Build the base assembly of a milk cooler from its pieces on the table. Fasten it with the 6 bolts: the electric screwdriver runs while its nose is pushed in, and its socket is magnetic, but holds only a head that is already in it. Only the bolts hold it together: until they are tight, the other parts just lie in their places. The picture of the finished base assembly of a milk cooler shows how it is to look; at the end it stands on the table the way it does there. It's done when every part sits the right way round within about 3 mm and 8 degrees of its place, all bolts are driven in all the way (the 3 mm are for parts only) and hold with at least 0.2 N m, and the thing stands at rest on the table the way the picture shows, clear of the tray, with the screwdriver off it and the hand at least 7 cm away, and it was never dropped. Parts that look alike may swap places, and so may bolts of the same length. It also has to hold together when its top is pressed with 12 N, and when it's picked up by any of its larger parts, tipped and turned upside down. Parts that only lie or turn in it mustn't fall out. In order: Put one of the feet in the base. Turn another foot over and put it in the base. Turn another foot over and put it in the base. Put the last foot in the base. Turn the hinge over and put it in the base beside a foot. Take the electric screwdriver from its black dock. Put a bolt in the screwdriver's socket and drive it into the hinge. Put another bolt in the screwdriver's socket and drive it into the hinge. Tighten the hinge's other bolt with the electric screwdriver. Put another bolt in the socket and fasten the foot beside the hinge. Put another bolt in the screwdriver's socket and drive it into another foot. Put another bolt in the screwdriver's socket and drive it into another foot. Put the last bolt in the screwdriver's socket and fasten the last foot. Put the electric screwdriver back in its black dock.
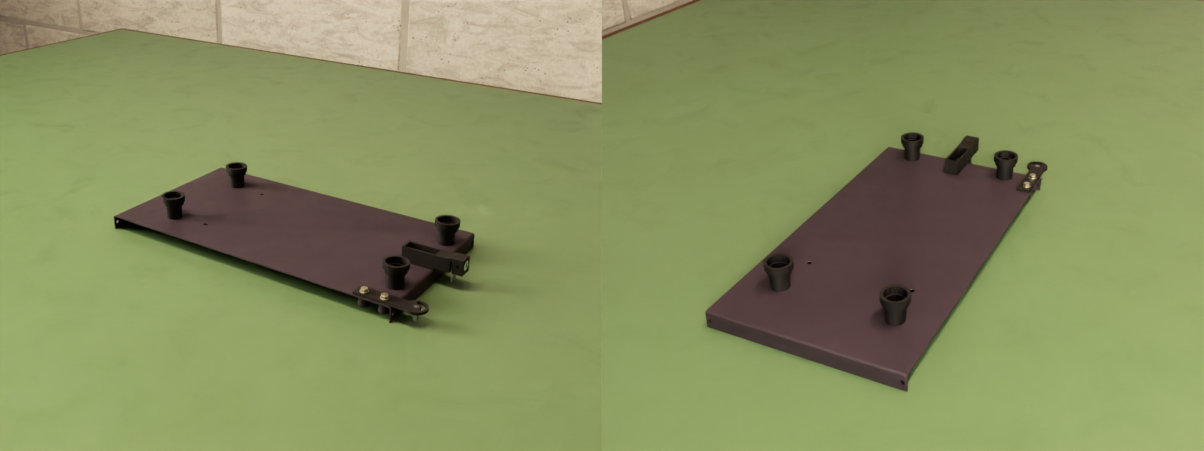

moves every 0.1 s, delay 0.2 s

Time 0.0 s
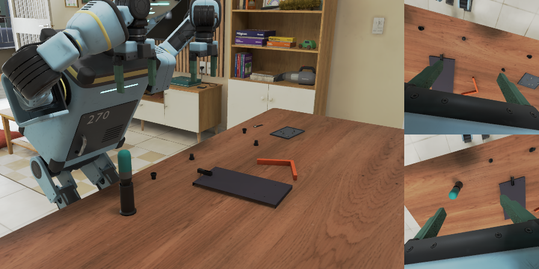C519 R456556514500600500559500581110e405537469 L503565597500600500559500581110e502511674

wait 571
L502499503500499500500
L505498507499498500500
L508497512498497500500e495504515
L511496517498495499500
L512495520497494499500e492509523
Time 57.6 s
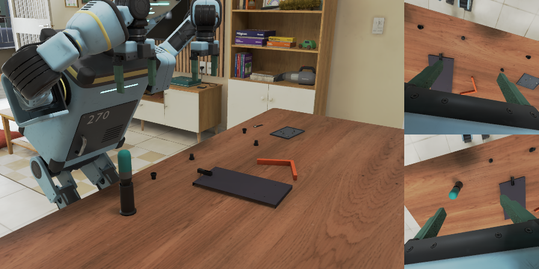C519 R456556514500600500559500581110e405537469 L504565599500600499557501582110e502511676

L513496524496494500500e491513527
L513497526495494501500e490516530
L513499528495494502500e491521530
L512502529495494503500e492525530
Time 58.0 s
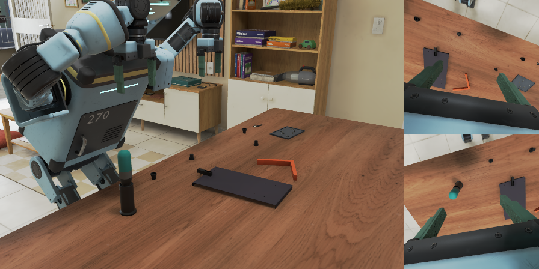C519 R456556514500600500559500581110e405537469 L510563608500600494550505587110e499515686

L510505527494495503500e493529529
L507507525493496503500e495532527
L505510521493498504500e498536523
L504512517493500505500e500537518
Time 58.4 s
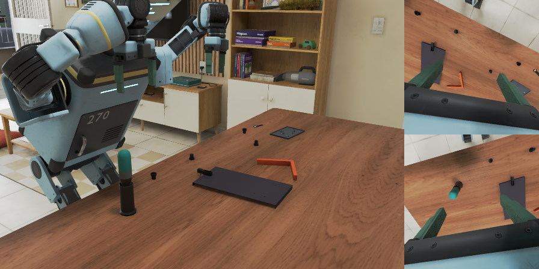C519 R456556514500600500559500581110e405537469 L514564620497599484542516589110e495526699

L502514512493502506500e503538513
L501514507494503505500e505537508
L499514502494504504500e508535504
L498513499495506504500e509532500
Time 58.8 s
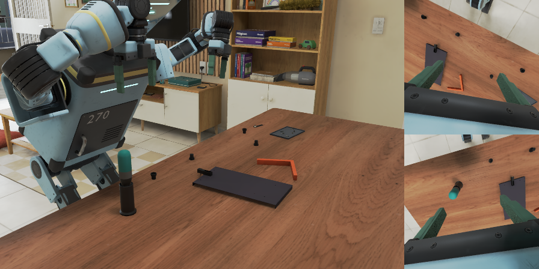C519 R456556514500600500559500581110e405537469 L516569627489596473541529586110e495543708

L497512495495507504500
L496512494496507504500e511526494
L497507493497506502500e509517494
L497507493498506501500e509515493
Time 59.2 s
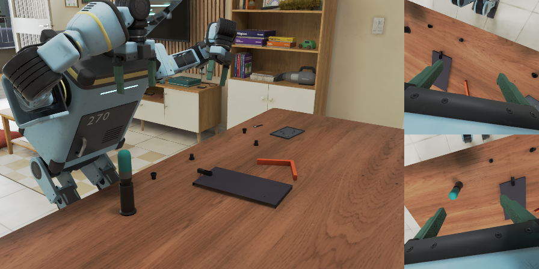C519 R456556514500600500559500581110e405538469 L515575625480592467546538580110e500558707

Re500501500 L497506493498505501500e509514493
L498505494499504501500e507510494
L498501497499503501500
hold
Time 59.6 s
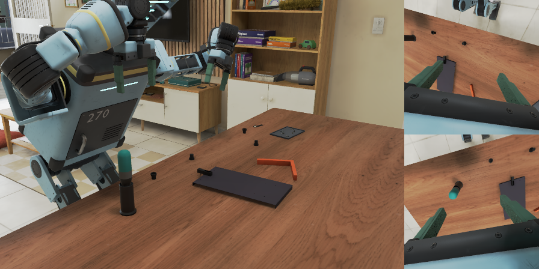C519 R456557514500600500559500581110e404536469 L513578622476591466552542575110e503565705

hold
L500500499
hold
hold
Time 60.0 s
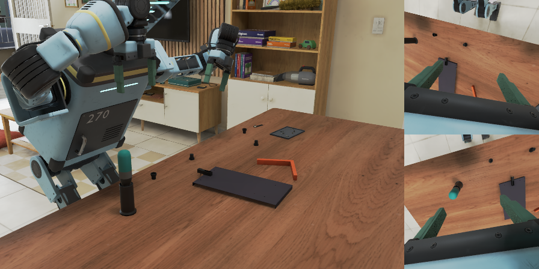C519 R456556514500600500559500581110e405537469 L513578622475591466553542573110e504566704

hold
R500496500 L500497501e499497501
R500490500 L500490501e500494500
R499482501 L500482500499500499500e502489498
R499477501e497478503 L500477500e503484497
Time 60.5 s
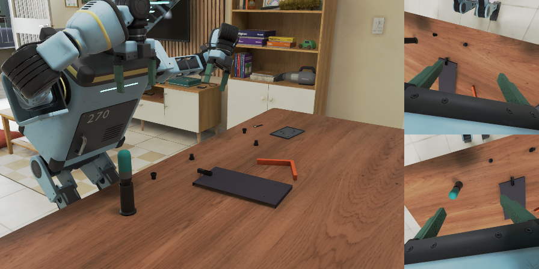C519 R456556514500600500559500581110e405536469 L513577622475591466553542573110e505566703

R499472500499500499500e496472503 L500472500e503480496
R500467500e496466503 L500467500e502474496
R500466501e496465503 L499466500e501471497
R499465501e496464503 L499466500e499470497
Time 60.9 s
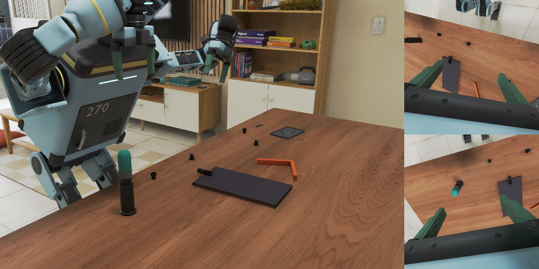C519 R456545514501600499559500581110e403527470 L513567622476590465553543573110e506560702

R499467500e496465503 L500467500500500499500e498470497
R500471500e496469502 L500471500e497473498
R501476500e497474501 L500476500500500500500e496477498
R501484499e498481500 L501484499500500501500e496483497
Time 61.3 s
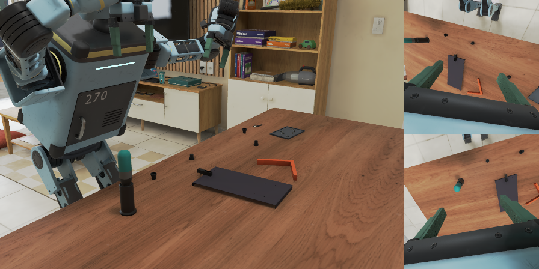C519 R455531514501600499559500581110e401512473 L513553622476591465554542573110e506548701

R502493499501500501500 L501492499501500501500e496491497
R502500499e501498499 L501499499501500501500
R501503499
L500502500
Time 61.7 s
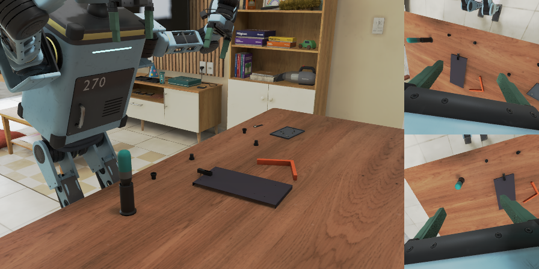C519 R456523514501600499559500581110e400503474 L513545622475591466554542573110e506540700

hold
hold
hold
hold
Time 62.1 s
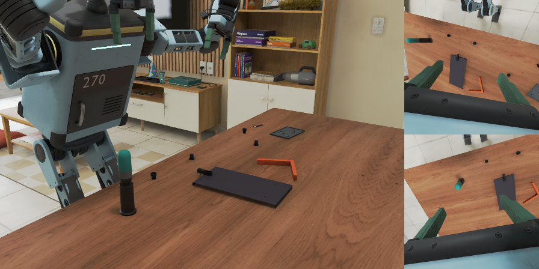C519 R456524514500600500559500581110e400505474 L513546622475591466553542573110e506540700

hold
R500499500
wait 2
R501502501500501500500
R501507503500503500500e498499500
R502516505500507500492e495496499 Le500500500
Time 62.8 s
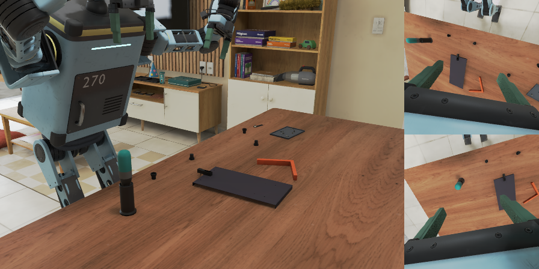C519 R456524514500600500559500581110e400504474 L513546622475591466553542573110e506540700

R503527508500511500500e493494499
R504534511500514500488e494495500
R503541513500516500500 Le501502499
R502542515500518500493
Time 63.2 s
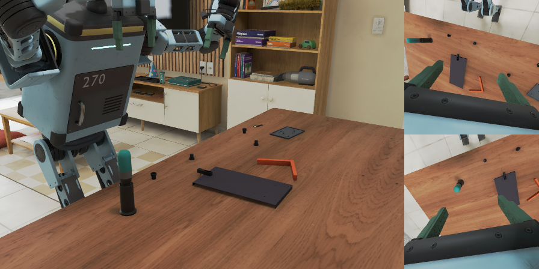C519 R457530516500600499567500575102e399503474 L513545622475591466553542573110e506540700

R502540517500518499500
R501547516501518500492
R501543515501518500500
R500542514500518500493
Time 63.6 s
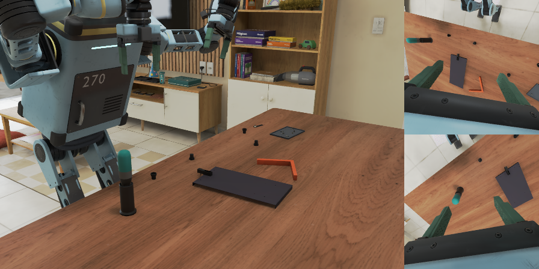C519 R458549523500600499583501555087e400506473 L513546622475591466553542573110e506540700

R500543515500518500500e512513502
R501544515500518500493
R502546515500518499500
R501547514500518500493
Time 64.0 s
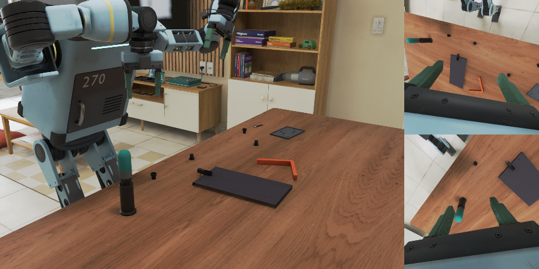C519 R458567529500600499595501531072e405512473 L513546622475591466553542573110e506540700

R500543513500517500500e515517504
R499543513500517500492
R501542515500518499500
R503541515500518499493
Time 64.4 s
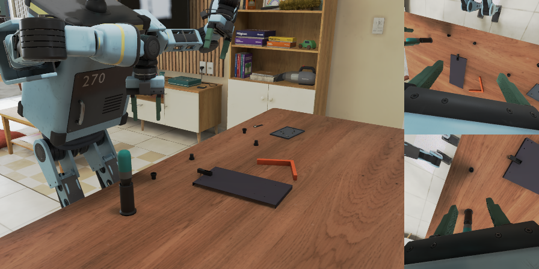C519 R459587535499600499600501505058e412520475 L513546622475591466553542573110e506540700

R502545514500518500500
R501546514500518500494
R502545514500517499500e514527512
R503542512500514499497
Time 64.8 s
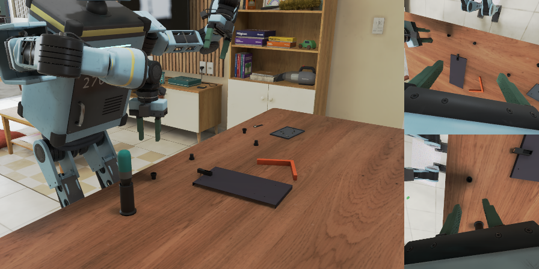C519 R459606541499600499598500478043e419531479 L513545622475591466553542573110e506541700

R503537508500510500500
R501529504501506500500
R501517501
R500509500
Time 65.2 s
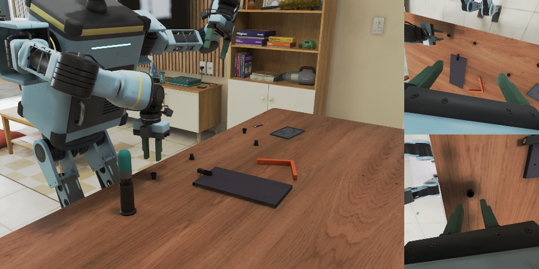C519 R460624546499600499591500458034e425543484 L513546622475591466553542573110e506540700

hold
hold
R501500500
hold
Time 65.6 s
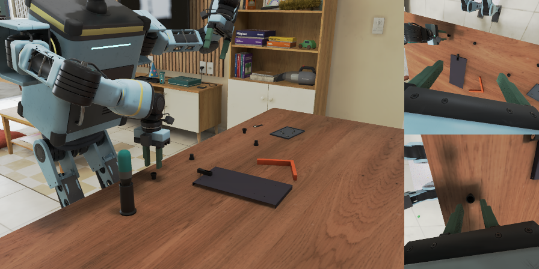C519 R460629547500600500590500456034e425546484 L513546622475591466553542573110e506540700

R500500500
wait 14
R500501501
R499504501
R499508501
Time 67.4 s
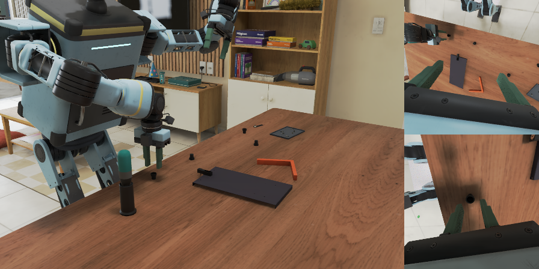C519 R461629547500600500590500457034e425546484 L513546622475591466553542573110e506540700

R499512501499501500500
R500514501
R500514502
R500511502
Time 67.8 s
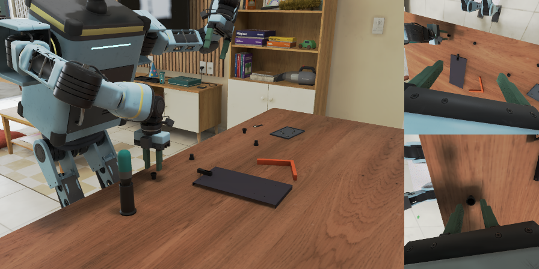C519 R460633547500600499590500456034e425548485 L513546622475591466553542573110e506540700

R500508501
hold
R499502500
R499500500500500500480
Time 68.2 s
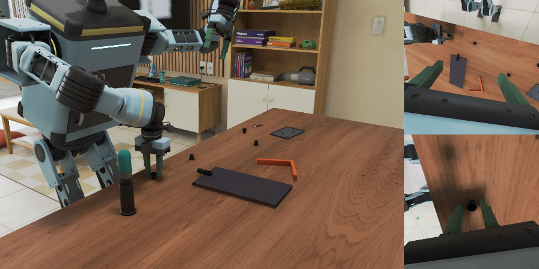C519 R460637548500600499590500456034e426551486 L513546622475591466553542573110e506540700

hold
hold
hold
hold
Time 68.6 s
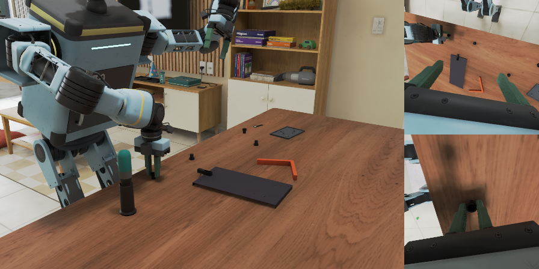C519 R460638548500600499590500456020e425552486 L513545622475591466553542573110e506540700

R501500500500500500492
hold
R500500500
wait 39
R500498500
R500495500
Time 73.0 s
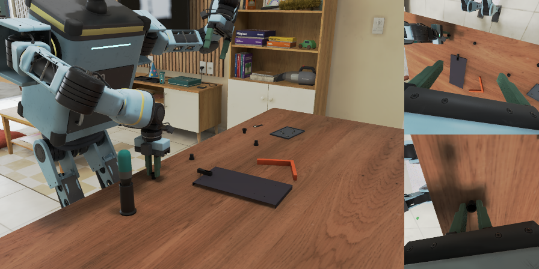C519 R460638548500600499590500456020e425552486 L513546622475591466553542573110e506540700

R501489499e501490498
R500481496
R498474491
R497471486
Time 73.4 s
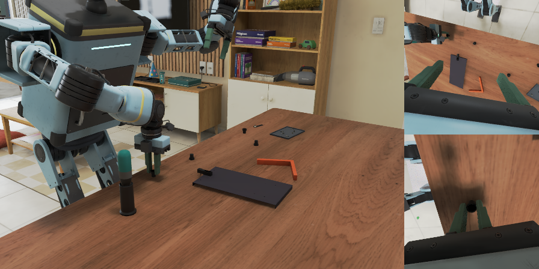C519 R460634547500600499590499456020e426550486 L513546622475591466553542573110e506540700

R496474484
R496481486
R497489491
R498496496
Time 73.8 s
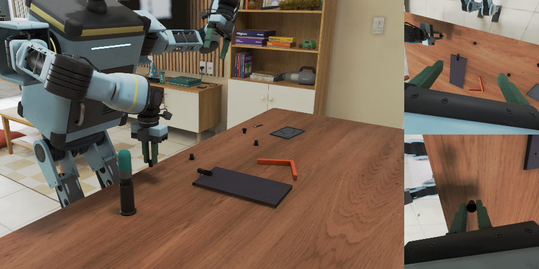C519 R459623542500600499590499456020e421542481 L513545622475591466553542573110e506540700

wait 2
R500500500
hold
B501502500
B502505500
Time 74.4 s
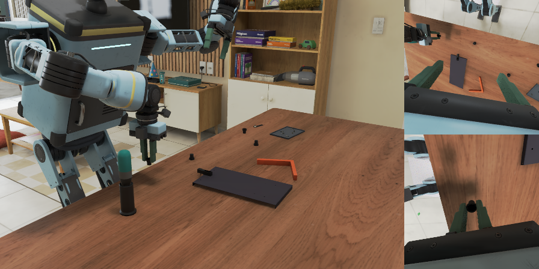C519 R458621540500600499590500456020e419540479 L513546622475591466553542573110e506540700

B504510500
B506516500
B508521500
B509525500
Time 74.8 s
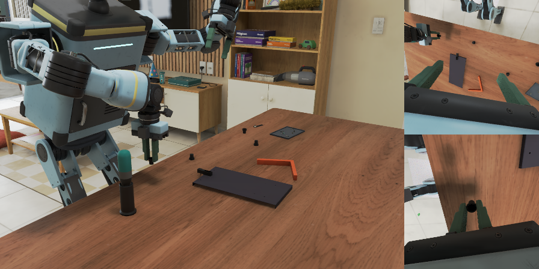C519 R460621541500600499590500456020e421540480 L515545623475591466553542573110e508540701

B511529500
B512532499
B513534499
B513535500
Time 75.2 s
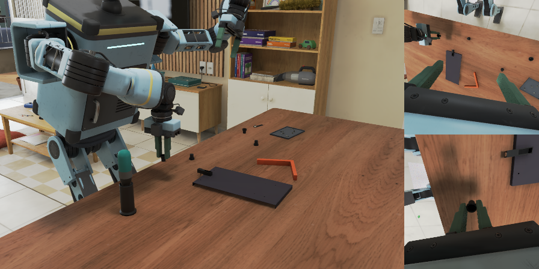C519 R471621548500600499590500456020e430540486 L525545630475591466553542573110e517540707

B514536500
B514537500
B514537499
B513536499
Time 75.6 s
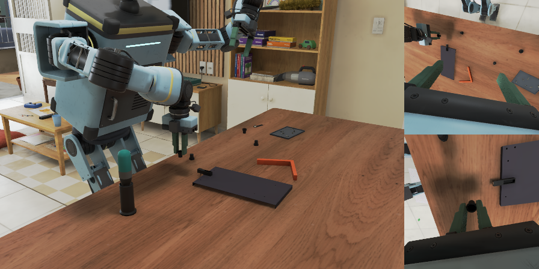C519 R484621557500600499590500456020e444540495 L539545639475591466554542573110e531540716

B513534500
B512532500
B511529500
B509525500
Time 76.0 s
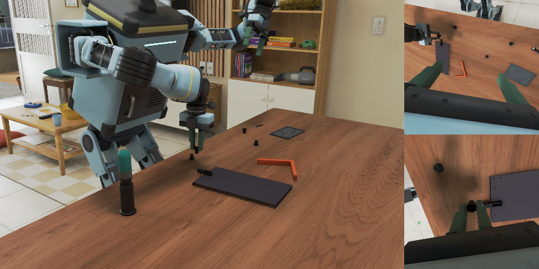C519 R498621566500600499590500456020e457540504 L553546648475591466554542573110e545540725

B508521500
B506516500
B504511500
B502506500
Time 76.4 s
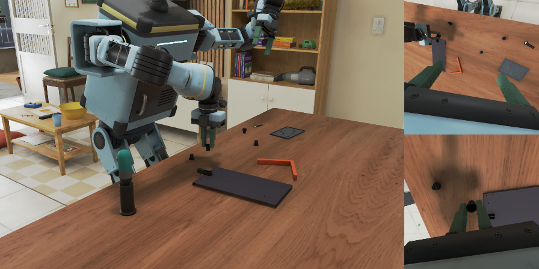C519 R507621572500600499590500456020e467540511 L563546654475591466554542573110e555540732

hold
hold
hold
hold
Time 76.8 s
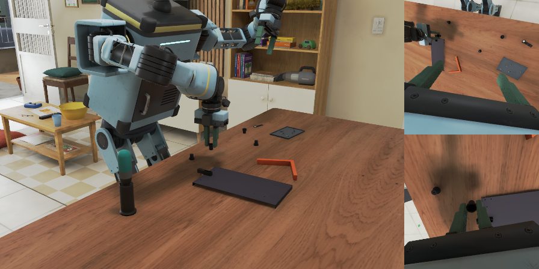C519 R509621574500600499590500456020e470540513 L564546655475591466554542573110e558540734

hold
hold
hold
hold
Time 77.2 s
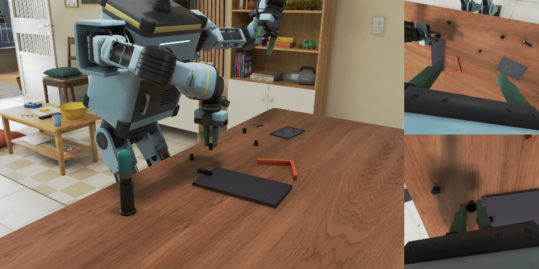C519 R509621573500600499590500456020e470540512 L564546655475591466554542573110e558540733

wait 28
R502500498 L498503497
R505500496 L495507493501500499493
R511500491 L489514486502500499500
R517500486 L483522479503500498489
R522500481 L478527473503500498500
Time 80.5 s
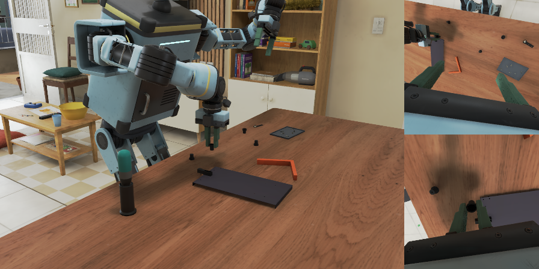C519 R511621572500600499590500456020e470540512 L563548653476591467554541573103e558541733

R525499479 L477529469504500497494
R526499478 L477531467504500497500
R525500478 L477531467504500497493
R525500478 L477530467504500497500
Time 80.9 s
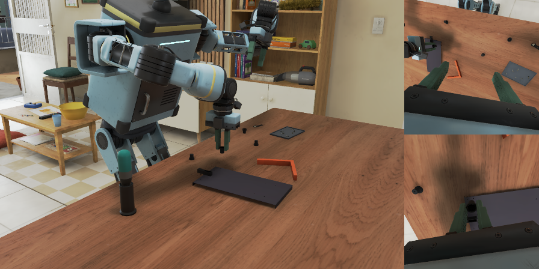C519 R520621564500600499590500455020e470540512 L553559641479594472555535576089e563547724

R525499477 L477529467504500497494e513510462
R524500477 L476529467503500497500
R524500478 L473530467503500497493e509513456
R523502478 L472532469504500497500e507514454
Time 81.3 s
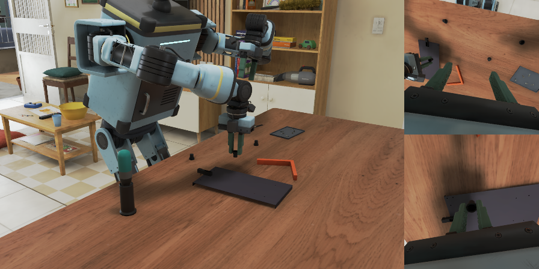C519 R531621554500600499590500456020e471540513 L543572627483596478557527578076e570555707

R524501477 L473530472504500497493
R524500476 L471530475504500497500e500512457
R525500477 L467533477504500497494e497512457
R525500478 L465533478503500497500e494512457
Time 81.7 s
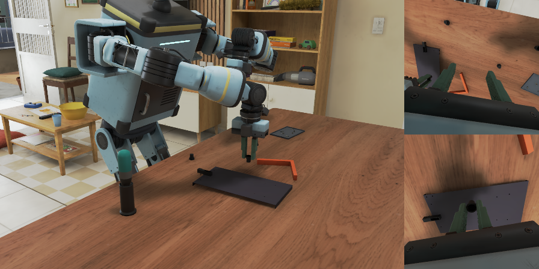C519 R541621544499600499590500456020e473542515 L531586614488598484558520579062e573560688

R525500479 L464533478503500497493e491513455
R524501479 L465533479504500497500e488513455
R523501480 L466532479504500497493
R519504484500499500500 L466532479504500498500
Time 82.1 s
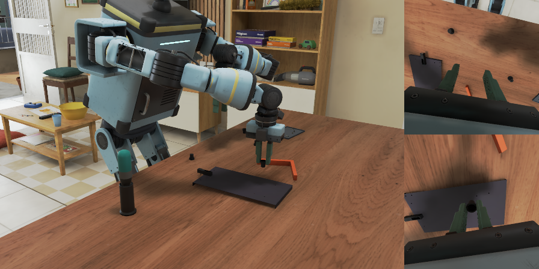C519 R552621535499600499590500456020e479544520 L516600605493599490559512580049e570566668

R513509489 L466530480504500498494e478515460
R508512493 L466530481503500497500e478509461
R503515497 L468530482503500497500
R501513499 L473530485503500498500
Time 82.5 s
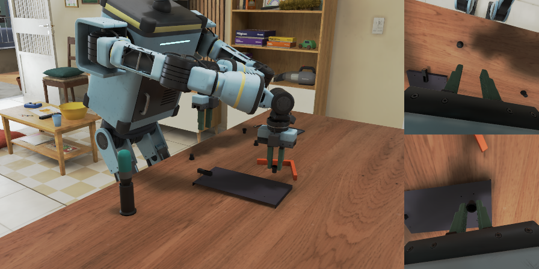C519 R559624529499600500590501456020e485548528 L502614596496600497559505581036e562573650

R500510501 L481528490502500499500
R500505501 L489522495
L496515498500500500503
L499508500
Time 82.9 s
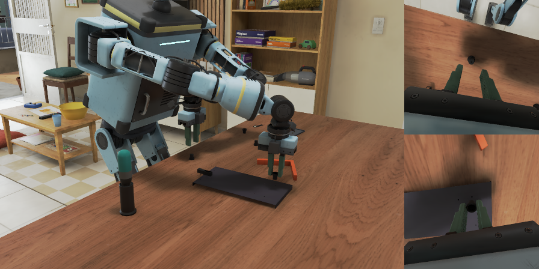C519 R559629528499600499590501456020e486551531 L492626590500600501559500581036e552578639

L500503500500500500495
hold
hold
hold
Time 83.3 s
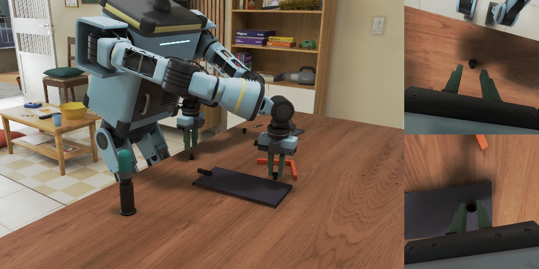C519 R559629528499600499590500456020e486551531 L491629590500600501559499581034e550580639

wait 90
R500502500 L500503501
R500505500 L500506501
R501510501 L501511500
R502511502 L501515500
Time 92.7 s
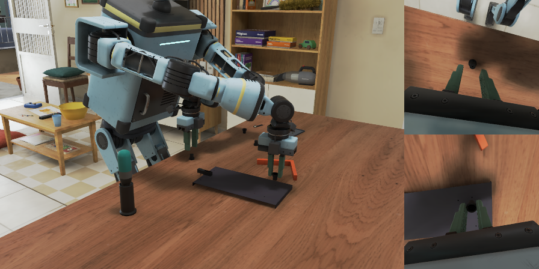C519 R559630528499600499590500456020e486552531 L491630590500600501559500581034e550580639

R501510502 L501516502
R501507501 L501514502
R500505500 L501509501e501500502
R500503500 L501506500
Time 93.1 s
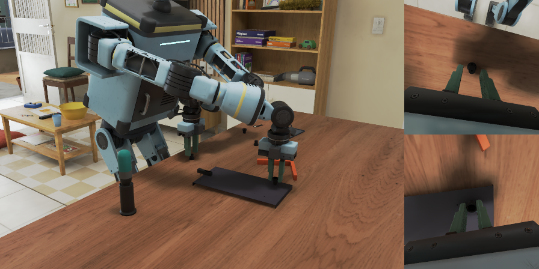C519 R559634529499600499590501456020e487554533 L491636591500600501559500581034e550582640

hold
hold
R500501500500500500515 L500499500499500500474
R500501500500500500510
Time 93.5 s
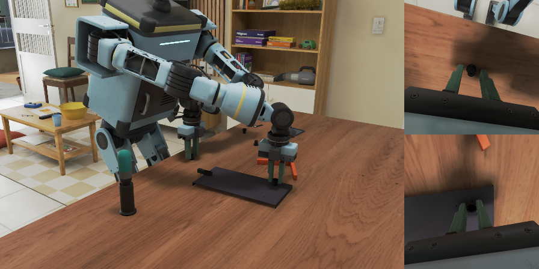C519 R560635529499600499590500456020e487555534 L492638591500600501559500581034e550583641

L500500500500500500500
hold
hold
hold
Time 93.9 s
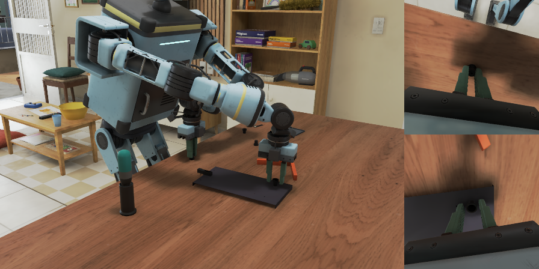C519 R560635529499600499590500456030e487555534 L492638591500600500559500581013e550583641

L500500500500500500494
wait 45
R500499500 L500499500
R499496500 L500497500
R499491502501500499500 L501492500
R500486506503500498500 L502487499498500501500
R501482513507500495500 L506483497496500503500
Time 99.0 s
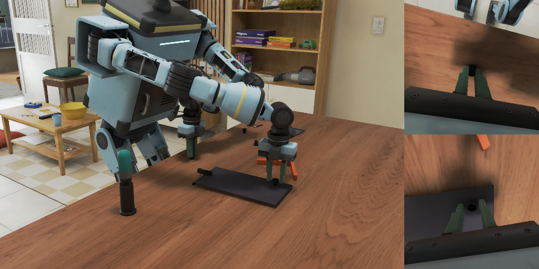C519 R559634529499600499590500456030e487555534 L492637591500600500559500581013e550582641

R501481525514500490500 L512480494491500507500
R500482533520500486500 L518479491487500510500
R496481537525500483500 L524478489483500513500
R492480536528500481505e457514466 L527477488480500514500e524493550
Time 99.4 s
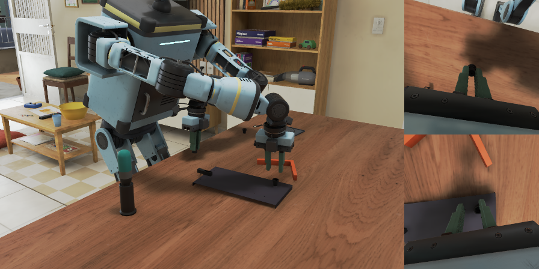C519 R560626537510598514590497456030e482551526 L495630589493599490558512580013e554580645

R486479531529500479500 L528476487479500515500
R481479526529500479500 L527475486479500515500
R477478521529500480500 L527474486479500515500
R475477517529500480500 L528474487479500515500
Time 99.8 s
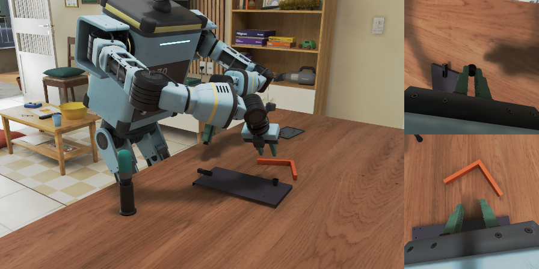C519 R555618551536579550588489454035e464557512 L507619584472589463552546572013e564577665

R475477515529500479500 L529474489479500515500
R475477514530500479500 L529474489479500516500
R474477514530500479503 L530473489479500516500
R474477513528500480500 L529473488480500515500
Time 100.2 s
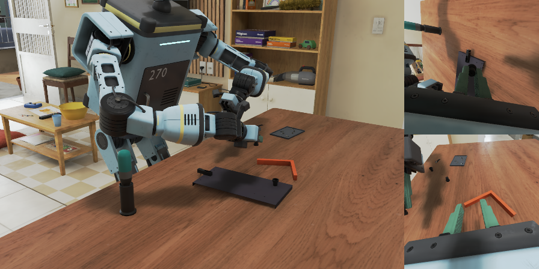C519 R545608559554539575584484448035e442573507 L519608578455565439539576553013e566576683

R474479511526500481500 L528474489481500513500
R477481509523500483496 L524477490483500511500
R484488506517500488500 L517484493488500509500
R491493504510500493500 L509491496493500506500
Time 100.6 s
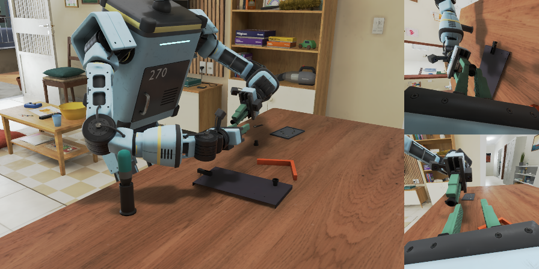C519 R534598564558492581579483442038e427591517 L531596574445535425521594528013e564579692

R496498502505500497500 L503497498
hold
R500500500 L499500500
hold
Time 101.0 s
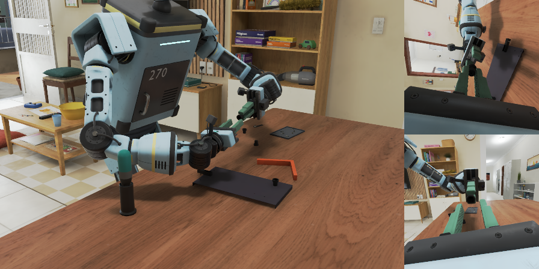C519 R531596566557477579578483439034e423598523 L535593572443524422514597520013e560584692

L500500500
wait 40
R501500501
R501499503
R503497506
R505495509
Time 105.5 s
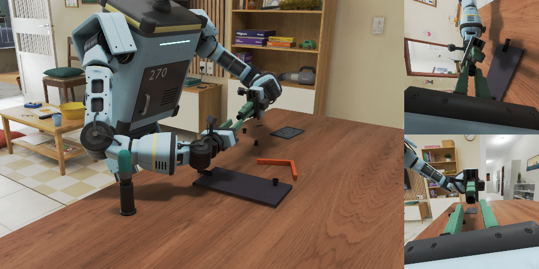C519 R531596566557477579578483439034e423598523 L535593572442524422514597520013e560584692

R507494510
R507495510
R505497508
R503499505
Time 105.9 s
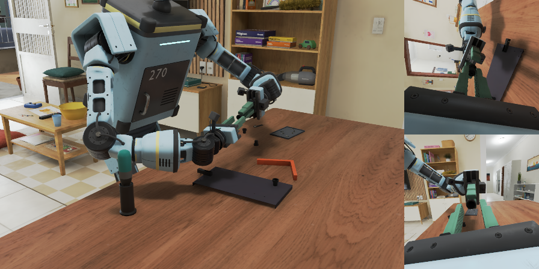C519 R533593570556477579578483439034e425598524 L535593572442524422514597520013e560584692

R502499502
hold
hold
R500501500500500500480
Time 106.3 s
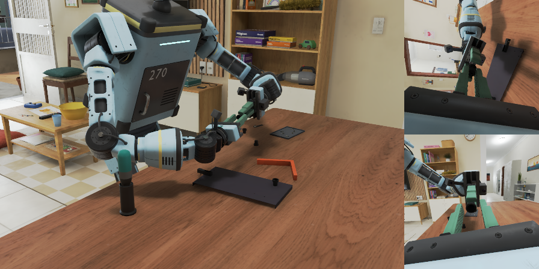C519 R534593572557477579578483439034e427599525 L535593572442524422514597520013e560584692

Re500498498
hold
hold
R500500499
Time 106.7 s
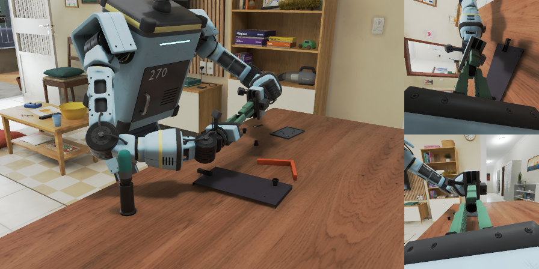C519 R534593572556477579578483440020e427598524 L535593572443524422514597520013e560584692

R500499499500500500492
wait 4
L500500501500500500500
hold
R500500499
hold
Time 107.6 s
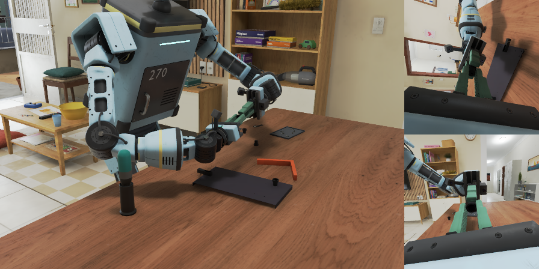C519 R534593572556477579578483440019e427598524 L535593572443524422514597520013e560584692

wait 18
L500500501500500500521
hold
hold
hold
L501500500
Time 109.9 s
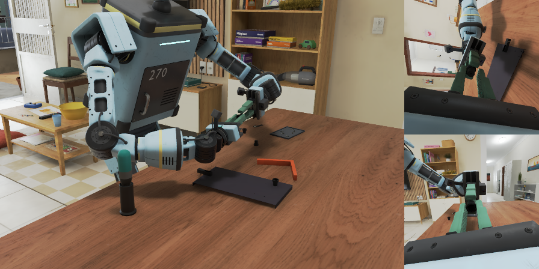C519 R534593571556477579578483440019e427598524 L535593572443524422514597520030e560584692

R499500498 L503500502
R497500495499500500500 L505499505
R497497490497500502500 L507499510501500499500e503492509
R498491486493500505500 L508501515503500497500
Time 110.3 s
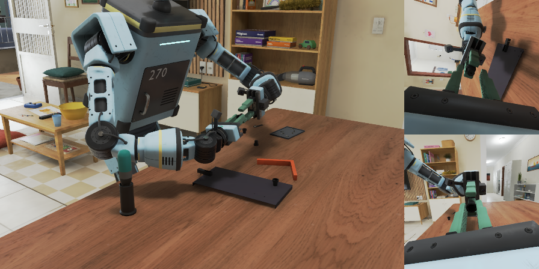C519 R534593571556477579578483440019e427598524 L535593572443524422514597520034e560584692

R501482481488500509500 L509505520507500494500
R504477477483500512500 L509511525512500492500
R506476475480500514500 L510516528515500490500
R508484474478500516500 L511520529518500488500
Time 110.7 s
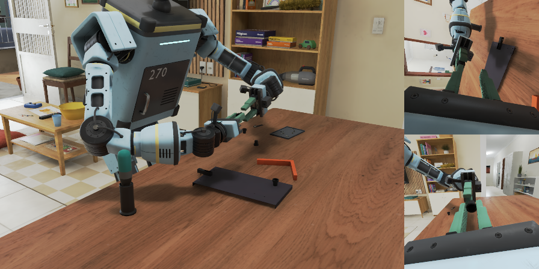C519 R534589565558489581579483441019e425590516 L538594578444531423518595525034e562579698

R510498471477500517500 L512521530519500487500
R511512467476500517500 L512521531519500486500
R512526465475500518500 L513521531519501486500
R512534464474500519500e529468495 L514519531519501486500
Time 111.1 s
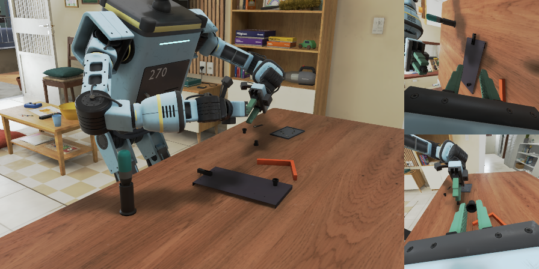C519 R537583554556527578583483447019e430568502 L543601591452558434534582547034e566569704

R511537463473500519500 L514519531519500487500e505485502
R510537463473500519500 L512520531519500487500
R510537463474501518500 L512518530519500486500
R509540463474501518500 L511518531519500486500
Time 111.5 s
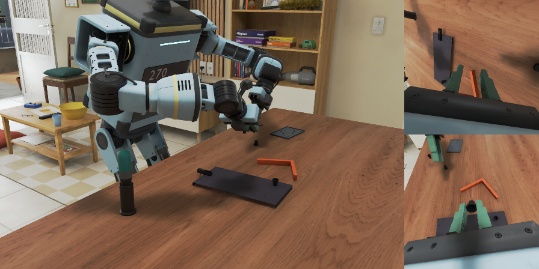C519 R542596538543568560587488452019e442554500 L549610604466582454548557566034e568562707

R509536464473500519500 L512516531519500487500
R508533465474500518500 L512516531519500487500
R507532470477500516500 L511517527516500488500
R505532476482499513500 L508518521513500490500
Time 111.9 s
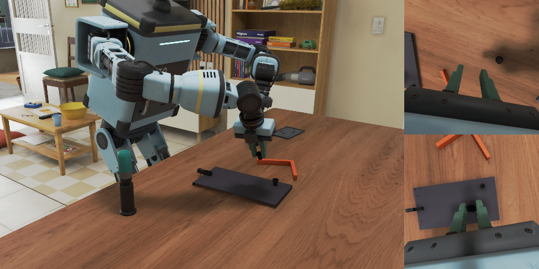C519 R546612522520594528589495455019e459548506 L554618618484597479557526578034e569559706

R503528485488499509500 L504518514509500494500
R501523492493500505500 L501516508505500497500
R500518498 L500512504
R500512501 L500509502
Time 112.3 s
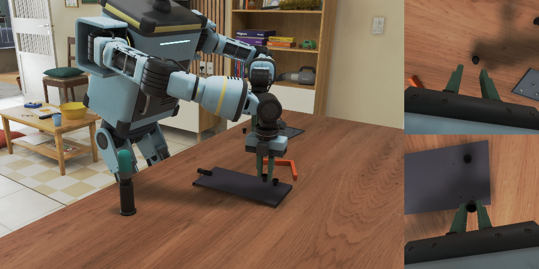C519 R548624510501600502590500456019e473549516 L558626627499600498559502581034e569561704

R501506502
hold
hold
hold
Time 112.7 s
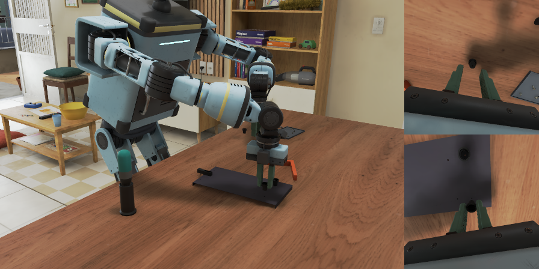C519 R548629510499600499590500456019e475552519 L558629628500600500559500581034e569562704

L500500500
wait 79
R500502500 L500502500
R499504499 L500505500
R500507500 L501509500
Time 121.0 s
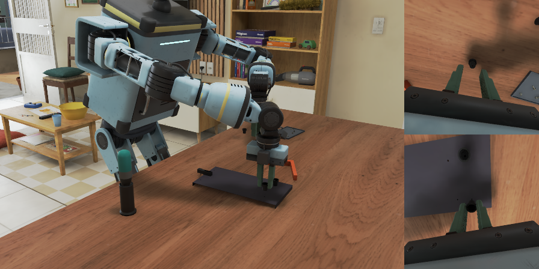C519 R548629510499600500590500456019e475552519 L558629628500600500559500581034e569562704

R501510500 L501512501
R501511500 L501514501e500502498
R500509499 L501514501
R500506499 L500511501
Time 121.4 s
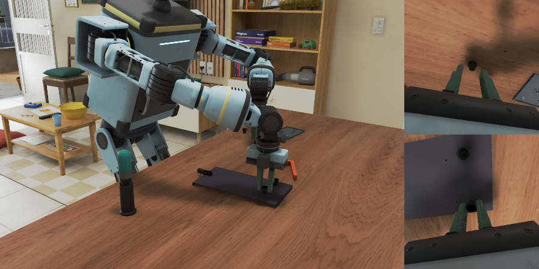C519 R548633510499600500590500456019e476554520 L558634629499600500559500581034e568564704

R500503500 L500508501
L500505500
hold
R500501500
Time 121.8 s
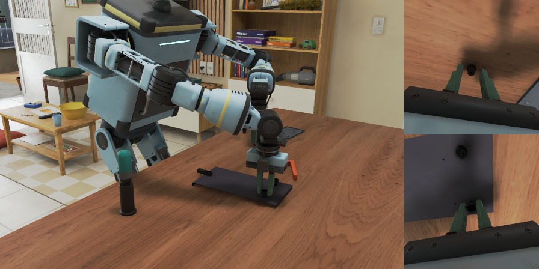C519 R548635510499600500590500456019e476555521 L558638629499600500559500581034e568565703

R500501500500500500514 L500500500501500500474
R500501500500500500511
hold
hold
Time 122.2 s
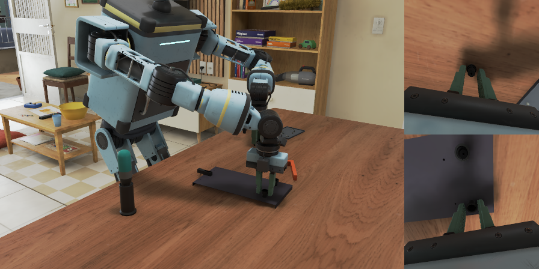C519 R548635510499600500590500456032e476555521 L558638629499600501559500581017e568565703

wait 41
R500499500 L500499500
R499496500 L500496500
R499490501501500499500 L499492499499500500500
R500483505503500498500 L498488497498500501500
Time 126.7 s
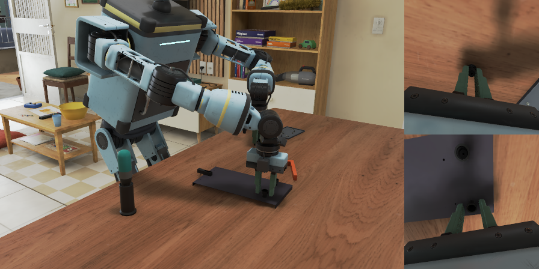C519 R548635510499600500590500456030e476555521 L558638629499600501559500581014e568565703

R501476512507500495500 L497484493496500503500
R504471522513500491500 L494479484491501507500
R505467532519500487500 L490477475486500510500
R506463542524500483500 L488477468483500512500
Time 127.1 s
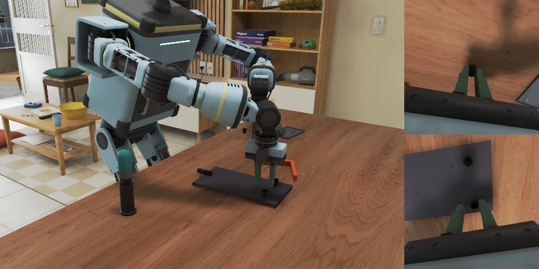C519 R548627513505600507590498456030e473552517 L557632627496600496559506581014e568563704

R506461546527500480504e467505480 L487478464481500514500
R505460546528500480500 L486477462479500515500
R503462545529500480500 L485475461478500515500
R497469544530499479500 L483475461479500515500
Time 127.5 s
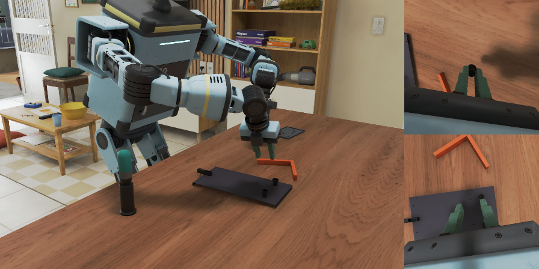C519 R551611531529587540588491454034e460552508 L552622613478593471555536575014e568563705

R491476540529499479500 L483475461479500515500e498510494
R482486534529500479500 L483475461479500515500
R476493530530500479503 L485475463479500515500
R473496529530500479500 L485474464479500515500
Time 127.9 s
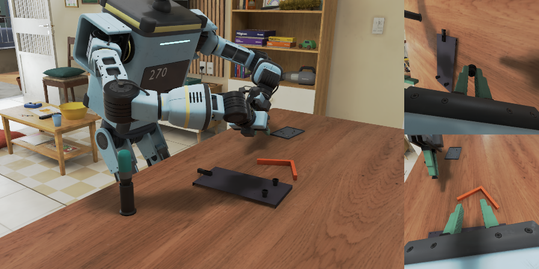C519 R549598549550552570585485450034e447563505 L545612596459573445543569559014e567566704

R472495528528500480500 L485473466479499515500
R473497525526500481496 L486474469481499514500
R475499519523501484500 L489478474484500512500
R481500513518501488500 L493484481488500508500
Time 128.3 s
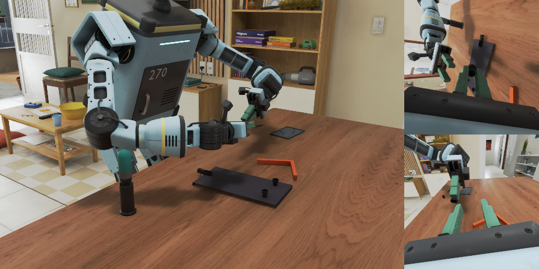C519 R537596561558504581581482443037e430584512 L538600581446542427525591535014e564575699

R488500508511500492500 L496490488492500505500
R495500504505500496500
L500499498499500501500
hold
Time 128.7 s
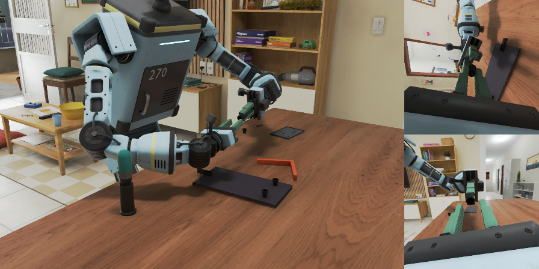C519 R530595566557477579577483439033e423598523 L535594573443524422515597520014e560583694

hold
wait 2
B497498500
B489492500
B478484500
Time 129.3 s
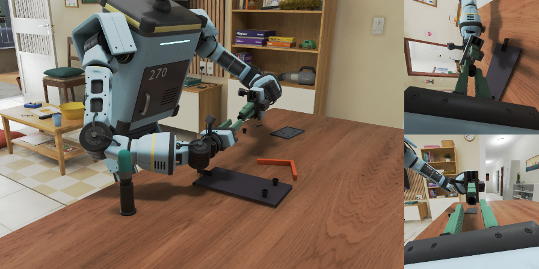C519 R530595566557476579577483439033e422599524 L535594573443524422514597519014e560584693

L496499500 B468477500
B464473500
B466475499
B475482499
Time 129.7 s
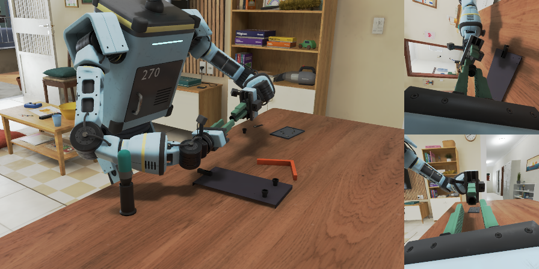C519 R521596566557476579577483439033e413599524 L526594573442524422514597519014e550584693

B487491500
R504501501 L504501501
hold
hold
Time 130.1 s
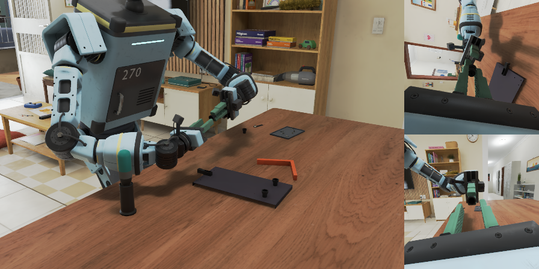C519 R505595566557476579577483439033e398599524 L510594573443524422515597519014e536584693

hold
hold
hold
hold
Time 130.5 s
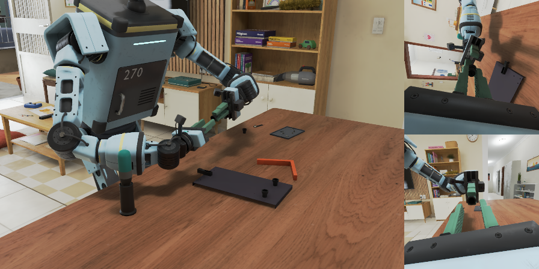C519 R507596566557476579577483439033e399599524 L512594573443524422514597519014e537584693

hold
hold
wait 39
R501500502
R503500504
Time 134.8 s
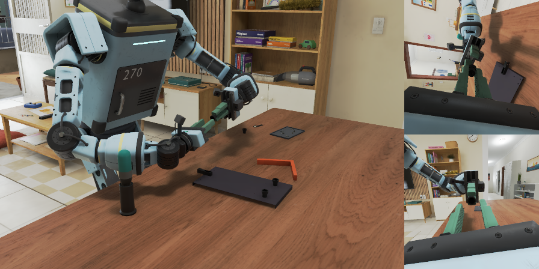C519 R507596566557476579577483439033e399599524 L512594573443524422514597519014e536584693

R505499507
R506498510
R507497512
R508497512
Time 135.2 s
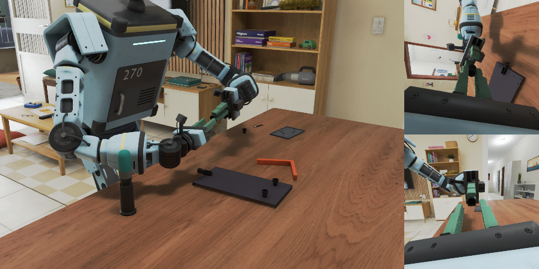C519 R508595568557476579577483439033e400599525 L512594573443524422514597519014e536584693

R507497508
R505498505
hold
hold
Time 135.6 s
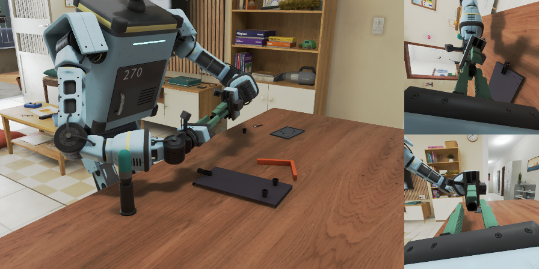C519 R511594573557476579577483439033e403600526 L512594573443524422514597519014e536584693

R500500500500500500480
hold
hold
hold
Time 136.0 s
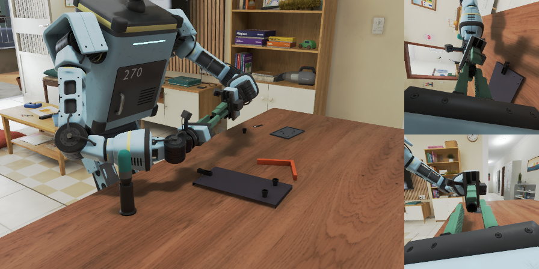C519 R511594573557476579577483439025e403600526 L512594573443524422514597519014e536584693

hold
R500500500500500500492
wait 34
L500500500500500500520
hold
hold
hold
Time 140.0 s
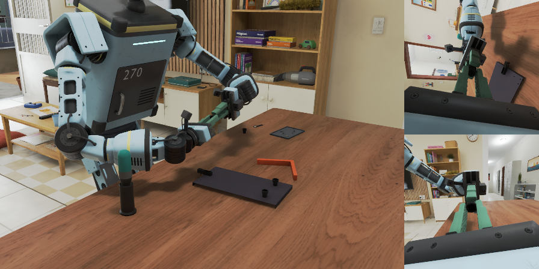C519 R511594573557476579577483439019e403600526 L512594573443524422514597519022e536584693

R499500499 L501500501
R498500498 L503498504
R497501495499500501500 L506498510500500498500
R495502492496500503500 L510500518501501495500
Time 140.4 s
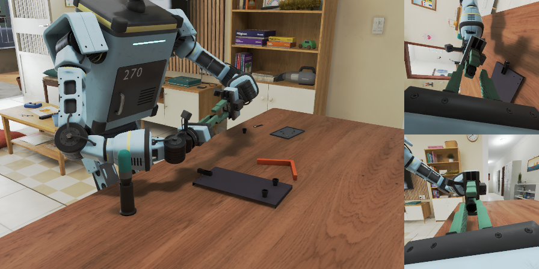C519 R511594573557476579577483439019e403600526 L512594574443524422514597519034e536584693

R495503489491500506500 L514505527503502491500
R495503487485500511500 L516510535505504485500
R496504485480500514500 L517515542507505480500
R496504484477500516500 L518517547508507477500
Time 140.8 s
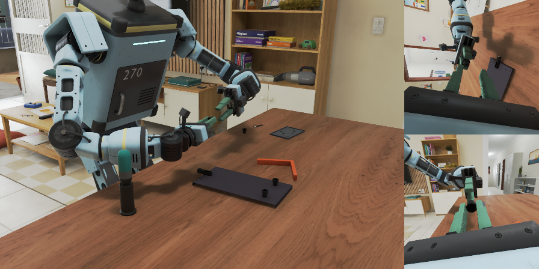C519 R509595569558488580578483440019e401596522 L517595583444532424524595522034e537580700

R496504484476500518500 L518518548509508477500e502471531
R496503484475500519500 L519519548509509477500
R495504484475500518500 L520520548510511477500
R495508484475500518500 L518519548510512478500
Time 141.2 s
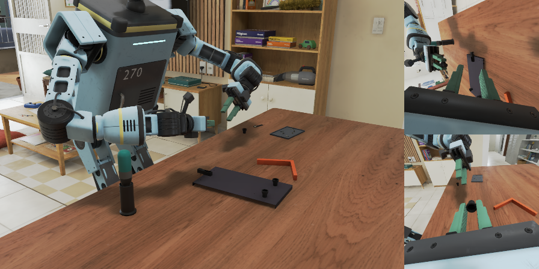C519 R508597562556529577582483446019e401578507 L525602603452558434556578528034e538569713

R495513483475500519500e522461489 L517517548511512479500
R495519482475500519500 L518515548512513480500
R494524481475500518500 L519514549512514481500
R493527479475500518500 L519516552512515481500
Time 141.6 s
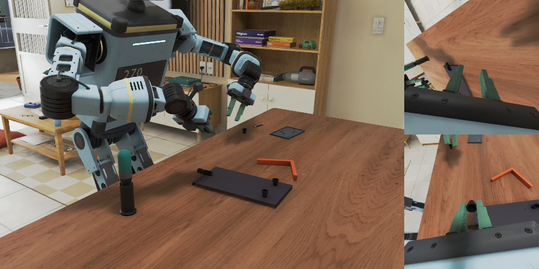C519 R505601555543568559587487452019e407558499 L532610623465580452582551525034e537560724

R493528479475500518500 L518517554513515482500
R493528480475500518500e534485509 L519514552514515483500
R493527481476500517500 L520512549515515484500
R495526484479500515500 L521515545515515486500
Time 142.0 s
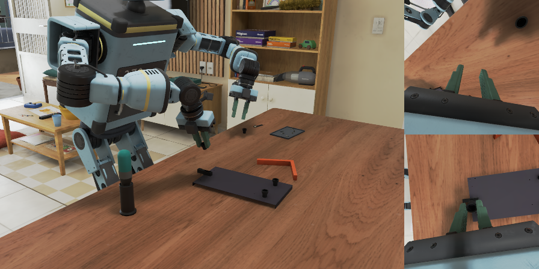C519 R502612546521593529589493455019e419551500 L541617646481595474597523512034e533552733

R496527489484500512500 L517519539513513489500
R498523493490500507500 L513519529510510492500
R498520497496500504500 L507518517507506495500
R499515498 L503516507
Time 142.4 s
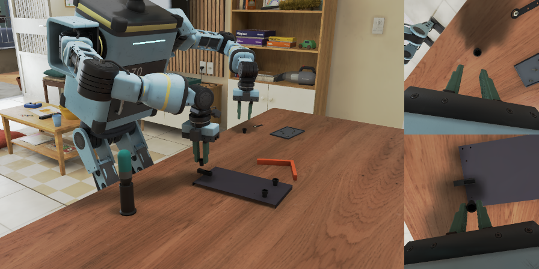C519 R501624540502600502590499456019e432548505 L549623664497600496600503494034e530547737

R500510499500500500500 L501511502501501499500
L500505500
hold
hold
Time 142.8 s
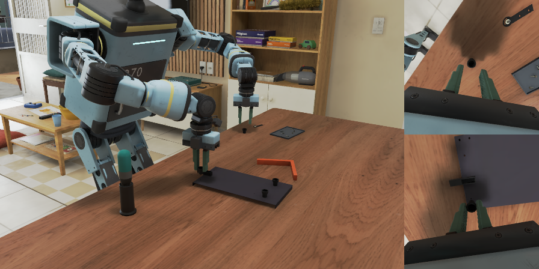C519 R500629539500600500590500456019e434551506 L550629667500600500599500489034e530549737

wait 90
R500502500 L500502500
R500504500 L500505500
R499507499 L500509501
R499510499 L500513501
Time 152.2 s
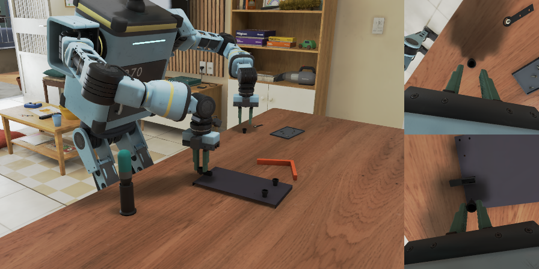C519 R500629539500600500590500456019e434551507 L550630667500600500599500489034e530549737

R499511499 L500515501
R500510500 L501515501
R500506500 L501512501
R500503500 L500508501
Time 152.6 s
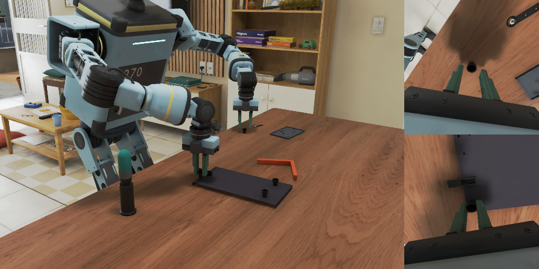C519 R500633539500600500590500456019e434553507 L550635667500600500599500489034e530551736

L499504500
R500501500
hold
R500501500500500500515 L500500500500500500480
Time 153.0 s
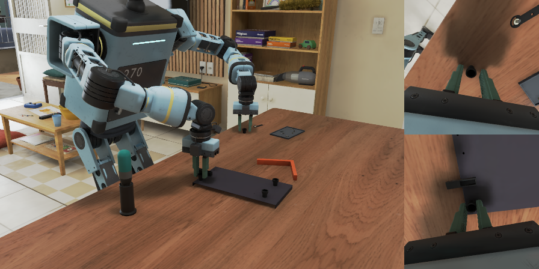C519 R500635539500600500590500456019e434554507 L550638668500600500599500489034e530553735

R500501500500500500510
hold
hold
hold
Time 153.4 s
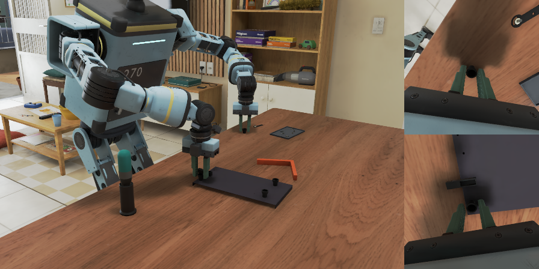C519 R500635539500600500590500456029e434554507 L550639667500600500599500489020e530553735

L500500500500500500492
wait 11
R500499500 L500498500
R499497500 L500495501
R499494500 L499491498
R500490500 L496487491
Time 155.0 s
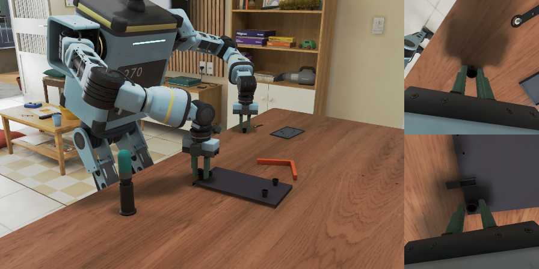C519 R500635539500600500590500456029e435554507 L550638667500600500599500489020e530553735

R499487500 L493486480e507503491
R497486499502500499500 L490488468
R494485497504500497500 L487490458
R490485496506500496500 L484493452
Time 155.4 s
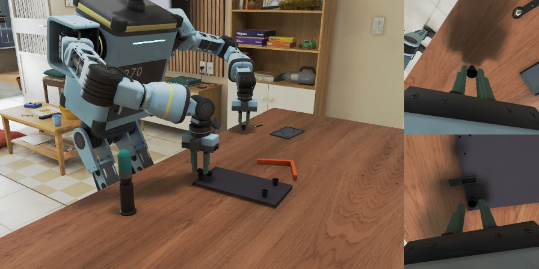C519 R499630539500600500590500456029e434552507 L548633662500600500599500489020e531552734

R487484495507500495500 L483494450
R485484495508500494500 L483495450
R483484494509500493500 L483496450e514523454
R482485493510500493500e463494488 L483497449
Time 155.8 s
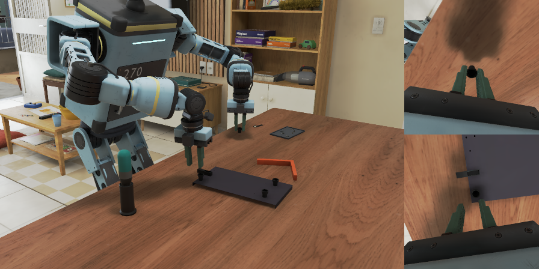C519 R495623537507599509590498456029e425549502 L541630641500600500599500489020e537563720

R483485492510500494500 L482497449
R485484493509500494500 L483496452
R484485494509500494500 L482496453
R485484494509500493500 L481495451499500500500
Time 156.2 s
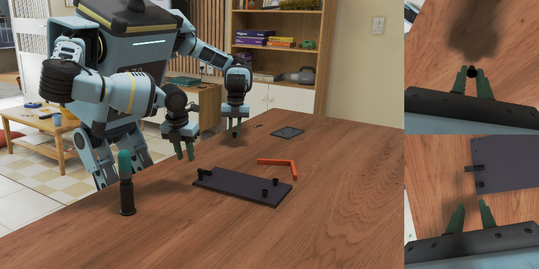C519 R488617534517596522589495455029e409547497 L534628620500600500599500489020e542572699

R485484493510500493500 L480495449
R485484493510500493500 L481495448
R484485493509500494500 L483495448
R484486493509500494500 L484495448e490497447
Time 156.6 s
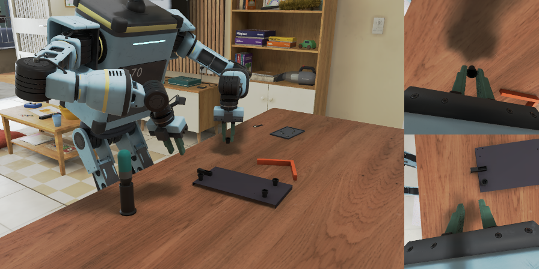C519 R481610531526590535589492454029e394546496 L526626599500600500599500489020e542578677

R484485493509500493500 L484496448
R484485493510500493500 L484496447
R485486493509500494500 L483497450
R487486493508500495500 L484500456
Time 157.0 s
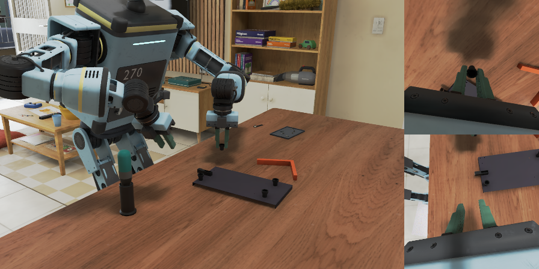C519 R474603528535581546588489453029e381545497 L518624576500600500599500489020e537577654

R489488495507499495500 L487505466
R491491497505500496500 L492511480
R495494498503500498500 L496514491
R498497500 L499513498
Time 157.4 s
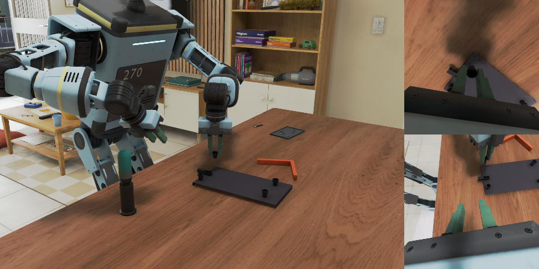C519 R469598526541573555587488452029e371543499 L512625559500600500599500489020e528575635

L500509500
hold
hold
hold
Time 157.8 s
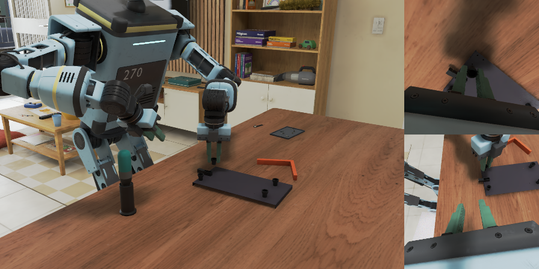C519 R468597526541571557587488452029e369543500 L512630558500600500599500489020e525577634

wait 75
L500501500
L500503500
L500506500
L500509500
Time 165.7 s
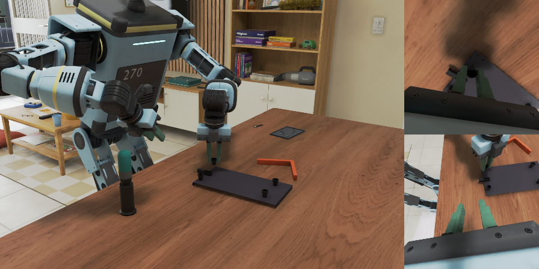C519 R468597526541571557587488452029e369543500 L512630558500600500599500489020e525577634

L500511500
L500510500
L500507501
L500504501
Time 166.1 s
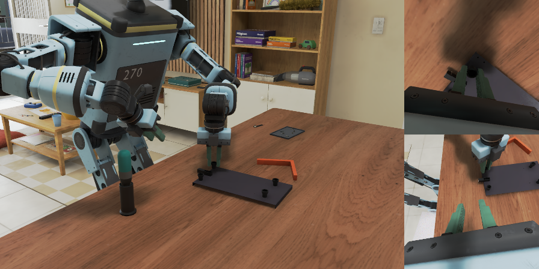C519 R468597526541571557587488452029e369543500 L512634558500600500599500489020e524578634

hold
L501500500500500500515
L501500500500500500511
hold
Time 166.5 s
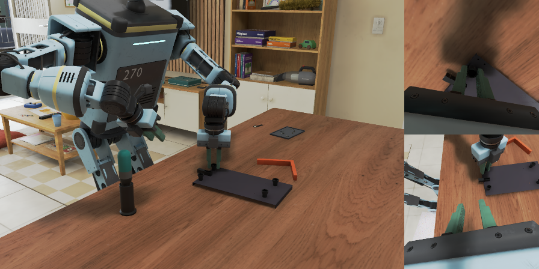C519 R468597526541571557587488452029e369543500 L512635558500600500599500489020e524579634

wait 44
L500498500
L500494499
L502490501
L503487506500501500500
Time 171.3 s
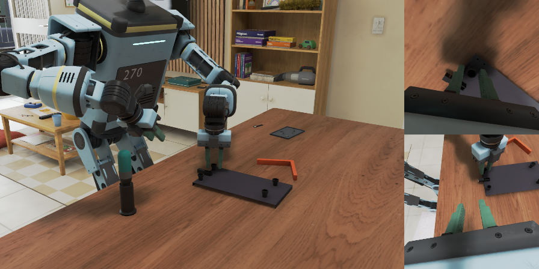C519 R468597526541571557587488452029e369543500 L512635558500600500599500489031e524579634

L506487516501503500503e514495513
L510489527500505500500
L514494538500506500497
L517499545500508501500
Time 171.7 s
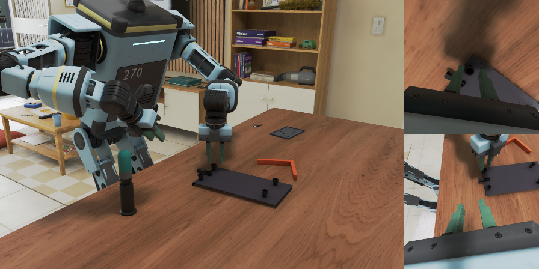C519 R468597526541571557587488452029e369543500 L513630561500600500599500487031e528577637

L520500550501509501500
L522499552501509500500
L522498552500508500497
L520499552500508500507e515491552
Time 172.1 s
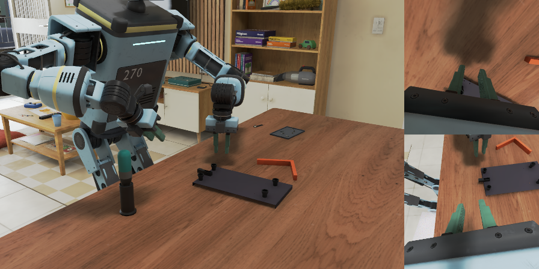C519 R468597526541571557587488452029e369543500 L520629579500600500597500476028e537578655

L520500550501509500500
L521500549501509500500
L521499550501509501500
L521498550500509500500
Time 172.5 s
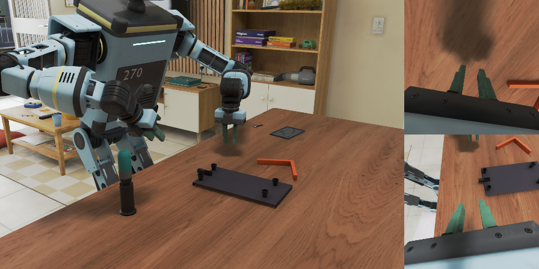C519 R468597526541571557587488452029e369543500 L529628601500600500593499464025e543575677

L521498550500508500497
L521499550500508500507
L521499550500509500500
L519499550501509500500
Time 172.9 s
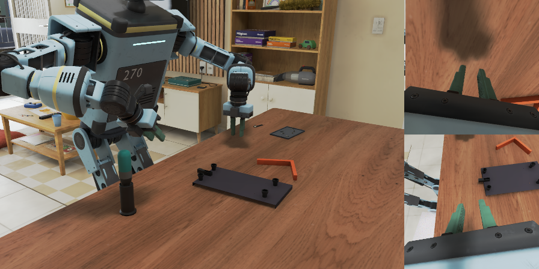C519 R468597526541571557587488452029e369543500 L538627623500600500588500452025e544569700

L519498549501509500500
L520499549500508500500
L520500550500508500496
L519500550500509500500
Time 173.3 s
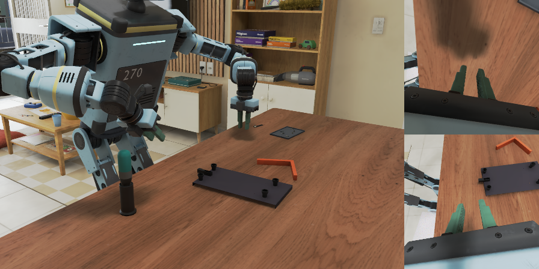C519 R468597526541571557587488452029e369543500 L547627644500600500581500441022e539559720

L519500550500509500500
L520499550500508500500
L520499549500508500500
L518502547500508500500
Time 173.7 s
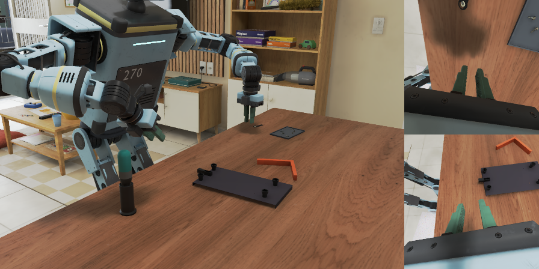C519 R468597526541571557587488452029e369543500 L555627666500600500572500431018e531548736

L515507541501507500500
L512512530501505500503
L508513518500503500500
L504512507500502500495
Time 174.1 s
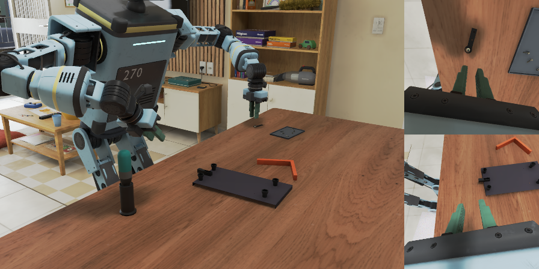C519 R468597526541571557587488452029e369543500 L563628686500600500564500423018e524539743

L501508501
hold
hold
hold
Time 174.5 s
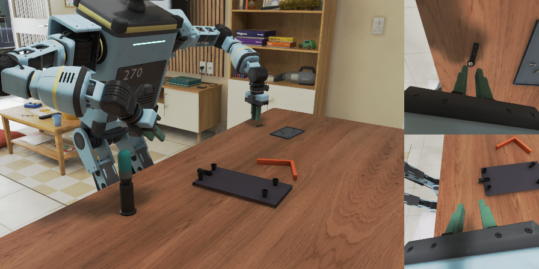C519 R468597526541571557587488452029e369543500 L565633690500600500561500421016e524540743

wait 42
L500502500
L500504501
L500508502
L500511502
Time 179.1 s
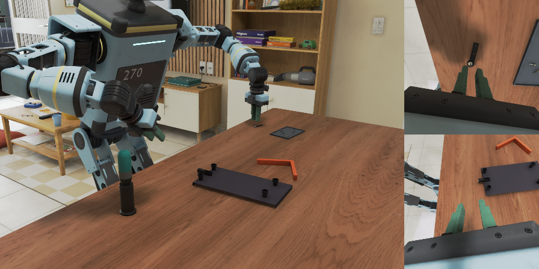C519 R468597526541571557587488452029e369543500 L565633690500600500562500421016e524540743

L500513502
L500512501
L500508501500499500500
L500504500
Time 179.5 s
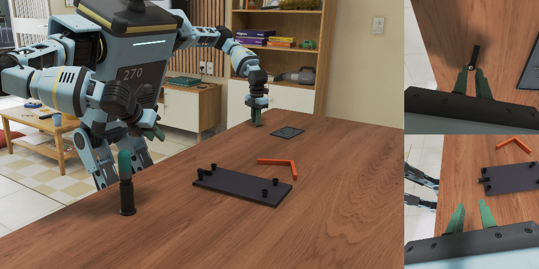C519 R468597526541571557587488452029e369543500 L566637691500600500562500421016e525541743

hold
hold
L500500501500500500484
hold
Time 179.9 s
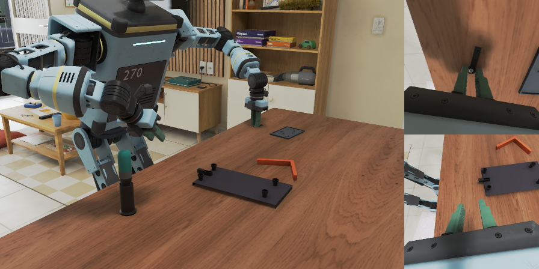C519 R468597526541571557587488452029e369543500 L566640691500600500562500422016e526543742

hold
hold
hold
hold
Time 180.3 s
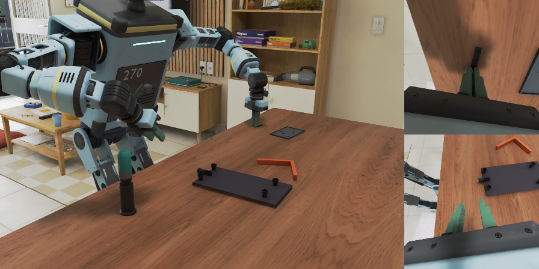C519 R468597526541571557587488452029e369543500 L565640691500600500562500422003e525542742

hold
hold
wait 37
R500500501501500500500 L500499500
R500499504502500499500 L500496500
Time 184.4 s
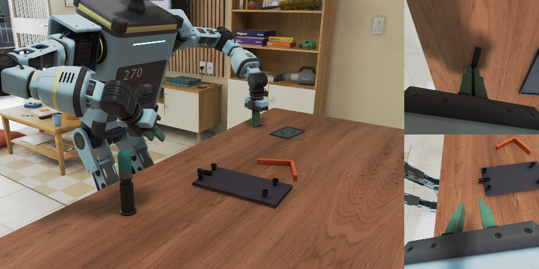C519 R468597526541571557587488452029e369543500 L566640691500600500562500422003e525542742

R499498509503500498500 L500492498
R499496516505501497500 L498485493498500501500
R500494521508501496504 L496480485496499503500
R501493525510501495500 L493477473493498505500
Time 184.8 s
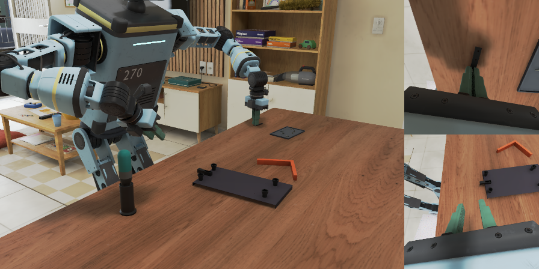C519 R467596528543568559587488451029e369543500 L565637690500600500562500422003e525542742

R502493525510501495497 L489478463491498507500
R504491524510501495500 L488477456490498508500
R507490521510501494500 L487477452489497509500
R510490517511501494500 L488476452489497510500e511506489
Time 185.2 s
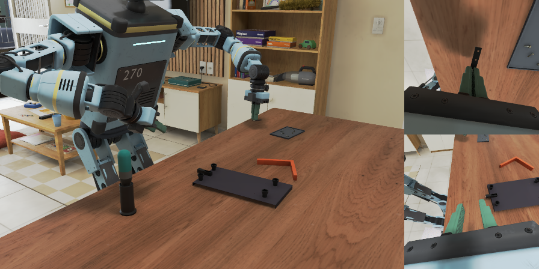C519 R468593539548557567585489448031e367544501 L562627678492599489564497424003e525541742

R514490515511501494500 L489476451488497510500
R517491513510501495500 L490477451488497509500
R519492512510501495504e515508497 L488479451489497510500
R518491510511501495500 L487478450489498510500
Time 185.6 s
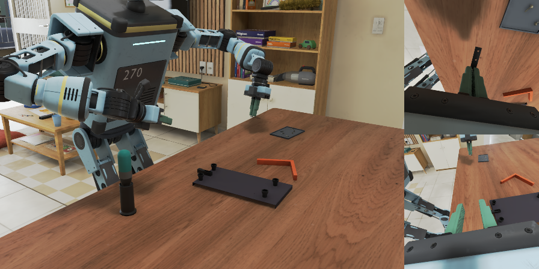C519 R473589546553541574583490446031e369547500 L557617657480594472569493427003e530544738

R518490509511501494500 L486476449489498509500
R517491509510501495497 L484478451489497510500
R517491510510500495500 L483477453489497510500
R518491510510500494500 L480477456489498510500
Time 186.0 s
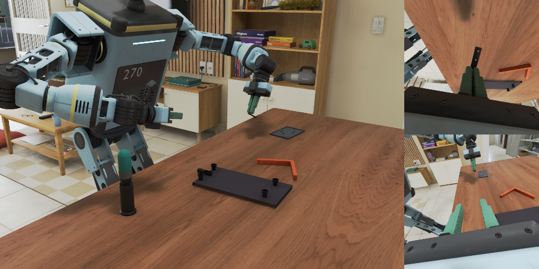C519 R481585551557525578582492443035e375551499 L551607636468584457572492431003e536549730

R518492510511501494500 L476476458488498510500
R517492509511501495500 L472475460489498510500
R517492510510500495500 L470474460489498510500
R518492510510500495505 L470474459489498510500e508509482
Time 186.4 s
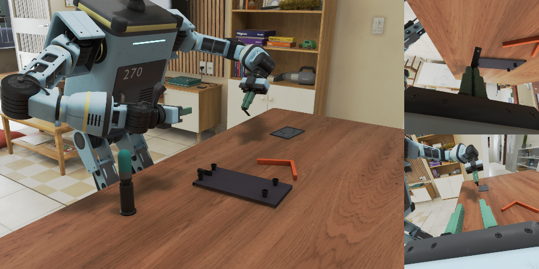C519 R489581555559508581581495442032e381558500 L541597617458571443576493435003e539554722

R518492511511500495500e518518504 L471475459489498511500
R517492510511500495497 L472475459490498511500
R516490509510500495497 L474475460490498511500
R517493511509500496500 L475476462490498511500
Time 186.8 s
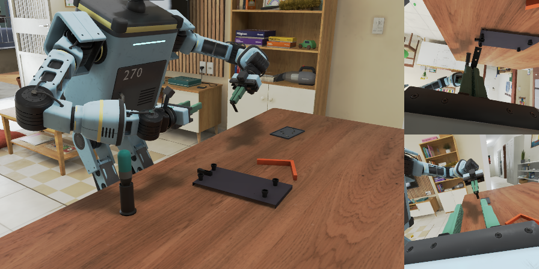C519 R496578559558491581581498441036e389567501 L529586599450554432578495438003e543558714

R517492513507500496500 L475475463489498511500
R516492515504500497500 L474476464490499510500e503513472
R513493513502500499500 L476480468492499508500
R509495510 L483485477494499506500
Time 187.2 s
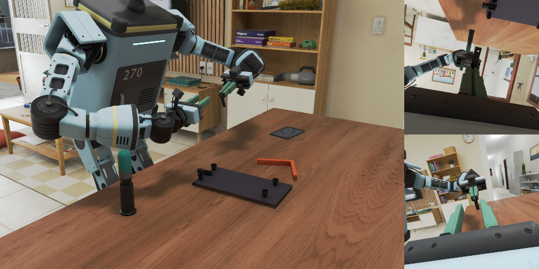C519 R503574564557478579581500442034e397574505 L518576583445535424580499441003e545565703

R505498507 L490491486496500504500
L495496494
L499499498
L500500500
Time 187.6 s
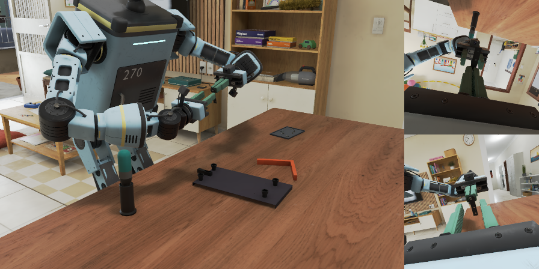C519 R507572568557477579581500442034e401576506 L511570574442524422581501441003e545569694

R500500500
hold
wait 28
R501499502
R503498504
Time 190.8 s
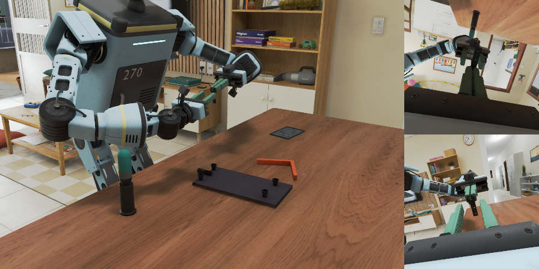C519 R507572568557477579581500442034e402576506 L511570574443524422581500441003e545569693

R504497506
R506496508
R506496509
R506495510
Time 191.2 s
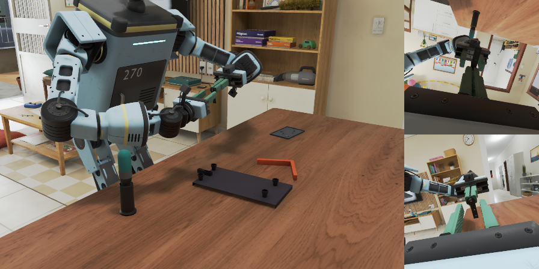C519 R508572570557477579581500442034e403576506 L511570574443524422581500441003e545569693

R505496508
R503498505
R502500502
hold
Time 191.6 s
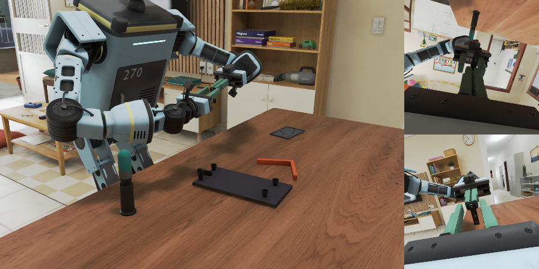C519 R511570574557477579581500442034e406577507 L511570574443524422581500441003e545569693

R500500500
R500500500500501500476
hold
hold
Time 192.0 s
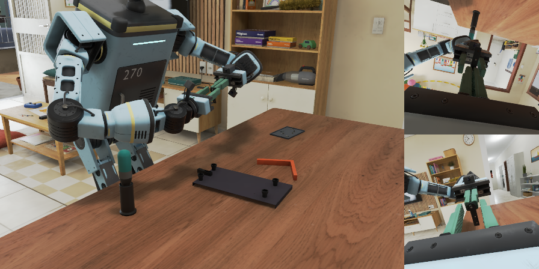C519 R511570574557477579581500442034e407577507 L511570574443524422581500441003e545569693

hold
hold
hold
hold
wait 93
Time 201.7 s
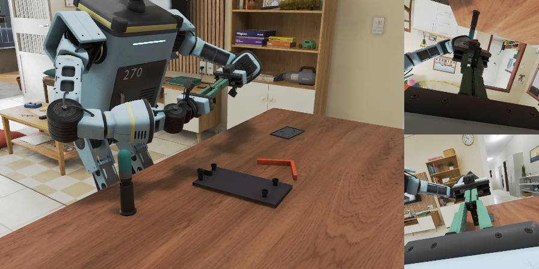C519 R511570574557477579581500441021e406577507 L511570574443524422581500441003e545569693

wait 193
R500500500500500500514
R500500500500500500504
hold
hold
hold
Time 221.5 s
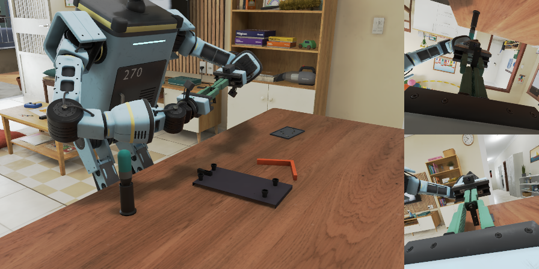C519 R511570574557477579581500441025e406577507 L511570574442524422581500441003e545569693

R499500499
hold
R499501499
R499501499
hold
R500500499
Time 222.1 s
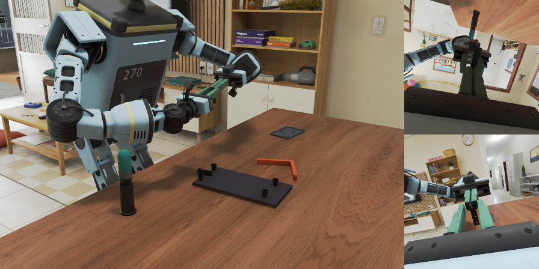C519 R511570574557477579581500441025e406577507 L511570574442524422581500441003e545569693

R500500499
hold
R500499500500500500485
hold
R500500500
hold
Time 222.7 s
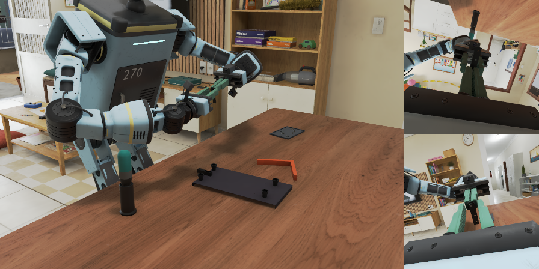C519 R510570573557477579581500441025e406577507 L511570574443524422581500441003e545569693

hold
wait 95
L500500500500500500515
hold
hold
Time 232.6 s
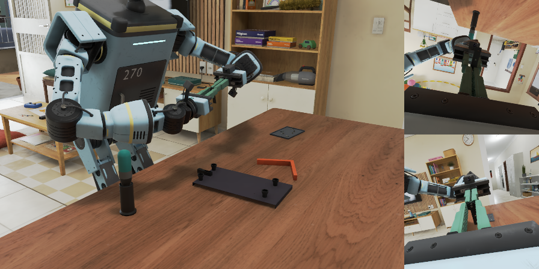C519 R510570573557477579581500441017e406577507 L511570574443524422581500441003e545569693

hold
hold
R498500499 L502500502
R497501497 L503500504
R496505495497500499500 L505500507501500501500
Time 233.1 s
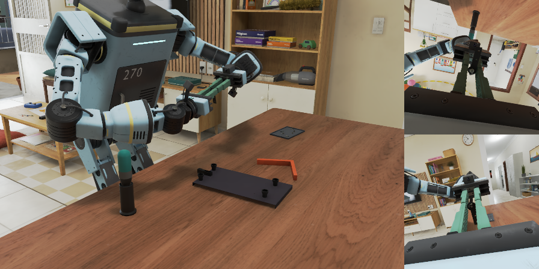C519 R510570573557477579581500441017e406577507 L511570574443524422581500441018e545569693

R496509493492501499500 L508500511502499502500
R497515494484502498500 L510502513505498504500
R498521497476501497500e500475487 L510504514509497506500
R500526499471500497500 L509508514513496509500e503486513
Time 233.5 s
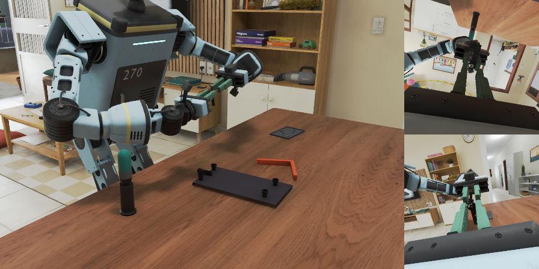C519 R509572571558481579580496441017e404576506 L513570577443525422581502441018e545568696

R501528500469499497500 L508512515516495511500
R501528501468498497500 L508513515517493511500
R501527501467496497500 L509513515518493512500
R501527500468494497500 L509512516518492512500
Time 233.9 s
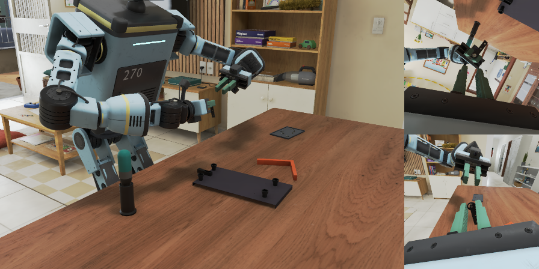C519 R509582571558510581579470447017e405564501 L517573583444532423583522449018e545564702

R500527500468492498500e527453497 L508513517518492511500
R500527499469490499500 L508513517517491511500
R500526498469488499500 L509513517517491511500
R500527498470486500500e541451513 L509514517517490511500
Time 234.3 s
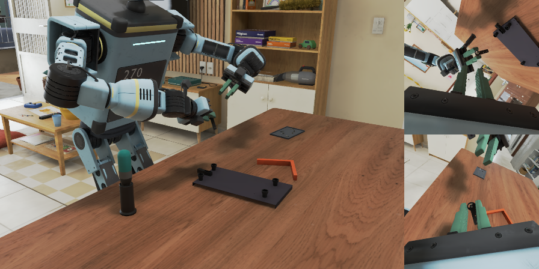C519 R509594571553544573580446474017e414548498 L521579590446542427582548468018e545558707

R502525498471485501500 L509513516516489510500
R502525497471484503500 L508514517516489510500
R501524496472483504500e541470528 L508513517516489510500
R499524496473482505500e535485526 L508514517516489510500
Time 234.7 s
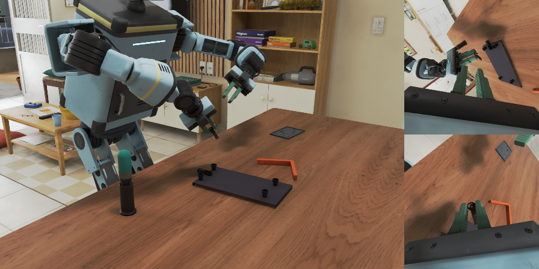C519 R509606570540573556581443516017e431528503 L524585597450551431575566495018e545555712

R497524496475481506500e531499522 L509514517516488509500
R497524497476480507500 L509514516516487509500e499492508
R498522497477479509500e533502529 L508513515516487509500
R500519497480481509500e528510525 L509510515514487508500
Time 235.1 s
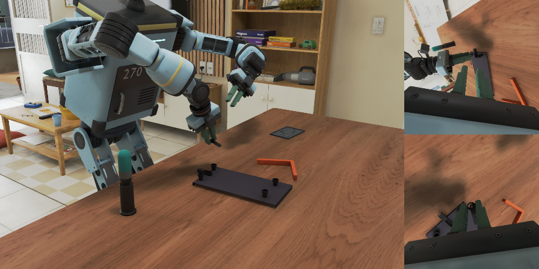C519 R509616568522592531574463556017e446521514 L528591604453560436563574523018e543551716

R498525497484484509500e523521520 L507513515513488507500
R499523497489488506500 L505507510510491505500
R500521498493493504500e510518511 L504502506507494503500
R498520499497497502500 L502504503504497502500
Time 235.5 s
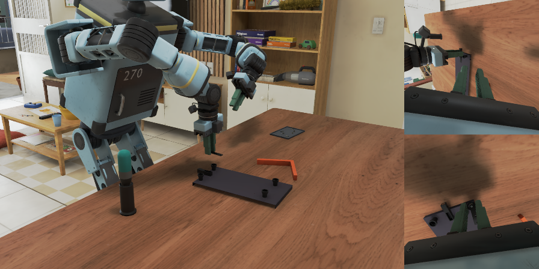C519 R508626567504600506557493582017e458525524 L531596611457568441547573550018e543549719

R500512500e500515498
R500506500500500500500
R499502500
L500498500
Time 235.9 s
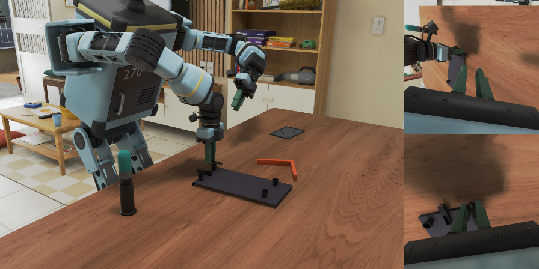C519 R508633566500600500552500586017e461532527 L533597613458571443541571557018e543548719

R500501500
hold
R500500500
hold
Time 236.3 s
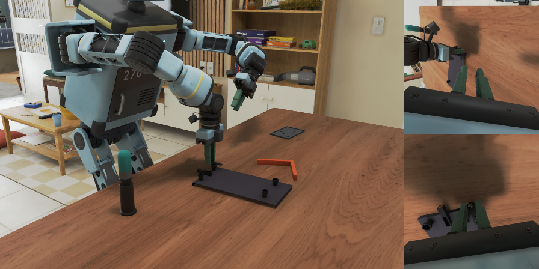C519 R508634566500600499552500586017e461533526 L533597613458571443541571557018e543548719

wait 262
R500501500
R500503500
R500505501
R500507501
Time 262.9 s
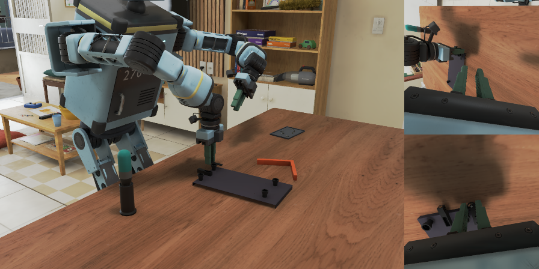C519 R508634566500600500552500586017e461533526 L533597613458571443541571557018e543548719

R500507501
R500506501
R500505500
hold
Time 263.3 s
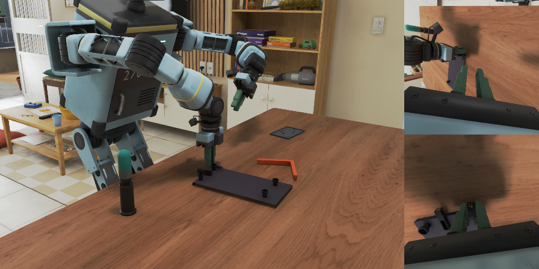C519 R508637567500600500552500586017e461535527 L533597613458571443541571557018e543548719

R501501500
R501500500500499500515
R500500500500499500509
R500500500500500500500
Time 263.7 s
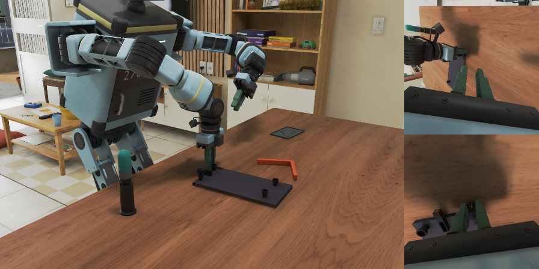C519 R508638567500600500552500586017e461536527 L533597613458571443541571557018e543548719

hold
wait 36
R500497500
R500494500
R500487499
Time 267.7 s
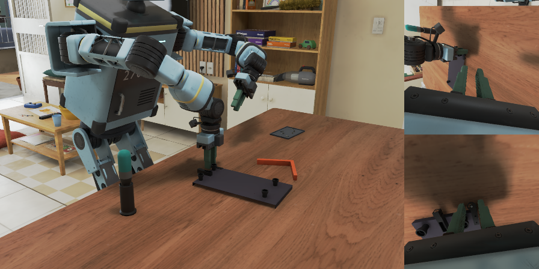C519 R508638567500600500551500586026e462536527 L533597613458571443541571557018e543548719

R499481498500500500505
R498475492
R497471484
R497468475500501500500
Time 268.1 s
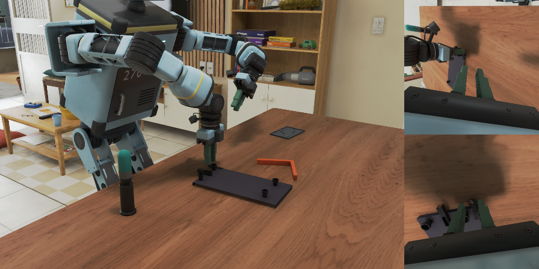C519 R508633566500600499551500586031e460532526 L533597613458571443541571557018e543548719

R498466468
R497465463
R496465461500501501505
R492467462e473480484
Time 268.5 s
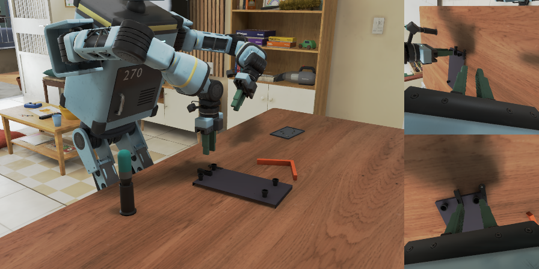C519 R507619556501600499552500585031e453524519 L533597613458571443541571557018e543548719

R487470464500501500504
R478476466500501500500
R469482468500502501505
R464483468
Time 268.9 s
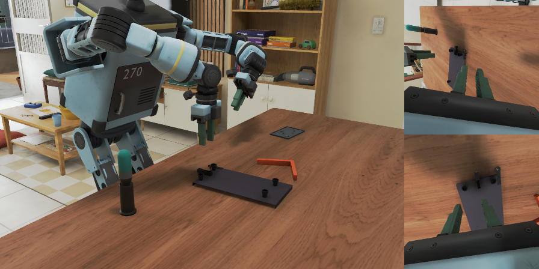C519 R504605540501600499553500585040e441515511 L533596613458571443542571557018e542547719

R461487469500501500504
R459489467500502500500
R459488465500502500504e446506485
R458486466
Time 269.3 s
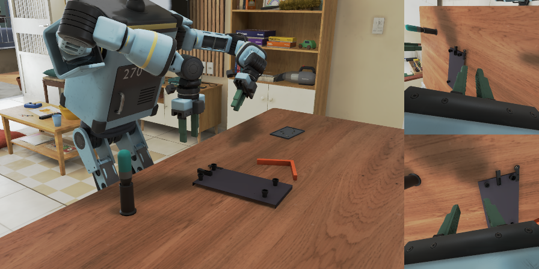C519 R489598526500600500555500584049e422512503 L533597613458571443541571557018e542547719

R458485468500501501504e446512492
R460485469
R462485469500502501504
R463486469
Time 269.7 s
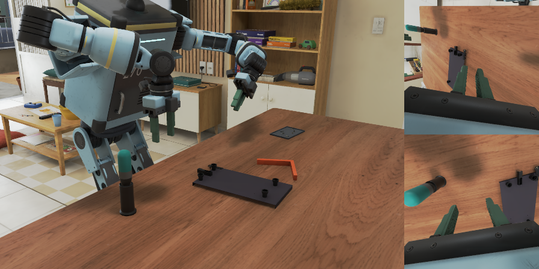C519 R471592512501600500556500583057e398516497 L533597613458571443541571557018e542547719

R463490468
R469495472499501500500
R476500480
R486503489500501501500
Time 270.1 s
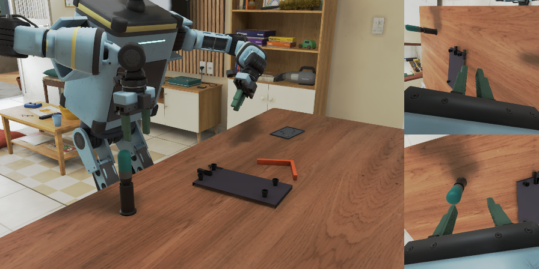C519 R455586499500600500558500582061e378521498 L533597613458571443541571557018e542548719

R494504495500501501506
hold
hold
R501500500500500500497
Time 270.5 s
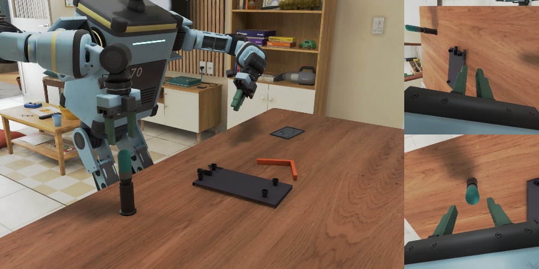C519 R447587493500600500559500581066e371524499 L533597613458571443541571557018e542548719

hold
hold
hold
hold
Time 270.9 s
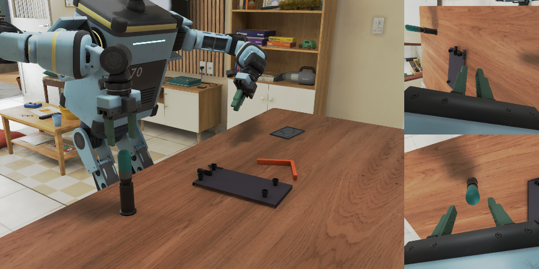C519 R448587493500600500559500581064e372524499 L533597613458571443541571557018e542548719

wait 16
R499503500
R499507501
R500514501
R501519501
R501524501
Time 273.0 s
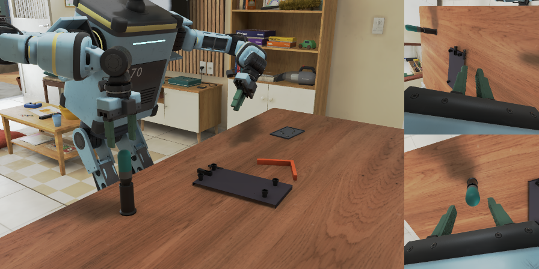C519 R447589493500600500559500581064e371524499 L533597613458571443541571557018e542548719

R501526501
R501524500
R501521500
R501517500
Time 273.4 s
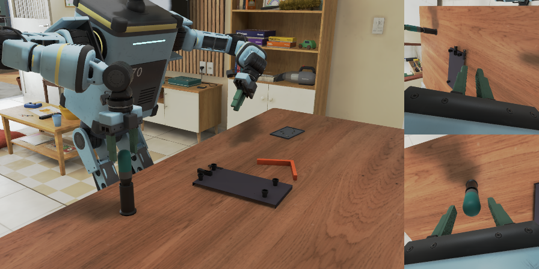C519 R448600493500600500559500581064e373527498 L533597613458571443541571557018e542548719

R500512500
R500506500
hold
hold
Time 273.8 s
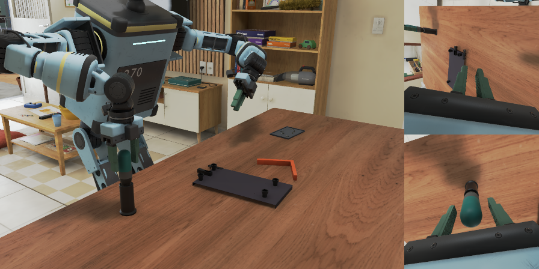C519 R448606493500600500559500581064e375528498 L533597613458571443541571557018e542548719

R500500500500500500460
R500500500500500500460
R500500500500500500460
R500500500500500500460
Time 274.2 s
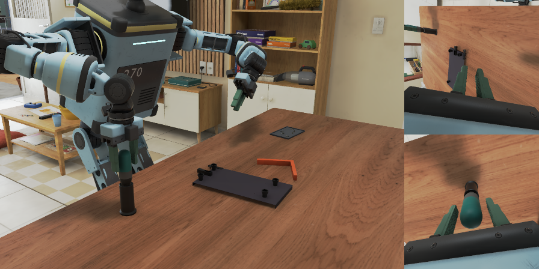C519 R448606493500600500559500581050e375529498 L533597613458571443541571557018e542548719

R500500500500500500490
R501500501500500500490
R501500501500500500490
hold
hold
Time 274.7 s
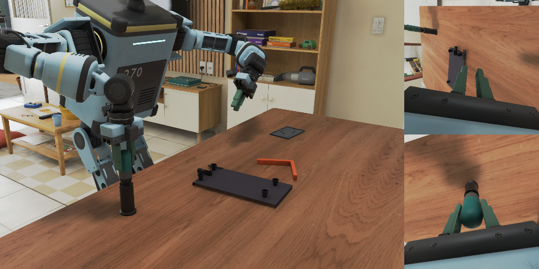C519 R448606493500600500559501581036e375529498 L533597613458571443541571557018e542548719

R500500500
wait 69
R501496500
R501490500
R501479500
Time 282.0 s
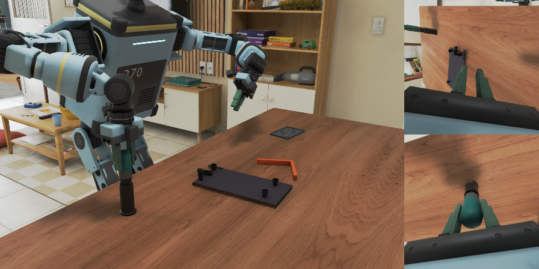C519 R448606493500600500559501581036e375529498 L533597613458571443541571557018e542548719

R502469500
R502460499
R501456499
R500454500
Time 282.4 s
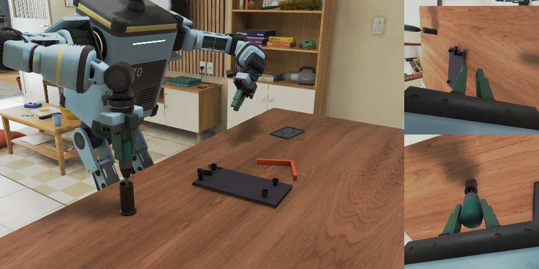C519 R449596493500600500559500581036e374527498 L533597613458571443541571557018e542548719

R499455501
R499465501
R499476501e499491502
R499488501
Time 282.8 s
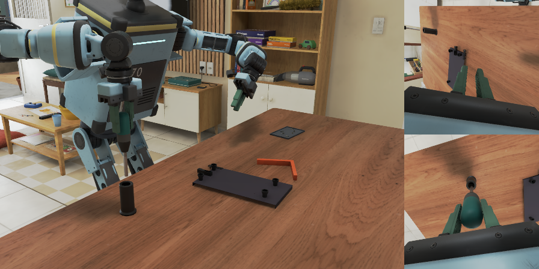C519 R449577493500600500559500581036e372524499 L533597613458571443541571557018e542548719

hold
hold
hold
hold
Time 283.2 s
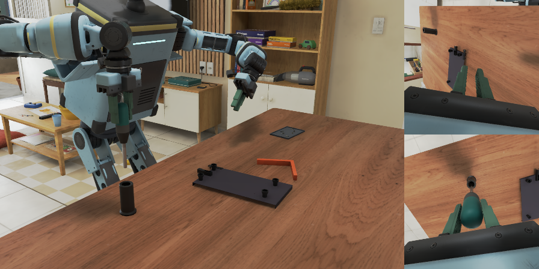C519 R448573494500600500559500581036e372521500 L533597613458571443541571557018e542548719

B502500500
B512500500
R501499500 B528501500
B540501500
B543501499
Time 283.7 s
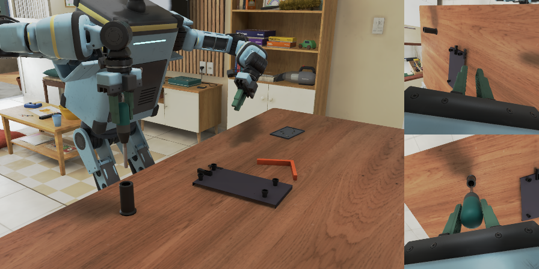C519 R450573492500600499559500581036e373521499 L534596611458571443542571557018e544548718

B535500499
B519500500
hold
hold
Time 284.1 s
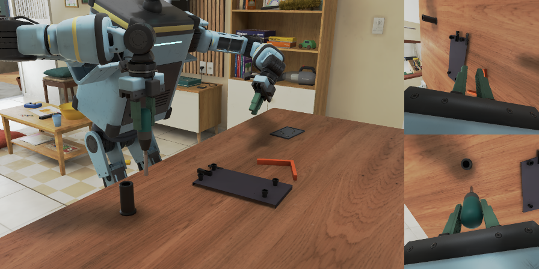C519 R465574482499600500559500580036e387521489 L550598600458571443541571557018e558548708

hold
hold
hold
hold
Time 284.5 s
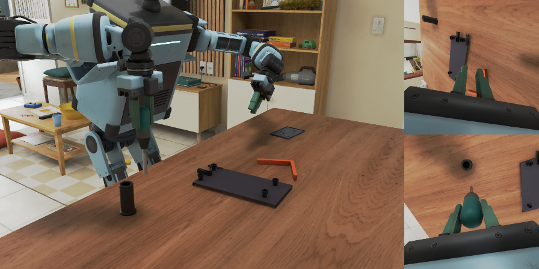C519 R464573483500600500559500581036e387521489 L548597602458571443542571557018e558548708

hold
hold
hold
hold
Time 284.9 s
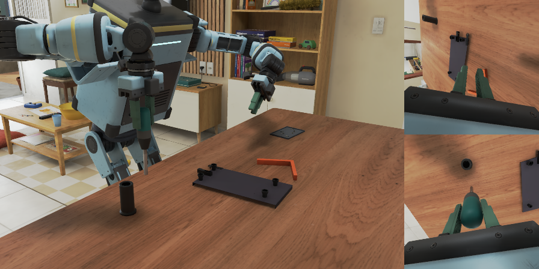C519 R464573483500600500559500581036e388521488 L548597601458571443542571557018e558548708

hold
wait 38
L500500501
L503502504499503497500
L506504509499507493503
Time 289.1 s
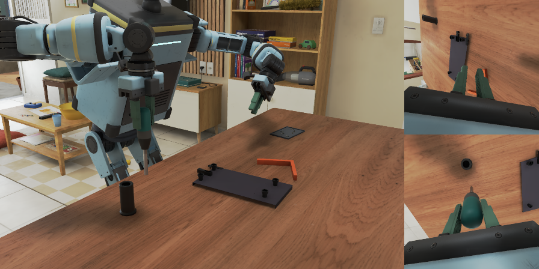C519 R464573482500600500559500581036e388521488 L548597601458571443542571557018e558548708

L510507515498512488500
L514510520497517483495
L518513525497521480500
L520514528498524479500
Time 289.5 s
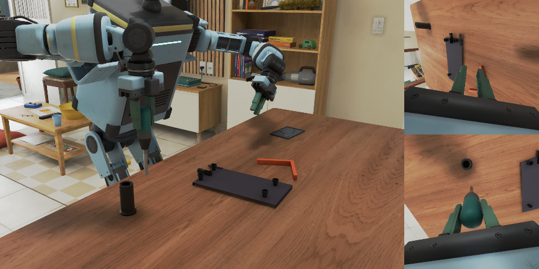C519 R464573482500600500559500581036e388521488 L552599606460575447558566549021e558547710

L521513529498525479500
L521513529499526479500
L520514529499527480500
L519514528500528481497
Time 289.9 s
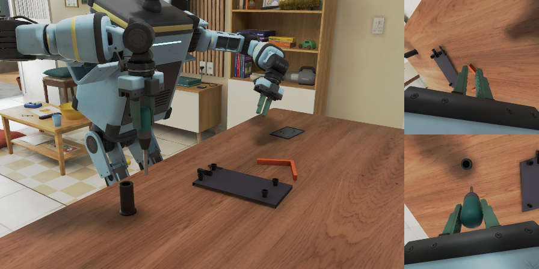C519 R464573482500600500559500581036e388521488 L560605618468584456587544520016e555546714

L518515527501529482500
L519516526501529483500
L520515527502529484500
L520513528503530485500e498495504
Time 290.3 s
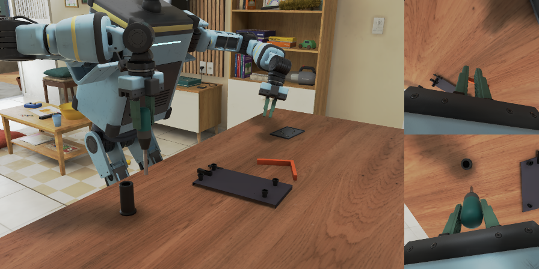C519 R464573482500600500559500580036e388521488 L569611629476592468596518481013e553545717

L521513528503530486500
L522513528504530487503
L521513529505530488500
L520512530505531489495
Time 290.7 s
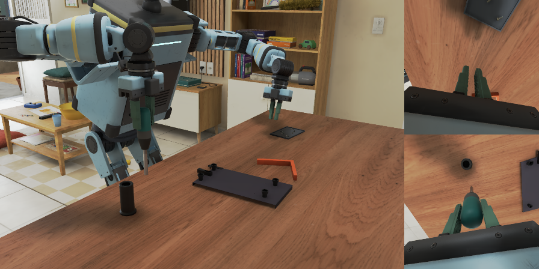C519 R464573482500600500559500581036e388521488 L578617641485597480581500441013e552544719

L519512530506531490500
L518513528506531491500
L516515522506526493500
L513518517505520495500
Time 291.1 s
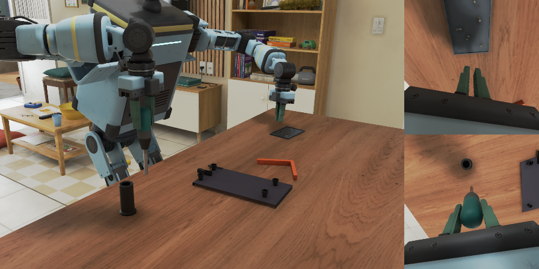C519 R464573482500600500559500581036e388521488 L586622654494600492545496411010e551544721

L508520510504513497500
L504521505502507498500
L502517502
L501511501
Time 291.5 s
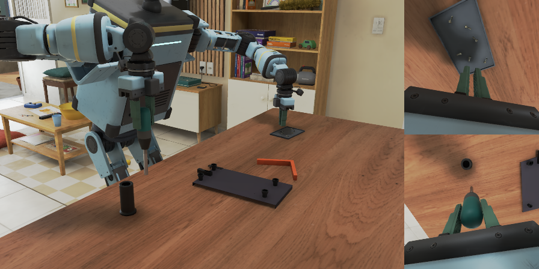C519 R464573482500600500559500580036e388521488 L591630660499600500520500402010e551546720

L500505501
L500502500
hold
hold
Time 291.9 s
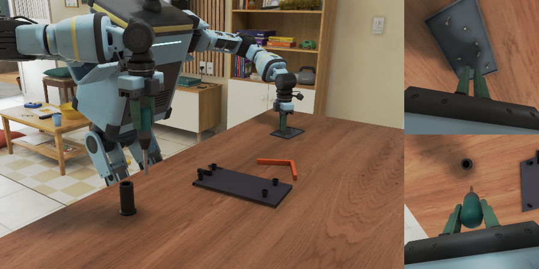C519 R464573482500600500559500581036e388521488 L591635660500600500519500402010e552548719

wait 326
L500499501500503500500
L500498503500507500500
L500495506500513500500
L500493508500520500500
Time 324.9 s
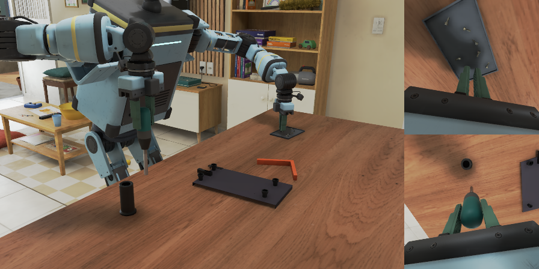C519 R464573482500600500559500581036e388521488 L591635660500600500518500402010e551548719

L500491510500526500500
L499490512500529500500
L499490512500531500500
L499491511500531500500
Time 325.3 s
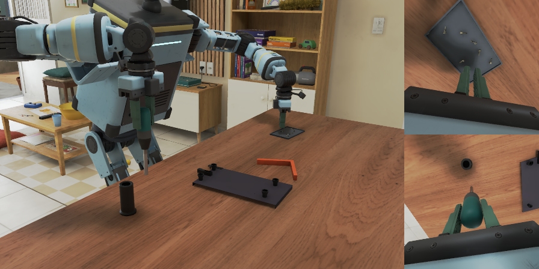C519 R464573482500600500559500581036e388521488 L591632664500600500490500401010e550546721

L499495511500527501500
L500501510500522501500
L501508507500515500500
L501514503500508500500
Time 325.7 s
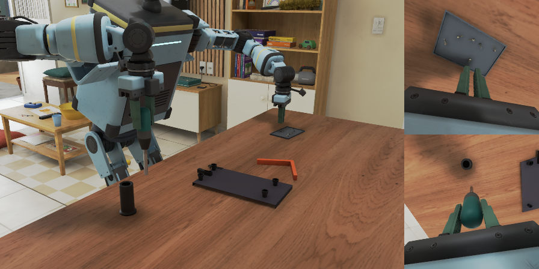C519 R464573482500600500559500581036e388521488 L591628668500600500448500414010e547543725

L500515501500503500500
L499512501
L499507501
L500503500
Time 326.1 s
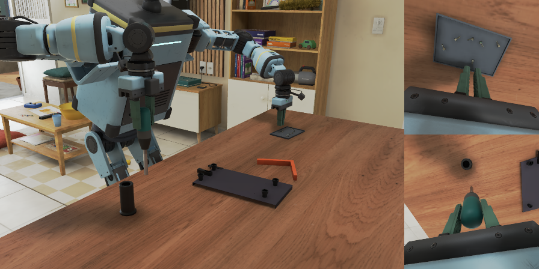C519 R464573482500600500559500580036e388521488 L591633670499600500436499423010e547545725

hold
hold
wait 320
L500502500e502497498
L500504500
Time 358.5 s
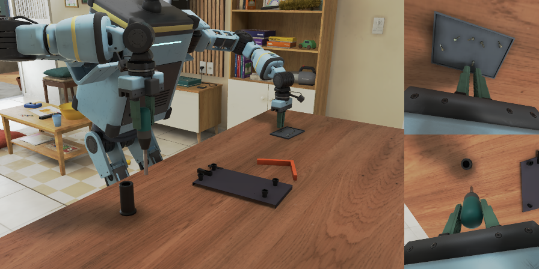C519 R464573482500600500559500581036e388521488 L591635670500600500436500423010e547545724

L501506499500501500500
L500509500
L500509500
L500509501
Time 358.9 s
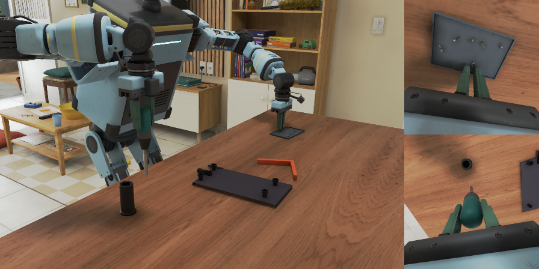C519 R464573482500600500559500581036e388521488 L591636670500600500436499423010e548545723

L500506500
L500503499
L500502499
hold
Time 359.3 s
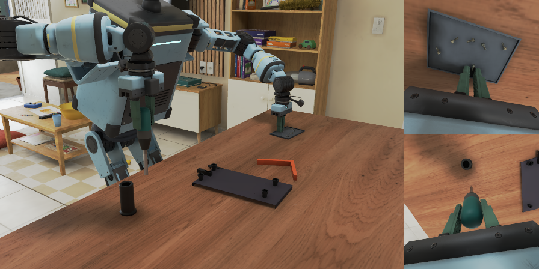C519 R464573482500600500559500581036e388521488 L591640670499600500436500423010e549546722

hold
L500500500500500500490
hold
hold
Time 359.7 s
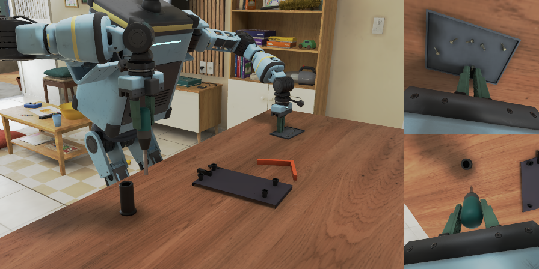C519 R464573482500600500559500581036e388521488 L591640670500600500436500423009e549546722

hold
hold
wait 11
R501499502 L500499500
R503500506501499499500 L500495501
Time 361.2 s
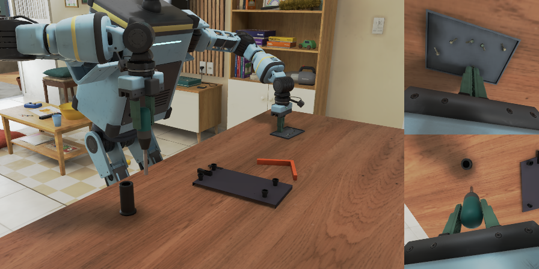C519 R464573482500600500559500581036e388521488 L591640670500600500436500423002e549546722

R507501511503499498500 L499491500500499500500
R511502518504498497500 L497488497499495500500
R515503524505497496500 L494487494499490501500
R517504528506497495500 L491488489498482502500
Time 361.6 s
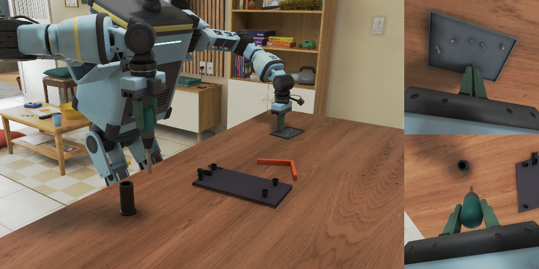C519 R466574486502600503559497581036e388521488 L591638670500600500437499423002e549546723

R519504530507497495500 L489491483497475503500
R518504532507497495500 L486495480497471504500
R518504533507497494500e510497498 L484498479498468505500
R518504534506496494500 L483498479498467505500
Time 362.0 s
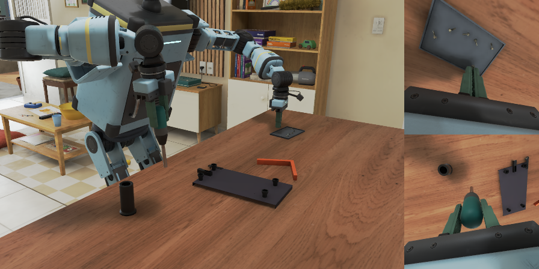C519 R474576498508599512554486583036e392521487 L587633664497600496463495407002e548544724

R519504533506496494500 L484498478498467505500
R519505533507497494500 L482499478498467507500
R520503531507497494500e514499498 L484496477498467507500
R519502532506497494500 L484496478499467507500
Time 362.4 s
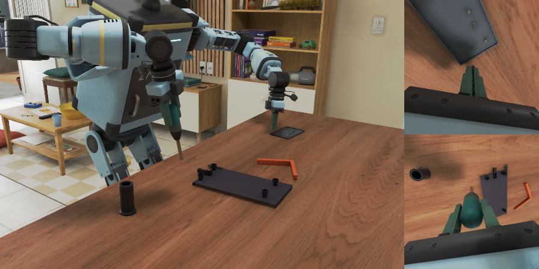C519 R482579512516596521548474584036e397521486 L579632655493599491511491401002e549545722

R519502531506497494500 L485497477499467507500
R519504531507497494500e517501498 L484500477499467508500
R520503530507497493500 L483499477500467509500e506506494
R519503530506497493500 L483499477501468509500
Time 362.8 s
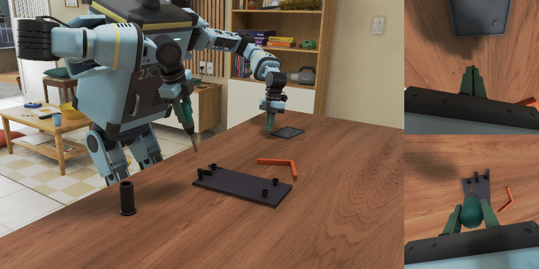C519 R490580526523592531541462583036e404521485 L573631645488598484557493418002e551546720

R520501530505497493500 L485495476501468509500
R518505530506497494500e521502500 L484497477501468511500
R518506530506497494500 L486496477501467511500
R517505529506497493500 L486497477502468511500
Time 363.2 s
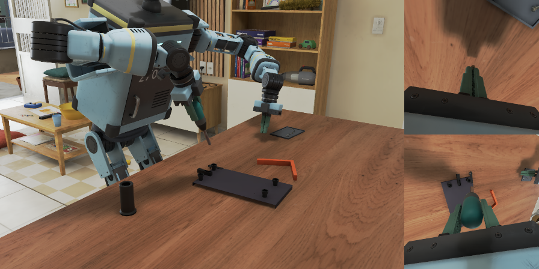C519 R499582539530587540533451581036e412522485 L566630635484596479589505454002e553549716

R516505528505498494500 L486496478502468511500e505502490
R513509524504498496500 L485497478502468512500
R511510519502499497500 L485497477502468512500
R507509512 L483499478503469513500
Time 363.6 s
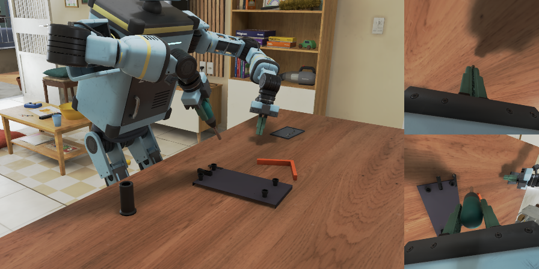C519 R506585551535581548526443578036e422524485 L560628626480594473598521500002e555552713

R504505506501500499500 L484496478504470513500
L484495477504469514500
R500500500 L484496478504469515500
L484497479504470515500
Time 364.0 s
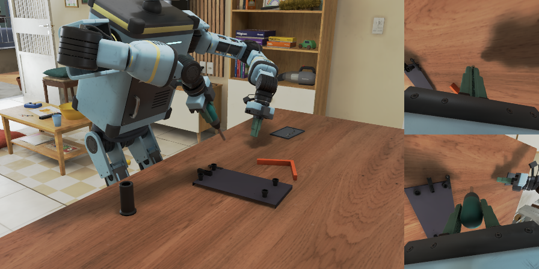C519 R509588556536579549524441577036e428525486 L553627616476591468582537544002e557555708

L483497478505470515500e504505487
L483496477505470516500
L484497477505471516500
L484499479506471517500
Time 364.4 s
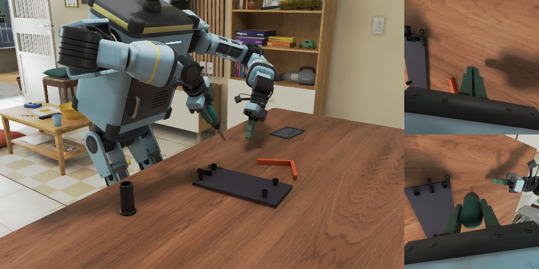C519 R509588556536579549524441577036e428525486 L545626606472588462544547576002e559558703

L485498478506471517500
L484499478506472517500
L484499478506472517500
L483498478507472518500e502508484
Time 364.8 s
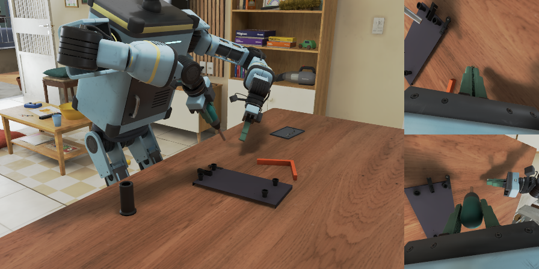C519 R509588556536579549524441577036e428525486 L539625597468584457496545589002e560562697

L483497478508473519500
L483495477508473519500
L483495478507474519500
L485495480507476518500
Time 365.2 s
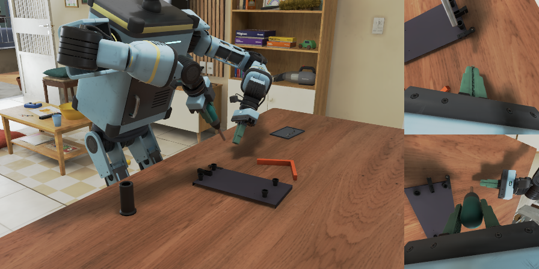C519 R509588556536579549524441577036e428525486 L531624587464580452451527583002e560566690

L488497484506480515500
L491498489504486511500
L494499493503492507500
hold
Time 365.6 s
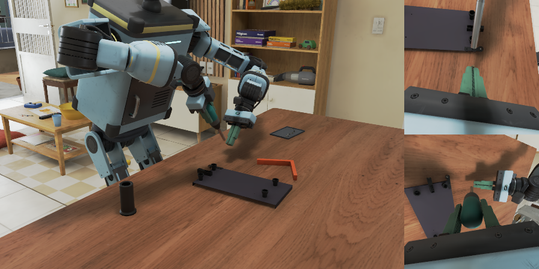C519 R509588556536579549524441577036e428525486 L525622579461576447423504563002e560571684

hold
L500500501500499500500
hold
hold
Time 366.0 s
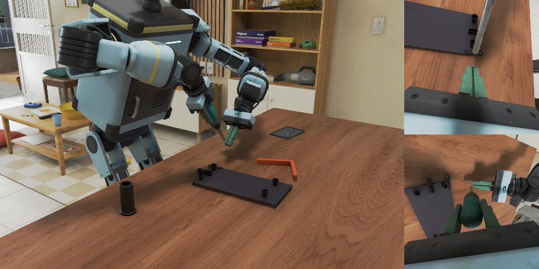C519 R509588556536579549524441577036e428525486 L524622578461575447420500559002e559572683

hold
hold
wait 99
L500498498
L499496495
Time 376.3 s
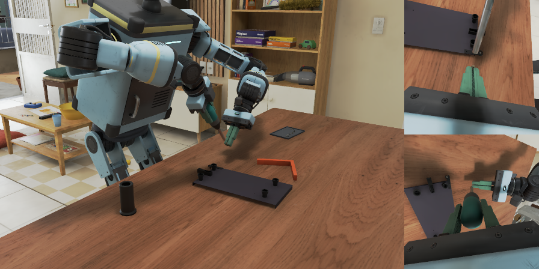C519 R509588556536579549524441577036e428525486 L524622578461575447419500559002e559572683

L498494492
L497493491
L497493493
L497495496
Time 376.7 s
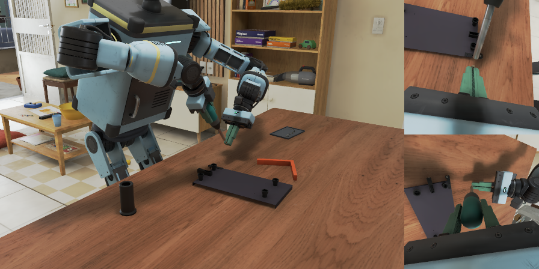C519 R509588556536579549524441577036e428525486 L524620576461575447419500559002e559572681

L498495498
L498496498
L498497498
L499498499
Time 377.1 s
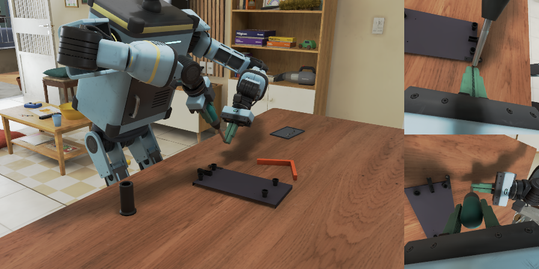C519 R509588556536579549524441577036e428525486 L523618574461575447419500559002e560572679

L500498499
L501499499
L501499500
L500498501
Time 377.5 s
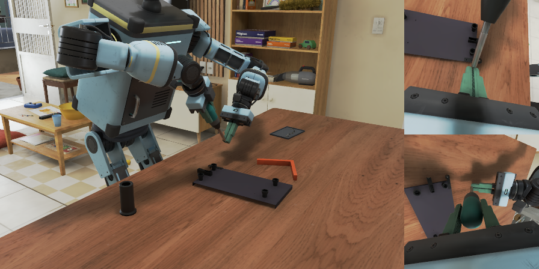C519 R509588556537579549524441577036e428525486 L522617574461576447419500559002e560572678

L499498502
L498499501e502497500
L497500500
L497500499
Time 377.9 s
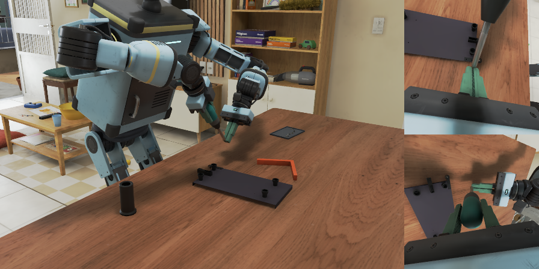C519 R509588556536579550524441577036e427525486 L522617574461575447419500559002e560571679

L498500498
L500501497
L501500498
L502499499
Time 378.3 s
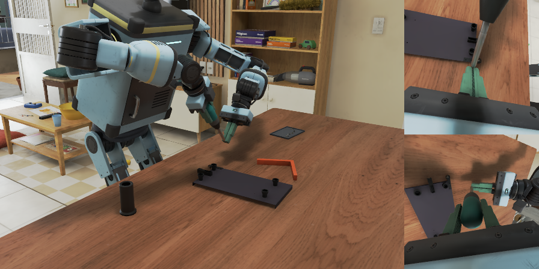C519 R509588556536579549524441577036e428525486 L522617574461576447419500559002e561571678

L501498500
L499498500
R500500501503505504500
R500500501506512508500
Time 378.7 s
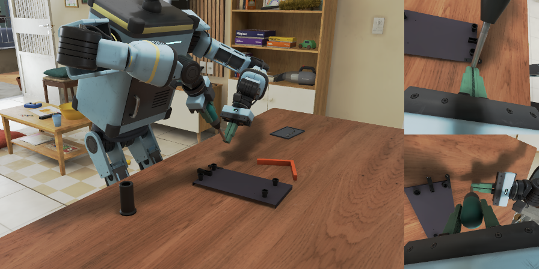C519 R509588556537579549524441577036e427525486 L522617574461576447419500559002e561571678

R500500501508517511500
R500500502509519512500e503494501 L499499499
R500499502509519512500 Le499500499
R500499502509518512500 L498500500
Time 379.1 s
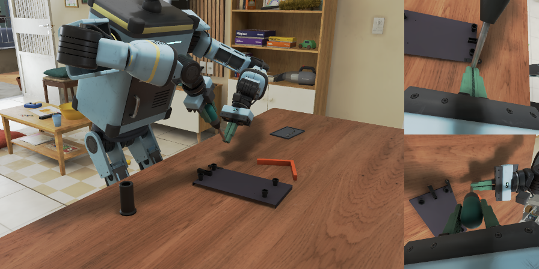C519 R509588556537579549545439565036e428525486 L522617574461576447419500559002e561571678

R501498501509518511500
R500502501510518512500
R501498500510519511500
R500498501509519511500 L501499500
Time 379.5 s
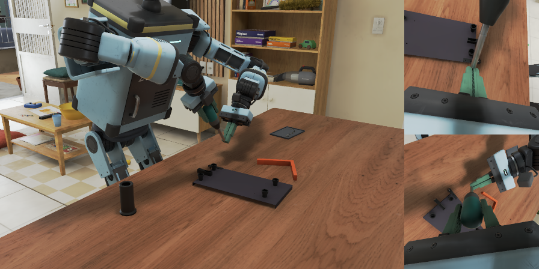C519 R509588556536580549570443542036e429521487 L522617574461575447419499559001e560571678

R500499501509518510500 L500500500
R500499501509518511500
R500499500510518511500
R500498500509518511500 L500500499
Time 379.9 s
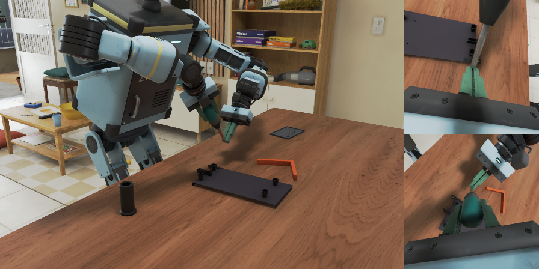C519 R509588556536579549587453513036e429520487 L522617574461575447419500559002e560571678

R500498500507513508500
hold
L500500500
hold
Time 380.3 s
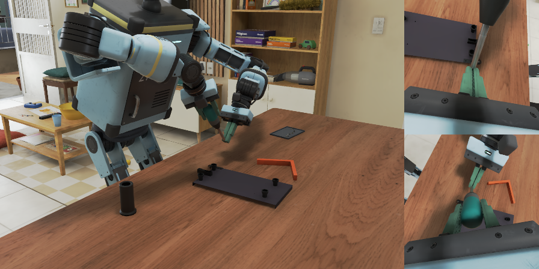C519 R509588556536580549593465489036e430518488 L522617573461575447419500559002e560571678

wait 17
L499501499500500500515
L499501499500500500508
L500501500
hold
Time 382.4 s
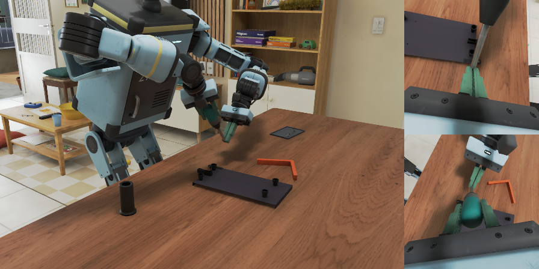C519 R509588556536579549593465489036e429518488 L522617573461575447419500559007e560571678

hold
R499498499 L501499502
R498497498 L504499505500502499500
R498495498498499499500 L509499510498505496500
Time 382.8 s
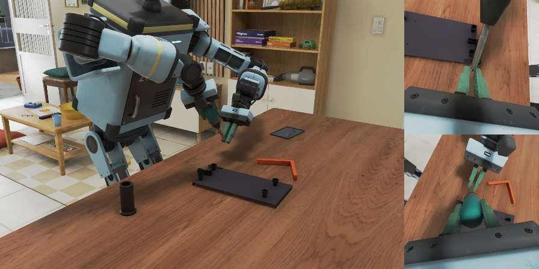C519 R509588556536579550593465489036e429519487 L522617573461575447419500559010e560571678

R500495498496496499500 L514500515497510492500
R502496500493493499500 L518502521495517487500
R504498502490490500500 L520504524494522483500
R505499504487488500500 L521504526493525481500
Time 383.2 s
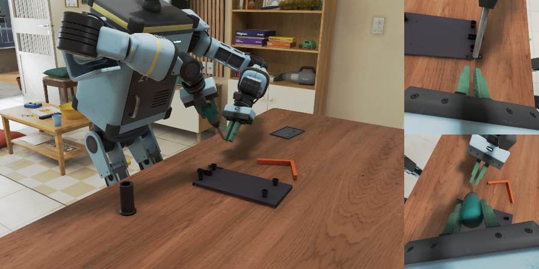C519 R508586555535580548593464492036e429518488 L525617577462576448424506565010e561569682

R505500505486486499500e525483513 L522503527493527480500
R506500505486485500500 L523502527494529480500e502484518
R506500505487485501500 L522502527494529480500
R506499504487485501500 L522502526494529481500
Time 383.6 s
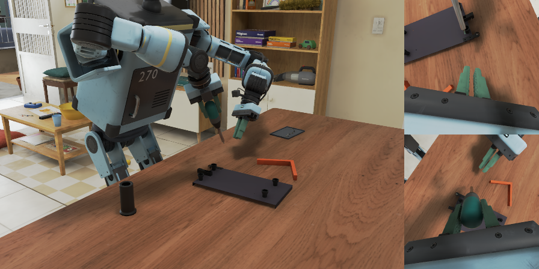C519 R510586557528588538592464515036e437512491 L534619588466581453456530585010e561564690

R506499504488485501500 L522503527495530482500
R506499505488484502500 L523503526496530482500
R506499505488484503500 L524503526496531483500
R506499505489484503500 L523503525496531484500
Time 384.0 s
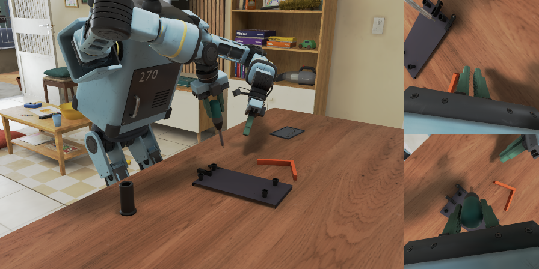C519 R513586558519595525587472541036e448507498 L544620600470587460506544590010e560559698

R507499504489484504500 L524504525497531484500
R507499504490484505500e523494520 L524504525497532485500e497489511
R506500504491484505500 L524503526497533485500
R504503503492487504500 L523504526498532486500
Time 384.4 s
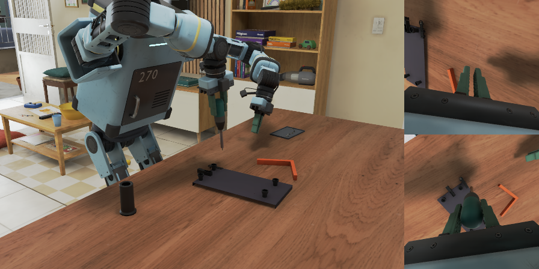C519 R516586560509599512575486565036e458505505 L554621611475591467554541573010e559555704

R503506502494490503500 L521506526499532487500
R502509500497494502500 L522504525499533487500
R501513500 L522502526499533487500
R500513499 L522502525499533488500
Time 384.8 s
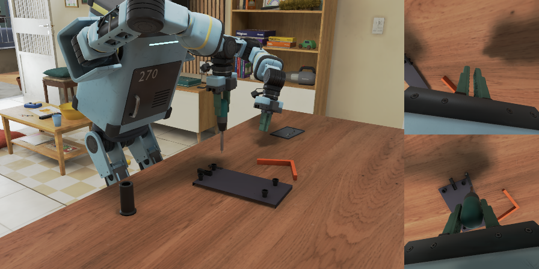C519 R518588562501600501561499579036e465504512 L564623622480594474589529537010e557552709

R500511499 L522502524500534489500
R499508500499500500500 L522502524501534490500
R499505500 L523502525501534490500
L523502527502534491500
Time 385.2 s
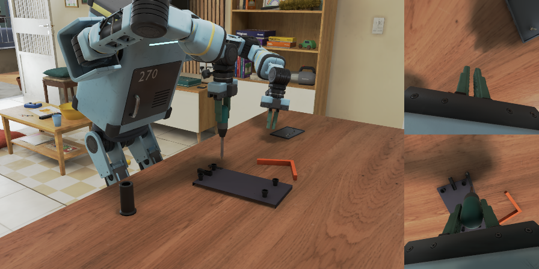C519 R518593561500600500559500581036e467507512 L574624632486597481599512489010e555550713

R500500500 L523502527502534492500
L523501528503534492500e498493506
Re500497502 L522501528503535493500
L521501526503535494500
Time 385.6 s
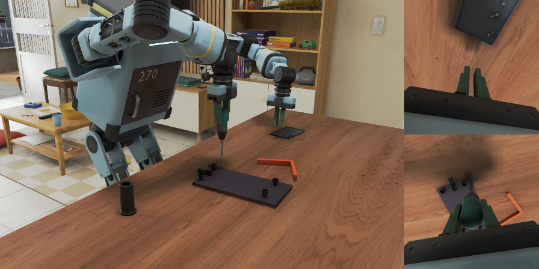C519 R518595561500600499559500581036e468508512 L584625643491599489582500442010e554548715

L520502525504533495500e498496503
L518506521503528495500
R500500500 L515512516503523496500
L508519511503515498500
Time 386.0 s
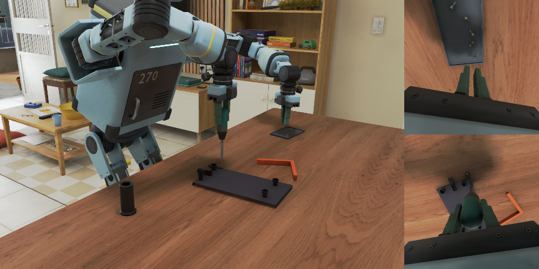C519 R518595562500600499559500581036e468507513 L593625655497600496543498410010e553546717

L505519505501508499500
L501517502
L500511500
L500505499
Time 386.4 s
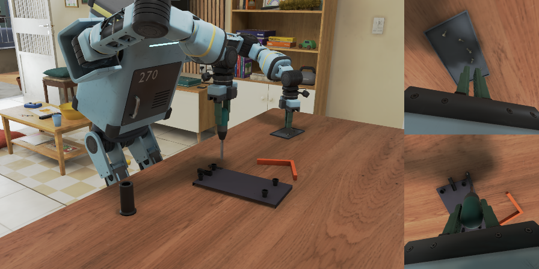C519 R518595562500600499559500581036e468507513 L597632660500600500520500402010e553548716

hold
hold
hold
hold
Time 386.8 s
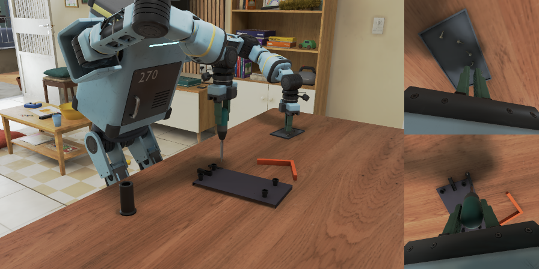C519 R518595562500600499559500581036e468507513 L598635660500600500520500402010e554549716

hold
hold
hold
hold
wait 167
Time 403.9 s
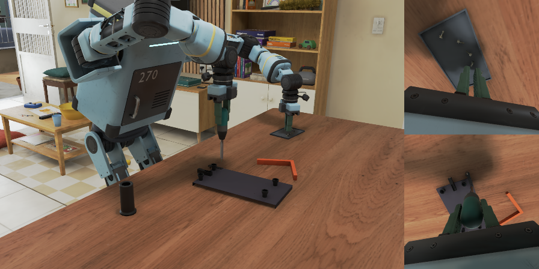C519 R518595562500600499559500581036e468507513 L598635660500600500520500402010e554549716

hold
hold
hold
hold
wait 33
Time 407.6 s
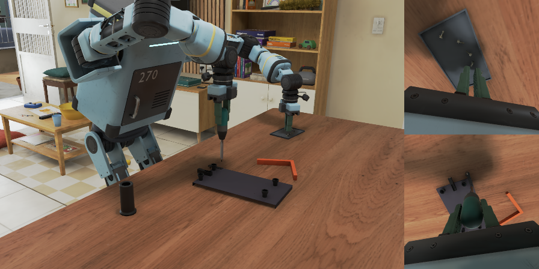C519 R518595562500600499559500581036e468507513 L598635660500600500520500402010e554549716

hold
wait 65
R500500500 L500501500
R499503500 L499502501500502500500
R498507501 L499504501500503500500
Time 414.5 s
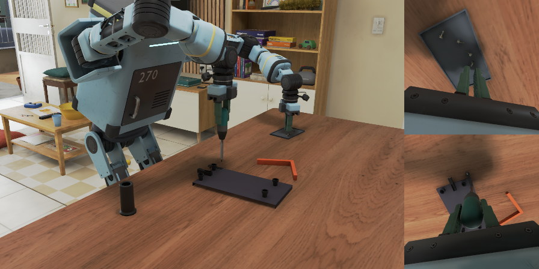C519 R518595562500600499559500581036e468507513 L598635660500600500520500402010e554549716

R498508501 L500507501500505500500
R499508500 L501510501500506500500
R500506500 L501509501500506500500
R500505500 L500507500500504500500
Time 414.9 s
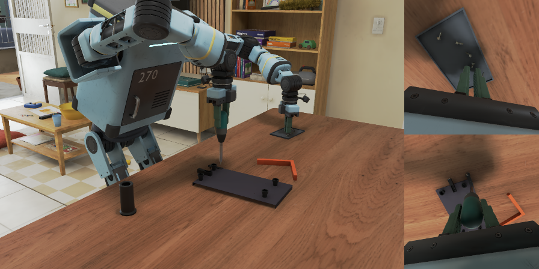C519 R518598562500600499559500581036e469508513 L597638660500600500514500401010e554549715

R499504500 L500504500
R499503500 L500502500
R499502501
R499502501
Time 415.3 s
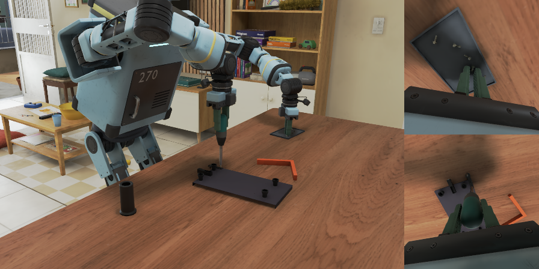C519 R517601562500600500559500581036e469510513 L598640660500600500509500400010e554551714

hold
R500501500
L500500500500501500490
hold
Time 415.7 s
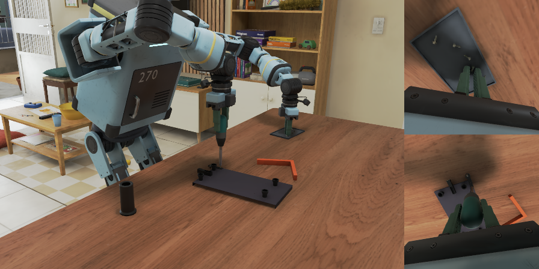C519 R517601562500600499559500581036e470510513 L598640660500600500509500400010e554551714

L500500500500500500500
hold
hold
hold
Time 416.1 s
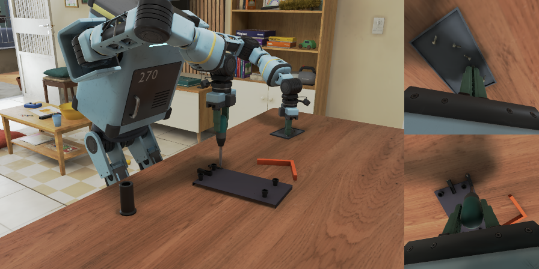C519 R517601562500600499559500581036e470510513 L598640660500600500509500400002e554551714

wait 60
R500498500
R500496499
R501495500
hold
R501500500
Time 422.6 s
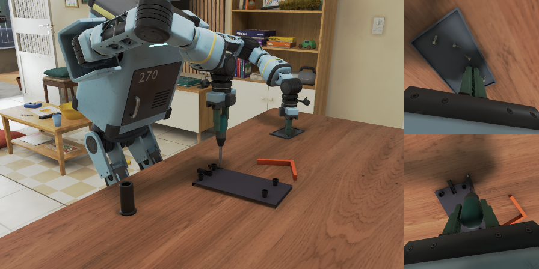C519 R517601562500600499559500581036e469510513 L598640660500600500509500400002e554551714

R501501500
R500502500
R500503500
hold
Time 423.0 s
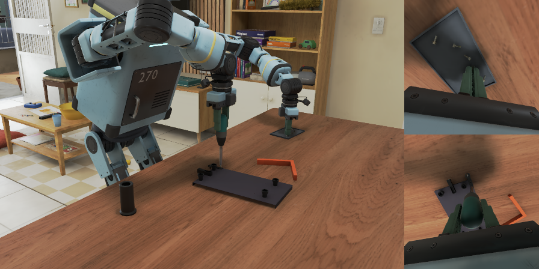C519 R517601562500600499559500581036e470510513 L598640660500600500509500400002e554551714

hold
hold
hold
hold
hold
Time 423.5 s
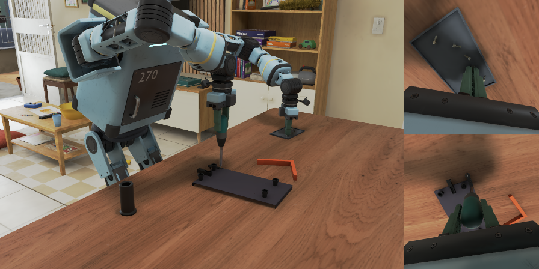C519 R517601562500600499559500581036e470510513 L598640660500600500509500400002e554551714

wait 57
R501498500
R501495500
R501495501
hold
hold
R500500500
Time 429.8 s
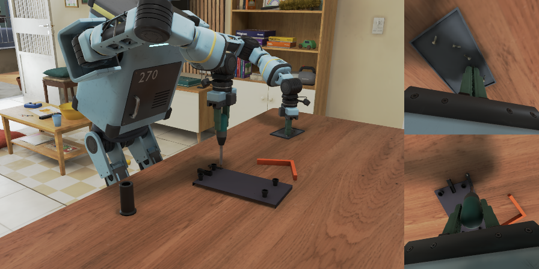C519 R518600562500600499559500581036e470510513 L598640660500600500509500400002e554551714

R500502500
R499504500
hold
hold
hold
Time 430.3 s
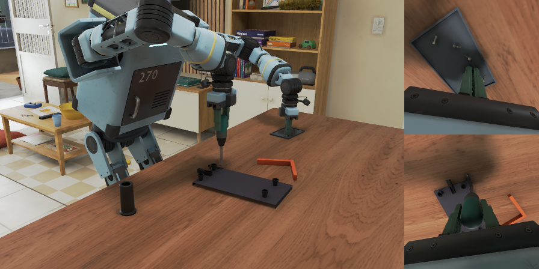C519 R518601562500600499559500581036e470511513 L598640660500600500509500400002e554551714

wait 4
R500500500
R500502500
R500503500
R500503500
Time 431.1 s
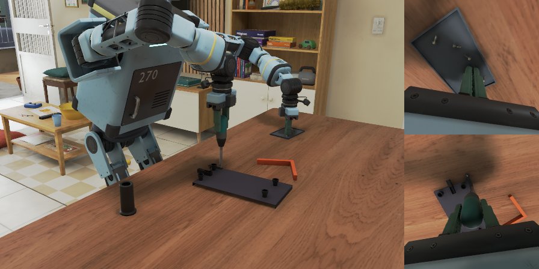C519 R517602562500600499559500581036e470511513 L598640660500600500509500400002e554551714

hold
R501500499
R501500501
R501500502
R500500502
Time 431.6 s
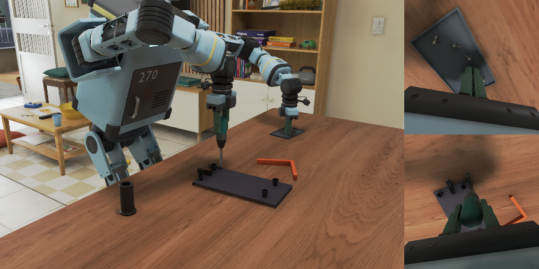C519 R518603562500600499559500581036e470512513 L598640660500600500509500400002e554551714

R499500502
R498500500
R498500499
R499500498
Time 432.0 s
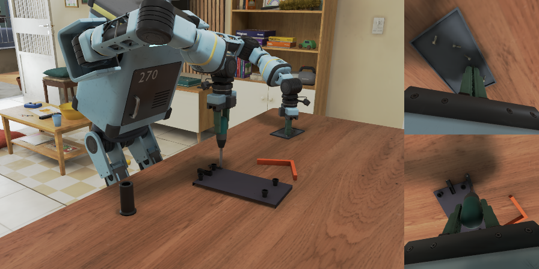C519 R518603562500600498559501581036e471511514 L598640660500600500509500400002e554551714

R500500498
R501500499
R502500500
R502500502
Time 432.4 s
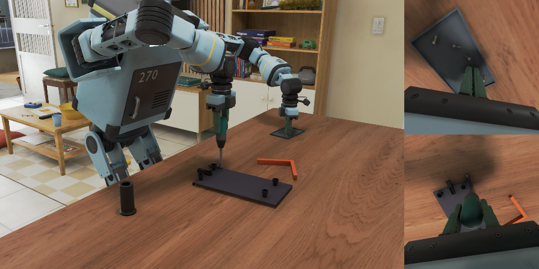C519 R517603562501600500559500581036e470512513 L598640660500600500509500400002e554551714

R501500502
R499500501
hold
R499500500
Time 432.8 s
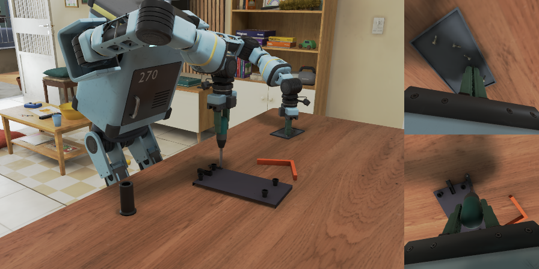C519 R518603562499600499559501581036e471512514 L598640660500600500509500400002e554551714

hold
hold
hold
hold
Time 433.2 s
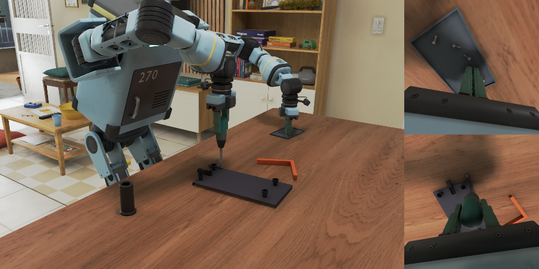C519 R517603562500600499559501581036e470511513 L598640660500600500509500400002e554551714

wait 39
R500503500 L500497500
R500506501 L499493499
L498488497500498500500
L497486495500495501500
R500503500 L496487491500491502500
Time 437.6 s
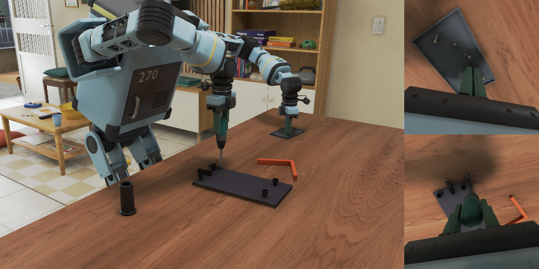C519 R517604562500600499559501581036e471512513 L597638660500600500509500400002e554550715

L494491486499488502500
L491495481499485502500
L489497479499482503500
L489498478499481504500
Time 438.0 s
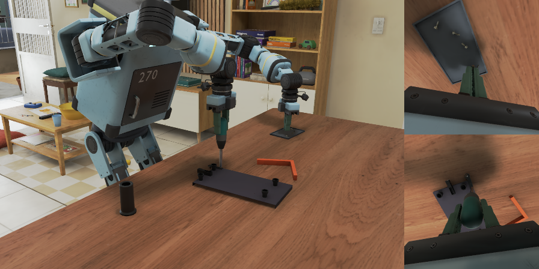C519 R517604562500600499559501581036e471512513 L595633655498600499524499403002e554549715

L490499478499482504500e506501489
L491499479500482503500
L491498479500482503500
L489499480500482504500
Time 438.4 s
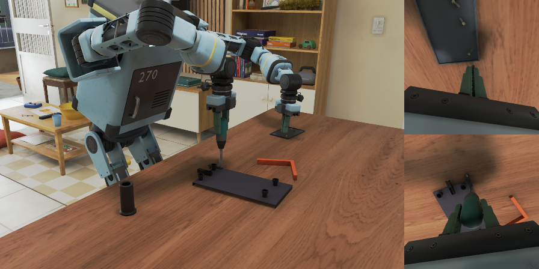C519 R517604562500600499559501581036e471512513 L590633646493600496549500413002e556551711

L490498481500481504500
L490497480500481504500
L490497479500482504500
L490498479501482504500
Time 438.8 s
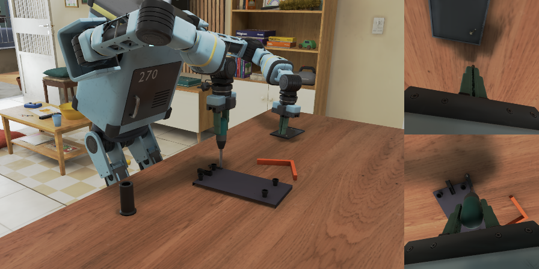C519 R517604562500600499559501581036e471512514 L586632638489599494571504430002e558552706

L490499479501482504500
L490499479501482504500
L490499479501482505500
L490497479501482505500
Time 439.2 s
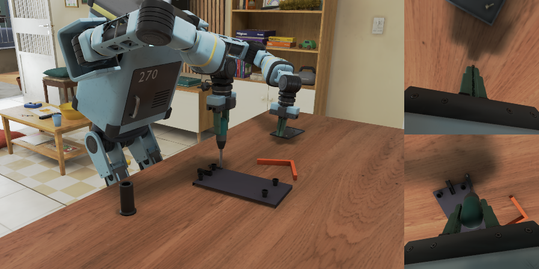C519 R517604562500600499559501581036e471512514 L581631629485599492587509452002e560554702

L489496479502482504500
L488496478502482504500e505500486
L489497478502482505500
L490497478502482505500
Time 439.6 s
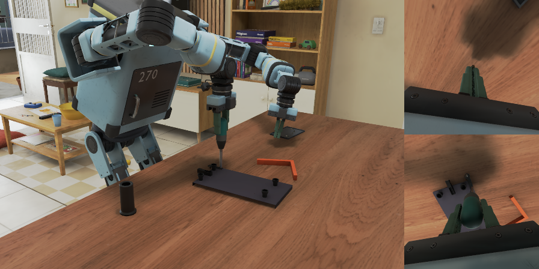C519 R517604562500600499559501581036e471512514 L577630619481598490596516477002e562556696

L490498479502482505500
L490498480502482505500
L489499480502482506500
L489499481503482506500
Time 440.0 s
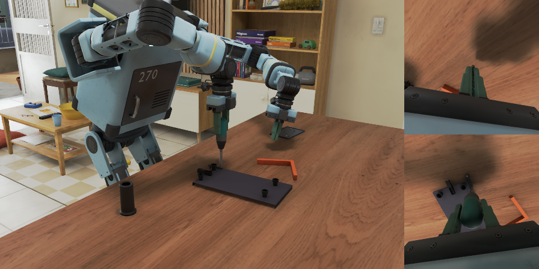C519 R517604562500600499559501581036e471512514 L572628610477597488597524504002e563557690

L489499481503482505500
L490499480503483505500
L490499479503483506500
L489498478504482506500
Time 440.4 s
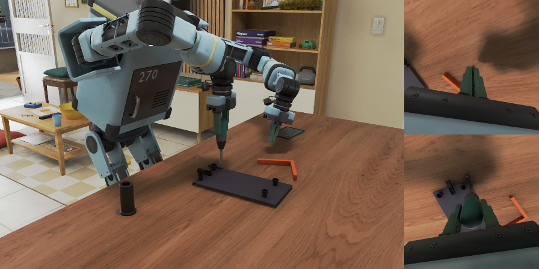C519 R517604562500600499559501581036e471512514 L567628602473595485590530531002e564559684

L490498478504482506500e502501483
L490498479504483506500
L490498481504483506500
L490498481504483506500
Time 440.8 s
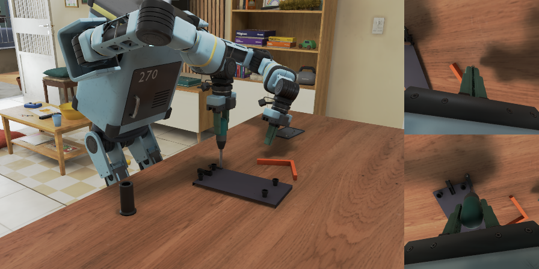C519 R517604562500600499559501581036e471512513 L563627593469593483576535555002e565561677

L489498480505483506500
L490498479505483506500
L491497479505483506500
L490497479505483507500
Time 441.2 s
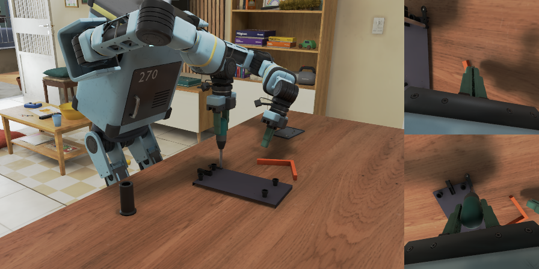C519 R517604562500600499559501581036e471512513 L558626584465592481556537574002e565563671

L490498479505483507500
L490498479505483506500
L489498478505484506500e498499482
L489498477506484507500
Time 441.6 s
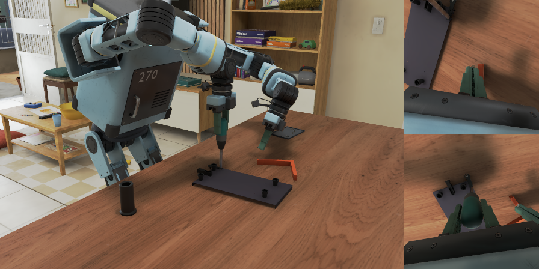C519 R517604562500600499559501581036e471512513 L554625575461590479531534588002e564564663

L490498477506484507500
L491498479506484507500
L491498480506484507500
L491498480506484507500
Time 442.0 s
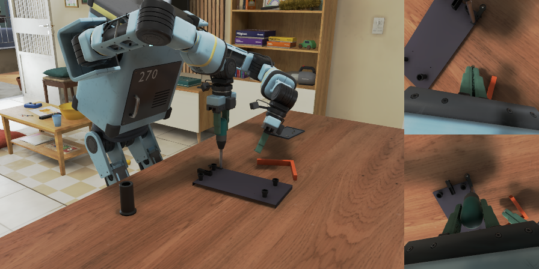C519 R517604562500600499559501581036e471512514 L549624566458588477506528596002e562564655

L490498480506484507500
L490498480507484507500
L490498480507484508500
L490498480507485508500
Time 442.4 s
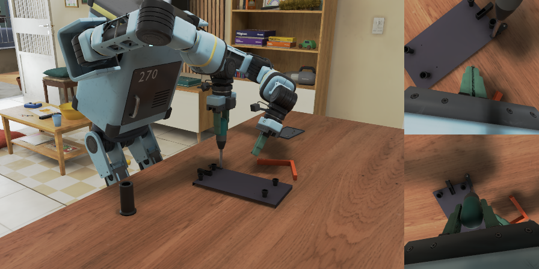C519 R517604562500600499559501581036e471512514 L545623557454585475480518596002e560566647

L489500480506485507500
L489506482505488505500
L490512486504491504500
L492519491503495503500e492506489
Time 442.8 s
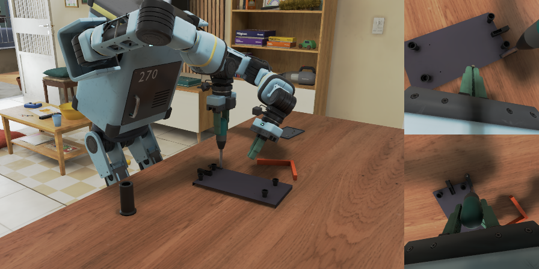C519 R517604562500600499559501581036e471512514 L541623548451583473458505590002e557567640

L493523495501498501500
L494523497
L495520497
L497514498
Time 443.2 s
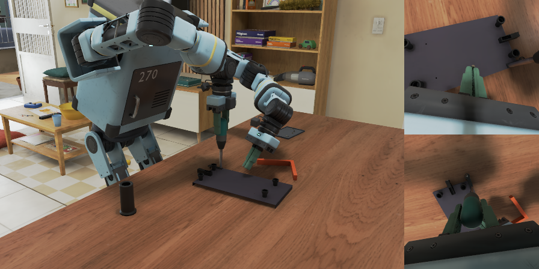C519 R517604562500600499559501581036e471512514 L537631545450582472452500588002e554570635

L499510499
L501506500
L501505501
hold
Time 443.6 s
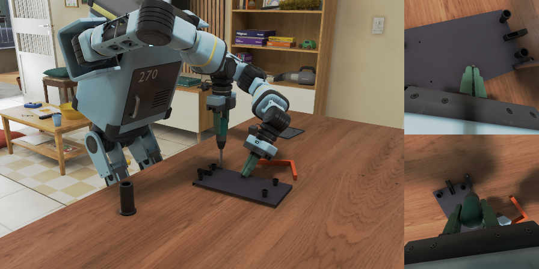C519 R517604562500600499559501581036e471512514 L536636544450582472452500588002e551573633

hold
hold
hold
hold
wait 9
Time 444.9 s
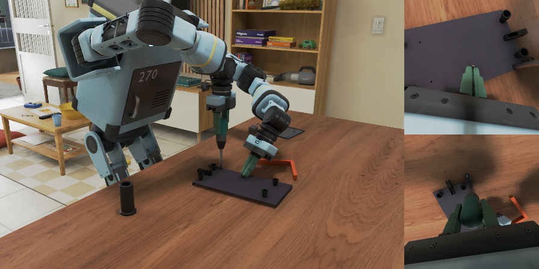C519 R517604562500600499559501581036e471512514 L536636544449581472452501588002e551573633

R500500500
R500497500
R500493500
R500487500
R499481500501500500500
R499479499502499499500 L501504501
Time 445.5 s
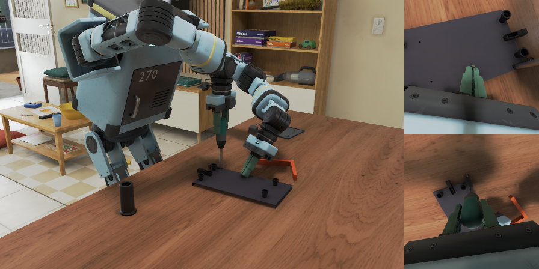C519 R517603562500600499559501581036e470512513 L536636544449581472452500588002e551573633

R498479498505497497500 L501502502
R495482496508496494500e477493482 L502496503
R493487495510495491500 L502488505501499500500
R491490494512494490500 L500480509500497500500
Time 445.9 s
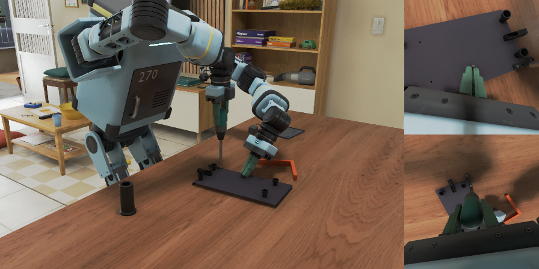C519 R517595562502600503557496582036e466508510 L536636544449582472452501588002e551573633

R489492493513493490500 L497480517500495501500
R490490493513493488500 L494482525499491501500
R490490494513494488500 L489488534498488502500e519499550
R490490494513494488500e459518478 L484493540498486503500
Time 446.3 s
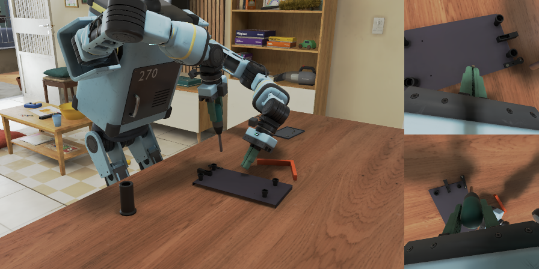C519 R513590559515597520548475584036e452510499 L536630548451582470448500586002e555570640

R490490494512494488500 L482492542497484503500
R493493496511495488500 L482491542497485503500
R496501500509496491500 L482493540497486504500
R500505502506497494500 L486495533498489504500
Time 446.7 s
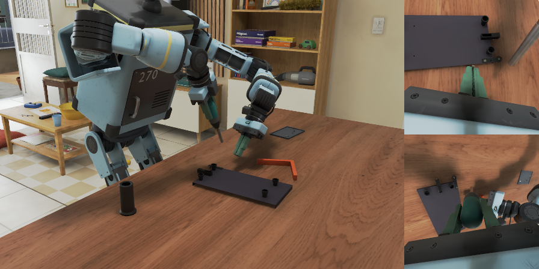C519 R509586557530587540533451581036e434518489 L530625564457579457431502573002e562569664

R503506504503498497500 L490496523498493503500
R503505504 L494498513499496502500
hold
hold
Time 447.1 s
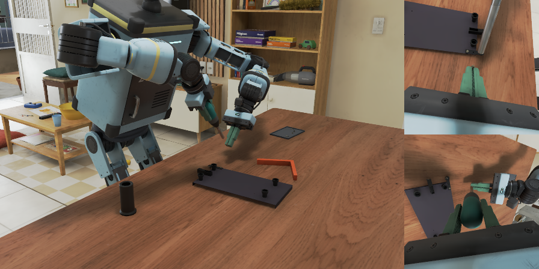C519 R508587557536579549524441577036e428524486 L524622578461576448420501560002e561569682

hold
hold
R500499500500500499500
hold
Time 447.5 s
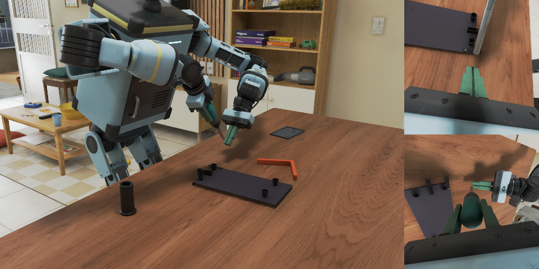C519 R509588558536579549524441577036e429525486 L524622579461575447419500559002e561569683

hold
hold
hold
hold
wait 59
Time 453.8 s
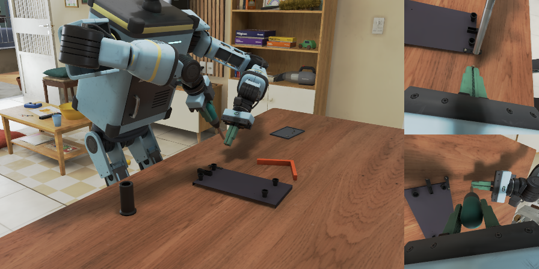C519 R509588558536579549524441577036e429525486 L524622580461575447419500559002e561569683

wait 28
L499499499
L498496497
L497493495
L497492494
L497492494
L497494496
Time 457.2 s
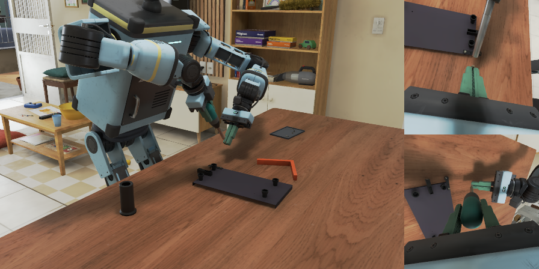C519 R509588558536579549524441577036e429525486 L523621578461575447419500559002e561569682

L498495498e502496496
L498495498
L499496498
L499498498
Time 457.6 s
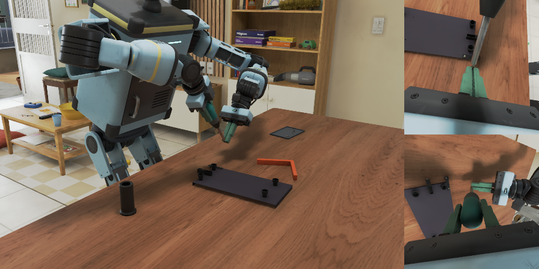C519 R509588558536579549524441577036e429525486 L522618577461575447419500559002e562568680

L500499498
L501499498
L501498498
R500500500501500500500 L500498500
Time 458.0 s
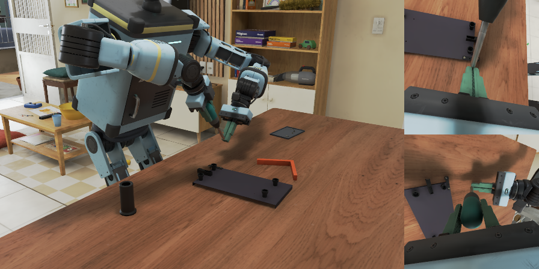C519 R509588558536579549524441577036e429524486 L522617576461576447419500559002e562567679

hold
L498499501
L498500500
L498501499
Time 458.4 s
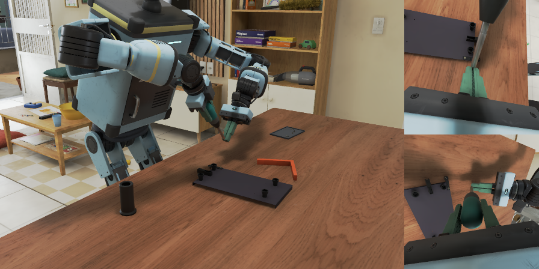C519 R509588558536579550524441577036e428525486 L522617576461576447419500559002e562567679

hold
L499500498
L501499498
L502498499
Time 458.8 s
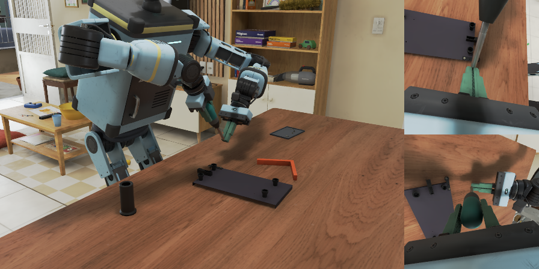C519 R508588558536579549524441577036e428525486 L521617576461576447419500559002e562568679

hold
L500498500
R500500501502504502500 L499498500
R500500501506511507500
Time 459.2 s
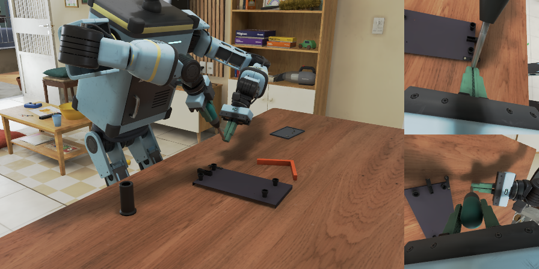C519 R509588557536579549524441577036e428525486 L522617575461576447419500559002e562568679

R500500501508517511500e503495501
R501501501509519512500 L500499499e500499499
R500501501509519512500
R500498501508518511500
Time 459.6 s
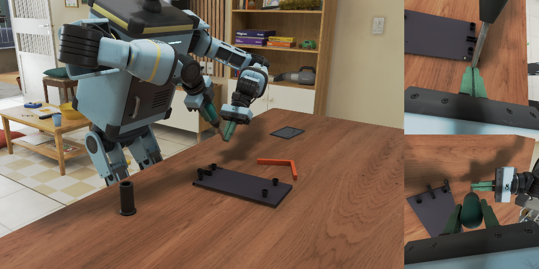C519 R509588557536579549540439568036e429524486 L522617575461576447419500559002e562568679

R499504502509518512500 L497502499
R500500501509518512500
R501500501509518512500 L499498499
R500500502509519511500
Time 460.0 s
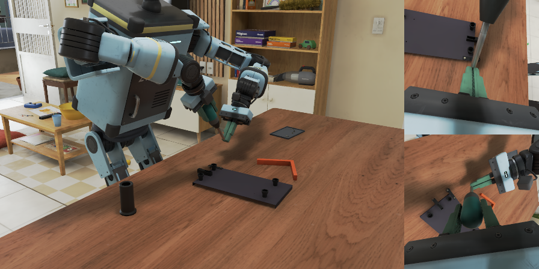C519 R508588558536579549566441546036e429521487 L522617575461576447419500559002e562567679

R500500501509519511500
R500499501509518511500 L499499500
R501500501509518512500
R501500500509519512500
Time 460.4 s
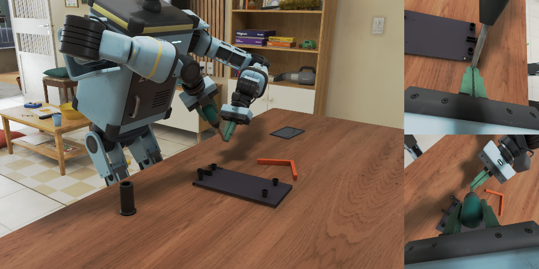C519 R508588558536579549585450518036e429520487 L521617575461576447419500559001e562567679

R500500500507515509500
R500500500504507504500
hold
hold
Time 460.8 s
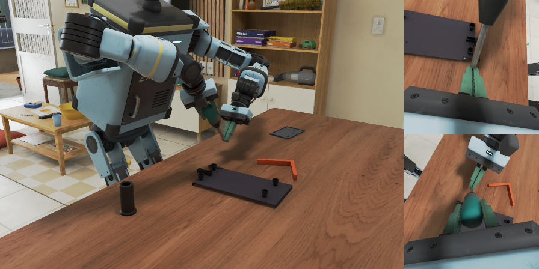C519 R509588558536579549593464490036e430518488 L521617575461576447419500559001e562567679

hold
hold
hold
hold
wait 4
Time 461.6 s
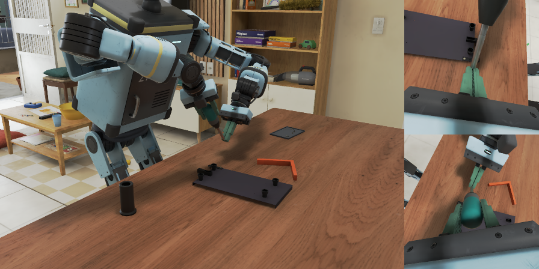C519 R509588558536579550593465489036e430519488 L521617575461576447419500559001e562567679

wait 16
L500500499500500500514
L500500499500500500508
hold
L500501501
hold
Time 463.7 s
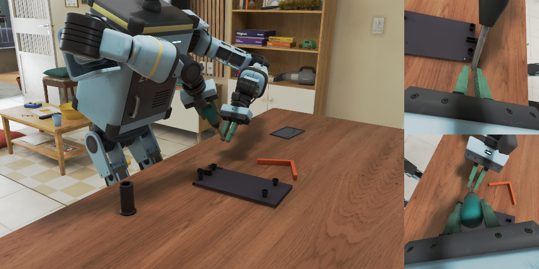C519 R509588558536579550593465489036e430519488 L521617575461575447419500559015e562567678

R499498499 L501500502
R499496498 L503499504
R498495498498499500500 L509499510502499500500
R499494498496497499500 L515500518504499499500
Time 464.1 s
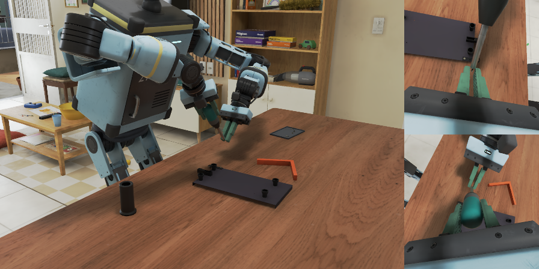C519 R509588558536579550593465489036e430519488 L522617576461575447419500559009e562567679

R500495500493494499500e507489504 L523501527506498498500
R502497502491491499500 L530502534509497498500e501483525
R502499504490490500500 L534504539511496497500
R504498504489489499500 L537504539511496496500
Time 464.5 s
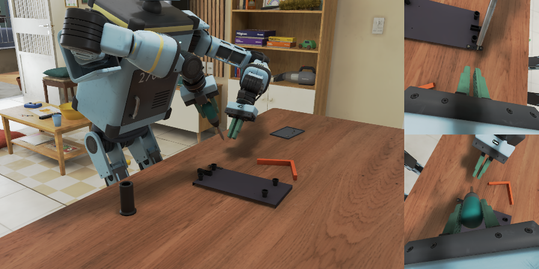C519 R508586557533583546593464497036e430516488 L529617585464580452418497557009e562565685

R502503504489489500500 L536509542513496497500
R503499504489489500500 L537505542513496496500
R503498504490488500500 L537503543512496495500
R502499504490488501500 L537502543512496495500e496484519
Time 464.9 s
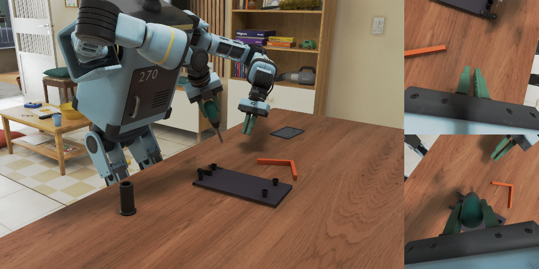C519 R510586559527589536592465518036e438511492 L545619602471589464414492551009e561557696

R502500504490488501500 L538503542512495495500
R503500504491488501500 L538504541512495495500
R504499504491488502500 L537506541512495495500
R503498504491487502500 L537506542512495494500
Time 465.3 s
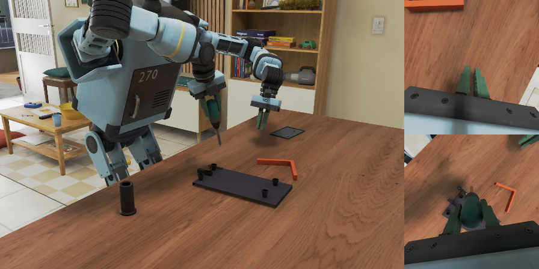C519 R511587560520594526587471540036e446507497 L561621620479596479410490543009e559551705

R503499504491487502500 L538505543511495494500
R503499504491487503500 L538503543511495494500
R503500504491487504500 L538503542511495494500e497492506
R503500504492487503500 L538503541511495493500
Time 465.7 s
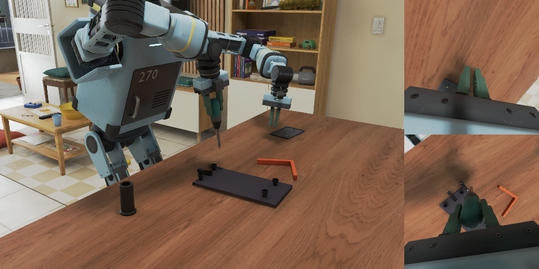C519 R512586562512598516578481559036e453504502 L578623638488599494407491535009e557549711

R502500503492488503500 L539503541511495493500
R501501503492488504500 L538504540511495493500
R502503504494490504500 L534506535510496494500
R502508504496493503500 L527511529508497495500
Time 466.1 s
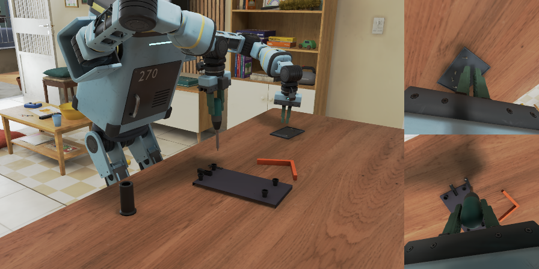C519 R513587563504600505567493574036e461503508 L594624656498600509404495527009e556546713

R501512501498496501500 L517516519506498496500
R501515499499498500500 L509519511503498497500
R500514499e505505503 L503517504
R500510500 L500513501e502502497
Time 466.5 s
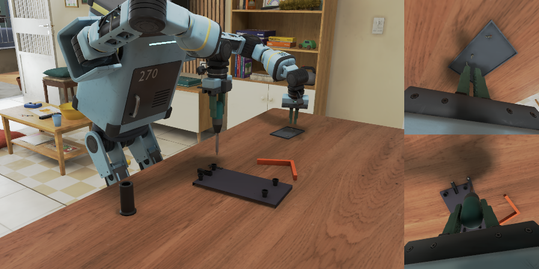C519 R514591564501600500559500581036e466504512 L604629667503598520403499522009e556548712

R499504501 L500507499
hold
R499502500500500501500
L500500500
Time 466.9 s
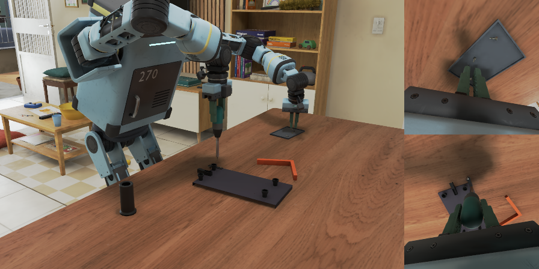C519 R514595565501600500559500581036e467505513 L605634667504598520402500521009e557549711

R500498500
hold
hold
hold
hold
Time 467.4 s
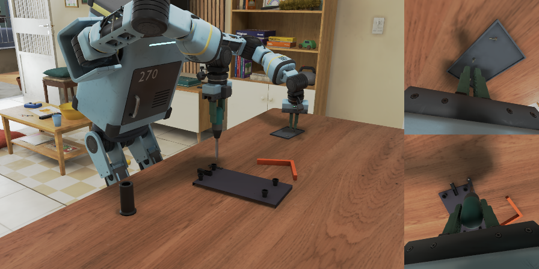C519 R514595564500600500559500581036e468505513 L605634667504598520402500521009e557549710

hold
hold
hold
hold
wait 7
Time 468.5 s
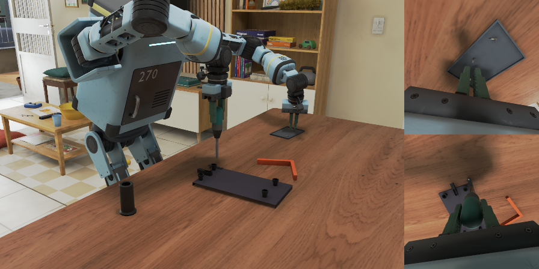C519 R514595564500600500559500581036e467505513 L605634667504598520402500521009e557549710

hold
hold
hold
hold
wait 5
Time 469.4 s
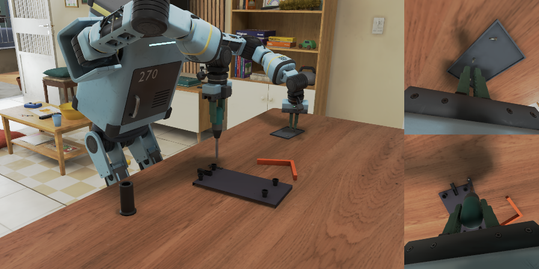C519 R514595564500600500559500581036e467505513 L605634667504598520402500521009e557549710

hold
hold
hold
hold
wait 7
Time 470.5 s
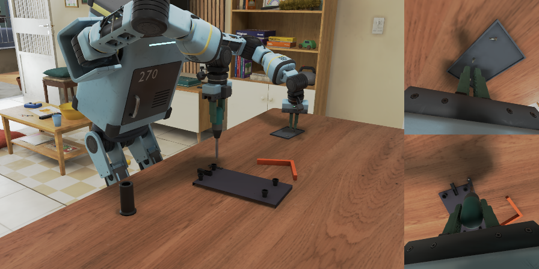C519 R514595564500600500559500581036e467505513 L605634667504598520402500521009e557549710

hold
hold
hold
hold
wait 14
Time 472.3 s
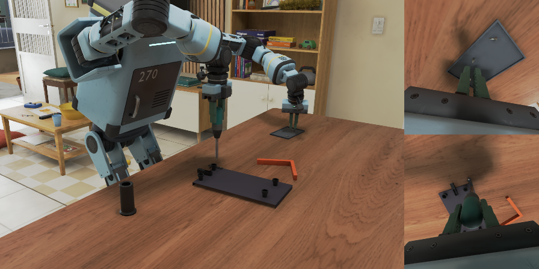C519 R514595564500600500559500581036e467505513 L605634667504598520402500521009e557549710

hold
hold
hold
hold
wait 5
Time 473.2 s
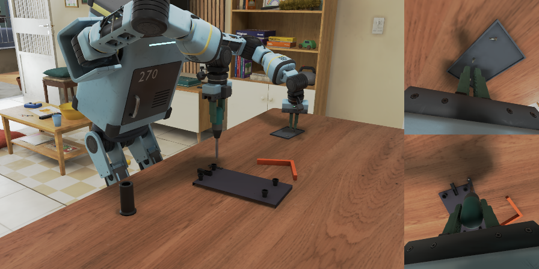C519 R514595564500600500559500581036e467505513 L605634667504598520402500521009e557549710

hold
hold
hold
hold
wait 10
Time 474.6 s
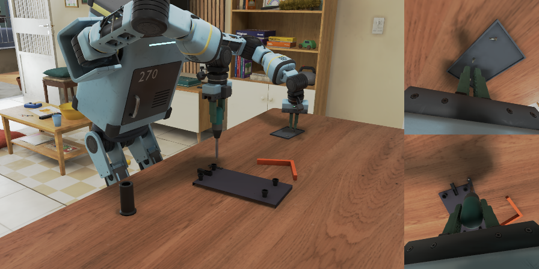C519 R514595564500600500559500581036e467505513 L605634667504598520402500521009e557549710

hold
hold
hold
hold
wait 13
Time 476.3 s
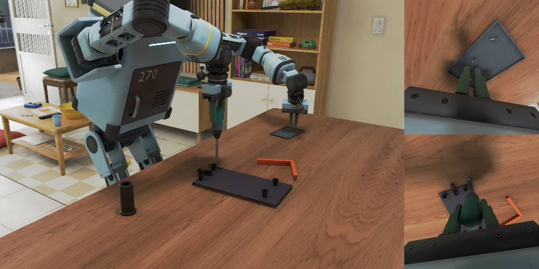C519 R514595564500600500559500581036e467505513 L605634667504598520402500521009e557549710

hold
hold
hold
hold
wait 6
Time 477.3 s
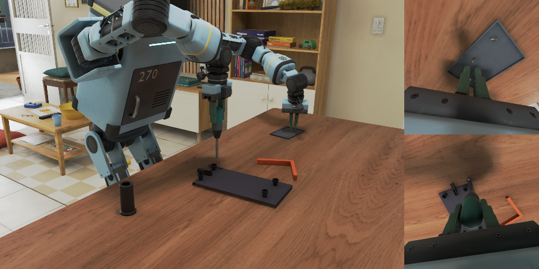C519 R514595564500600500559500581036e467505513 L605634667504598520402500521009e557549710

hold
hold
hold
hold
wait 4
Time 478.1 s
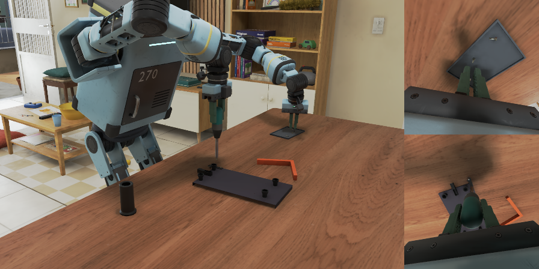C519 R514595564500600500559500581036e467505513 L605634667504598520402500521009e557549710

hold
hold
hold
hold
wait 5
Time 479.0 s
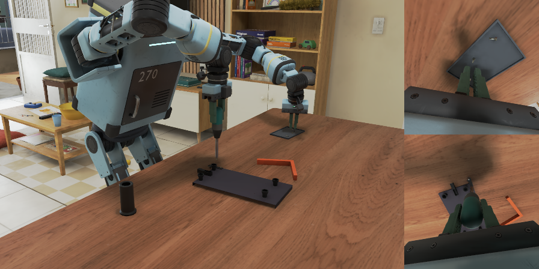C519 R514595564500600500559500581036e467505513 L605634667504598520402500521009e557549710

hold
hold
hold
hold
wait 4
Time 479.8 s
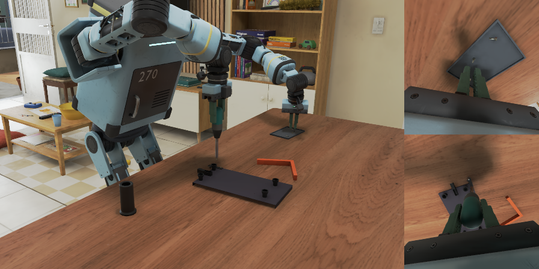C519 R514595564500600500559500581036e467505513 L605634667504598520402500521009e557549710

hold
hold
hold
hold
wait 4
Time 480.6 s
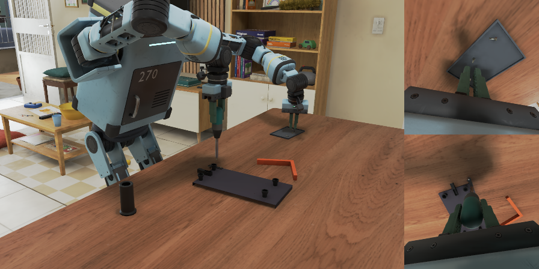C519 R514595564500600500559500581036e467505513 L605634667504598520402500521009e557549710

hold
hold
hold
hold
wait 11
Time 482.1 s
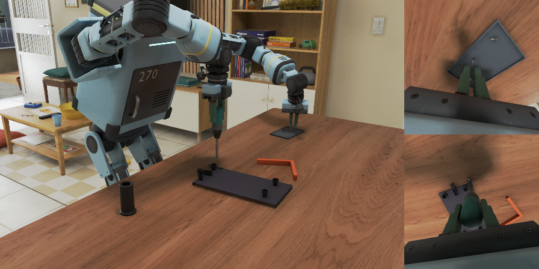C519 R514595564500600500559500581036e467505513 L605634667504598520402500521009e557549710

hold
hold
hold
hold
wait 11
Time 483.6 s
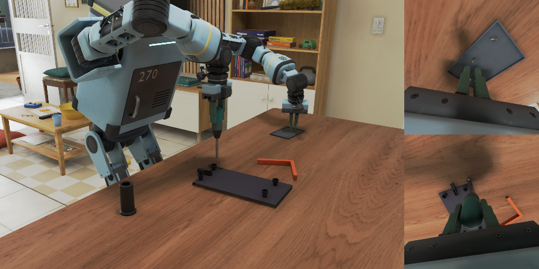C519 R514595564500600500559500581036e467505513 L605634667504598520402500521009e557549710

hold
hold
hold
hold
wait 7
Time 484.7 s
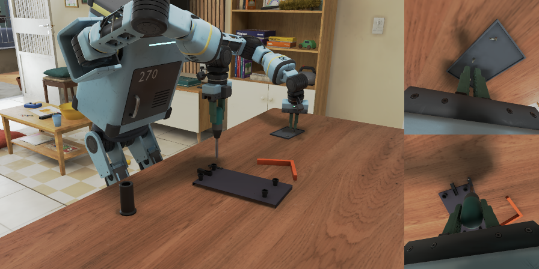C519 R514595564500600500559500581036e467505513 L605634667504598520402500521009e557549710

hold
hold
hold
hold
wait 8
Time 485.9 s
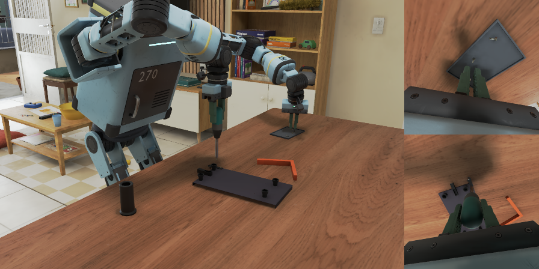C519 R514595564500600500559500581036e467505513 L605634667504598520402500521009e557549710

hold
hold
hold
hold
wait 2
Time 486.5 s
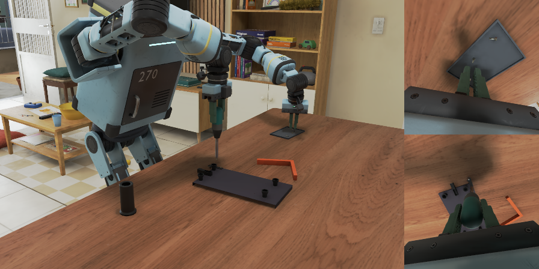C519 R514595564500600500559500581036e467505513 L605634667504598520402500521009e557549710

hold
hold
hold
hold
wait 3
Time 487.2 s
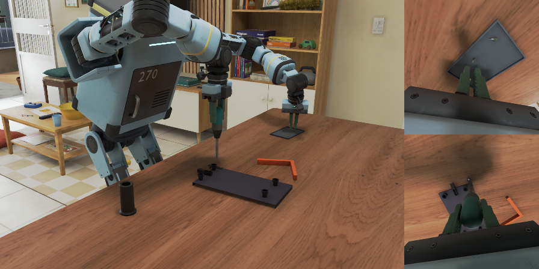C519 R514595564500600500559500581036e467505513 L605634667504598520402500521009e557549710

hold
hold
hold
hold
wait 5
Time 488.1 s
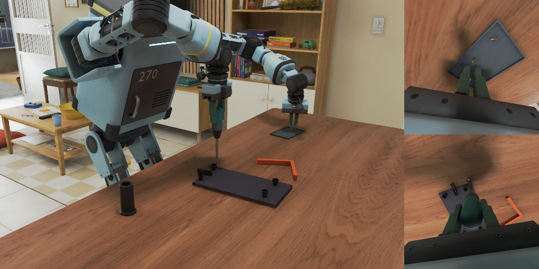C519 R514595564500600500559500581036e467505513 L605634667504598520402500521009e557549710

hold
hold
hold
hold
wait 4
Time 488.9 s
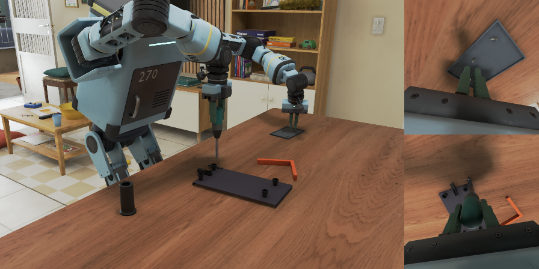C519 R514595564500600500559500581036e467505513 L605634667504598520402500521009e557549710

hold
hold
hold
hold
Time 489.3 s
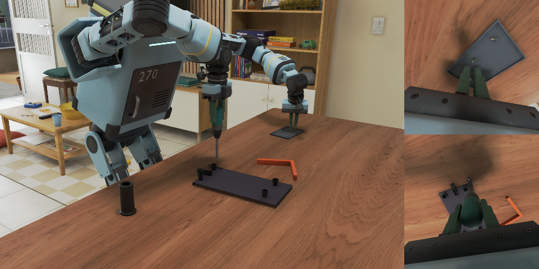C519 R514595564500600500559500581036e467505513 L605634667504598520402500521009e557549710

hold
hold
hold
hold
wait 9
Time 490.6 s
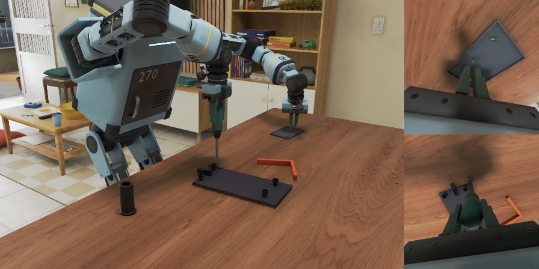C519 R514595564500600500559500581036e467505513 L605634667504598520402500521009e557549710

hold
hold
hold
hold
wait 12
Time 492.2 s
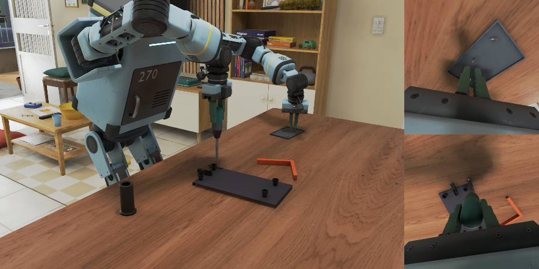C519 R514595564500600500559500581036e467505513 L605634667504598520402500521009e557549710

hold
hold
hold
hold
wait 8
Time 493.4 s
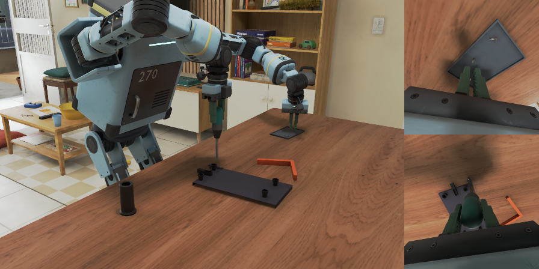C519 R514595564500600500559500581036e467505513 L605634667504598520402500521009e557549710

hold
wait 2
R500501500 L500501500
R500505500 L499503499
R500508501 L499506499
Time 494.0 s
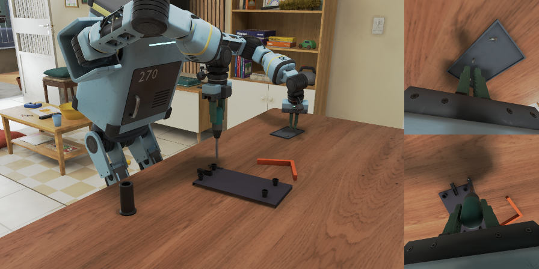C519 R514595564500600500559500581036e467505513 L605634667504598520402500521009e557549710

R500508501 L499509499
R500508500 L500510499
R500507500 L500509499
R500505500 L500506500
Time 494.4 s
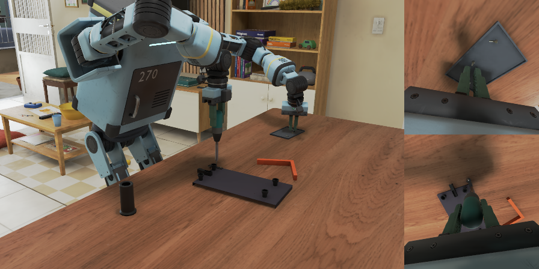C519 R514598565500600500559500581036e469507514 L604637667504598520402500521009e557550710

R500503500 L500503500
R500502500 L500502500
R500503500
L500500500
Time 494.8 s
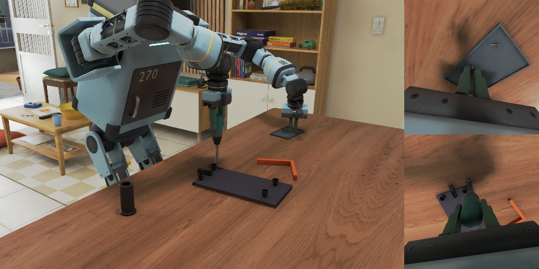C519 R514601565500600500559500581036e469509514 L605639667504598520402500521009e557552709

R500501500
hold
L500500500500500500491
hold
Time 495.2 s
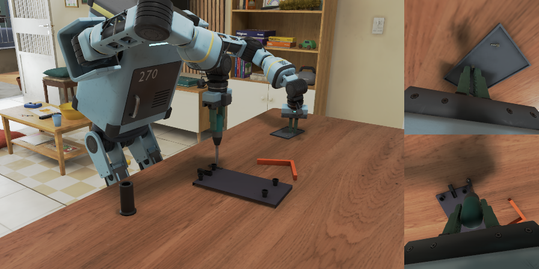C519 R514601565500600500559500581036e470509514 L605640667504598520402500521009e557552709

hold
hold
hold
hold
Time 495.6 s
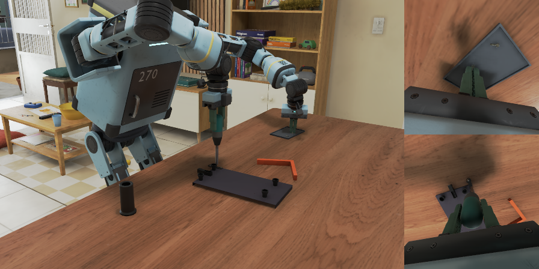C519 R514601565500600500559500581036e470509514 L605640667504598520402500521002e557552709

hold
hold
hold
hold
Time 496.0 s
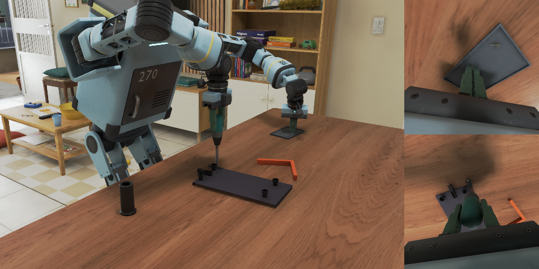C519 R514601565500600500559500581036e470509514 L605640667504598520402500521002e557552709

hold
hold
hold
hold
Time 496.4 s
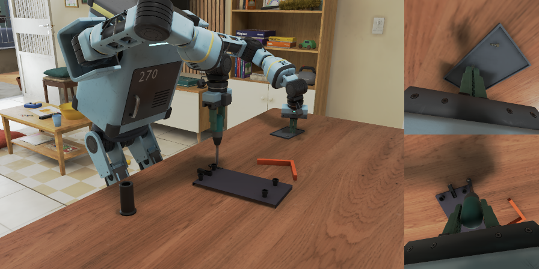C519 R514601565501600500559500581036e470509514 L605640667504598520402500521002e557552709

hold
hold
hold
hold
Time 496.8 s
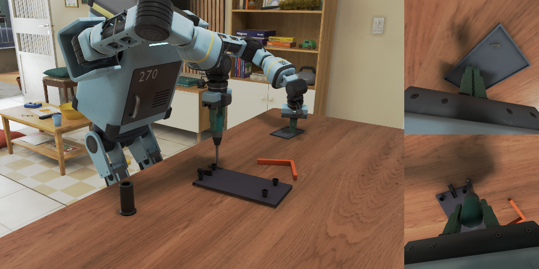C519 R514601565500600500559500581036e470509514 L605640667504598520402500521002e557552709

hold
hold
hold
hold
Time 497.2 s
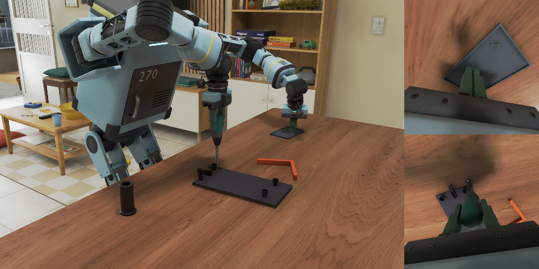C519 R514601565500600500559500581036e470509514 L605640667504598520402500521002e557552709

hold
hold
hold
hold
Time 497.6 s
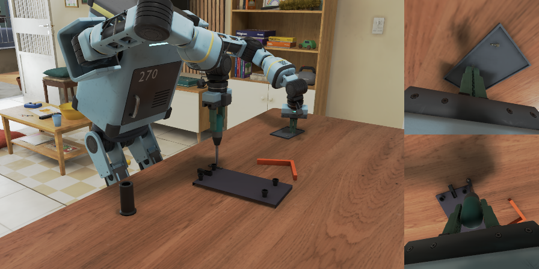C519 R514601565500600500559500581036e470509514 L605640667504598520402500521002e557552709

hold
hold
hold
hold
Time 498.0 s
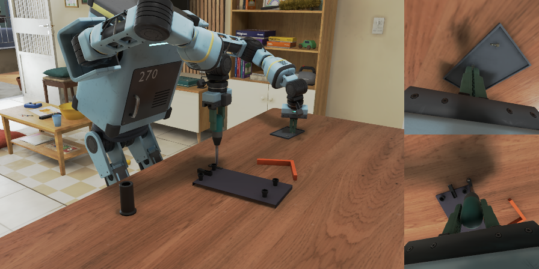C519 R514601564500600500559500581036e470509514 L605640667504598520402500521002e557552709

hold
hold
hold
L500500500
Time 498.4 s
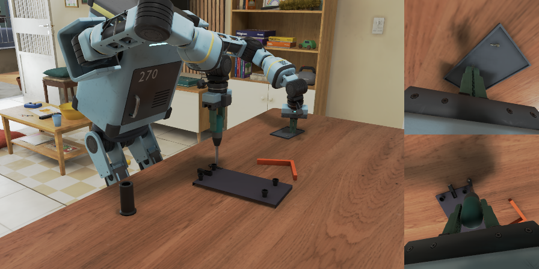C519 R514602564500600500559500581036e470509514 L605640667504598520402500521002e557552709

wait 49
R500496500
R500494500
hold
hold
R501500501
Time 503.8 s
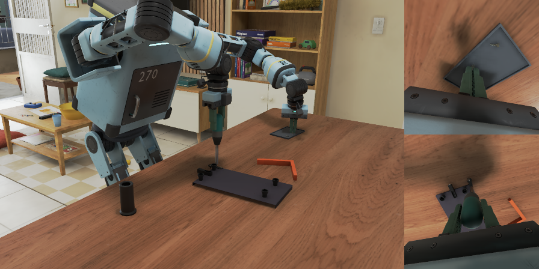C519 R514601564500600500559500581036e469509513 L605640667504598520402500521002e557552709

R501501501
R500503500
R500503499
R500502500
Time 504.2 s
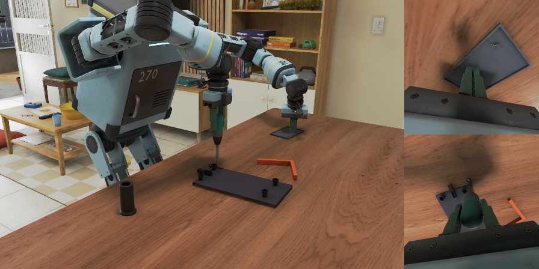C519 R514601565500600500559500581036e470509514 L605640667504598520402500521002e557552709

hold
hold
hold
hold
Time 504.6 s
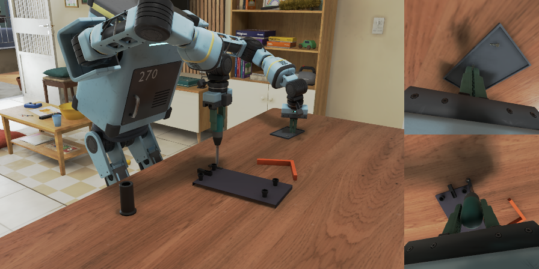C519 R514601565500600500559500581036e470509514 L605640667504598520402500521002e557552709

hold
hold
hold
hold
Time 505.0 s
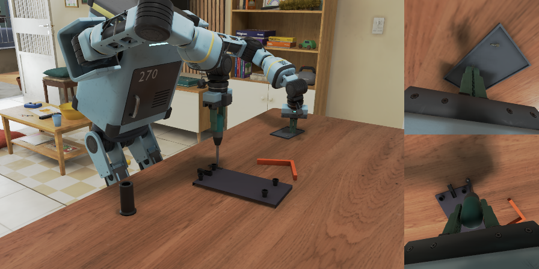C519 R514601565500600500559500581036e470509514 L605640667504598520402500521002e557552709

hold
hold
hold
hold
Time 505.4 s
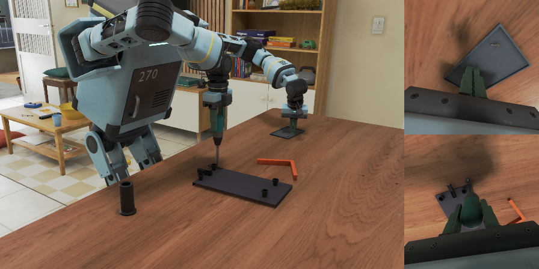C519 R514601565501600500559500581036e470509514 L605640667504598520402500521002e557552709

hold
hold
hold
hold
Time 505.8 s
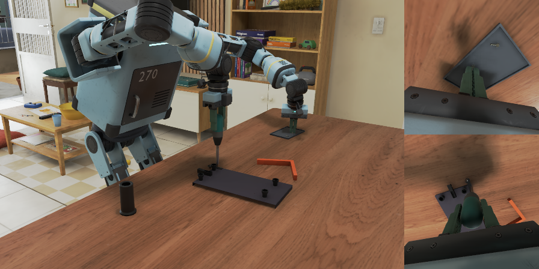C519 R514602565500600500559500581036e470509514 L605640667504598520402500521002e557552709

hold
hold
hold
hold
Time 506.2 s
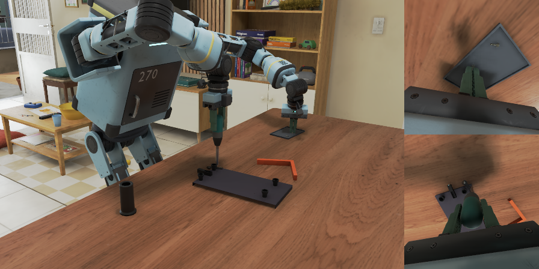C519 R514602565500600500559500581036e470509514 L605640667504598520402500521002e557552709

hold
hold
hold
hold
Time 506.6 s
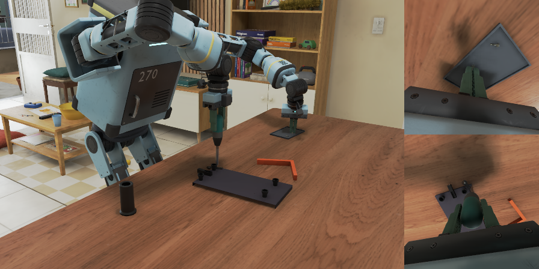C519 R514602565500600500559500581036e470509514 L605640667504598520402500521002e557552709

hold
hold
hold
hold
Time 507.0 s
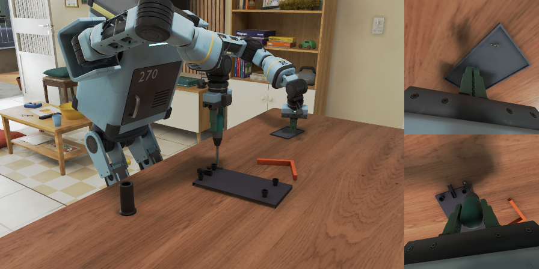C519 R514602565500600500559500581036e470509514 L605640667504598520402500521002e557552709

hold
hold
hold
hold
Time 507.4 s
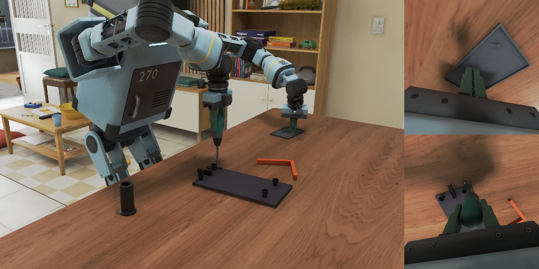C519 R514602565500600500559500581036e470509514 L605640667504598520402500521002e557552709

hold
hold
hold
hold
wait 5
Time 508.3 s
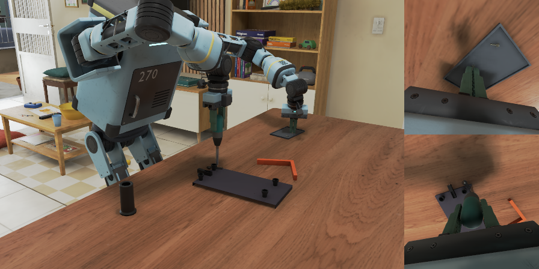C519 R514602565500600500559500581036e470509514 L605640667504598520402500521002e557552709

hold
hold
hold
hold
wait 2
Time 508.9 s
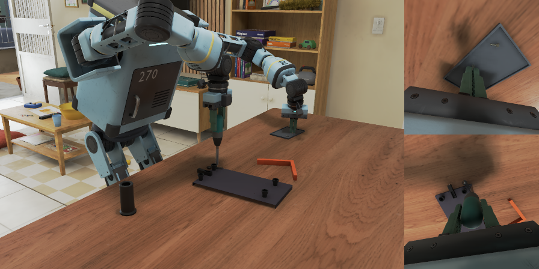C519 R514602565500600500559500581036e470509514 L605640667504598520402500521002e557552709

hold
hold
hold
hold
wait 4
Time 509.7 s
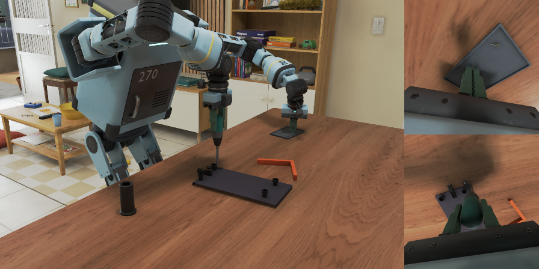C519 R514602565500600500559500581036e470509514 L605640667504598520402500521002e557552709

hold
hold
hold
hold
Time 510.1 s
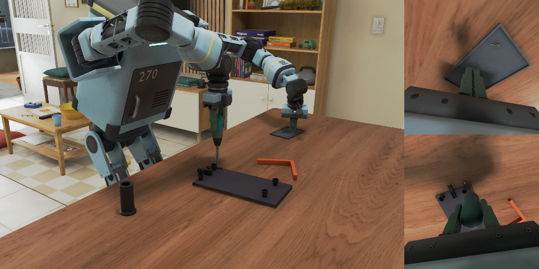C519 R514602565500600500559500581036e470509514 L605640667504598520402500521002e557552709

hold
hold
hold
hold
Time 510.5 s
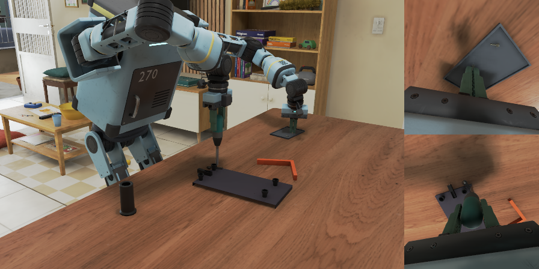C519 R514602565500600500559500581036e470509514 L605640667504598520402500521002e557552709

hold
hold
hold
hold
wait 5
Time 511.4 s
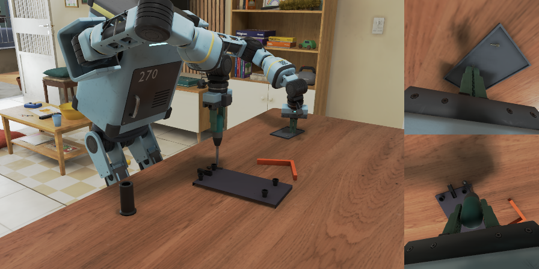C519 R514602565500600500559500581036e470509514 L605640667504598520402500521002e557552709

hold
hold
hold
hold
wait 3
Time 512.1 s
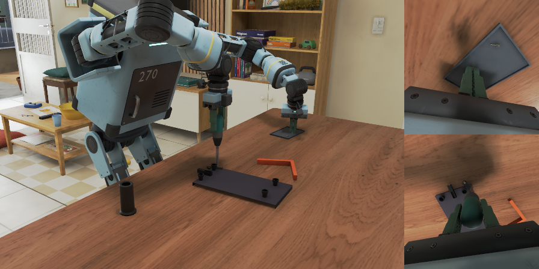C519 R514602565500600500559500581036e470509514 L605640667504598520402500521002e557552709

hold
hold
hold
hold
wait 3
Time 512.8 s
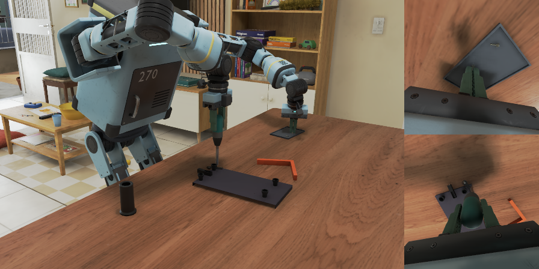C519 R514602565500600500559500581036e470509514 L605640667504598520402500521002e557552709

hold
hold
hold
hold
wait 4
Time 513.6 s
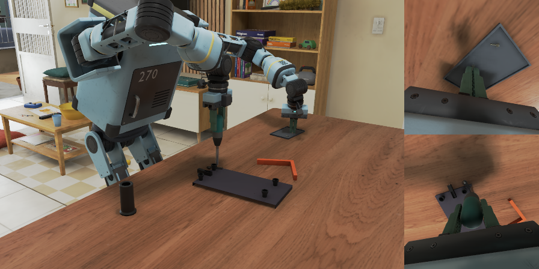C519 R514602565500600500559500581036e470509514 L605640667504598520402500521002e557552709

hold
hold
hold
hold
hold
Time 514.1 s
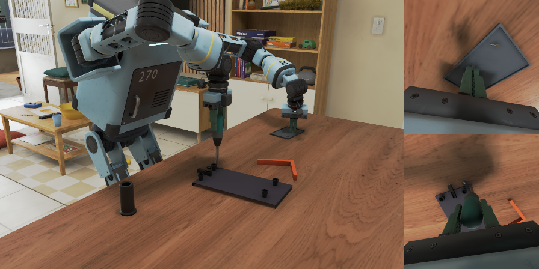C519 R514602565500600500559500581036e470509514 L605640667504598520402500521002e557552709

hold
hold
hold
hold
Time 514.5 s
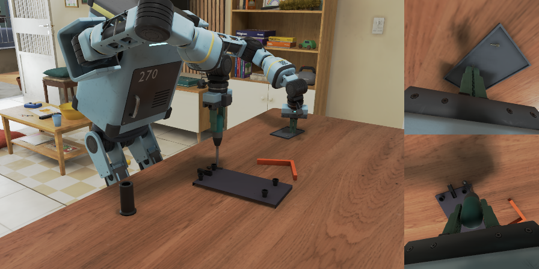C519 R514602565500600500559500581036e470509514 L605640667504598520402500521002e557552709

hold
hold
hold
hold
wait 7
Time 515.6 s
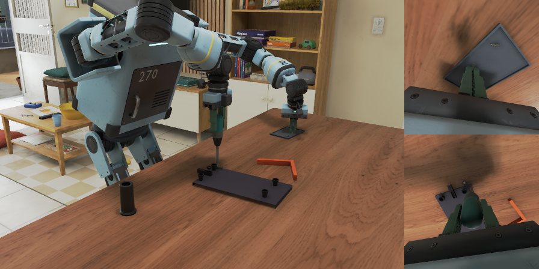C519 R514602565500600500559500581036e470509514 L605640667504598520402500521002e557552709

hold
hold
hold
hold
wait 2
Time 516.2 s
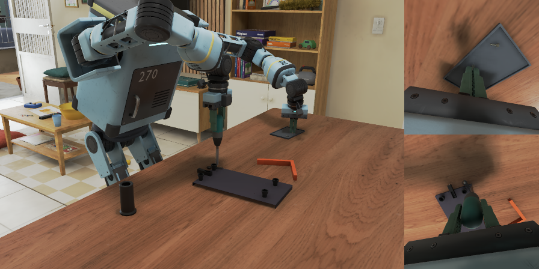C519 R514602565500600500559500581036e470509514 L605640667504598520402500521002e557552709

hold
hold
hold
hold
hold
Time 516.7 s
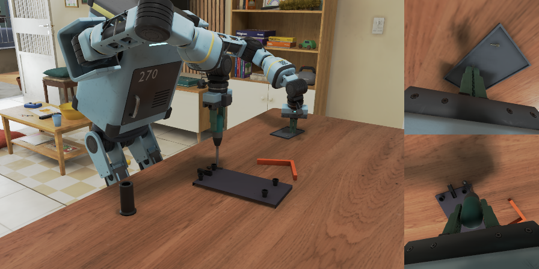C519 R514602565500600500559500581036e470509514 L605640667504598520402500521002e557552709

hold
hold
hold
hold
hold
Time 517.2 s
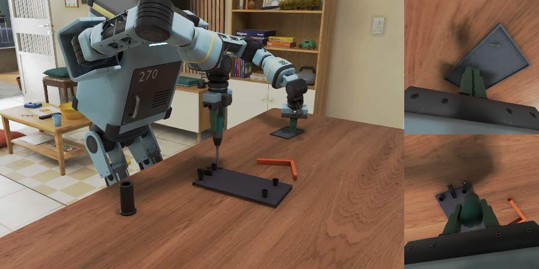C519 R514602565500600500559500581036e470509514 L605640667504598520402500521002e557552709

hold
hold
hold
hold
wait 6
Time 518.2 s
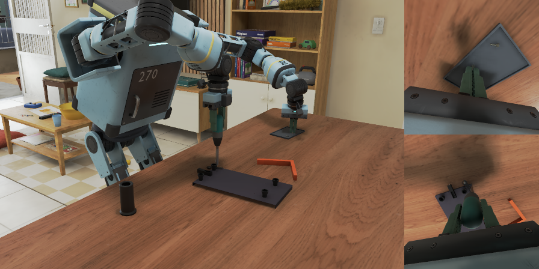C519 R514602565500600500559500581036e470509514 L605640667504598520402500521002e557552709

hold
hold
hold
hold
hold
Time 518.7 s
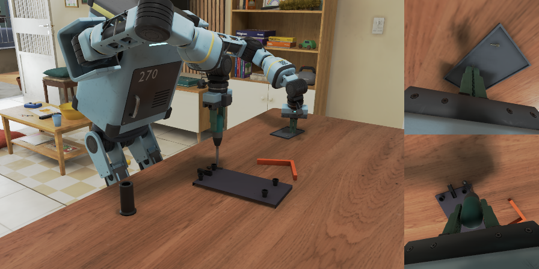C519 R514602565500600500559500581036e470509514 L605640667504598520402500521002e557552709

hold
hold
hold
hold
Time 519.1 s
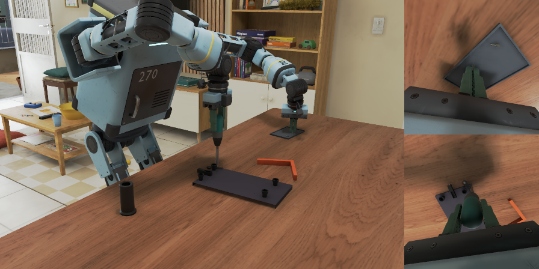C519 R514602565500600500559500581036e470509514 L605640667504598520402500521002e557552709

hold
hold
hold
hold
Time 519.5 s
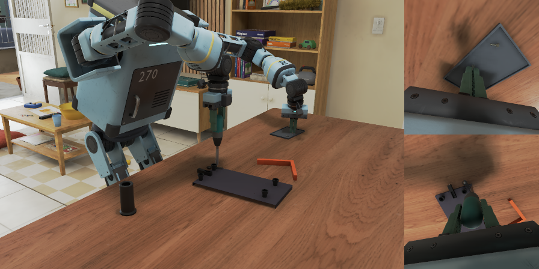C519 R514602565500600500559500581036e470509514 L605640667504598520402500521002e557552709

hold
hold
hold
hold
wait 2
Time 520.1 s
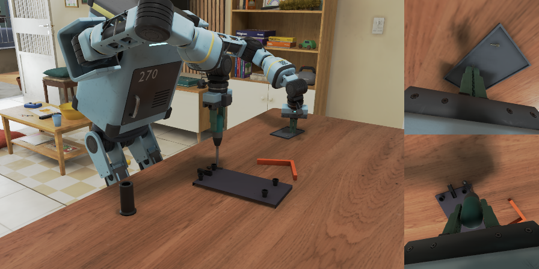C519 R514602565500600500559500581036e470509514 L605640667504598520402500521002e557552709

hold
hold
hold
hold
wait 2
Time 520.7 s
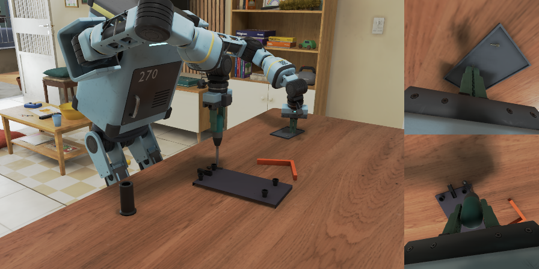C519 R514602565500600500559500581036e470509514 L605640667504598520402500521002e557552709

hold
hold
hold
hold
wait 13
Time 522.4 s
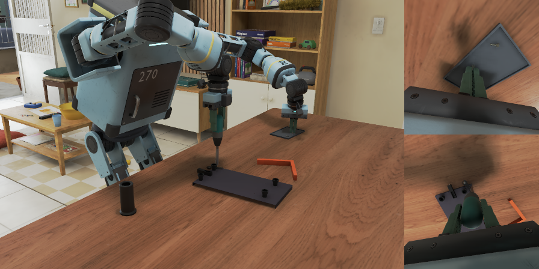C519 R514602565500600500559500581036e470509514 L605640667504598520402500521002e557552709

hold
hold
hold
hold
hold
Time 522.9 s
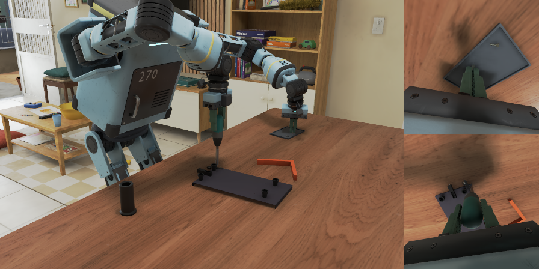C519 R514602565500600500559500581036e470509514 L605640667504598520402500521002e557552709

hold
hold
hold
hold
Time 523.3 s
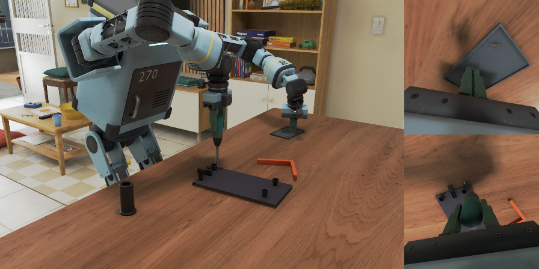C519 R514602565500600500559500581036e470509514 L605640667504598520402500521002e557552709

hold
hold
hold
hold
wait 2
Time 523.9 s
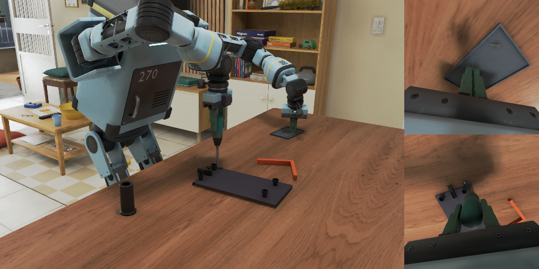C519 R514602565500600500559500581036e470509514 L605640667504598520402500521002e557552709

hold
hold
hold
hold
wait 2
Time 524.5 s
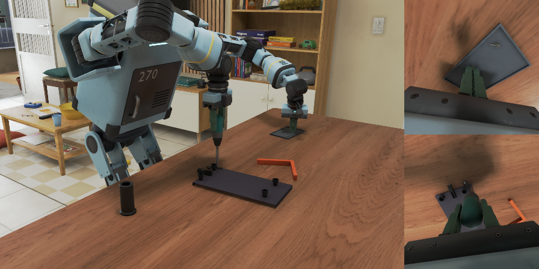C519 R514602565500600500559500581036e470509514 L605640667504598520402500521002e557552709

hold
hold
hold
hold
hold
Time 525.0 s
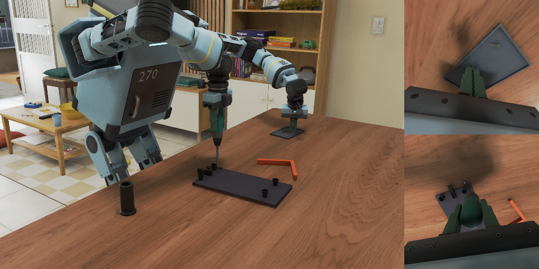C519 R514602565500600500559500581036e470509514 L605640667504598520402500521002e557552709

hold
hold
hold
hold
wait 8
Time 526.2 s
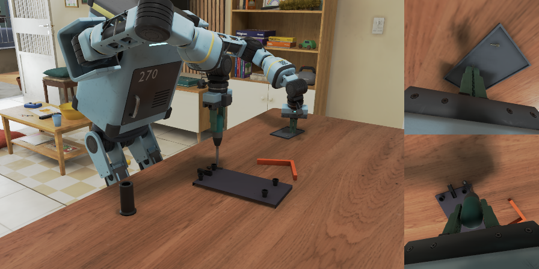C519 R514602565500600500559500581036e470509514 L605640667504598520402500521002e557552709

hold
hold
hold
hold
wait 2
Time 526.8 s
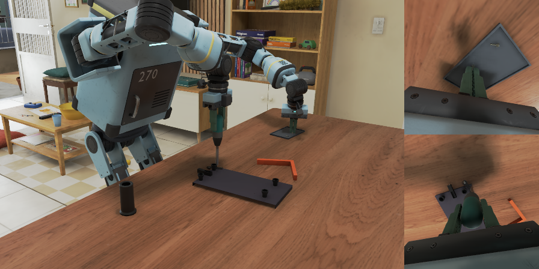C519 R514602565500600500559500581036e470509514 L605640667504598520402500521002e557552709

hold
hold
hold
hold
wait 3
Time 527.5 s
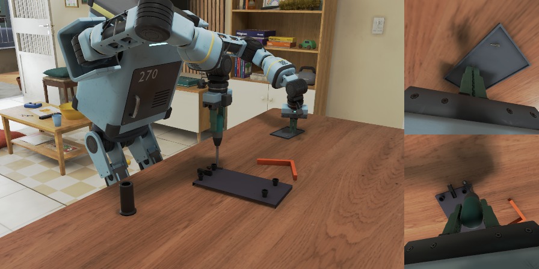C519 R514602565500600500559500581036e470509514 L605640667504598520402500521002e557552709

hold
hold
hold
hold
hold
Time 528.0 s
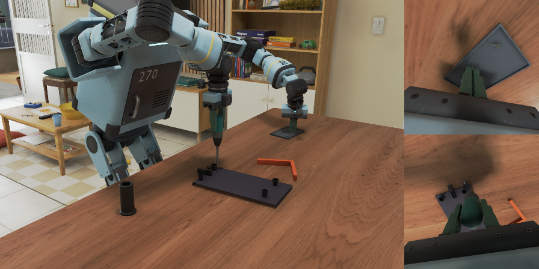C519 R514602565500600500559500581036e470509514 L605640667504598520402500521002e557552709

hold
hold
hold
hold
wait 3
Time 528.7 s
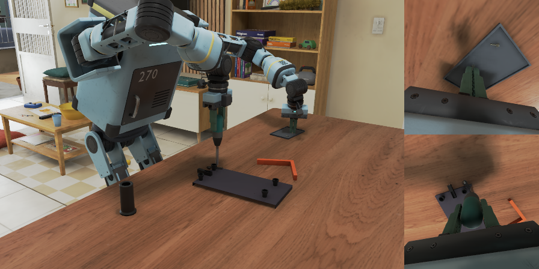C519 R514602565500600500559500581036e470509514 L605640667504598520402500521002e557552709

hold
hold
hold
hold
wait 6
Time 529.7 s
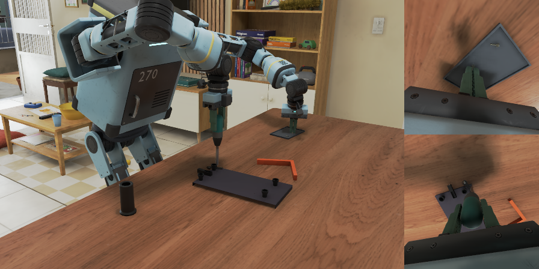C519 R514602565500600500559500581036e470509514 L605640667504598520402500521002e557552709

hold
hold
hold
hold
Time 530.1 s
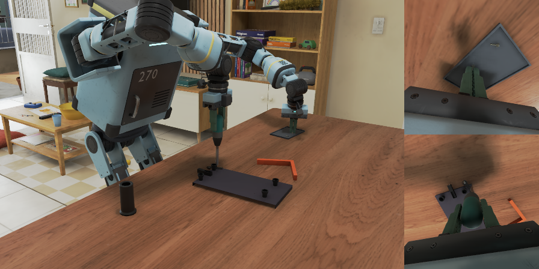C519 R514602565500600500559500581036e470509514 L605640667504598520402500521002e557552709

hold
hold
hold
hold
hold
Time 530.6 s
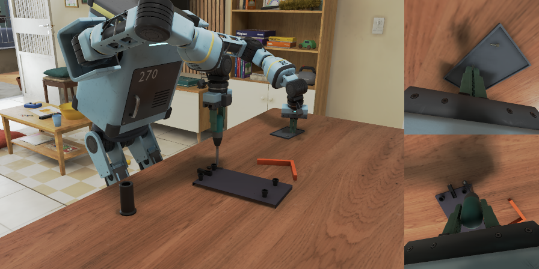C519 R514602565500600500559500581036e470509514 L605640667504598520402500521002e557552709

hold
hold
hold
hold
hold
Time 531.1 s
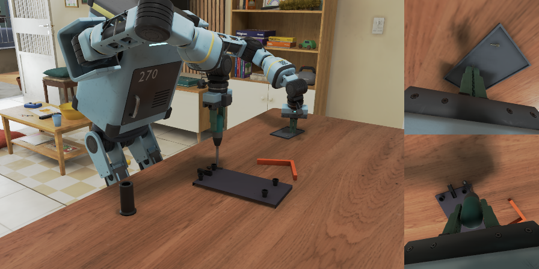C519 R514602565500600500559500581036e470509514 L605640667504598520402500521002e557552709

hold
hold
hold
hold
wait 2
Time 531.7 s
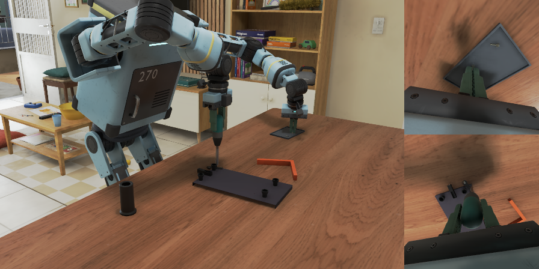C519 R514602565500600500559500581036e470509514 L605640667504598520402500521002e557552709

hold
hold
hold
hold
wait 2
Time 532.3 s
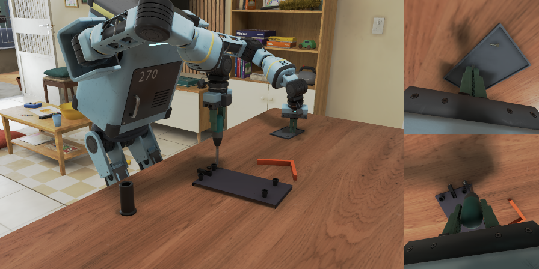C519 R514602565500600500559500581036e470509514 L605640667504598520402500521002e557552709

hold
hold
hold
hold
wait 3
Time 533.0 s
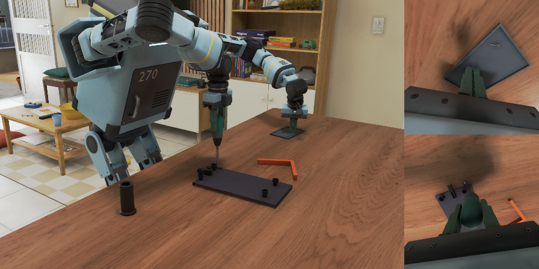C519 R514602565500600500559500581036e470509514 L605640667504598520402500521002e557552709

hold
hold
hold
hold
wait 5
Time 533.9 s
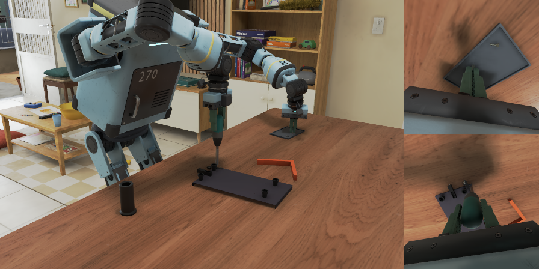C519 R514602565500600500559500581036e470509514 L605640667504598520402500521002e557552709

hold
hold
hold
hold
hold
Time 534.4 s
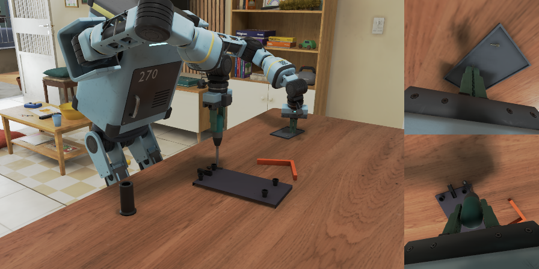C519 R514602565500600500559500581036e470509514 L605640667504598520402500521002e557552709

hold
hold
hold
hold
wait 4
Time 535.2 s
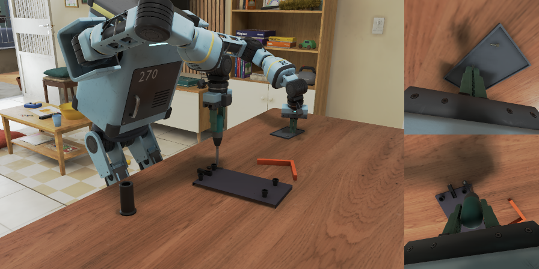C519 R514602565500600500559500581036e470509514 L605640667504598520402500521002e557552709

hold
hold
hold
hold
hold
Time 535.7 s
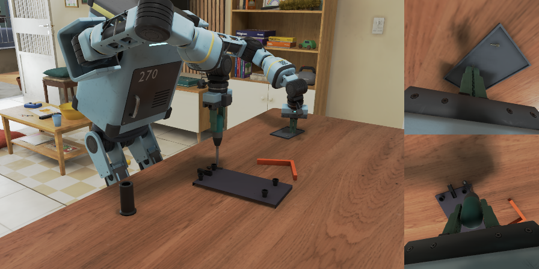C519 R514602565500600500559500581036e470509514 L605640667504598520402500521002e557552709

hold
hold
hold
hold
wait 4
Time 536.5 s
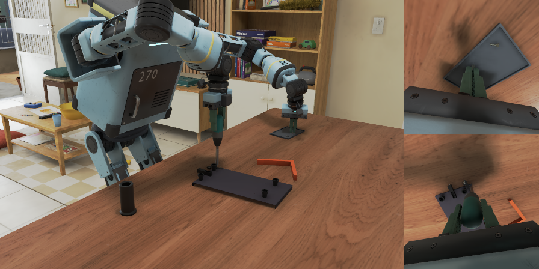C519 R514602565500600500559500581036e470509514 L605640667504598520402500521002e557552709

hold
hold
hold
hold
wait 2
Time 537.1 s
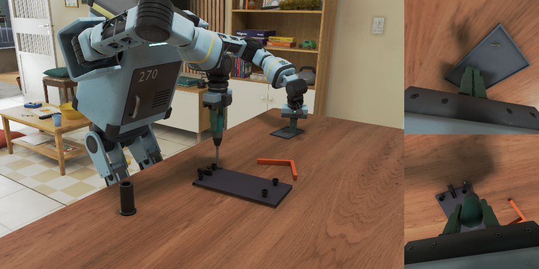C519 R514602565500600500559500581036e470509514 L605640667504598520402500521002e557552709

hold
hold
hold
hold
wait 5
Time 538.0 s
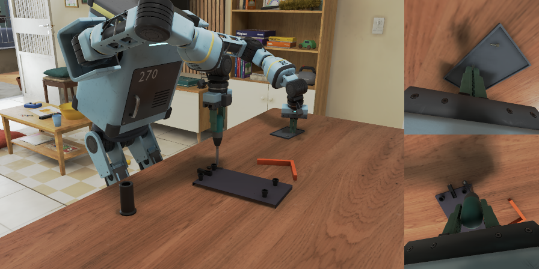C519 R514602565500600500559500581036e470509514 L605640667504598520402500521002e557552709

hold
hold
hold
hold
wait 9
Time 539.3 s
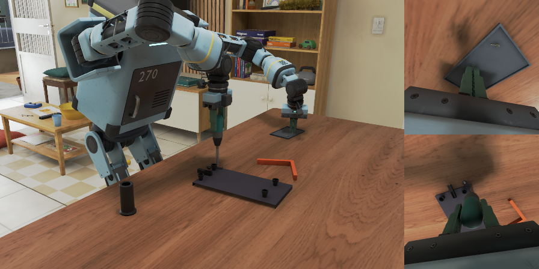C519 R514602565500600500559500581036e470509514 L605640667504598520402500521002e557552709

hold
hold
hold
hold
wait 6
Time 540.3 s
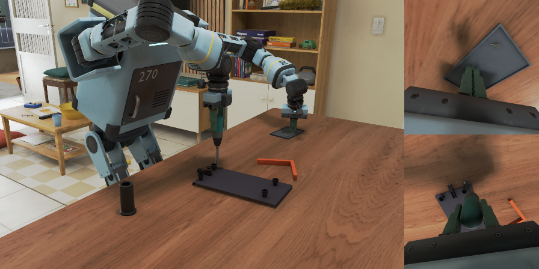C519 R514602565500600500559500581036e470509514 L605640667504598520402500521002e557552709

hold
hold
hold
hold
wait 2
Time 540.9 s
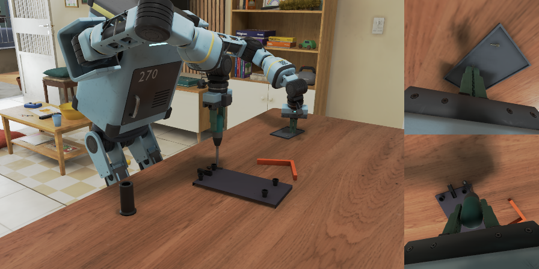C519 R514602565500600500559500581036e470509514 L605640667504598520402500521002e557552709

hold
hold
hold
hold
hold
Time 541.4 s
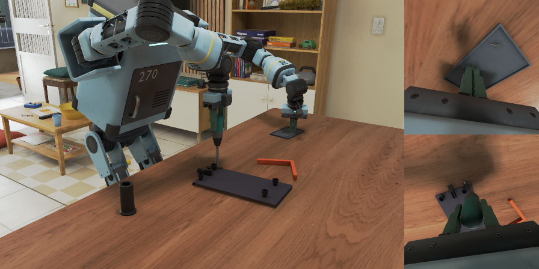C519 R514602565500600500559500581036e470509514 L605640667504598520402500521002e557552709

hold
hold
hold
hold
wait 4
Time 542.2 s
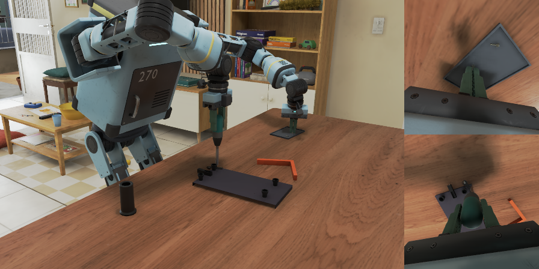C519 R514602565500600500559500581036e470509514 L605640667504598520402500521002e557552709

hold
hold
hold
hold
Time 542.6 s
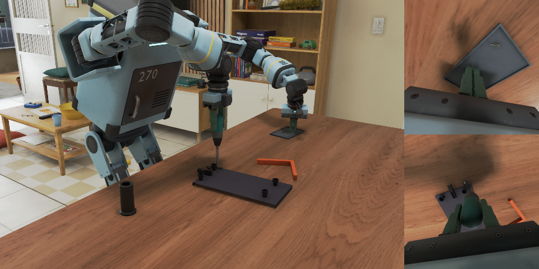C519 R514602565500600500559500581036e470509514 L605640667504598520402500521002e557552709

hold
hold
hold
hold
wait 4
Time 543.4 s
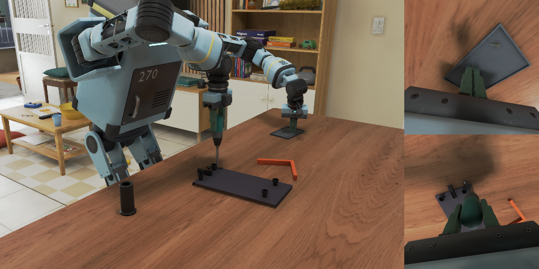C519 R514602565500600500559500581036e470509514 L605640667504598520402500521002e557552709

hold
hold
hold
hold
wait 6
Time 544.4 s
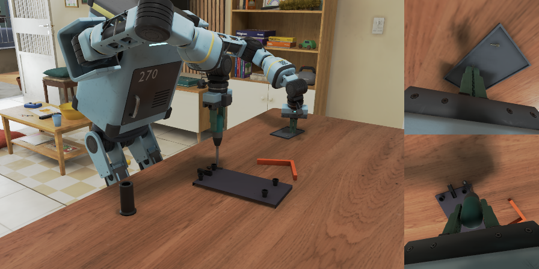C519 R514602565500600500559500581036e470509514 L605640667504598520402500521002e557552709

hold
hold
hold
hold
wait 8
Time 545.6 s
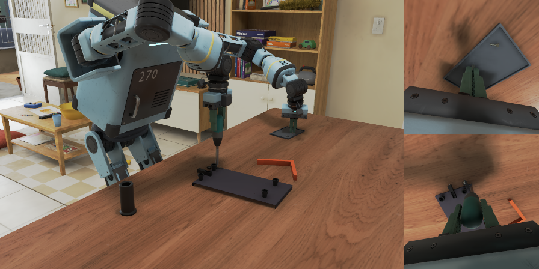C519 R514602565500600500559500581036e470509514 L605640667504598520402500521002e557552709

hold
hold
hold
hold
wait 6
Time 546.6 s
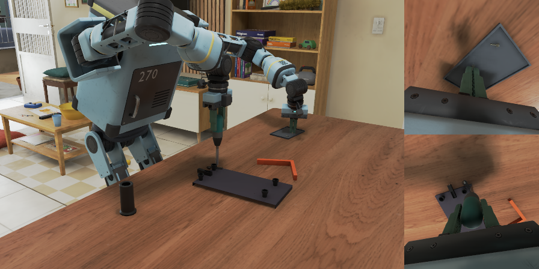C519 R514602565500600500559500581036e470509514 L605640667504598520402500521002e557552709

hold
hold
hold
hold
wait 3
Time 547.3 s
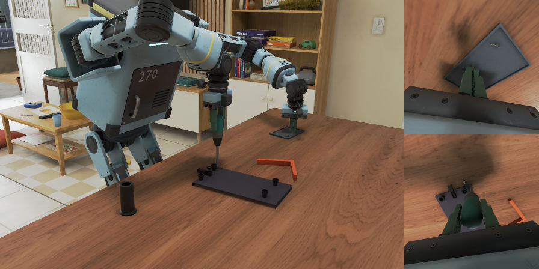C519 R514602565500600500559500581036e470509514 L605640667504598520402500521002e557552709

hold
hold
hold
hold
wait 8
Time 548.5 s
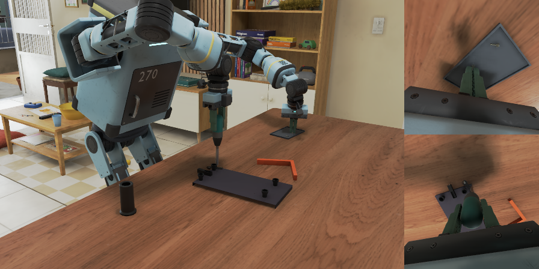C519 R514602565500600500559500581036e470509514 L605640667504598520402500521002e557552709

hold
hold
hold
hold
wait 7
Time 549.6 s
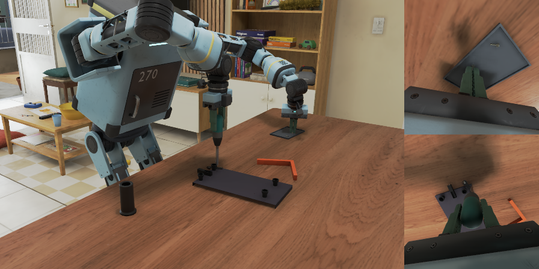C519 R514602565500600500559500581036e470509514 L605640667504598520402500521002e557552709

hold
hold
hold
hold
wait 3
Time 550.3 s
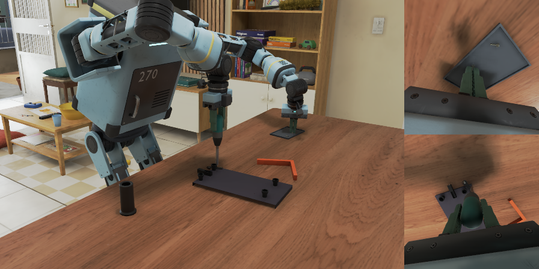C519 R514602565500600500559500581036e470509514 L605640667504598520402500521002e557552709

hold
hold
hold
hold
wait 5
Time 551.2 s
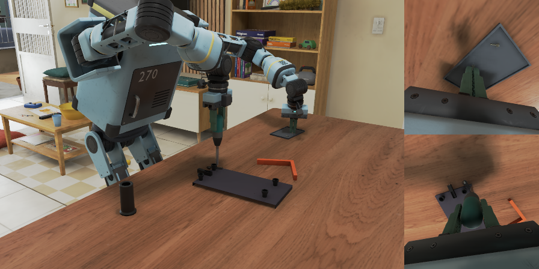C519 R514602565500600500559500581036e470509514 L605640667504598520402500521002e557552709

hold
hold
hold
hold
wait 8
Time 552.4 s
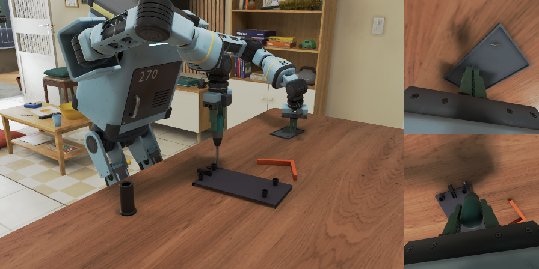C519 R514602565500600500559500581036e470509514 L605640667504598520402500521002e557552709

hold
hold
hold
hold
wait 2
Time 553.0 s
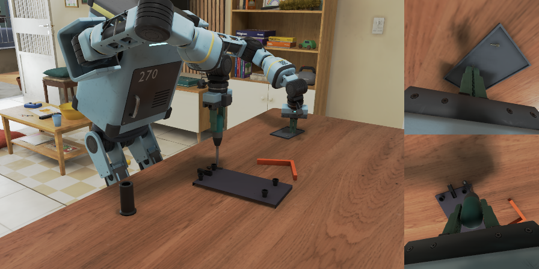C519 R514602565500600500559500581036e470509514 L605640667504598520402500521002e557552709

hold
hold
hold
hold
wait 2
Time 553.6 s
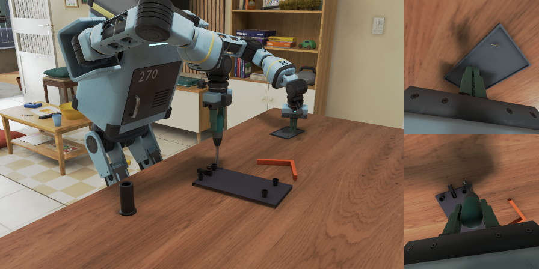C519 R514602565500600500559500581036e470509514 L605640667504598520402500521002e557552709

hold
hold
hold
hold
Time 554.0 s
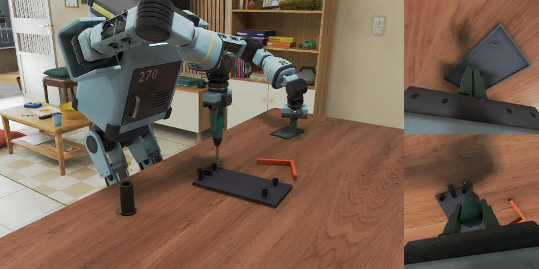C519 R514602565500600500559500581036e470509514 L605640667504598520402500521002e557552709

hold
hold
hold
hold
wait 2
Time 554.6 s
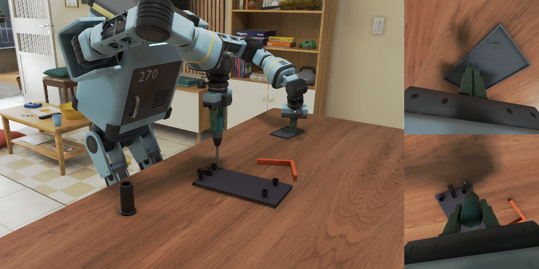C519 R514602565500600500559500581036e470509514 L605640667504598520402500521002e557552709

hold
hold
hold
hold
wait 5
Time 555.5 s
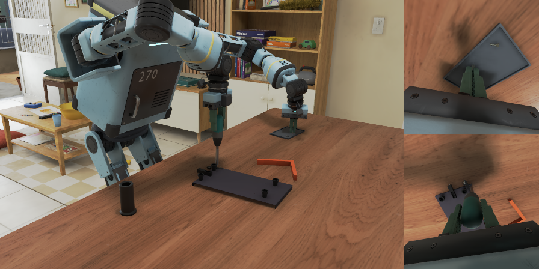C519 R514602565500600500559500581036e470509514 L605640667504598520402500521002e557552709

hold
hold
hold
hold
hold
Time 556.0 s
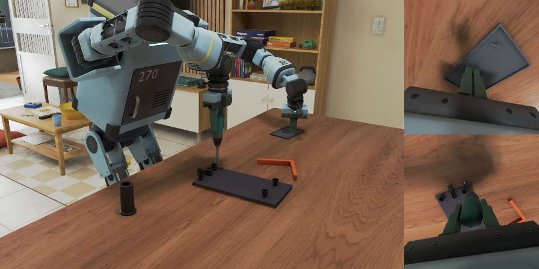C519 R514602565500600500559500581036e470509514 L605640667504598520402500521002e557552709

hold
hold
hold
hold
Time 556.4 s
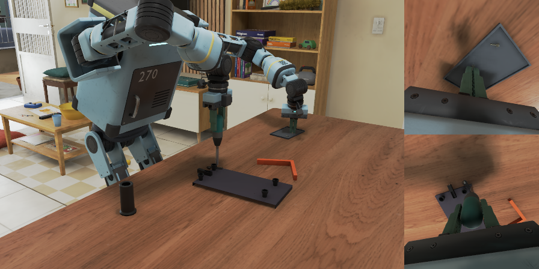C519 R514602565500600500559500581036e470509514 L605640667504598520402500521002e557552709

hold
hold
hold
hold
hold
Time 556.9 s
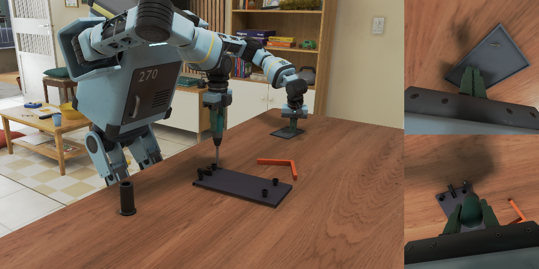C519 R514602565500600500559500581036e470509514 L605640667504598520402500521002e557552709

hold
hold
hold
R500498500
R499496500
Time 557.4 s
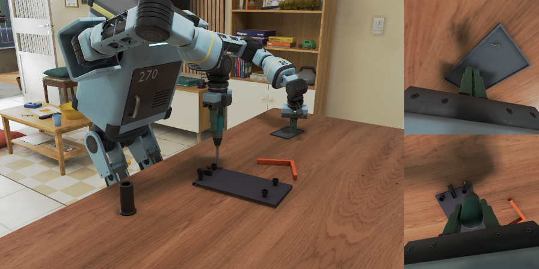C519 R514602565500600500559500581036e470509514 L605640667504598520402500521002e557552709

R499494500
R500494500
R500496498
R499497496
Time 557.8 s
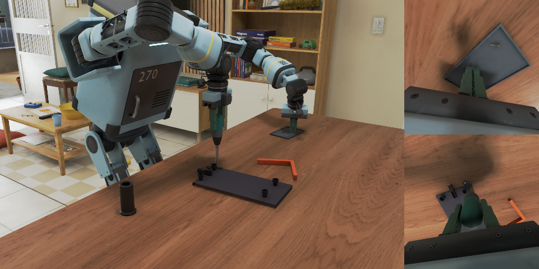C519 R514601565500600500559500581036e469509513 L605640667504598520402500521002e557552709

R498498495
R498499496
hold
hold
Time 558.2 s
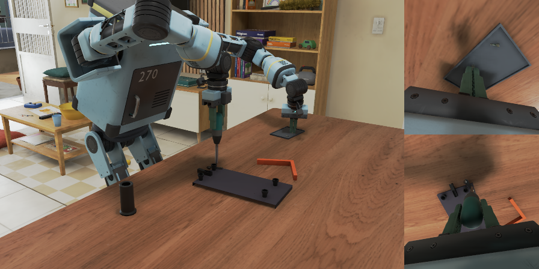C519 R514600563500600500559500581036e468508512 L605640667504598520402500521002e557552709

R500500500
hold
hold
hold
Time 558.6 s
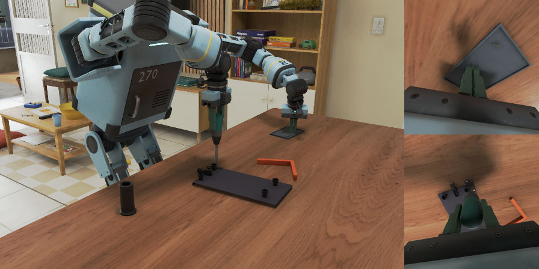C519 R513600563500600500559500581036e468508512 L605640667504598520402500521002e557552709

hold
hold
hold
hold
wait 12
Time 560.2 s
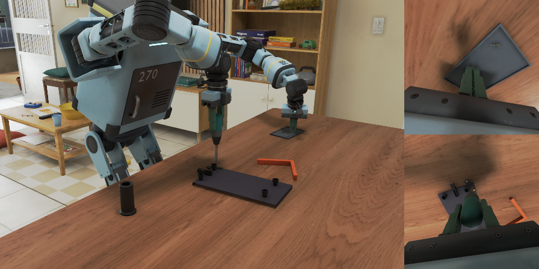C519 R513600563500600500559500581036e468509512 L605640667504598520402500521002e557552709

hold
hold
hold
hold
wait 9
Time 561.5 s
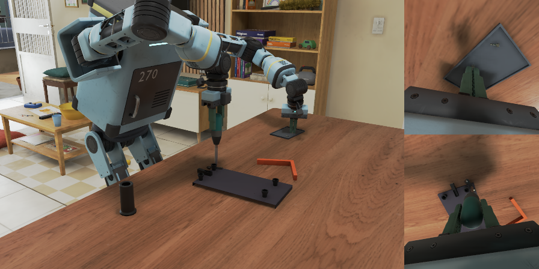C519 R513600563500600500559500581036e468509512 L605640667504598520402500521002e557552709

hold
hold
hold
hold
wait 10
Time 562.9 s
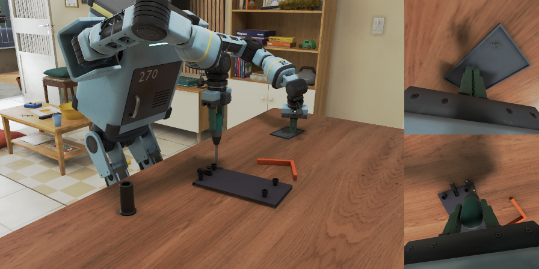C519 R513600563500600500559500581036e468509512 L605640667504598520402500521002e557552709

hold
hold
hold
hold
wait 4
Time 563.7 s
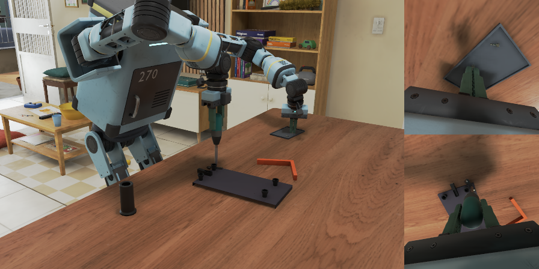C519 R513600563500600500559500581036e468509512 L605640667504598520402500521002e557552709

hold
hold
hold
hold
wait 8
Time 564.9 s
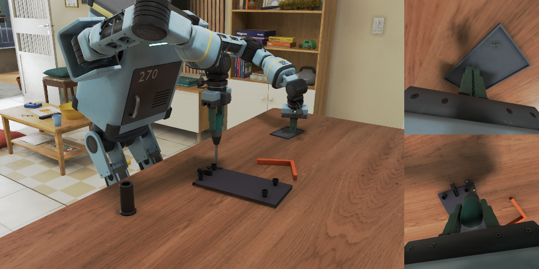C519 R513600563500600500559500581036e468509512 L605640667504598520402500521002e557552709

hold
hold
hold
hold
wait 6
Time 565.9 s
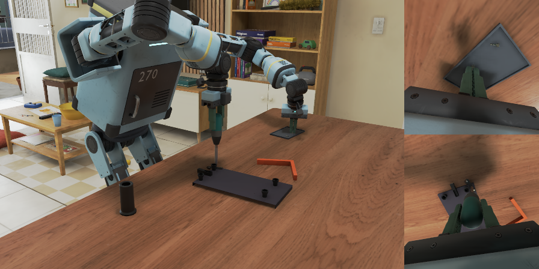C519 R513600563500600500559500581036e468509512 L605640667504598520402500521002e557552709

hold
hold
hold
hold
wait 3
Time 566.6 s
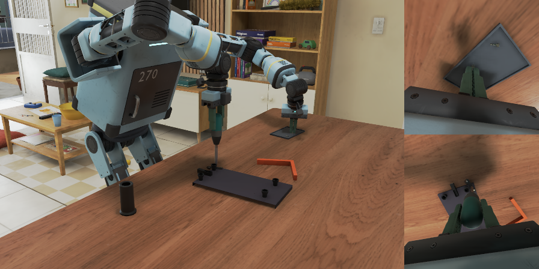C519 R513600563500600500559500581036e468509512 L605640667504598520402500521002e557552709

hold
hold
hold
hold
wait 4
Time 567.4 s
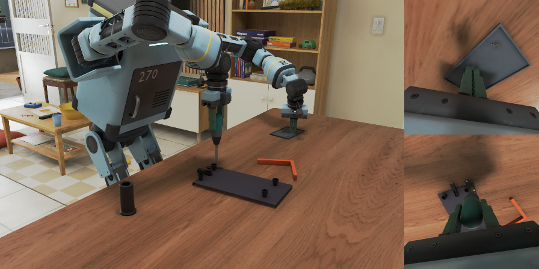C519 R513600563500600500559500581036e468509512 L605640667504598520402500521002e557552709

hold
hold
hold
hold
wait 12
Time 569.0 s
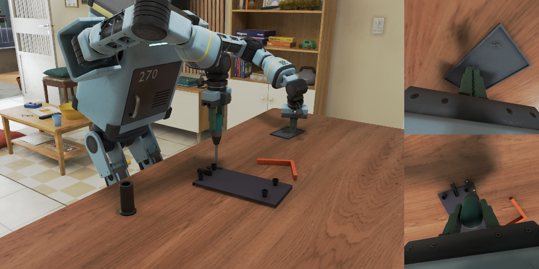C519 R513600563500600500559500581036e468509512 L605640667504598520402500521002e557552709

hold
hold
hold
hold
hold
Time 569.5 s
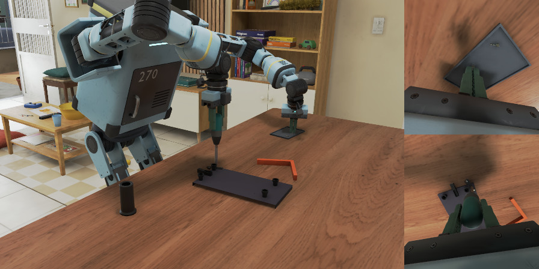C519 R513600563500600500559500581036e468509512 L605640667504598520402500521002e557552709

hold
hold
hold
hold
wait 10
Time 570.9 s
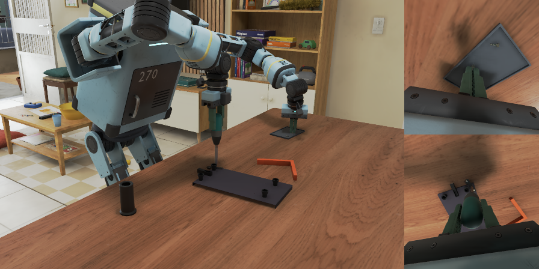C519 R513600563500600500559500581036e468509512 L605640667504598520402500521002e557552709

hold
hold
hold
hold
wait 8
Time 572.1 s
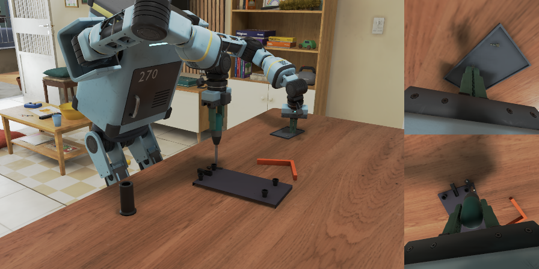C519 R513600563500600500559500581036e468509512 L605640667504598520402500521002e557552709

hold
hold
hold
hold
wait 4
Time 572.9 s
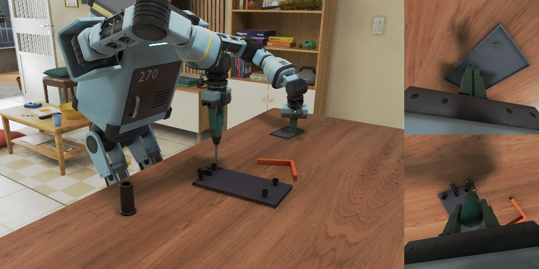C519 R513600563500600500559500581036e468509512 L605640667504598520402500521002e557552709

hold
hold
hold
hold
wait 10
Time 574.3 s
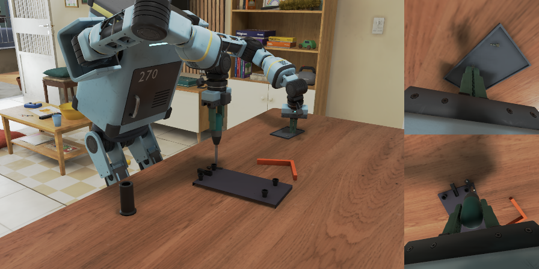C519 R513600563500600500559500581036e468509512 L605640667504598520402500521002e557552709

hold
hold
hold
hold
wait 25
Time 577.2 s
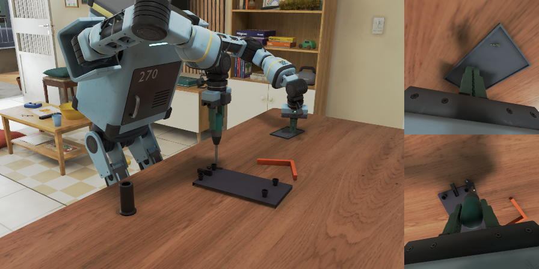C519 R513600563500600500559500581036e468509512 L605640667504598520402500521002e557552709

hold
hold
hold
hold
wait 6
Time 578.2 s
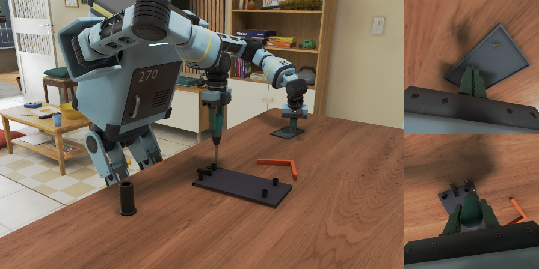C519 R513600563500600500559500581036e468509512 L605640667504598520402500521002e557552709

hold
hold
hold
hold
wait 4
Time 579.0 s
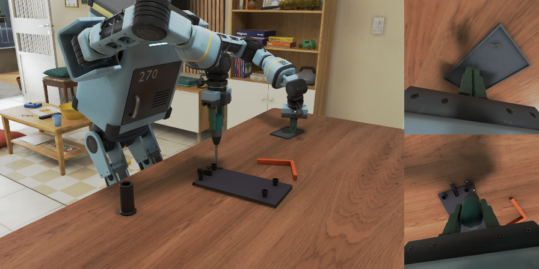C519 R513600563500600500559500581036e468509512 L605640667504598520402500521002e557552709

hold
hold
hold
hold
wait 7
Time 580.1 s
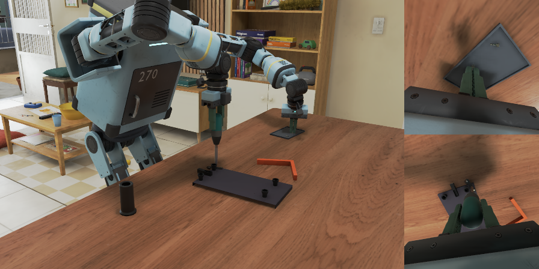C519 R513600563500600500559500581036e468509512 L605640667504598520402500521002e557552709

hold
hold
hold
hold
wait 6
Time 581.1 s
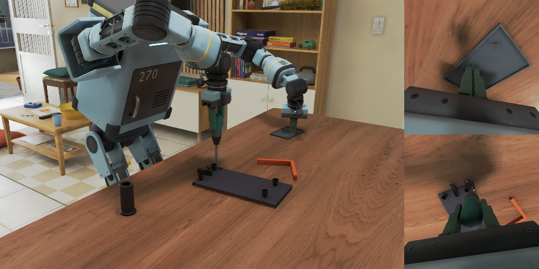C519 R513600563500600500559500581036e468509512 L605640667504598520402500521002e557552709

hold
hold
hold
hold
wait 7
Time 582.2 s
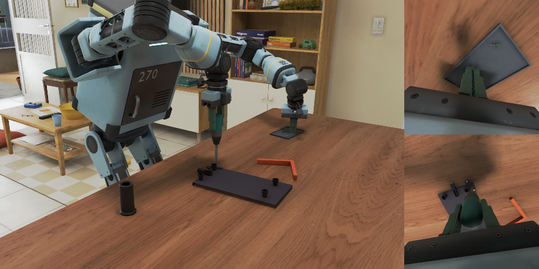C519 R513600563500600500559500581036e468509512 L605640667504598520402500521002e557552709

hold
hold
hold
hold
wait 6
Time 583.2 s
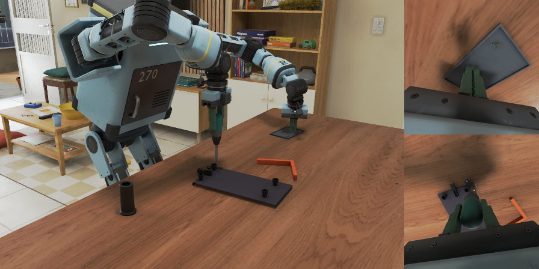C519 R513600563500600500559500581036e468509512 L605640667504598520402500521002e557552709

hold
hold
hold
hold
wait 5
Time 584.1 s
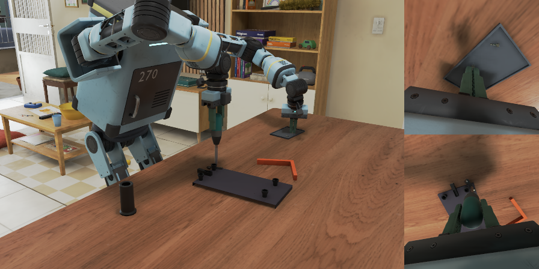C519 R513600563500600500559500581036e468509512 L605640667504598520402500521002e557552709

hold
hold
hold
hold
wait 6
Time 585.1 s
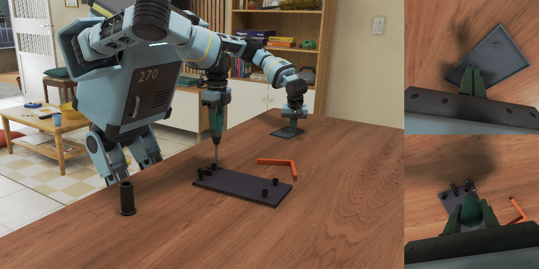C519 R513600563500600500559500581036e468509512 L605640667504598520402500521002e557552709

hold
hold
hold
hold
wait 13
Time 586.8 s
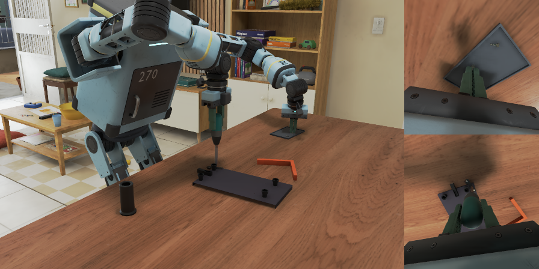C519 R513600563500600500559500581036e468509512 L605640667504598520402500521002e557552709

hold
hold
hold
hold
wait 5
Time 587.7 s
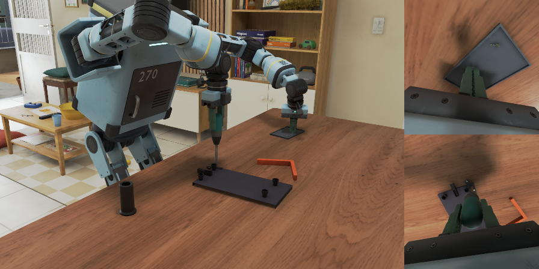C519 R513600563500600500559500581036e468509512 L605640667504598520402500521002e557552709

hold
hold
hold
hold
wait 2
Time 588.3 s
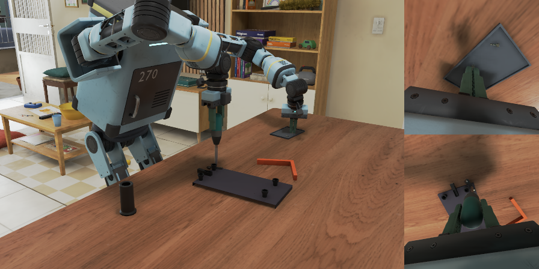C519 R513600563500600500559500581036e468509512 L605640667504598520402500521002e557552709

hold
hold
hold
hold
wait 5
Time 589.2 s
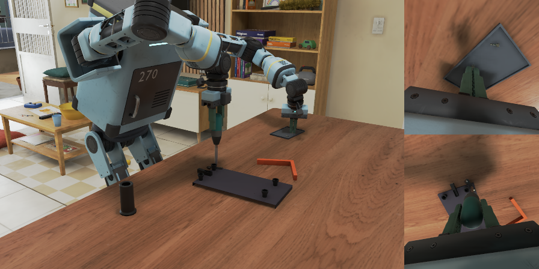C519 R513600563500600500559500581036e468509512 L605640667504598520402500521002e557552709

hold
hold
hold
hold
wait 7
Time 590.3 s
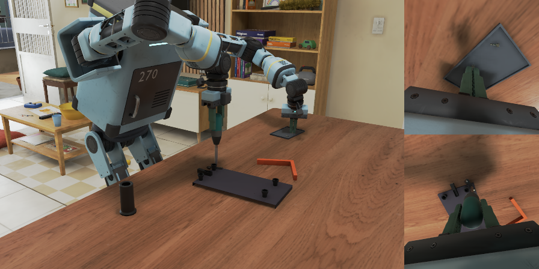C519 R513600563500600500559500581036e468509512 L605640667504598520402500521002e557552709

hold
hold
hold
hold
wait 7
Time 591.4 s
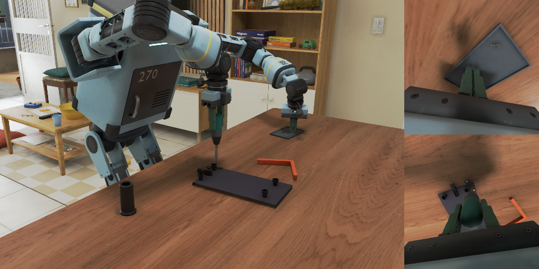C519 R513600563500600500559500581036e468509512 L605640667504598520402500521002e557552709

hold
hold
hold
hold
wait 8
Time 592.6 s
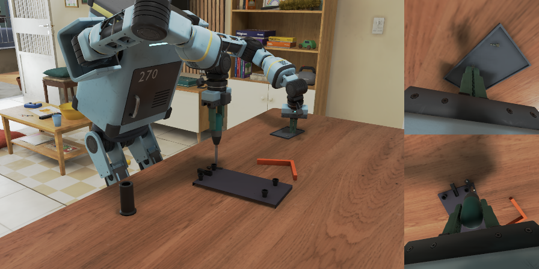C519 R513600563500600500559500581036e468509512 L605640667504598520402500521002e557552709

hold
hold
hold
hold
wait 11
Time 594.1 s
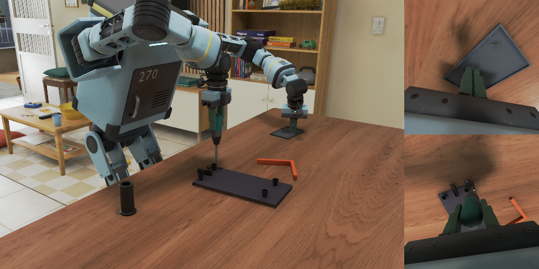C519 R513600563500600500559500581036e468509512 L605640667504598520402500521002e557552709

hold
hold
hold
hold
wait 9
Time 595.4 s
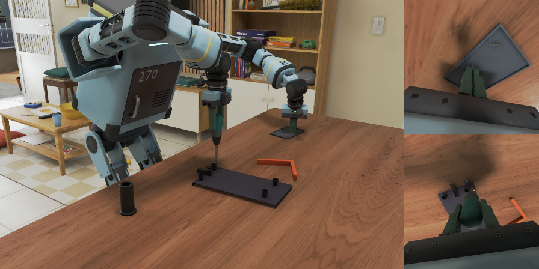C519 R513600563500600500559500581036e468509512 L605640667504598520402500521002e557552709

hold
hold
hold
hold
hold
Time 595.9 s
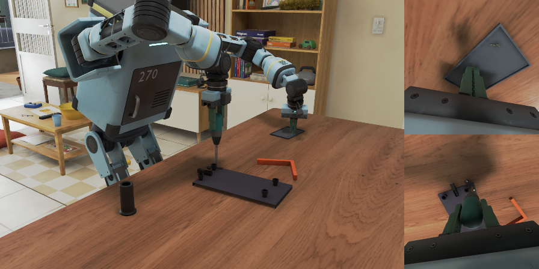C519 R513600563500600500559500581036e468509512 L605640667504598520402500521002e557552709

hold
hold
hold
hold
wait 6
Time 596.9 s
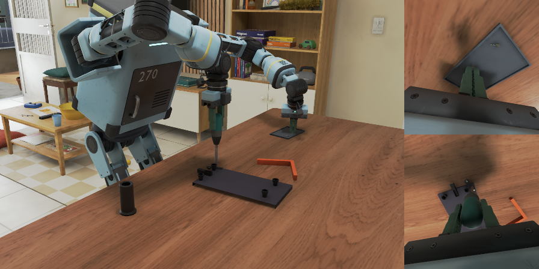C519 R513600563500600500559500581036e468509512 L605640667504598520402500521002e557552709

hold
hold
hold
hold
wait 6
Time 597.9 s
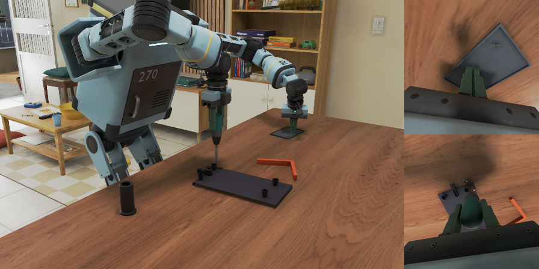C519 R513600563500600500559500581036e468509512 L605640667504598520402500521002e557552709

hold
hold
hold
hold
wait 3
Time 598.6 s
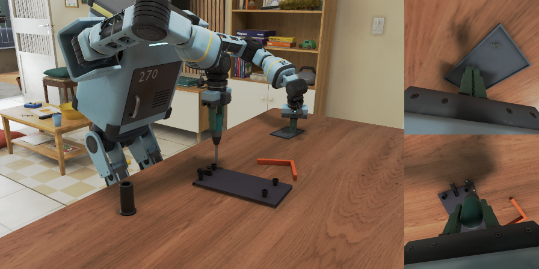C519 R513600563500600500559500581036e468509512 L605640667504598520402500521002e557552709

hold
hold
hold
hold
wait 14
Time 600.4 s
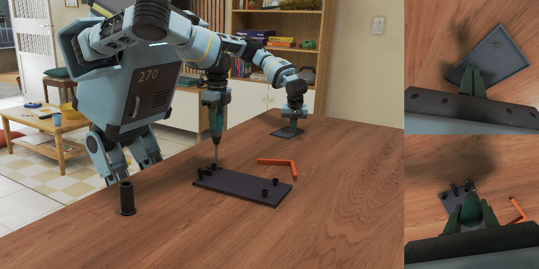C519 R513600563500600500559500581036e468509512 L605640667504598520402500521002e557552709

hold
hold
hold
hold
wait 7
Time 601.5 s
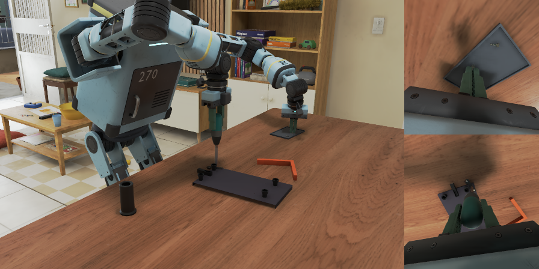C519 R513600563500600500559500581036e468509512 L605640667504598520402500521002e557552709

hold
hold
hold
hold
hold
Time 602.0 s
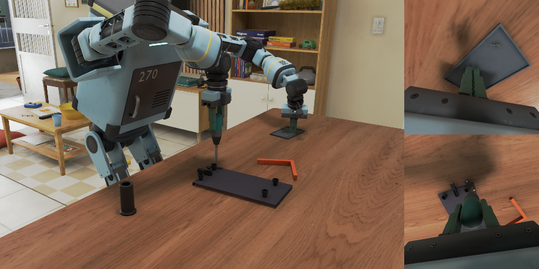C519 R513600563500600500559500581036e468509512 L605640667504598520402500521002e557552709

hold
hold
hold
hold
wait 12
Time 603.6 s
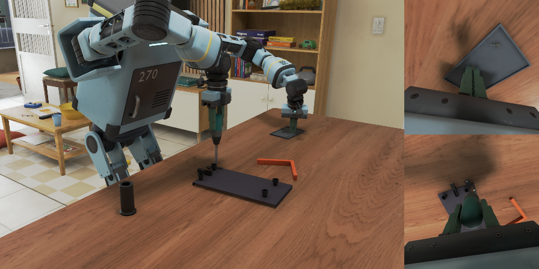C519 R513600563500600500559500581036e468509512 L605640667504598520402500521002e557552709

hold
hold
hold
hold
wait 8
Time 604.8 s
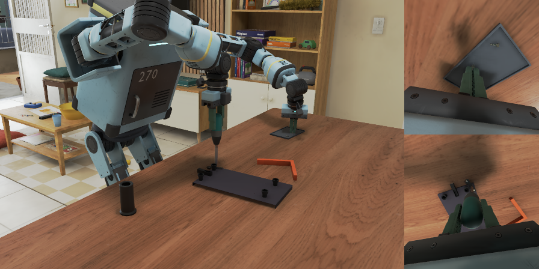C519 R513600563500600500559500581036e468509512 L605640667504598520402500521002e557552709

hold
hold
hold
hold
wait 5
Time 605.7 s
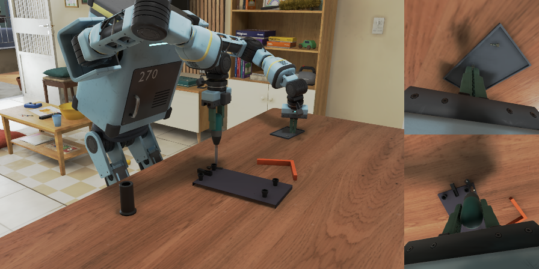C519 R513600563500600500559500581036e468509512 L605640667504598520402500521002e557552709

hold
hold
hold
hold
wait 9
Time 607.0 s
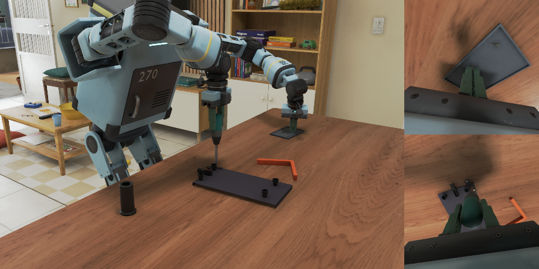C519 R513600563500600500559500581036e468509512 L605640667504598520402500521002e557552709

hold
hold
hold
hold
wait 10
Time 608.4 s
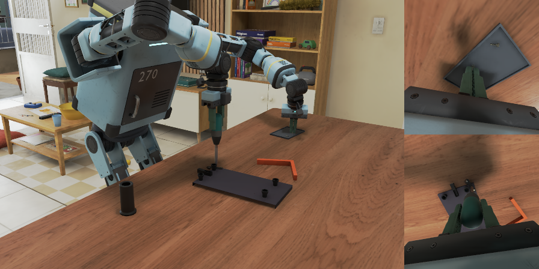C519 R513600563500600500559500581036e468509512 L605640667504598520402500521002e557552709

hold
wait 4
R500501499
R500502499
R500502500
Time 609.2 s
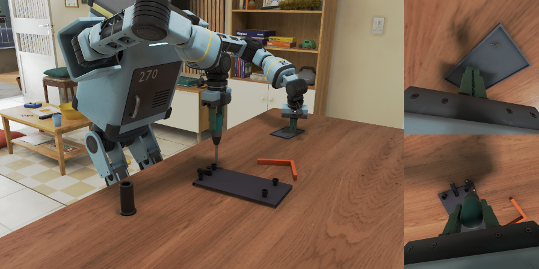C519 R513600563500600500559500581036e468509512 L605640667504598520402500521002e557552709

hold
R500500500
R500500500
R500501500
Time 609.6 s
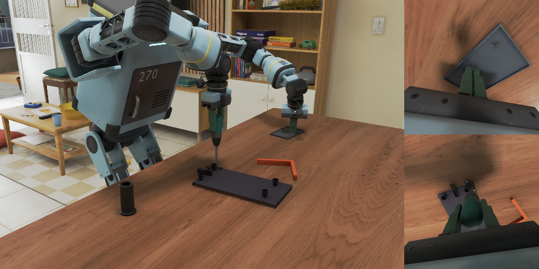C519 R513601563500600500559500581036e468509512 L605640667504598520402500521002e557552709

hold
hold
hold
hold
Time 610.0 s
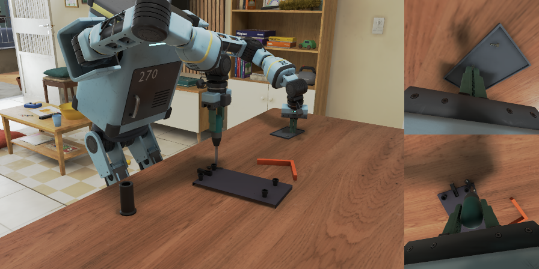C519 R513601563500600500559500581036e468509512 L605640667504598520402500521002e557552709

hold
hold
hold
hold
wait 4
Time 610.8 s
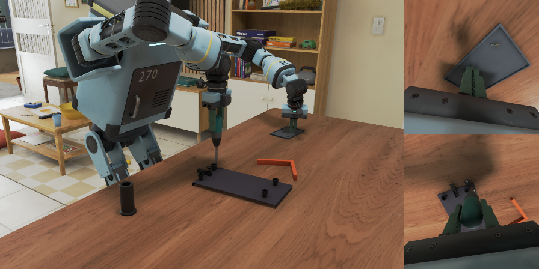C519 R513601563500600500559500581036e468509512 L605640667504598520402500521002e557552709

hold
hold
hold
hold
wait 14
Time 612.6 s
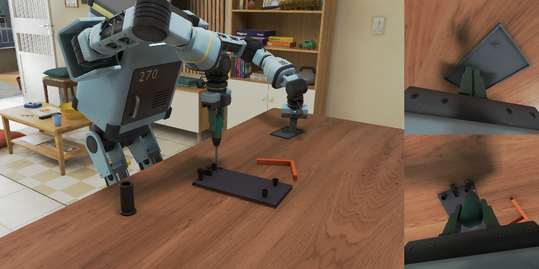C519 R513601563500600500559500581036e468509512 L605640667504598520402500521002e557552709

hold
hold
hold
hold
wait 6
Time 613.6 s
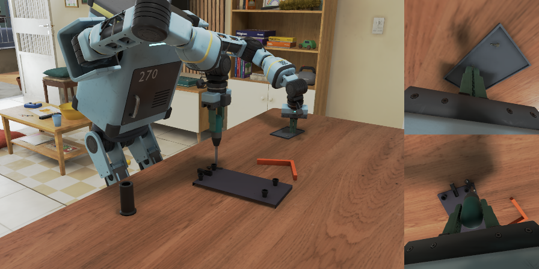C519 R513601563500600500559500581036e468509512 L605640667504598520402500521002e557552709

hold
hold
hold
hold
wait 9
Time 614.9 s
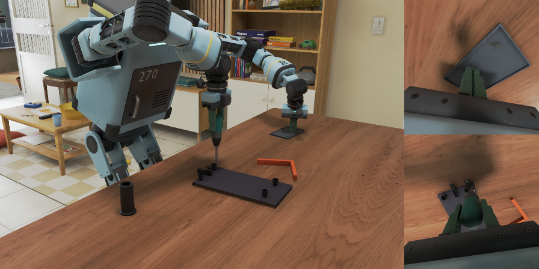C519 R513601563500600500559500581036e468509512 L605640667504598520402500521002e557552709

hold
hold
hold
hold
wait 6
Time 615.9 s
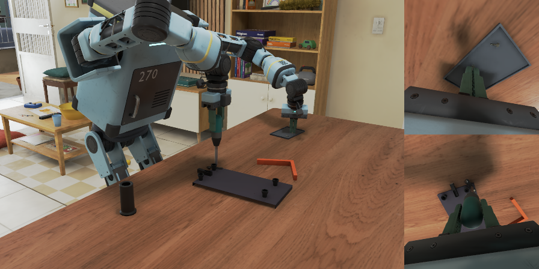C519 R513601563500600500559500581036e468509512 L605640667504598520402500521002e557552709

hold
hold
hold
hold
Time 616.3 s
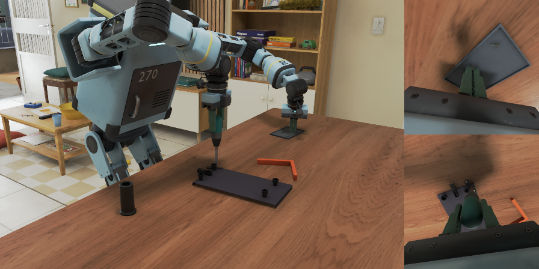C519 R513602563500600500559500581036e468510512 L605640667504598520402500521002e557552709

hold
hold
hold
hold
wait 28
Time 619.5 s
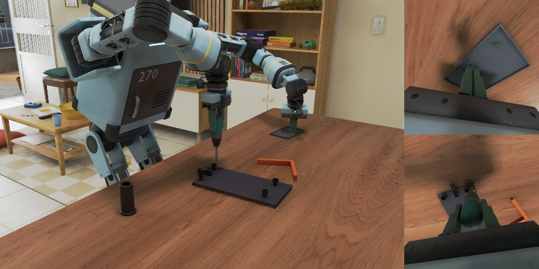C519 R513602563500600500559500581036e468509512 L605640667504598520402500521002e557552709

hold
hold
hold
hold
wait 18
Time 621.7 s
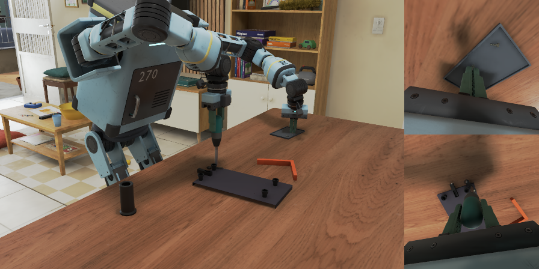C519 R513602563500600500559500581036e468509512 L605640667504598520402500521002e557552709

hold
hold
hold
hold
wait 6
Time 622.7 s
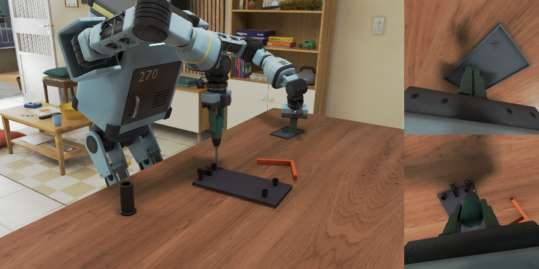C519 R513602563500600500559500581036e468509512 L605640667504598520402500521002e557552709

hold
hold
hold
hold
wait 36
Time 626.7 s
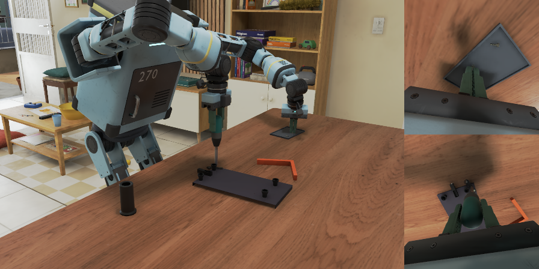C519 R513602563500600500559500581036e468509512 L605640667504598520402500521002e557552709

hold
hold
hold
hold
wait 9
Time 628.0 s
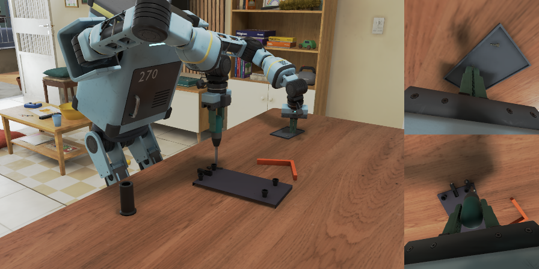C519 R513602563500600500559500581036e468509512 L605640667504598520402500521002e557552709

hold
hold
hold
hold
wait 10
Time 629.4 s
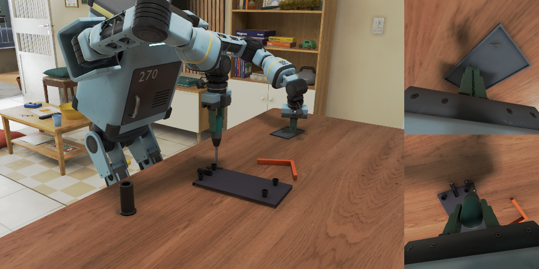C519 R513602563500600500559500581036e468509512 L605640667504598520402500521002e557552709

hold
hold
hold
hold
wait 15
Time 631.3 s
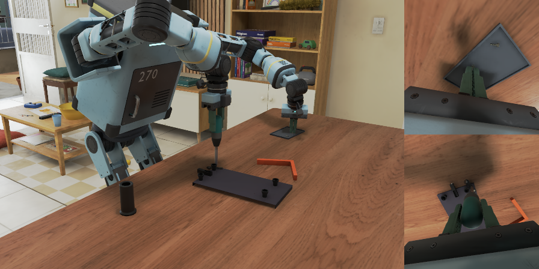C519 R513602563500600500559500581036e468509512 L605640667504598520402500521002e557552709

hold
hold
hold
hold
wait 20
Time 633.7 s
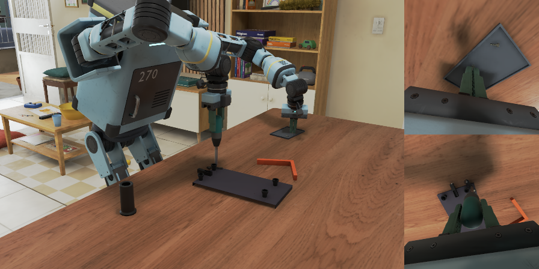C519 R513602563500600500559500581036e468509512 L605640667504598520402500521002e557552709

hold
hold
hold
hold
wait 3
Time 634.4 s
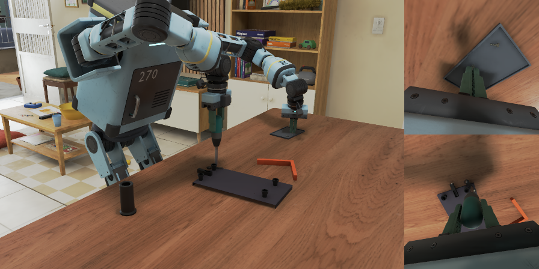C519 R513602563500600500559500581036e468509512 L605640667504598520402500521002e557552709

hold
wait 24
R499500501
hold
R500499502
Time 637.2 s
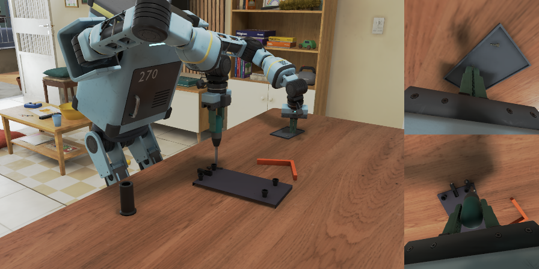C519 R513602563500600500559500581036e468509512 L605640667504598520402500521002e557552709

R501499502
R501499503
R500499502
R500499502
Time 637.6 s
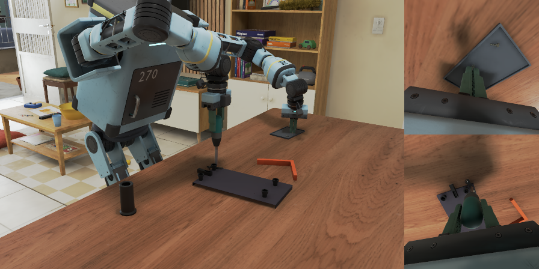C519 R513602563500600500559500581036e469510512 L605640667504598520402500521002e557552709

hold
R501500501
hold
R500500501
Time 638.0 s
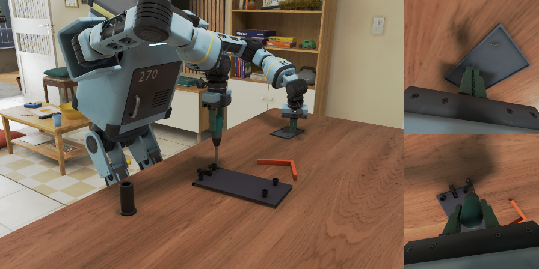C519 R514602564500600500559500581036e469510513 L605640667504598520402500521002e557552709

R501500501
hold
R500499500
R498498500
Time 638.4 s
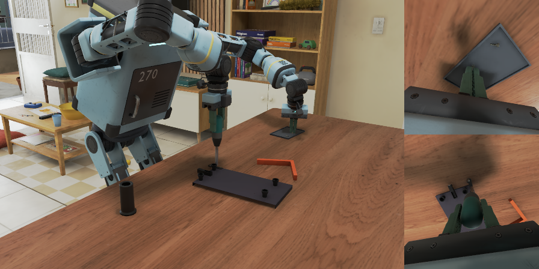C519 R514602564500600500559500581036e470510513 L605640667504598520402500521002e557552709

R498498498
hold
R500499500
R501499502
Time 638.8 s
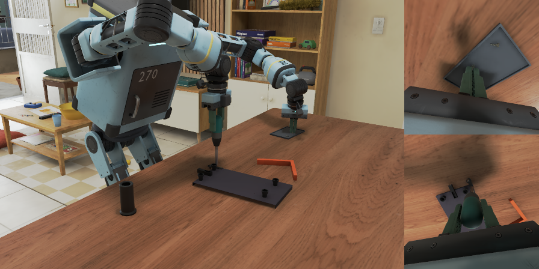C519 R513602564500600500559500581036e469510513 L605640667504598520402500521002e557552709

hold
hold
hold
hold
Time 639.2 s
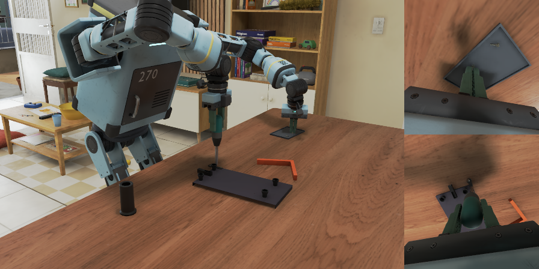C519 R514602564500600500559500581036e469510513 L605640667504598520402500521002e557552709

hold
hold
hold
hold
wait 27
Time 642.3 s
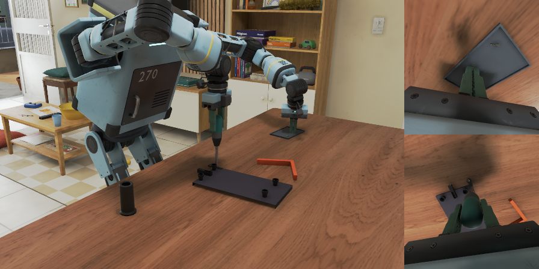C519 R514602564500600500559500581036e469510513 L605640667504598520402500521002e557552709

hold
hold
hold
hold
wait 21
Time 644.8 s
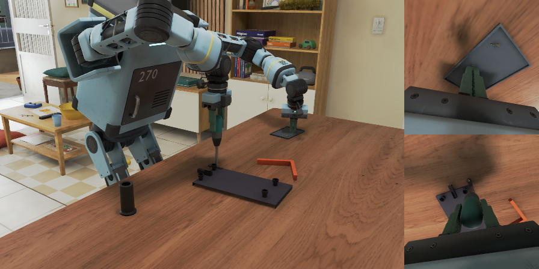C519 R514602564500600500559500581036e469510513 L605640667504598520402500521002e557552709

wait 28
R500500499
R500501499
R500502499
R500502499
R500501499
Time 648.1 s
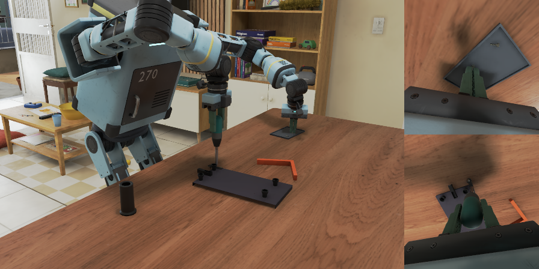C519 R514603564500600500559500581036e469510513 L605640667504598520402500521002e557552709

hold
R501501500
R500501501
R499501502
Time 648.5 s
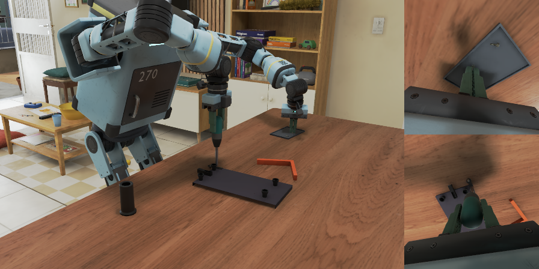C519 R514603564500600500559500581036e469511513 L605640667504598520402500521002e557552709

R498501501
R498501499
R499502498
R500502497
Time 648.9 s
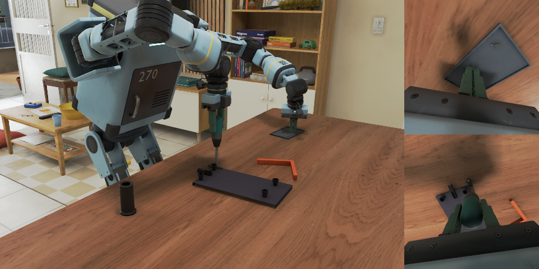C519 R514603564501600499559500581036e470510513 L605640667504598520402500521002e557552709

hold
R502501499
R502502500
R502502502
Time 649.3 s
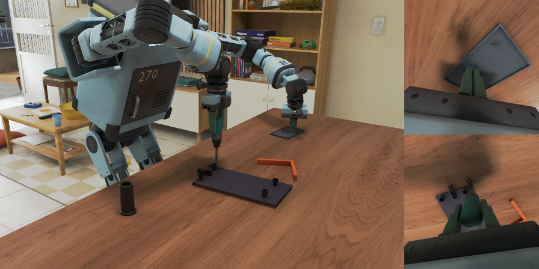C519 R514603564501600501559499581036e469511512 L605640667504598520402500521002e557552709

R501501502
R500500501
hold
hold
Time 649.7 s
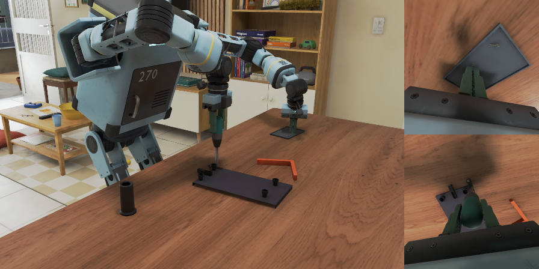C519 R514603564500600499559501581036e470511513 L605640667504598520402500521002e557552709

R500501500
hold
hold
hold
hold
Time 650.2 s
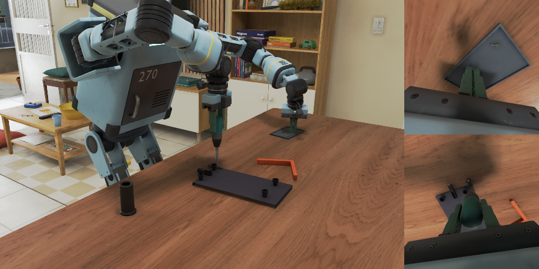C519 R514603564500600500559500581036e470511513 L605640667504598520402500521002e557552709

hold
hold
hold
hold
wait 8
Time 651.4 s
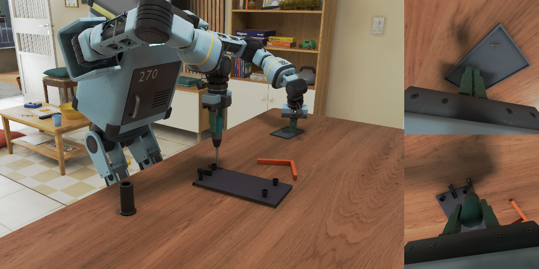C519 R514603564500600500559500581036e470511513 L605640667504598520402500521002e557552709

hold
hold
hold
hold
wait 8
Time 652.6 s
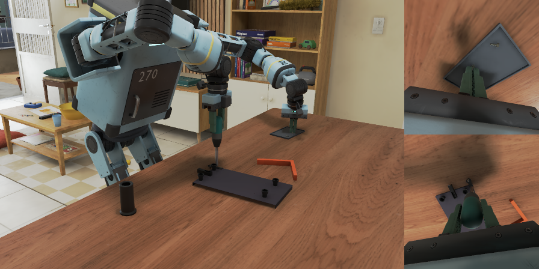C519 R514603564500600500559500581036e470511513 L605640667504598520402500521002e557552709

hold
hold
hold
hold
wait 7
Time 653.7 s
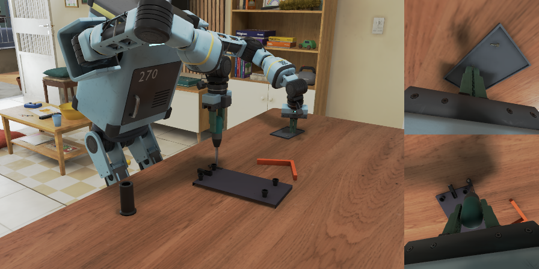C519 R514603564500600500559500581036e470511513 L605640667504598520402500521002e557552709

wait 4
R500502500 L500499500
R500505500 L500496500
R500506500 L500491497
R500505500 L497487492
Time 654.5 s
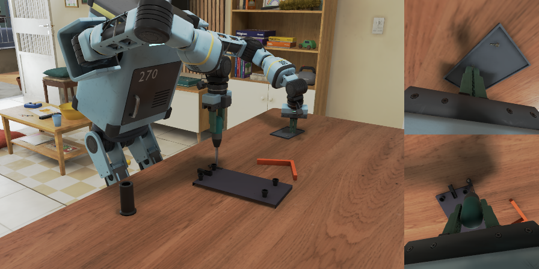C519 R514603564500600500559500581036e470511513 L604639667504598520402500522002e557552709

L492485484
L485488473500501501500
L480491461
L478494454500501501500e510503478
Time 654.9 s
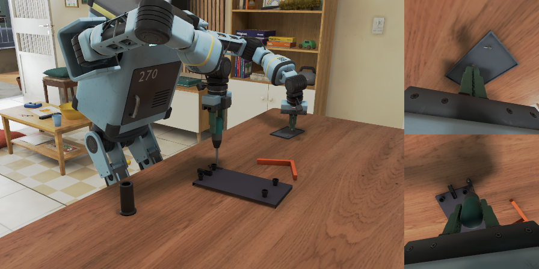C519 R514604564500600500559500581036e470511513 L602634662504598520402500522002e557550709

L477496452500501501500
L475497452499501501500
L474498453499501501500
R499504499 L474496453499501501500e509506468
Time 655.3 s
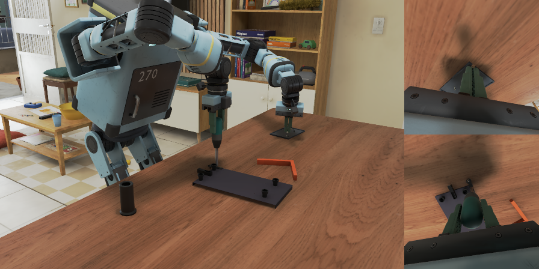C519 R514604564500600500559500581036e470511513 L592631643503598520403499523002e561552700

L474496451
L475496449499501501500
R500503499 L475497450499502503500
L476497454498504504500e503505464
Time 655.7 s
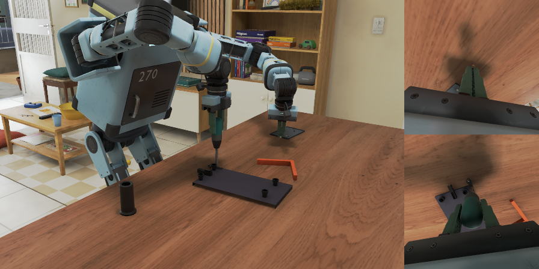C519 R514604564501600500559500581036e470511513 L581630622502598518403498525002e565555687

Re502499503 L476497458496507505500
L478496461493509508500
R500504500 L479497462491511510500
L480499464491512511500
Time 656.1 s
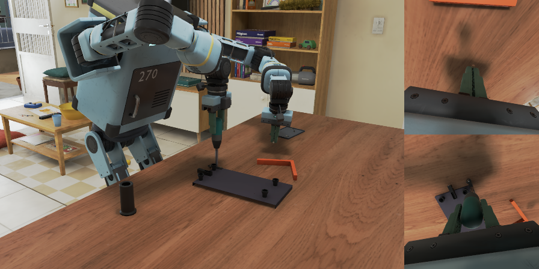C519 R514604564500600500559500581036e470511513 L570628603497599514406493532002e566558672

L481498464490513510500
L480497465490513509500
R499504499 L479497465489512509500e498505481
L480497464489512509500
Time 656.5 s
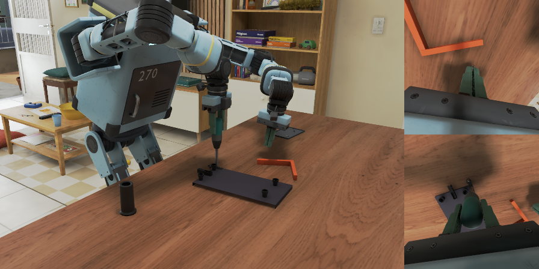C519 R514604564500600500559500581036e470511513 L562627587483599503415484550002e564561663

R499504499 L480497463488513509500
L481496463487512508500
R500504500 L482496465487512508500
L482496465487512507500
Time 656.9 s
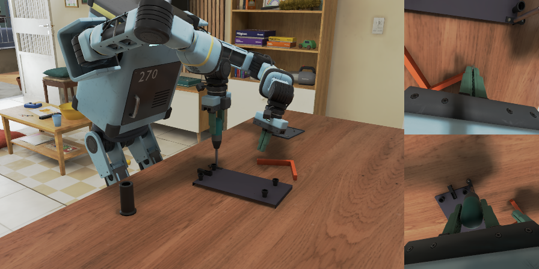C519 R514604564501600500559500581036e470511513 L553625572470595491428484568002e563564654

L481496464487511507500
L480497464487510507500
L482500466488509505500
L485506472490508504500e489507480
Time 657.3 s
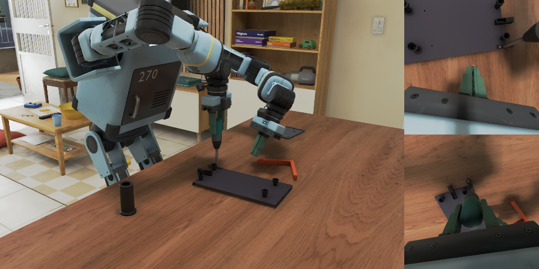C519 R514604564500600500559500581036e470511513 L544624557457588479443491581002e558568645

L487513480492505503500
R500504500 L490520488
R500504500 L493522494498501500500
L495521495
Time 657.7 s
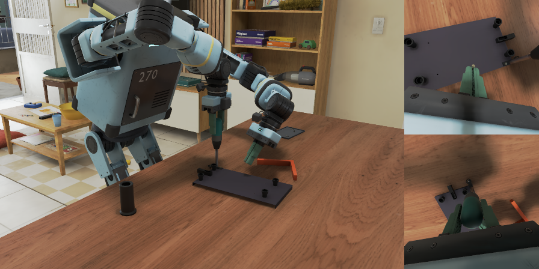C519 R514605564501600500559500581036e470511513 L538627546450582473451499587002e553572637

R500505499 L497517496500500500500
L498513498
L500509500
L500505500
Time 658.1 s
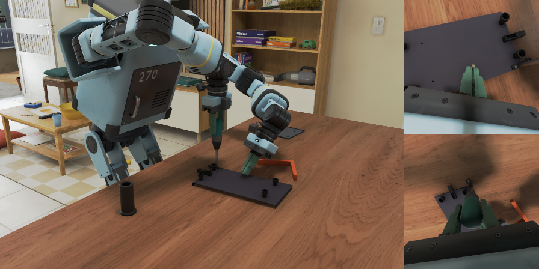C519 R514605564500600500559500581036e470511513 L536635544449582472452500588002e550576634

L500505500
hold
R499504498
hold
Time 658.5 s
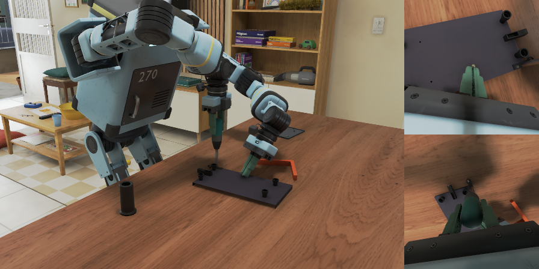C519 R514605564500600500559500581036e470512513 L536636544449581472452500588002e549576633

hold
R500504499
hold
hold
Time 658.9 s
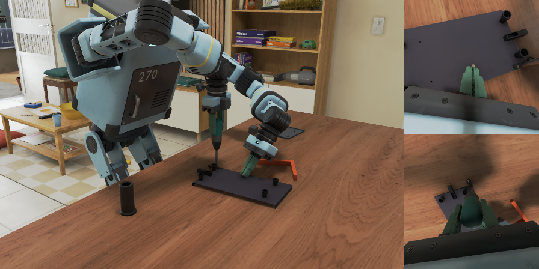C519 R514605564501600500559499581036e470512513 L536636544449581472452500588002e549576633

hold
hold
hold
hold
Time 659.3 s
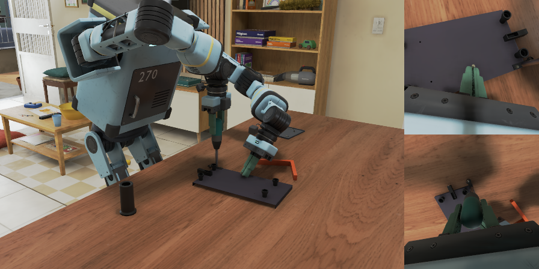C519 R514605564501600500559500581036e470512513 L536636544449581472452500588002e549576633

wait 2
R500502499
R500499499
R499496499
R499494499
R502491498
R506489497
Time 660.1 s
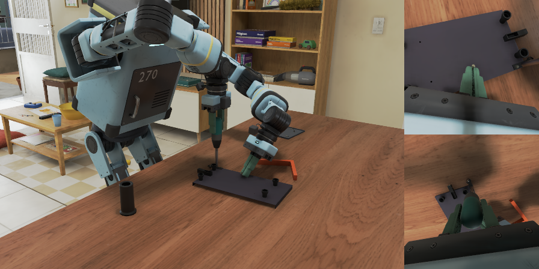C519 R513604564501600500559499581036e470511513 L536636544449581472452500588002e549576633

R510495496
R510500494e502500502
R506503495 Le499499498
R502504498
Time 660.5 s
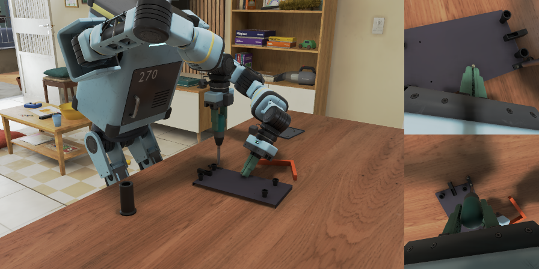C519 R516601563500600500559500581036e469510513 L536636544449581472452500588002e549576633

R501503499
R500505500 L500505500
R501502499
R502501499
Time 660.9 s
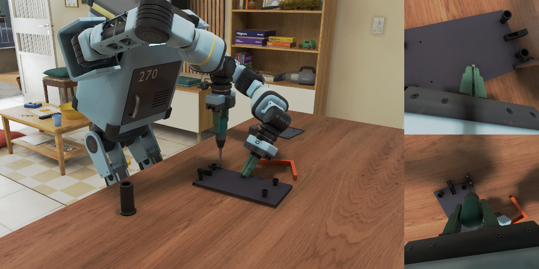C519 R517603562500600500559500581036e470511513 L536636544449581472452500588002e549576633

hold
R501501501
R499501501
R498501501
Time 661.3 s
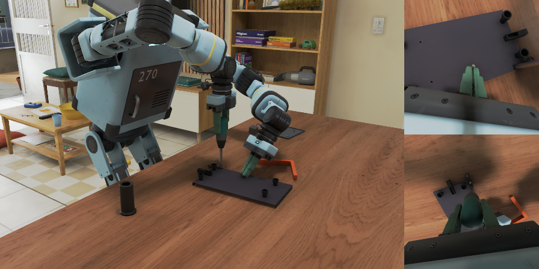C519 R517603562500600500559500581036e470511513 L536636544449581472452500588002e549576633

R498500499
R498500498
hold
R500500498
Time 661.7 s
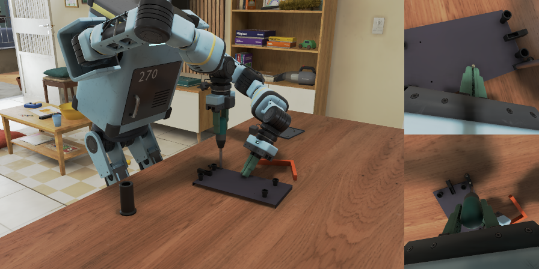C519 R517603562501600499559500581036e470510513 L536636544449581472452500588002e549576633

hold
R502500499
R501501500
hold
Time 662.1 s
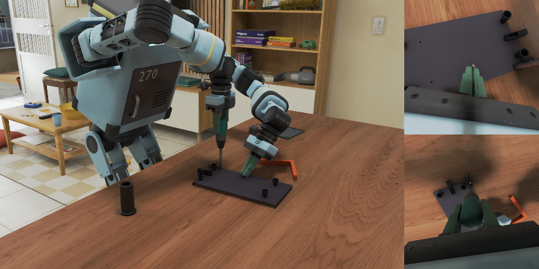C519 R517603562501600500559499581036e469511513 L536636544449581472452500588002e549576633

R499503500
R500504499
R500505499
R500505499
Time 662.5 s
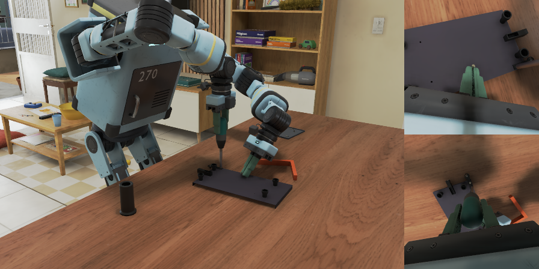C519 R517603562501600500559500581036e470511513 L536636544449581472452500588002e549576633

hold
R500503500
R500503500
R500504499
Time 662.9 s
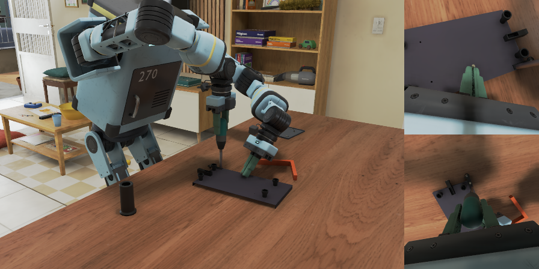C519 R517604562501600500559500581036e470512513 L536636544449581472452500588002e549576633

hold
hold
R500503500
hold
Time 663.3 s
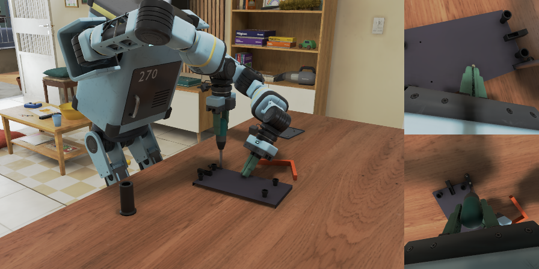C519 R517604562501600500559500581036e470512513 L536636544449581472452500588002e549576633

hold
hold
hold
R500504499
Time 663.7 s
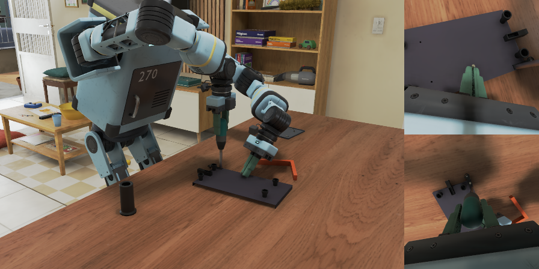C519 R517604562501600499559500581036e471512513 L536636544449581472452500588002e549576633

hold
hold
R500504499
hold
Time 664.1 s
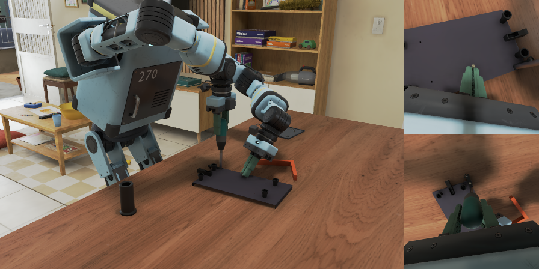C519 R517605562501600500559500581036e471512513 L536636544449581472452500588002e549576633

hold
hold
hold
hold
hold
hold
hold
R500504499
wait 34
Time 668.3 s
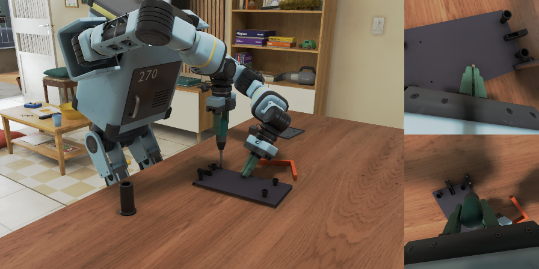C519 R517605562500600500559500581036e471512513 L536636544449581472452500588002e549576633

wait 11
R500503499
R500502499
R500500500
R500496500
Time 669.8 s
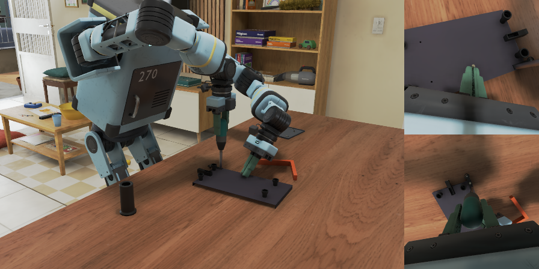C519 R517605562500600500559500581036e470512513 L536636544449581472452500588002e549576633

R501491500
R501485500
R500480500501499499500 L500503500
R497479499502498498500 L501501500
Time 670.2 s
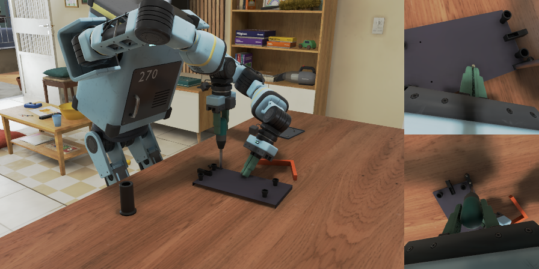C519 R517603562500600500559500581036e470511513 L536636544449581472452500588002e549576633

R496479499505497497500 L501495502
R495480499508495494500 L502488503
R494483498510494492500 L501482508500498500500
R493485497510493491500 L499480516500495500500
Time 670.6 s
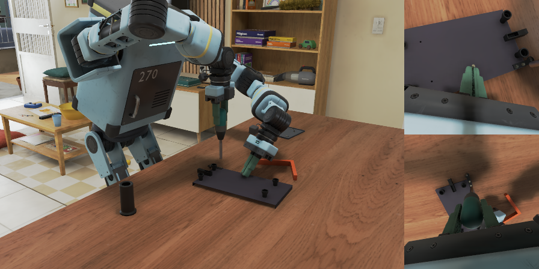C519 R517594562503600503557496582036e465507510 L536636544449582472452500588002e549575634

R493486497511493491500e470504478 L494483526500491500500
R493486498511493490500 L488488535500487501500
R494486498511493490500 L484491542499485501500
R494488498510493490500 L482494547499484502500
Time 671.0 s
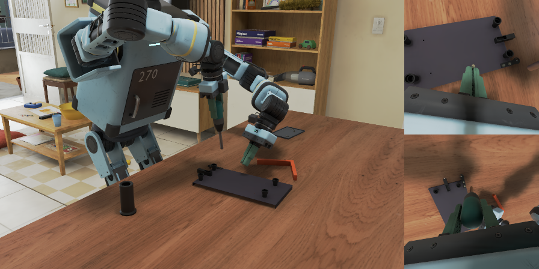C519 R514588561515597519547476585036e453508500 L536628551453582468445501584002e555574644

R497490499508494490500 L483491544499485502500e508501556
R498498501507496493500e484512490 L484492540499486503500
R501504502505497496500 L487494531499489502500
R503504503 L493494520499493501500
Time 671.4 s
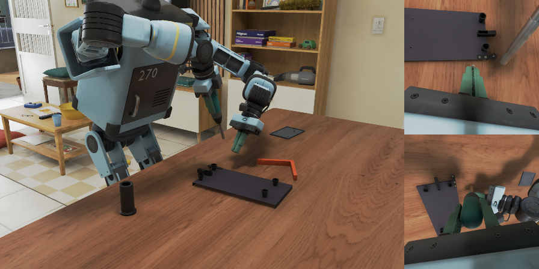C519 R512582560527590535533458585036e440513492 L529624569460581457427501569002e559574670

R502506503501500499500 L495499511500496501500
R501503502 L498500504
hold
hold
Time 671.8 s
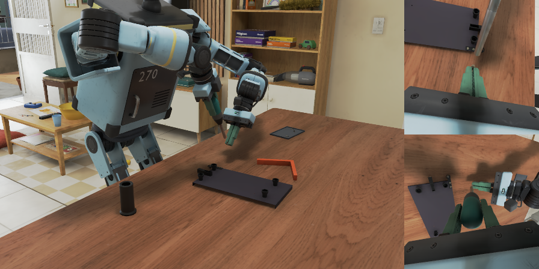C519 R512585561529587539529453583036e439516491 L525622579464579451419500559002e558574682

hold
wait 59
L500499499
L499496497
L498494495
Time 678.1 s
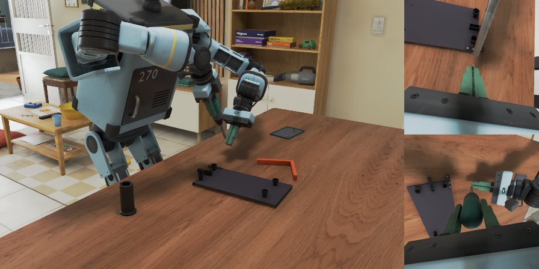C519 R512585561529587539529453583036e439516491 L525622579464580451419500559002e558574682

L497492494
L497492494
L498493496
L499494498
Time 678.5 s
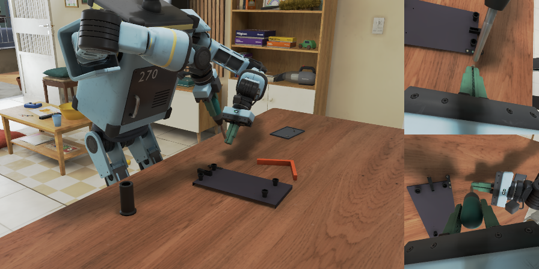C519 R512585561529587539529453583036e439516491 L524620577464580451419500559002e559573680

L499495499
L499496499
L499497499
L499497498
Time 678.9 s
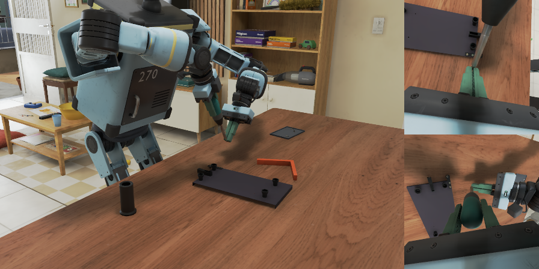C519 R512585561529587539529453583036e439516491 L524617576464580451419500559002e559573679

L500498498
hold
L501498500
L499498500
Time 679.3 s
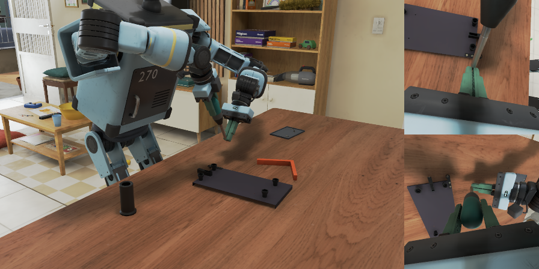C519 R512584561530587539529453583036e439516491 L523616576464580451419500559002e559573678

L498498500
L497499500
L497500499
L498500498
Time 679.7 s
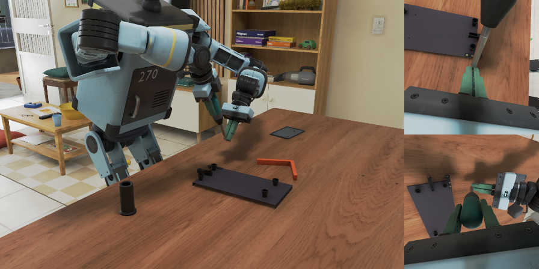C519 R512584561530587539529452583036e439516491 L523616576465580451419500559002e559573678

L500500498
L501499498
L502498499
hold
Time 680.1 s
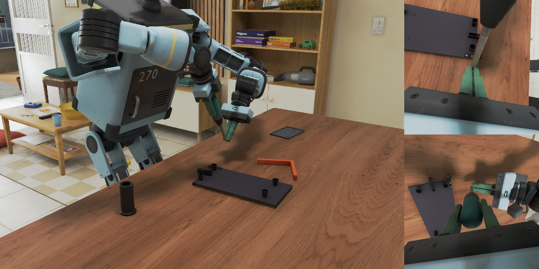C519 R512585561529587539529453583036e439516491 L523617576465580451419500559002e559573678

L500498500
R500500501502503502500 L499498500
R500500501505511506500
R500501501507518508500
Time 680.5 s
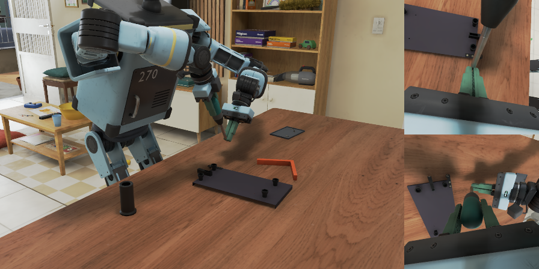C519 R512584561530587539529453583036e439516491 L523617576464580451419500559002e559573678

R500501501507520509500
R501501501507520510500e502495502 L500498499
R501501501507521510500
R500501501507521509500 L499499499
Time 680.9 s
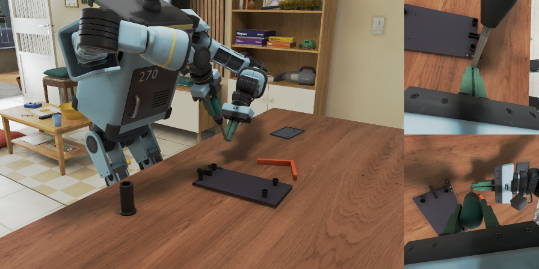C519 R512584561530587539551451571036e439515491 L523616576464580451419500559002e559573678

R499502501508521510500
R500500501508520509500e502495502 L499500500
R500500501507520509500 Le503502500
R499500501507520509500
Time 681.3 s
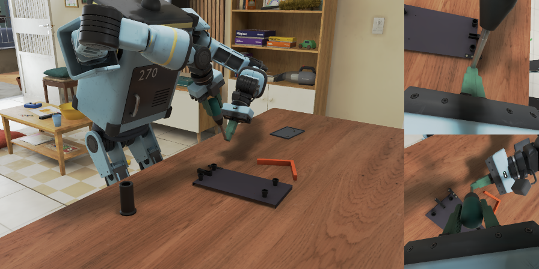C519 R512585561529587539576454546036e440514492 L523616575464580451419500559000e559572678

R501496499507520508500 L501496499
R500502500507520509500
R501500500507520509500 L499500500
R501499500506517507500
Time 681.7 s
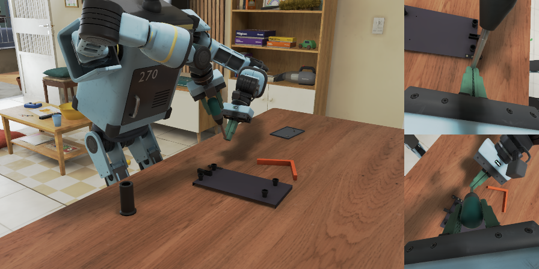C519 R512585561529587540591462516036e440511493 L523616576464580451419500559000e560572678

R500499500503509504500
hold
hold
hold
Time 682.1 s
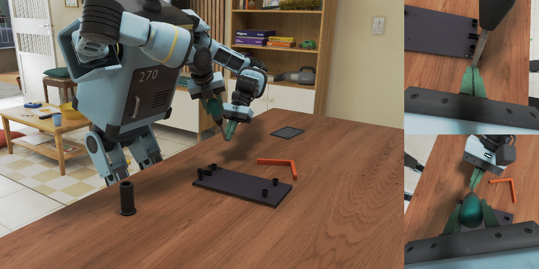C519 R512585561529587540596472492036e441510493 L523616576464580451419500559001e560573678

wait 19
L500500500500500501514
L500500500500500501508
hold
hold
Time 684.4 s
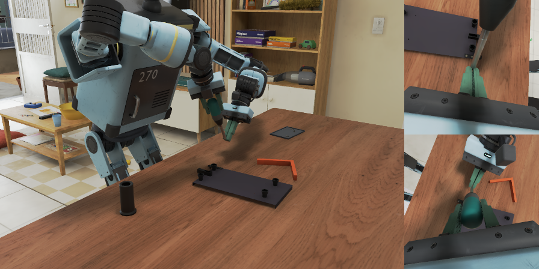C519 R512585561529587539596472492036e441509493 L523616576464579451419500559003e560573678

L500500501
R500498499 L502500503500501499500
R499496499500499500500 L506499508500502498500
R498494498499497500500 L514499515499506495500
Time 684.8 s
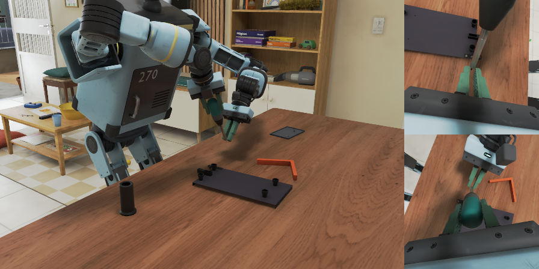C519 R512585561529587539596472492036e441509494 L523616576464579451419499559010e560573678

R498495498496495499500 L521500523498511491500
R499497498493491499500 L528502531497518487500
R500499498490487499500 L533504537497523484500
R500500498489485499500 L537504540497525483500e500478530
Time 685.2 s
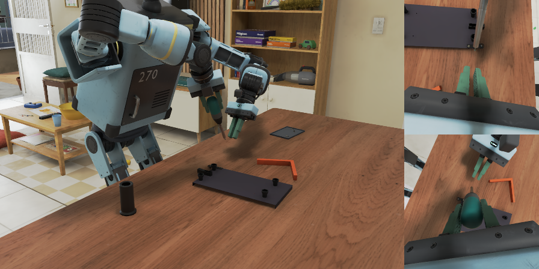C519 R512583560528589537596471499036e440509493 L530616583466582454428509568010e560570684

R500502499488483500500 L539503541498527482500
R500502499488482501500 L539503540499528482500
R500502499489482501500e516492511 L538504539499529483500
R500502499489482501500 L538506540499530484500e494486522
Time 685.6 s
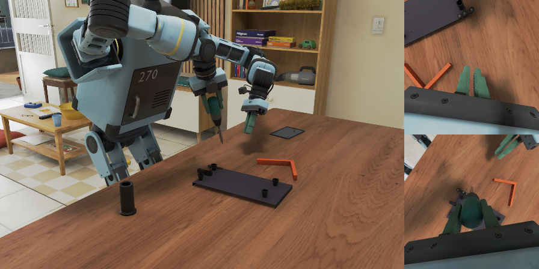C519 R512584559520594527593473526036e445506496 L546618600472588462463526589010e560561697

R500502499489482502500e515493512 L537507541500530485500
R498506499490483504500 L533510542501530486500
R502496499490482502500 L537500540500530485500
R499502499491481503500 L535505542502530487500
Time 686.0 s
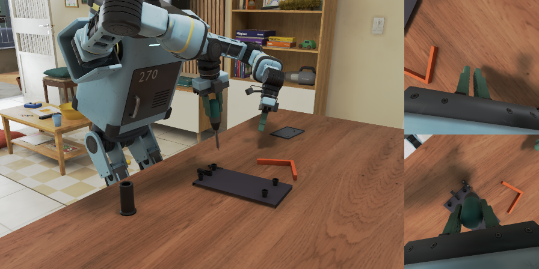C519 R511586559511598515583483554036e452505501 L562621618478593472510531595010e558556706

R499503498491482504500 L536505543502531488500
R499504498493485504500 L538505543503532489500
R499507499495489503500 L539505542504531489500
R500511499497494502500e509502506 L539504541504531490500
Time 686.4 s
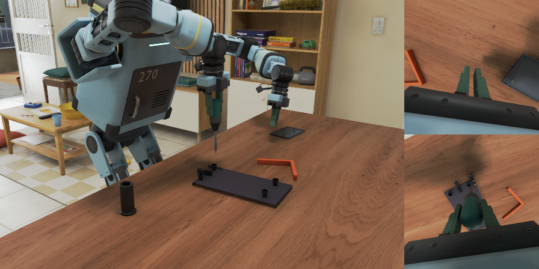C519 R511587558503600504566495575036e458503506 L578622636486597481556524579010e554551714

R500513499498497501500 L539504542504532491500
R500513500 L538505541505532492500
R499514501 L534508539506531493500
R500508501 L529508534505526494500
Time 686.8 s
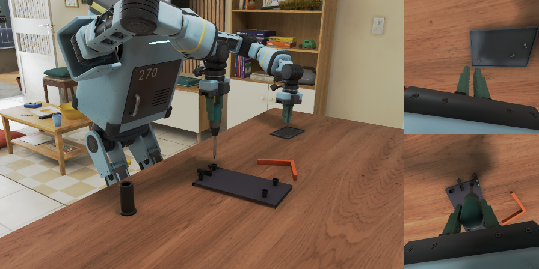C519 R511592558500600499559500581036e461504508 L595624654493599491588510546010e553548717

R500504501 L522512528504520496500
L514517518503513497500
L508519509501507498500
R500499500 L503515503
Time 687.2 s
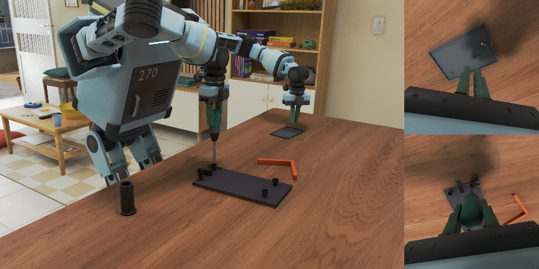C519 R511595558500600500559500581036e463507508 L606629667499600499599501513010e552548717

L501509501
L500505500
hold
hold
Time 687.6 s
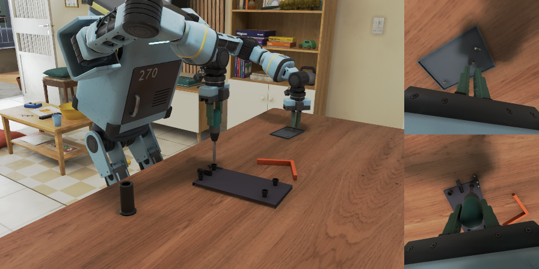C519 R511595558500600500559500581036e463507508 L607634669500600500600500509010e553551716

hold
hold
hold
hold
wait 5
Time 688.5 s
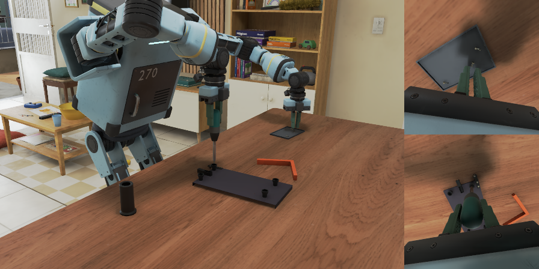C519 R511595558500600500559500581036e463507508 L608635669500600500600500510010e553551716

hold
hold
hold
hold
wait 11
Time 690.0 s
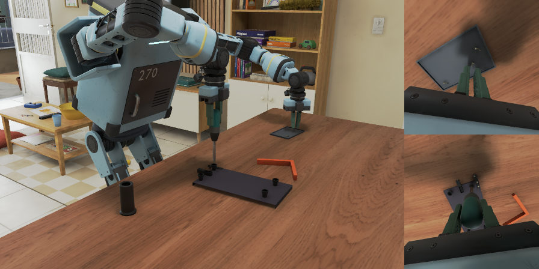C519 R511595558500600500559500581036e463507508 L608635669500600500600500510010e553551716

hold
hold
hold
hold
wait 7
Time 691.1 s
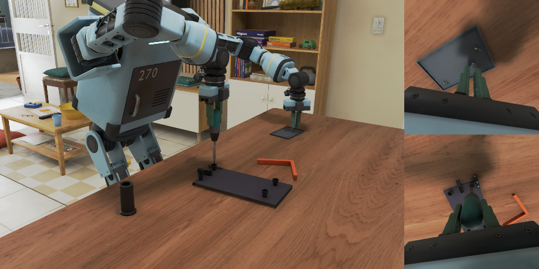C519 R511595558500600500559500581036e463507508 L608635669500600500600500510010e553551716

hold
hold
hold
hold
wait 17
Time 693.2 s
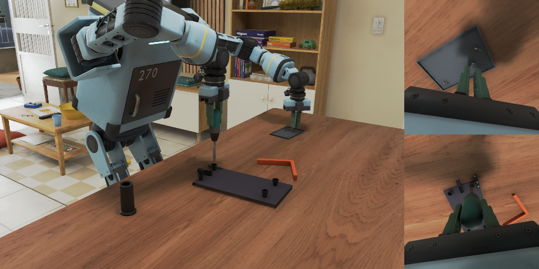C519 R511595558500600500559500581036e463507508 L608635669500600500600500510010e553551716

hold
hold
hold
hold
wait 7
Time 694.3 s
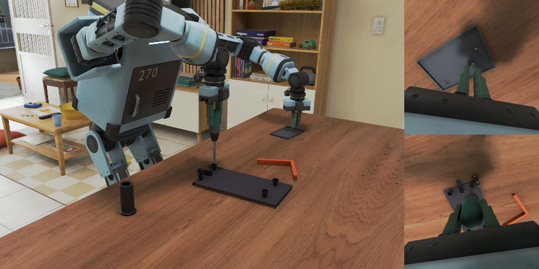C519 R511595558500600500559500581036e463507508 L608635669500600500600500510010e553551716

hold
hold
hold
hold
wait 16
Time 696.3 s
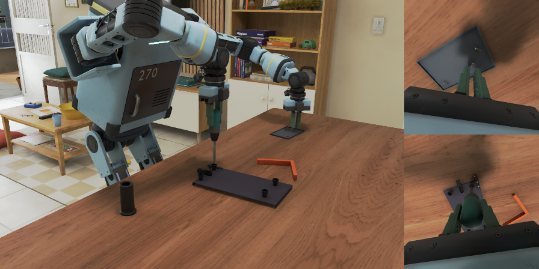C519 R511595558500600500559500581036e463507508 L608635669500600500600500510010e553551716

hold
hold
hold
hold
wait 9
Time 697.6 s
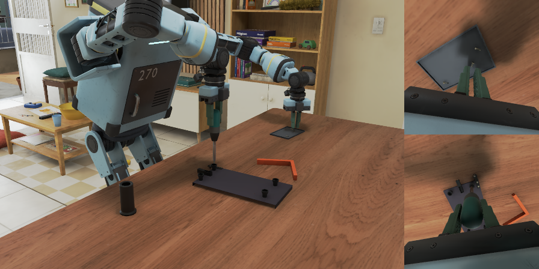C519 R511595558500600500559500581036e463507508 L608635669500600500600500510010e553551716

hold
hold
hold
hold
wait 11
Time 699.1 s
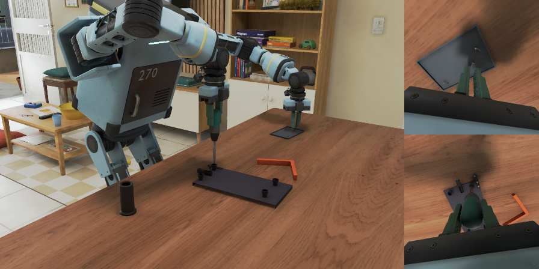C519 R511595558500600500559500581036e463507508 L608635669500600500600500510010e553551716

hold
hold
hold
hold
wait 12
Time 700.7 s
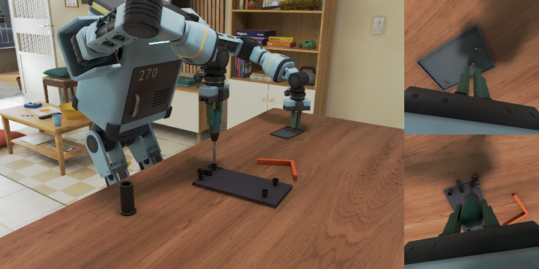C519 R511595558500600500559500581036e463507508 L608635669500600500600500510010e553551716

hold
hold
hold
hold
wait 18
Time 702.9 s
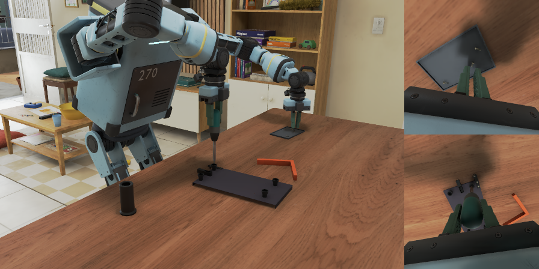C519 R511595558500600500559500581036e463507508 L608635669500600500600500510010e553551716

hold
hold
hold
hold
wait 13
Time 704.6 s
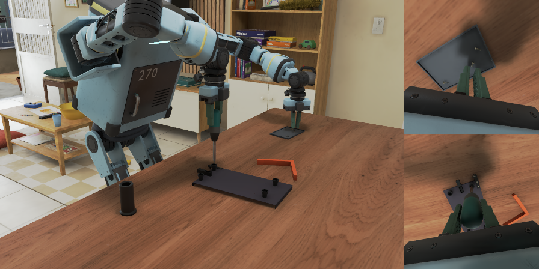C519 R511595558500600500559500581036e463507508 L608635669500600500600500510010e553551716

hold
hold
hold
hold
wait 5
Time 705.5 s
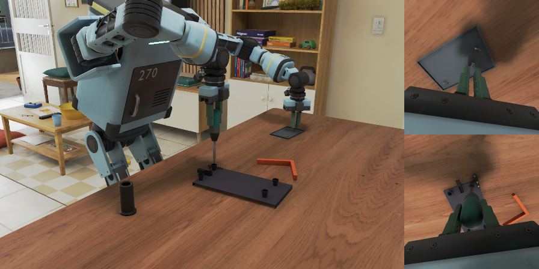C519 R511595558500600500559500581036e463507508 L608635669500600500600500510010e553551716

hold
hold
hold
hold
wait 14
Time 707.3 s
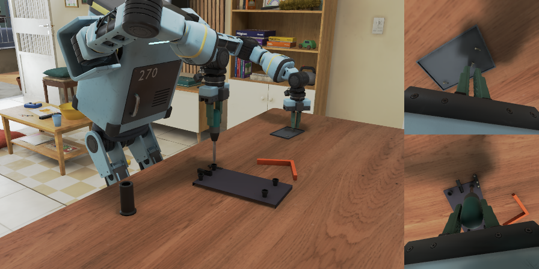C519 R511595558500600500559500581036e463507508 L608635669500600500600500510010e553551716

hold
hold
hold
hold
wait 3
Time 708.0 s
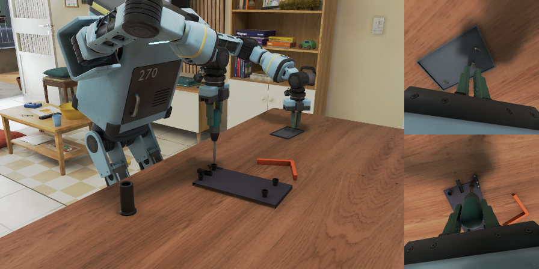C519 R511595558500600500559500581036e463507508 L608635669500600500600500510010e553551716

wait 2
R499501500 L500501499
R499503501 L500503499
R499506502 L501506499500501500500
R499508502 L501509499e504502496
R500509501e504504502 L501511499500501500500
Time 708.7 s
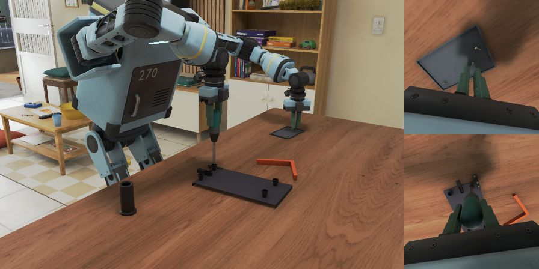C519 R511596558500600500559500581036e463507508 L608635668500600500600500510010e553551715

R500507500 L501509499
R500503500 L500505499500501500500
L499504500
hold
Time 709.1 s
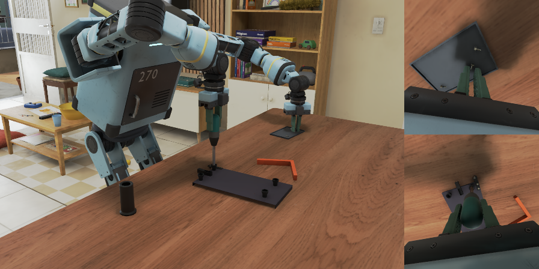C519 R511600559500600500559500581036e465509509 L608639668500600500600500508010e554553714

L500501500
hold
hold
hold
hold
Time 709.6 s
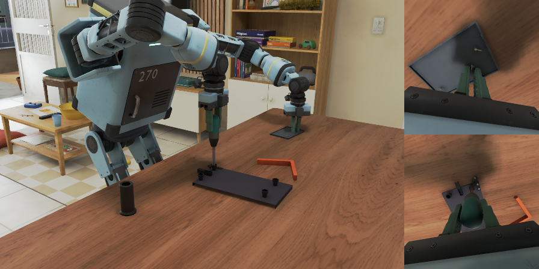C519 R511601559500600500559500581036e465509509 L608640668500600500600500508010e554553713

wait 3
R501499499
hold
R501500500
hold
R500501500
R500502499 L500500500500500500490
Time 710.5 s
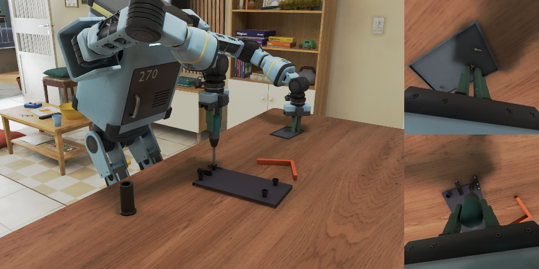C519 R511601559500600500559500581036e465509509 L608640668500600500600500508010e554553713

R500502500
hold
hold
R500499500
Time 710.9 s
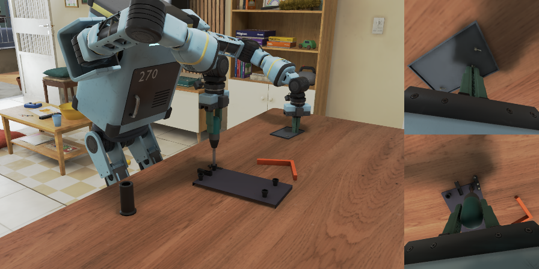C519 R511602558500600500559500581036e465510509 L608640668500600500600500508002e554553713

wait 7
R500500500
R500501499
R501502499
R501502500
R501501500
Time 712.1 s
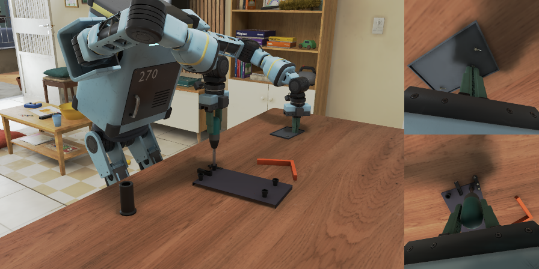C519 R511602558500600500559500581036e465510509 L608640668500600500600500508002e554553713

R501501499
R501501500
R501501501
R500501502
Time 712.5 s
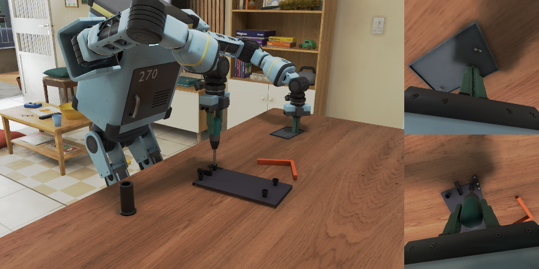C519 R512602558500600500559500581036e465511509 L608640668500600500600500508002e554553713

R498501502
R497501501
R497501499
R499501498
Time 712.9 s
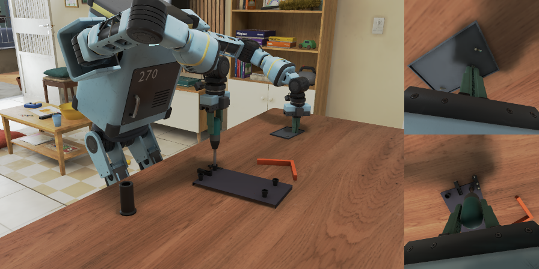C519 R512602559500600499559500581036e466511509 L608640668500600500600500508002e554553713

R500501498
R501500498
R502501499
R502501500
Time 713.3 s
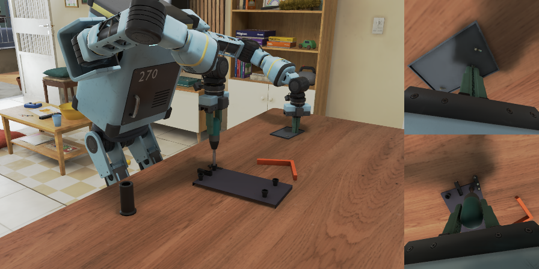C519 R511603558501600500559500581036e465511508 L608640668500600500600500508002e554553713

R502500501
R500500501
R499500500
hold
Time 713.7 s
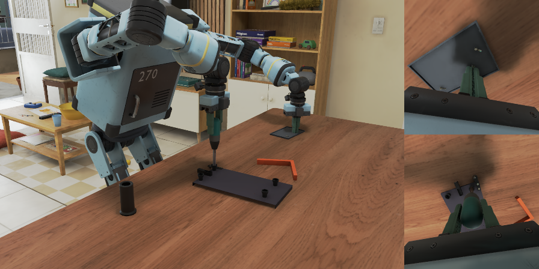C519 R512603558500600500559500581036e465511509 L608640668500600500600500508002e554553713

R499500499
hold
hold
hold
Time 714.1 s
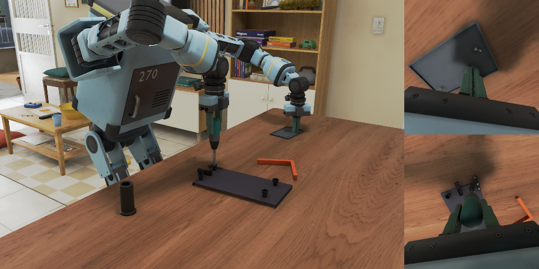C519 R511603558501600500559500581036e465511508 L608640668500600500600500508002e554553713

hold
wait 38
R500501500 L500498500
R500504499 L500494500
R500505499 L499490497500499500500
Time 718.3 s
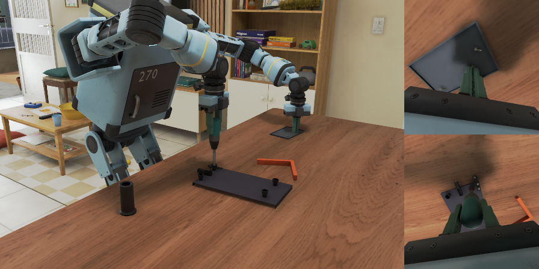C519 R511603558501600500559500581036e465511508 L608640668500600500600500508002e554553713

L496487493500497501500
L491487486499493502500
L486490477499489503500
L482494469498485505500
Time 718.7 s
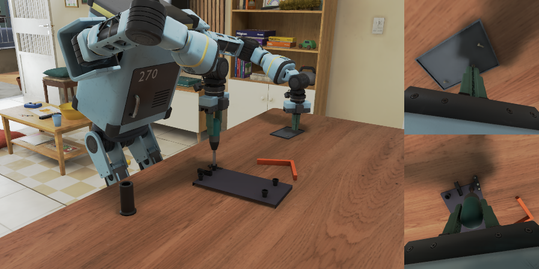C519 R511603558500600500559500581036e465511508 L607636666499600500599501511002e554552714

R500503499 L480497465498483505500
L477498463498482506500
R500503500 L475497461499482506500e507504486
L475495461499482506500
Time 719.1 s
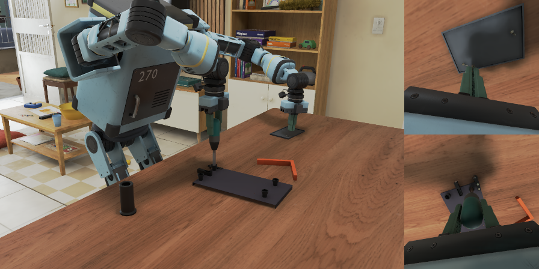C519 R511603558500600500559500581036e465512508 L599633652493600496594508533002e555553711

L476494462499482506500
R500503500 L476495462499482507500
R500504500 L476496462500482507500
L476497463501482507500
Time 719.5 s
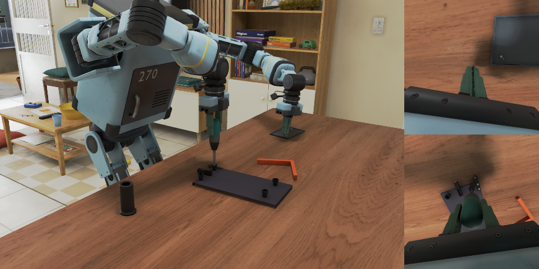C519 R511603558500600500559500581036e465511508 L588631636486599492581516557002e558555705

L477497462501483507500e507506479
L478496462501483507500
L477495462501482507500
R501502500 L477495464501482507500
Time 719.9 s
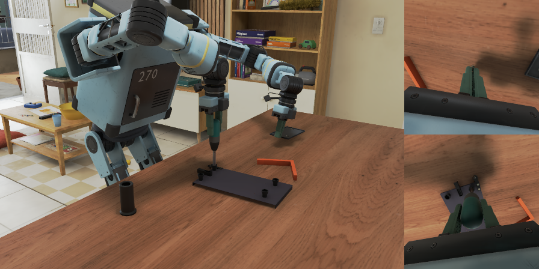C519 R511604558500600500559500581036e466512508 L577630620478597489561523576002e561559697

R501503500 L477496464502483508500
L477497463502483508500
R500504499 L477498461502483508500e503507473
Re500499501 L476499462503483508500
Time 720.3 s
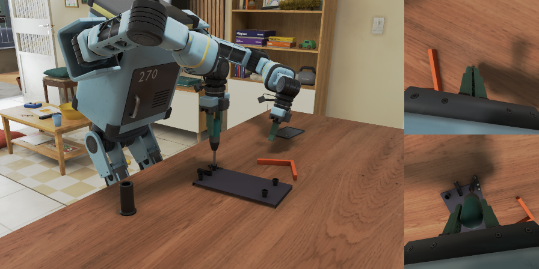C519 R511604558500600499559501581036e466512509 L567628604471594485537526589002e562562687

L476498462503483508500
L475497463503483508500
L475500466504483509500
L477496464504483508500
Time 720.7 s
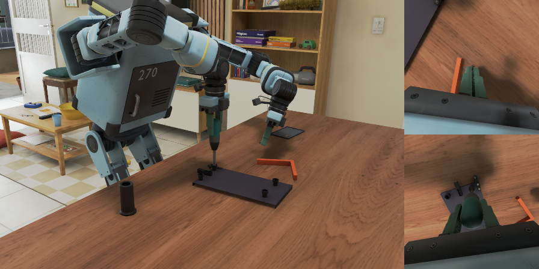C519 R511604558500600500559500581036e466511509 L557627588464591481510524597002e563564675

L477496463504484509500
L476496463504484509500e498507470
R499503499 L476496463505484509500
L476496463505484509500
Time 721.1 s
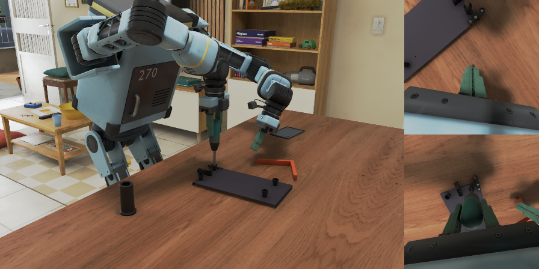C519 R511604558500600500559500581036e466511509 L546625572458588477483517597002e561568663

R500502499 L478495462505485509500
L480502466505487508500
R501504499 L483507472504490506500
L487513480502493504500
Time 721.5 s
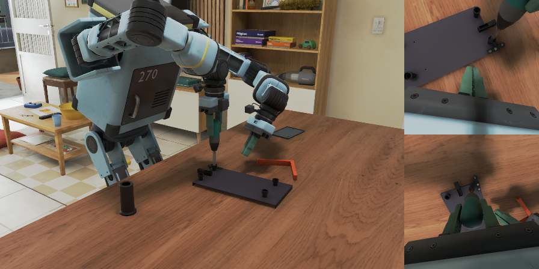C519 R511604558500600500559500581036e465512508 L536624557452584474460505592002e558571649

L491520488501496503500
L494523493
R500504499 L496523496
L497517497
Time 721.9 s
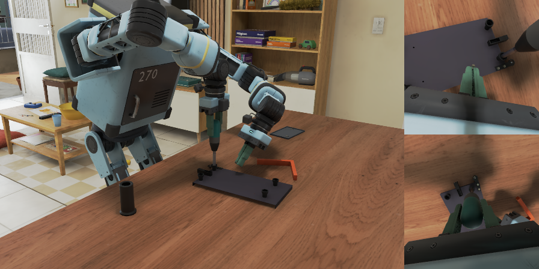C519 R511604558500600500559500581036e466512508 L531630549449581472452500588002e553575641

L498512499
L499507499
L500505500
L500506500
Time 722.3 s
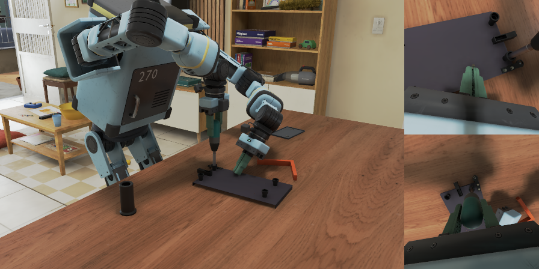C519 R511604558500600500559500581036e466512508 L530636548449581472452500588002e550578639

R500504499500501500500
hold
hold
hold
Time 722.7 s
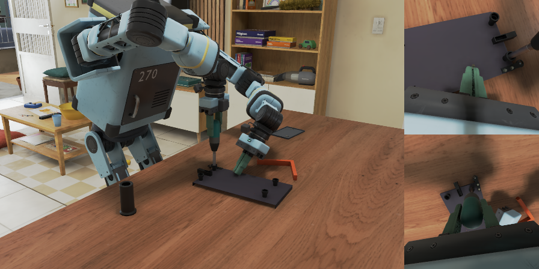C519 R511605558500600500559500581036e466512508 L530636548449581472452500588002e550578639

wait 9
R500502499
R501501499
R500498499
R500494499e499493502
R500488499 Le501498499
R501480499
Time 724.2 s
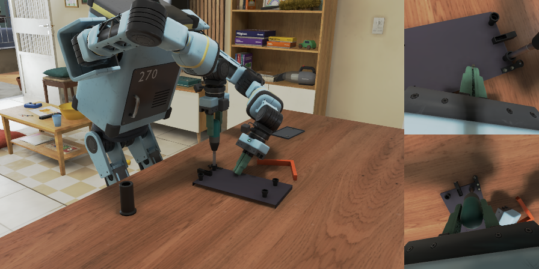C519 R511604558500600500559500581036e465512508 L530636548449581472452500588002e550578639

R500478499502499498500 L500505500
R499480498505497496500 L501503500
R497483496509496494500 L501497501
R496486496511494492500 L502489502
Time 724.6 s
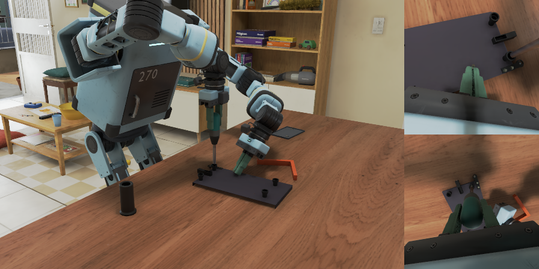C519 R511597558501600501559499581036e463508508 L530636548449581472452500588002e551577639

R496488497513493490500 L500481506500498500500
R496489498513493488500 L499479513500495500500
R496490498513494488500 L496483522499491501500
R496490498513494488500e464515481 L494486532498487502500
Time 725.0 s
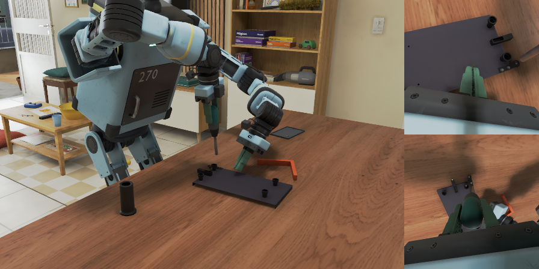C519 R510591557512598517550479584036e450510498 L530632549450582472451500587002e553576641

R496490497512494488500 L491490538498485502500e511501555
R496490497512494487500e465518485 L490492539497484503500
R496498498511495490500 L488498539498484505500
R501497501508496491500 L493489533497485504500
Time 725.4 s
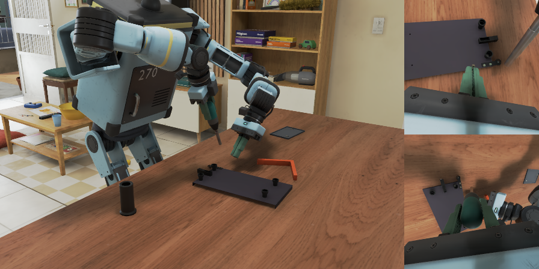C519 R508586555528589536536456582036e435516490 L528624561455580461436502577002e558574659

R503505504505497494500 L493493527498489503500
R504508505 L495497519498493503500
R503505503501500499500 L498498510
L499500504500499501500e499496504
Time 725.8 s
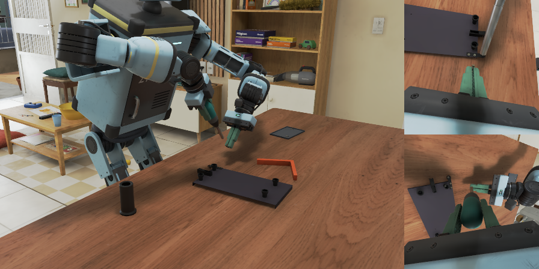C519 R508587556536580549525442578036e427524486 L524622576460576449421500562002e558576680

hold
hold
hold
hold
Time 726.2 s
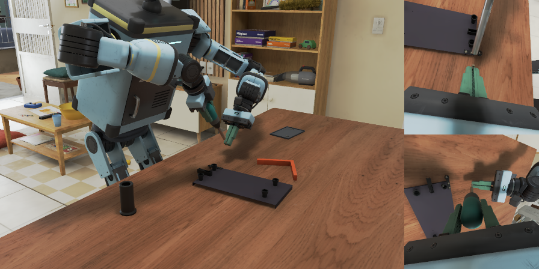C519 R509588557536579549524441577036e428524486 L524621578461575447419500559002e558575684

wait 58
L500499499
L499496496
L498494494
L497493493
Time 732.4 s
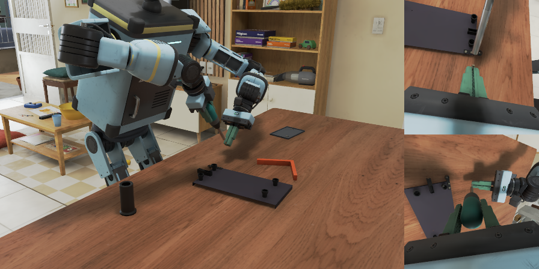C519 R509588557536579549524441577036e428524486 L524622578461575447419499559002e558575683

L498494493
L499495495
L499495497
L499495499
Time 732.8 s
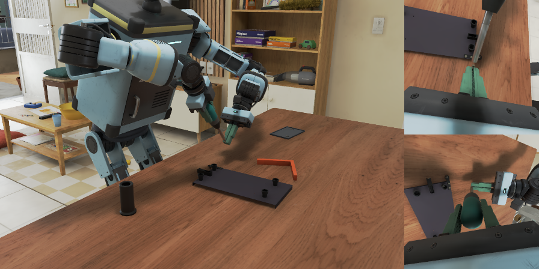C519 R509588557536579549524441577036e428524486 L523619575461575447419499559002e558575680

L499497499
L499498499
L500499498
L501499498
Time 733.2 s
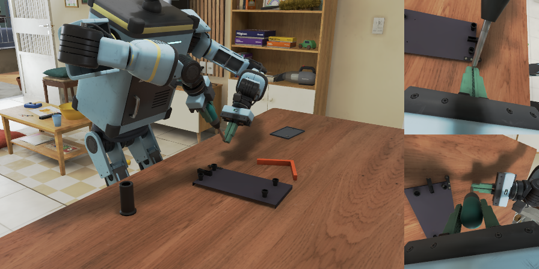C519 R509588557536579549524441577036e428524486 L522618575461575447419499559002e559574680

hold
L500498500
L499498501
R500500501 L499498501
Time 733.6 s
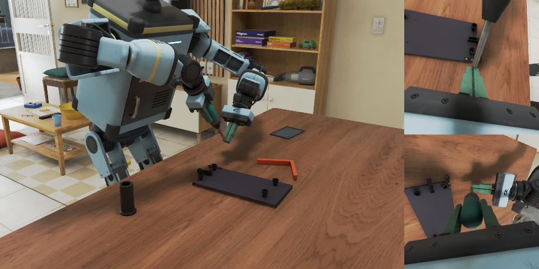C519 R509588556536579549524441577036e428524486 L523617574461575447419499559002e559574679

L498499501
hold
L498500499
L500500498
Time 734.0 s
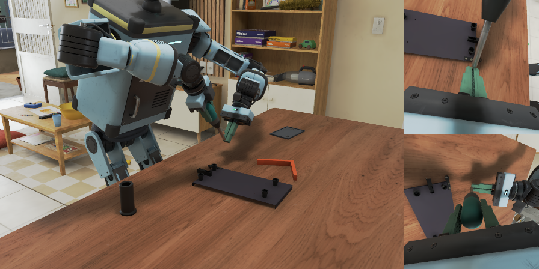C519 R509588557536579549524441577036e428524486 L522617575461575447419499559002e559574679

L501500497
L501499498
L500498499
L499497500
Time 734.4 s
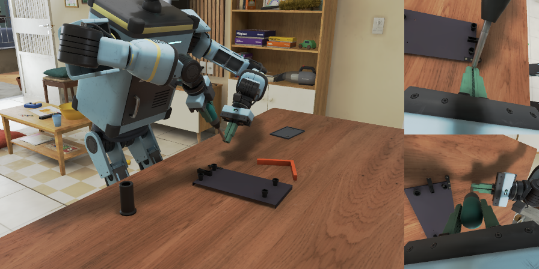C519 R509588556536579549524441577036e428524486 L522618574461575447419499559002e559575679

R500500501503504502500
R500501501506511507500 L499498500
R500501501508516510500
R500501501509519512500
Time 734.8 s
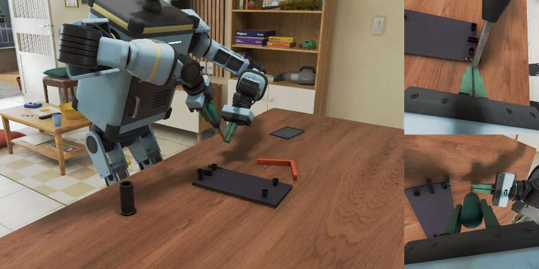C519 R509588557536579549526440576036e428524486 L522617574461576448419499559002e559574679

R500501501509519512500 L499499499
R500501501508518512500e503493502 L498499499
R500500501508518512500
R501500501509519512500 L499499499
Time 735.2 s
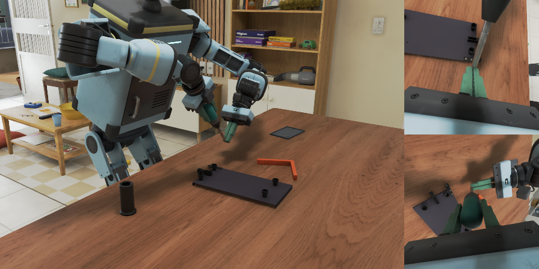C519 R509588557537579550554439558036e428523486 L522617574461576448419499559002e559574679

R501502501509519512500
R501500500509519512500 L499499499
R501500500509519512500 L499499499
R500500501509519512500e503493502
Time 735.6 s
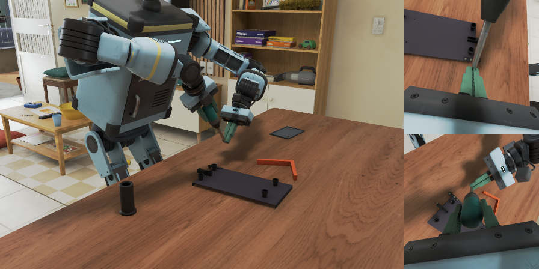C519 R509588557536579549576445533036e429521487 L522618574461576447419499559001e558574679

R500500501509519512500
R500499501509519511500 L499499500
R500499501507514508500
R500500501503507504500
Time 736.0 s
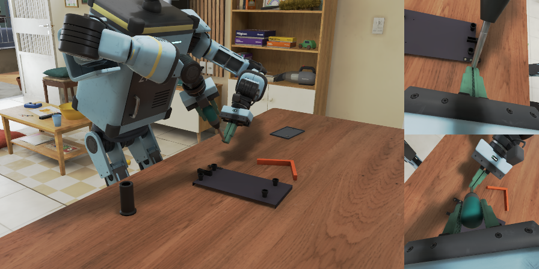C519 R509588557536579550590457503036e429519487 L522618574461575447419499559002e559575679

hold
hold
R500500500501500500500
hold
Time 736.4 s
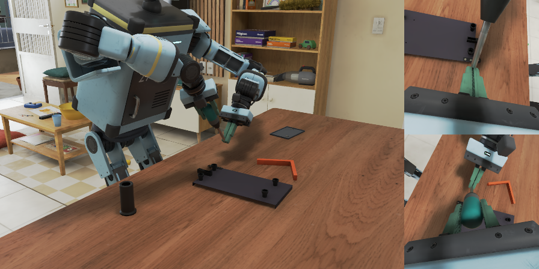C519 R509588557536579549593465489036e430517488 L522618574461575447419499559002e559575679

hold
R500500501
hold
hold
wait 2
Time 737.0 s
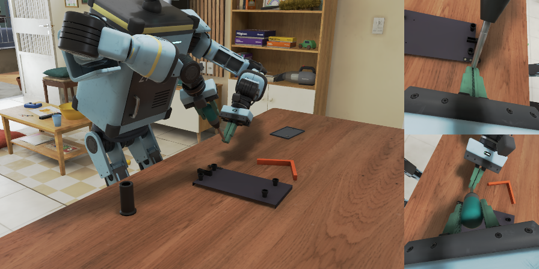C519 R509588557536579550593465488036e429518488 L522618574461575447419499559002e559575679

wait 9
L499500499500500500514
L499500499500500500508
hold
hold
L501500501
R500497499 L502500503
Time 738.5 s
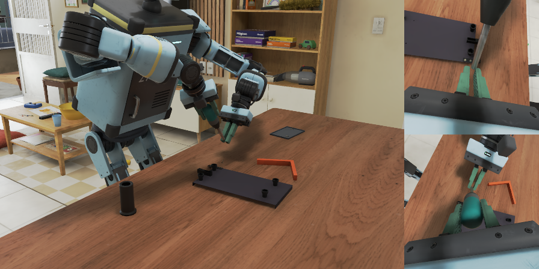C519 R509588557536579550593465488036e430518488 L521617574461575447419500559010e559575678

R499496498499499500500 L504499505500500499500
R498495496498498500500 L509499511500501497500
R497495494496497499500 L515500518500503494500
R497496493494494499500 L521502525501506491500
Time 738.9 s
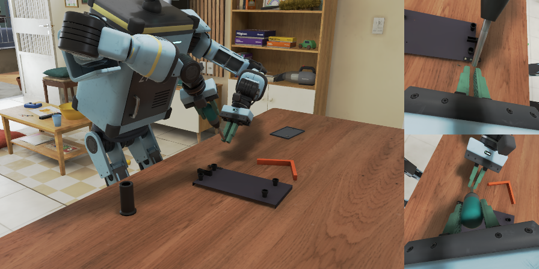C519 R508587557536579550593465489036e429518488 L522617575461576447419500559010e559574680

R496498493492492499500 L525503529502508488500e503482522
R496499493490491499500 L528504531502509485500
R495499493490490500500 L530504531502510484500
R495500494490489500500 L532506532503510485500
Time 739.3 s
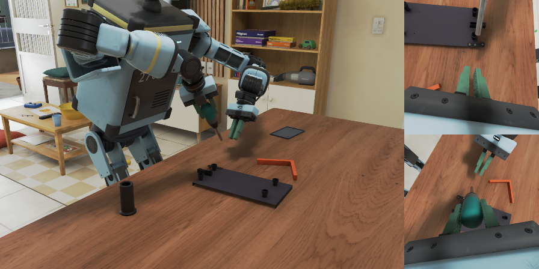C519 R507586554533583545593464500036e428516488 L531618585467581451425509565010e560569688

R496499493490489500500 L532506532504510485500
R496499493490489500500 L532505533505511485500
R497499493490489501500e507489505 L533503533505511485500
R496499493491489501500 L534503532505511486500
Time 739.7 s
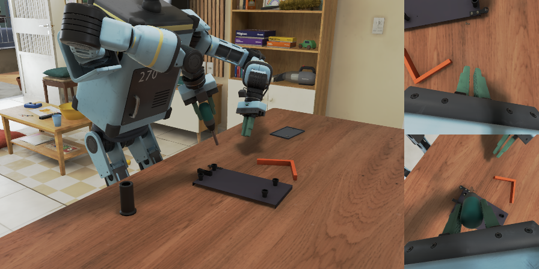C519 R505586551526589536592465520036e430513489 L544620598480588458439522576010e559563698

R496499493491489501500 L534504531505511486500
R497500492491489502500 L533505530506511486500
R497500492491489502500 L532503530506511486500
R497500493492488502500 L531502532507511487500e495486515
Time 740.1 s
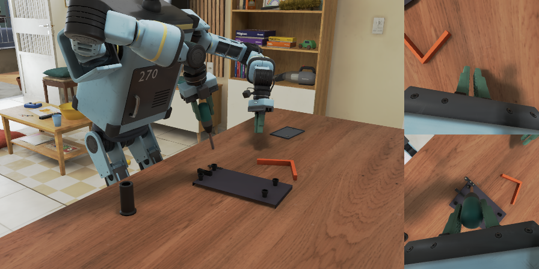C519 R504586548520594527587471539036e433509491 L559622612493594466458528587010e557557706

R496499493492488502500 L530502533507511487500
R496499492492488503500 L530502532507512487500
R496499492492488503500 L530504532508512488500
R497498493492488503500 L531503531509511488500
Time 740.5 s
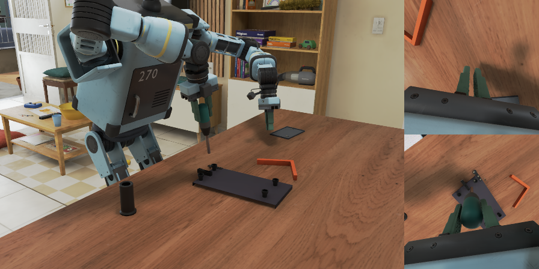C519 R502586544513598518579479557036e436507493 L572623625508597475479526594010e555551713

R498498493492488503500 L532503532509511488500
R498500494493489504500e510493507 L531503532509511489500
R497503494494490504500 L529503531509511489500
R497507495495492503500 L526506526508510490500
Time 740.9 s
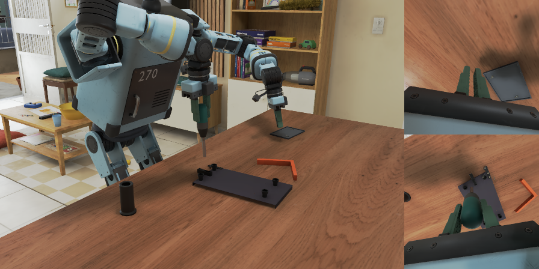C519 R501586541505600507568491572036e439505494 L586624639522596485500516599010e552549718

R499510496497495501500 L520510521507508493500
R499514498499498501500 L512516514505505496500
R499515500 L506518508503502497500
R499512501 L502516503
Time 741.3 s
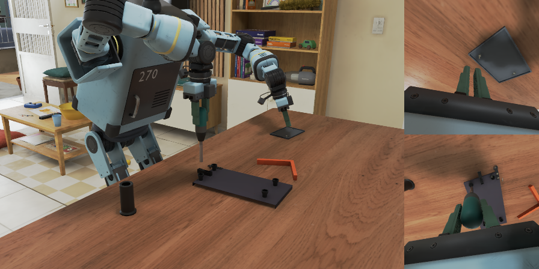C519 R500589539501600500559499580036e442505496 L597627651533594492516503599010e550548721

R499508500 L500511501
L499506500
R500500500
hold
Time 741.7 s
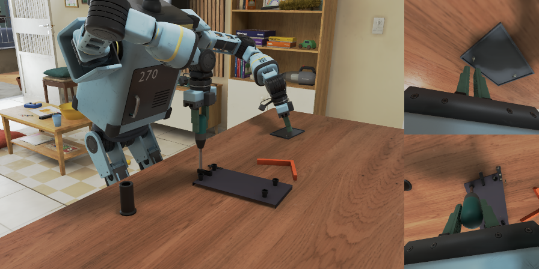C519 R500595539500600500559500581036e444508496 L598634653535593494518500598010e550550720

hold
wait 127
R500500500
R500503501499500500500 L501502500500502500500
R500506501 L501505499500505500500
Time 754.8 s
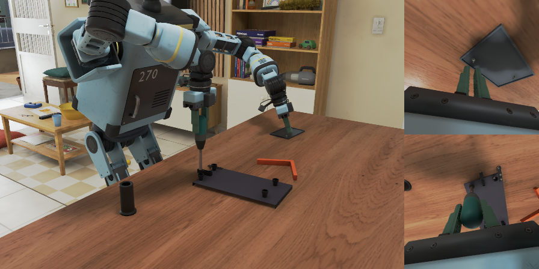C519 R500595539500600500559500581036e444508496 L598634652535593494518500598010e550550720

R501508501e505501502 L500508499500508500500
R501508500 L500509499500509500500e502499499
R500506500 L500509500500508500500
R500504500 L500507499500505500500
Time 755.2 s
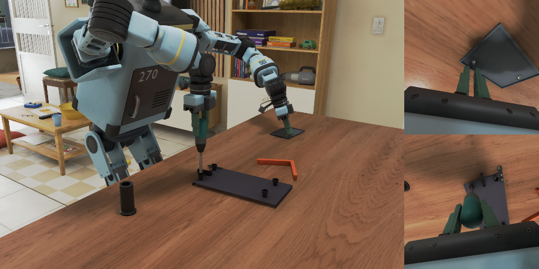C519 R500598539500600500559500581036e446509496 L598637652535593491526500596010e550551720

L499504500500503500500
L500503499
L500501500
hold
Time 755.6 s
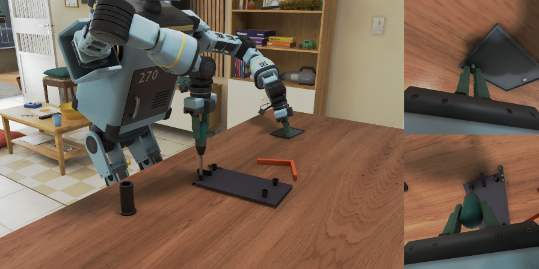C519 R500600539500600500559500581036e446510496 L598639652534593488533500594010e551551719

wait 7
R500500500
R499502500
R499502500
R500501500
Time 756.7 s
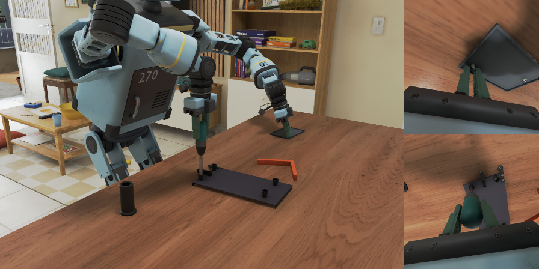C519 R500600539500600500559500581036e446510496 L598639652534593488533500594010e551551719

R501502500
L500501500500500501491
hold
R500499500
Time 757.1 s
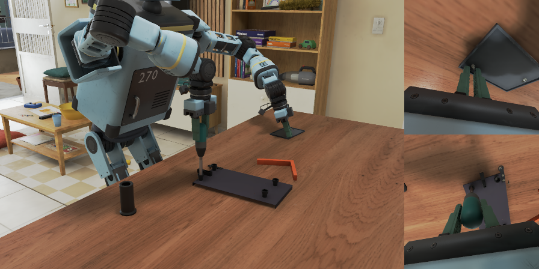C519 R500602539500600500559500581036e447511496 L598639652534593488533500594010e551551719

hold
hold
hold
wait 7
L500500500
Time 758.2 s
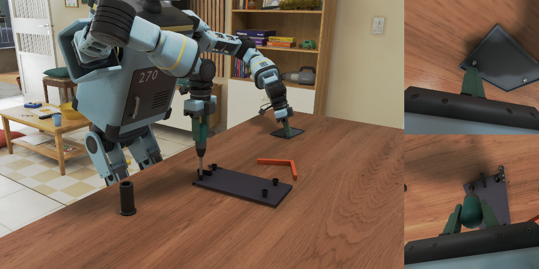C519 R500602539500600500559500581036e447511496 L598639652533594488533500594000e551551719

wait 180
L500500500500500500514
L500500500500500500511
hold
hold
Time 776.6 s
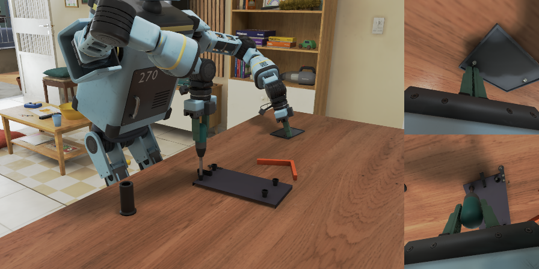C519 R500602539500600500559500581036e447511496 L598639652533594489533500595008e551551719

hold
L500498499
R500498500 L500495499
R500495500 L500490500500500501500
R499493501 L500485500501501502503
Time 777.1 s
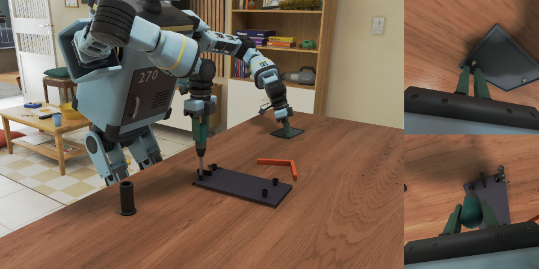C519 R500602539500600500559500581036e447511496 L598639652533594488533500594011e551551719

R499491501 L499484501503502506500
R500490501 L497485502505504510496
R501488500 L497487502506505513500
R501486500e497491502 L497488501506506515500
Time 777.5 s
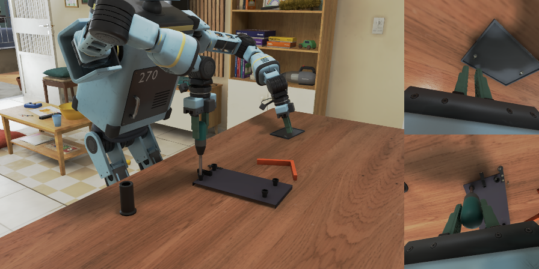C519 R500599539500600500559500581036e446510496 L598634652529595490534499594014e551549720

R501485500 L496492501506505515500
R501485501 L495497500505505512500
R499490500 L496507501503504509500
R500491499 L499513501502502505500
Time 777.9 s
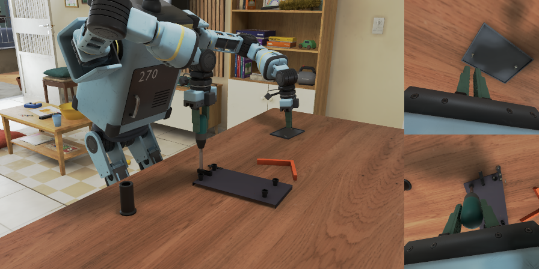C519 R500594539500600499559500581036e445506496 L597628652509600497542499591009e553548716

R500494499 L500515500
L501512499
L501507500
hold
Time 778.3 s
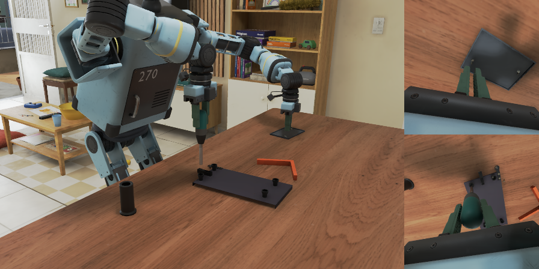C519 R500590539500600500559500581036e443505496 L596633652500600500545500589009e555550712

hold
hold
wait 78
L500502500
L500504500
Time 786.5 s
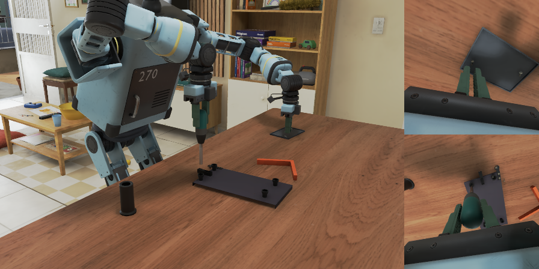C519 R500590539500600500559500581036e443505496 L596635652500600500545500589009e556551712

L499507500
L499508501500499500500
L499508501
L500505500
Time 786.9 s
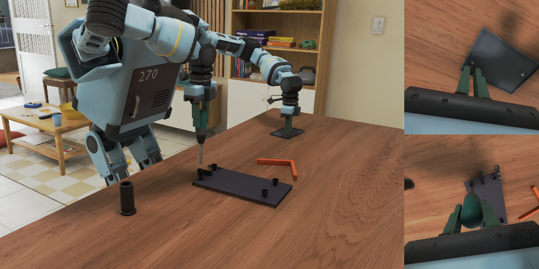C519 R500590539500600500559500581036e443505496 L596637652500600500545500589009e556552711

L500503500
hold
hold
hold
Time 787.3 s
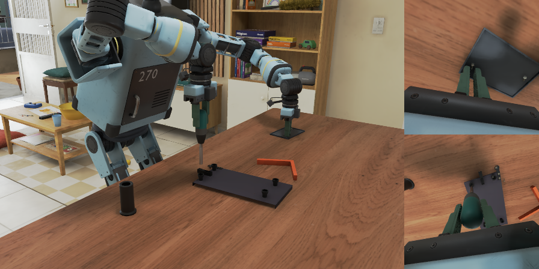C519 R500590539500600500559500581036e443505496 L596639653500600500544500590009e556553711

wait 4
L499502501
L499503501
L500503501
L501502500
hold
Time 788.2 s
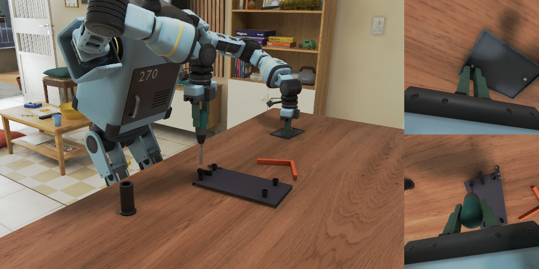C519 R500590539500600500559500581036e443505496 L595640653500600500544500590009e556553711

hold
L500500500500500500491
hold
hold
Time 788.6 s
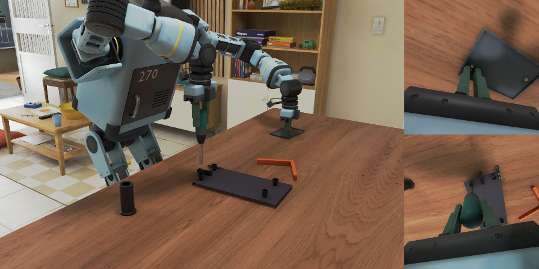C519 R500590539500600500559500581036e443505496 L596640653500600500544500590009e556553711

hold
hold
hold
hold
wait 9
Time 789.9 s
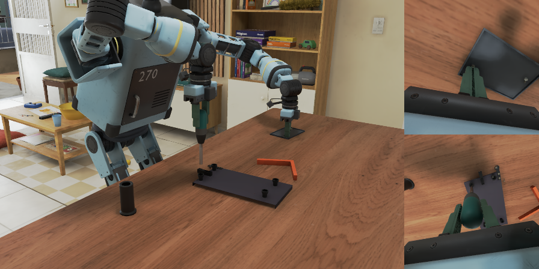C519 R500590539500600500559500581036e443505496 L596640653500600500544500590002e556553711

hold
R501499501501499499500 L500497500
R502499502502499499500 L500494500
R502498504503498498500 L497489497499498501500
R502497505505497496500 L493486494499496501500
R503497507507497495500 L487487488497493502500
R503497507507497494500 L480490480496490504500
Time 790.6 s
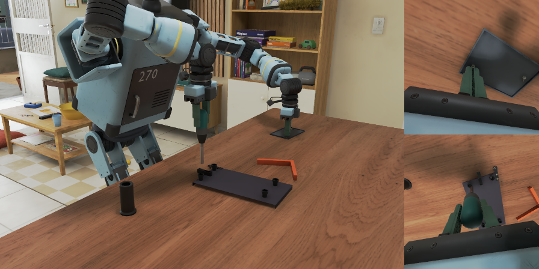C519 R501590540502600502558497582036e443506496 L595638652500600500544501590002e555552711

R503497508507496494500 L475493473495487505500
R503496508508496494500e489505495 L472495469494485506500
R503496508508496494500 L470495469494483507500e503501495
R503496507507497493500 L469494468494483507500
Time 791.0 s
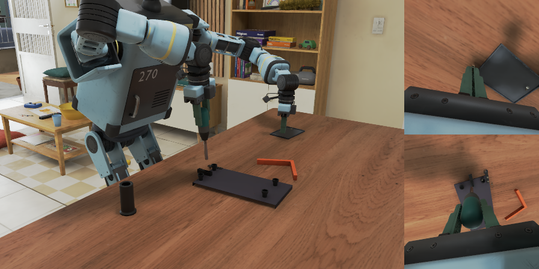C519 R502589543510599512553484584036e438509493 L587633644495600494530507595002e555552712

R504494508507497493500 L470493467494484507500
R504497508507496494500 L470497469495484509500
R505496507507496493500 L473496469495484509500
R504496507507497493500 L473496470496484509500
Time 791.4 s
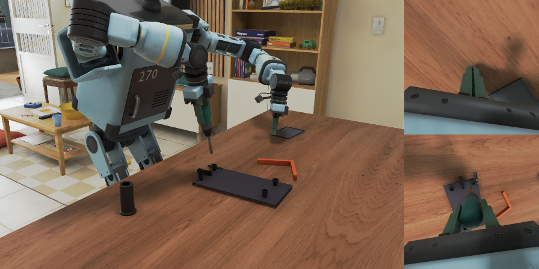C519 R503588546518595524546470584036e434512490 L574631631488598484505517598002e557553709

R503496508507497493500 L472496470496484509500
R503495508507496493500 L471495469496484509500e504506489
R503495508507496493500 L471494470496484510500
R503495507507497493500 L470493471497485511500
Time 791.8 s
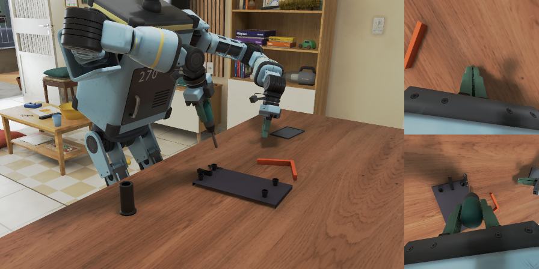C519 R505587549526590535538458582036e430516488 L562629618480595474479522595002e558557705

R504496507506498493500 L470493470497485511500
R504498508506498493500 L471494469497485511500
R505502509505498495500 L472495468497486511500
R506506508503498497500 L472496469498486512500e502511482
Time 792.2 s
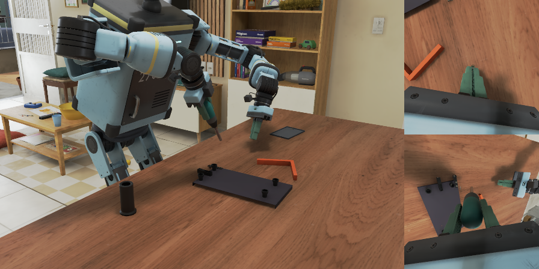C519 R507585553533583544529446579036e427520487 L549626605473590464454520586002e559560699

R505507507501499498500 L472495470498486512500
R504506506 L472495471498486512500
L472496473499487512500
R500501501 L474497475499488512500
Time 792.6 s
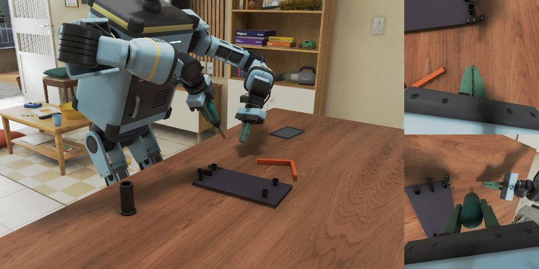C519 R509587556536579549524441577036e428524486 L537624591467583455434513574002e560565692

L480497480499491509500
R500499500 L487498486499494506500e500505490
L493498492
L498499497500499501500
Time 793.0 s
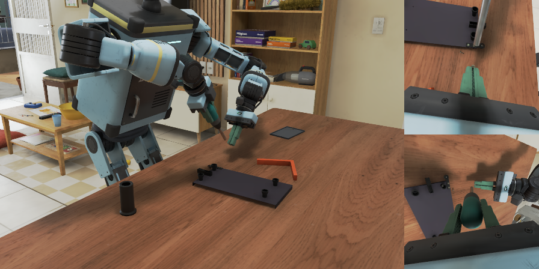C519 R510588557536579549524441577036e429524487 L527623581462577448421502561002e559572685

hold
L500500501
hold
hold
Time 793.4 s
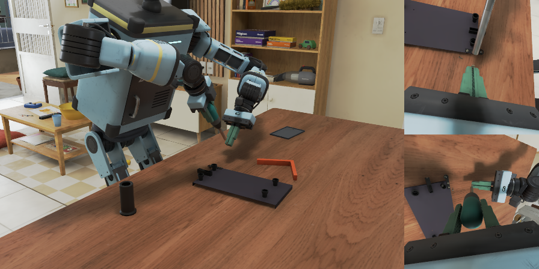C519 R510588557536579549524441577036e429524487 L525622579461575447419500559002e559572683

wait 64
L500500499
L499498497
L498495495
L498492493
L498492492
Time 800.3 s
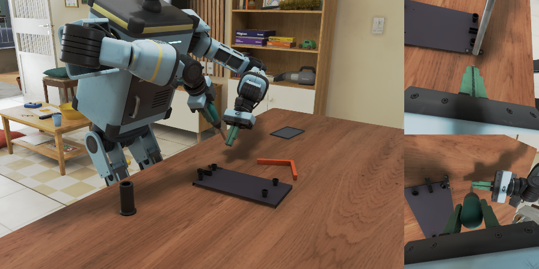C519 R510588557536579549524441577036e429524487 L525622578461575447419500559002e559572683

L498494494
L498494497
L498495498
L499496499
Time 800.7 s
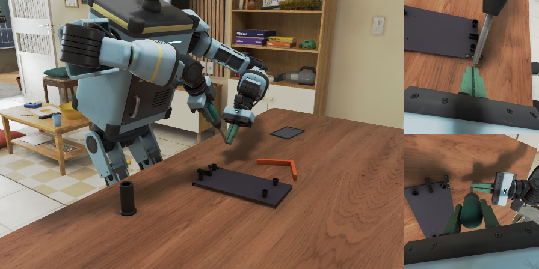C519 R510588557536579549524441577036e429524487 L524619575461576447419500559002e560572680

L499498499
L499497499
L500497499
hold
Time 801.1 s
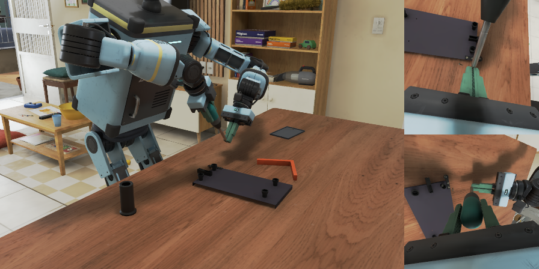C519 R510588557536579549524441577036e429524487 L523617575461576447419500559002e560571679

hold
L500498501
L499498501
L498499501
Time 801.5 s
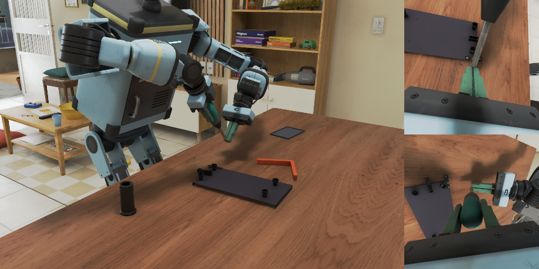C519 R510588557537579549524441577036e429524487 L523617575461576447419500559002e560571679

L498500500
R500501500500500500500 L499500499
L500500498
L501499498
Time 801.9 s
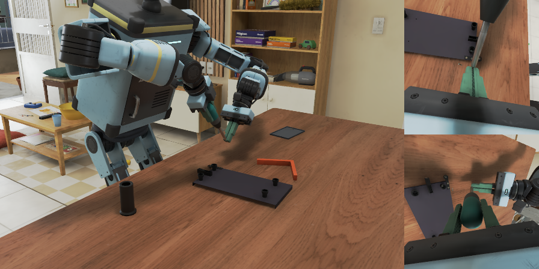C519 R509588557536579550524441577036e429524486 L523617575461576447419500559002e560571680

hold
L502498499
L500498499
R500500501501501502500 L499497499
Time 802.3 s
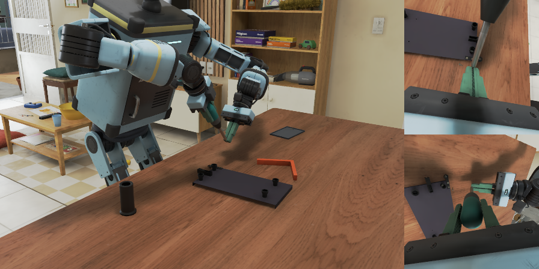C519 R510588557537579549524441577036e429524486 L523617575461576447419500559002e560571679

R500500501504508506500e503495501
R500500502507515510500
R500501502509518511500
R500500502509518512500
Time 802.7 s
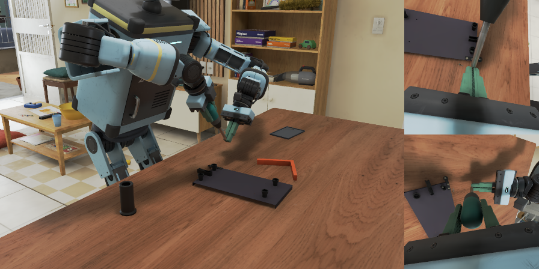C519 R510588557537579549533439572036e429523487 L523617575461576448419500559002e560571679

R500501501509518512500
R500501501509518512500 L499499498
R500501501509518512500e503493502 L499500499
R500500502509518512500 Le499497500
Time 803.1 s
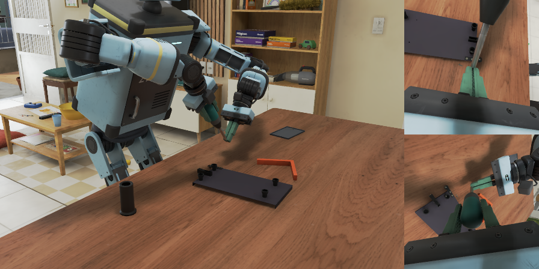C519 R510588557537579549560439552036e429522487 L523617575461576447419500559002e560572679

R500500502509519512500e503494502 L499499500
R500499502509519512500 Le499498500
R500502502509519512500e502500501
R502496500509518511500
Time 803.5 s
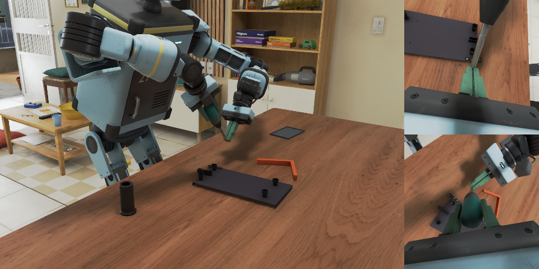C519 R510588557536579549581447525036e430518488 L523617575461576447419500559002e561571679

R500503501510518512500
R500502501508517511500
R500499501505510506500
R500500501 L499499500
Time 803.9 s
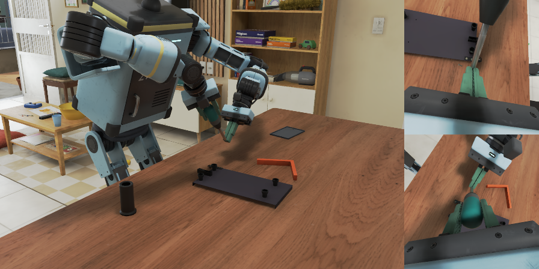C519 R510588557536579550592461495036e431518488 L523617575461576447419500559002e560570679

hold
hold
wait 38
L499500499499500501514
L499500499499500501508
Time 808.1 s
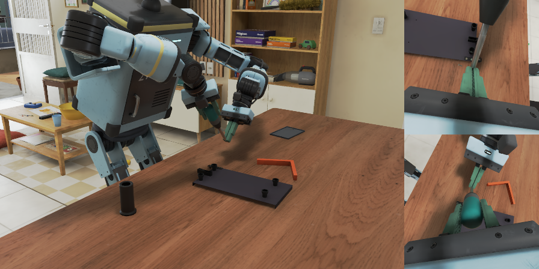C519 R510588557536579550593465489036e431517488 L523617575461576447419500559002e560570679

L500501500500500500500
R500498499 L501500503
R498497498 L503499505500500500497
R497496495498499500500 L509500511501501499500
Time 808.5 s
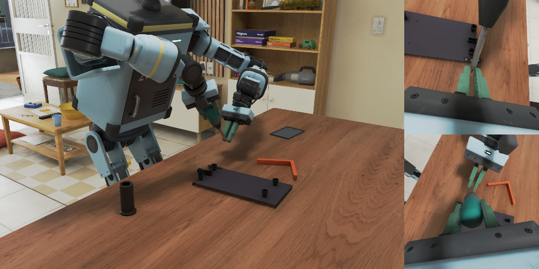C519 R510588557536579550593465488036e431517488 L523617574461575447419500559010e560571679

R496495494497497500500e497493501 L515501519501503497506
R496495494494495500500 L524501528501505494500
R496497495492492499500 L530503536502507491500
R497497495491491499500 L534502540502509490500
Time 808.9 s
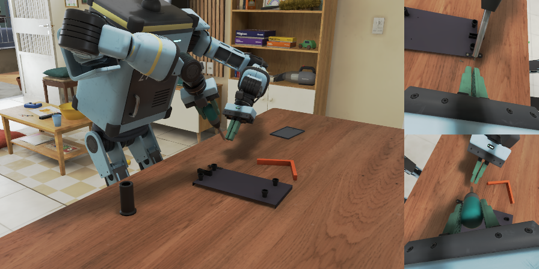C519 R509587555535580549593464491036e429516488 L526616579462576448420501561008e560569683

R496500493490490500500 L534505542503510490500e497479530
R496499492489489500500 L535505542504510490500
R497499493490489500500 L536505542504510490500
R496500493491490500500 L536506543504511490500
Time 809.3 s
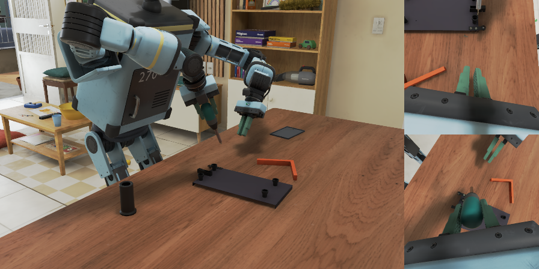C519 R507586553530586541593464508036e431512489 L540618595467583455429510570010e560562697

R496498493491489500500 L536505543504511490500
R496498493490489501500 L535505543504511490500
R496499493490489501500 L535504543504511491500
R496500493491489501500 L535503542505511491500
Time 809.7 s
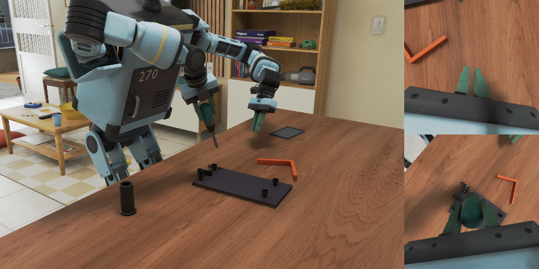C519 R505586550523592533590467528036e433510491 L555620613473589464443515581010e557555708

R496500493492488502500 L534502541505511491500
R496499492492488502500 L534502541505512492500
R495498492492488502500 L534503541505512492500
R495499493492488502500 L535504541506512492500e496490508
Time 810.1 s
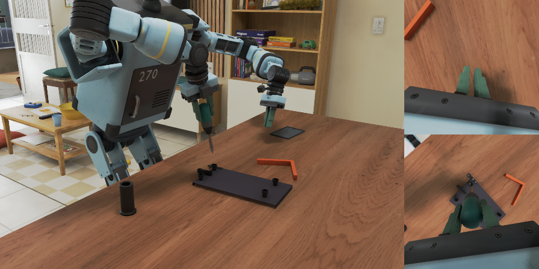C519 R504586547516596523584474547036e435507492 L570621632481594473459517590010e553550716

R496500493492489503500 L536505542506511493500
R496500492492489504500e509491507 L536504544506512493500
R497500492492488504500 L534503546506512493500
R497500493493488503500 L534502545506512493500
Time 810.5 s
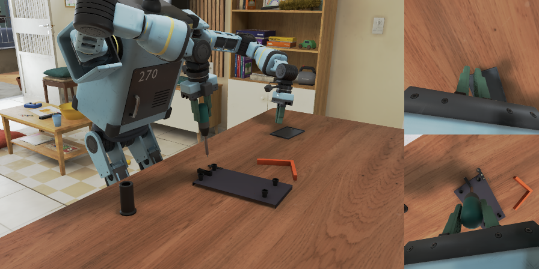C519 R502586543510599513575484564036e438505494 L586623649488598484477513597010e551547719

R496502494494489504500 L534505545507512494500
R498505495495492503500 L531506539506510495500
R499510496496494502500 L526509531505509496500
R498514498 L518514521504506496500
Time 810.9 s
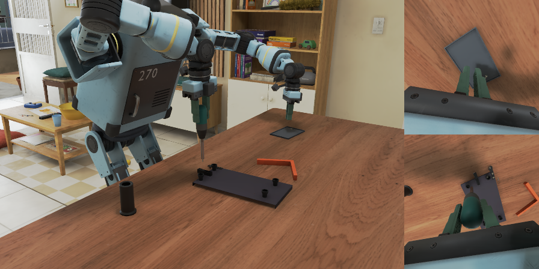C519 R500587540502600504563496577036e441503496 L601625669495600494496506600010e550545722

R499514499 L510518512502503498500
R500512500500500500500 L504517505501502499500
R501508500 L502513501
R500504501 L501508500
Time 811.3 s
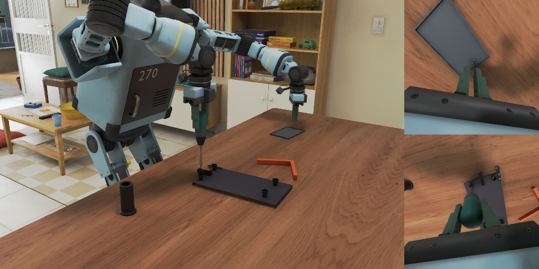C519 R500593539500600500559500581036e444505497 L609630679499600500506500600010e550547720

hold
hold
R500499500
hold
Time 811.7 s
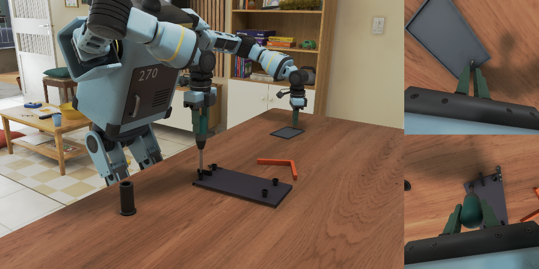C519 R500595539500600500559500581036e445506496 L609634679500600500507500600010e551549719

hold
hold
hold
hold
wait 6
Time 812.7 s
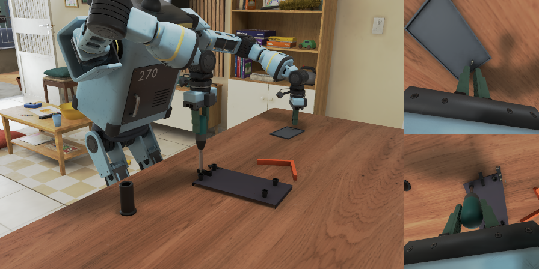C519 R500595539500600500559500581036e445507496 L609634679500600500507500600010e551549719

hold
hold
hold
hold
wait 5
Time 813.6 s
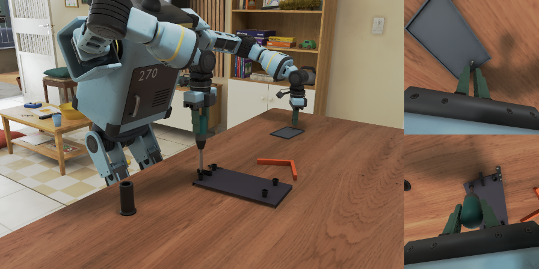C519 R500595539500600500559500581036e445507496 L609634679500600500507500600010e551549719

hold
hold
hold
hold
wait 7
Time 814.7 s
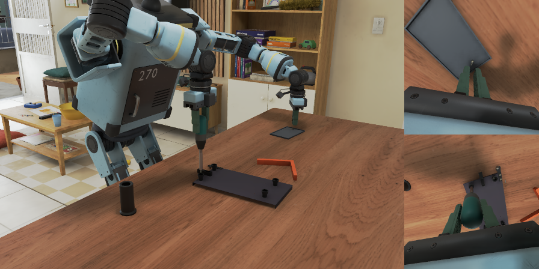C519 R500595539500600500559500581036e445507496 L609634679500600500507500600010e551549719

hold
hold
hold
hold
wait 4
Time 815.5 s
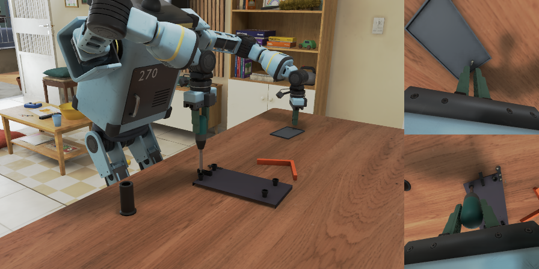C519 R500595539500600500559500581036e445507496 L609634679500600500507500600010e551549719

hold
hold
hold
hold
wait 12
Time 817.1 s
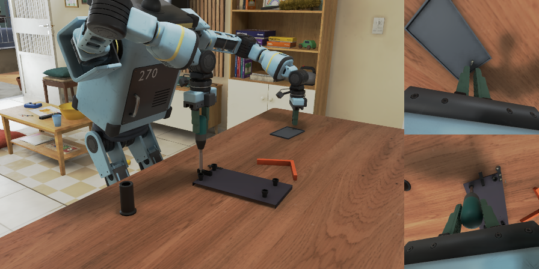C519 R500595539500600500559500581036e445507496 L609634679500600500507500600010e551549719

hold
hold
hold
hold
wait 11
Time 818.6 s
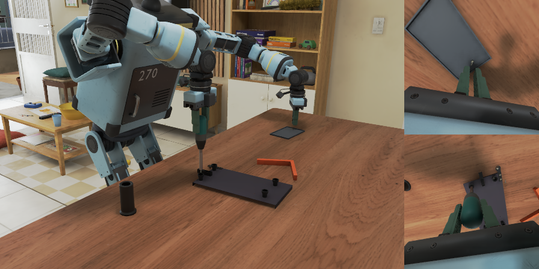C519 R500595539500600500559500581036e445507496 L609634679500600500507500600010e551549719

hold
hold
hold
hold
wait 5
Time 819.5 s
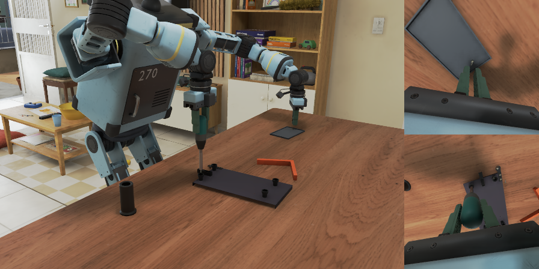C519 R500595539500600500559500581036e445507496 L609634679500600500507500600010e551549719

hold
hold
hold
hold
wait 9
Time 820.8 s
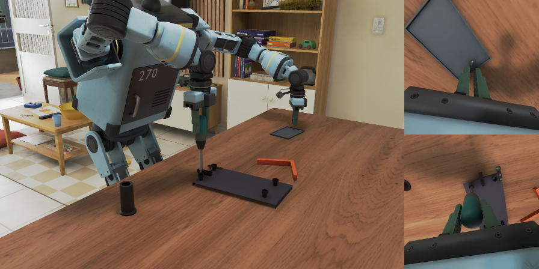C519 R500595539500600500559500581036e445507496 L609634679500600500507500600010e551549719

hold
hold
hold
hold
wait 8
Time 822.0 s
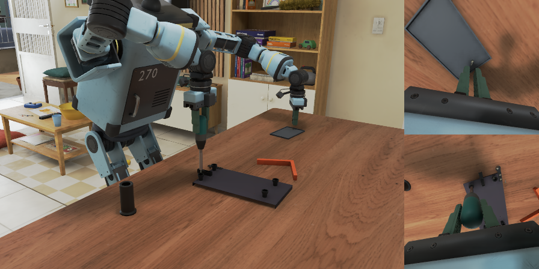C519 R500595539500600500559500581036e445507496 L609634679500600500507500600010e551549719

hold
hold
hold
hold
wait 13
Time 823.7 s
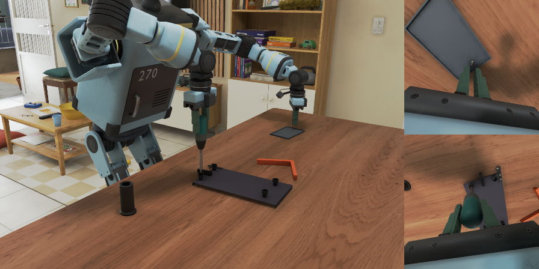C519 R500595539500600500559500581036e445507496 L609634679500600500507500600010e551549719

hold
hold
hold
hold
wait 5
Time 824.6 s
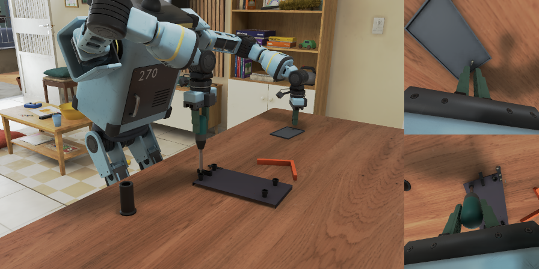C519 R500595539500600500559500581036e445507496 L609634679500600500507500600010e551549719

hold
hold
hold
hold
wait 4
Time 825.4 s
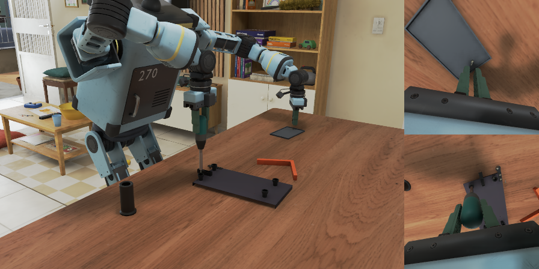C519 R500595539500600500559500581036e445507496 L609634679500600500507500600010e551549719

hold
hold
hold
hold
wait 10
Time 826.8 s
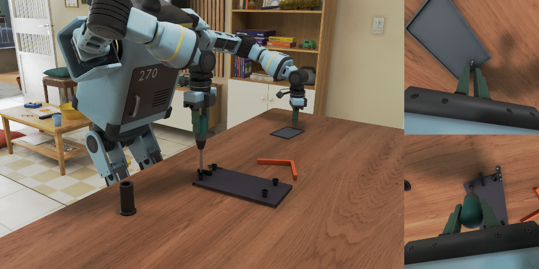C519 R500595539500600500559500581036e445507496 L609634679500600500507500600010e551549719

hold
hold
hold
hold
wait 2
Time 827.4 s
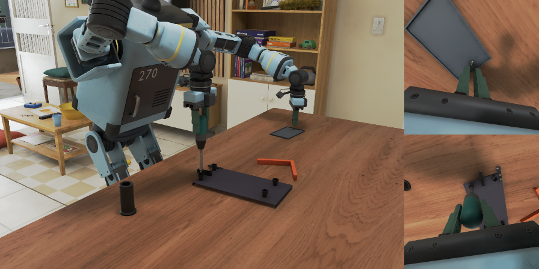C519 R500595539500600500559500581036e445507496 L609634679500600500507500600010e551549719

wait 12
R500500500 L499501500500500500503
R500503500 L498503501500500500503
R500506500 L497505502500500500496
R500509500e505502502 L495506502
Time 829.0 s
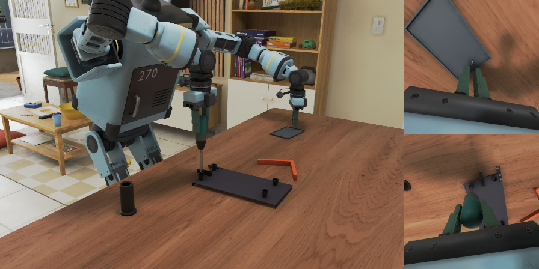C519 R500595539500600500559500581036e445507496 L609634679500600500507500600010e551549719

R500509500 L495506502500500500495
R500506500 L496504502
R499503500 L497503501
hold
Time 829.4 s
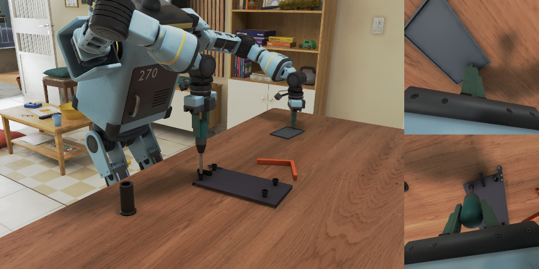C519 R500599539500600500559500581036e446508497 L608636680500600500507500600000e550549720

hold
R500499500
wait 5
R500500500
R500501499 L500501500
R500502499 L501503500
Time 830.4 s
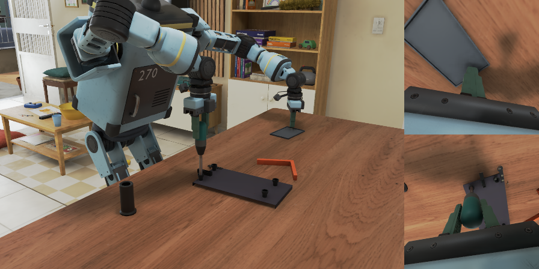C519 R500600539500600500559500581036e447508497 L607637680500600500507500600000e550549720

L501505500
R500501500 L500504499
R500501500 L499502498
R500501501 L497501496
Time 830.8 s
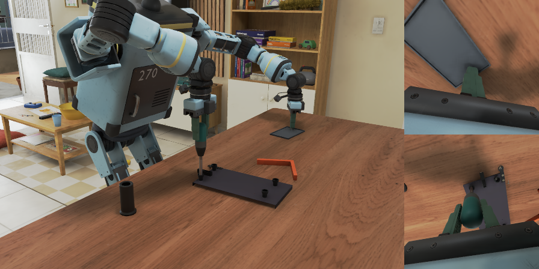C519 R500601539500600500559500581036e447509496 L607639680499600500507500600000e550549720

L494502493
L493502491
L493502490
L495502492
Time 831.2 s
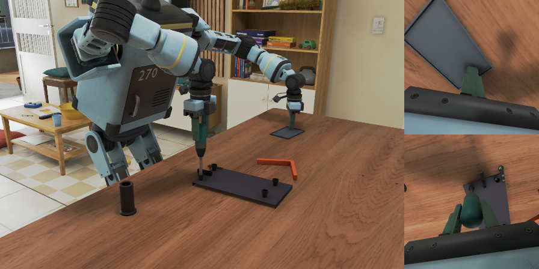C519 R500602539500600500559500581036e447509496 L606639678500600500507500600000e550550719

L496502495
L498501498
L500499500
L503496501500500500514
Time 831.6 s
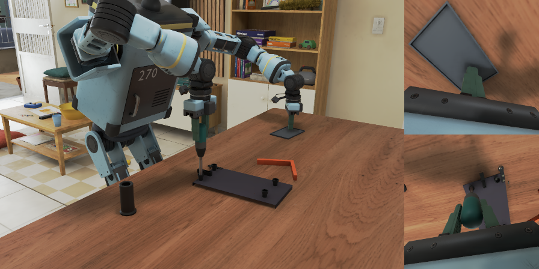C519 R500602539500600500559500581036e447509496 L604639675500600500507500600000e550550719

L507492501500499500508
L508492502500500500506
R500500500 L507494502
L504496502
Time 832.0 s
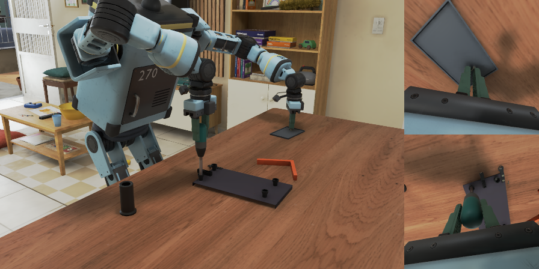C519 R500601539500600500559500581036e447509496 L606636675500600500506500600006e551550719

L502498501
hold
hold
hold
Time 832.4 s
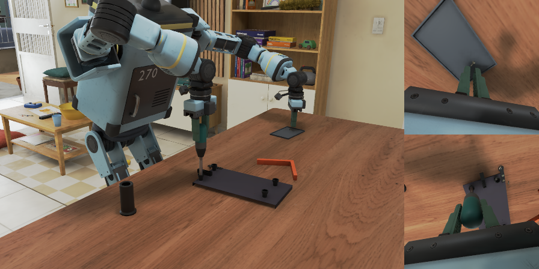C519 R500602539500600500559500581036e447509496 L607635676500600500507500600008e551549719

hold
hold
L500500500
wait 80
L500500500500502500500
L500501499500505500500
L500502499500509500500
L500502499500513500500
L500502500500515500500
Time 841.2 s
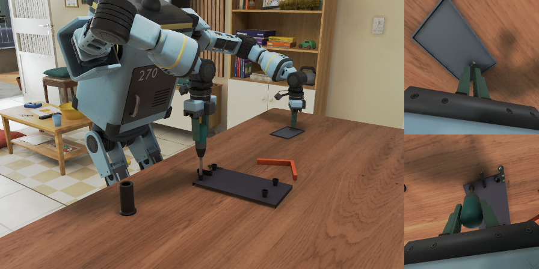C519 R500602539500600500559500581036e447509496 L607635675500600500512500599008e551549718

L500503500500516500500
L500505500500514500500
L499507499500511500500
L499507499500507500500
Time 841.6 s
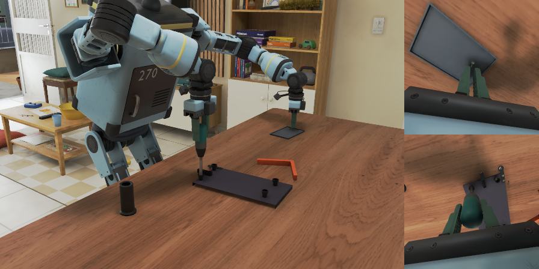C519 R500602539500600500559500581036e447509496 L607637675500600500533500594008e551550718

L500507499e503499499
Re501499501 L500505500
L499503500
hold
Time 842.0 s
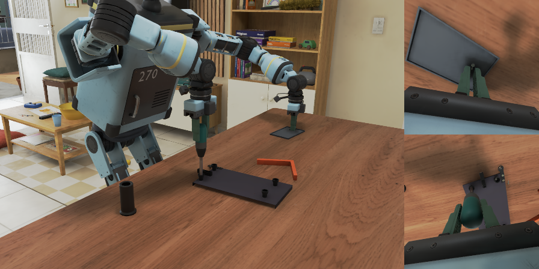C519 R500602539500600500559500581036e447510496 L607640675500600501541500591008e552551717

hold
hold
L501499500500500500492
hold
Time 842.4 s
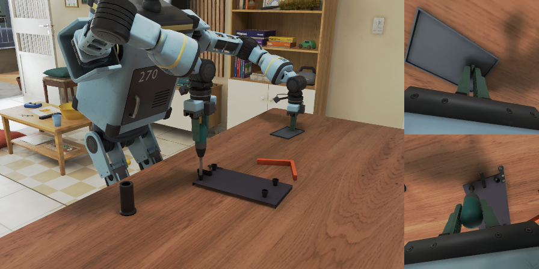C519 R500602539500600500559500581036e447509497 L607640675500600500541500591008e552550717

L500500500
hold
hold
hold
hold
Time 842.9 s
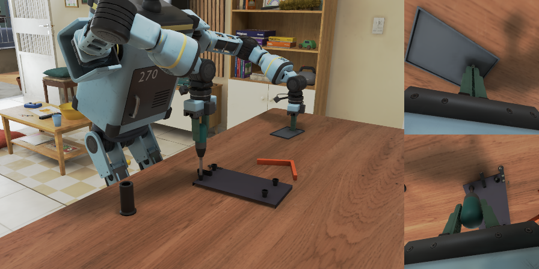C519 R500602539500600500559500581036e447509497 L607640675500600500541500591002e552550717

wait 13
L500499500
R500500500 L500496500
R500501500 L499491498
R499502500 L497488494
R499502500 L492487487
R500501499 L485489476
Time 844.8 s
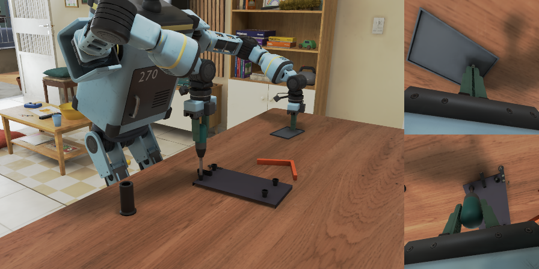C519 R500602539500600500559500581036e447509497 L607638675500600500541500591002e552550718

R501501499 L480491466499500501500
R501501501 L475493459499499501500
R500501502 L472495455
R498501503 L472498454500499501500
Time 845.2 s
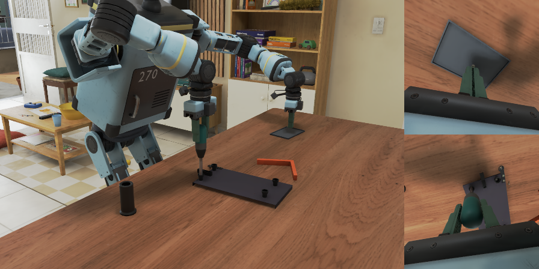C519 R500602539500600500559500581036e447510496 L601633665499600500541500591002e552549717

R497501502 L473498455
R497502499 L474498456499499501500
L473498457
R500502497 L471499457e510509475
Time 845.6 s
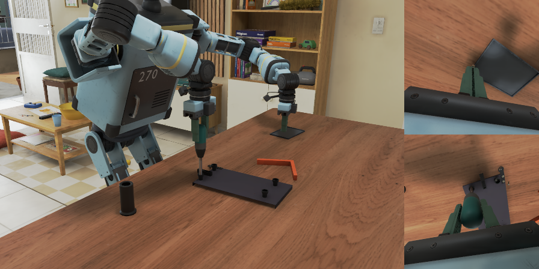C519 R499602540501600500559500581036e448509497 L589632646498600500540501592002e556553711

R501501497 L471498457500499501500
R502501497 L471496456
R502502499 L470495456499498502500
R502502502 L471494457498495503500
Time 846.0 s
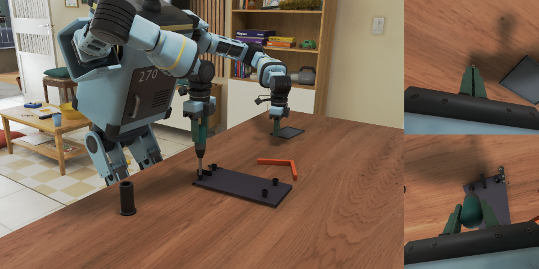C519 R499602539500600501559499581036e447510496 L577631628498600499538502592002e560557701

L472494459498492504500e506508469
R500502501 L473496460497490507500
R499503499 L474496460497487509500
R498505499 L476495461497485510500
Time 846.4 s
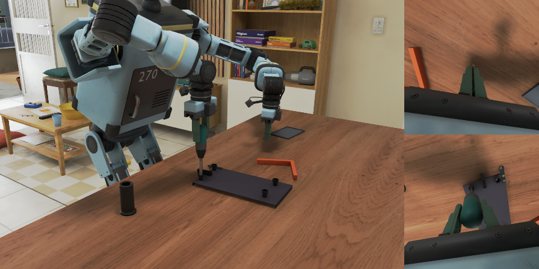C519 R500603539500600500559500581036e448510497 L564629609494600497532505595002e563562687

R499506499 L475494462497485510500
L473495463497485510500e499508473
R498505500 L472497462498486510500
R498504500 L473497460499486511500
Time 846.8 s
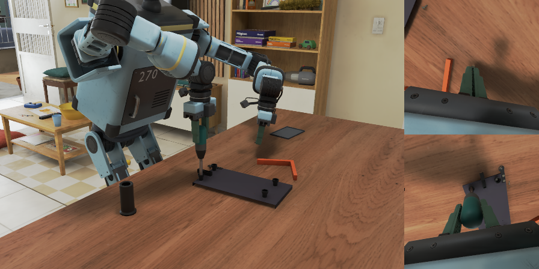C519 R500603539501600500559500581036e447510496 L553627593481598490510512599002e563566675

L474497460499485511500
L475495460499485511500
L475495460500486512500
R501504501 L474495460501487512500
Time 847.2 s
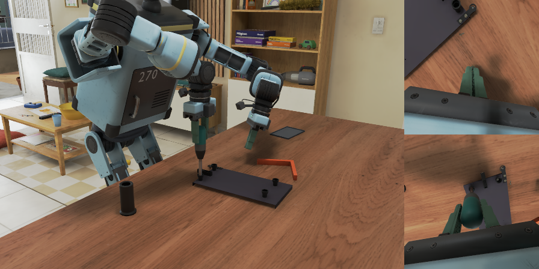C519 R499603539500600499559501581036e448510496 L541625576469594483487513598002e561571662

L474497462501487511500e489506471
L475498463501487511500
L477501467501489511500
L481508474501492508500
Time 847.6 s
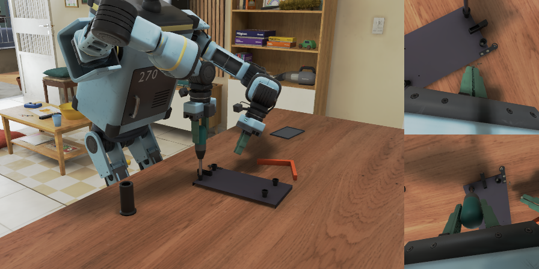C519 R500603539500600500559500581036e448510496 L530623559457587477465507593002e556575648

R500505500 L486515481501494505500
L490521488
R500505500 L493524494500499501500
L497521497
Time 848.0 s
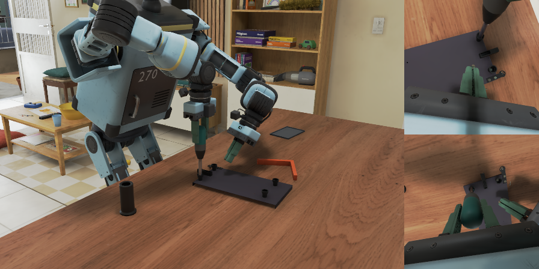C519 R499603539499600500559501581036e448510496 L522626547450582473453500588002e550579639

L499516498
R500506501 L500512499
R501506500 L500508500
L501505500
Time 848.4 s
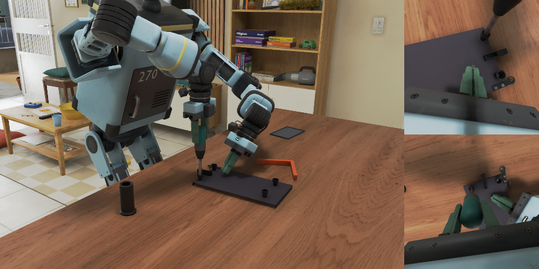C519 R499603539500600500559501581036e448510496 L519635546449582473452500588002e546582637

L501505500
hold
hold
hold
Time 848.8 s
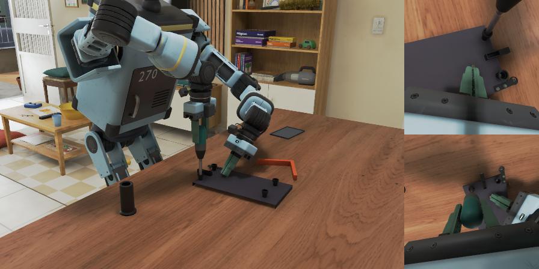C519 R499603539500600500559500581036e448511496 L519636545449581472452500588002e546583637

hold
R501506498
hold
R501507499
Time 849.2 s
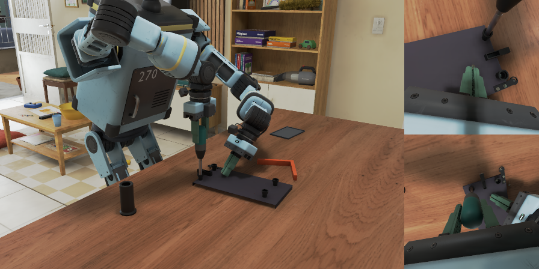C519 R499603539500600500559500581036e448511496 L519636545449581472452500588002e546583637

hold
hold
hold
R500507499
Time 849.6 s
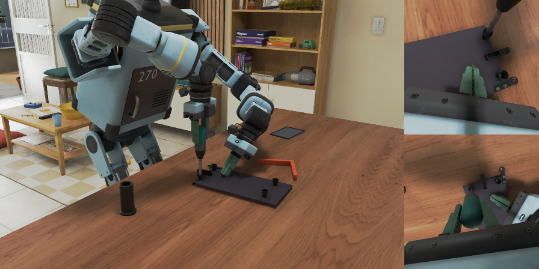C519 R500603539500600500559500581036e448511496 L519636545449581472452500588002e546583637

R500508499
hold
hold
hold
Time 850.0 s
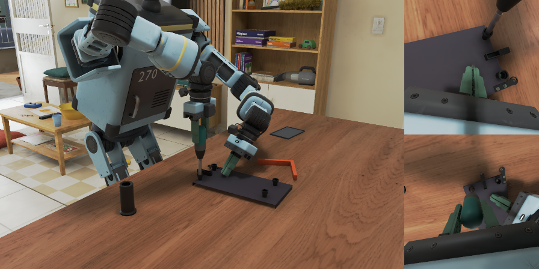C519 R499603539499600500559500581036e448511496 L519636545449581472452500588002e546583637

hold
hold
hold
hold
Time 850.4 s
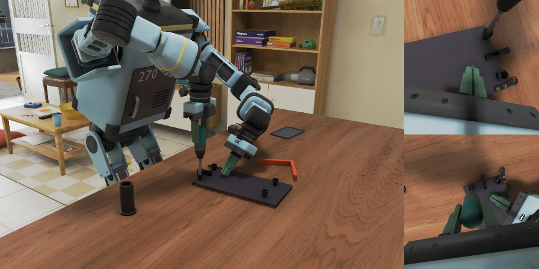C519 R499603539499600500559500581036e448511496 L519636545449581472452500588002e546583637

hold
hold
hold
hold
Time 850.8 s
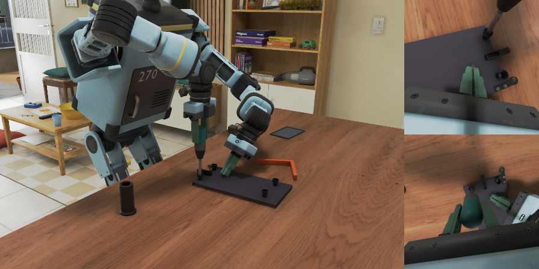C519 R499603539500600500559500581036e448511496 L519636545449581472452500588002e546583637

hold
hold
R501506498
R500504498
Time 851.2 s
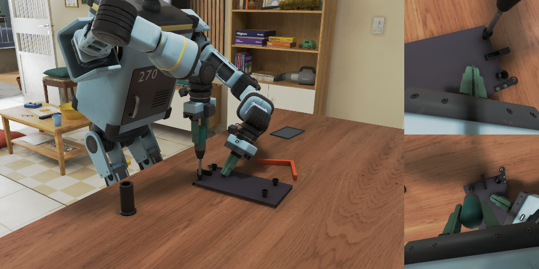C519 R499603539499600500559500581036e448511496 L519636545449581472452500588002e546583637

R500502499
R500499500
R500496500
R501495499
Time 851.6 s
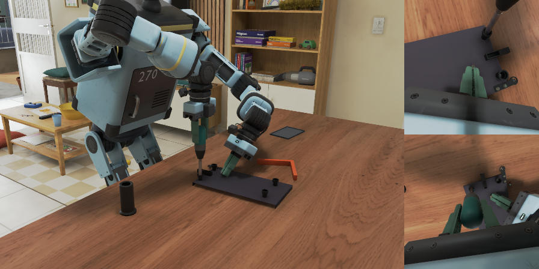C519 R499603539500600500559501581036e448510496 L519636545449581472452500588002e546583637

R502494499
R501494500
R500496500
R500498499
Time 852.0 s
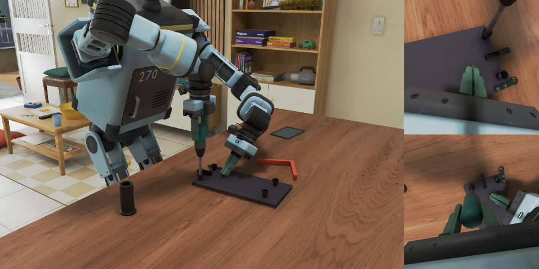C519 R499601539500600500559500581036e447510496 L519636545449581472452500588002e546583637

hold
hold
hold
hold
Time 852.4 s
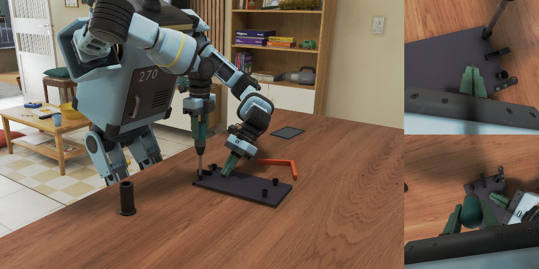C519 R499600539500600500559500581036e446509496 L519636545449581472452500588002e546583637

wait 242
R500500500
R500501501
hold
R500501500
R500502499
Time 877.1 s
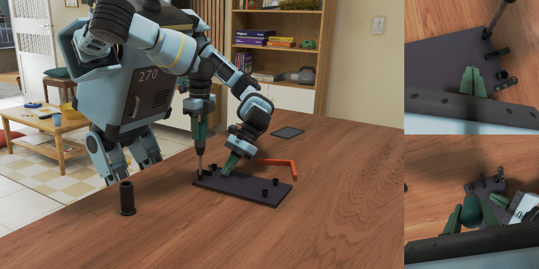C519 R499601539500600500559500581036e446509496 L519636545449581472452500588002e546583637

R501502499
hold
hold
R501502499499500500500
hold
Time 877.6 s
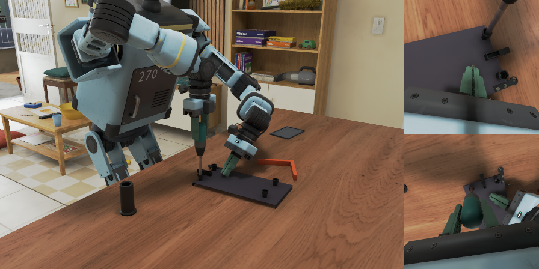C519 R499601539500600500559500581036e447510496 L519636545449581472452500588002e546583637

R500502499
R500502499
hold
hold
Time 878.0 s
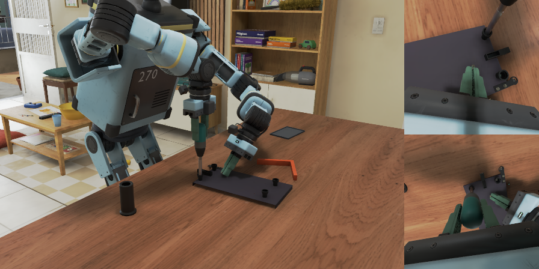C519 R499602539500600499559501581036e447510496 L519636545449581472452500588002e546583637

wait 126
R502500500
Re502498502
hold
R501500500
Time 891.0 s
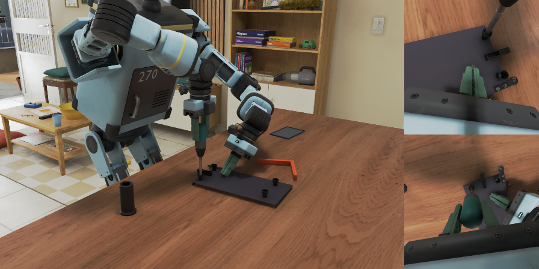C519 R500602539500600499559501581036e447510496 L519636545449581472452500588002e546583637

R501500500
hold
hold
R499499500
R499500500
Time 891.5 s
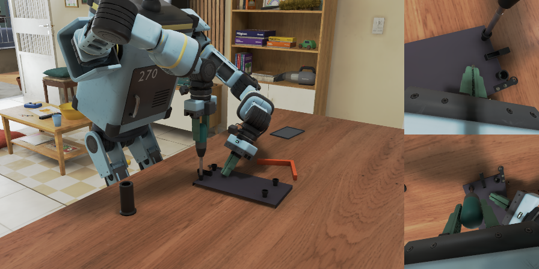C519 R500602539500600499559501581036e448509497 L519636545449581472452500588002e546583637

R499500499
R500500498
R501499498
R502499499
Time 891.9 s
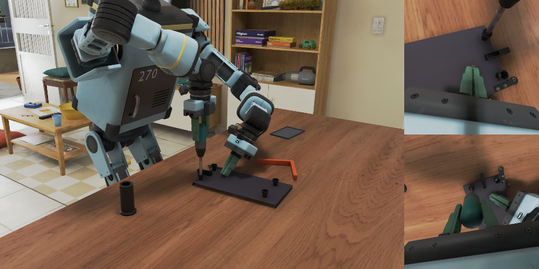C519 R500602539500600499559501581036e448509497 L519636545449581472452500588002e546583637

hold
R501500501
hold
hold
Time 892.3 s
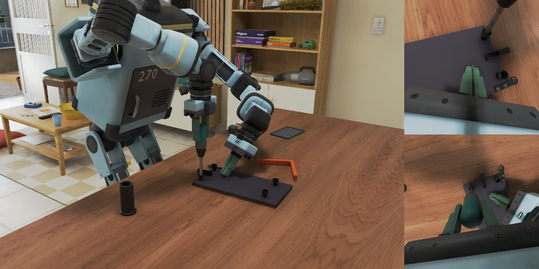C519 R500602539500600499559501581036e448510497 L519636545449581472452500588002e546583637

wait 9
R500500499
R500501499
R500502500
R501502500
R501501499
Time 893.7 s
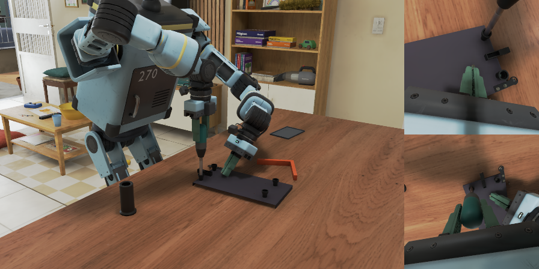C519 R500602539500600499559501581036e448510497 L519636545449581472452500588002e546583637

hold
R501500500
R500500501
R498500501
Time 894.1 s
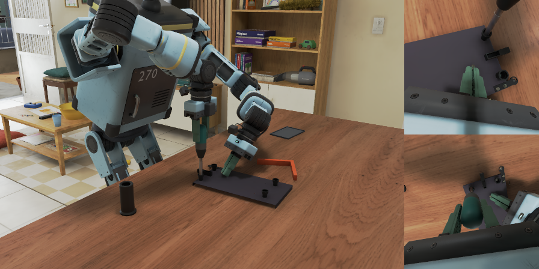C519 R500603539499600499559501581036e448510497 L519636545449581472452500588002e546583637

R498500500
R498500499
R499501498
R500501497
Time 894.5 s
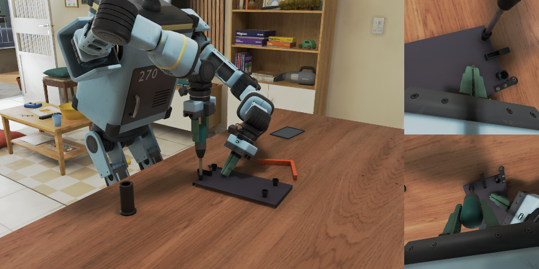C519 R499603539501600499559501581036e448510497 L519636545449581472452500588002e546583637

R501501497
R502501498
R502501500
R502502501
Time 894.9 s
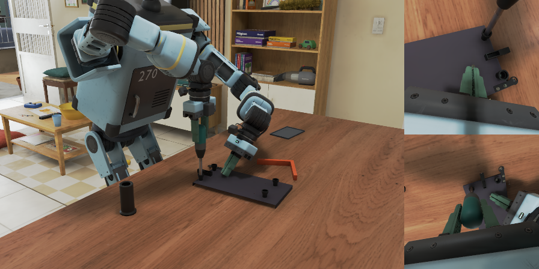C519 R500603539501600500559500581036e447510496 L519636545449581472452500588002e546583637

R501502500
R499502499
hold
hold
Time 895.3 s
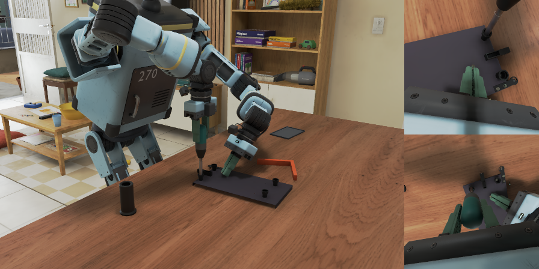C519 R500603539499600499559501581036e448510497 L519636545449581472452500588002e546583637

hold
hold
hold
hold
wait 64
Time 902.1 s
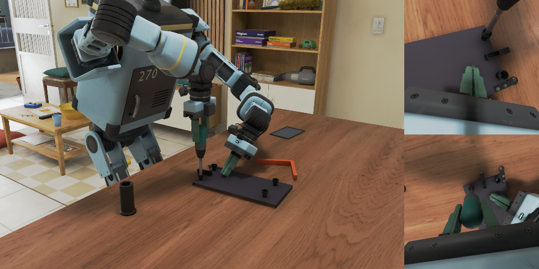C519 R500603539500600499559500581036e448510496 L519636545449581472452500588002e546583637

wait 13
R500502499
R500504499
R500506499
R501506499
hold
hold
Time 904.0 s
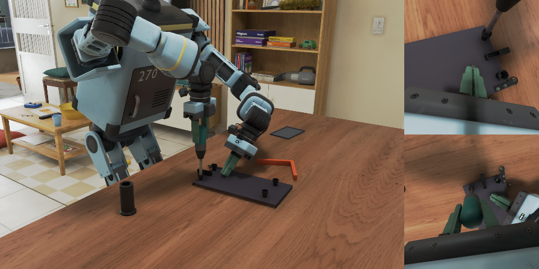C519 R500604539500600500559500581036e448511496 L519636545449581472452500588002e546583637

hold
R500504499
hold
R500504500
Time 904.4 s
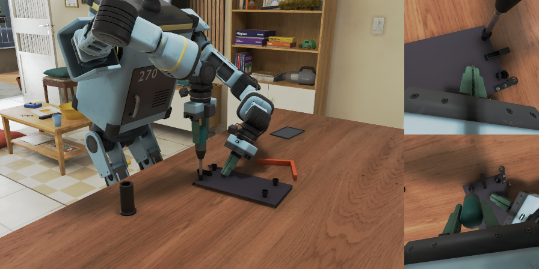C519 R500604539500600499559500581036e448511496 L519636545449581472452500588002e546583637

hold
hold
R500504499
hold
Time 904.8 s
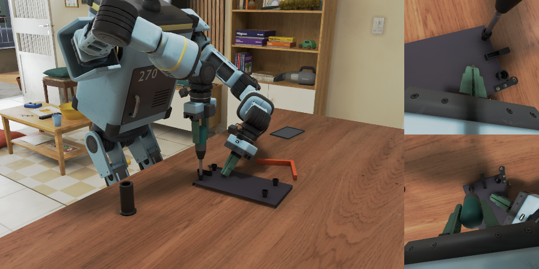C519 R500604539500600499559501581036e448511497 L519636545449581472452500588002e546583637

hold
R501504499
hold
hold
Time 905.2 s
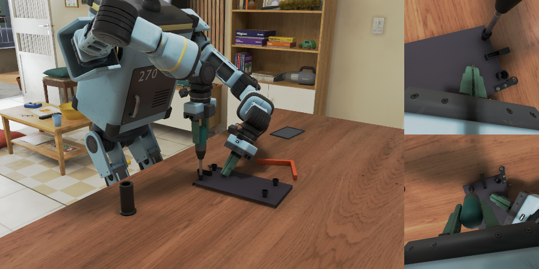C519 R500604539500600499559501581036e448511496 L519636545449581472452500588002e546583637

hold
R500504499
hold
R500505499
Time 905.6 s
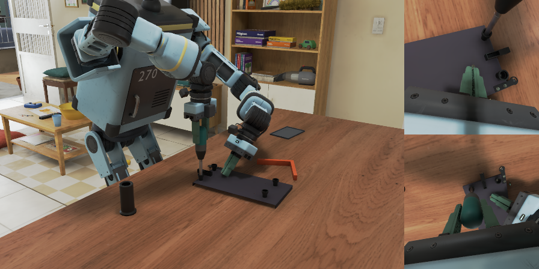C519 R500604539500600499559501581036e448511496 L519636545449581472452500588002e546583637

hold
hold
hold
hold
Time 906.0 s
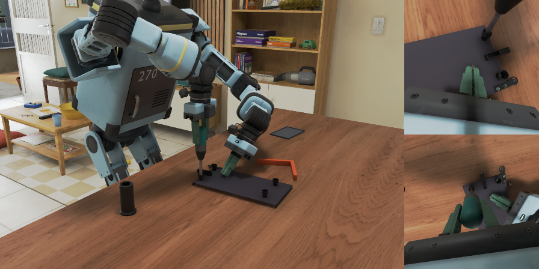C519 R500604539500600499559501581036e448511496 L519636545449581472452500588002e546583637

hold
hold
hold
hold
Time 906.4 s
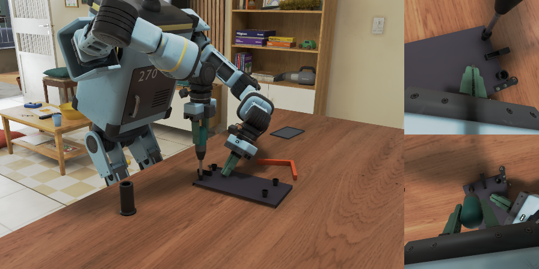C519 R500604539500600499559501581036e448511496 L519636545449581472452500588002e546583637

hold
R501505499
hold
hold
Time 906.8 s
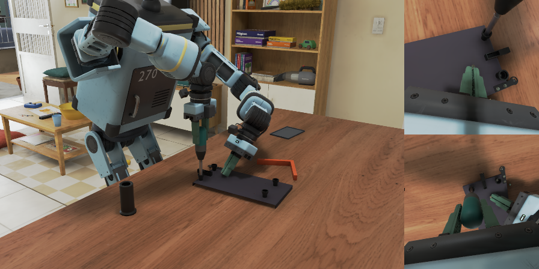C519 R500604539500600499559501581036e448511496 L519636545449581472452500588002e546583637

hold
hold
hold
hold
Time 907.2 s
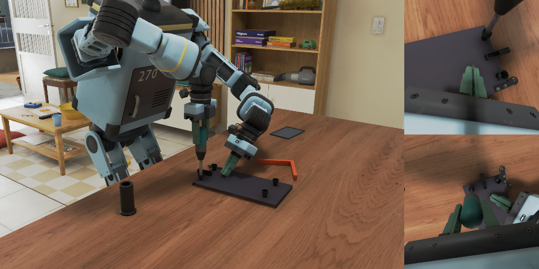C519 R500604539500600499559501581036e448511496 L519636545449581472452500588002e546583637

R500505498
hold
hold
R500505499
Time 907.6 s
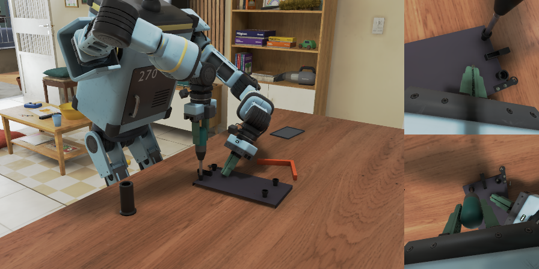C519 R500605539500600500559500581036e448512496 L519636545449581472452500588002e546583637

hold
hold
hold
hold
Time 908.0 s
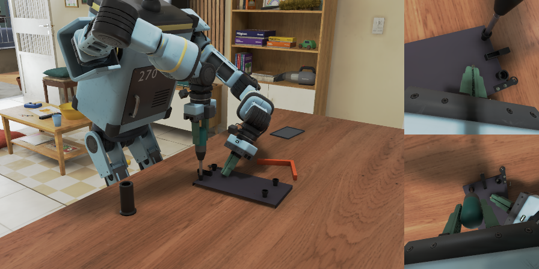C519 R500605539500600500558500581036e448512496 L519636545449581472452500588002e546583637

R500504499500500500500
Re502499502
hold
R500504499
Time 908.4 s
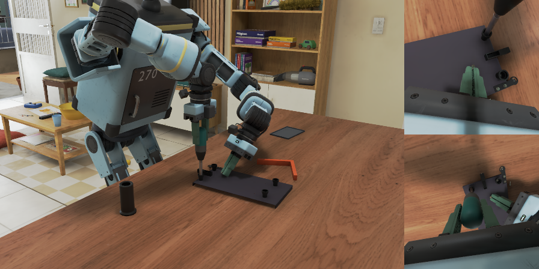C519 R500605539500600500559500581036e448512496 L519636545449581472452500588002e546583637

R500504499
R500500499
R500497499
R501495499 L501505501
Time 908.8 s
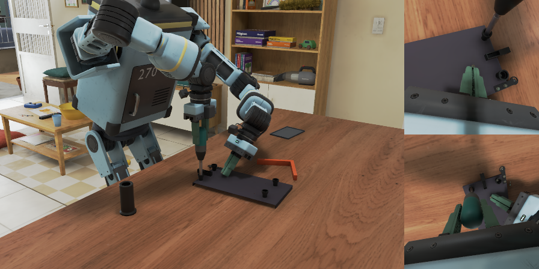C519 R500604539500600500559500581036e448511497 L520636545449581472452500588002e545582637

R501495500
R501494500
R500495500
hold
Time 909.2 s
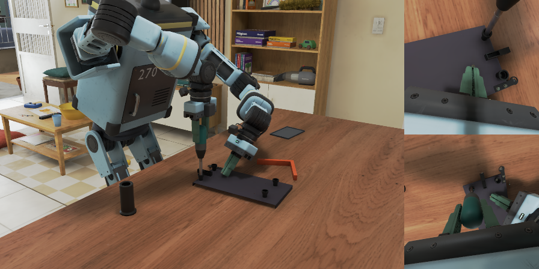C519 R500603539500600500559500581036e448510497 L520636545449581472452500588002e545582637

hold
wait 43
R501501500
R501502500
R500503500
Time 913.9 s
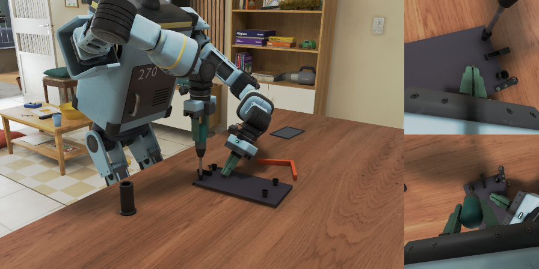C519 R500602539500600500559500581036e447509497 L520636545449581472452500588002e545582637

R500503499
R500503499
R500502499
R500501499
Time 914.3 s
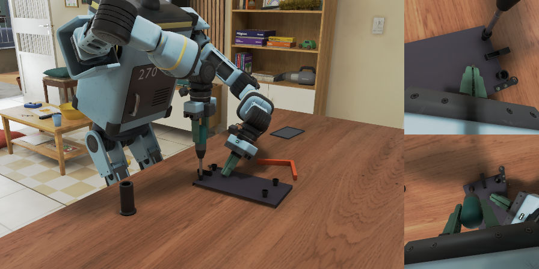C519 R500603539500600500559500581035e448510497 L520636545449581472452500588002e545582637

hold
hold
hold
hold
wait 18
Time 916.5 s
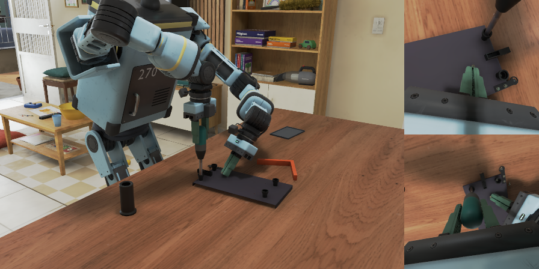C519 R500604539500600500559500581036e448511496 L520636545449581472452500588002e545582637

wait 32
R500500500
R500499500
R500495499
R500489499
R500482500
R501480501500499500500
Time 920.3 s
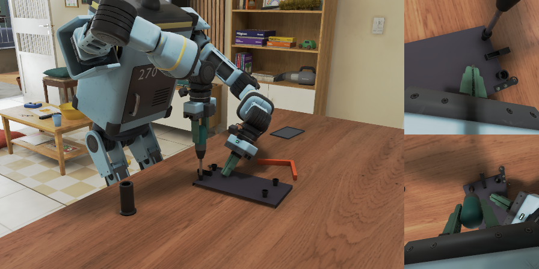C519 R500603539500600500559500581036e447510496 L520636545449581472452500588002e545582637

R503480504503498498500 L501503501
R504481507506497495500e487494496 L502500502
R505485510509496493500 L503494503
R507488512512494491500 L503487504500499500500
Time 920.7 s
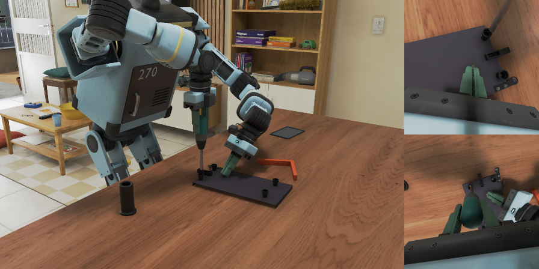C519 R500595540502600503557497582036e444507496 L520636545449581472452500588002e545582637

R507491514513493489500 L503482510500497500500
R508491515513493488500 L503482518499494500500
R508491516513494488500 L503486528499490501500
R508491516513494488500e484514491 L504491536498486502500
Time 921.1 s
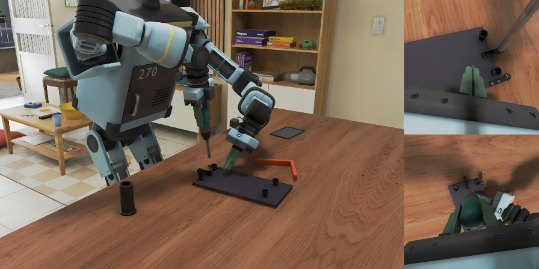C519 R503590545515597520548475584036e437509492 L521630548451582470449500586002e547580640

R508491516513493487500 L505491541497484503500e511503558
R508493515512494488500 L505492545498484504500
R509493514509496489500 L507487541497485504500
R505507513507497493500 L504498539498487505500
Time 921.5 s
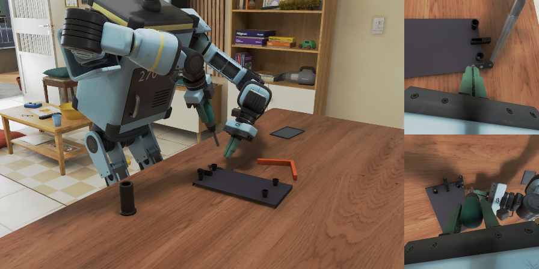C519 R507586552530587540533452581036e430516488 L523626564456579458432502573002e553583661

R506505510505498495500 L504494527498490503500
R505506507503499498500 L502495516499494502500
R503505503501499499500 L500498507499497501500
R501502501
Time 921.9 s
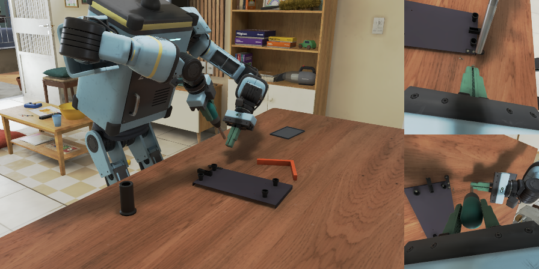C519 R510587557536580549524442577036e429521487 L525622578460576448420500560002e553580683

hold
hold
hold
hold
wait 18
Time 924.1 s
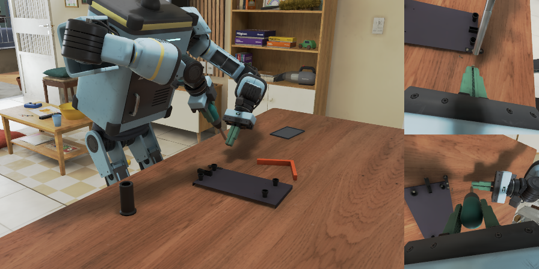C519 R510588558536579549524441577036e431522488 L525622579461575447419500559002e552580685

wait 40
L500498499
L499496497
L498494494
L497493493
L497493494
L498494497
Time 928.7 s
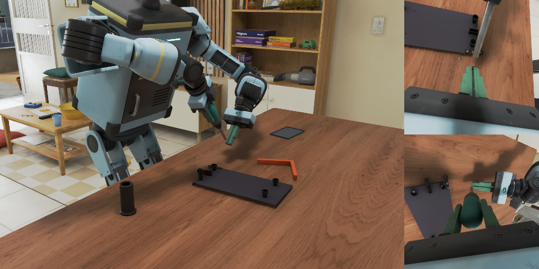C519 R510588558536579549524441577036e431522487 L525621578461575447419500559002e553580684

L499495498
L499496498
L498497498
L498497499
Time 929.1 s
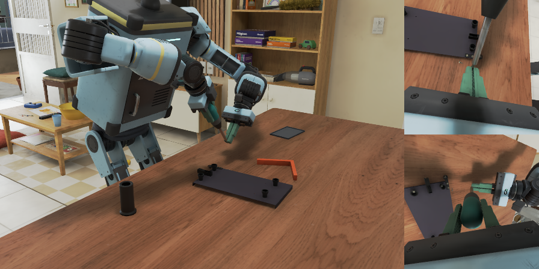C519 R510588558536579549524441577036e431522487 L524618576461575447419500559002e553580682

L499498499
L501498498
hold
L500498500
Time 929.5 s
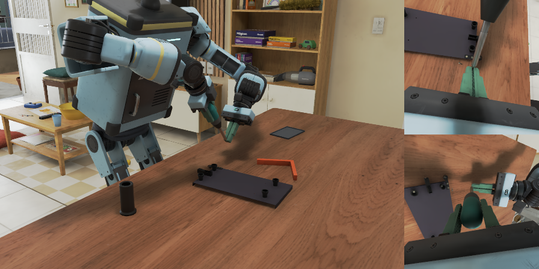C519 R510588558536579549524441577036e430522487 L524617576461575447419500559002e553579681

L499498501
L499498501
L498498500
L498499499
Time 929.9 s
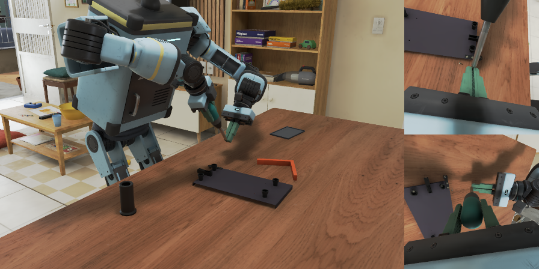C519 R510588558536579549523441577036e430522487 L524617576461575447419500559002e554579681

L498499498
L499499497
L500499498
L501498499
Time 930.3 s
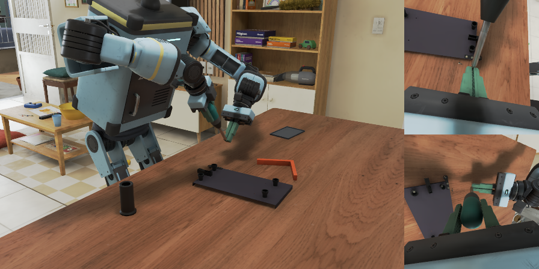C519 R510588557536579549524441577036e430522487 L523617576461576447419500559002e553579681

L500498500
L499498500
R500501501503505503500 L498498500
R500501501506512507500 L498498499
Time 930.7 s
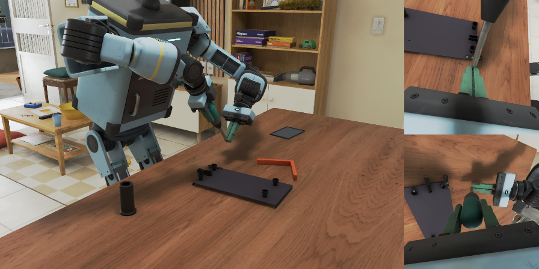C519 R510588557536579549524441577036e430522487 L524617575461576447419500559002e554579681

R501501500508517511500
R501501500508519512500
R500501501508519512500
R500501501508519512500
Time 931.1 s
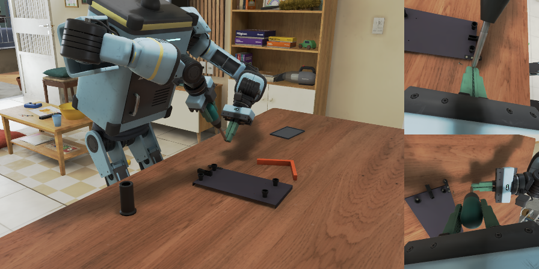C519 R510588557536579550540439568036e430521487 L523617576461576447419500559001e554579681

R500501501509519512500
R500501500509519512500
R500501501508518512500e503493502 L499499499
R500501501508518512500 L498499499
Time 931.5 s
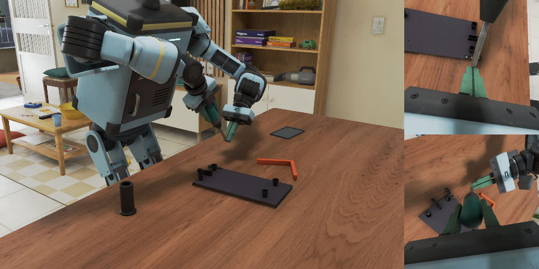C519 R510588557536579550567441546036e430520488 L523617576461576447419500559002e554579681

R500500502509519512500
R500501501509519512500
R500500501509519511500 L499499498
R500501501509519511500e504492503
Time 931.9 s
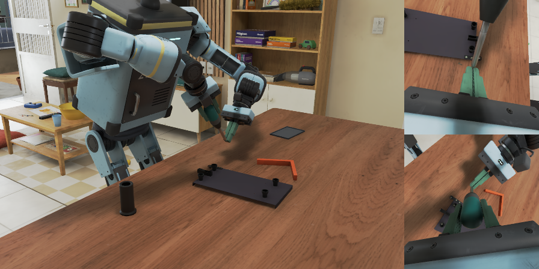C519 R510588557536579550585450518036e431518488 L523617576461576447419500559001e553579681

R500501502506514509500 Le502500499
hold
R501498501501501501500
hold
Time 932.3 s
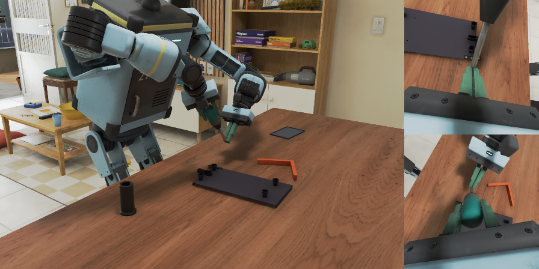C519 R510589558536579550593464490036e432515489 L523618575461576448419499559002e554580681

hold
hold
hold
hold
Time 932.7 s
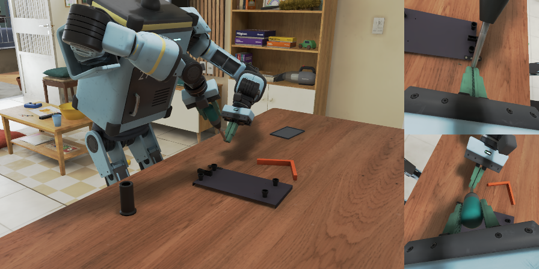C519 R510588557536579550593465489036e432514489 L523617575461576447419500559002e554579681

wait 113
L500499500
R500501502499498499500
R500501502496491494500
R500500501493484490500
R500501501492481489500
R501501501492481488500 L500499499
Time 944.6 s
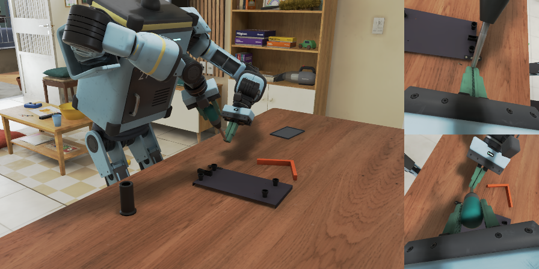C519 R510588558536579549591459498036e432515489 L523617575461576447419500559002e554579681

R501501501492481488500
R500500501492481488500 L500499499
R500500501492481488500
R500500501492481488500
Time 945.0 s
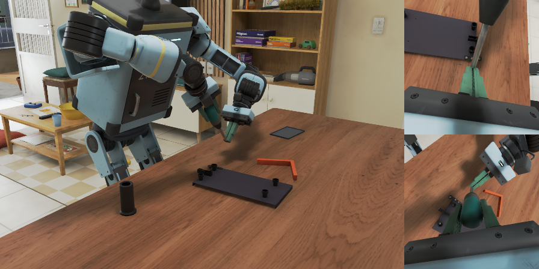C519 R510588558536579549579446529036e432518488 L523617575461575447419500559002e554579681

R500500501492481488500 L500499500
R500499501492482488500
R500499501492482488500e500502500
R500499501492481488500
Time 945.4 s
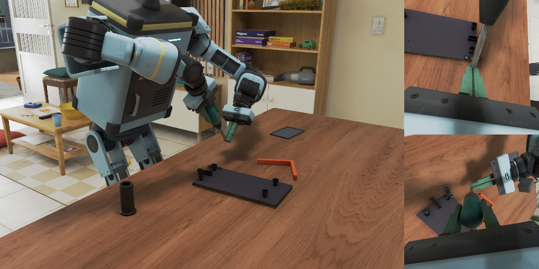C519 R510588558536579549558440555036e431521488 L523617575461575447419500559002e554579681

R500499500492481488500 L500499500
R500499500493484489500 L500499500
R500500500497491494500
hold
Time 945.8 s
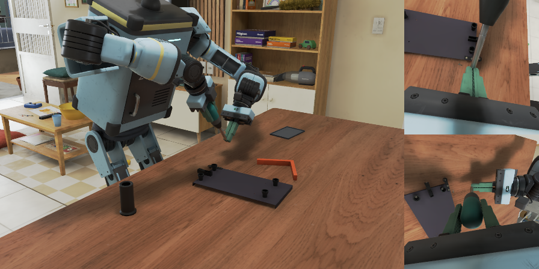C519 R510588558536579549529440575036e430522487 L523617575461575447419500559002e554579681

hold
R500500501500500500500
hold
hold
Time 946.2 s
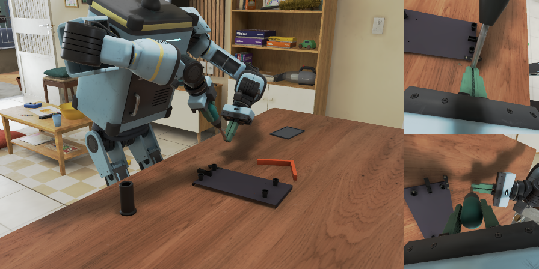C519 R510588558536579549524441577036e430523487 L523617575461575447419500559002e554579681

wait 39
L500500500500500500515
L500500500500500500508
hold
hold
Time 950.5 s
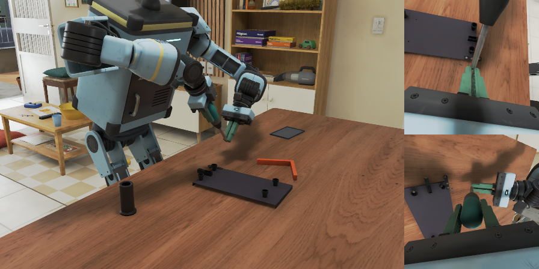C519 R510588558536579549524441577036e430523487 L523617575461575447419500559011e554579681

R500498500 L500500501
R499497499 L502499503
R500496497500500500500 L504499505499502498500
R502495493499501501500 L504499505498506495500
R507494487497501503500 L504500504496512491500
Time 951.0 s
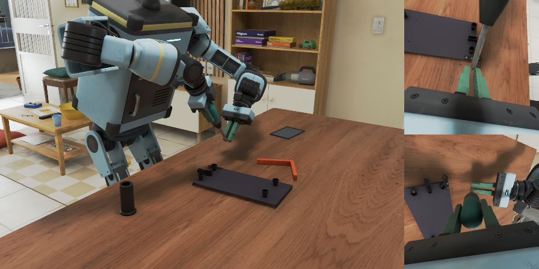C519 R510588558536579549524441577036e430523487 L523617576461575447419500559010e554579681

R513495481495502505500e510490504 L503501502494518486500
R518497477494503507500 L501502500493523483500e504493493
R521499474493504508500 L500502498492526481500
R523499473493504507500 L500501497492527480500
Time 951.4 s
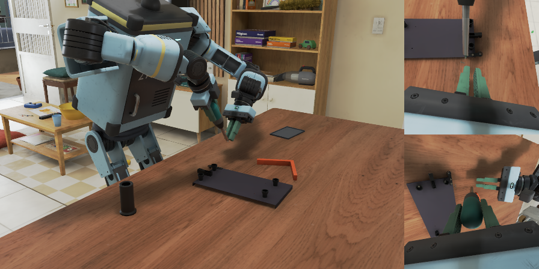C519 R513586552533583545528446579036e432520488 L525617577462577449431514571010e555578682

R522503473493504508500 L499504498493528480500
R523499474492504507500 L499502496492528481500
R523498475492504507500 L499502497493529482500
R522498475492504507500 L499502497494529482500
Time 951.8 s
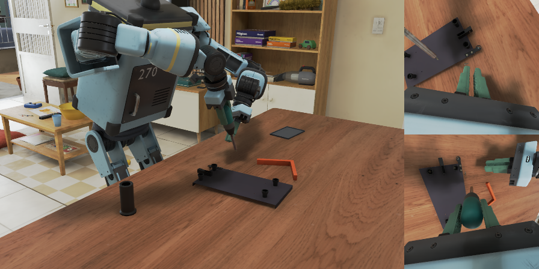C519 R522587541524591535538458583036e440517491 L525618576466582454471538588010e557575678

R522500473492505507500 L499502497494529482500e506491488
R522501472491505507500 L499503497494530483500
R523501471491504507500e528497519 L500503497494530484500
R524499471491504507500 L499503497494530484500
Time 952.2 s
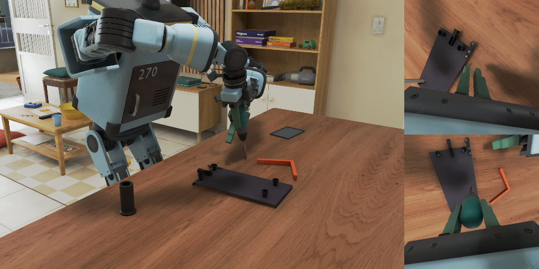C519 R532586530516596522547473584036e451516497 L525619575470586459522548585010e559572672

R523498472491504506500 L500502497494531484500
R519500474492504506500 L499503497496531485500
R517501477493504505500 L500502497496531485500
R513505482494503503500 L499503498496531486500
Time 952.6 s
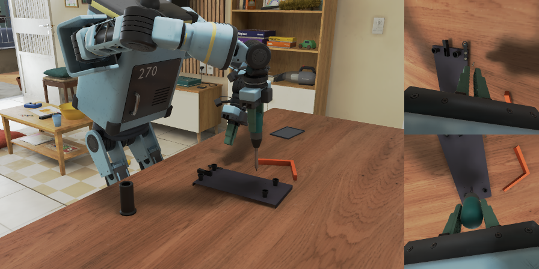C519 R541587517506599508555490583036e463516505 L524620574474590464567544560010e560569668

R508510490496501502500 L499502497496531487500e505491487
R504513495498501501500 L499502497497532487500
R501514498 L499502497497533487500
R500510499 L499502497497533487500
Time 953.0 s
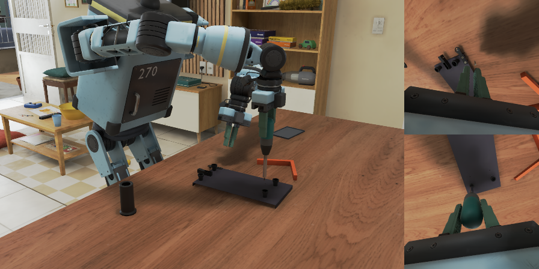C519 R547589510500600500558500581036e471520512 L524621572477593470594529520010e561566662

R500509501 L500503497497533488500
R500505501 L500503497498532489500
L500502497498533489500e501489485
L499502497499533489500
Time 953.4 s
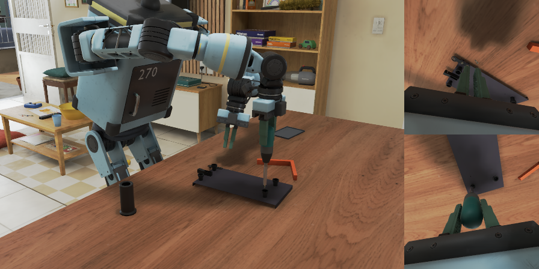C519 R547594509500600500559500581036e472523512 L524622571482595476595511472010e562563656

L500501497499533490500
L499502497499533491500
L499503497500534491500
L498502497500534492500
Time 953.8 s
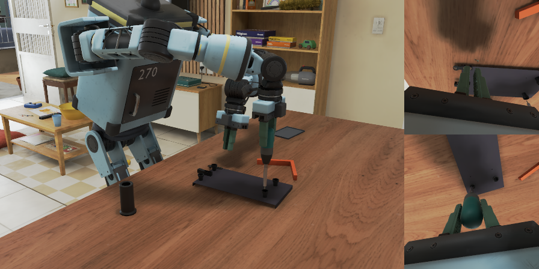C519 R547595509500600500559500581036e472524512 L524623569486597481571497430010e562558650

L499502497500534492500e498489486
L499502497501534493500
L500502497501534493500
L499503498502534494500
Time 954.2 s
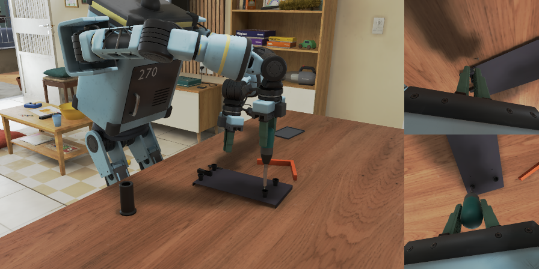C519 R547595509500600500559500581036e472523512 L523624568490599487527490404010e561555644

L499502497502534494500
L499501497502534495500
L499502497503534495500e496491485
L500503497503532496500
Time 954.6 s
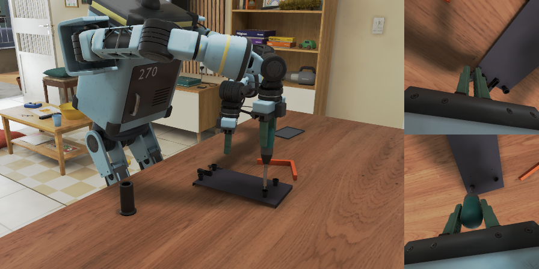C519 R547595509500600500559500581036e472523512 L523625567495600493476492403010e560552638

L500508498502528497500
L501512499502520498500
L500518499501512499500
L501518499500506499500
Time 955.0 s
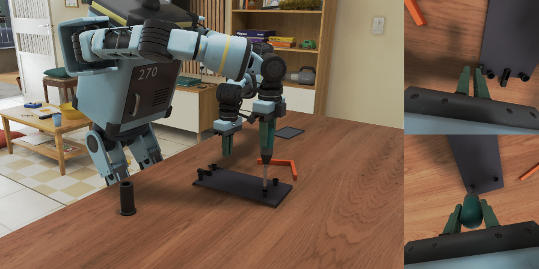C519 R547595509500600500559500581036e472523512 L523627566499600499434498424010e558550632

L500514500
L500508500500500500500
L500504501
hold
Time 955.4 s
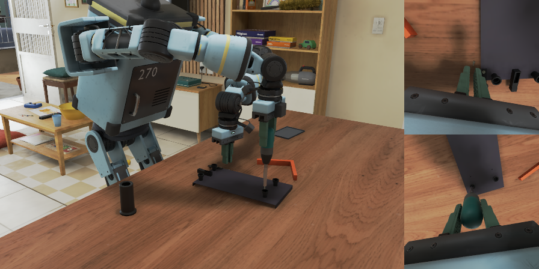C519 R547595509500600500559500581036e472523512 L523634565500600500426500433010e556553630

hold
hold
hold
hold
hold
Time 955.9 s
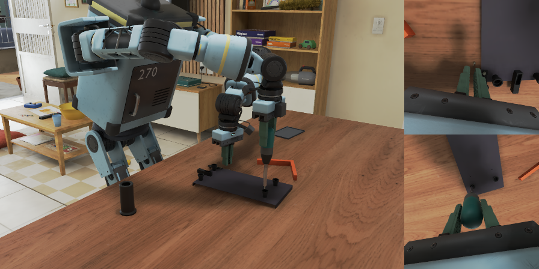C519 R547595509500600500559500581036e472523512 L523635566500600500426500433010e556554631

hold
hold
hold
hold
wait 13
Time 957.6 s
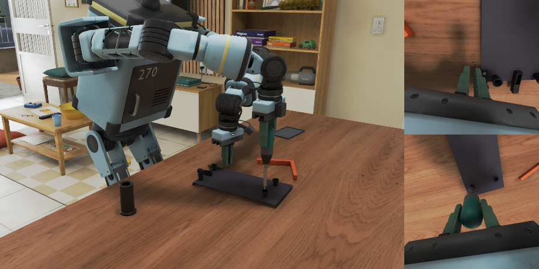C519 R547595509500600500559500581036e472523512 L523635566500600500426500433010e556554631

hold
hold
hold
hold
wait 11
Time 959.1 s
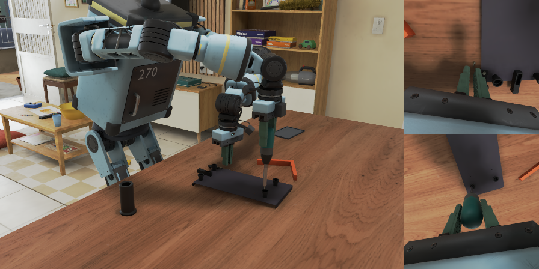C519 R547595509500600500559500581036e472523512 L523635566500600500426500433010e556554631

hold
hold
hold
hold
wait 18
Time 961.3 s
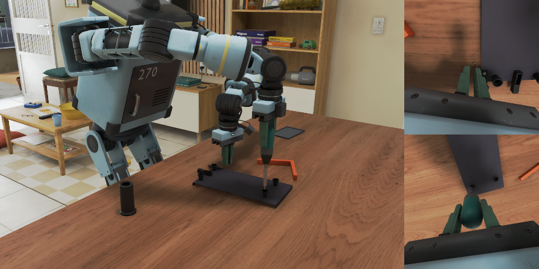C519 R547595509500600500559500581036e472523512 L523635566500600500426500433010e556554631

hold
hold
hold
hold
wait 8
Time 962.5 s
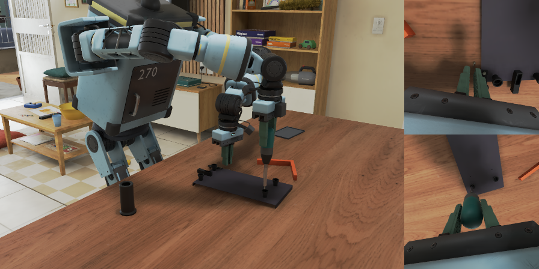C519 R547595509500600500559500581036e472523512 L523635566500600500426500433010e556554631

hold
hold
hold
hold
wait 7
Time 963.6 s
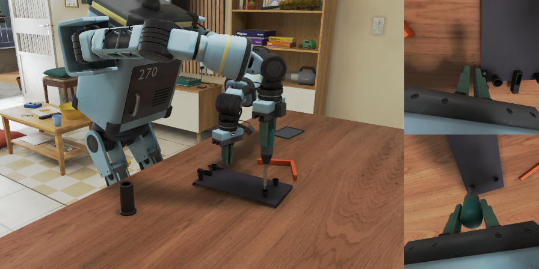C519 R547595509500600500559500581036e472523512 L523635566500600500426500433010e556554631

hold
hold
hold
hold
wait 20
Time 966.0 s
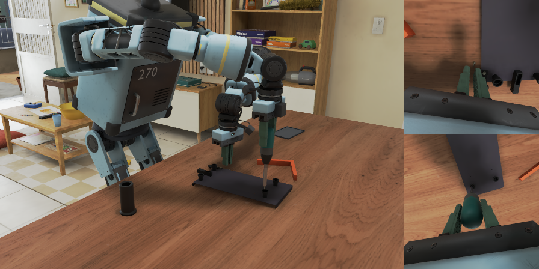C519 R547595509500600500559500581036e472523512 L523635566500600500426500433010e556554631

hold
hold
hold
hold
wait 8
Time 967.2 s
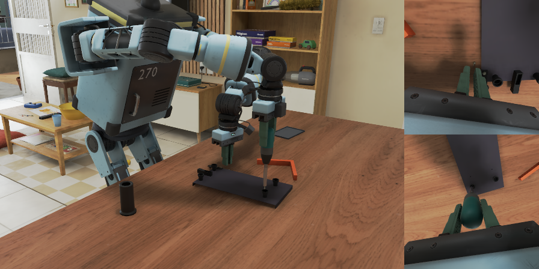C519 R547595509500600500559500581036e472523512 L523635566500600500426500433010e556554631

hold
hold
hold
hold
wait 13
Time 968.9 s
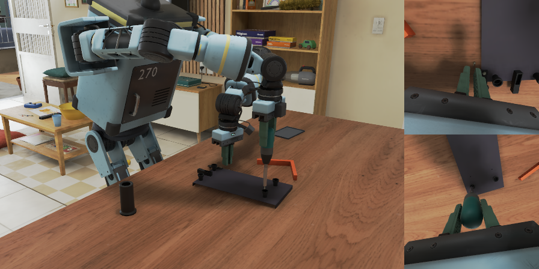C519 R547595509500600500559500581036e472523512 L523635566500600500426500433010e556554631

hold
hold
hold
hold
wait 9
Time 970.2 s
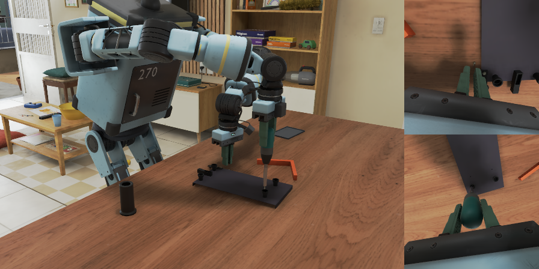C519 R547595509500600500559500581036e472523512 L523635566500600500426500433010e556554631

hold
hold
hold
hold
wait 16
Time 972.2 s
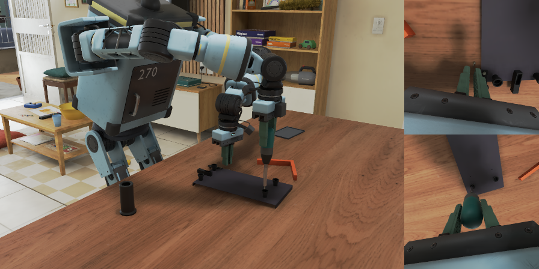C519 R547595509500600500559500581036e472523512 L523635566500600500426500433010e556554631

hold
hold
hold
hold
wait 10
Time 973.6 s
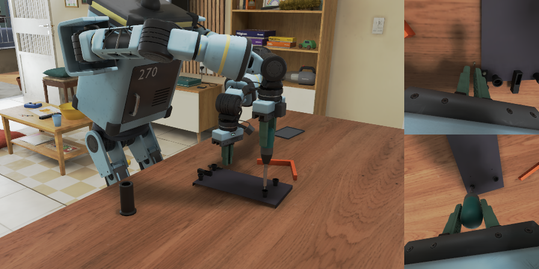C519 R547595509500600500559500581036e472523512 L523635566500600500426500433010e556554631

hold
hold
hold
hold
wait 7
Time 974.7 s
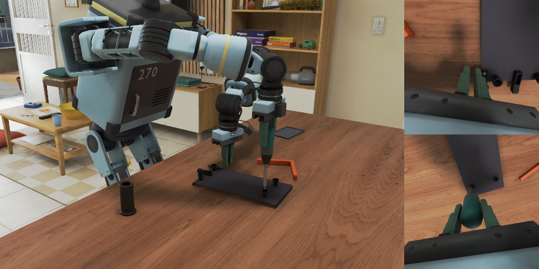C519 R547595509500600500559500581036e472523512 L523635566500600500426500433010e556554631

hold
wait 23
R501502501 L499502500
R502506502 L499504500
R501510502 L498507500500499500500
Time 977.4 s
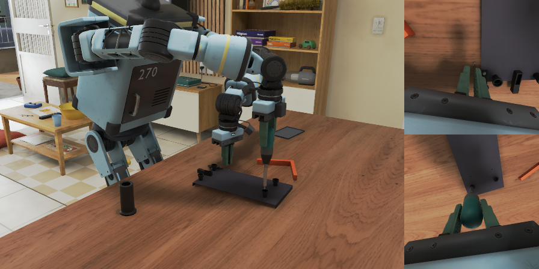C519 R547595509500600500559500581036e472523512 L523635566500600500426500433010e556554631

R500510500 L499508500
R500508499 L499507500
R500505499499500500500 L500505500
R500502500
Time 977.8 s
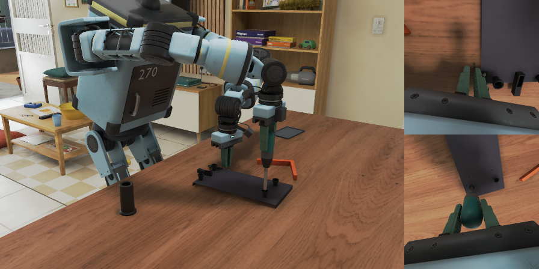C519 R548599510500600500559500581036e473526513 L523638566500600500427500432010e555556630

hold
L499500500
hold
hold
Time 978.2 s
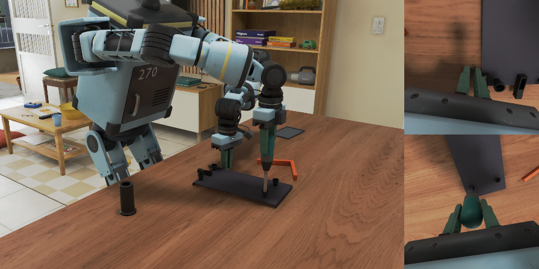C519 R548600510500600499559501581036e473527513 L523639566500600500427500432010e555556630

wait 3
R500499501
L500501500
R501500502 L500502501500499500500
L500503501
R501501501 L500503500
R500501500 L500503499
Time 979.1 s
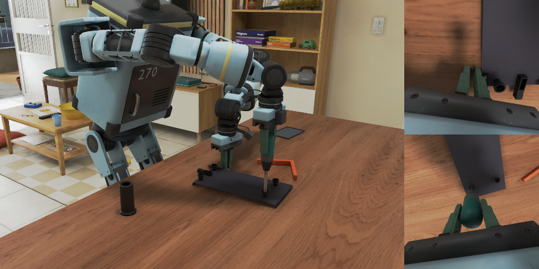C519 R548601510500600499559501581036e474527513 L523640566500600500427500431010e555557630

R499502500
L500501500
hold
L500500500500500500490
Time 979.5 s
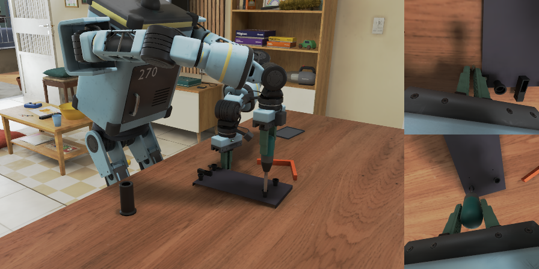C519 R548602510500600499559501581036e474527513 L523641566500600500427500431010e555557630

hold
hold
hold
hold
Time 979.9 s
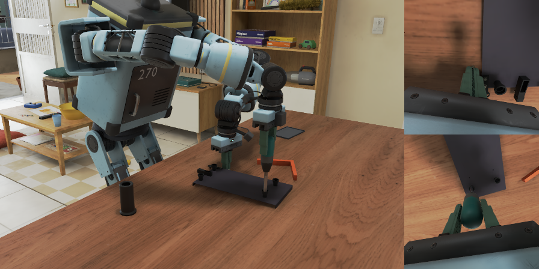C519 R548602510500600499559501581036e474527513 L523641565500600500427500431001e554558630

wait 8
R500498500
R500499500
hold
R501500501
R502500501
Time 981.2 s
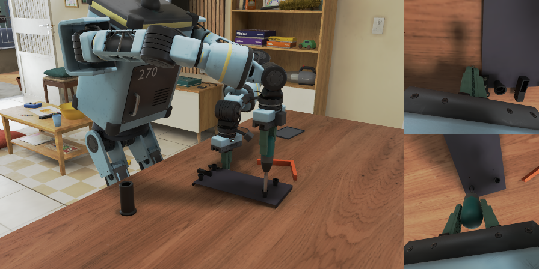C519 R548602510500600499559501581036e474527513 L523641565500600500427500431002e554558630

hold
R500499502
R499498501
Re500496500
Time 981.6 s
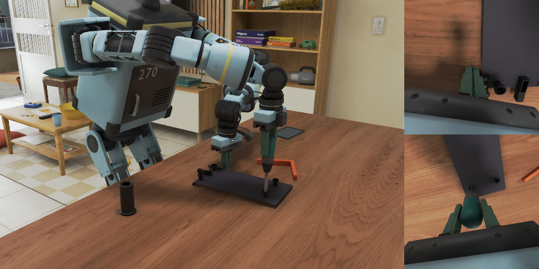C519 R549602510500600499559501581036e474528514 L523641565500600500427500431002e554558630

R499500499
R500499499
hold
R501499500
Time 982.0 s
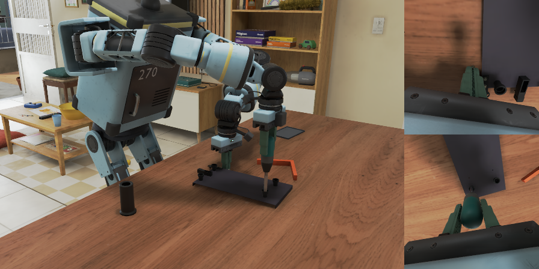C519 R548602510500600499559501581036e474527514 L523641565500600500427500431002e554558630

R501501501
R500502500
R500502499
hold
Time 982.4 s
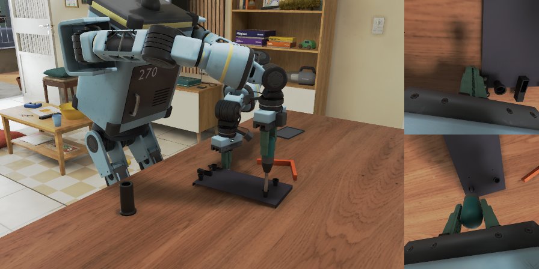C519 R549602510500600499559501581036e474527514 L523641565500600500427500431002e555558630

R500501500
R500501502
R499501502
R498501502
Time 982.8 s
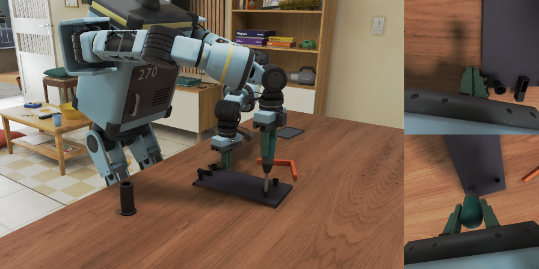C519 R549602510500600499559501581036e474528514 L523641566500600500427500431002e554558630

hold
R498501499
R499501498
R500501498
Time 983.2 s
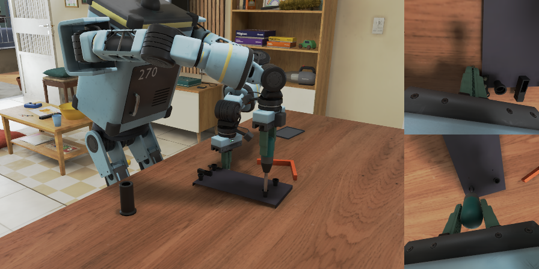C519 R548602511500600499559501581036e474527514 L523641566500600500427500431002e555558630

R501501499
R502501500
R502502501
R501502502
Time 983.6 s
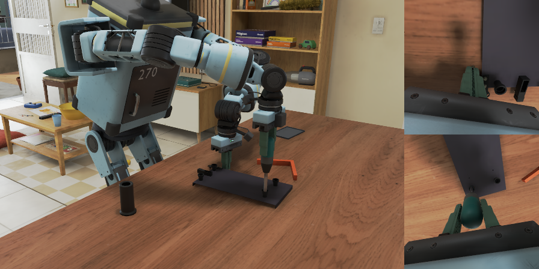C519 R548602510500600499559501581036e474527514 L523641566500600500427500431002e555558630

hold
R499501500
hold
hold
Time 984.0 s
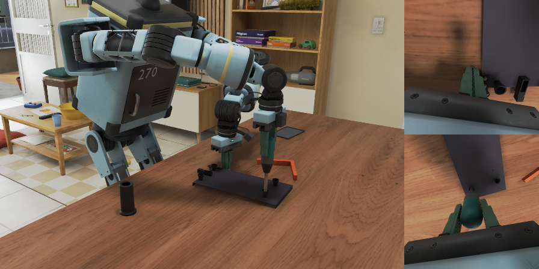C519 R548603511500600498559502581036e475527514 L523641566500600500427500431002e554558630

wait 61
R500501500
R500500500
R500499500
R499498499
R499497499
hold
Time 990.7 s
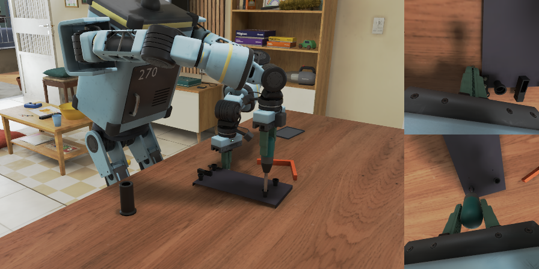C519 R548602510500600499559501581036e474527514 L523641565500600500427500431002e555558630

R500498500
L500500501
hold
hold
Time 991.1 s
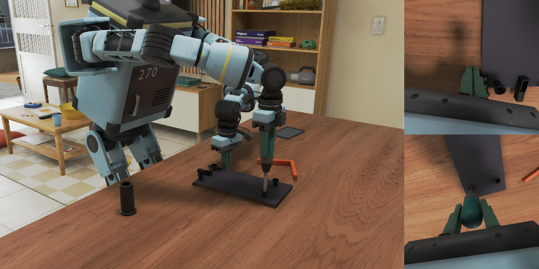C519 R548602510500600499559501581036e474527513 L523641565500600500427500431002e555558630

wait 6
R499500500
R500501500
hold
R501499501
hold
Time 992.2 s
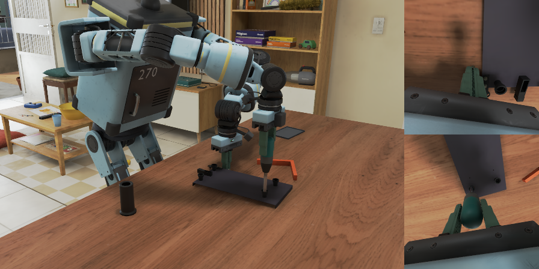C519 R548602510500600499559501581036e474527513 L523641566500600500427500431002e555558630

R500499501
R499499500
R498499499
R499499498
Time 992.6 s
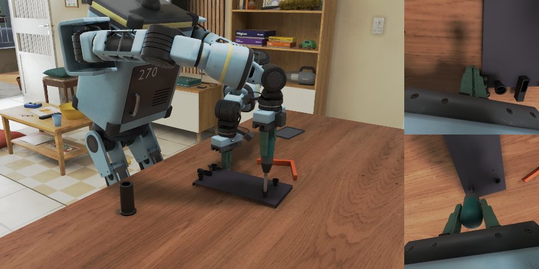C519 R548602510500600499559501581036e474527514 L523641566500600500427500431002e555558630

R501500498
hold
R502500501
hold
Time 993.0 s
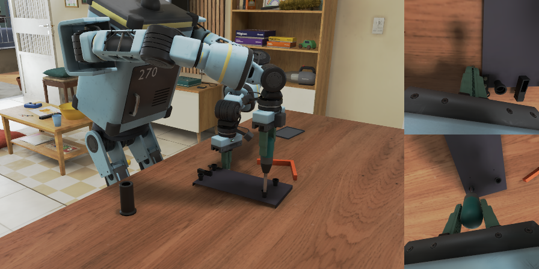C519 R548602510500600499559501581036e474527513 L523641566500600500427500431002e555558630

R500501501
R499501501
hold
hold
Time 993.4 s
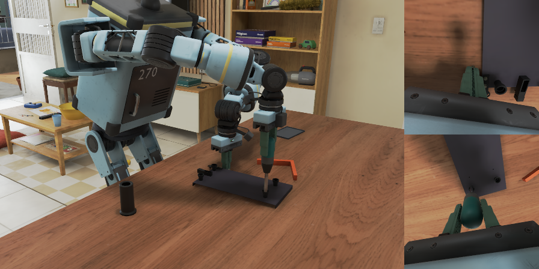C519 R548602510500600499559501581036e474528514 L523641566500600500427500431002e555558630

R499501500
hold
hold
hold
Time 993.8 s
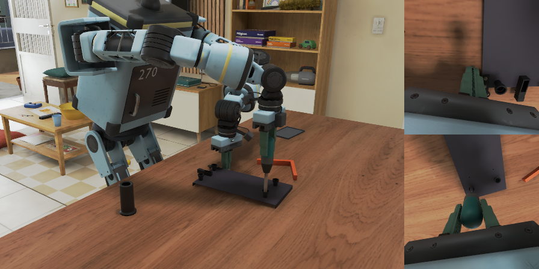C519 R548602510500600499559501581036e474527514 L523641566500600500427500431002e555558630

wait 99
R499501500
R498501501
hold
hold
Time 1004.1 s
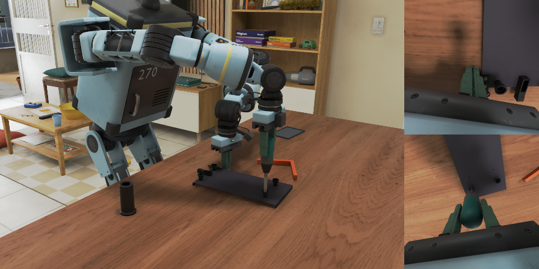C519 R548603510500600499559501581036e474527513 L523641566500600500427500431002e555558630

R499500500
hold
hold
R500501500
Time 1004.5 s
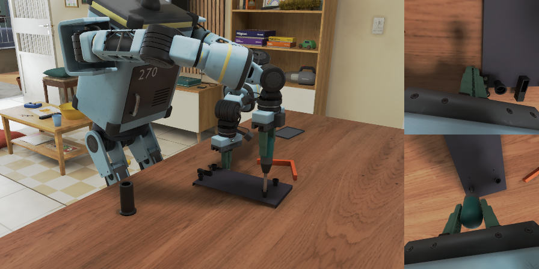C519 R548603510500600498559501581036e473527513 L523641566500600500427500431002e555558630

R500500499
hold
hold
R500500500
hold
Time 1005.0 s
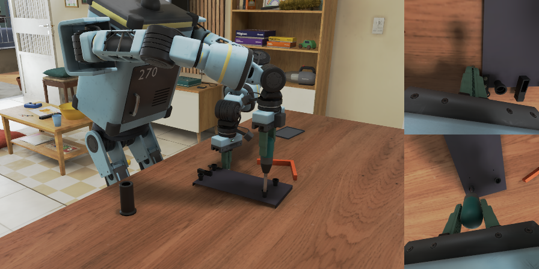C519 R548603510500600499559501581036e473527513 L523641566500600500427500431002e555558630

hold
hold
hold
hold
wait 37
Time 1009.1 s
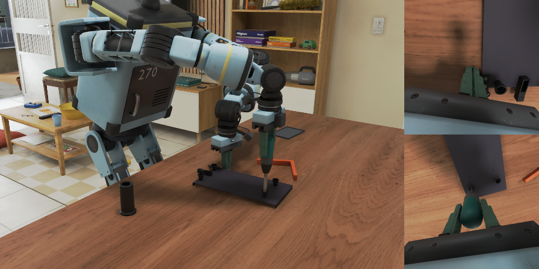C519 R548603510500600499559501581036e474527513 L523641566500600500427500431002e555558630

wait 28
R500502500 L500499499
R500505500 L500497499
R500506500 L500493499
R500505500 L500489500e502490499
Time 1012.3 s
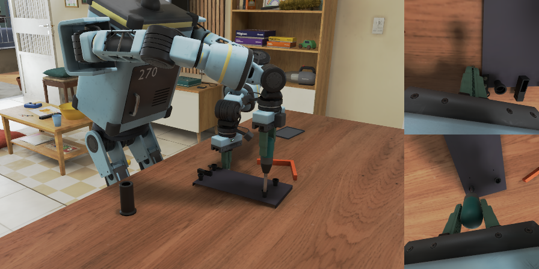C519 R548603510500600499559501581036e474527513 L523641566500600500427500431002e555557630

L501485500
L501483499500499500500
L501484499500495501500
L501487499500491501500
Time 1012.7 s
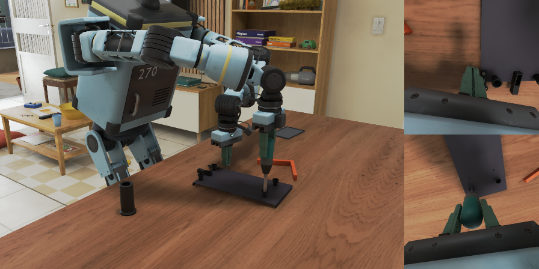C519 R548603510500600499559501581036e474528514 L523635565500600500427500431002e555554630

L501492498500487502500
R500504500 L501497497499484502500
L501499497499482502500
L501499497499481503500
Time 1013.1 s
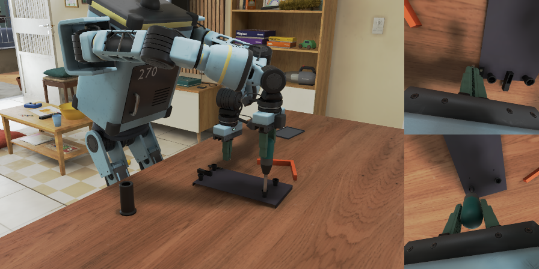C519 R548603510500600499559501581036e474528514 L523631565498600499439498421002e557552631

L501499497500481503500
L501499496500482503500
L501499496500482502500
L502499496500482503500e501501502
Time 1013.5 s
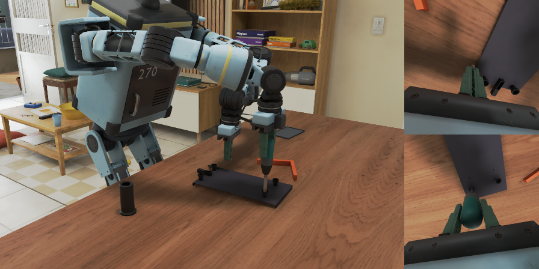C519 R548604510500600499559501581036e474528514 L523630564494600497463495407002e557554633

L502499496500482503500
R499504500 L502499496500481503500
L501499496500481503500
L501499496500482503500
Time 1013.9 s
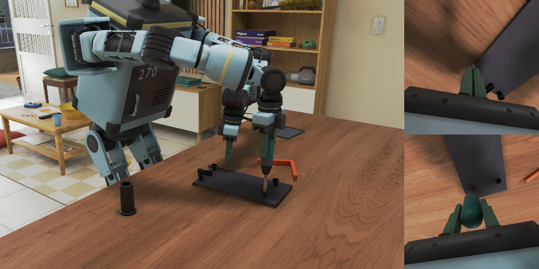C519 R548604510500600499559501581036e474528514 L524630562491600495490495401002e557555633

R500504499 L501499496501482503500
L501499497501482504500
R500504500 L501499497501482504500
L502499496501482503500e501500501
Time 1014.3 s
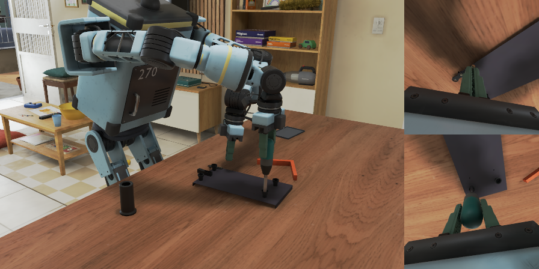C519 R548604510500600499559501581036e474528513 L524629561488599494518496402002e557557634

R500504500 L501499497502482503500
R499505500 L501499497502482504500
L502499498502482504500
R500505499 L502499498501482504500
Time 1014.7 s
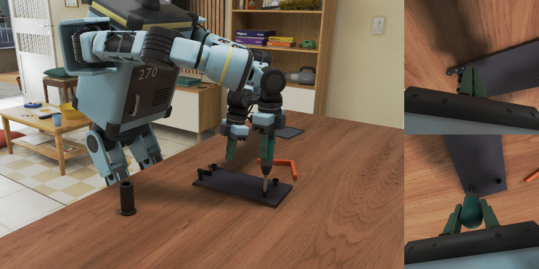C519 R548604510500600499559501581036e474528513 L525629559485599492544499410002e557558635

L502498497501482504500
R500504499 L501499496502482504500
L501499495503482504500
L500499496503482504500
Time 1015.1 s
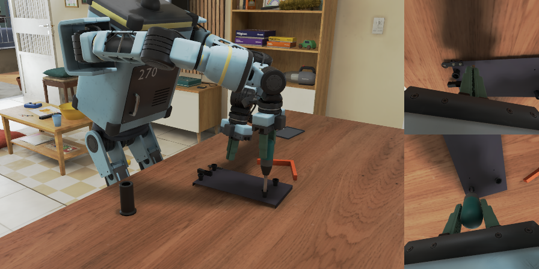C519 R548604510500600499559501581036e474529513 L525628558482598489566504425002e557559637

L500499496502482505500e500500500
L501499496502483505500
R500504500 L502498496503483504500
R500505500 L501499497503482504500
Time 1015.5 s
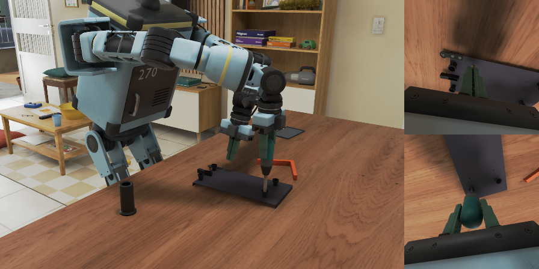C519 R548604510500600499559501581036e474529513 L525627557478597488583512446002e557560636

L501499496503482505500
L501499496503482505500
L501499496504483505500
R500505500 L501499497504483505500
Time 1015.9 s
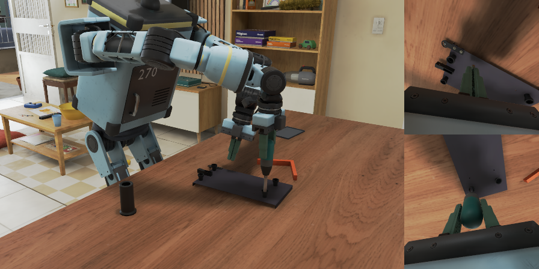C519 R548604510500600499559501581036e474529514 L526627555475596486593520470002e557561637

L501500497504482505500
L501500497503482505500
L501499497504483505500
L502499497504483505500e500499500
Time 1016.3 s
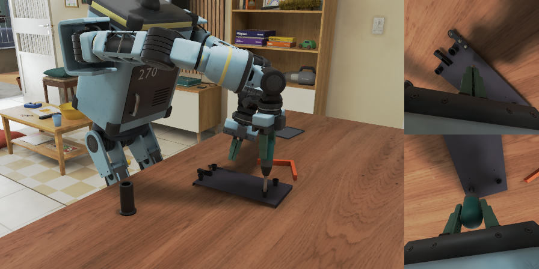C519 R548605510500600499558501581036e474529514 L526626554472595485596528497002e556563637

L501499496504483505500
L502499497504483505500
L501499497505483506500
L502499496505483506500
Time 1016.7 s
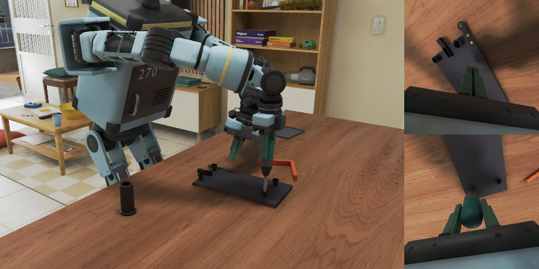C519 R548604510500600499559501581036e474529514 L527626553469594483591534523002e556563637

L502499496505483506500
L502499496505483506500
L501499496505483506500
L501499496505483505500
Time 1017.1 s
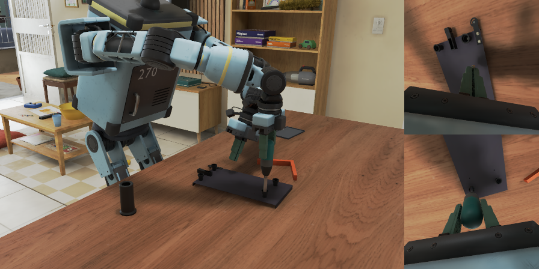C519 R548605510500600499559501581036e474529514 L527625551465592482579539548002e555564637

L501499497505483505500e501499500
L501499497505483506500
L502500497506484506500
L502500497506484507500
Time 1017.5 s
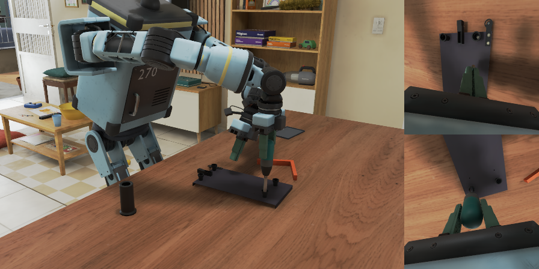C519 R548605510500600499559501581036e474529514 L527625550463591479561540569002e555565637

L501499497506484506500
L501498497506483506500
L501498496506484506500
L502499497506484507500
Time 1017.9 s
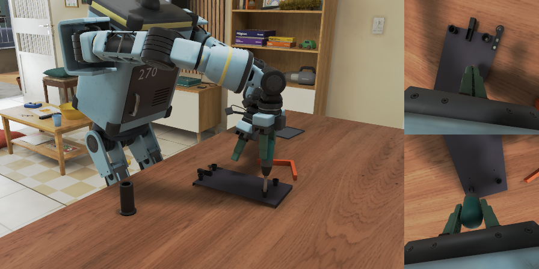C519 R548605510500600499559501581036e474529514 L528624549460589478538538584002e555566637

L501499497507484507500
L502500496507484507500e500498498
L501499496507484506500
L501498497507484506500
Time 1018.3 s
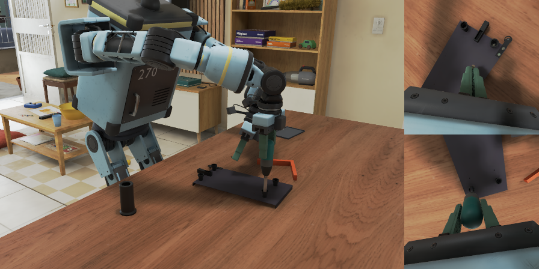C519 R548605510500600499559501581036e474529514 L528624547456587477513532594002e554567637

L501498497507484507500
L502499497507484507500
L501499496507485507500
L501499495507485507500
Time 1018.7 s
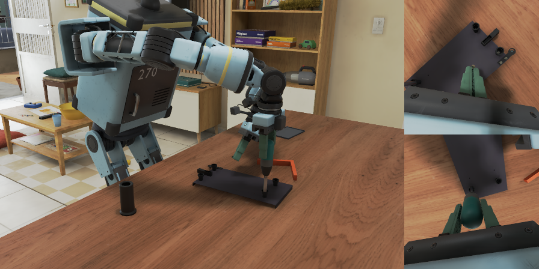C519 R548605510500600499559501581036e474529514 L529623546454585475487521597002e554566636

L501500496507485507500
L501501496507485507500
L500505497506487506500
L498509497505490504500
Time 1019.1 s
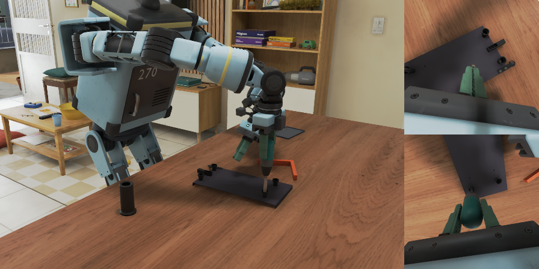C519 R548605510500600499559501581036e474529514 L529622544451583473464508593002e553567635

L495515497503494503500
L493521496
L494523497
L496521497
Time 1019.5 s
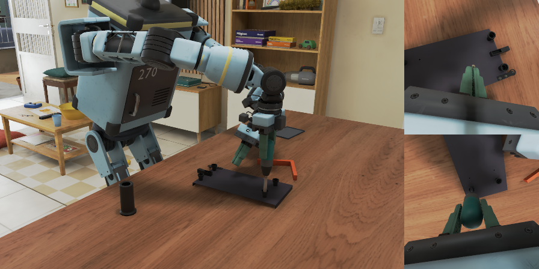C519 R548605510500600499559501581036e474529514 L528627543449582472452500588002e552570635

L499516497500499500500
L499513498
L501508499
L501505499
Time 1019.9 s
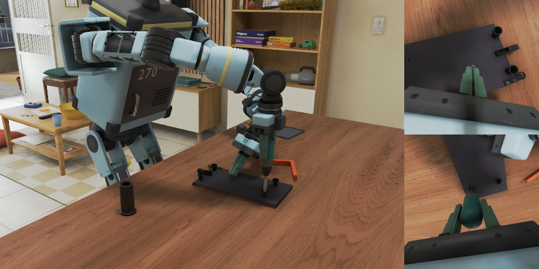C519 R548605510500600499559501581036e474529514 L526635542449582472452500587002e548574632

hold
L501503500
hold
hold
hold
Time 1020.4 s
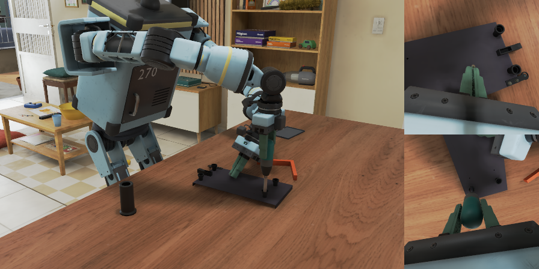C519 R548605510500600499559501581036e474529514 L526636542449581472452500587002e547574632

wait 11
R500502499
R500500499
R500496500
R499491500
R499484501
R497477503502499500500 Le500496498
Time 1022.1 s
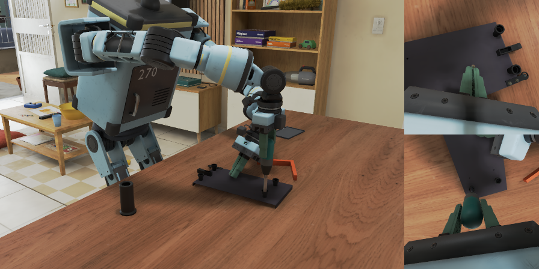C519 R548604510500600499559501581036e474528513 L526636542449581472452500587002e547575632

R490478511504498498500 L501501500
R483481518507497495500 L501498501
R474485527510495493500e465481472 L502490503
R468487534512494491500 L502482505500499500500
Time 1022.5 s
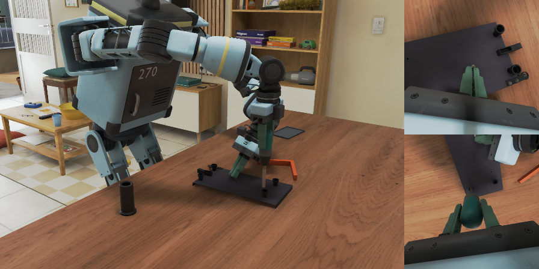C519 R546596512501600501558498582036e470523511 L526636542449581472452500588002e547573632

R464489540513494489500 L502481512500497500500
R463490543514493488500 L501484520499493501500
R463491544514493488500e458501478 L500486531499489501500
R465491543513493488500 L498489541498486502500
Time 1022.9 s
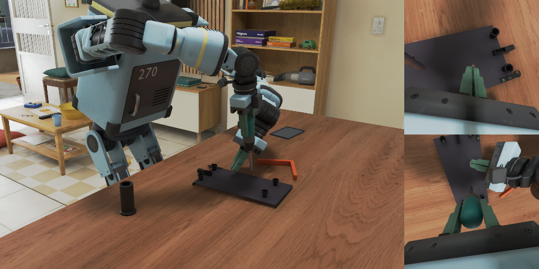C519 R533591526514597517549478584036e454517498 L527630544450582471450500586002e551571636

R465491541513494488500 L496490547497485503500
R466492539512494488500e465510487 L495492548497484504500
R474496535510495490500 L495492543498485504500
R483501530508496493500 L496494537498488504500
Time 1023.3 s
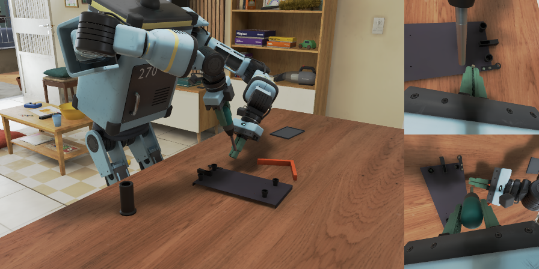C519 R518587544528588537535454582036e436518490 L527625560456580459434502575002e558571659

R492505520505498496500 L497497527498491503500
R498505510 L498498518499494502500
R500504504501499499500 L499499508
L500500502500500501500
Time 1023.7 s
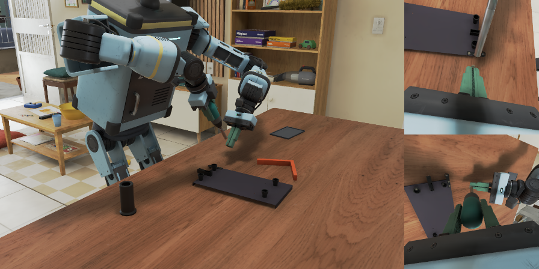C519 R510587556536580548524442578036e430522487 L525622576461576448421500561002e559570680

hold
hold
hold
hold
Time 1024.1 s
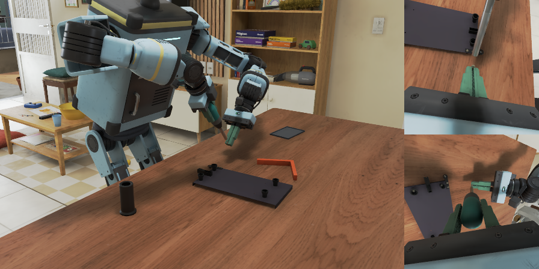C519 R510588557536579549523441578036e430523487 L525622578461575447419499559002e559570683

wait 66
L500498498
L499495495e504497495
Re501497500 L499494494
L498494494
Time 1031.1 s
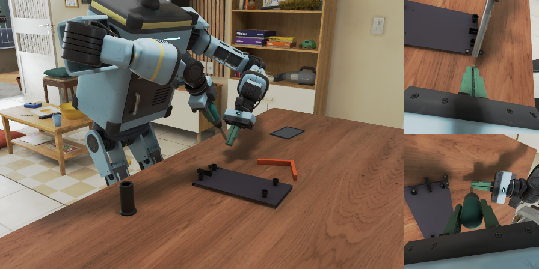C519 R510588557536579549523441578036e430523487 L525621578461575447419499559002e559570683

L498494496
L499494497
L499496498
L499497499
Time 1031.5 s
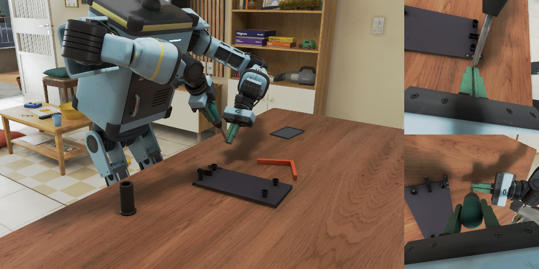C519 R510588557536579549523441578036e430522487 L524619576461575447419499559002e560569680

L499498499
L499498499
L500498499
L501498499
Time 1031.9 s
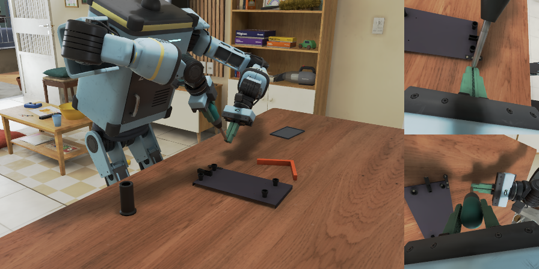C519 R510588557536579549523441578036e430522487 L524618575461575447419499559002e560569680

hold
L500498501
L498498501
L497499501
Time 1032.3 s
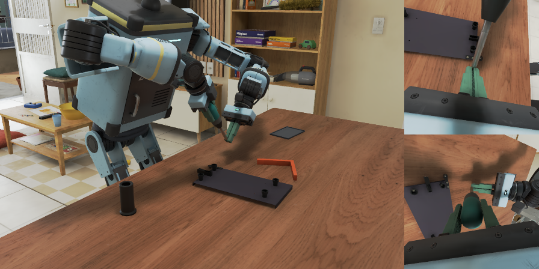C519 R510588557536579549523441577036e430522487 L524617575461576448419499559002e560569679

L497500500
L498501499
L499501498
L500500498
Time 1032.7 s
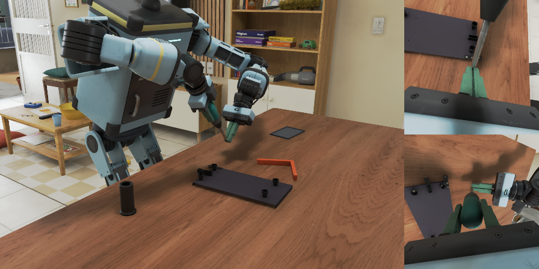C519 R510588557536579550523441577036e430522487 L523617575461576448419499559002e560569680

L501499498
L501499499
L500498500
R500500501502501501500 L499498501
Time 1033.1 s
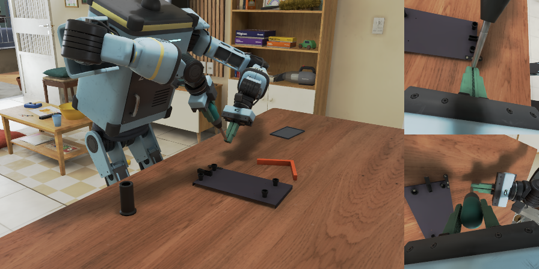C519 R510588557536580549524442578036e430522487 L524618575461576448420499559002e560569679

R500500501504508505500
R499500500507515509500
R499500500508518511500
R499501500508518512500
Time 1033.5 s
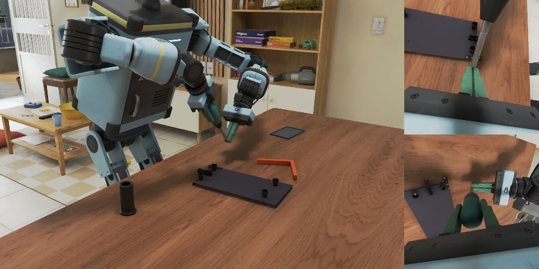C519 R510588557536579549532440573036e430522487 L524617575461576448419499559002e560569679

R499500500508518512500 L500500500
R500500500508518512500e502493502
R500500500508518512500 L500501500
R499499500508518512500
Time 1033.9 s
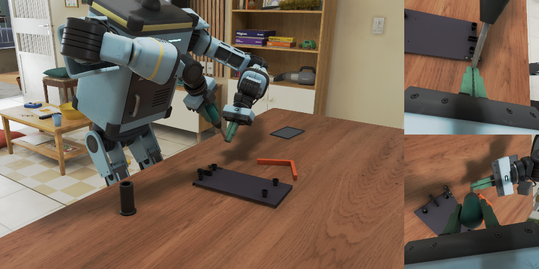C519 R510588557536579550560439552036e430521487 L523617575460575447420499559001e560569679

R498500500509518512500
R499499500509518512500
R499499500509518512500 L500500500
R499499501508518512500e503490503
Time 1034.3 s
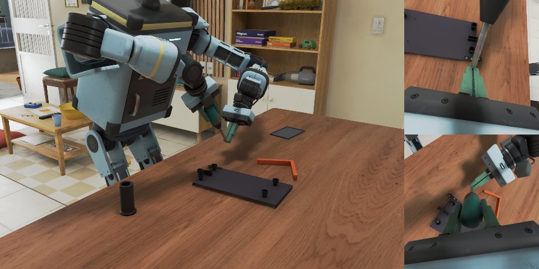C519 R510588557536579550581447526036e431519488 L523617575460575447420499559002e560569679

R499498501508518512500 L500499500
R499498501508517511500
R499500501506510507500
R499499500502503503500
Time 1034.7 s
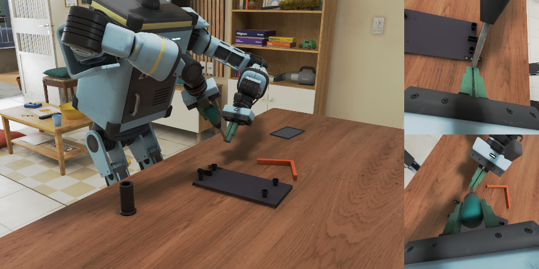C519 R510588557536579549592460496036e431515489 L523617575461575447420499559002e560568679

hold
hold
hold
hold
hold
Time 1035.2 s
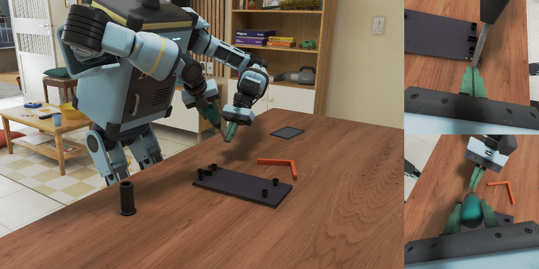C519 R510588557536579549593464489036e432514489 L523617575460575447420499559001e560568679

hold
hold
hold
hold
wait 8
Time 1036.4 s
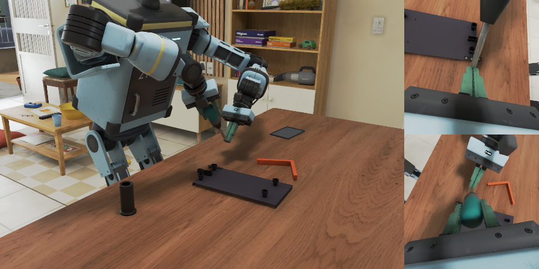C519 R510588557536579549593464489036e432515489 L523617575461575447420499559001e560568679

hold
hold
hold
hold
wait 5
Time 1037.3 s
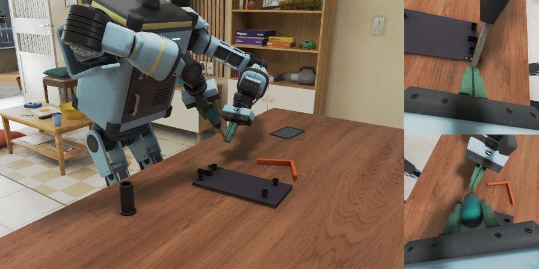C519 R510588557536579549593464489036e432515489 L523617575461575447420499559001e560568679

hold
hold
hold
hold
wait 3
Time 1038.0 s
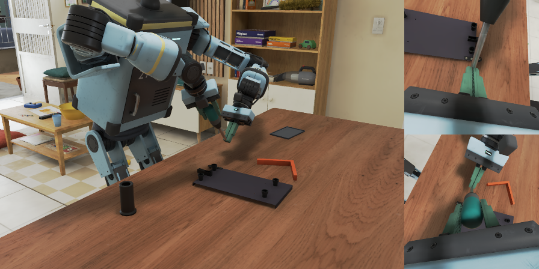C519 R510588557536579549593464489036e432515489 L523617575461575447420499559001e560568679

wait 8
R500500501498494497500 L501501500
R500499500495487492500 L500501500
R500499500493482490500
R500499500492481489500 L501500500
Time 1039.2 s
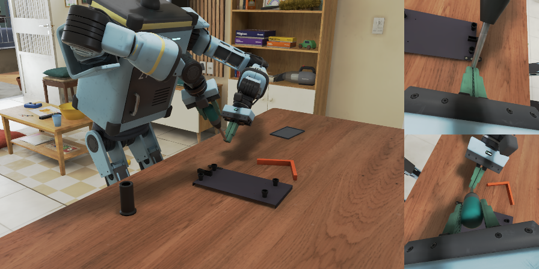C519 R510588557536579549592462492036e432515489 L523617575461575447420499559001e560568679

R500499500492482488500
R500499500492481488500e499503499 L501500501
R500498500492481489500
R499498500492482489500
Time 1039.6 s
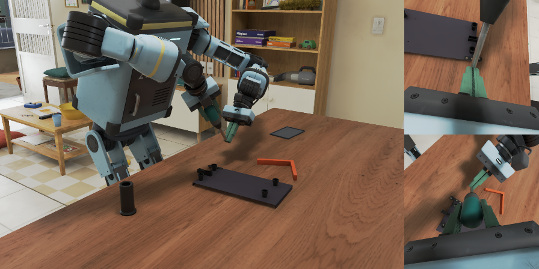C519 R510588557536579549583449521036e431518488 L523617575461575447420499559002e560568679

R499498500492482488500 L501499500
R499500500492481488500 L500500500
R500499500492481488500
R499499501492481489500 L501499500
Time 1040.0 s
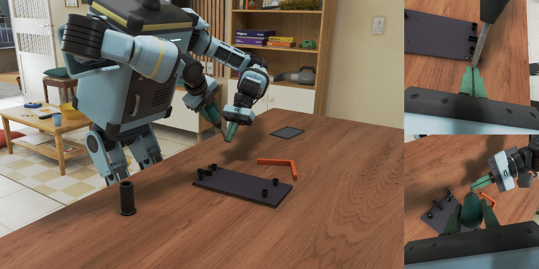C519 R510588557536579549564440549036e431520488 L523617575461575447419499559002e560569679

R499499501492482488500e500501500 L501499500
R499500501492482488500 Le500497500
R499500500495487493500e500503500
R500498500498494497500
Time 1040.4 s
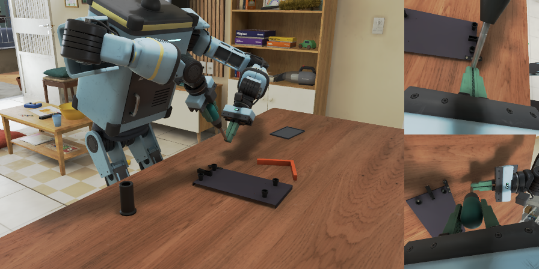C519 R510588557537579549536439571036e430521487 L524617575461575447419499559002e560569679

hold
hold
hold
hold
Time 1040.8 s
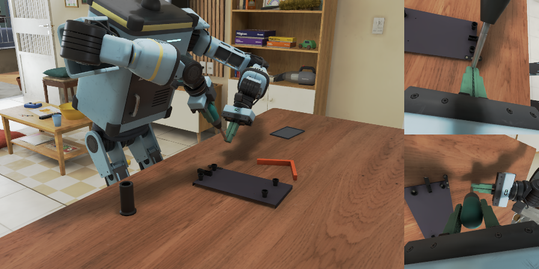C519 R510588557537579549523441577036e430522487 L524617575461575447420499559001e560569679

hold
hold
hold
hold
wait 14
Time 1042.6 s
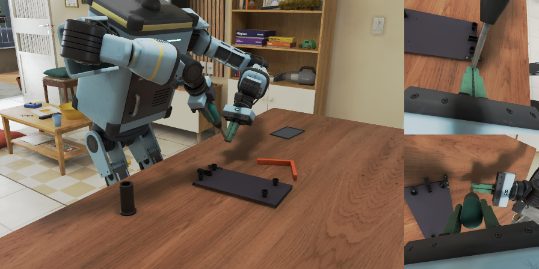C519 R510588557537579549524441577036e430522487 L524617575461575447420499559001e560568679

hold
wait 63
L500501500500500500514
L500501500500500500508
hold
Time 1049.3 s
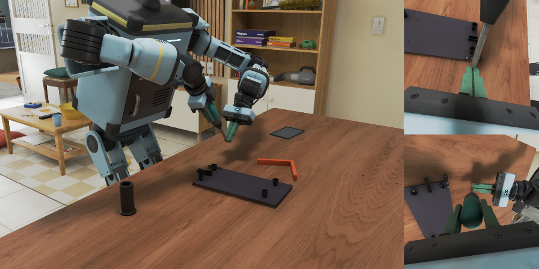C519 R510588557537579549524441577036e430522487 L524617575461575447420499559001e560568679

hold
R500499499 L500500501
R499497498500500500500 L502499502
R501496493499501501500 L504499502
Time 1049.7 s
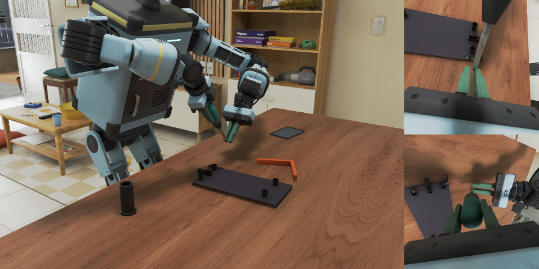C519 R510588557536579550524441577036e430522487 L524617575461575447420499559009e560569679

R506495486497502503500 L506499499500500499500
R513496478495503506500 L509501492501499499503
R521497470492503509500 L511504480502500498503
R527499464490504510500 L511507470503500498495
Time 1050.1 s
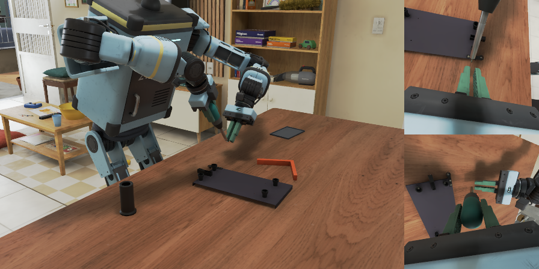C519 R511587553534582546527444578036e430521487 L526617575461576447419500559010e561568680

R532500462489506511500e531487514 L511508463504500497500e499500458
R534500466489506511500 L510509461504500497494
R538498475489506510500 L508510464503500497500
R541500484489506509500 L505515471502500498500
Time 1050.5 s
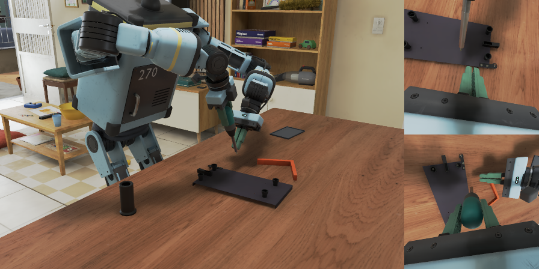C519 R523587538523592531541462583036e440517491 L530620561464579451419500559000e561569667

R545499490489506509500 L503518480501499499500
R546499494489505508500e552500541 L500521488501499499500
R544500495490505507500 L498522493
R540501496490505506500 L497519495
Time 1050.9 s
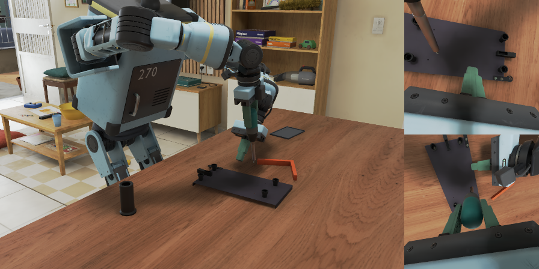C519 R541587531510598515552482584036e460515503 L532627550465582454419499559000e558571653

R532508497492504506500 L497518498
R526509498494503504500 L499512498
R516513498496502502500 L499509499
R507516499 L499506499e501501498
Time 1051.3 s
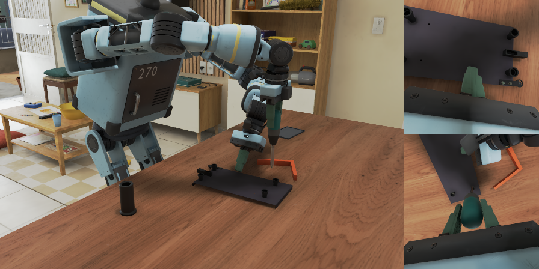C519 R557588529501600503558497581036e479520522 L531635548466582454419500559000e554574649

R501514499 L500503499
R500509499 L499503499
R500503499
hold
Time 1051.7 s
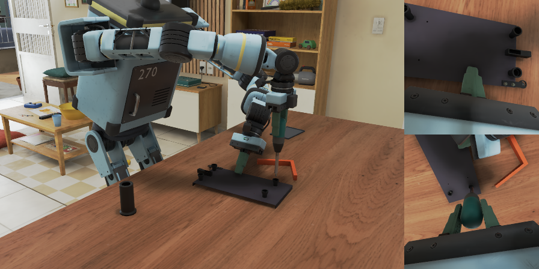C519 R560594529500600500559500581036e484526528 L531636548466582454419500559000e554575649

R500500499499500500500
hold
hold
hold
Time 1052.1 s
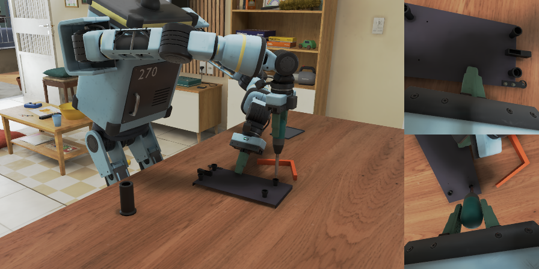C519 R560595529500600499559501581036e484527528 L531636548466582454419500559000e554575649

hold
hold
hold
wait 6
R500499500
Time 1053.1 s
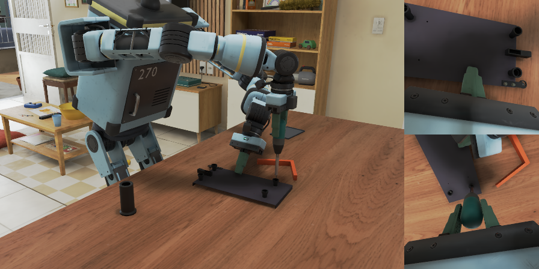C519 R560595529500600499559501581036e484527528 L531636548466582454419500559000e554575649

hold
hold
hold
hold
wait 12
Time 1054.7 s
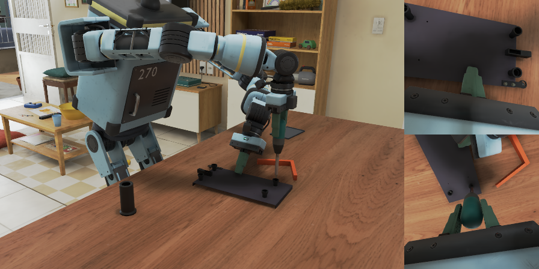C519 R560595529500600499559501581036e484527528 L531636548466582454419500559000e554575649

hold
hold
hold
hold
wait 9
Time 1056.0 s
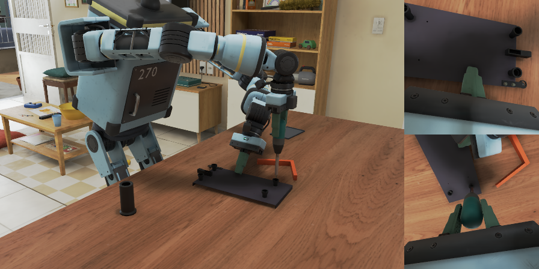C519 R560595529500600499559501581036e484527528 L531636548466582454419500559000e554575649

hold
hold
hold
hold
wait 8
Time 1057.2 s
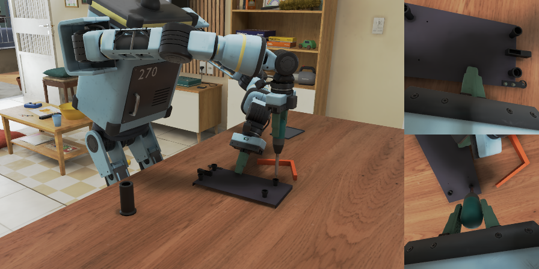C519 R560595529500600499559501581036e484527528 L531636548466582454419500559000e554575649

hold
hold
hold
hold
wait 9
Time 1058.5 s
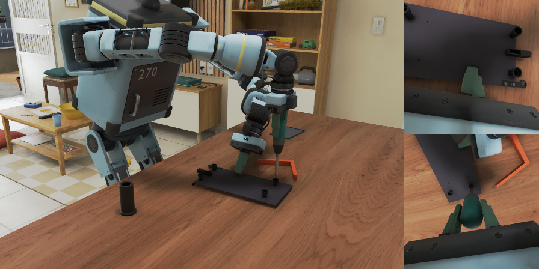C519 R560595529500600499559501581036e484527528 L531636548466582454419500559000e554575649

hold
hold
hold
hold
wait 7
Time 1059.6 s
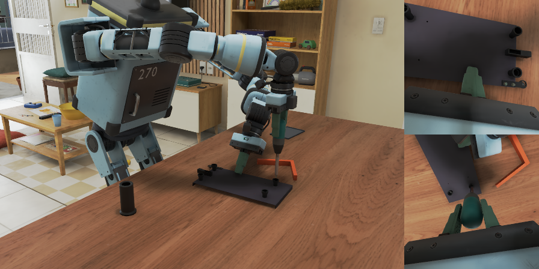C519 R560595529500600499559501581036e484527528 L531636548466582454419500559000e554575649

hold
hold
hold
hold
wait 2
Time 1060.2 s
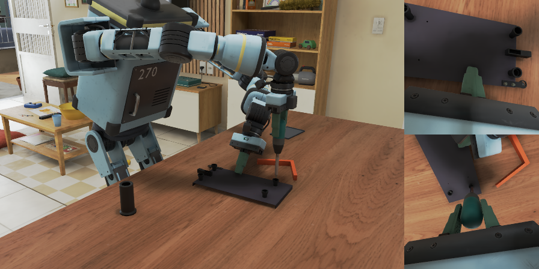C519 R560595529500600499559501581036e484527528 L531636548466582454419500559000e554575649

hold
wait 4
R500503499
R499506499
R499509500
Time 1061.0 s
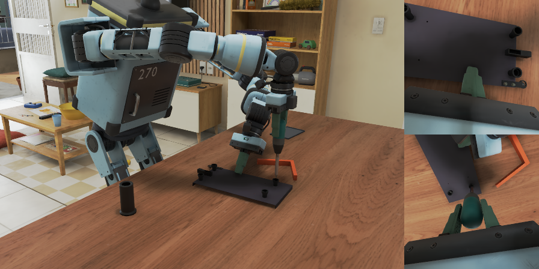C519 R560595529500600499559501581036e484527528 L531636548466582454419500559000e554575649

R500510500
R500508500
R500504499
R500501499
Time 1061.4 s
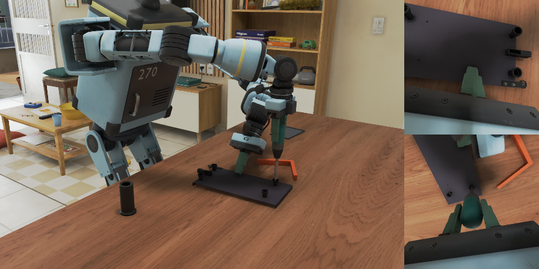C519 R559599529500600499559501581036e484529528 L531636548466582454419500559000e554575649

hold
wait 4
R500500500
R500501500
R500502499
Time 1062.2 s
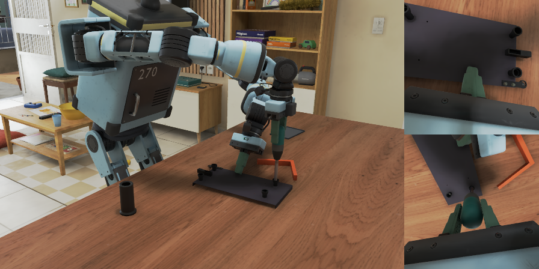C519 R559600529500600499559501581036e484529528 L531636548466582454419500559000e554575649

R500501499
R500500500
R500501500
R500502500
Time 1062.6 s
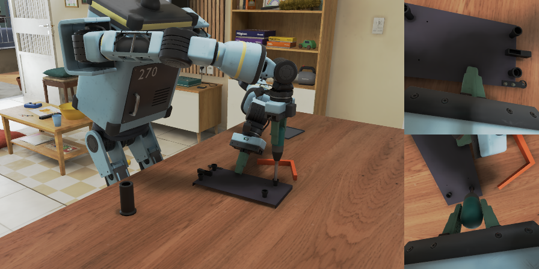C519 R559601529500600499559501581036e484530528 L531636548466582454419500559000e554575649

hold
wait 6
R501500499
hold
R501501500
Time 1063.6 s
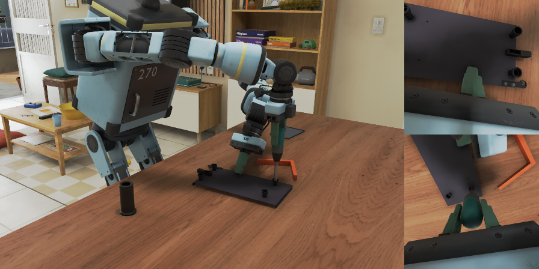C519 R559602529500600499559501581036e484530528 L531636548466582454419500559000e554575649

R501502500
R500502499
R499502499
R499502500
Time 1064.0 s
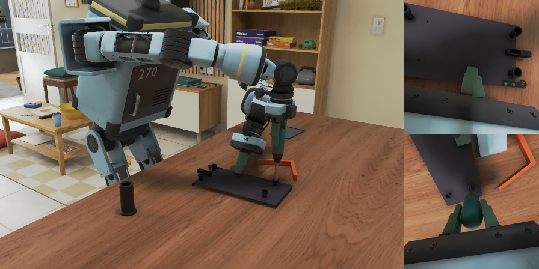C519 R560602529500600499559501581036e484531529 L531636548466582454419500559000e554575649

R500502500
hold
hold
hold
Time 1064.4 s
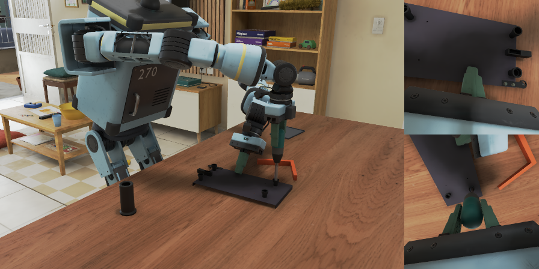C519 R559603529500600499559501581036e484531528 L531636548466582454419500559000e554575649

R500501500
hold
hold
R500501499
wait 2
R500501500
hold
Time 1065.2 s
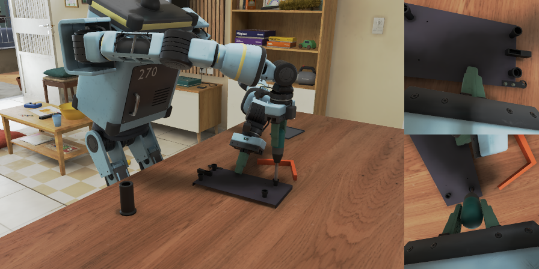C519 R559603529500600499559501581036e484531529 L531636548466582454419500559000e554575649

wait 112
R500504499
R500506499
R500506499
hold
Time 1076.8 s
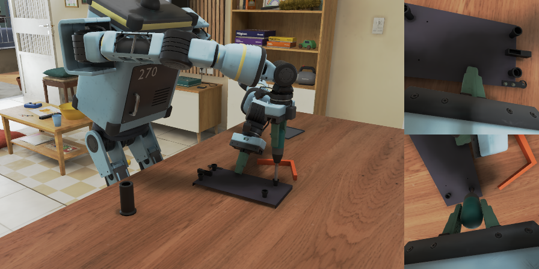C519 R559603529500600499559501581036e484531529 L531636548466582454419500559000e554575649

hold
hold
hold
R500505500
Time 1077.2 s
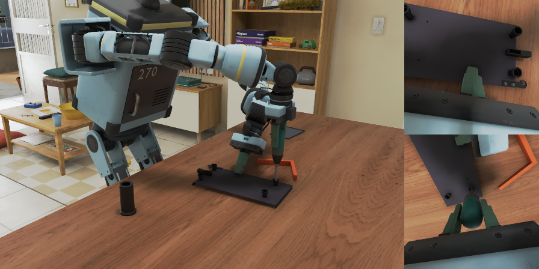C519 R559603529500600499559501581036e484532529 L531636548466582454419500559000e554575649

hold
hold
hold
hold
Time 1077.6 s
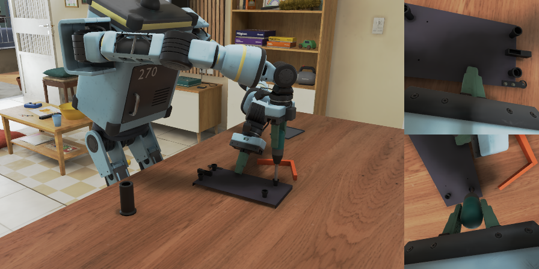C519 R559604529500600499559501581036e485532529 L531636548466582454419500559000e554575649

hold
R500504499
hold
hold
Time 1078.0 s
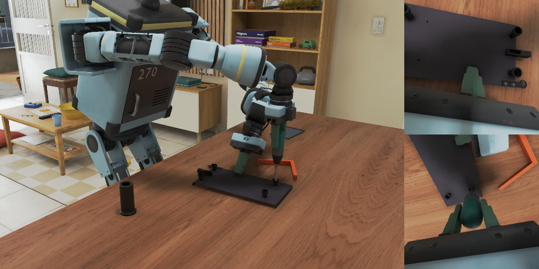C519 R559604529500600499559501581036e485532529 L531636548466582454419500559000e554575649

hold
R500504500
hold
R500505500
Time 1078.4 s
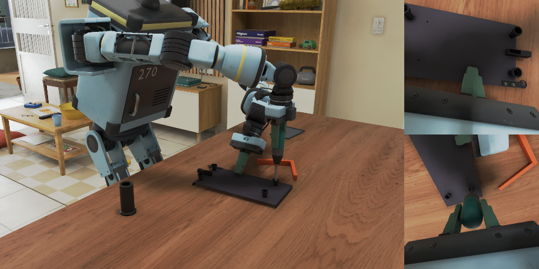C519 R559604529500600499559501581036e485532529 L531636548466582454419500559000e554575649

hold
hold
hold
hold
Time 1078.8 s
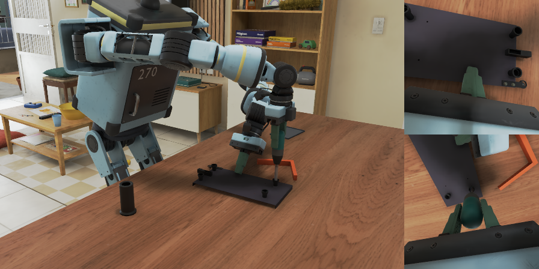C519 R559604529500600499559501581036e485532529 L531636548466582454419500559000e554575649

R500504499
hold
R500505499
hold
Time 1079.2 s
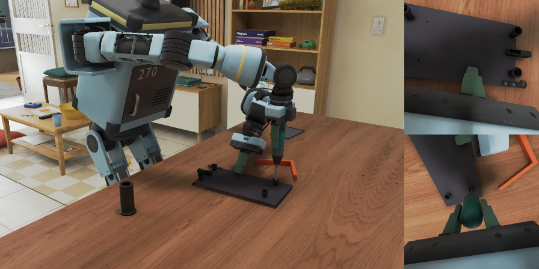C519 R559604529500600499559501581036e485532529 L531636548466582454419500559000e554575649

hold
hold
hold
hold
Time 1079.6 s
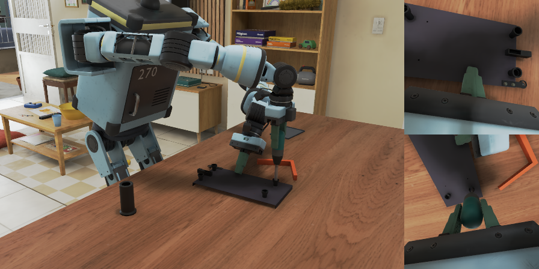C519 R559604529500600499559501581036e485532529 L531636548466582454419500559000e554575649

hold
hold
R501505500
hold
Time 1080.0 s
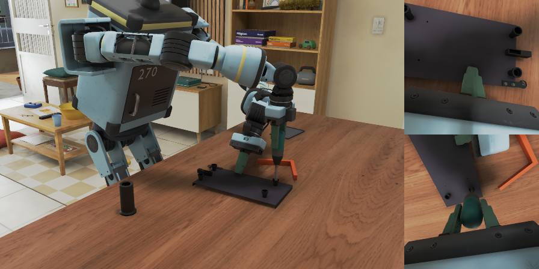C519 R559604529500600499559501581036e485532529 L531636548466582454419500559000e554575649

hold
hold
R500505500
hold
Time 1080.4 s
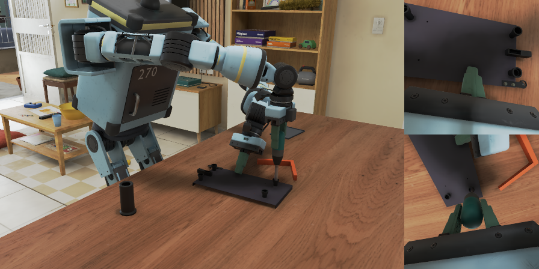C519 R560604529500600499559501581036e485533530 L531636548466582454419500559000e554575649

hold
R500504499
hold
hold
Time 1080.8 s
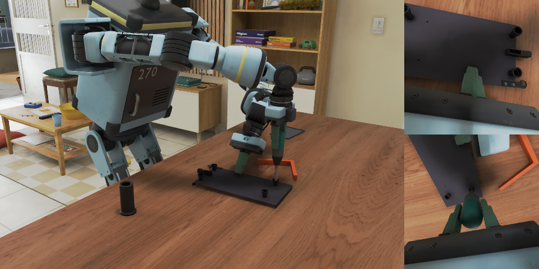C519 R560604529500600499559501581036e485533529 L531636548466582454419500559000e554575649

hold
hold
hold
hold
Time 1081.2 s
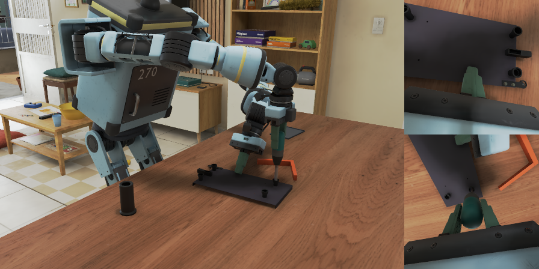C519 R560604529500600499559501581036e485533529 L531636548466582454419500559000e554575649

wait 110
R500504500
R500503500
R499501500
R500498500
R500495500
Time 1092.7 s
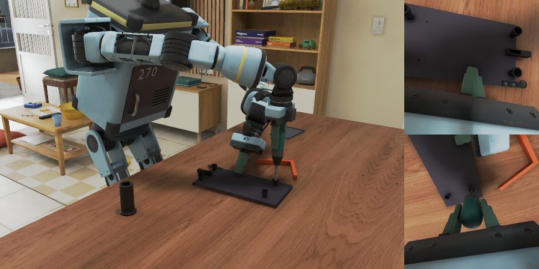C519 R560604529500600499559501581036e485532529 L531636548466582454419500559000e554575649

R500489500
R499480499
R492477496e493480491
R483480493
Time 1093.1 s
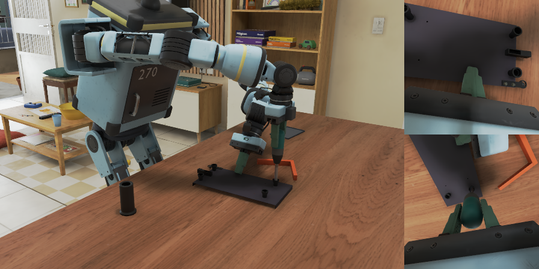C519 R559602529500600499559501581036e484531528 L531636548466582454419500559000e554575649

R471483488
R460488486 L500501500
R455488484 L500498500
R453487485e462476467 L500494501
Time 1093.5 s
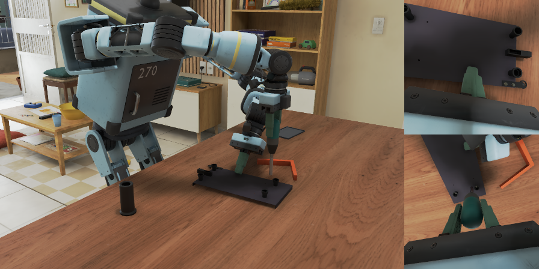C519 R552594527500600499559501581036e478521520 L531636548466582454419500559000e554574648

R451488486 L501488502
R449489486 L502483504500500500514
R450490485 L502482509500500500506
R453489485e458486480 L504481513500500500507
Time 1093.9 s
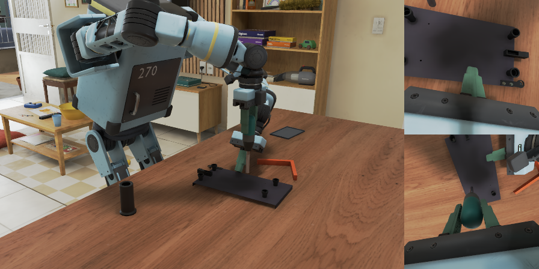C519 R533589520500600499559501581036e461511505 L531634548466582454419500559000e554573649

R454489485 L505481519
R453490484 L506481525500501501506
R452489484 L506479529
R451490485 L506481531500500500505
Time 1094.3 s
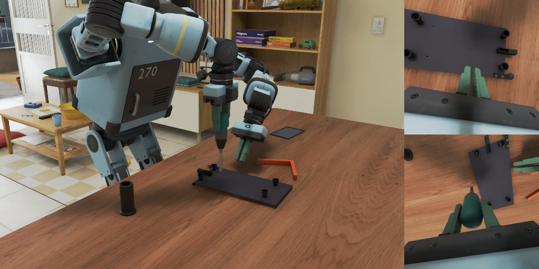C519 R512585514500600499559500581036e441505495 L533626554466582454419500559007e558570655

R453490485e449508488 L507482530
R454490485 L507481528500500500505e508486527
R452489483 L507480528
R449491483 L506483531501500501506
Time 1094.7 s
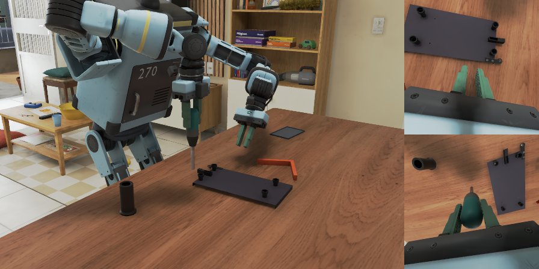C519 R492580508500600499559500581036e419506489 L536617566466582453419500559018e561565668

R450485483 L508477529
R450490484 L506482530501501500505
R453492483e451531508 L506482529
R457495482 L506482530500500501504e497485530
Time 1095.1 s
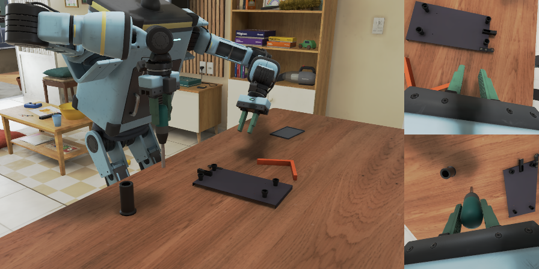C519 R470576501501600499559500581036e395514488 L539608579466582453419500559029e563560681

R464501486 L506483528500500501500
R474504491 L506483524
R484508495 L504491518
R494506497 L502493511
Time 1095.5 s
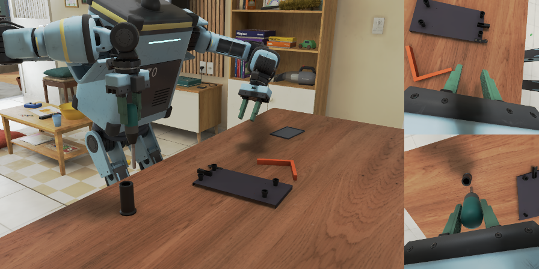C519 R452574494501600499559500581036e375525493 L542600591466582453419500559038e562554694

R499504499 L501496505
L500499502500500500505
R500499500
hold
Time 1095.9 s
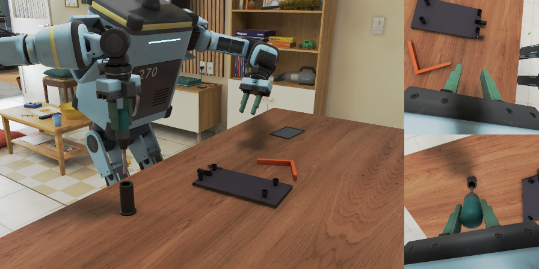C519 R448577493500600499559501581036e371529494 L543597597466582454419500559038e561551699

L500500500500500500497
hold
hold
hold
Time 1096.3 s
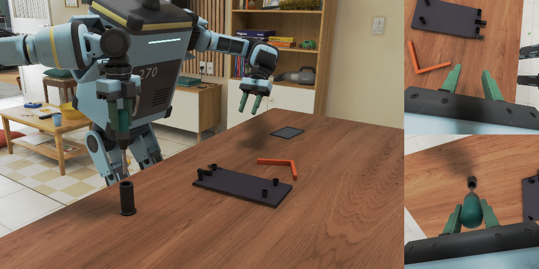C519 R448577493500600499559501581036e371529494 L543597597466582454419500559040e561551700

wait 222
R500500500
R500503501
R500508501
R499512502
R499515502
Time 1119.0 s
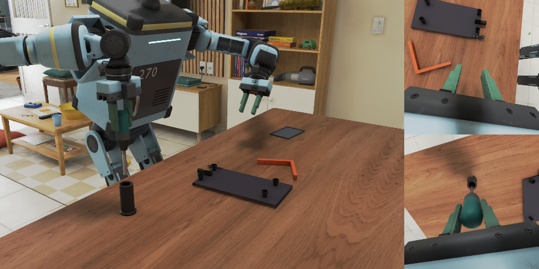C519 R448579493500600499559501581036e371529494 L543597597466582454419500559040e561551699

R500517502
R501519501
R502521500
R502524500
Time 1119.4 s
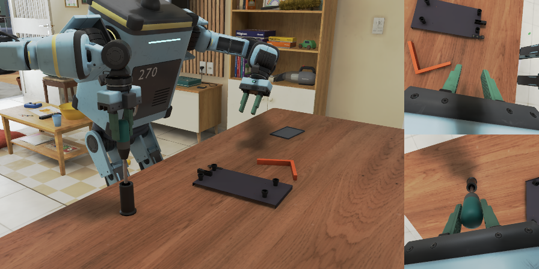C519 R448586494500600499559501581036e371530494 L543597597466582454419500559040e561551699

R501528500
R500529499
R500525499
R500519499
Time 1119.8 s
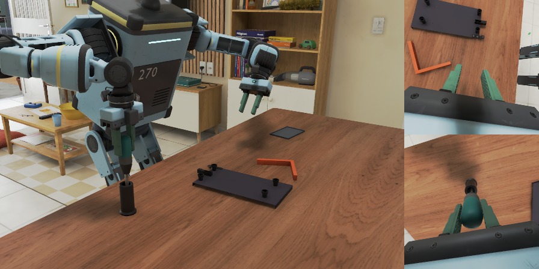C519 R449597494500600499559501581036e372531494 L543597597466582454419500559040e561551699

R500512500
R500507500
R500504501
R501502500
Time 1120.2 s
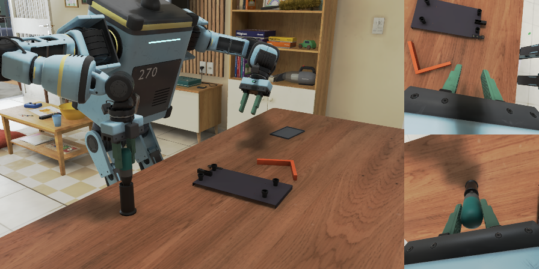C519 R448605493499600499559501581036e374532493 L543597597466582454419500559040e561551699

R501501500
hold
hold
hold
hold
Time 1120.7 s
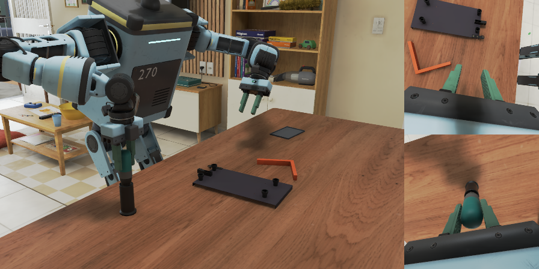C519 R448606493499600499559501581036e374532493 L543597597466582454419500559040e561551699

R502500500500500499528
hold
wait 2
L500500500
hold
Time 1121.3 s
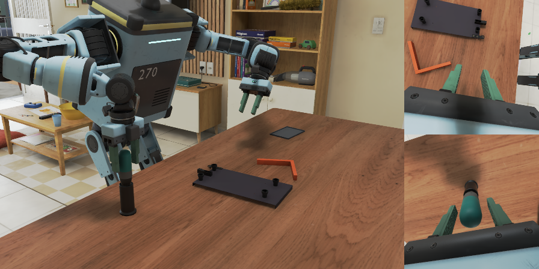C519 R449606493500600499559501581064e374532493 L543597597466582454419500559040e561551700

R500498500
R500495501
R500488501
R500480501
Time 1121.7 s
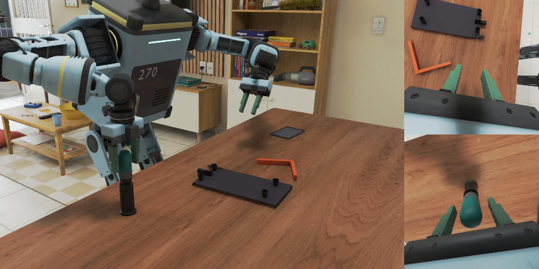C519 R448606493500600499559501581064e374532493 L543597597466582454419500559040e561551699

R500475500
R499473500
R499473500
R499474500
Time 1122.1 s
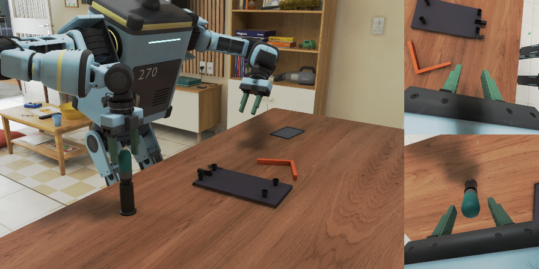C519 R448598494500600499559501581064e372532494 L543597597466582454419500559040e561551699

R500478499
R500485499
R500492499
hold
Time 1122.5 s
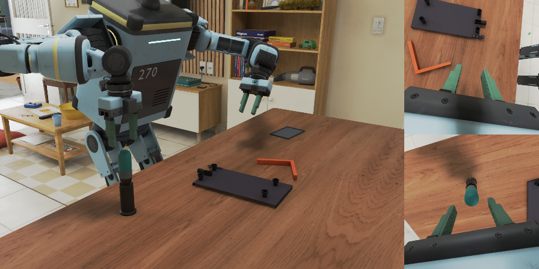C519 R448587494500600499559501581064e371531494 L543597597466582454419500559040e561551699

R500499500
hold
R500500500
hold
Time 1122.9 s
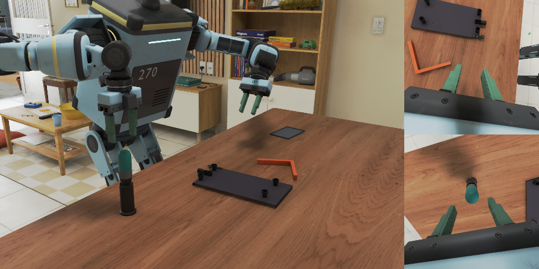C519 R448585493500600499559501581064e371531494 L543597597466582454419500559040e561551699

hold
hold
hold
hold
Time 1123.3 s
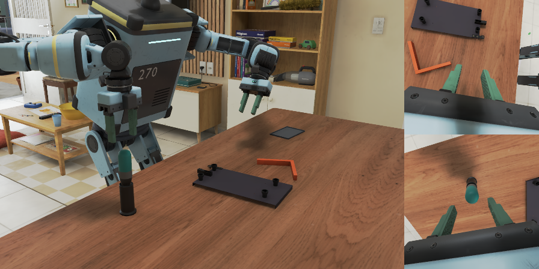C519 R448585493500600499559501581064e371531494 L543597597466582454419500559040e561551699

hold
hold
hold
hold
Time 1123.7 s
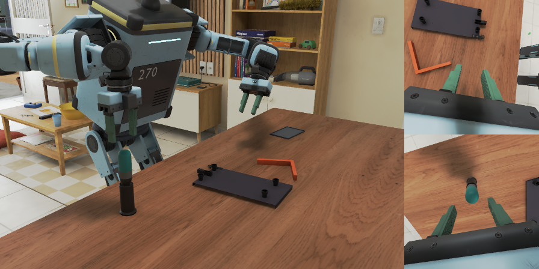C519 R448585493500600499559501581064e371531494 L543597597466582454419500559040e561551699

done
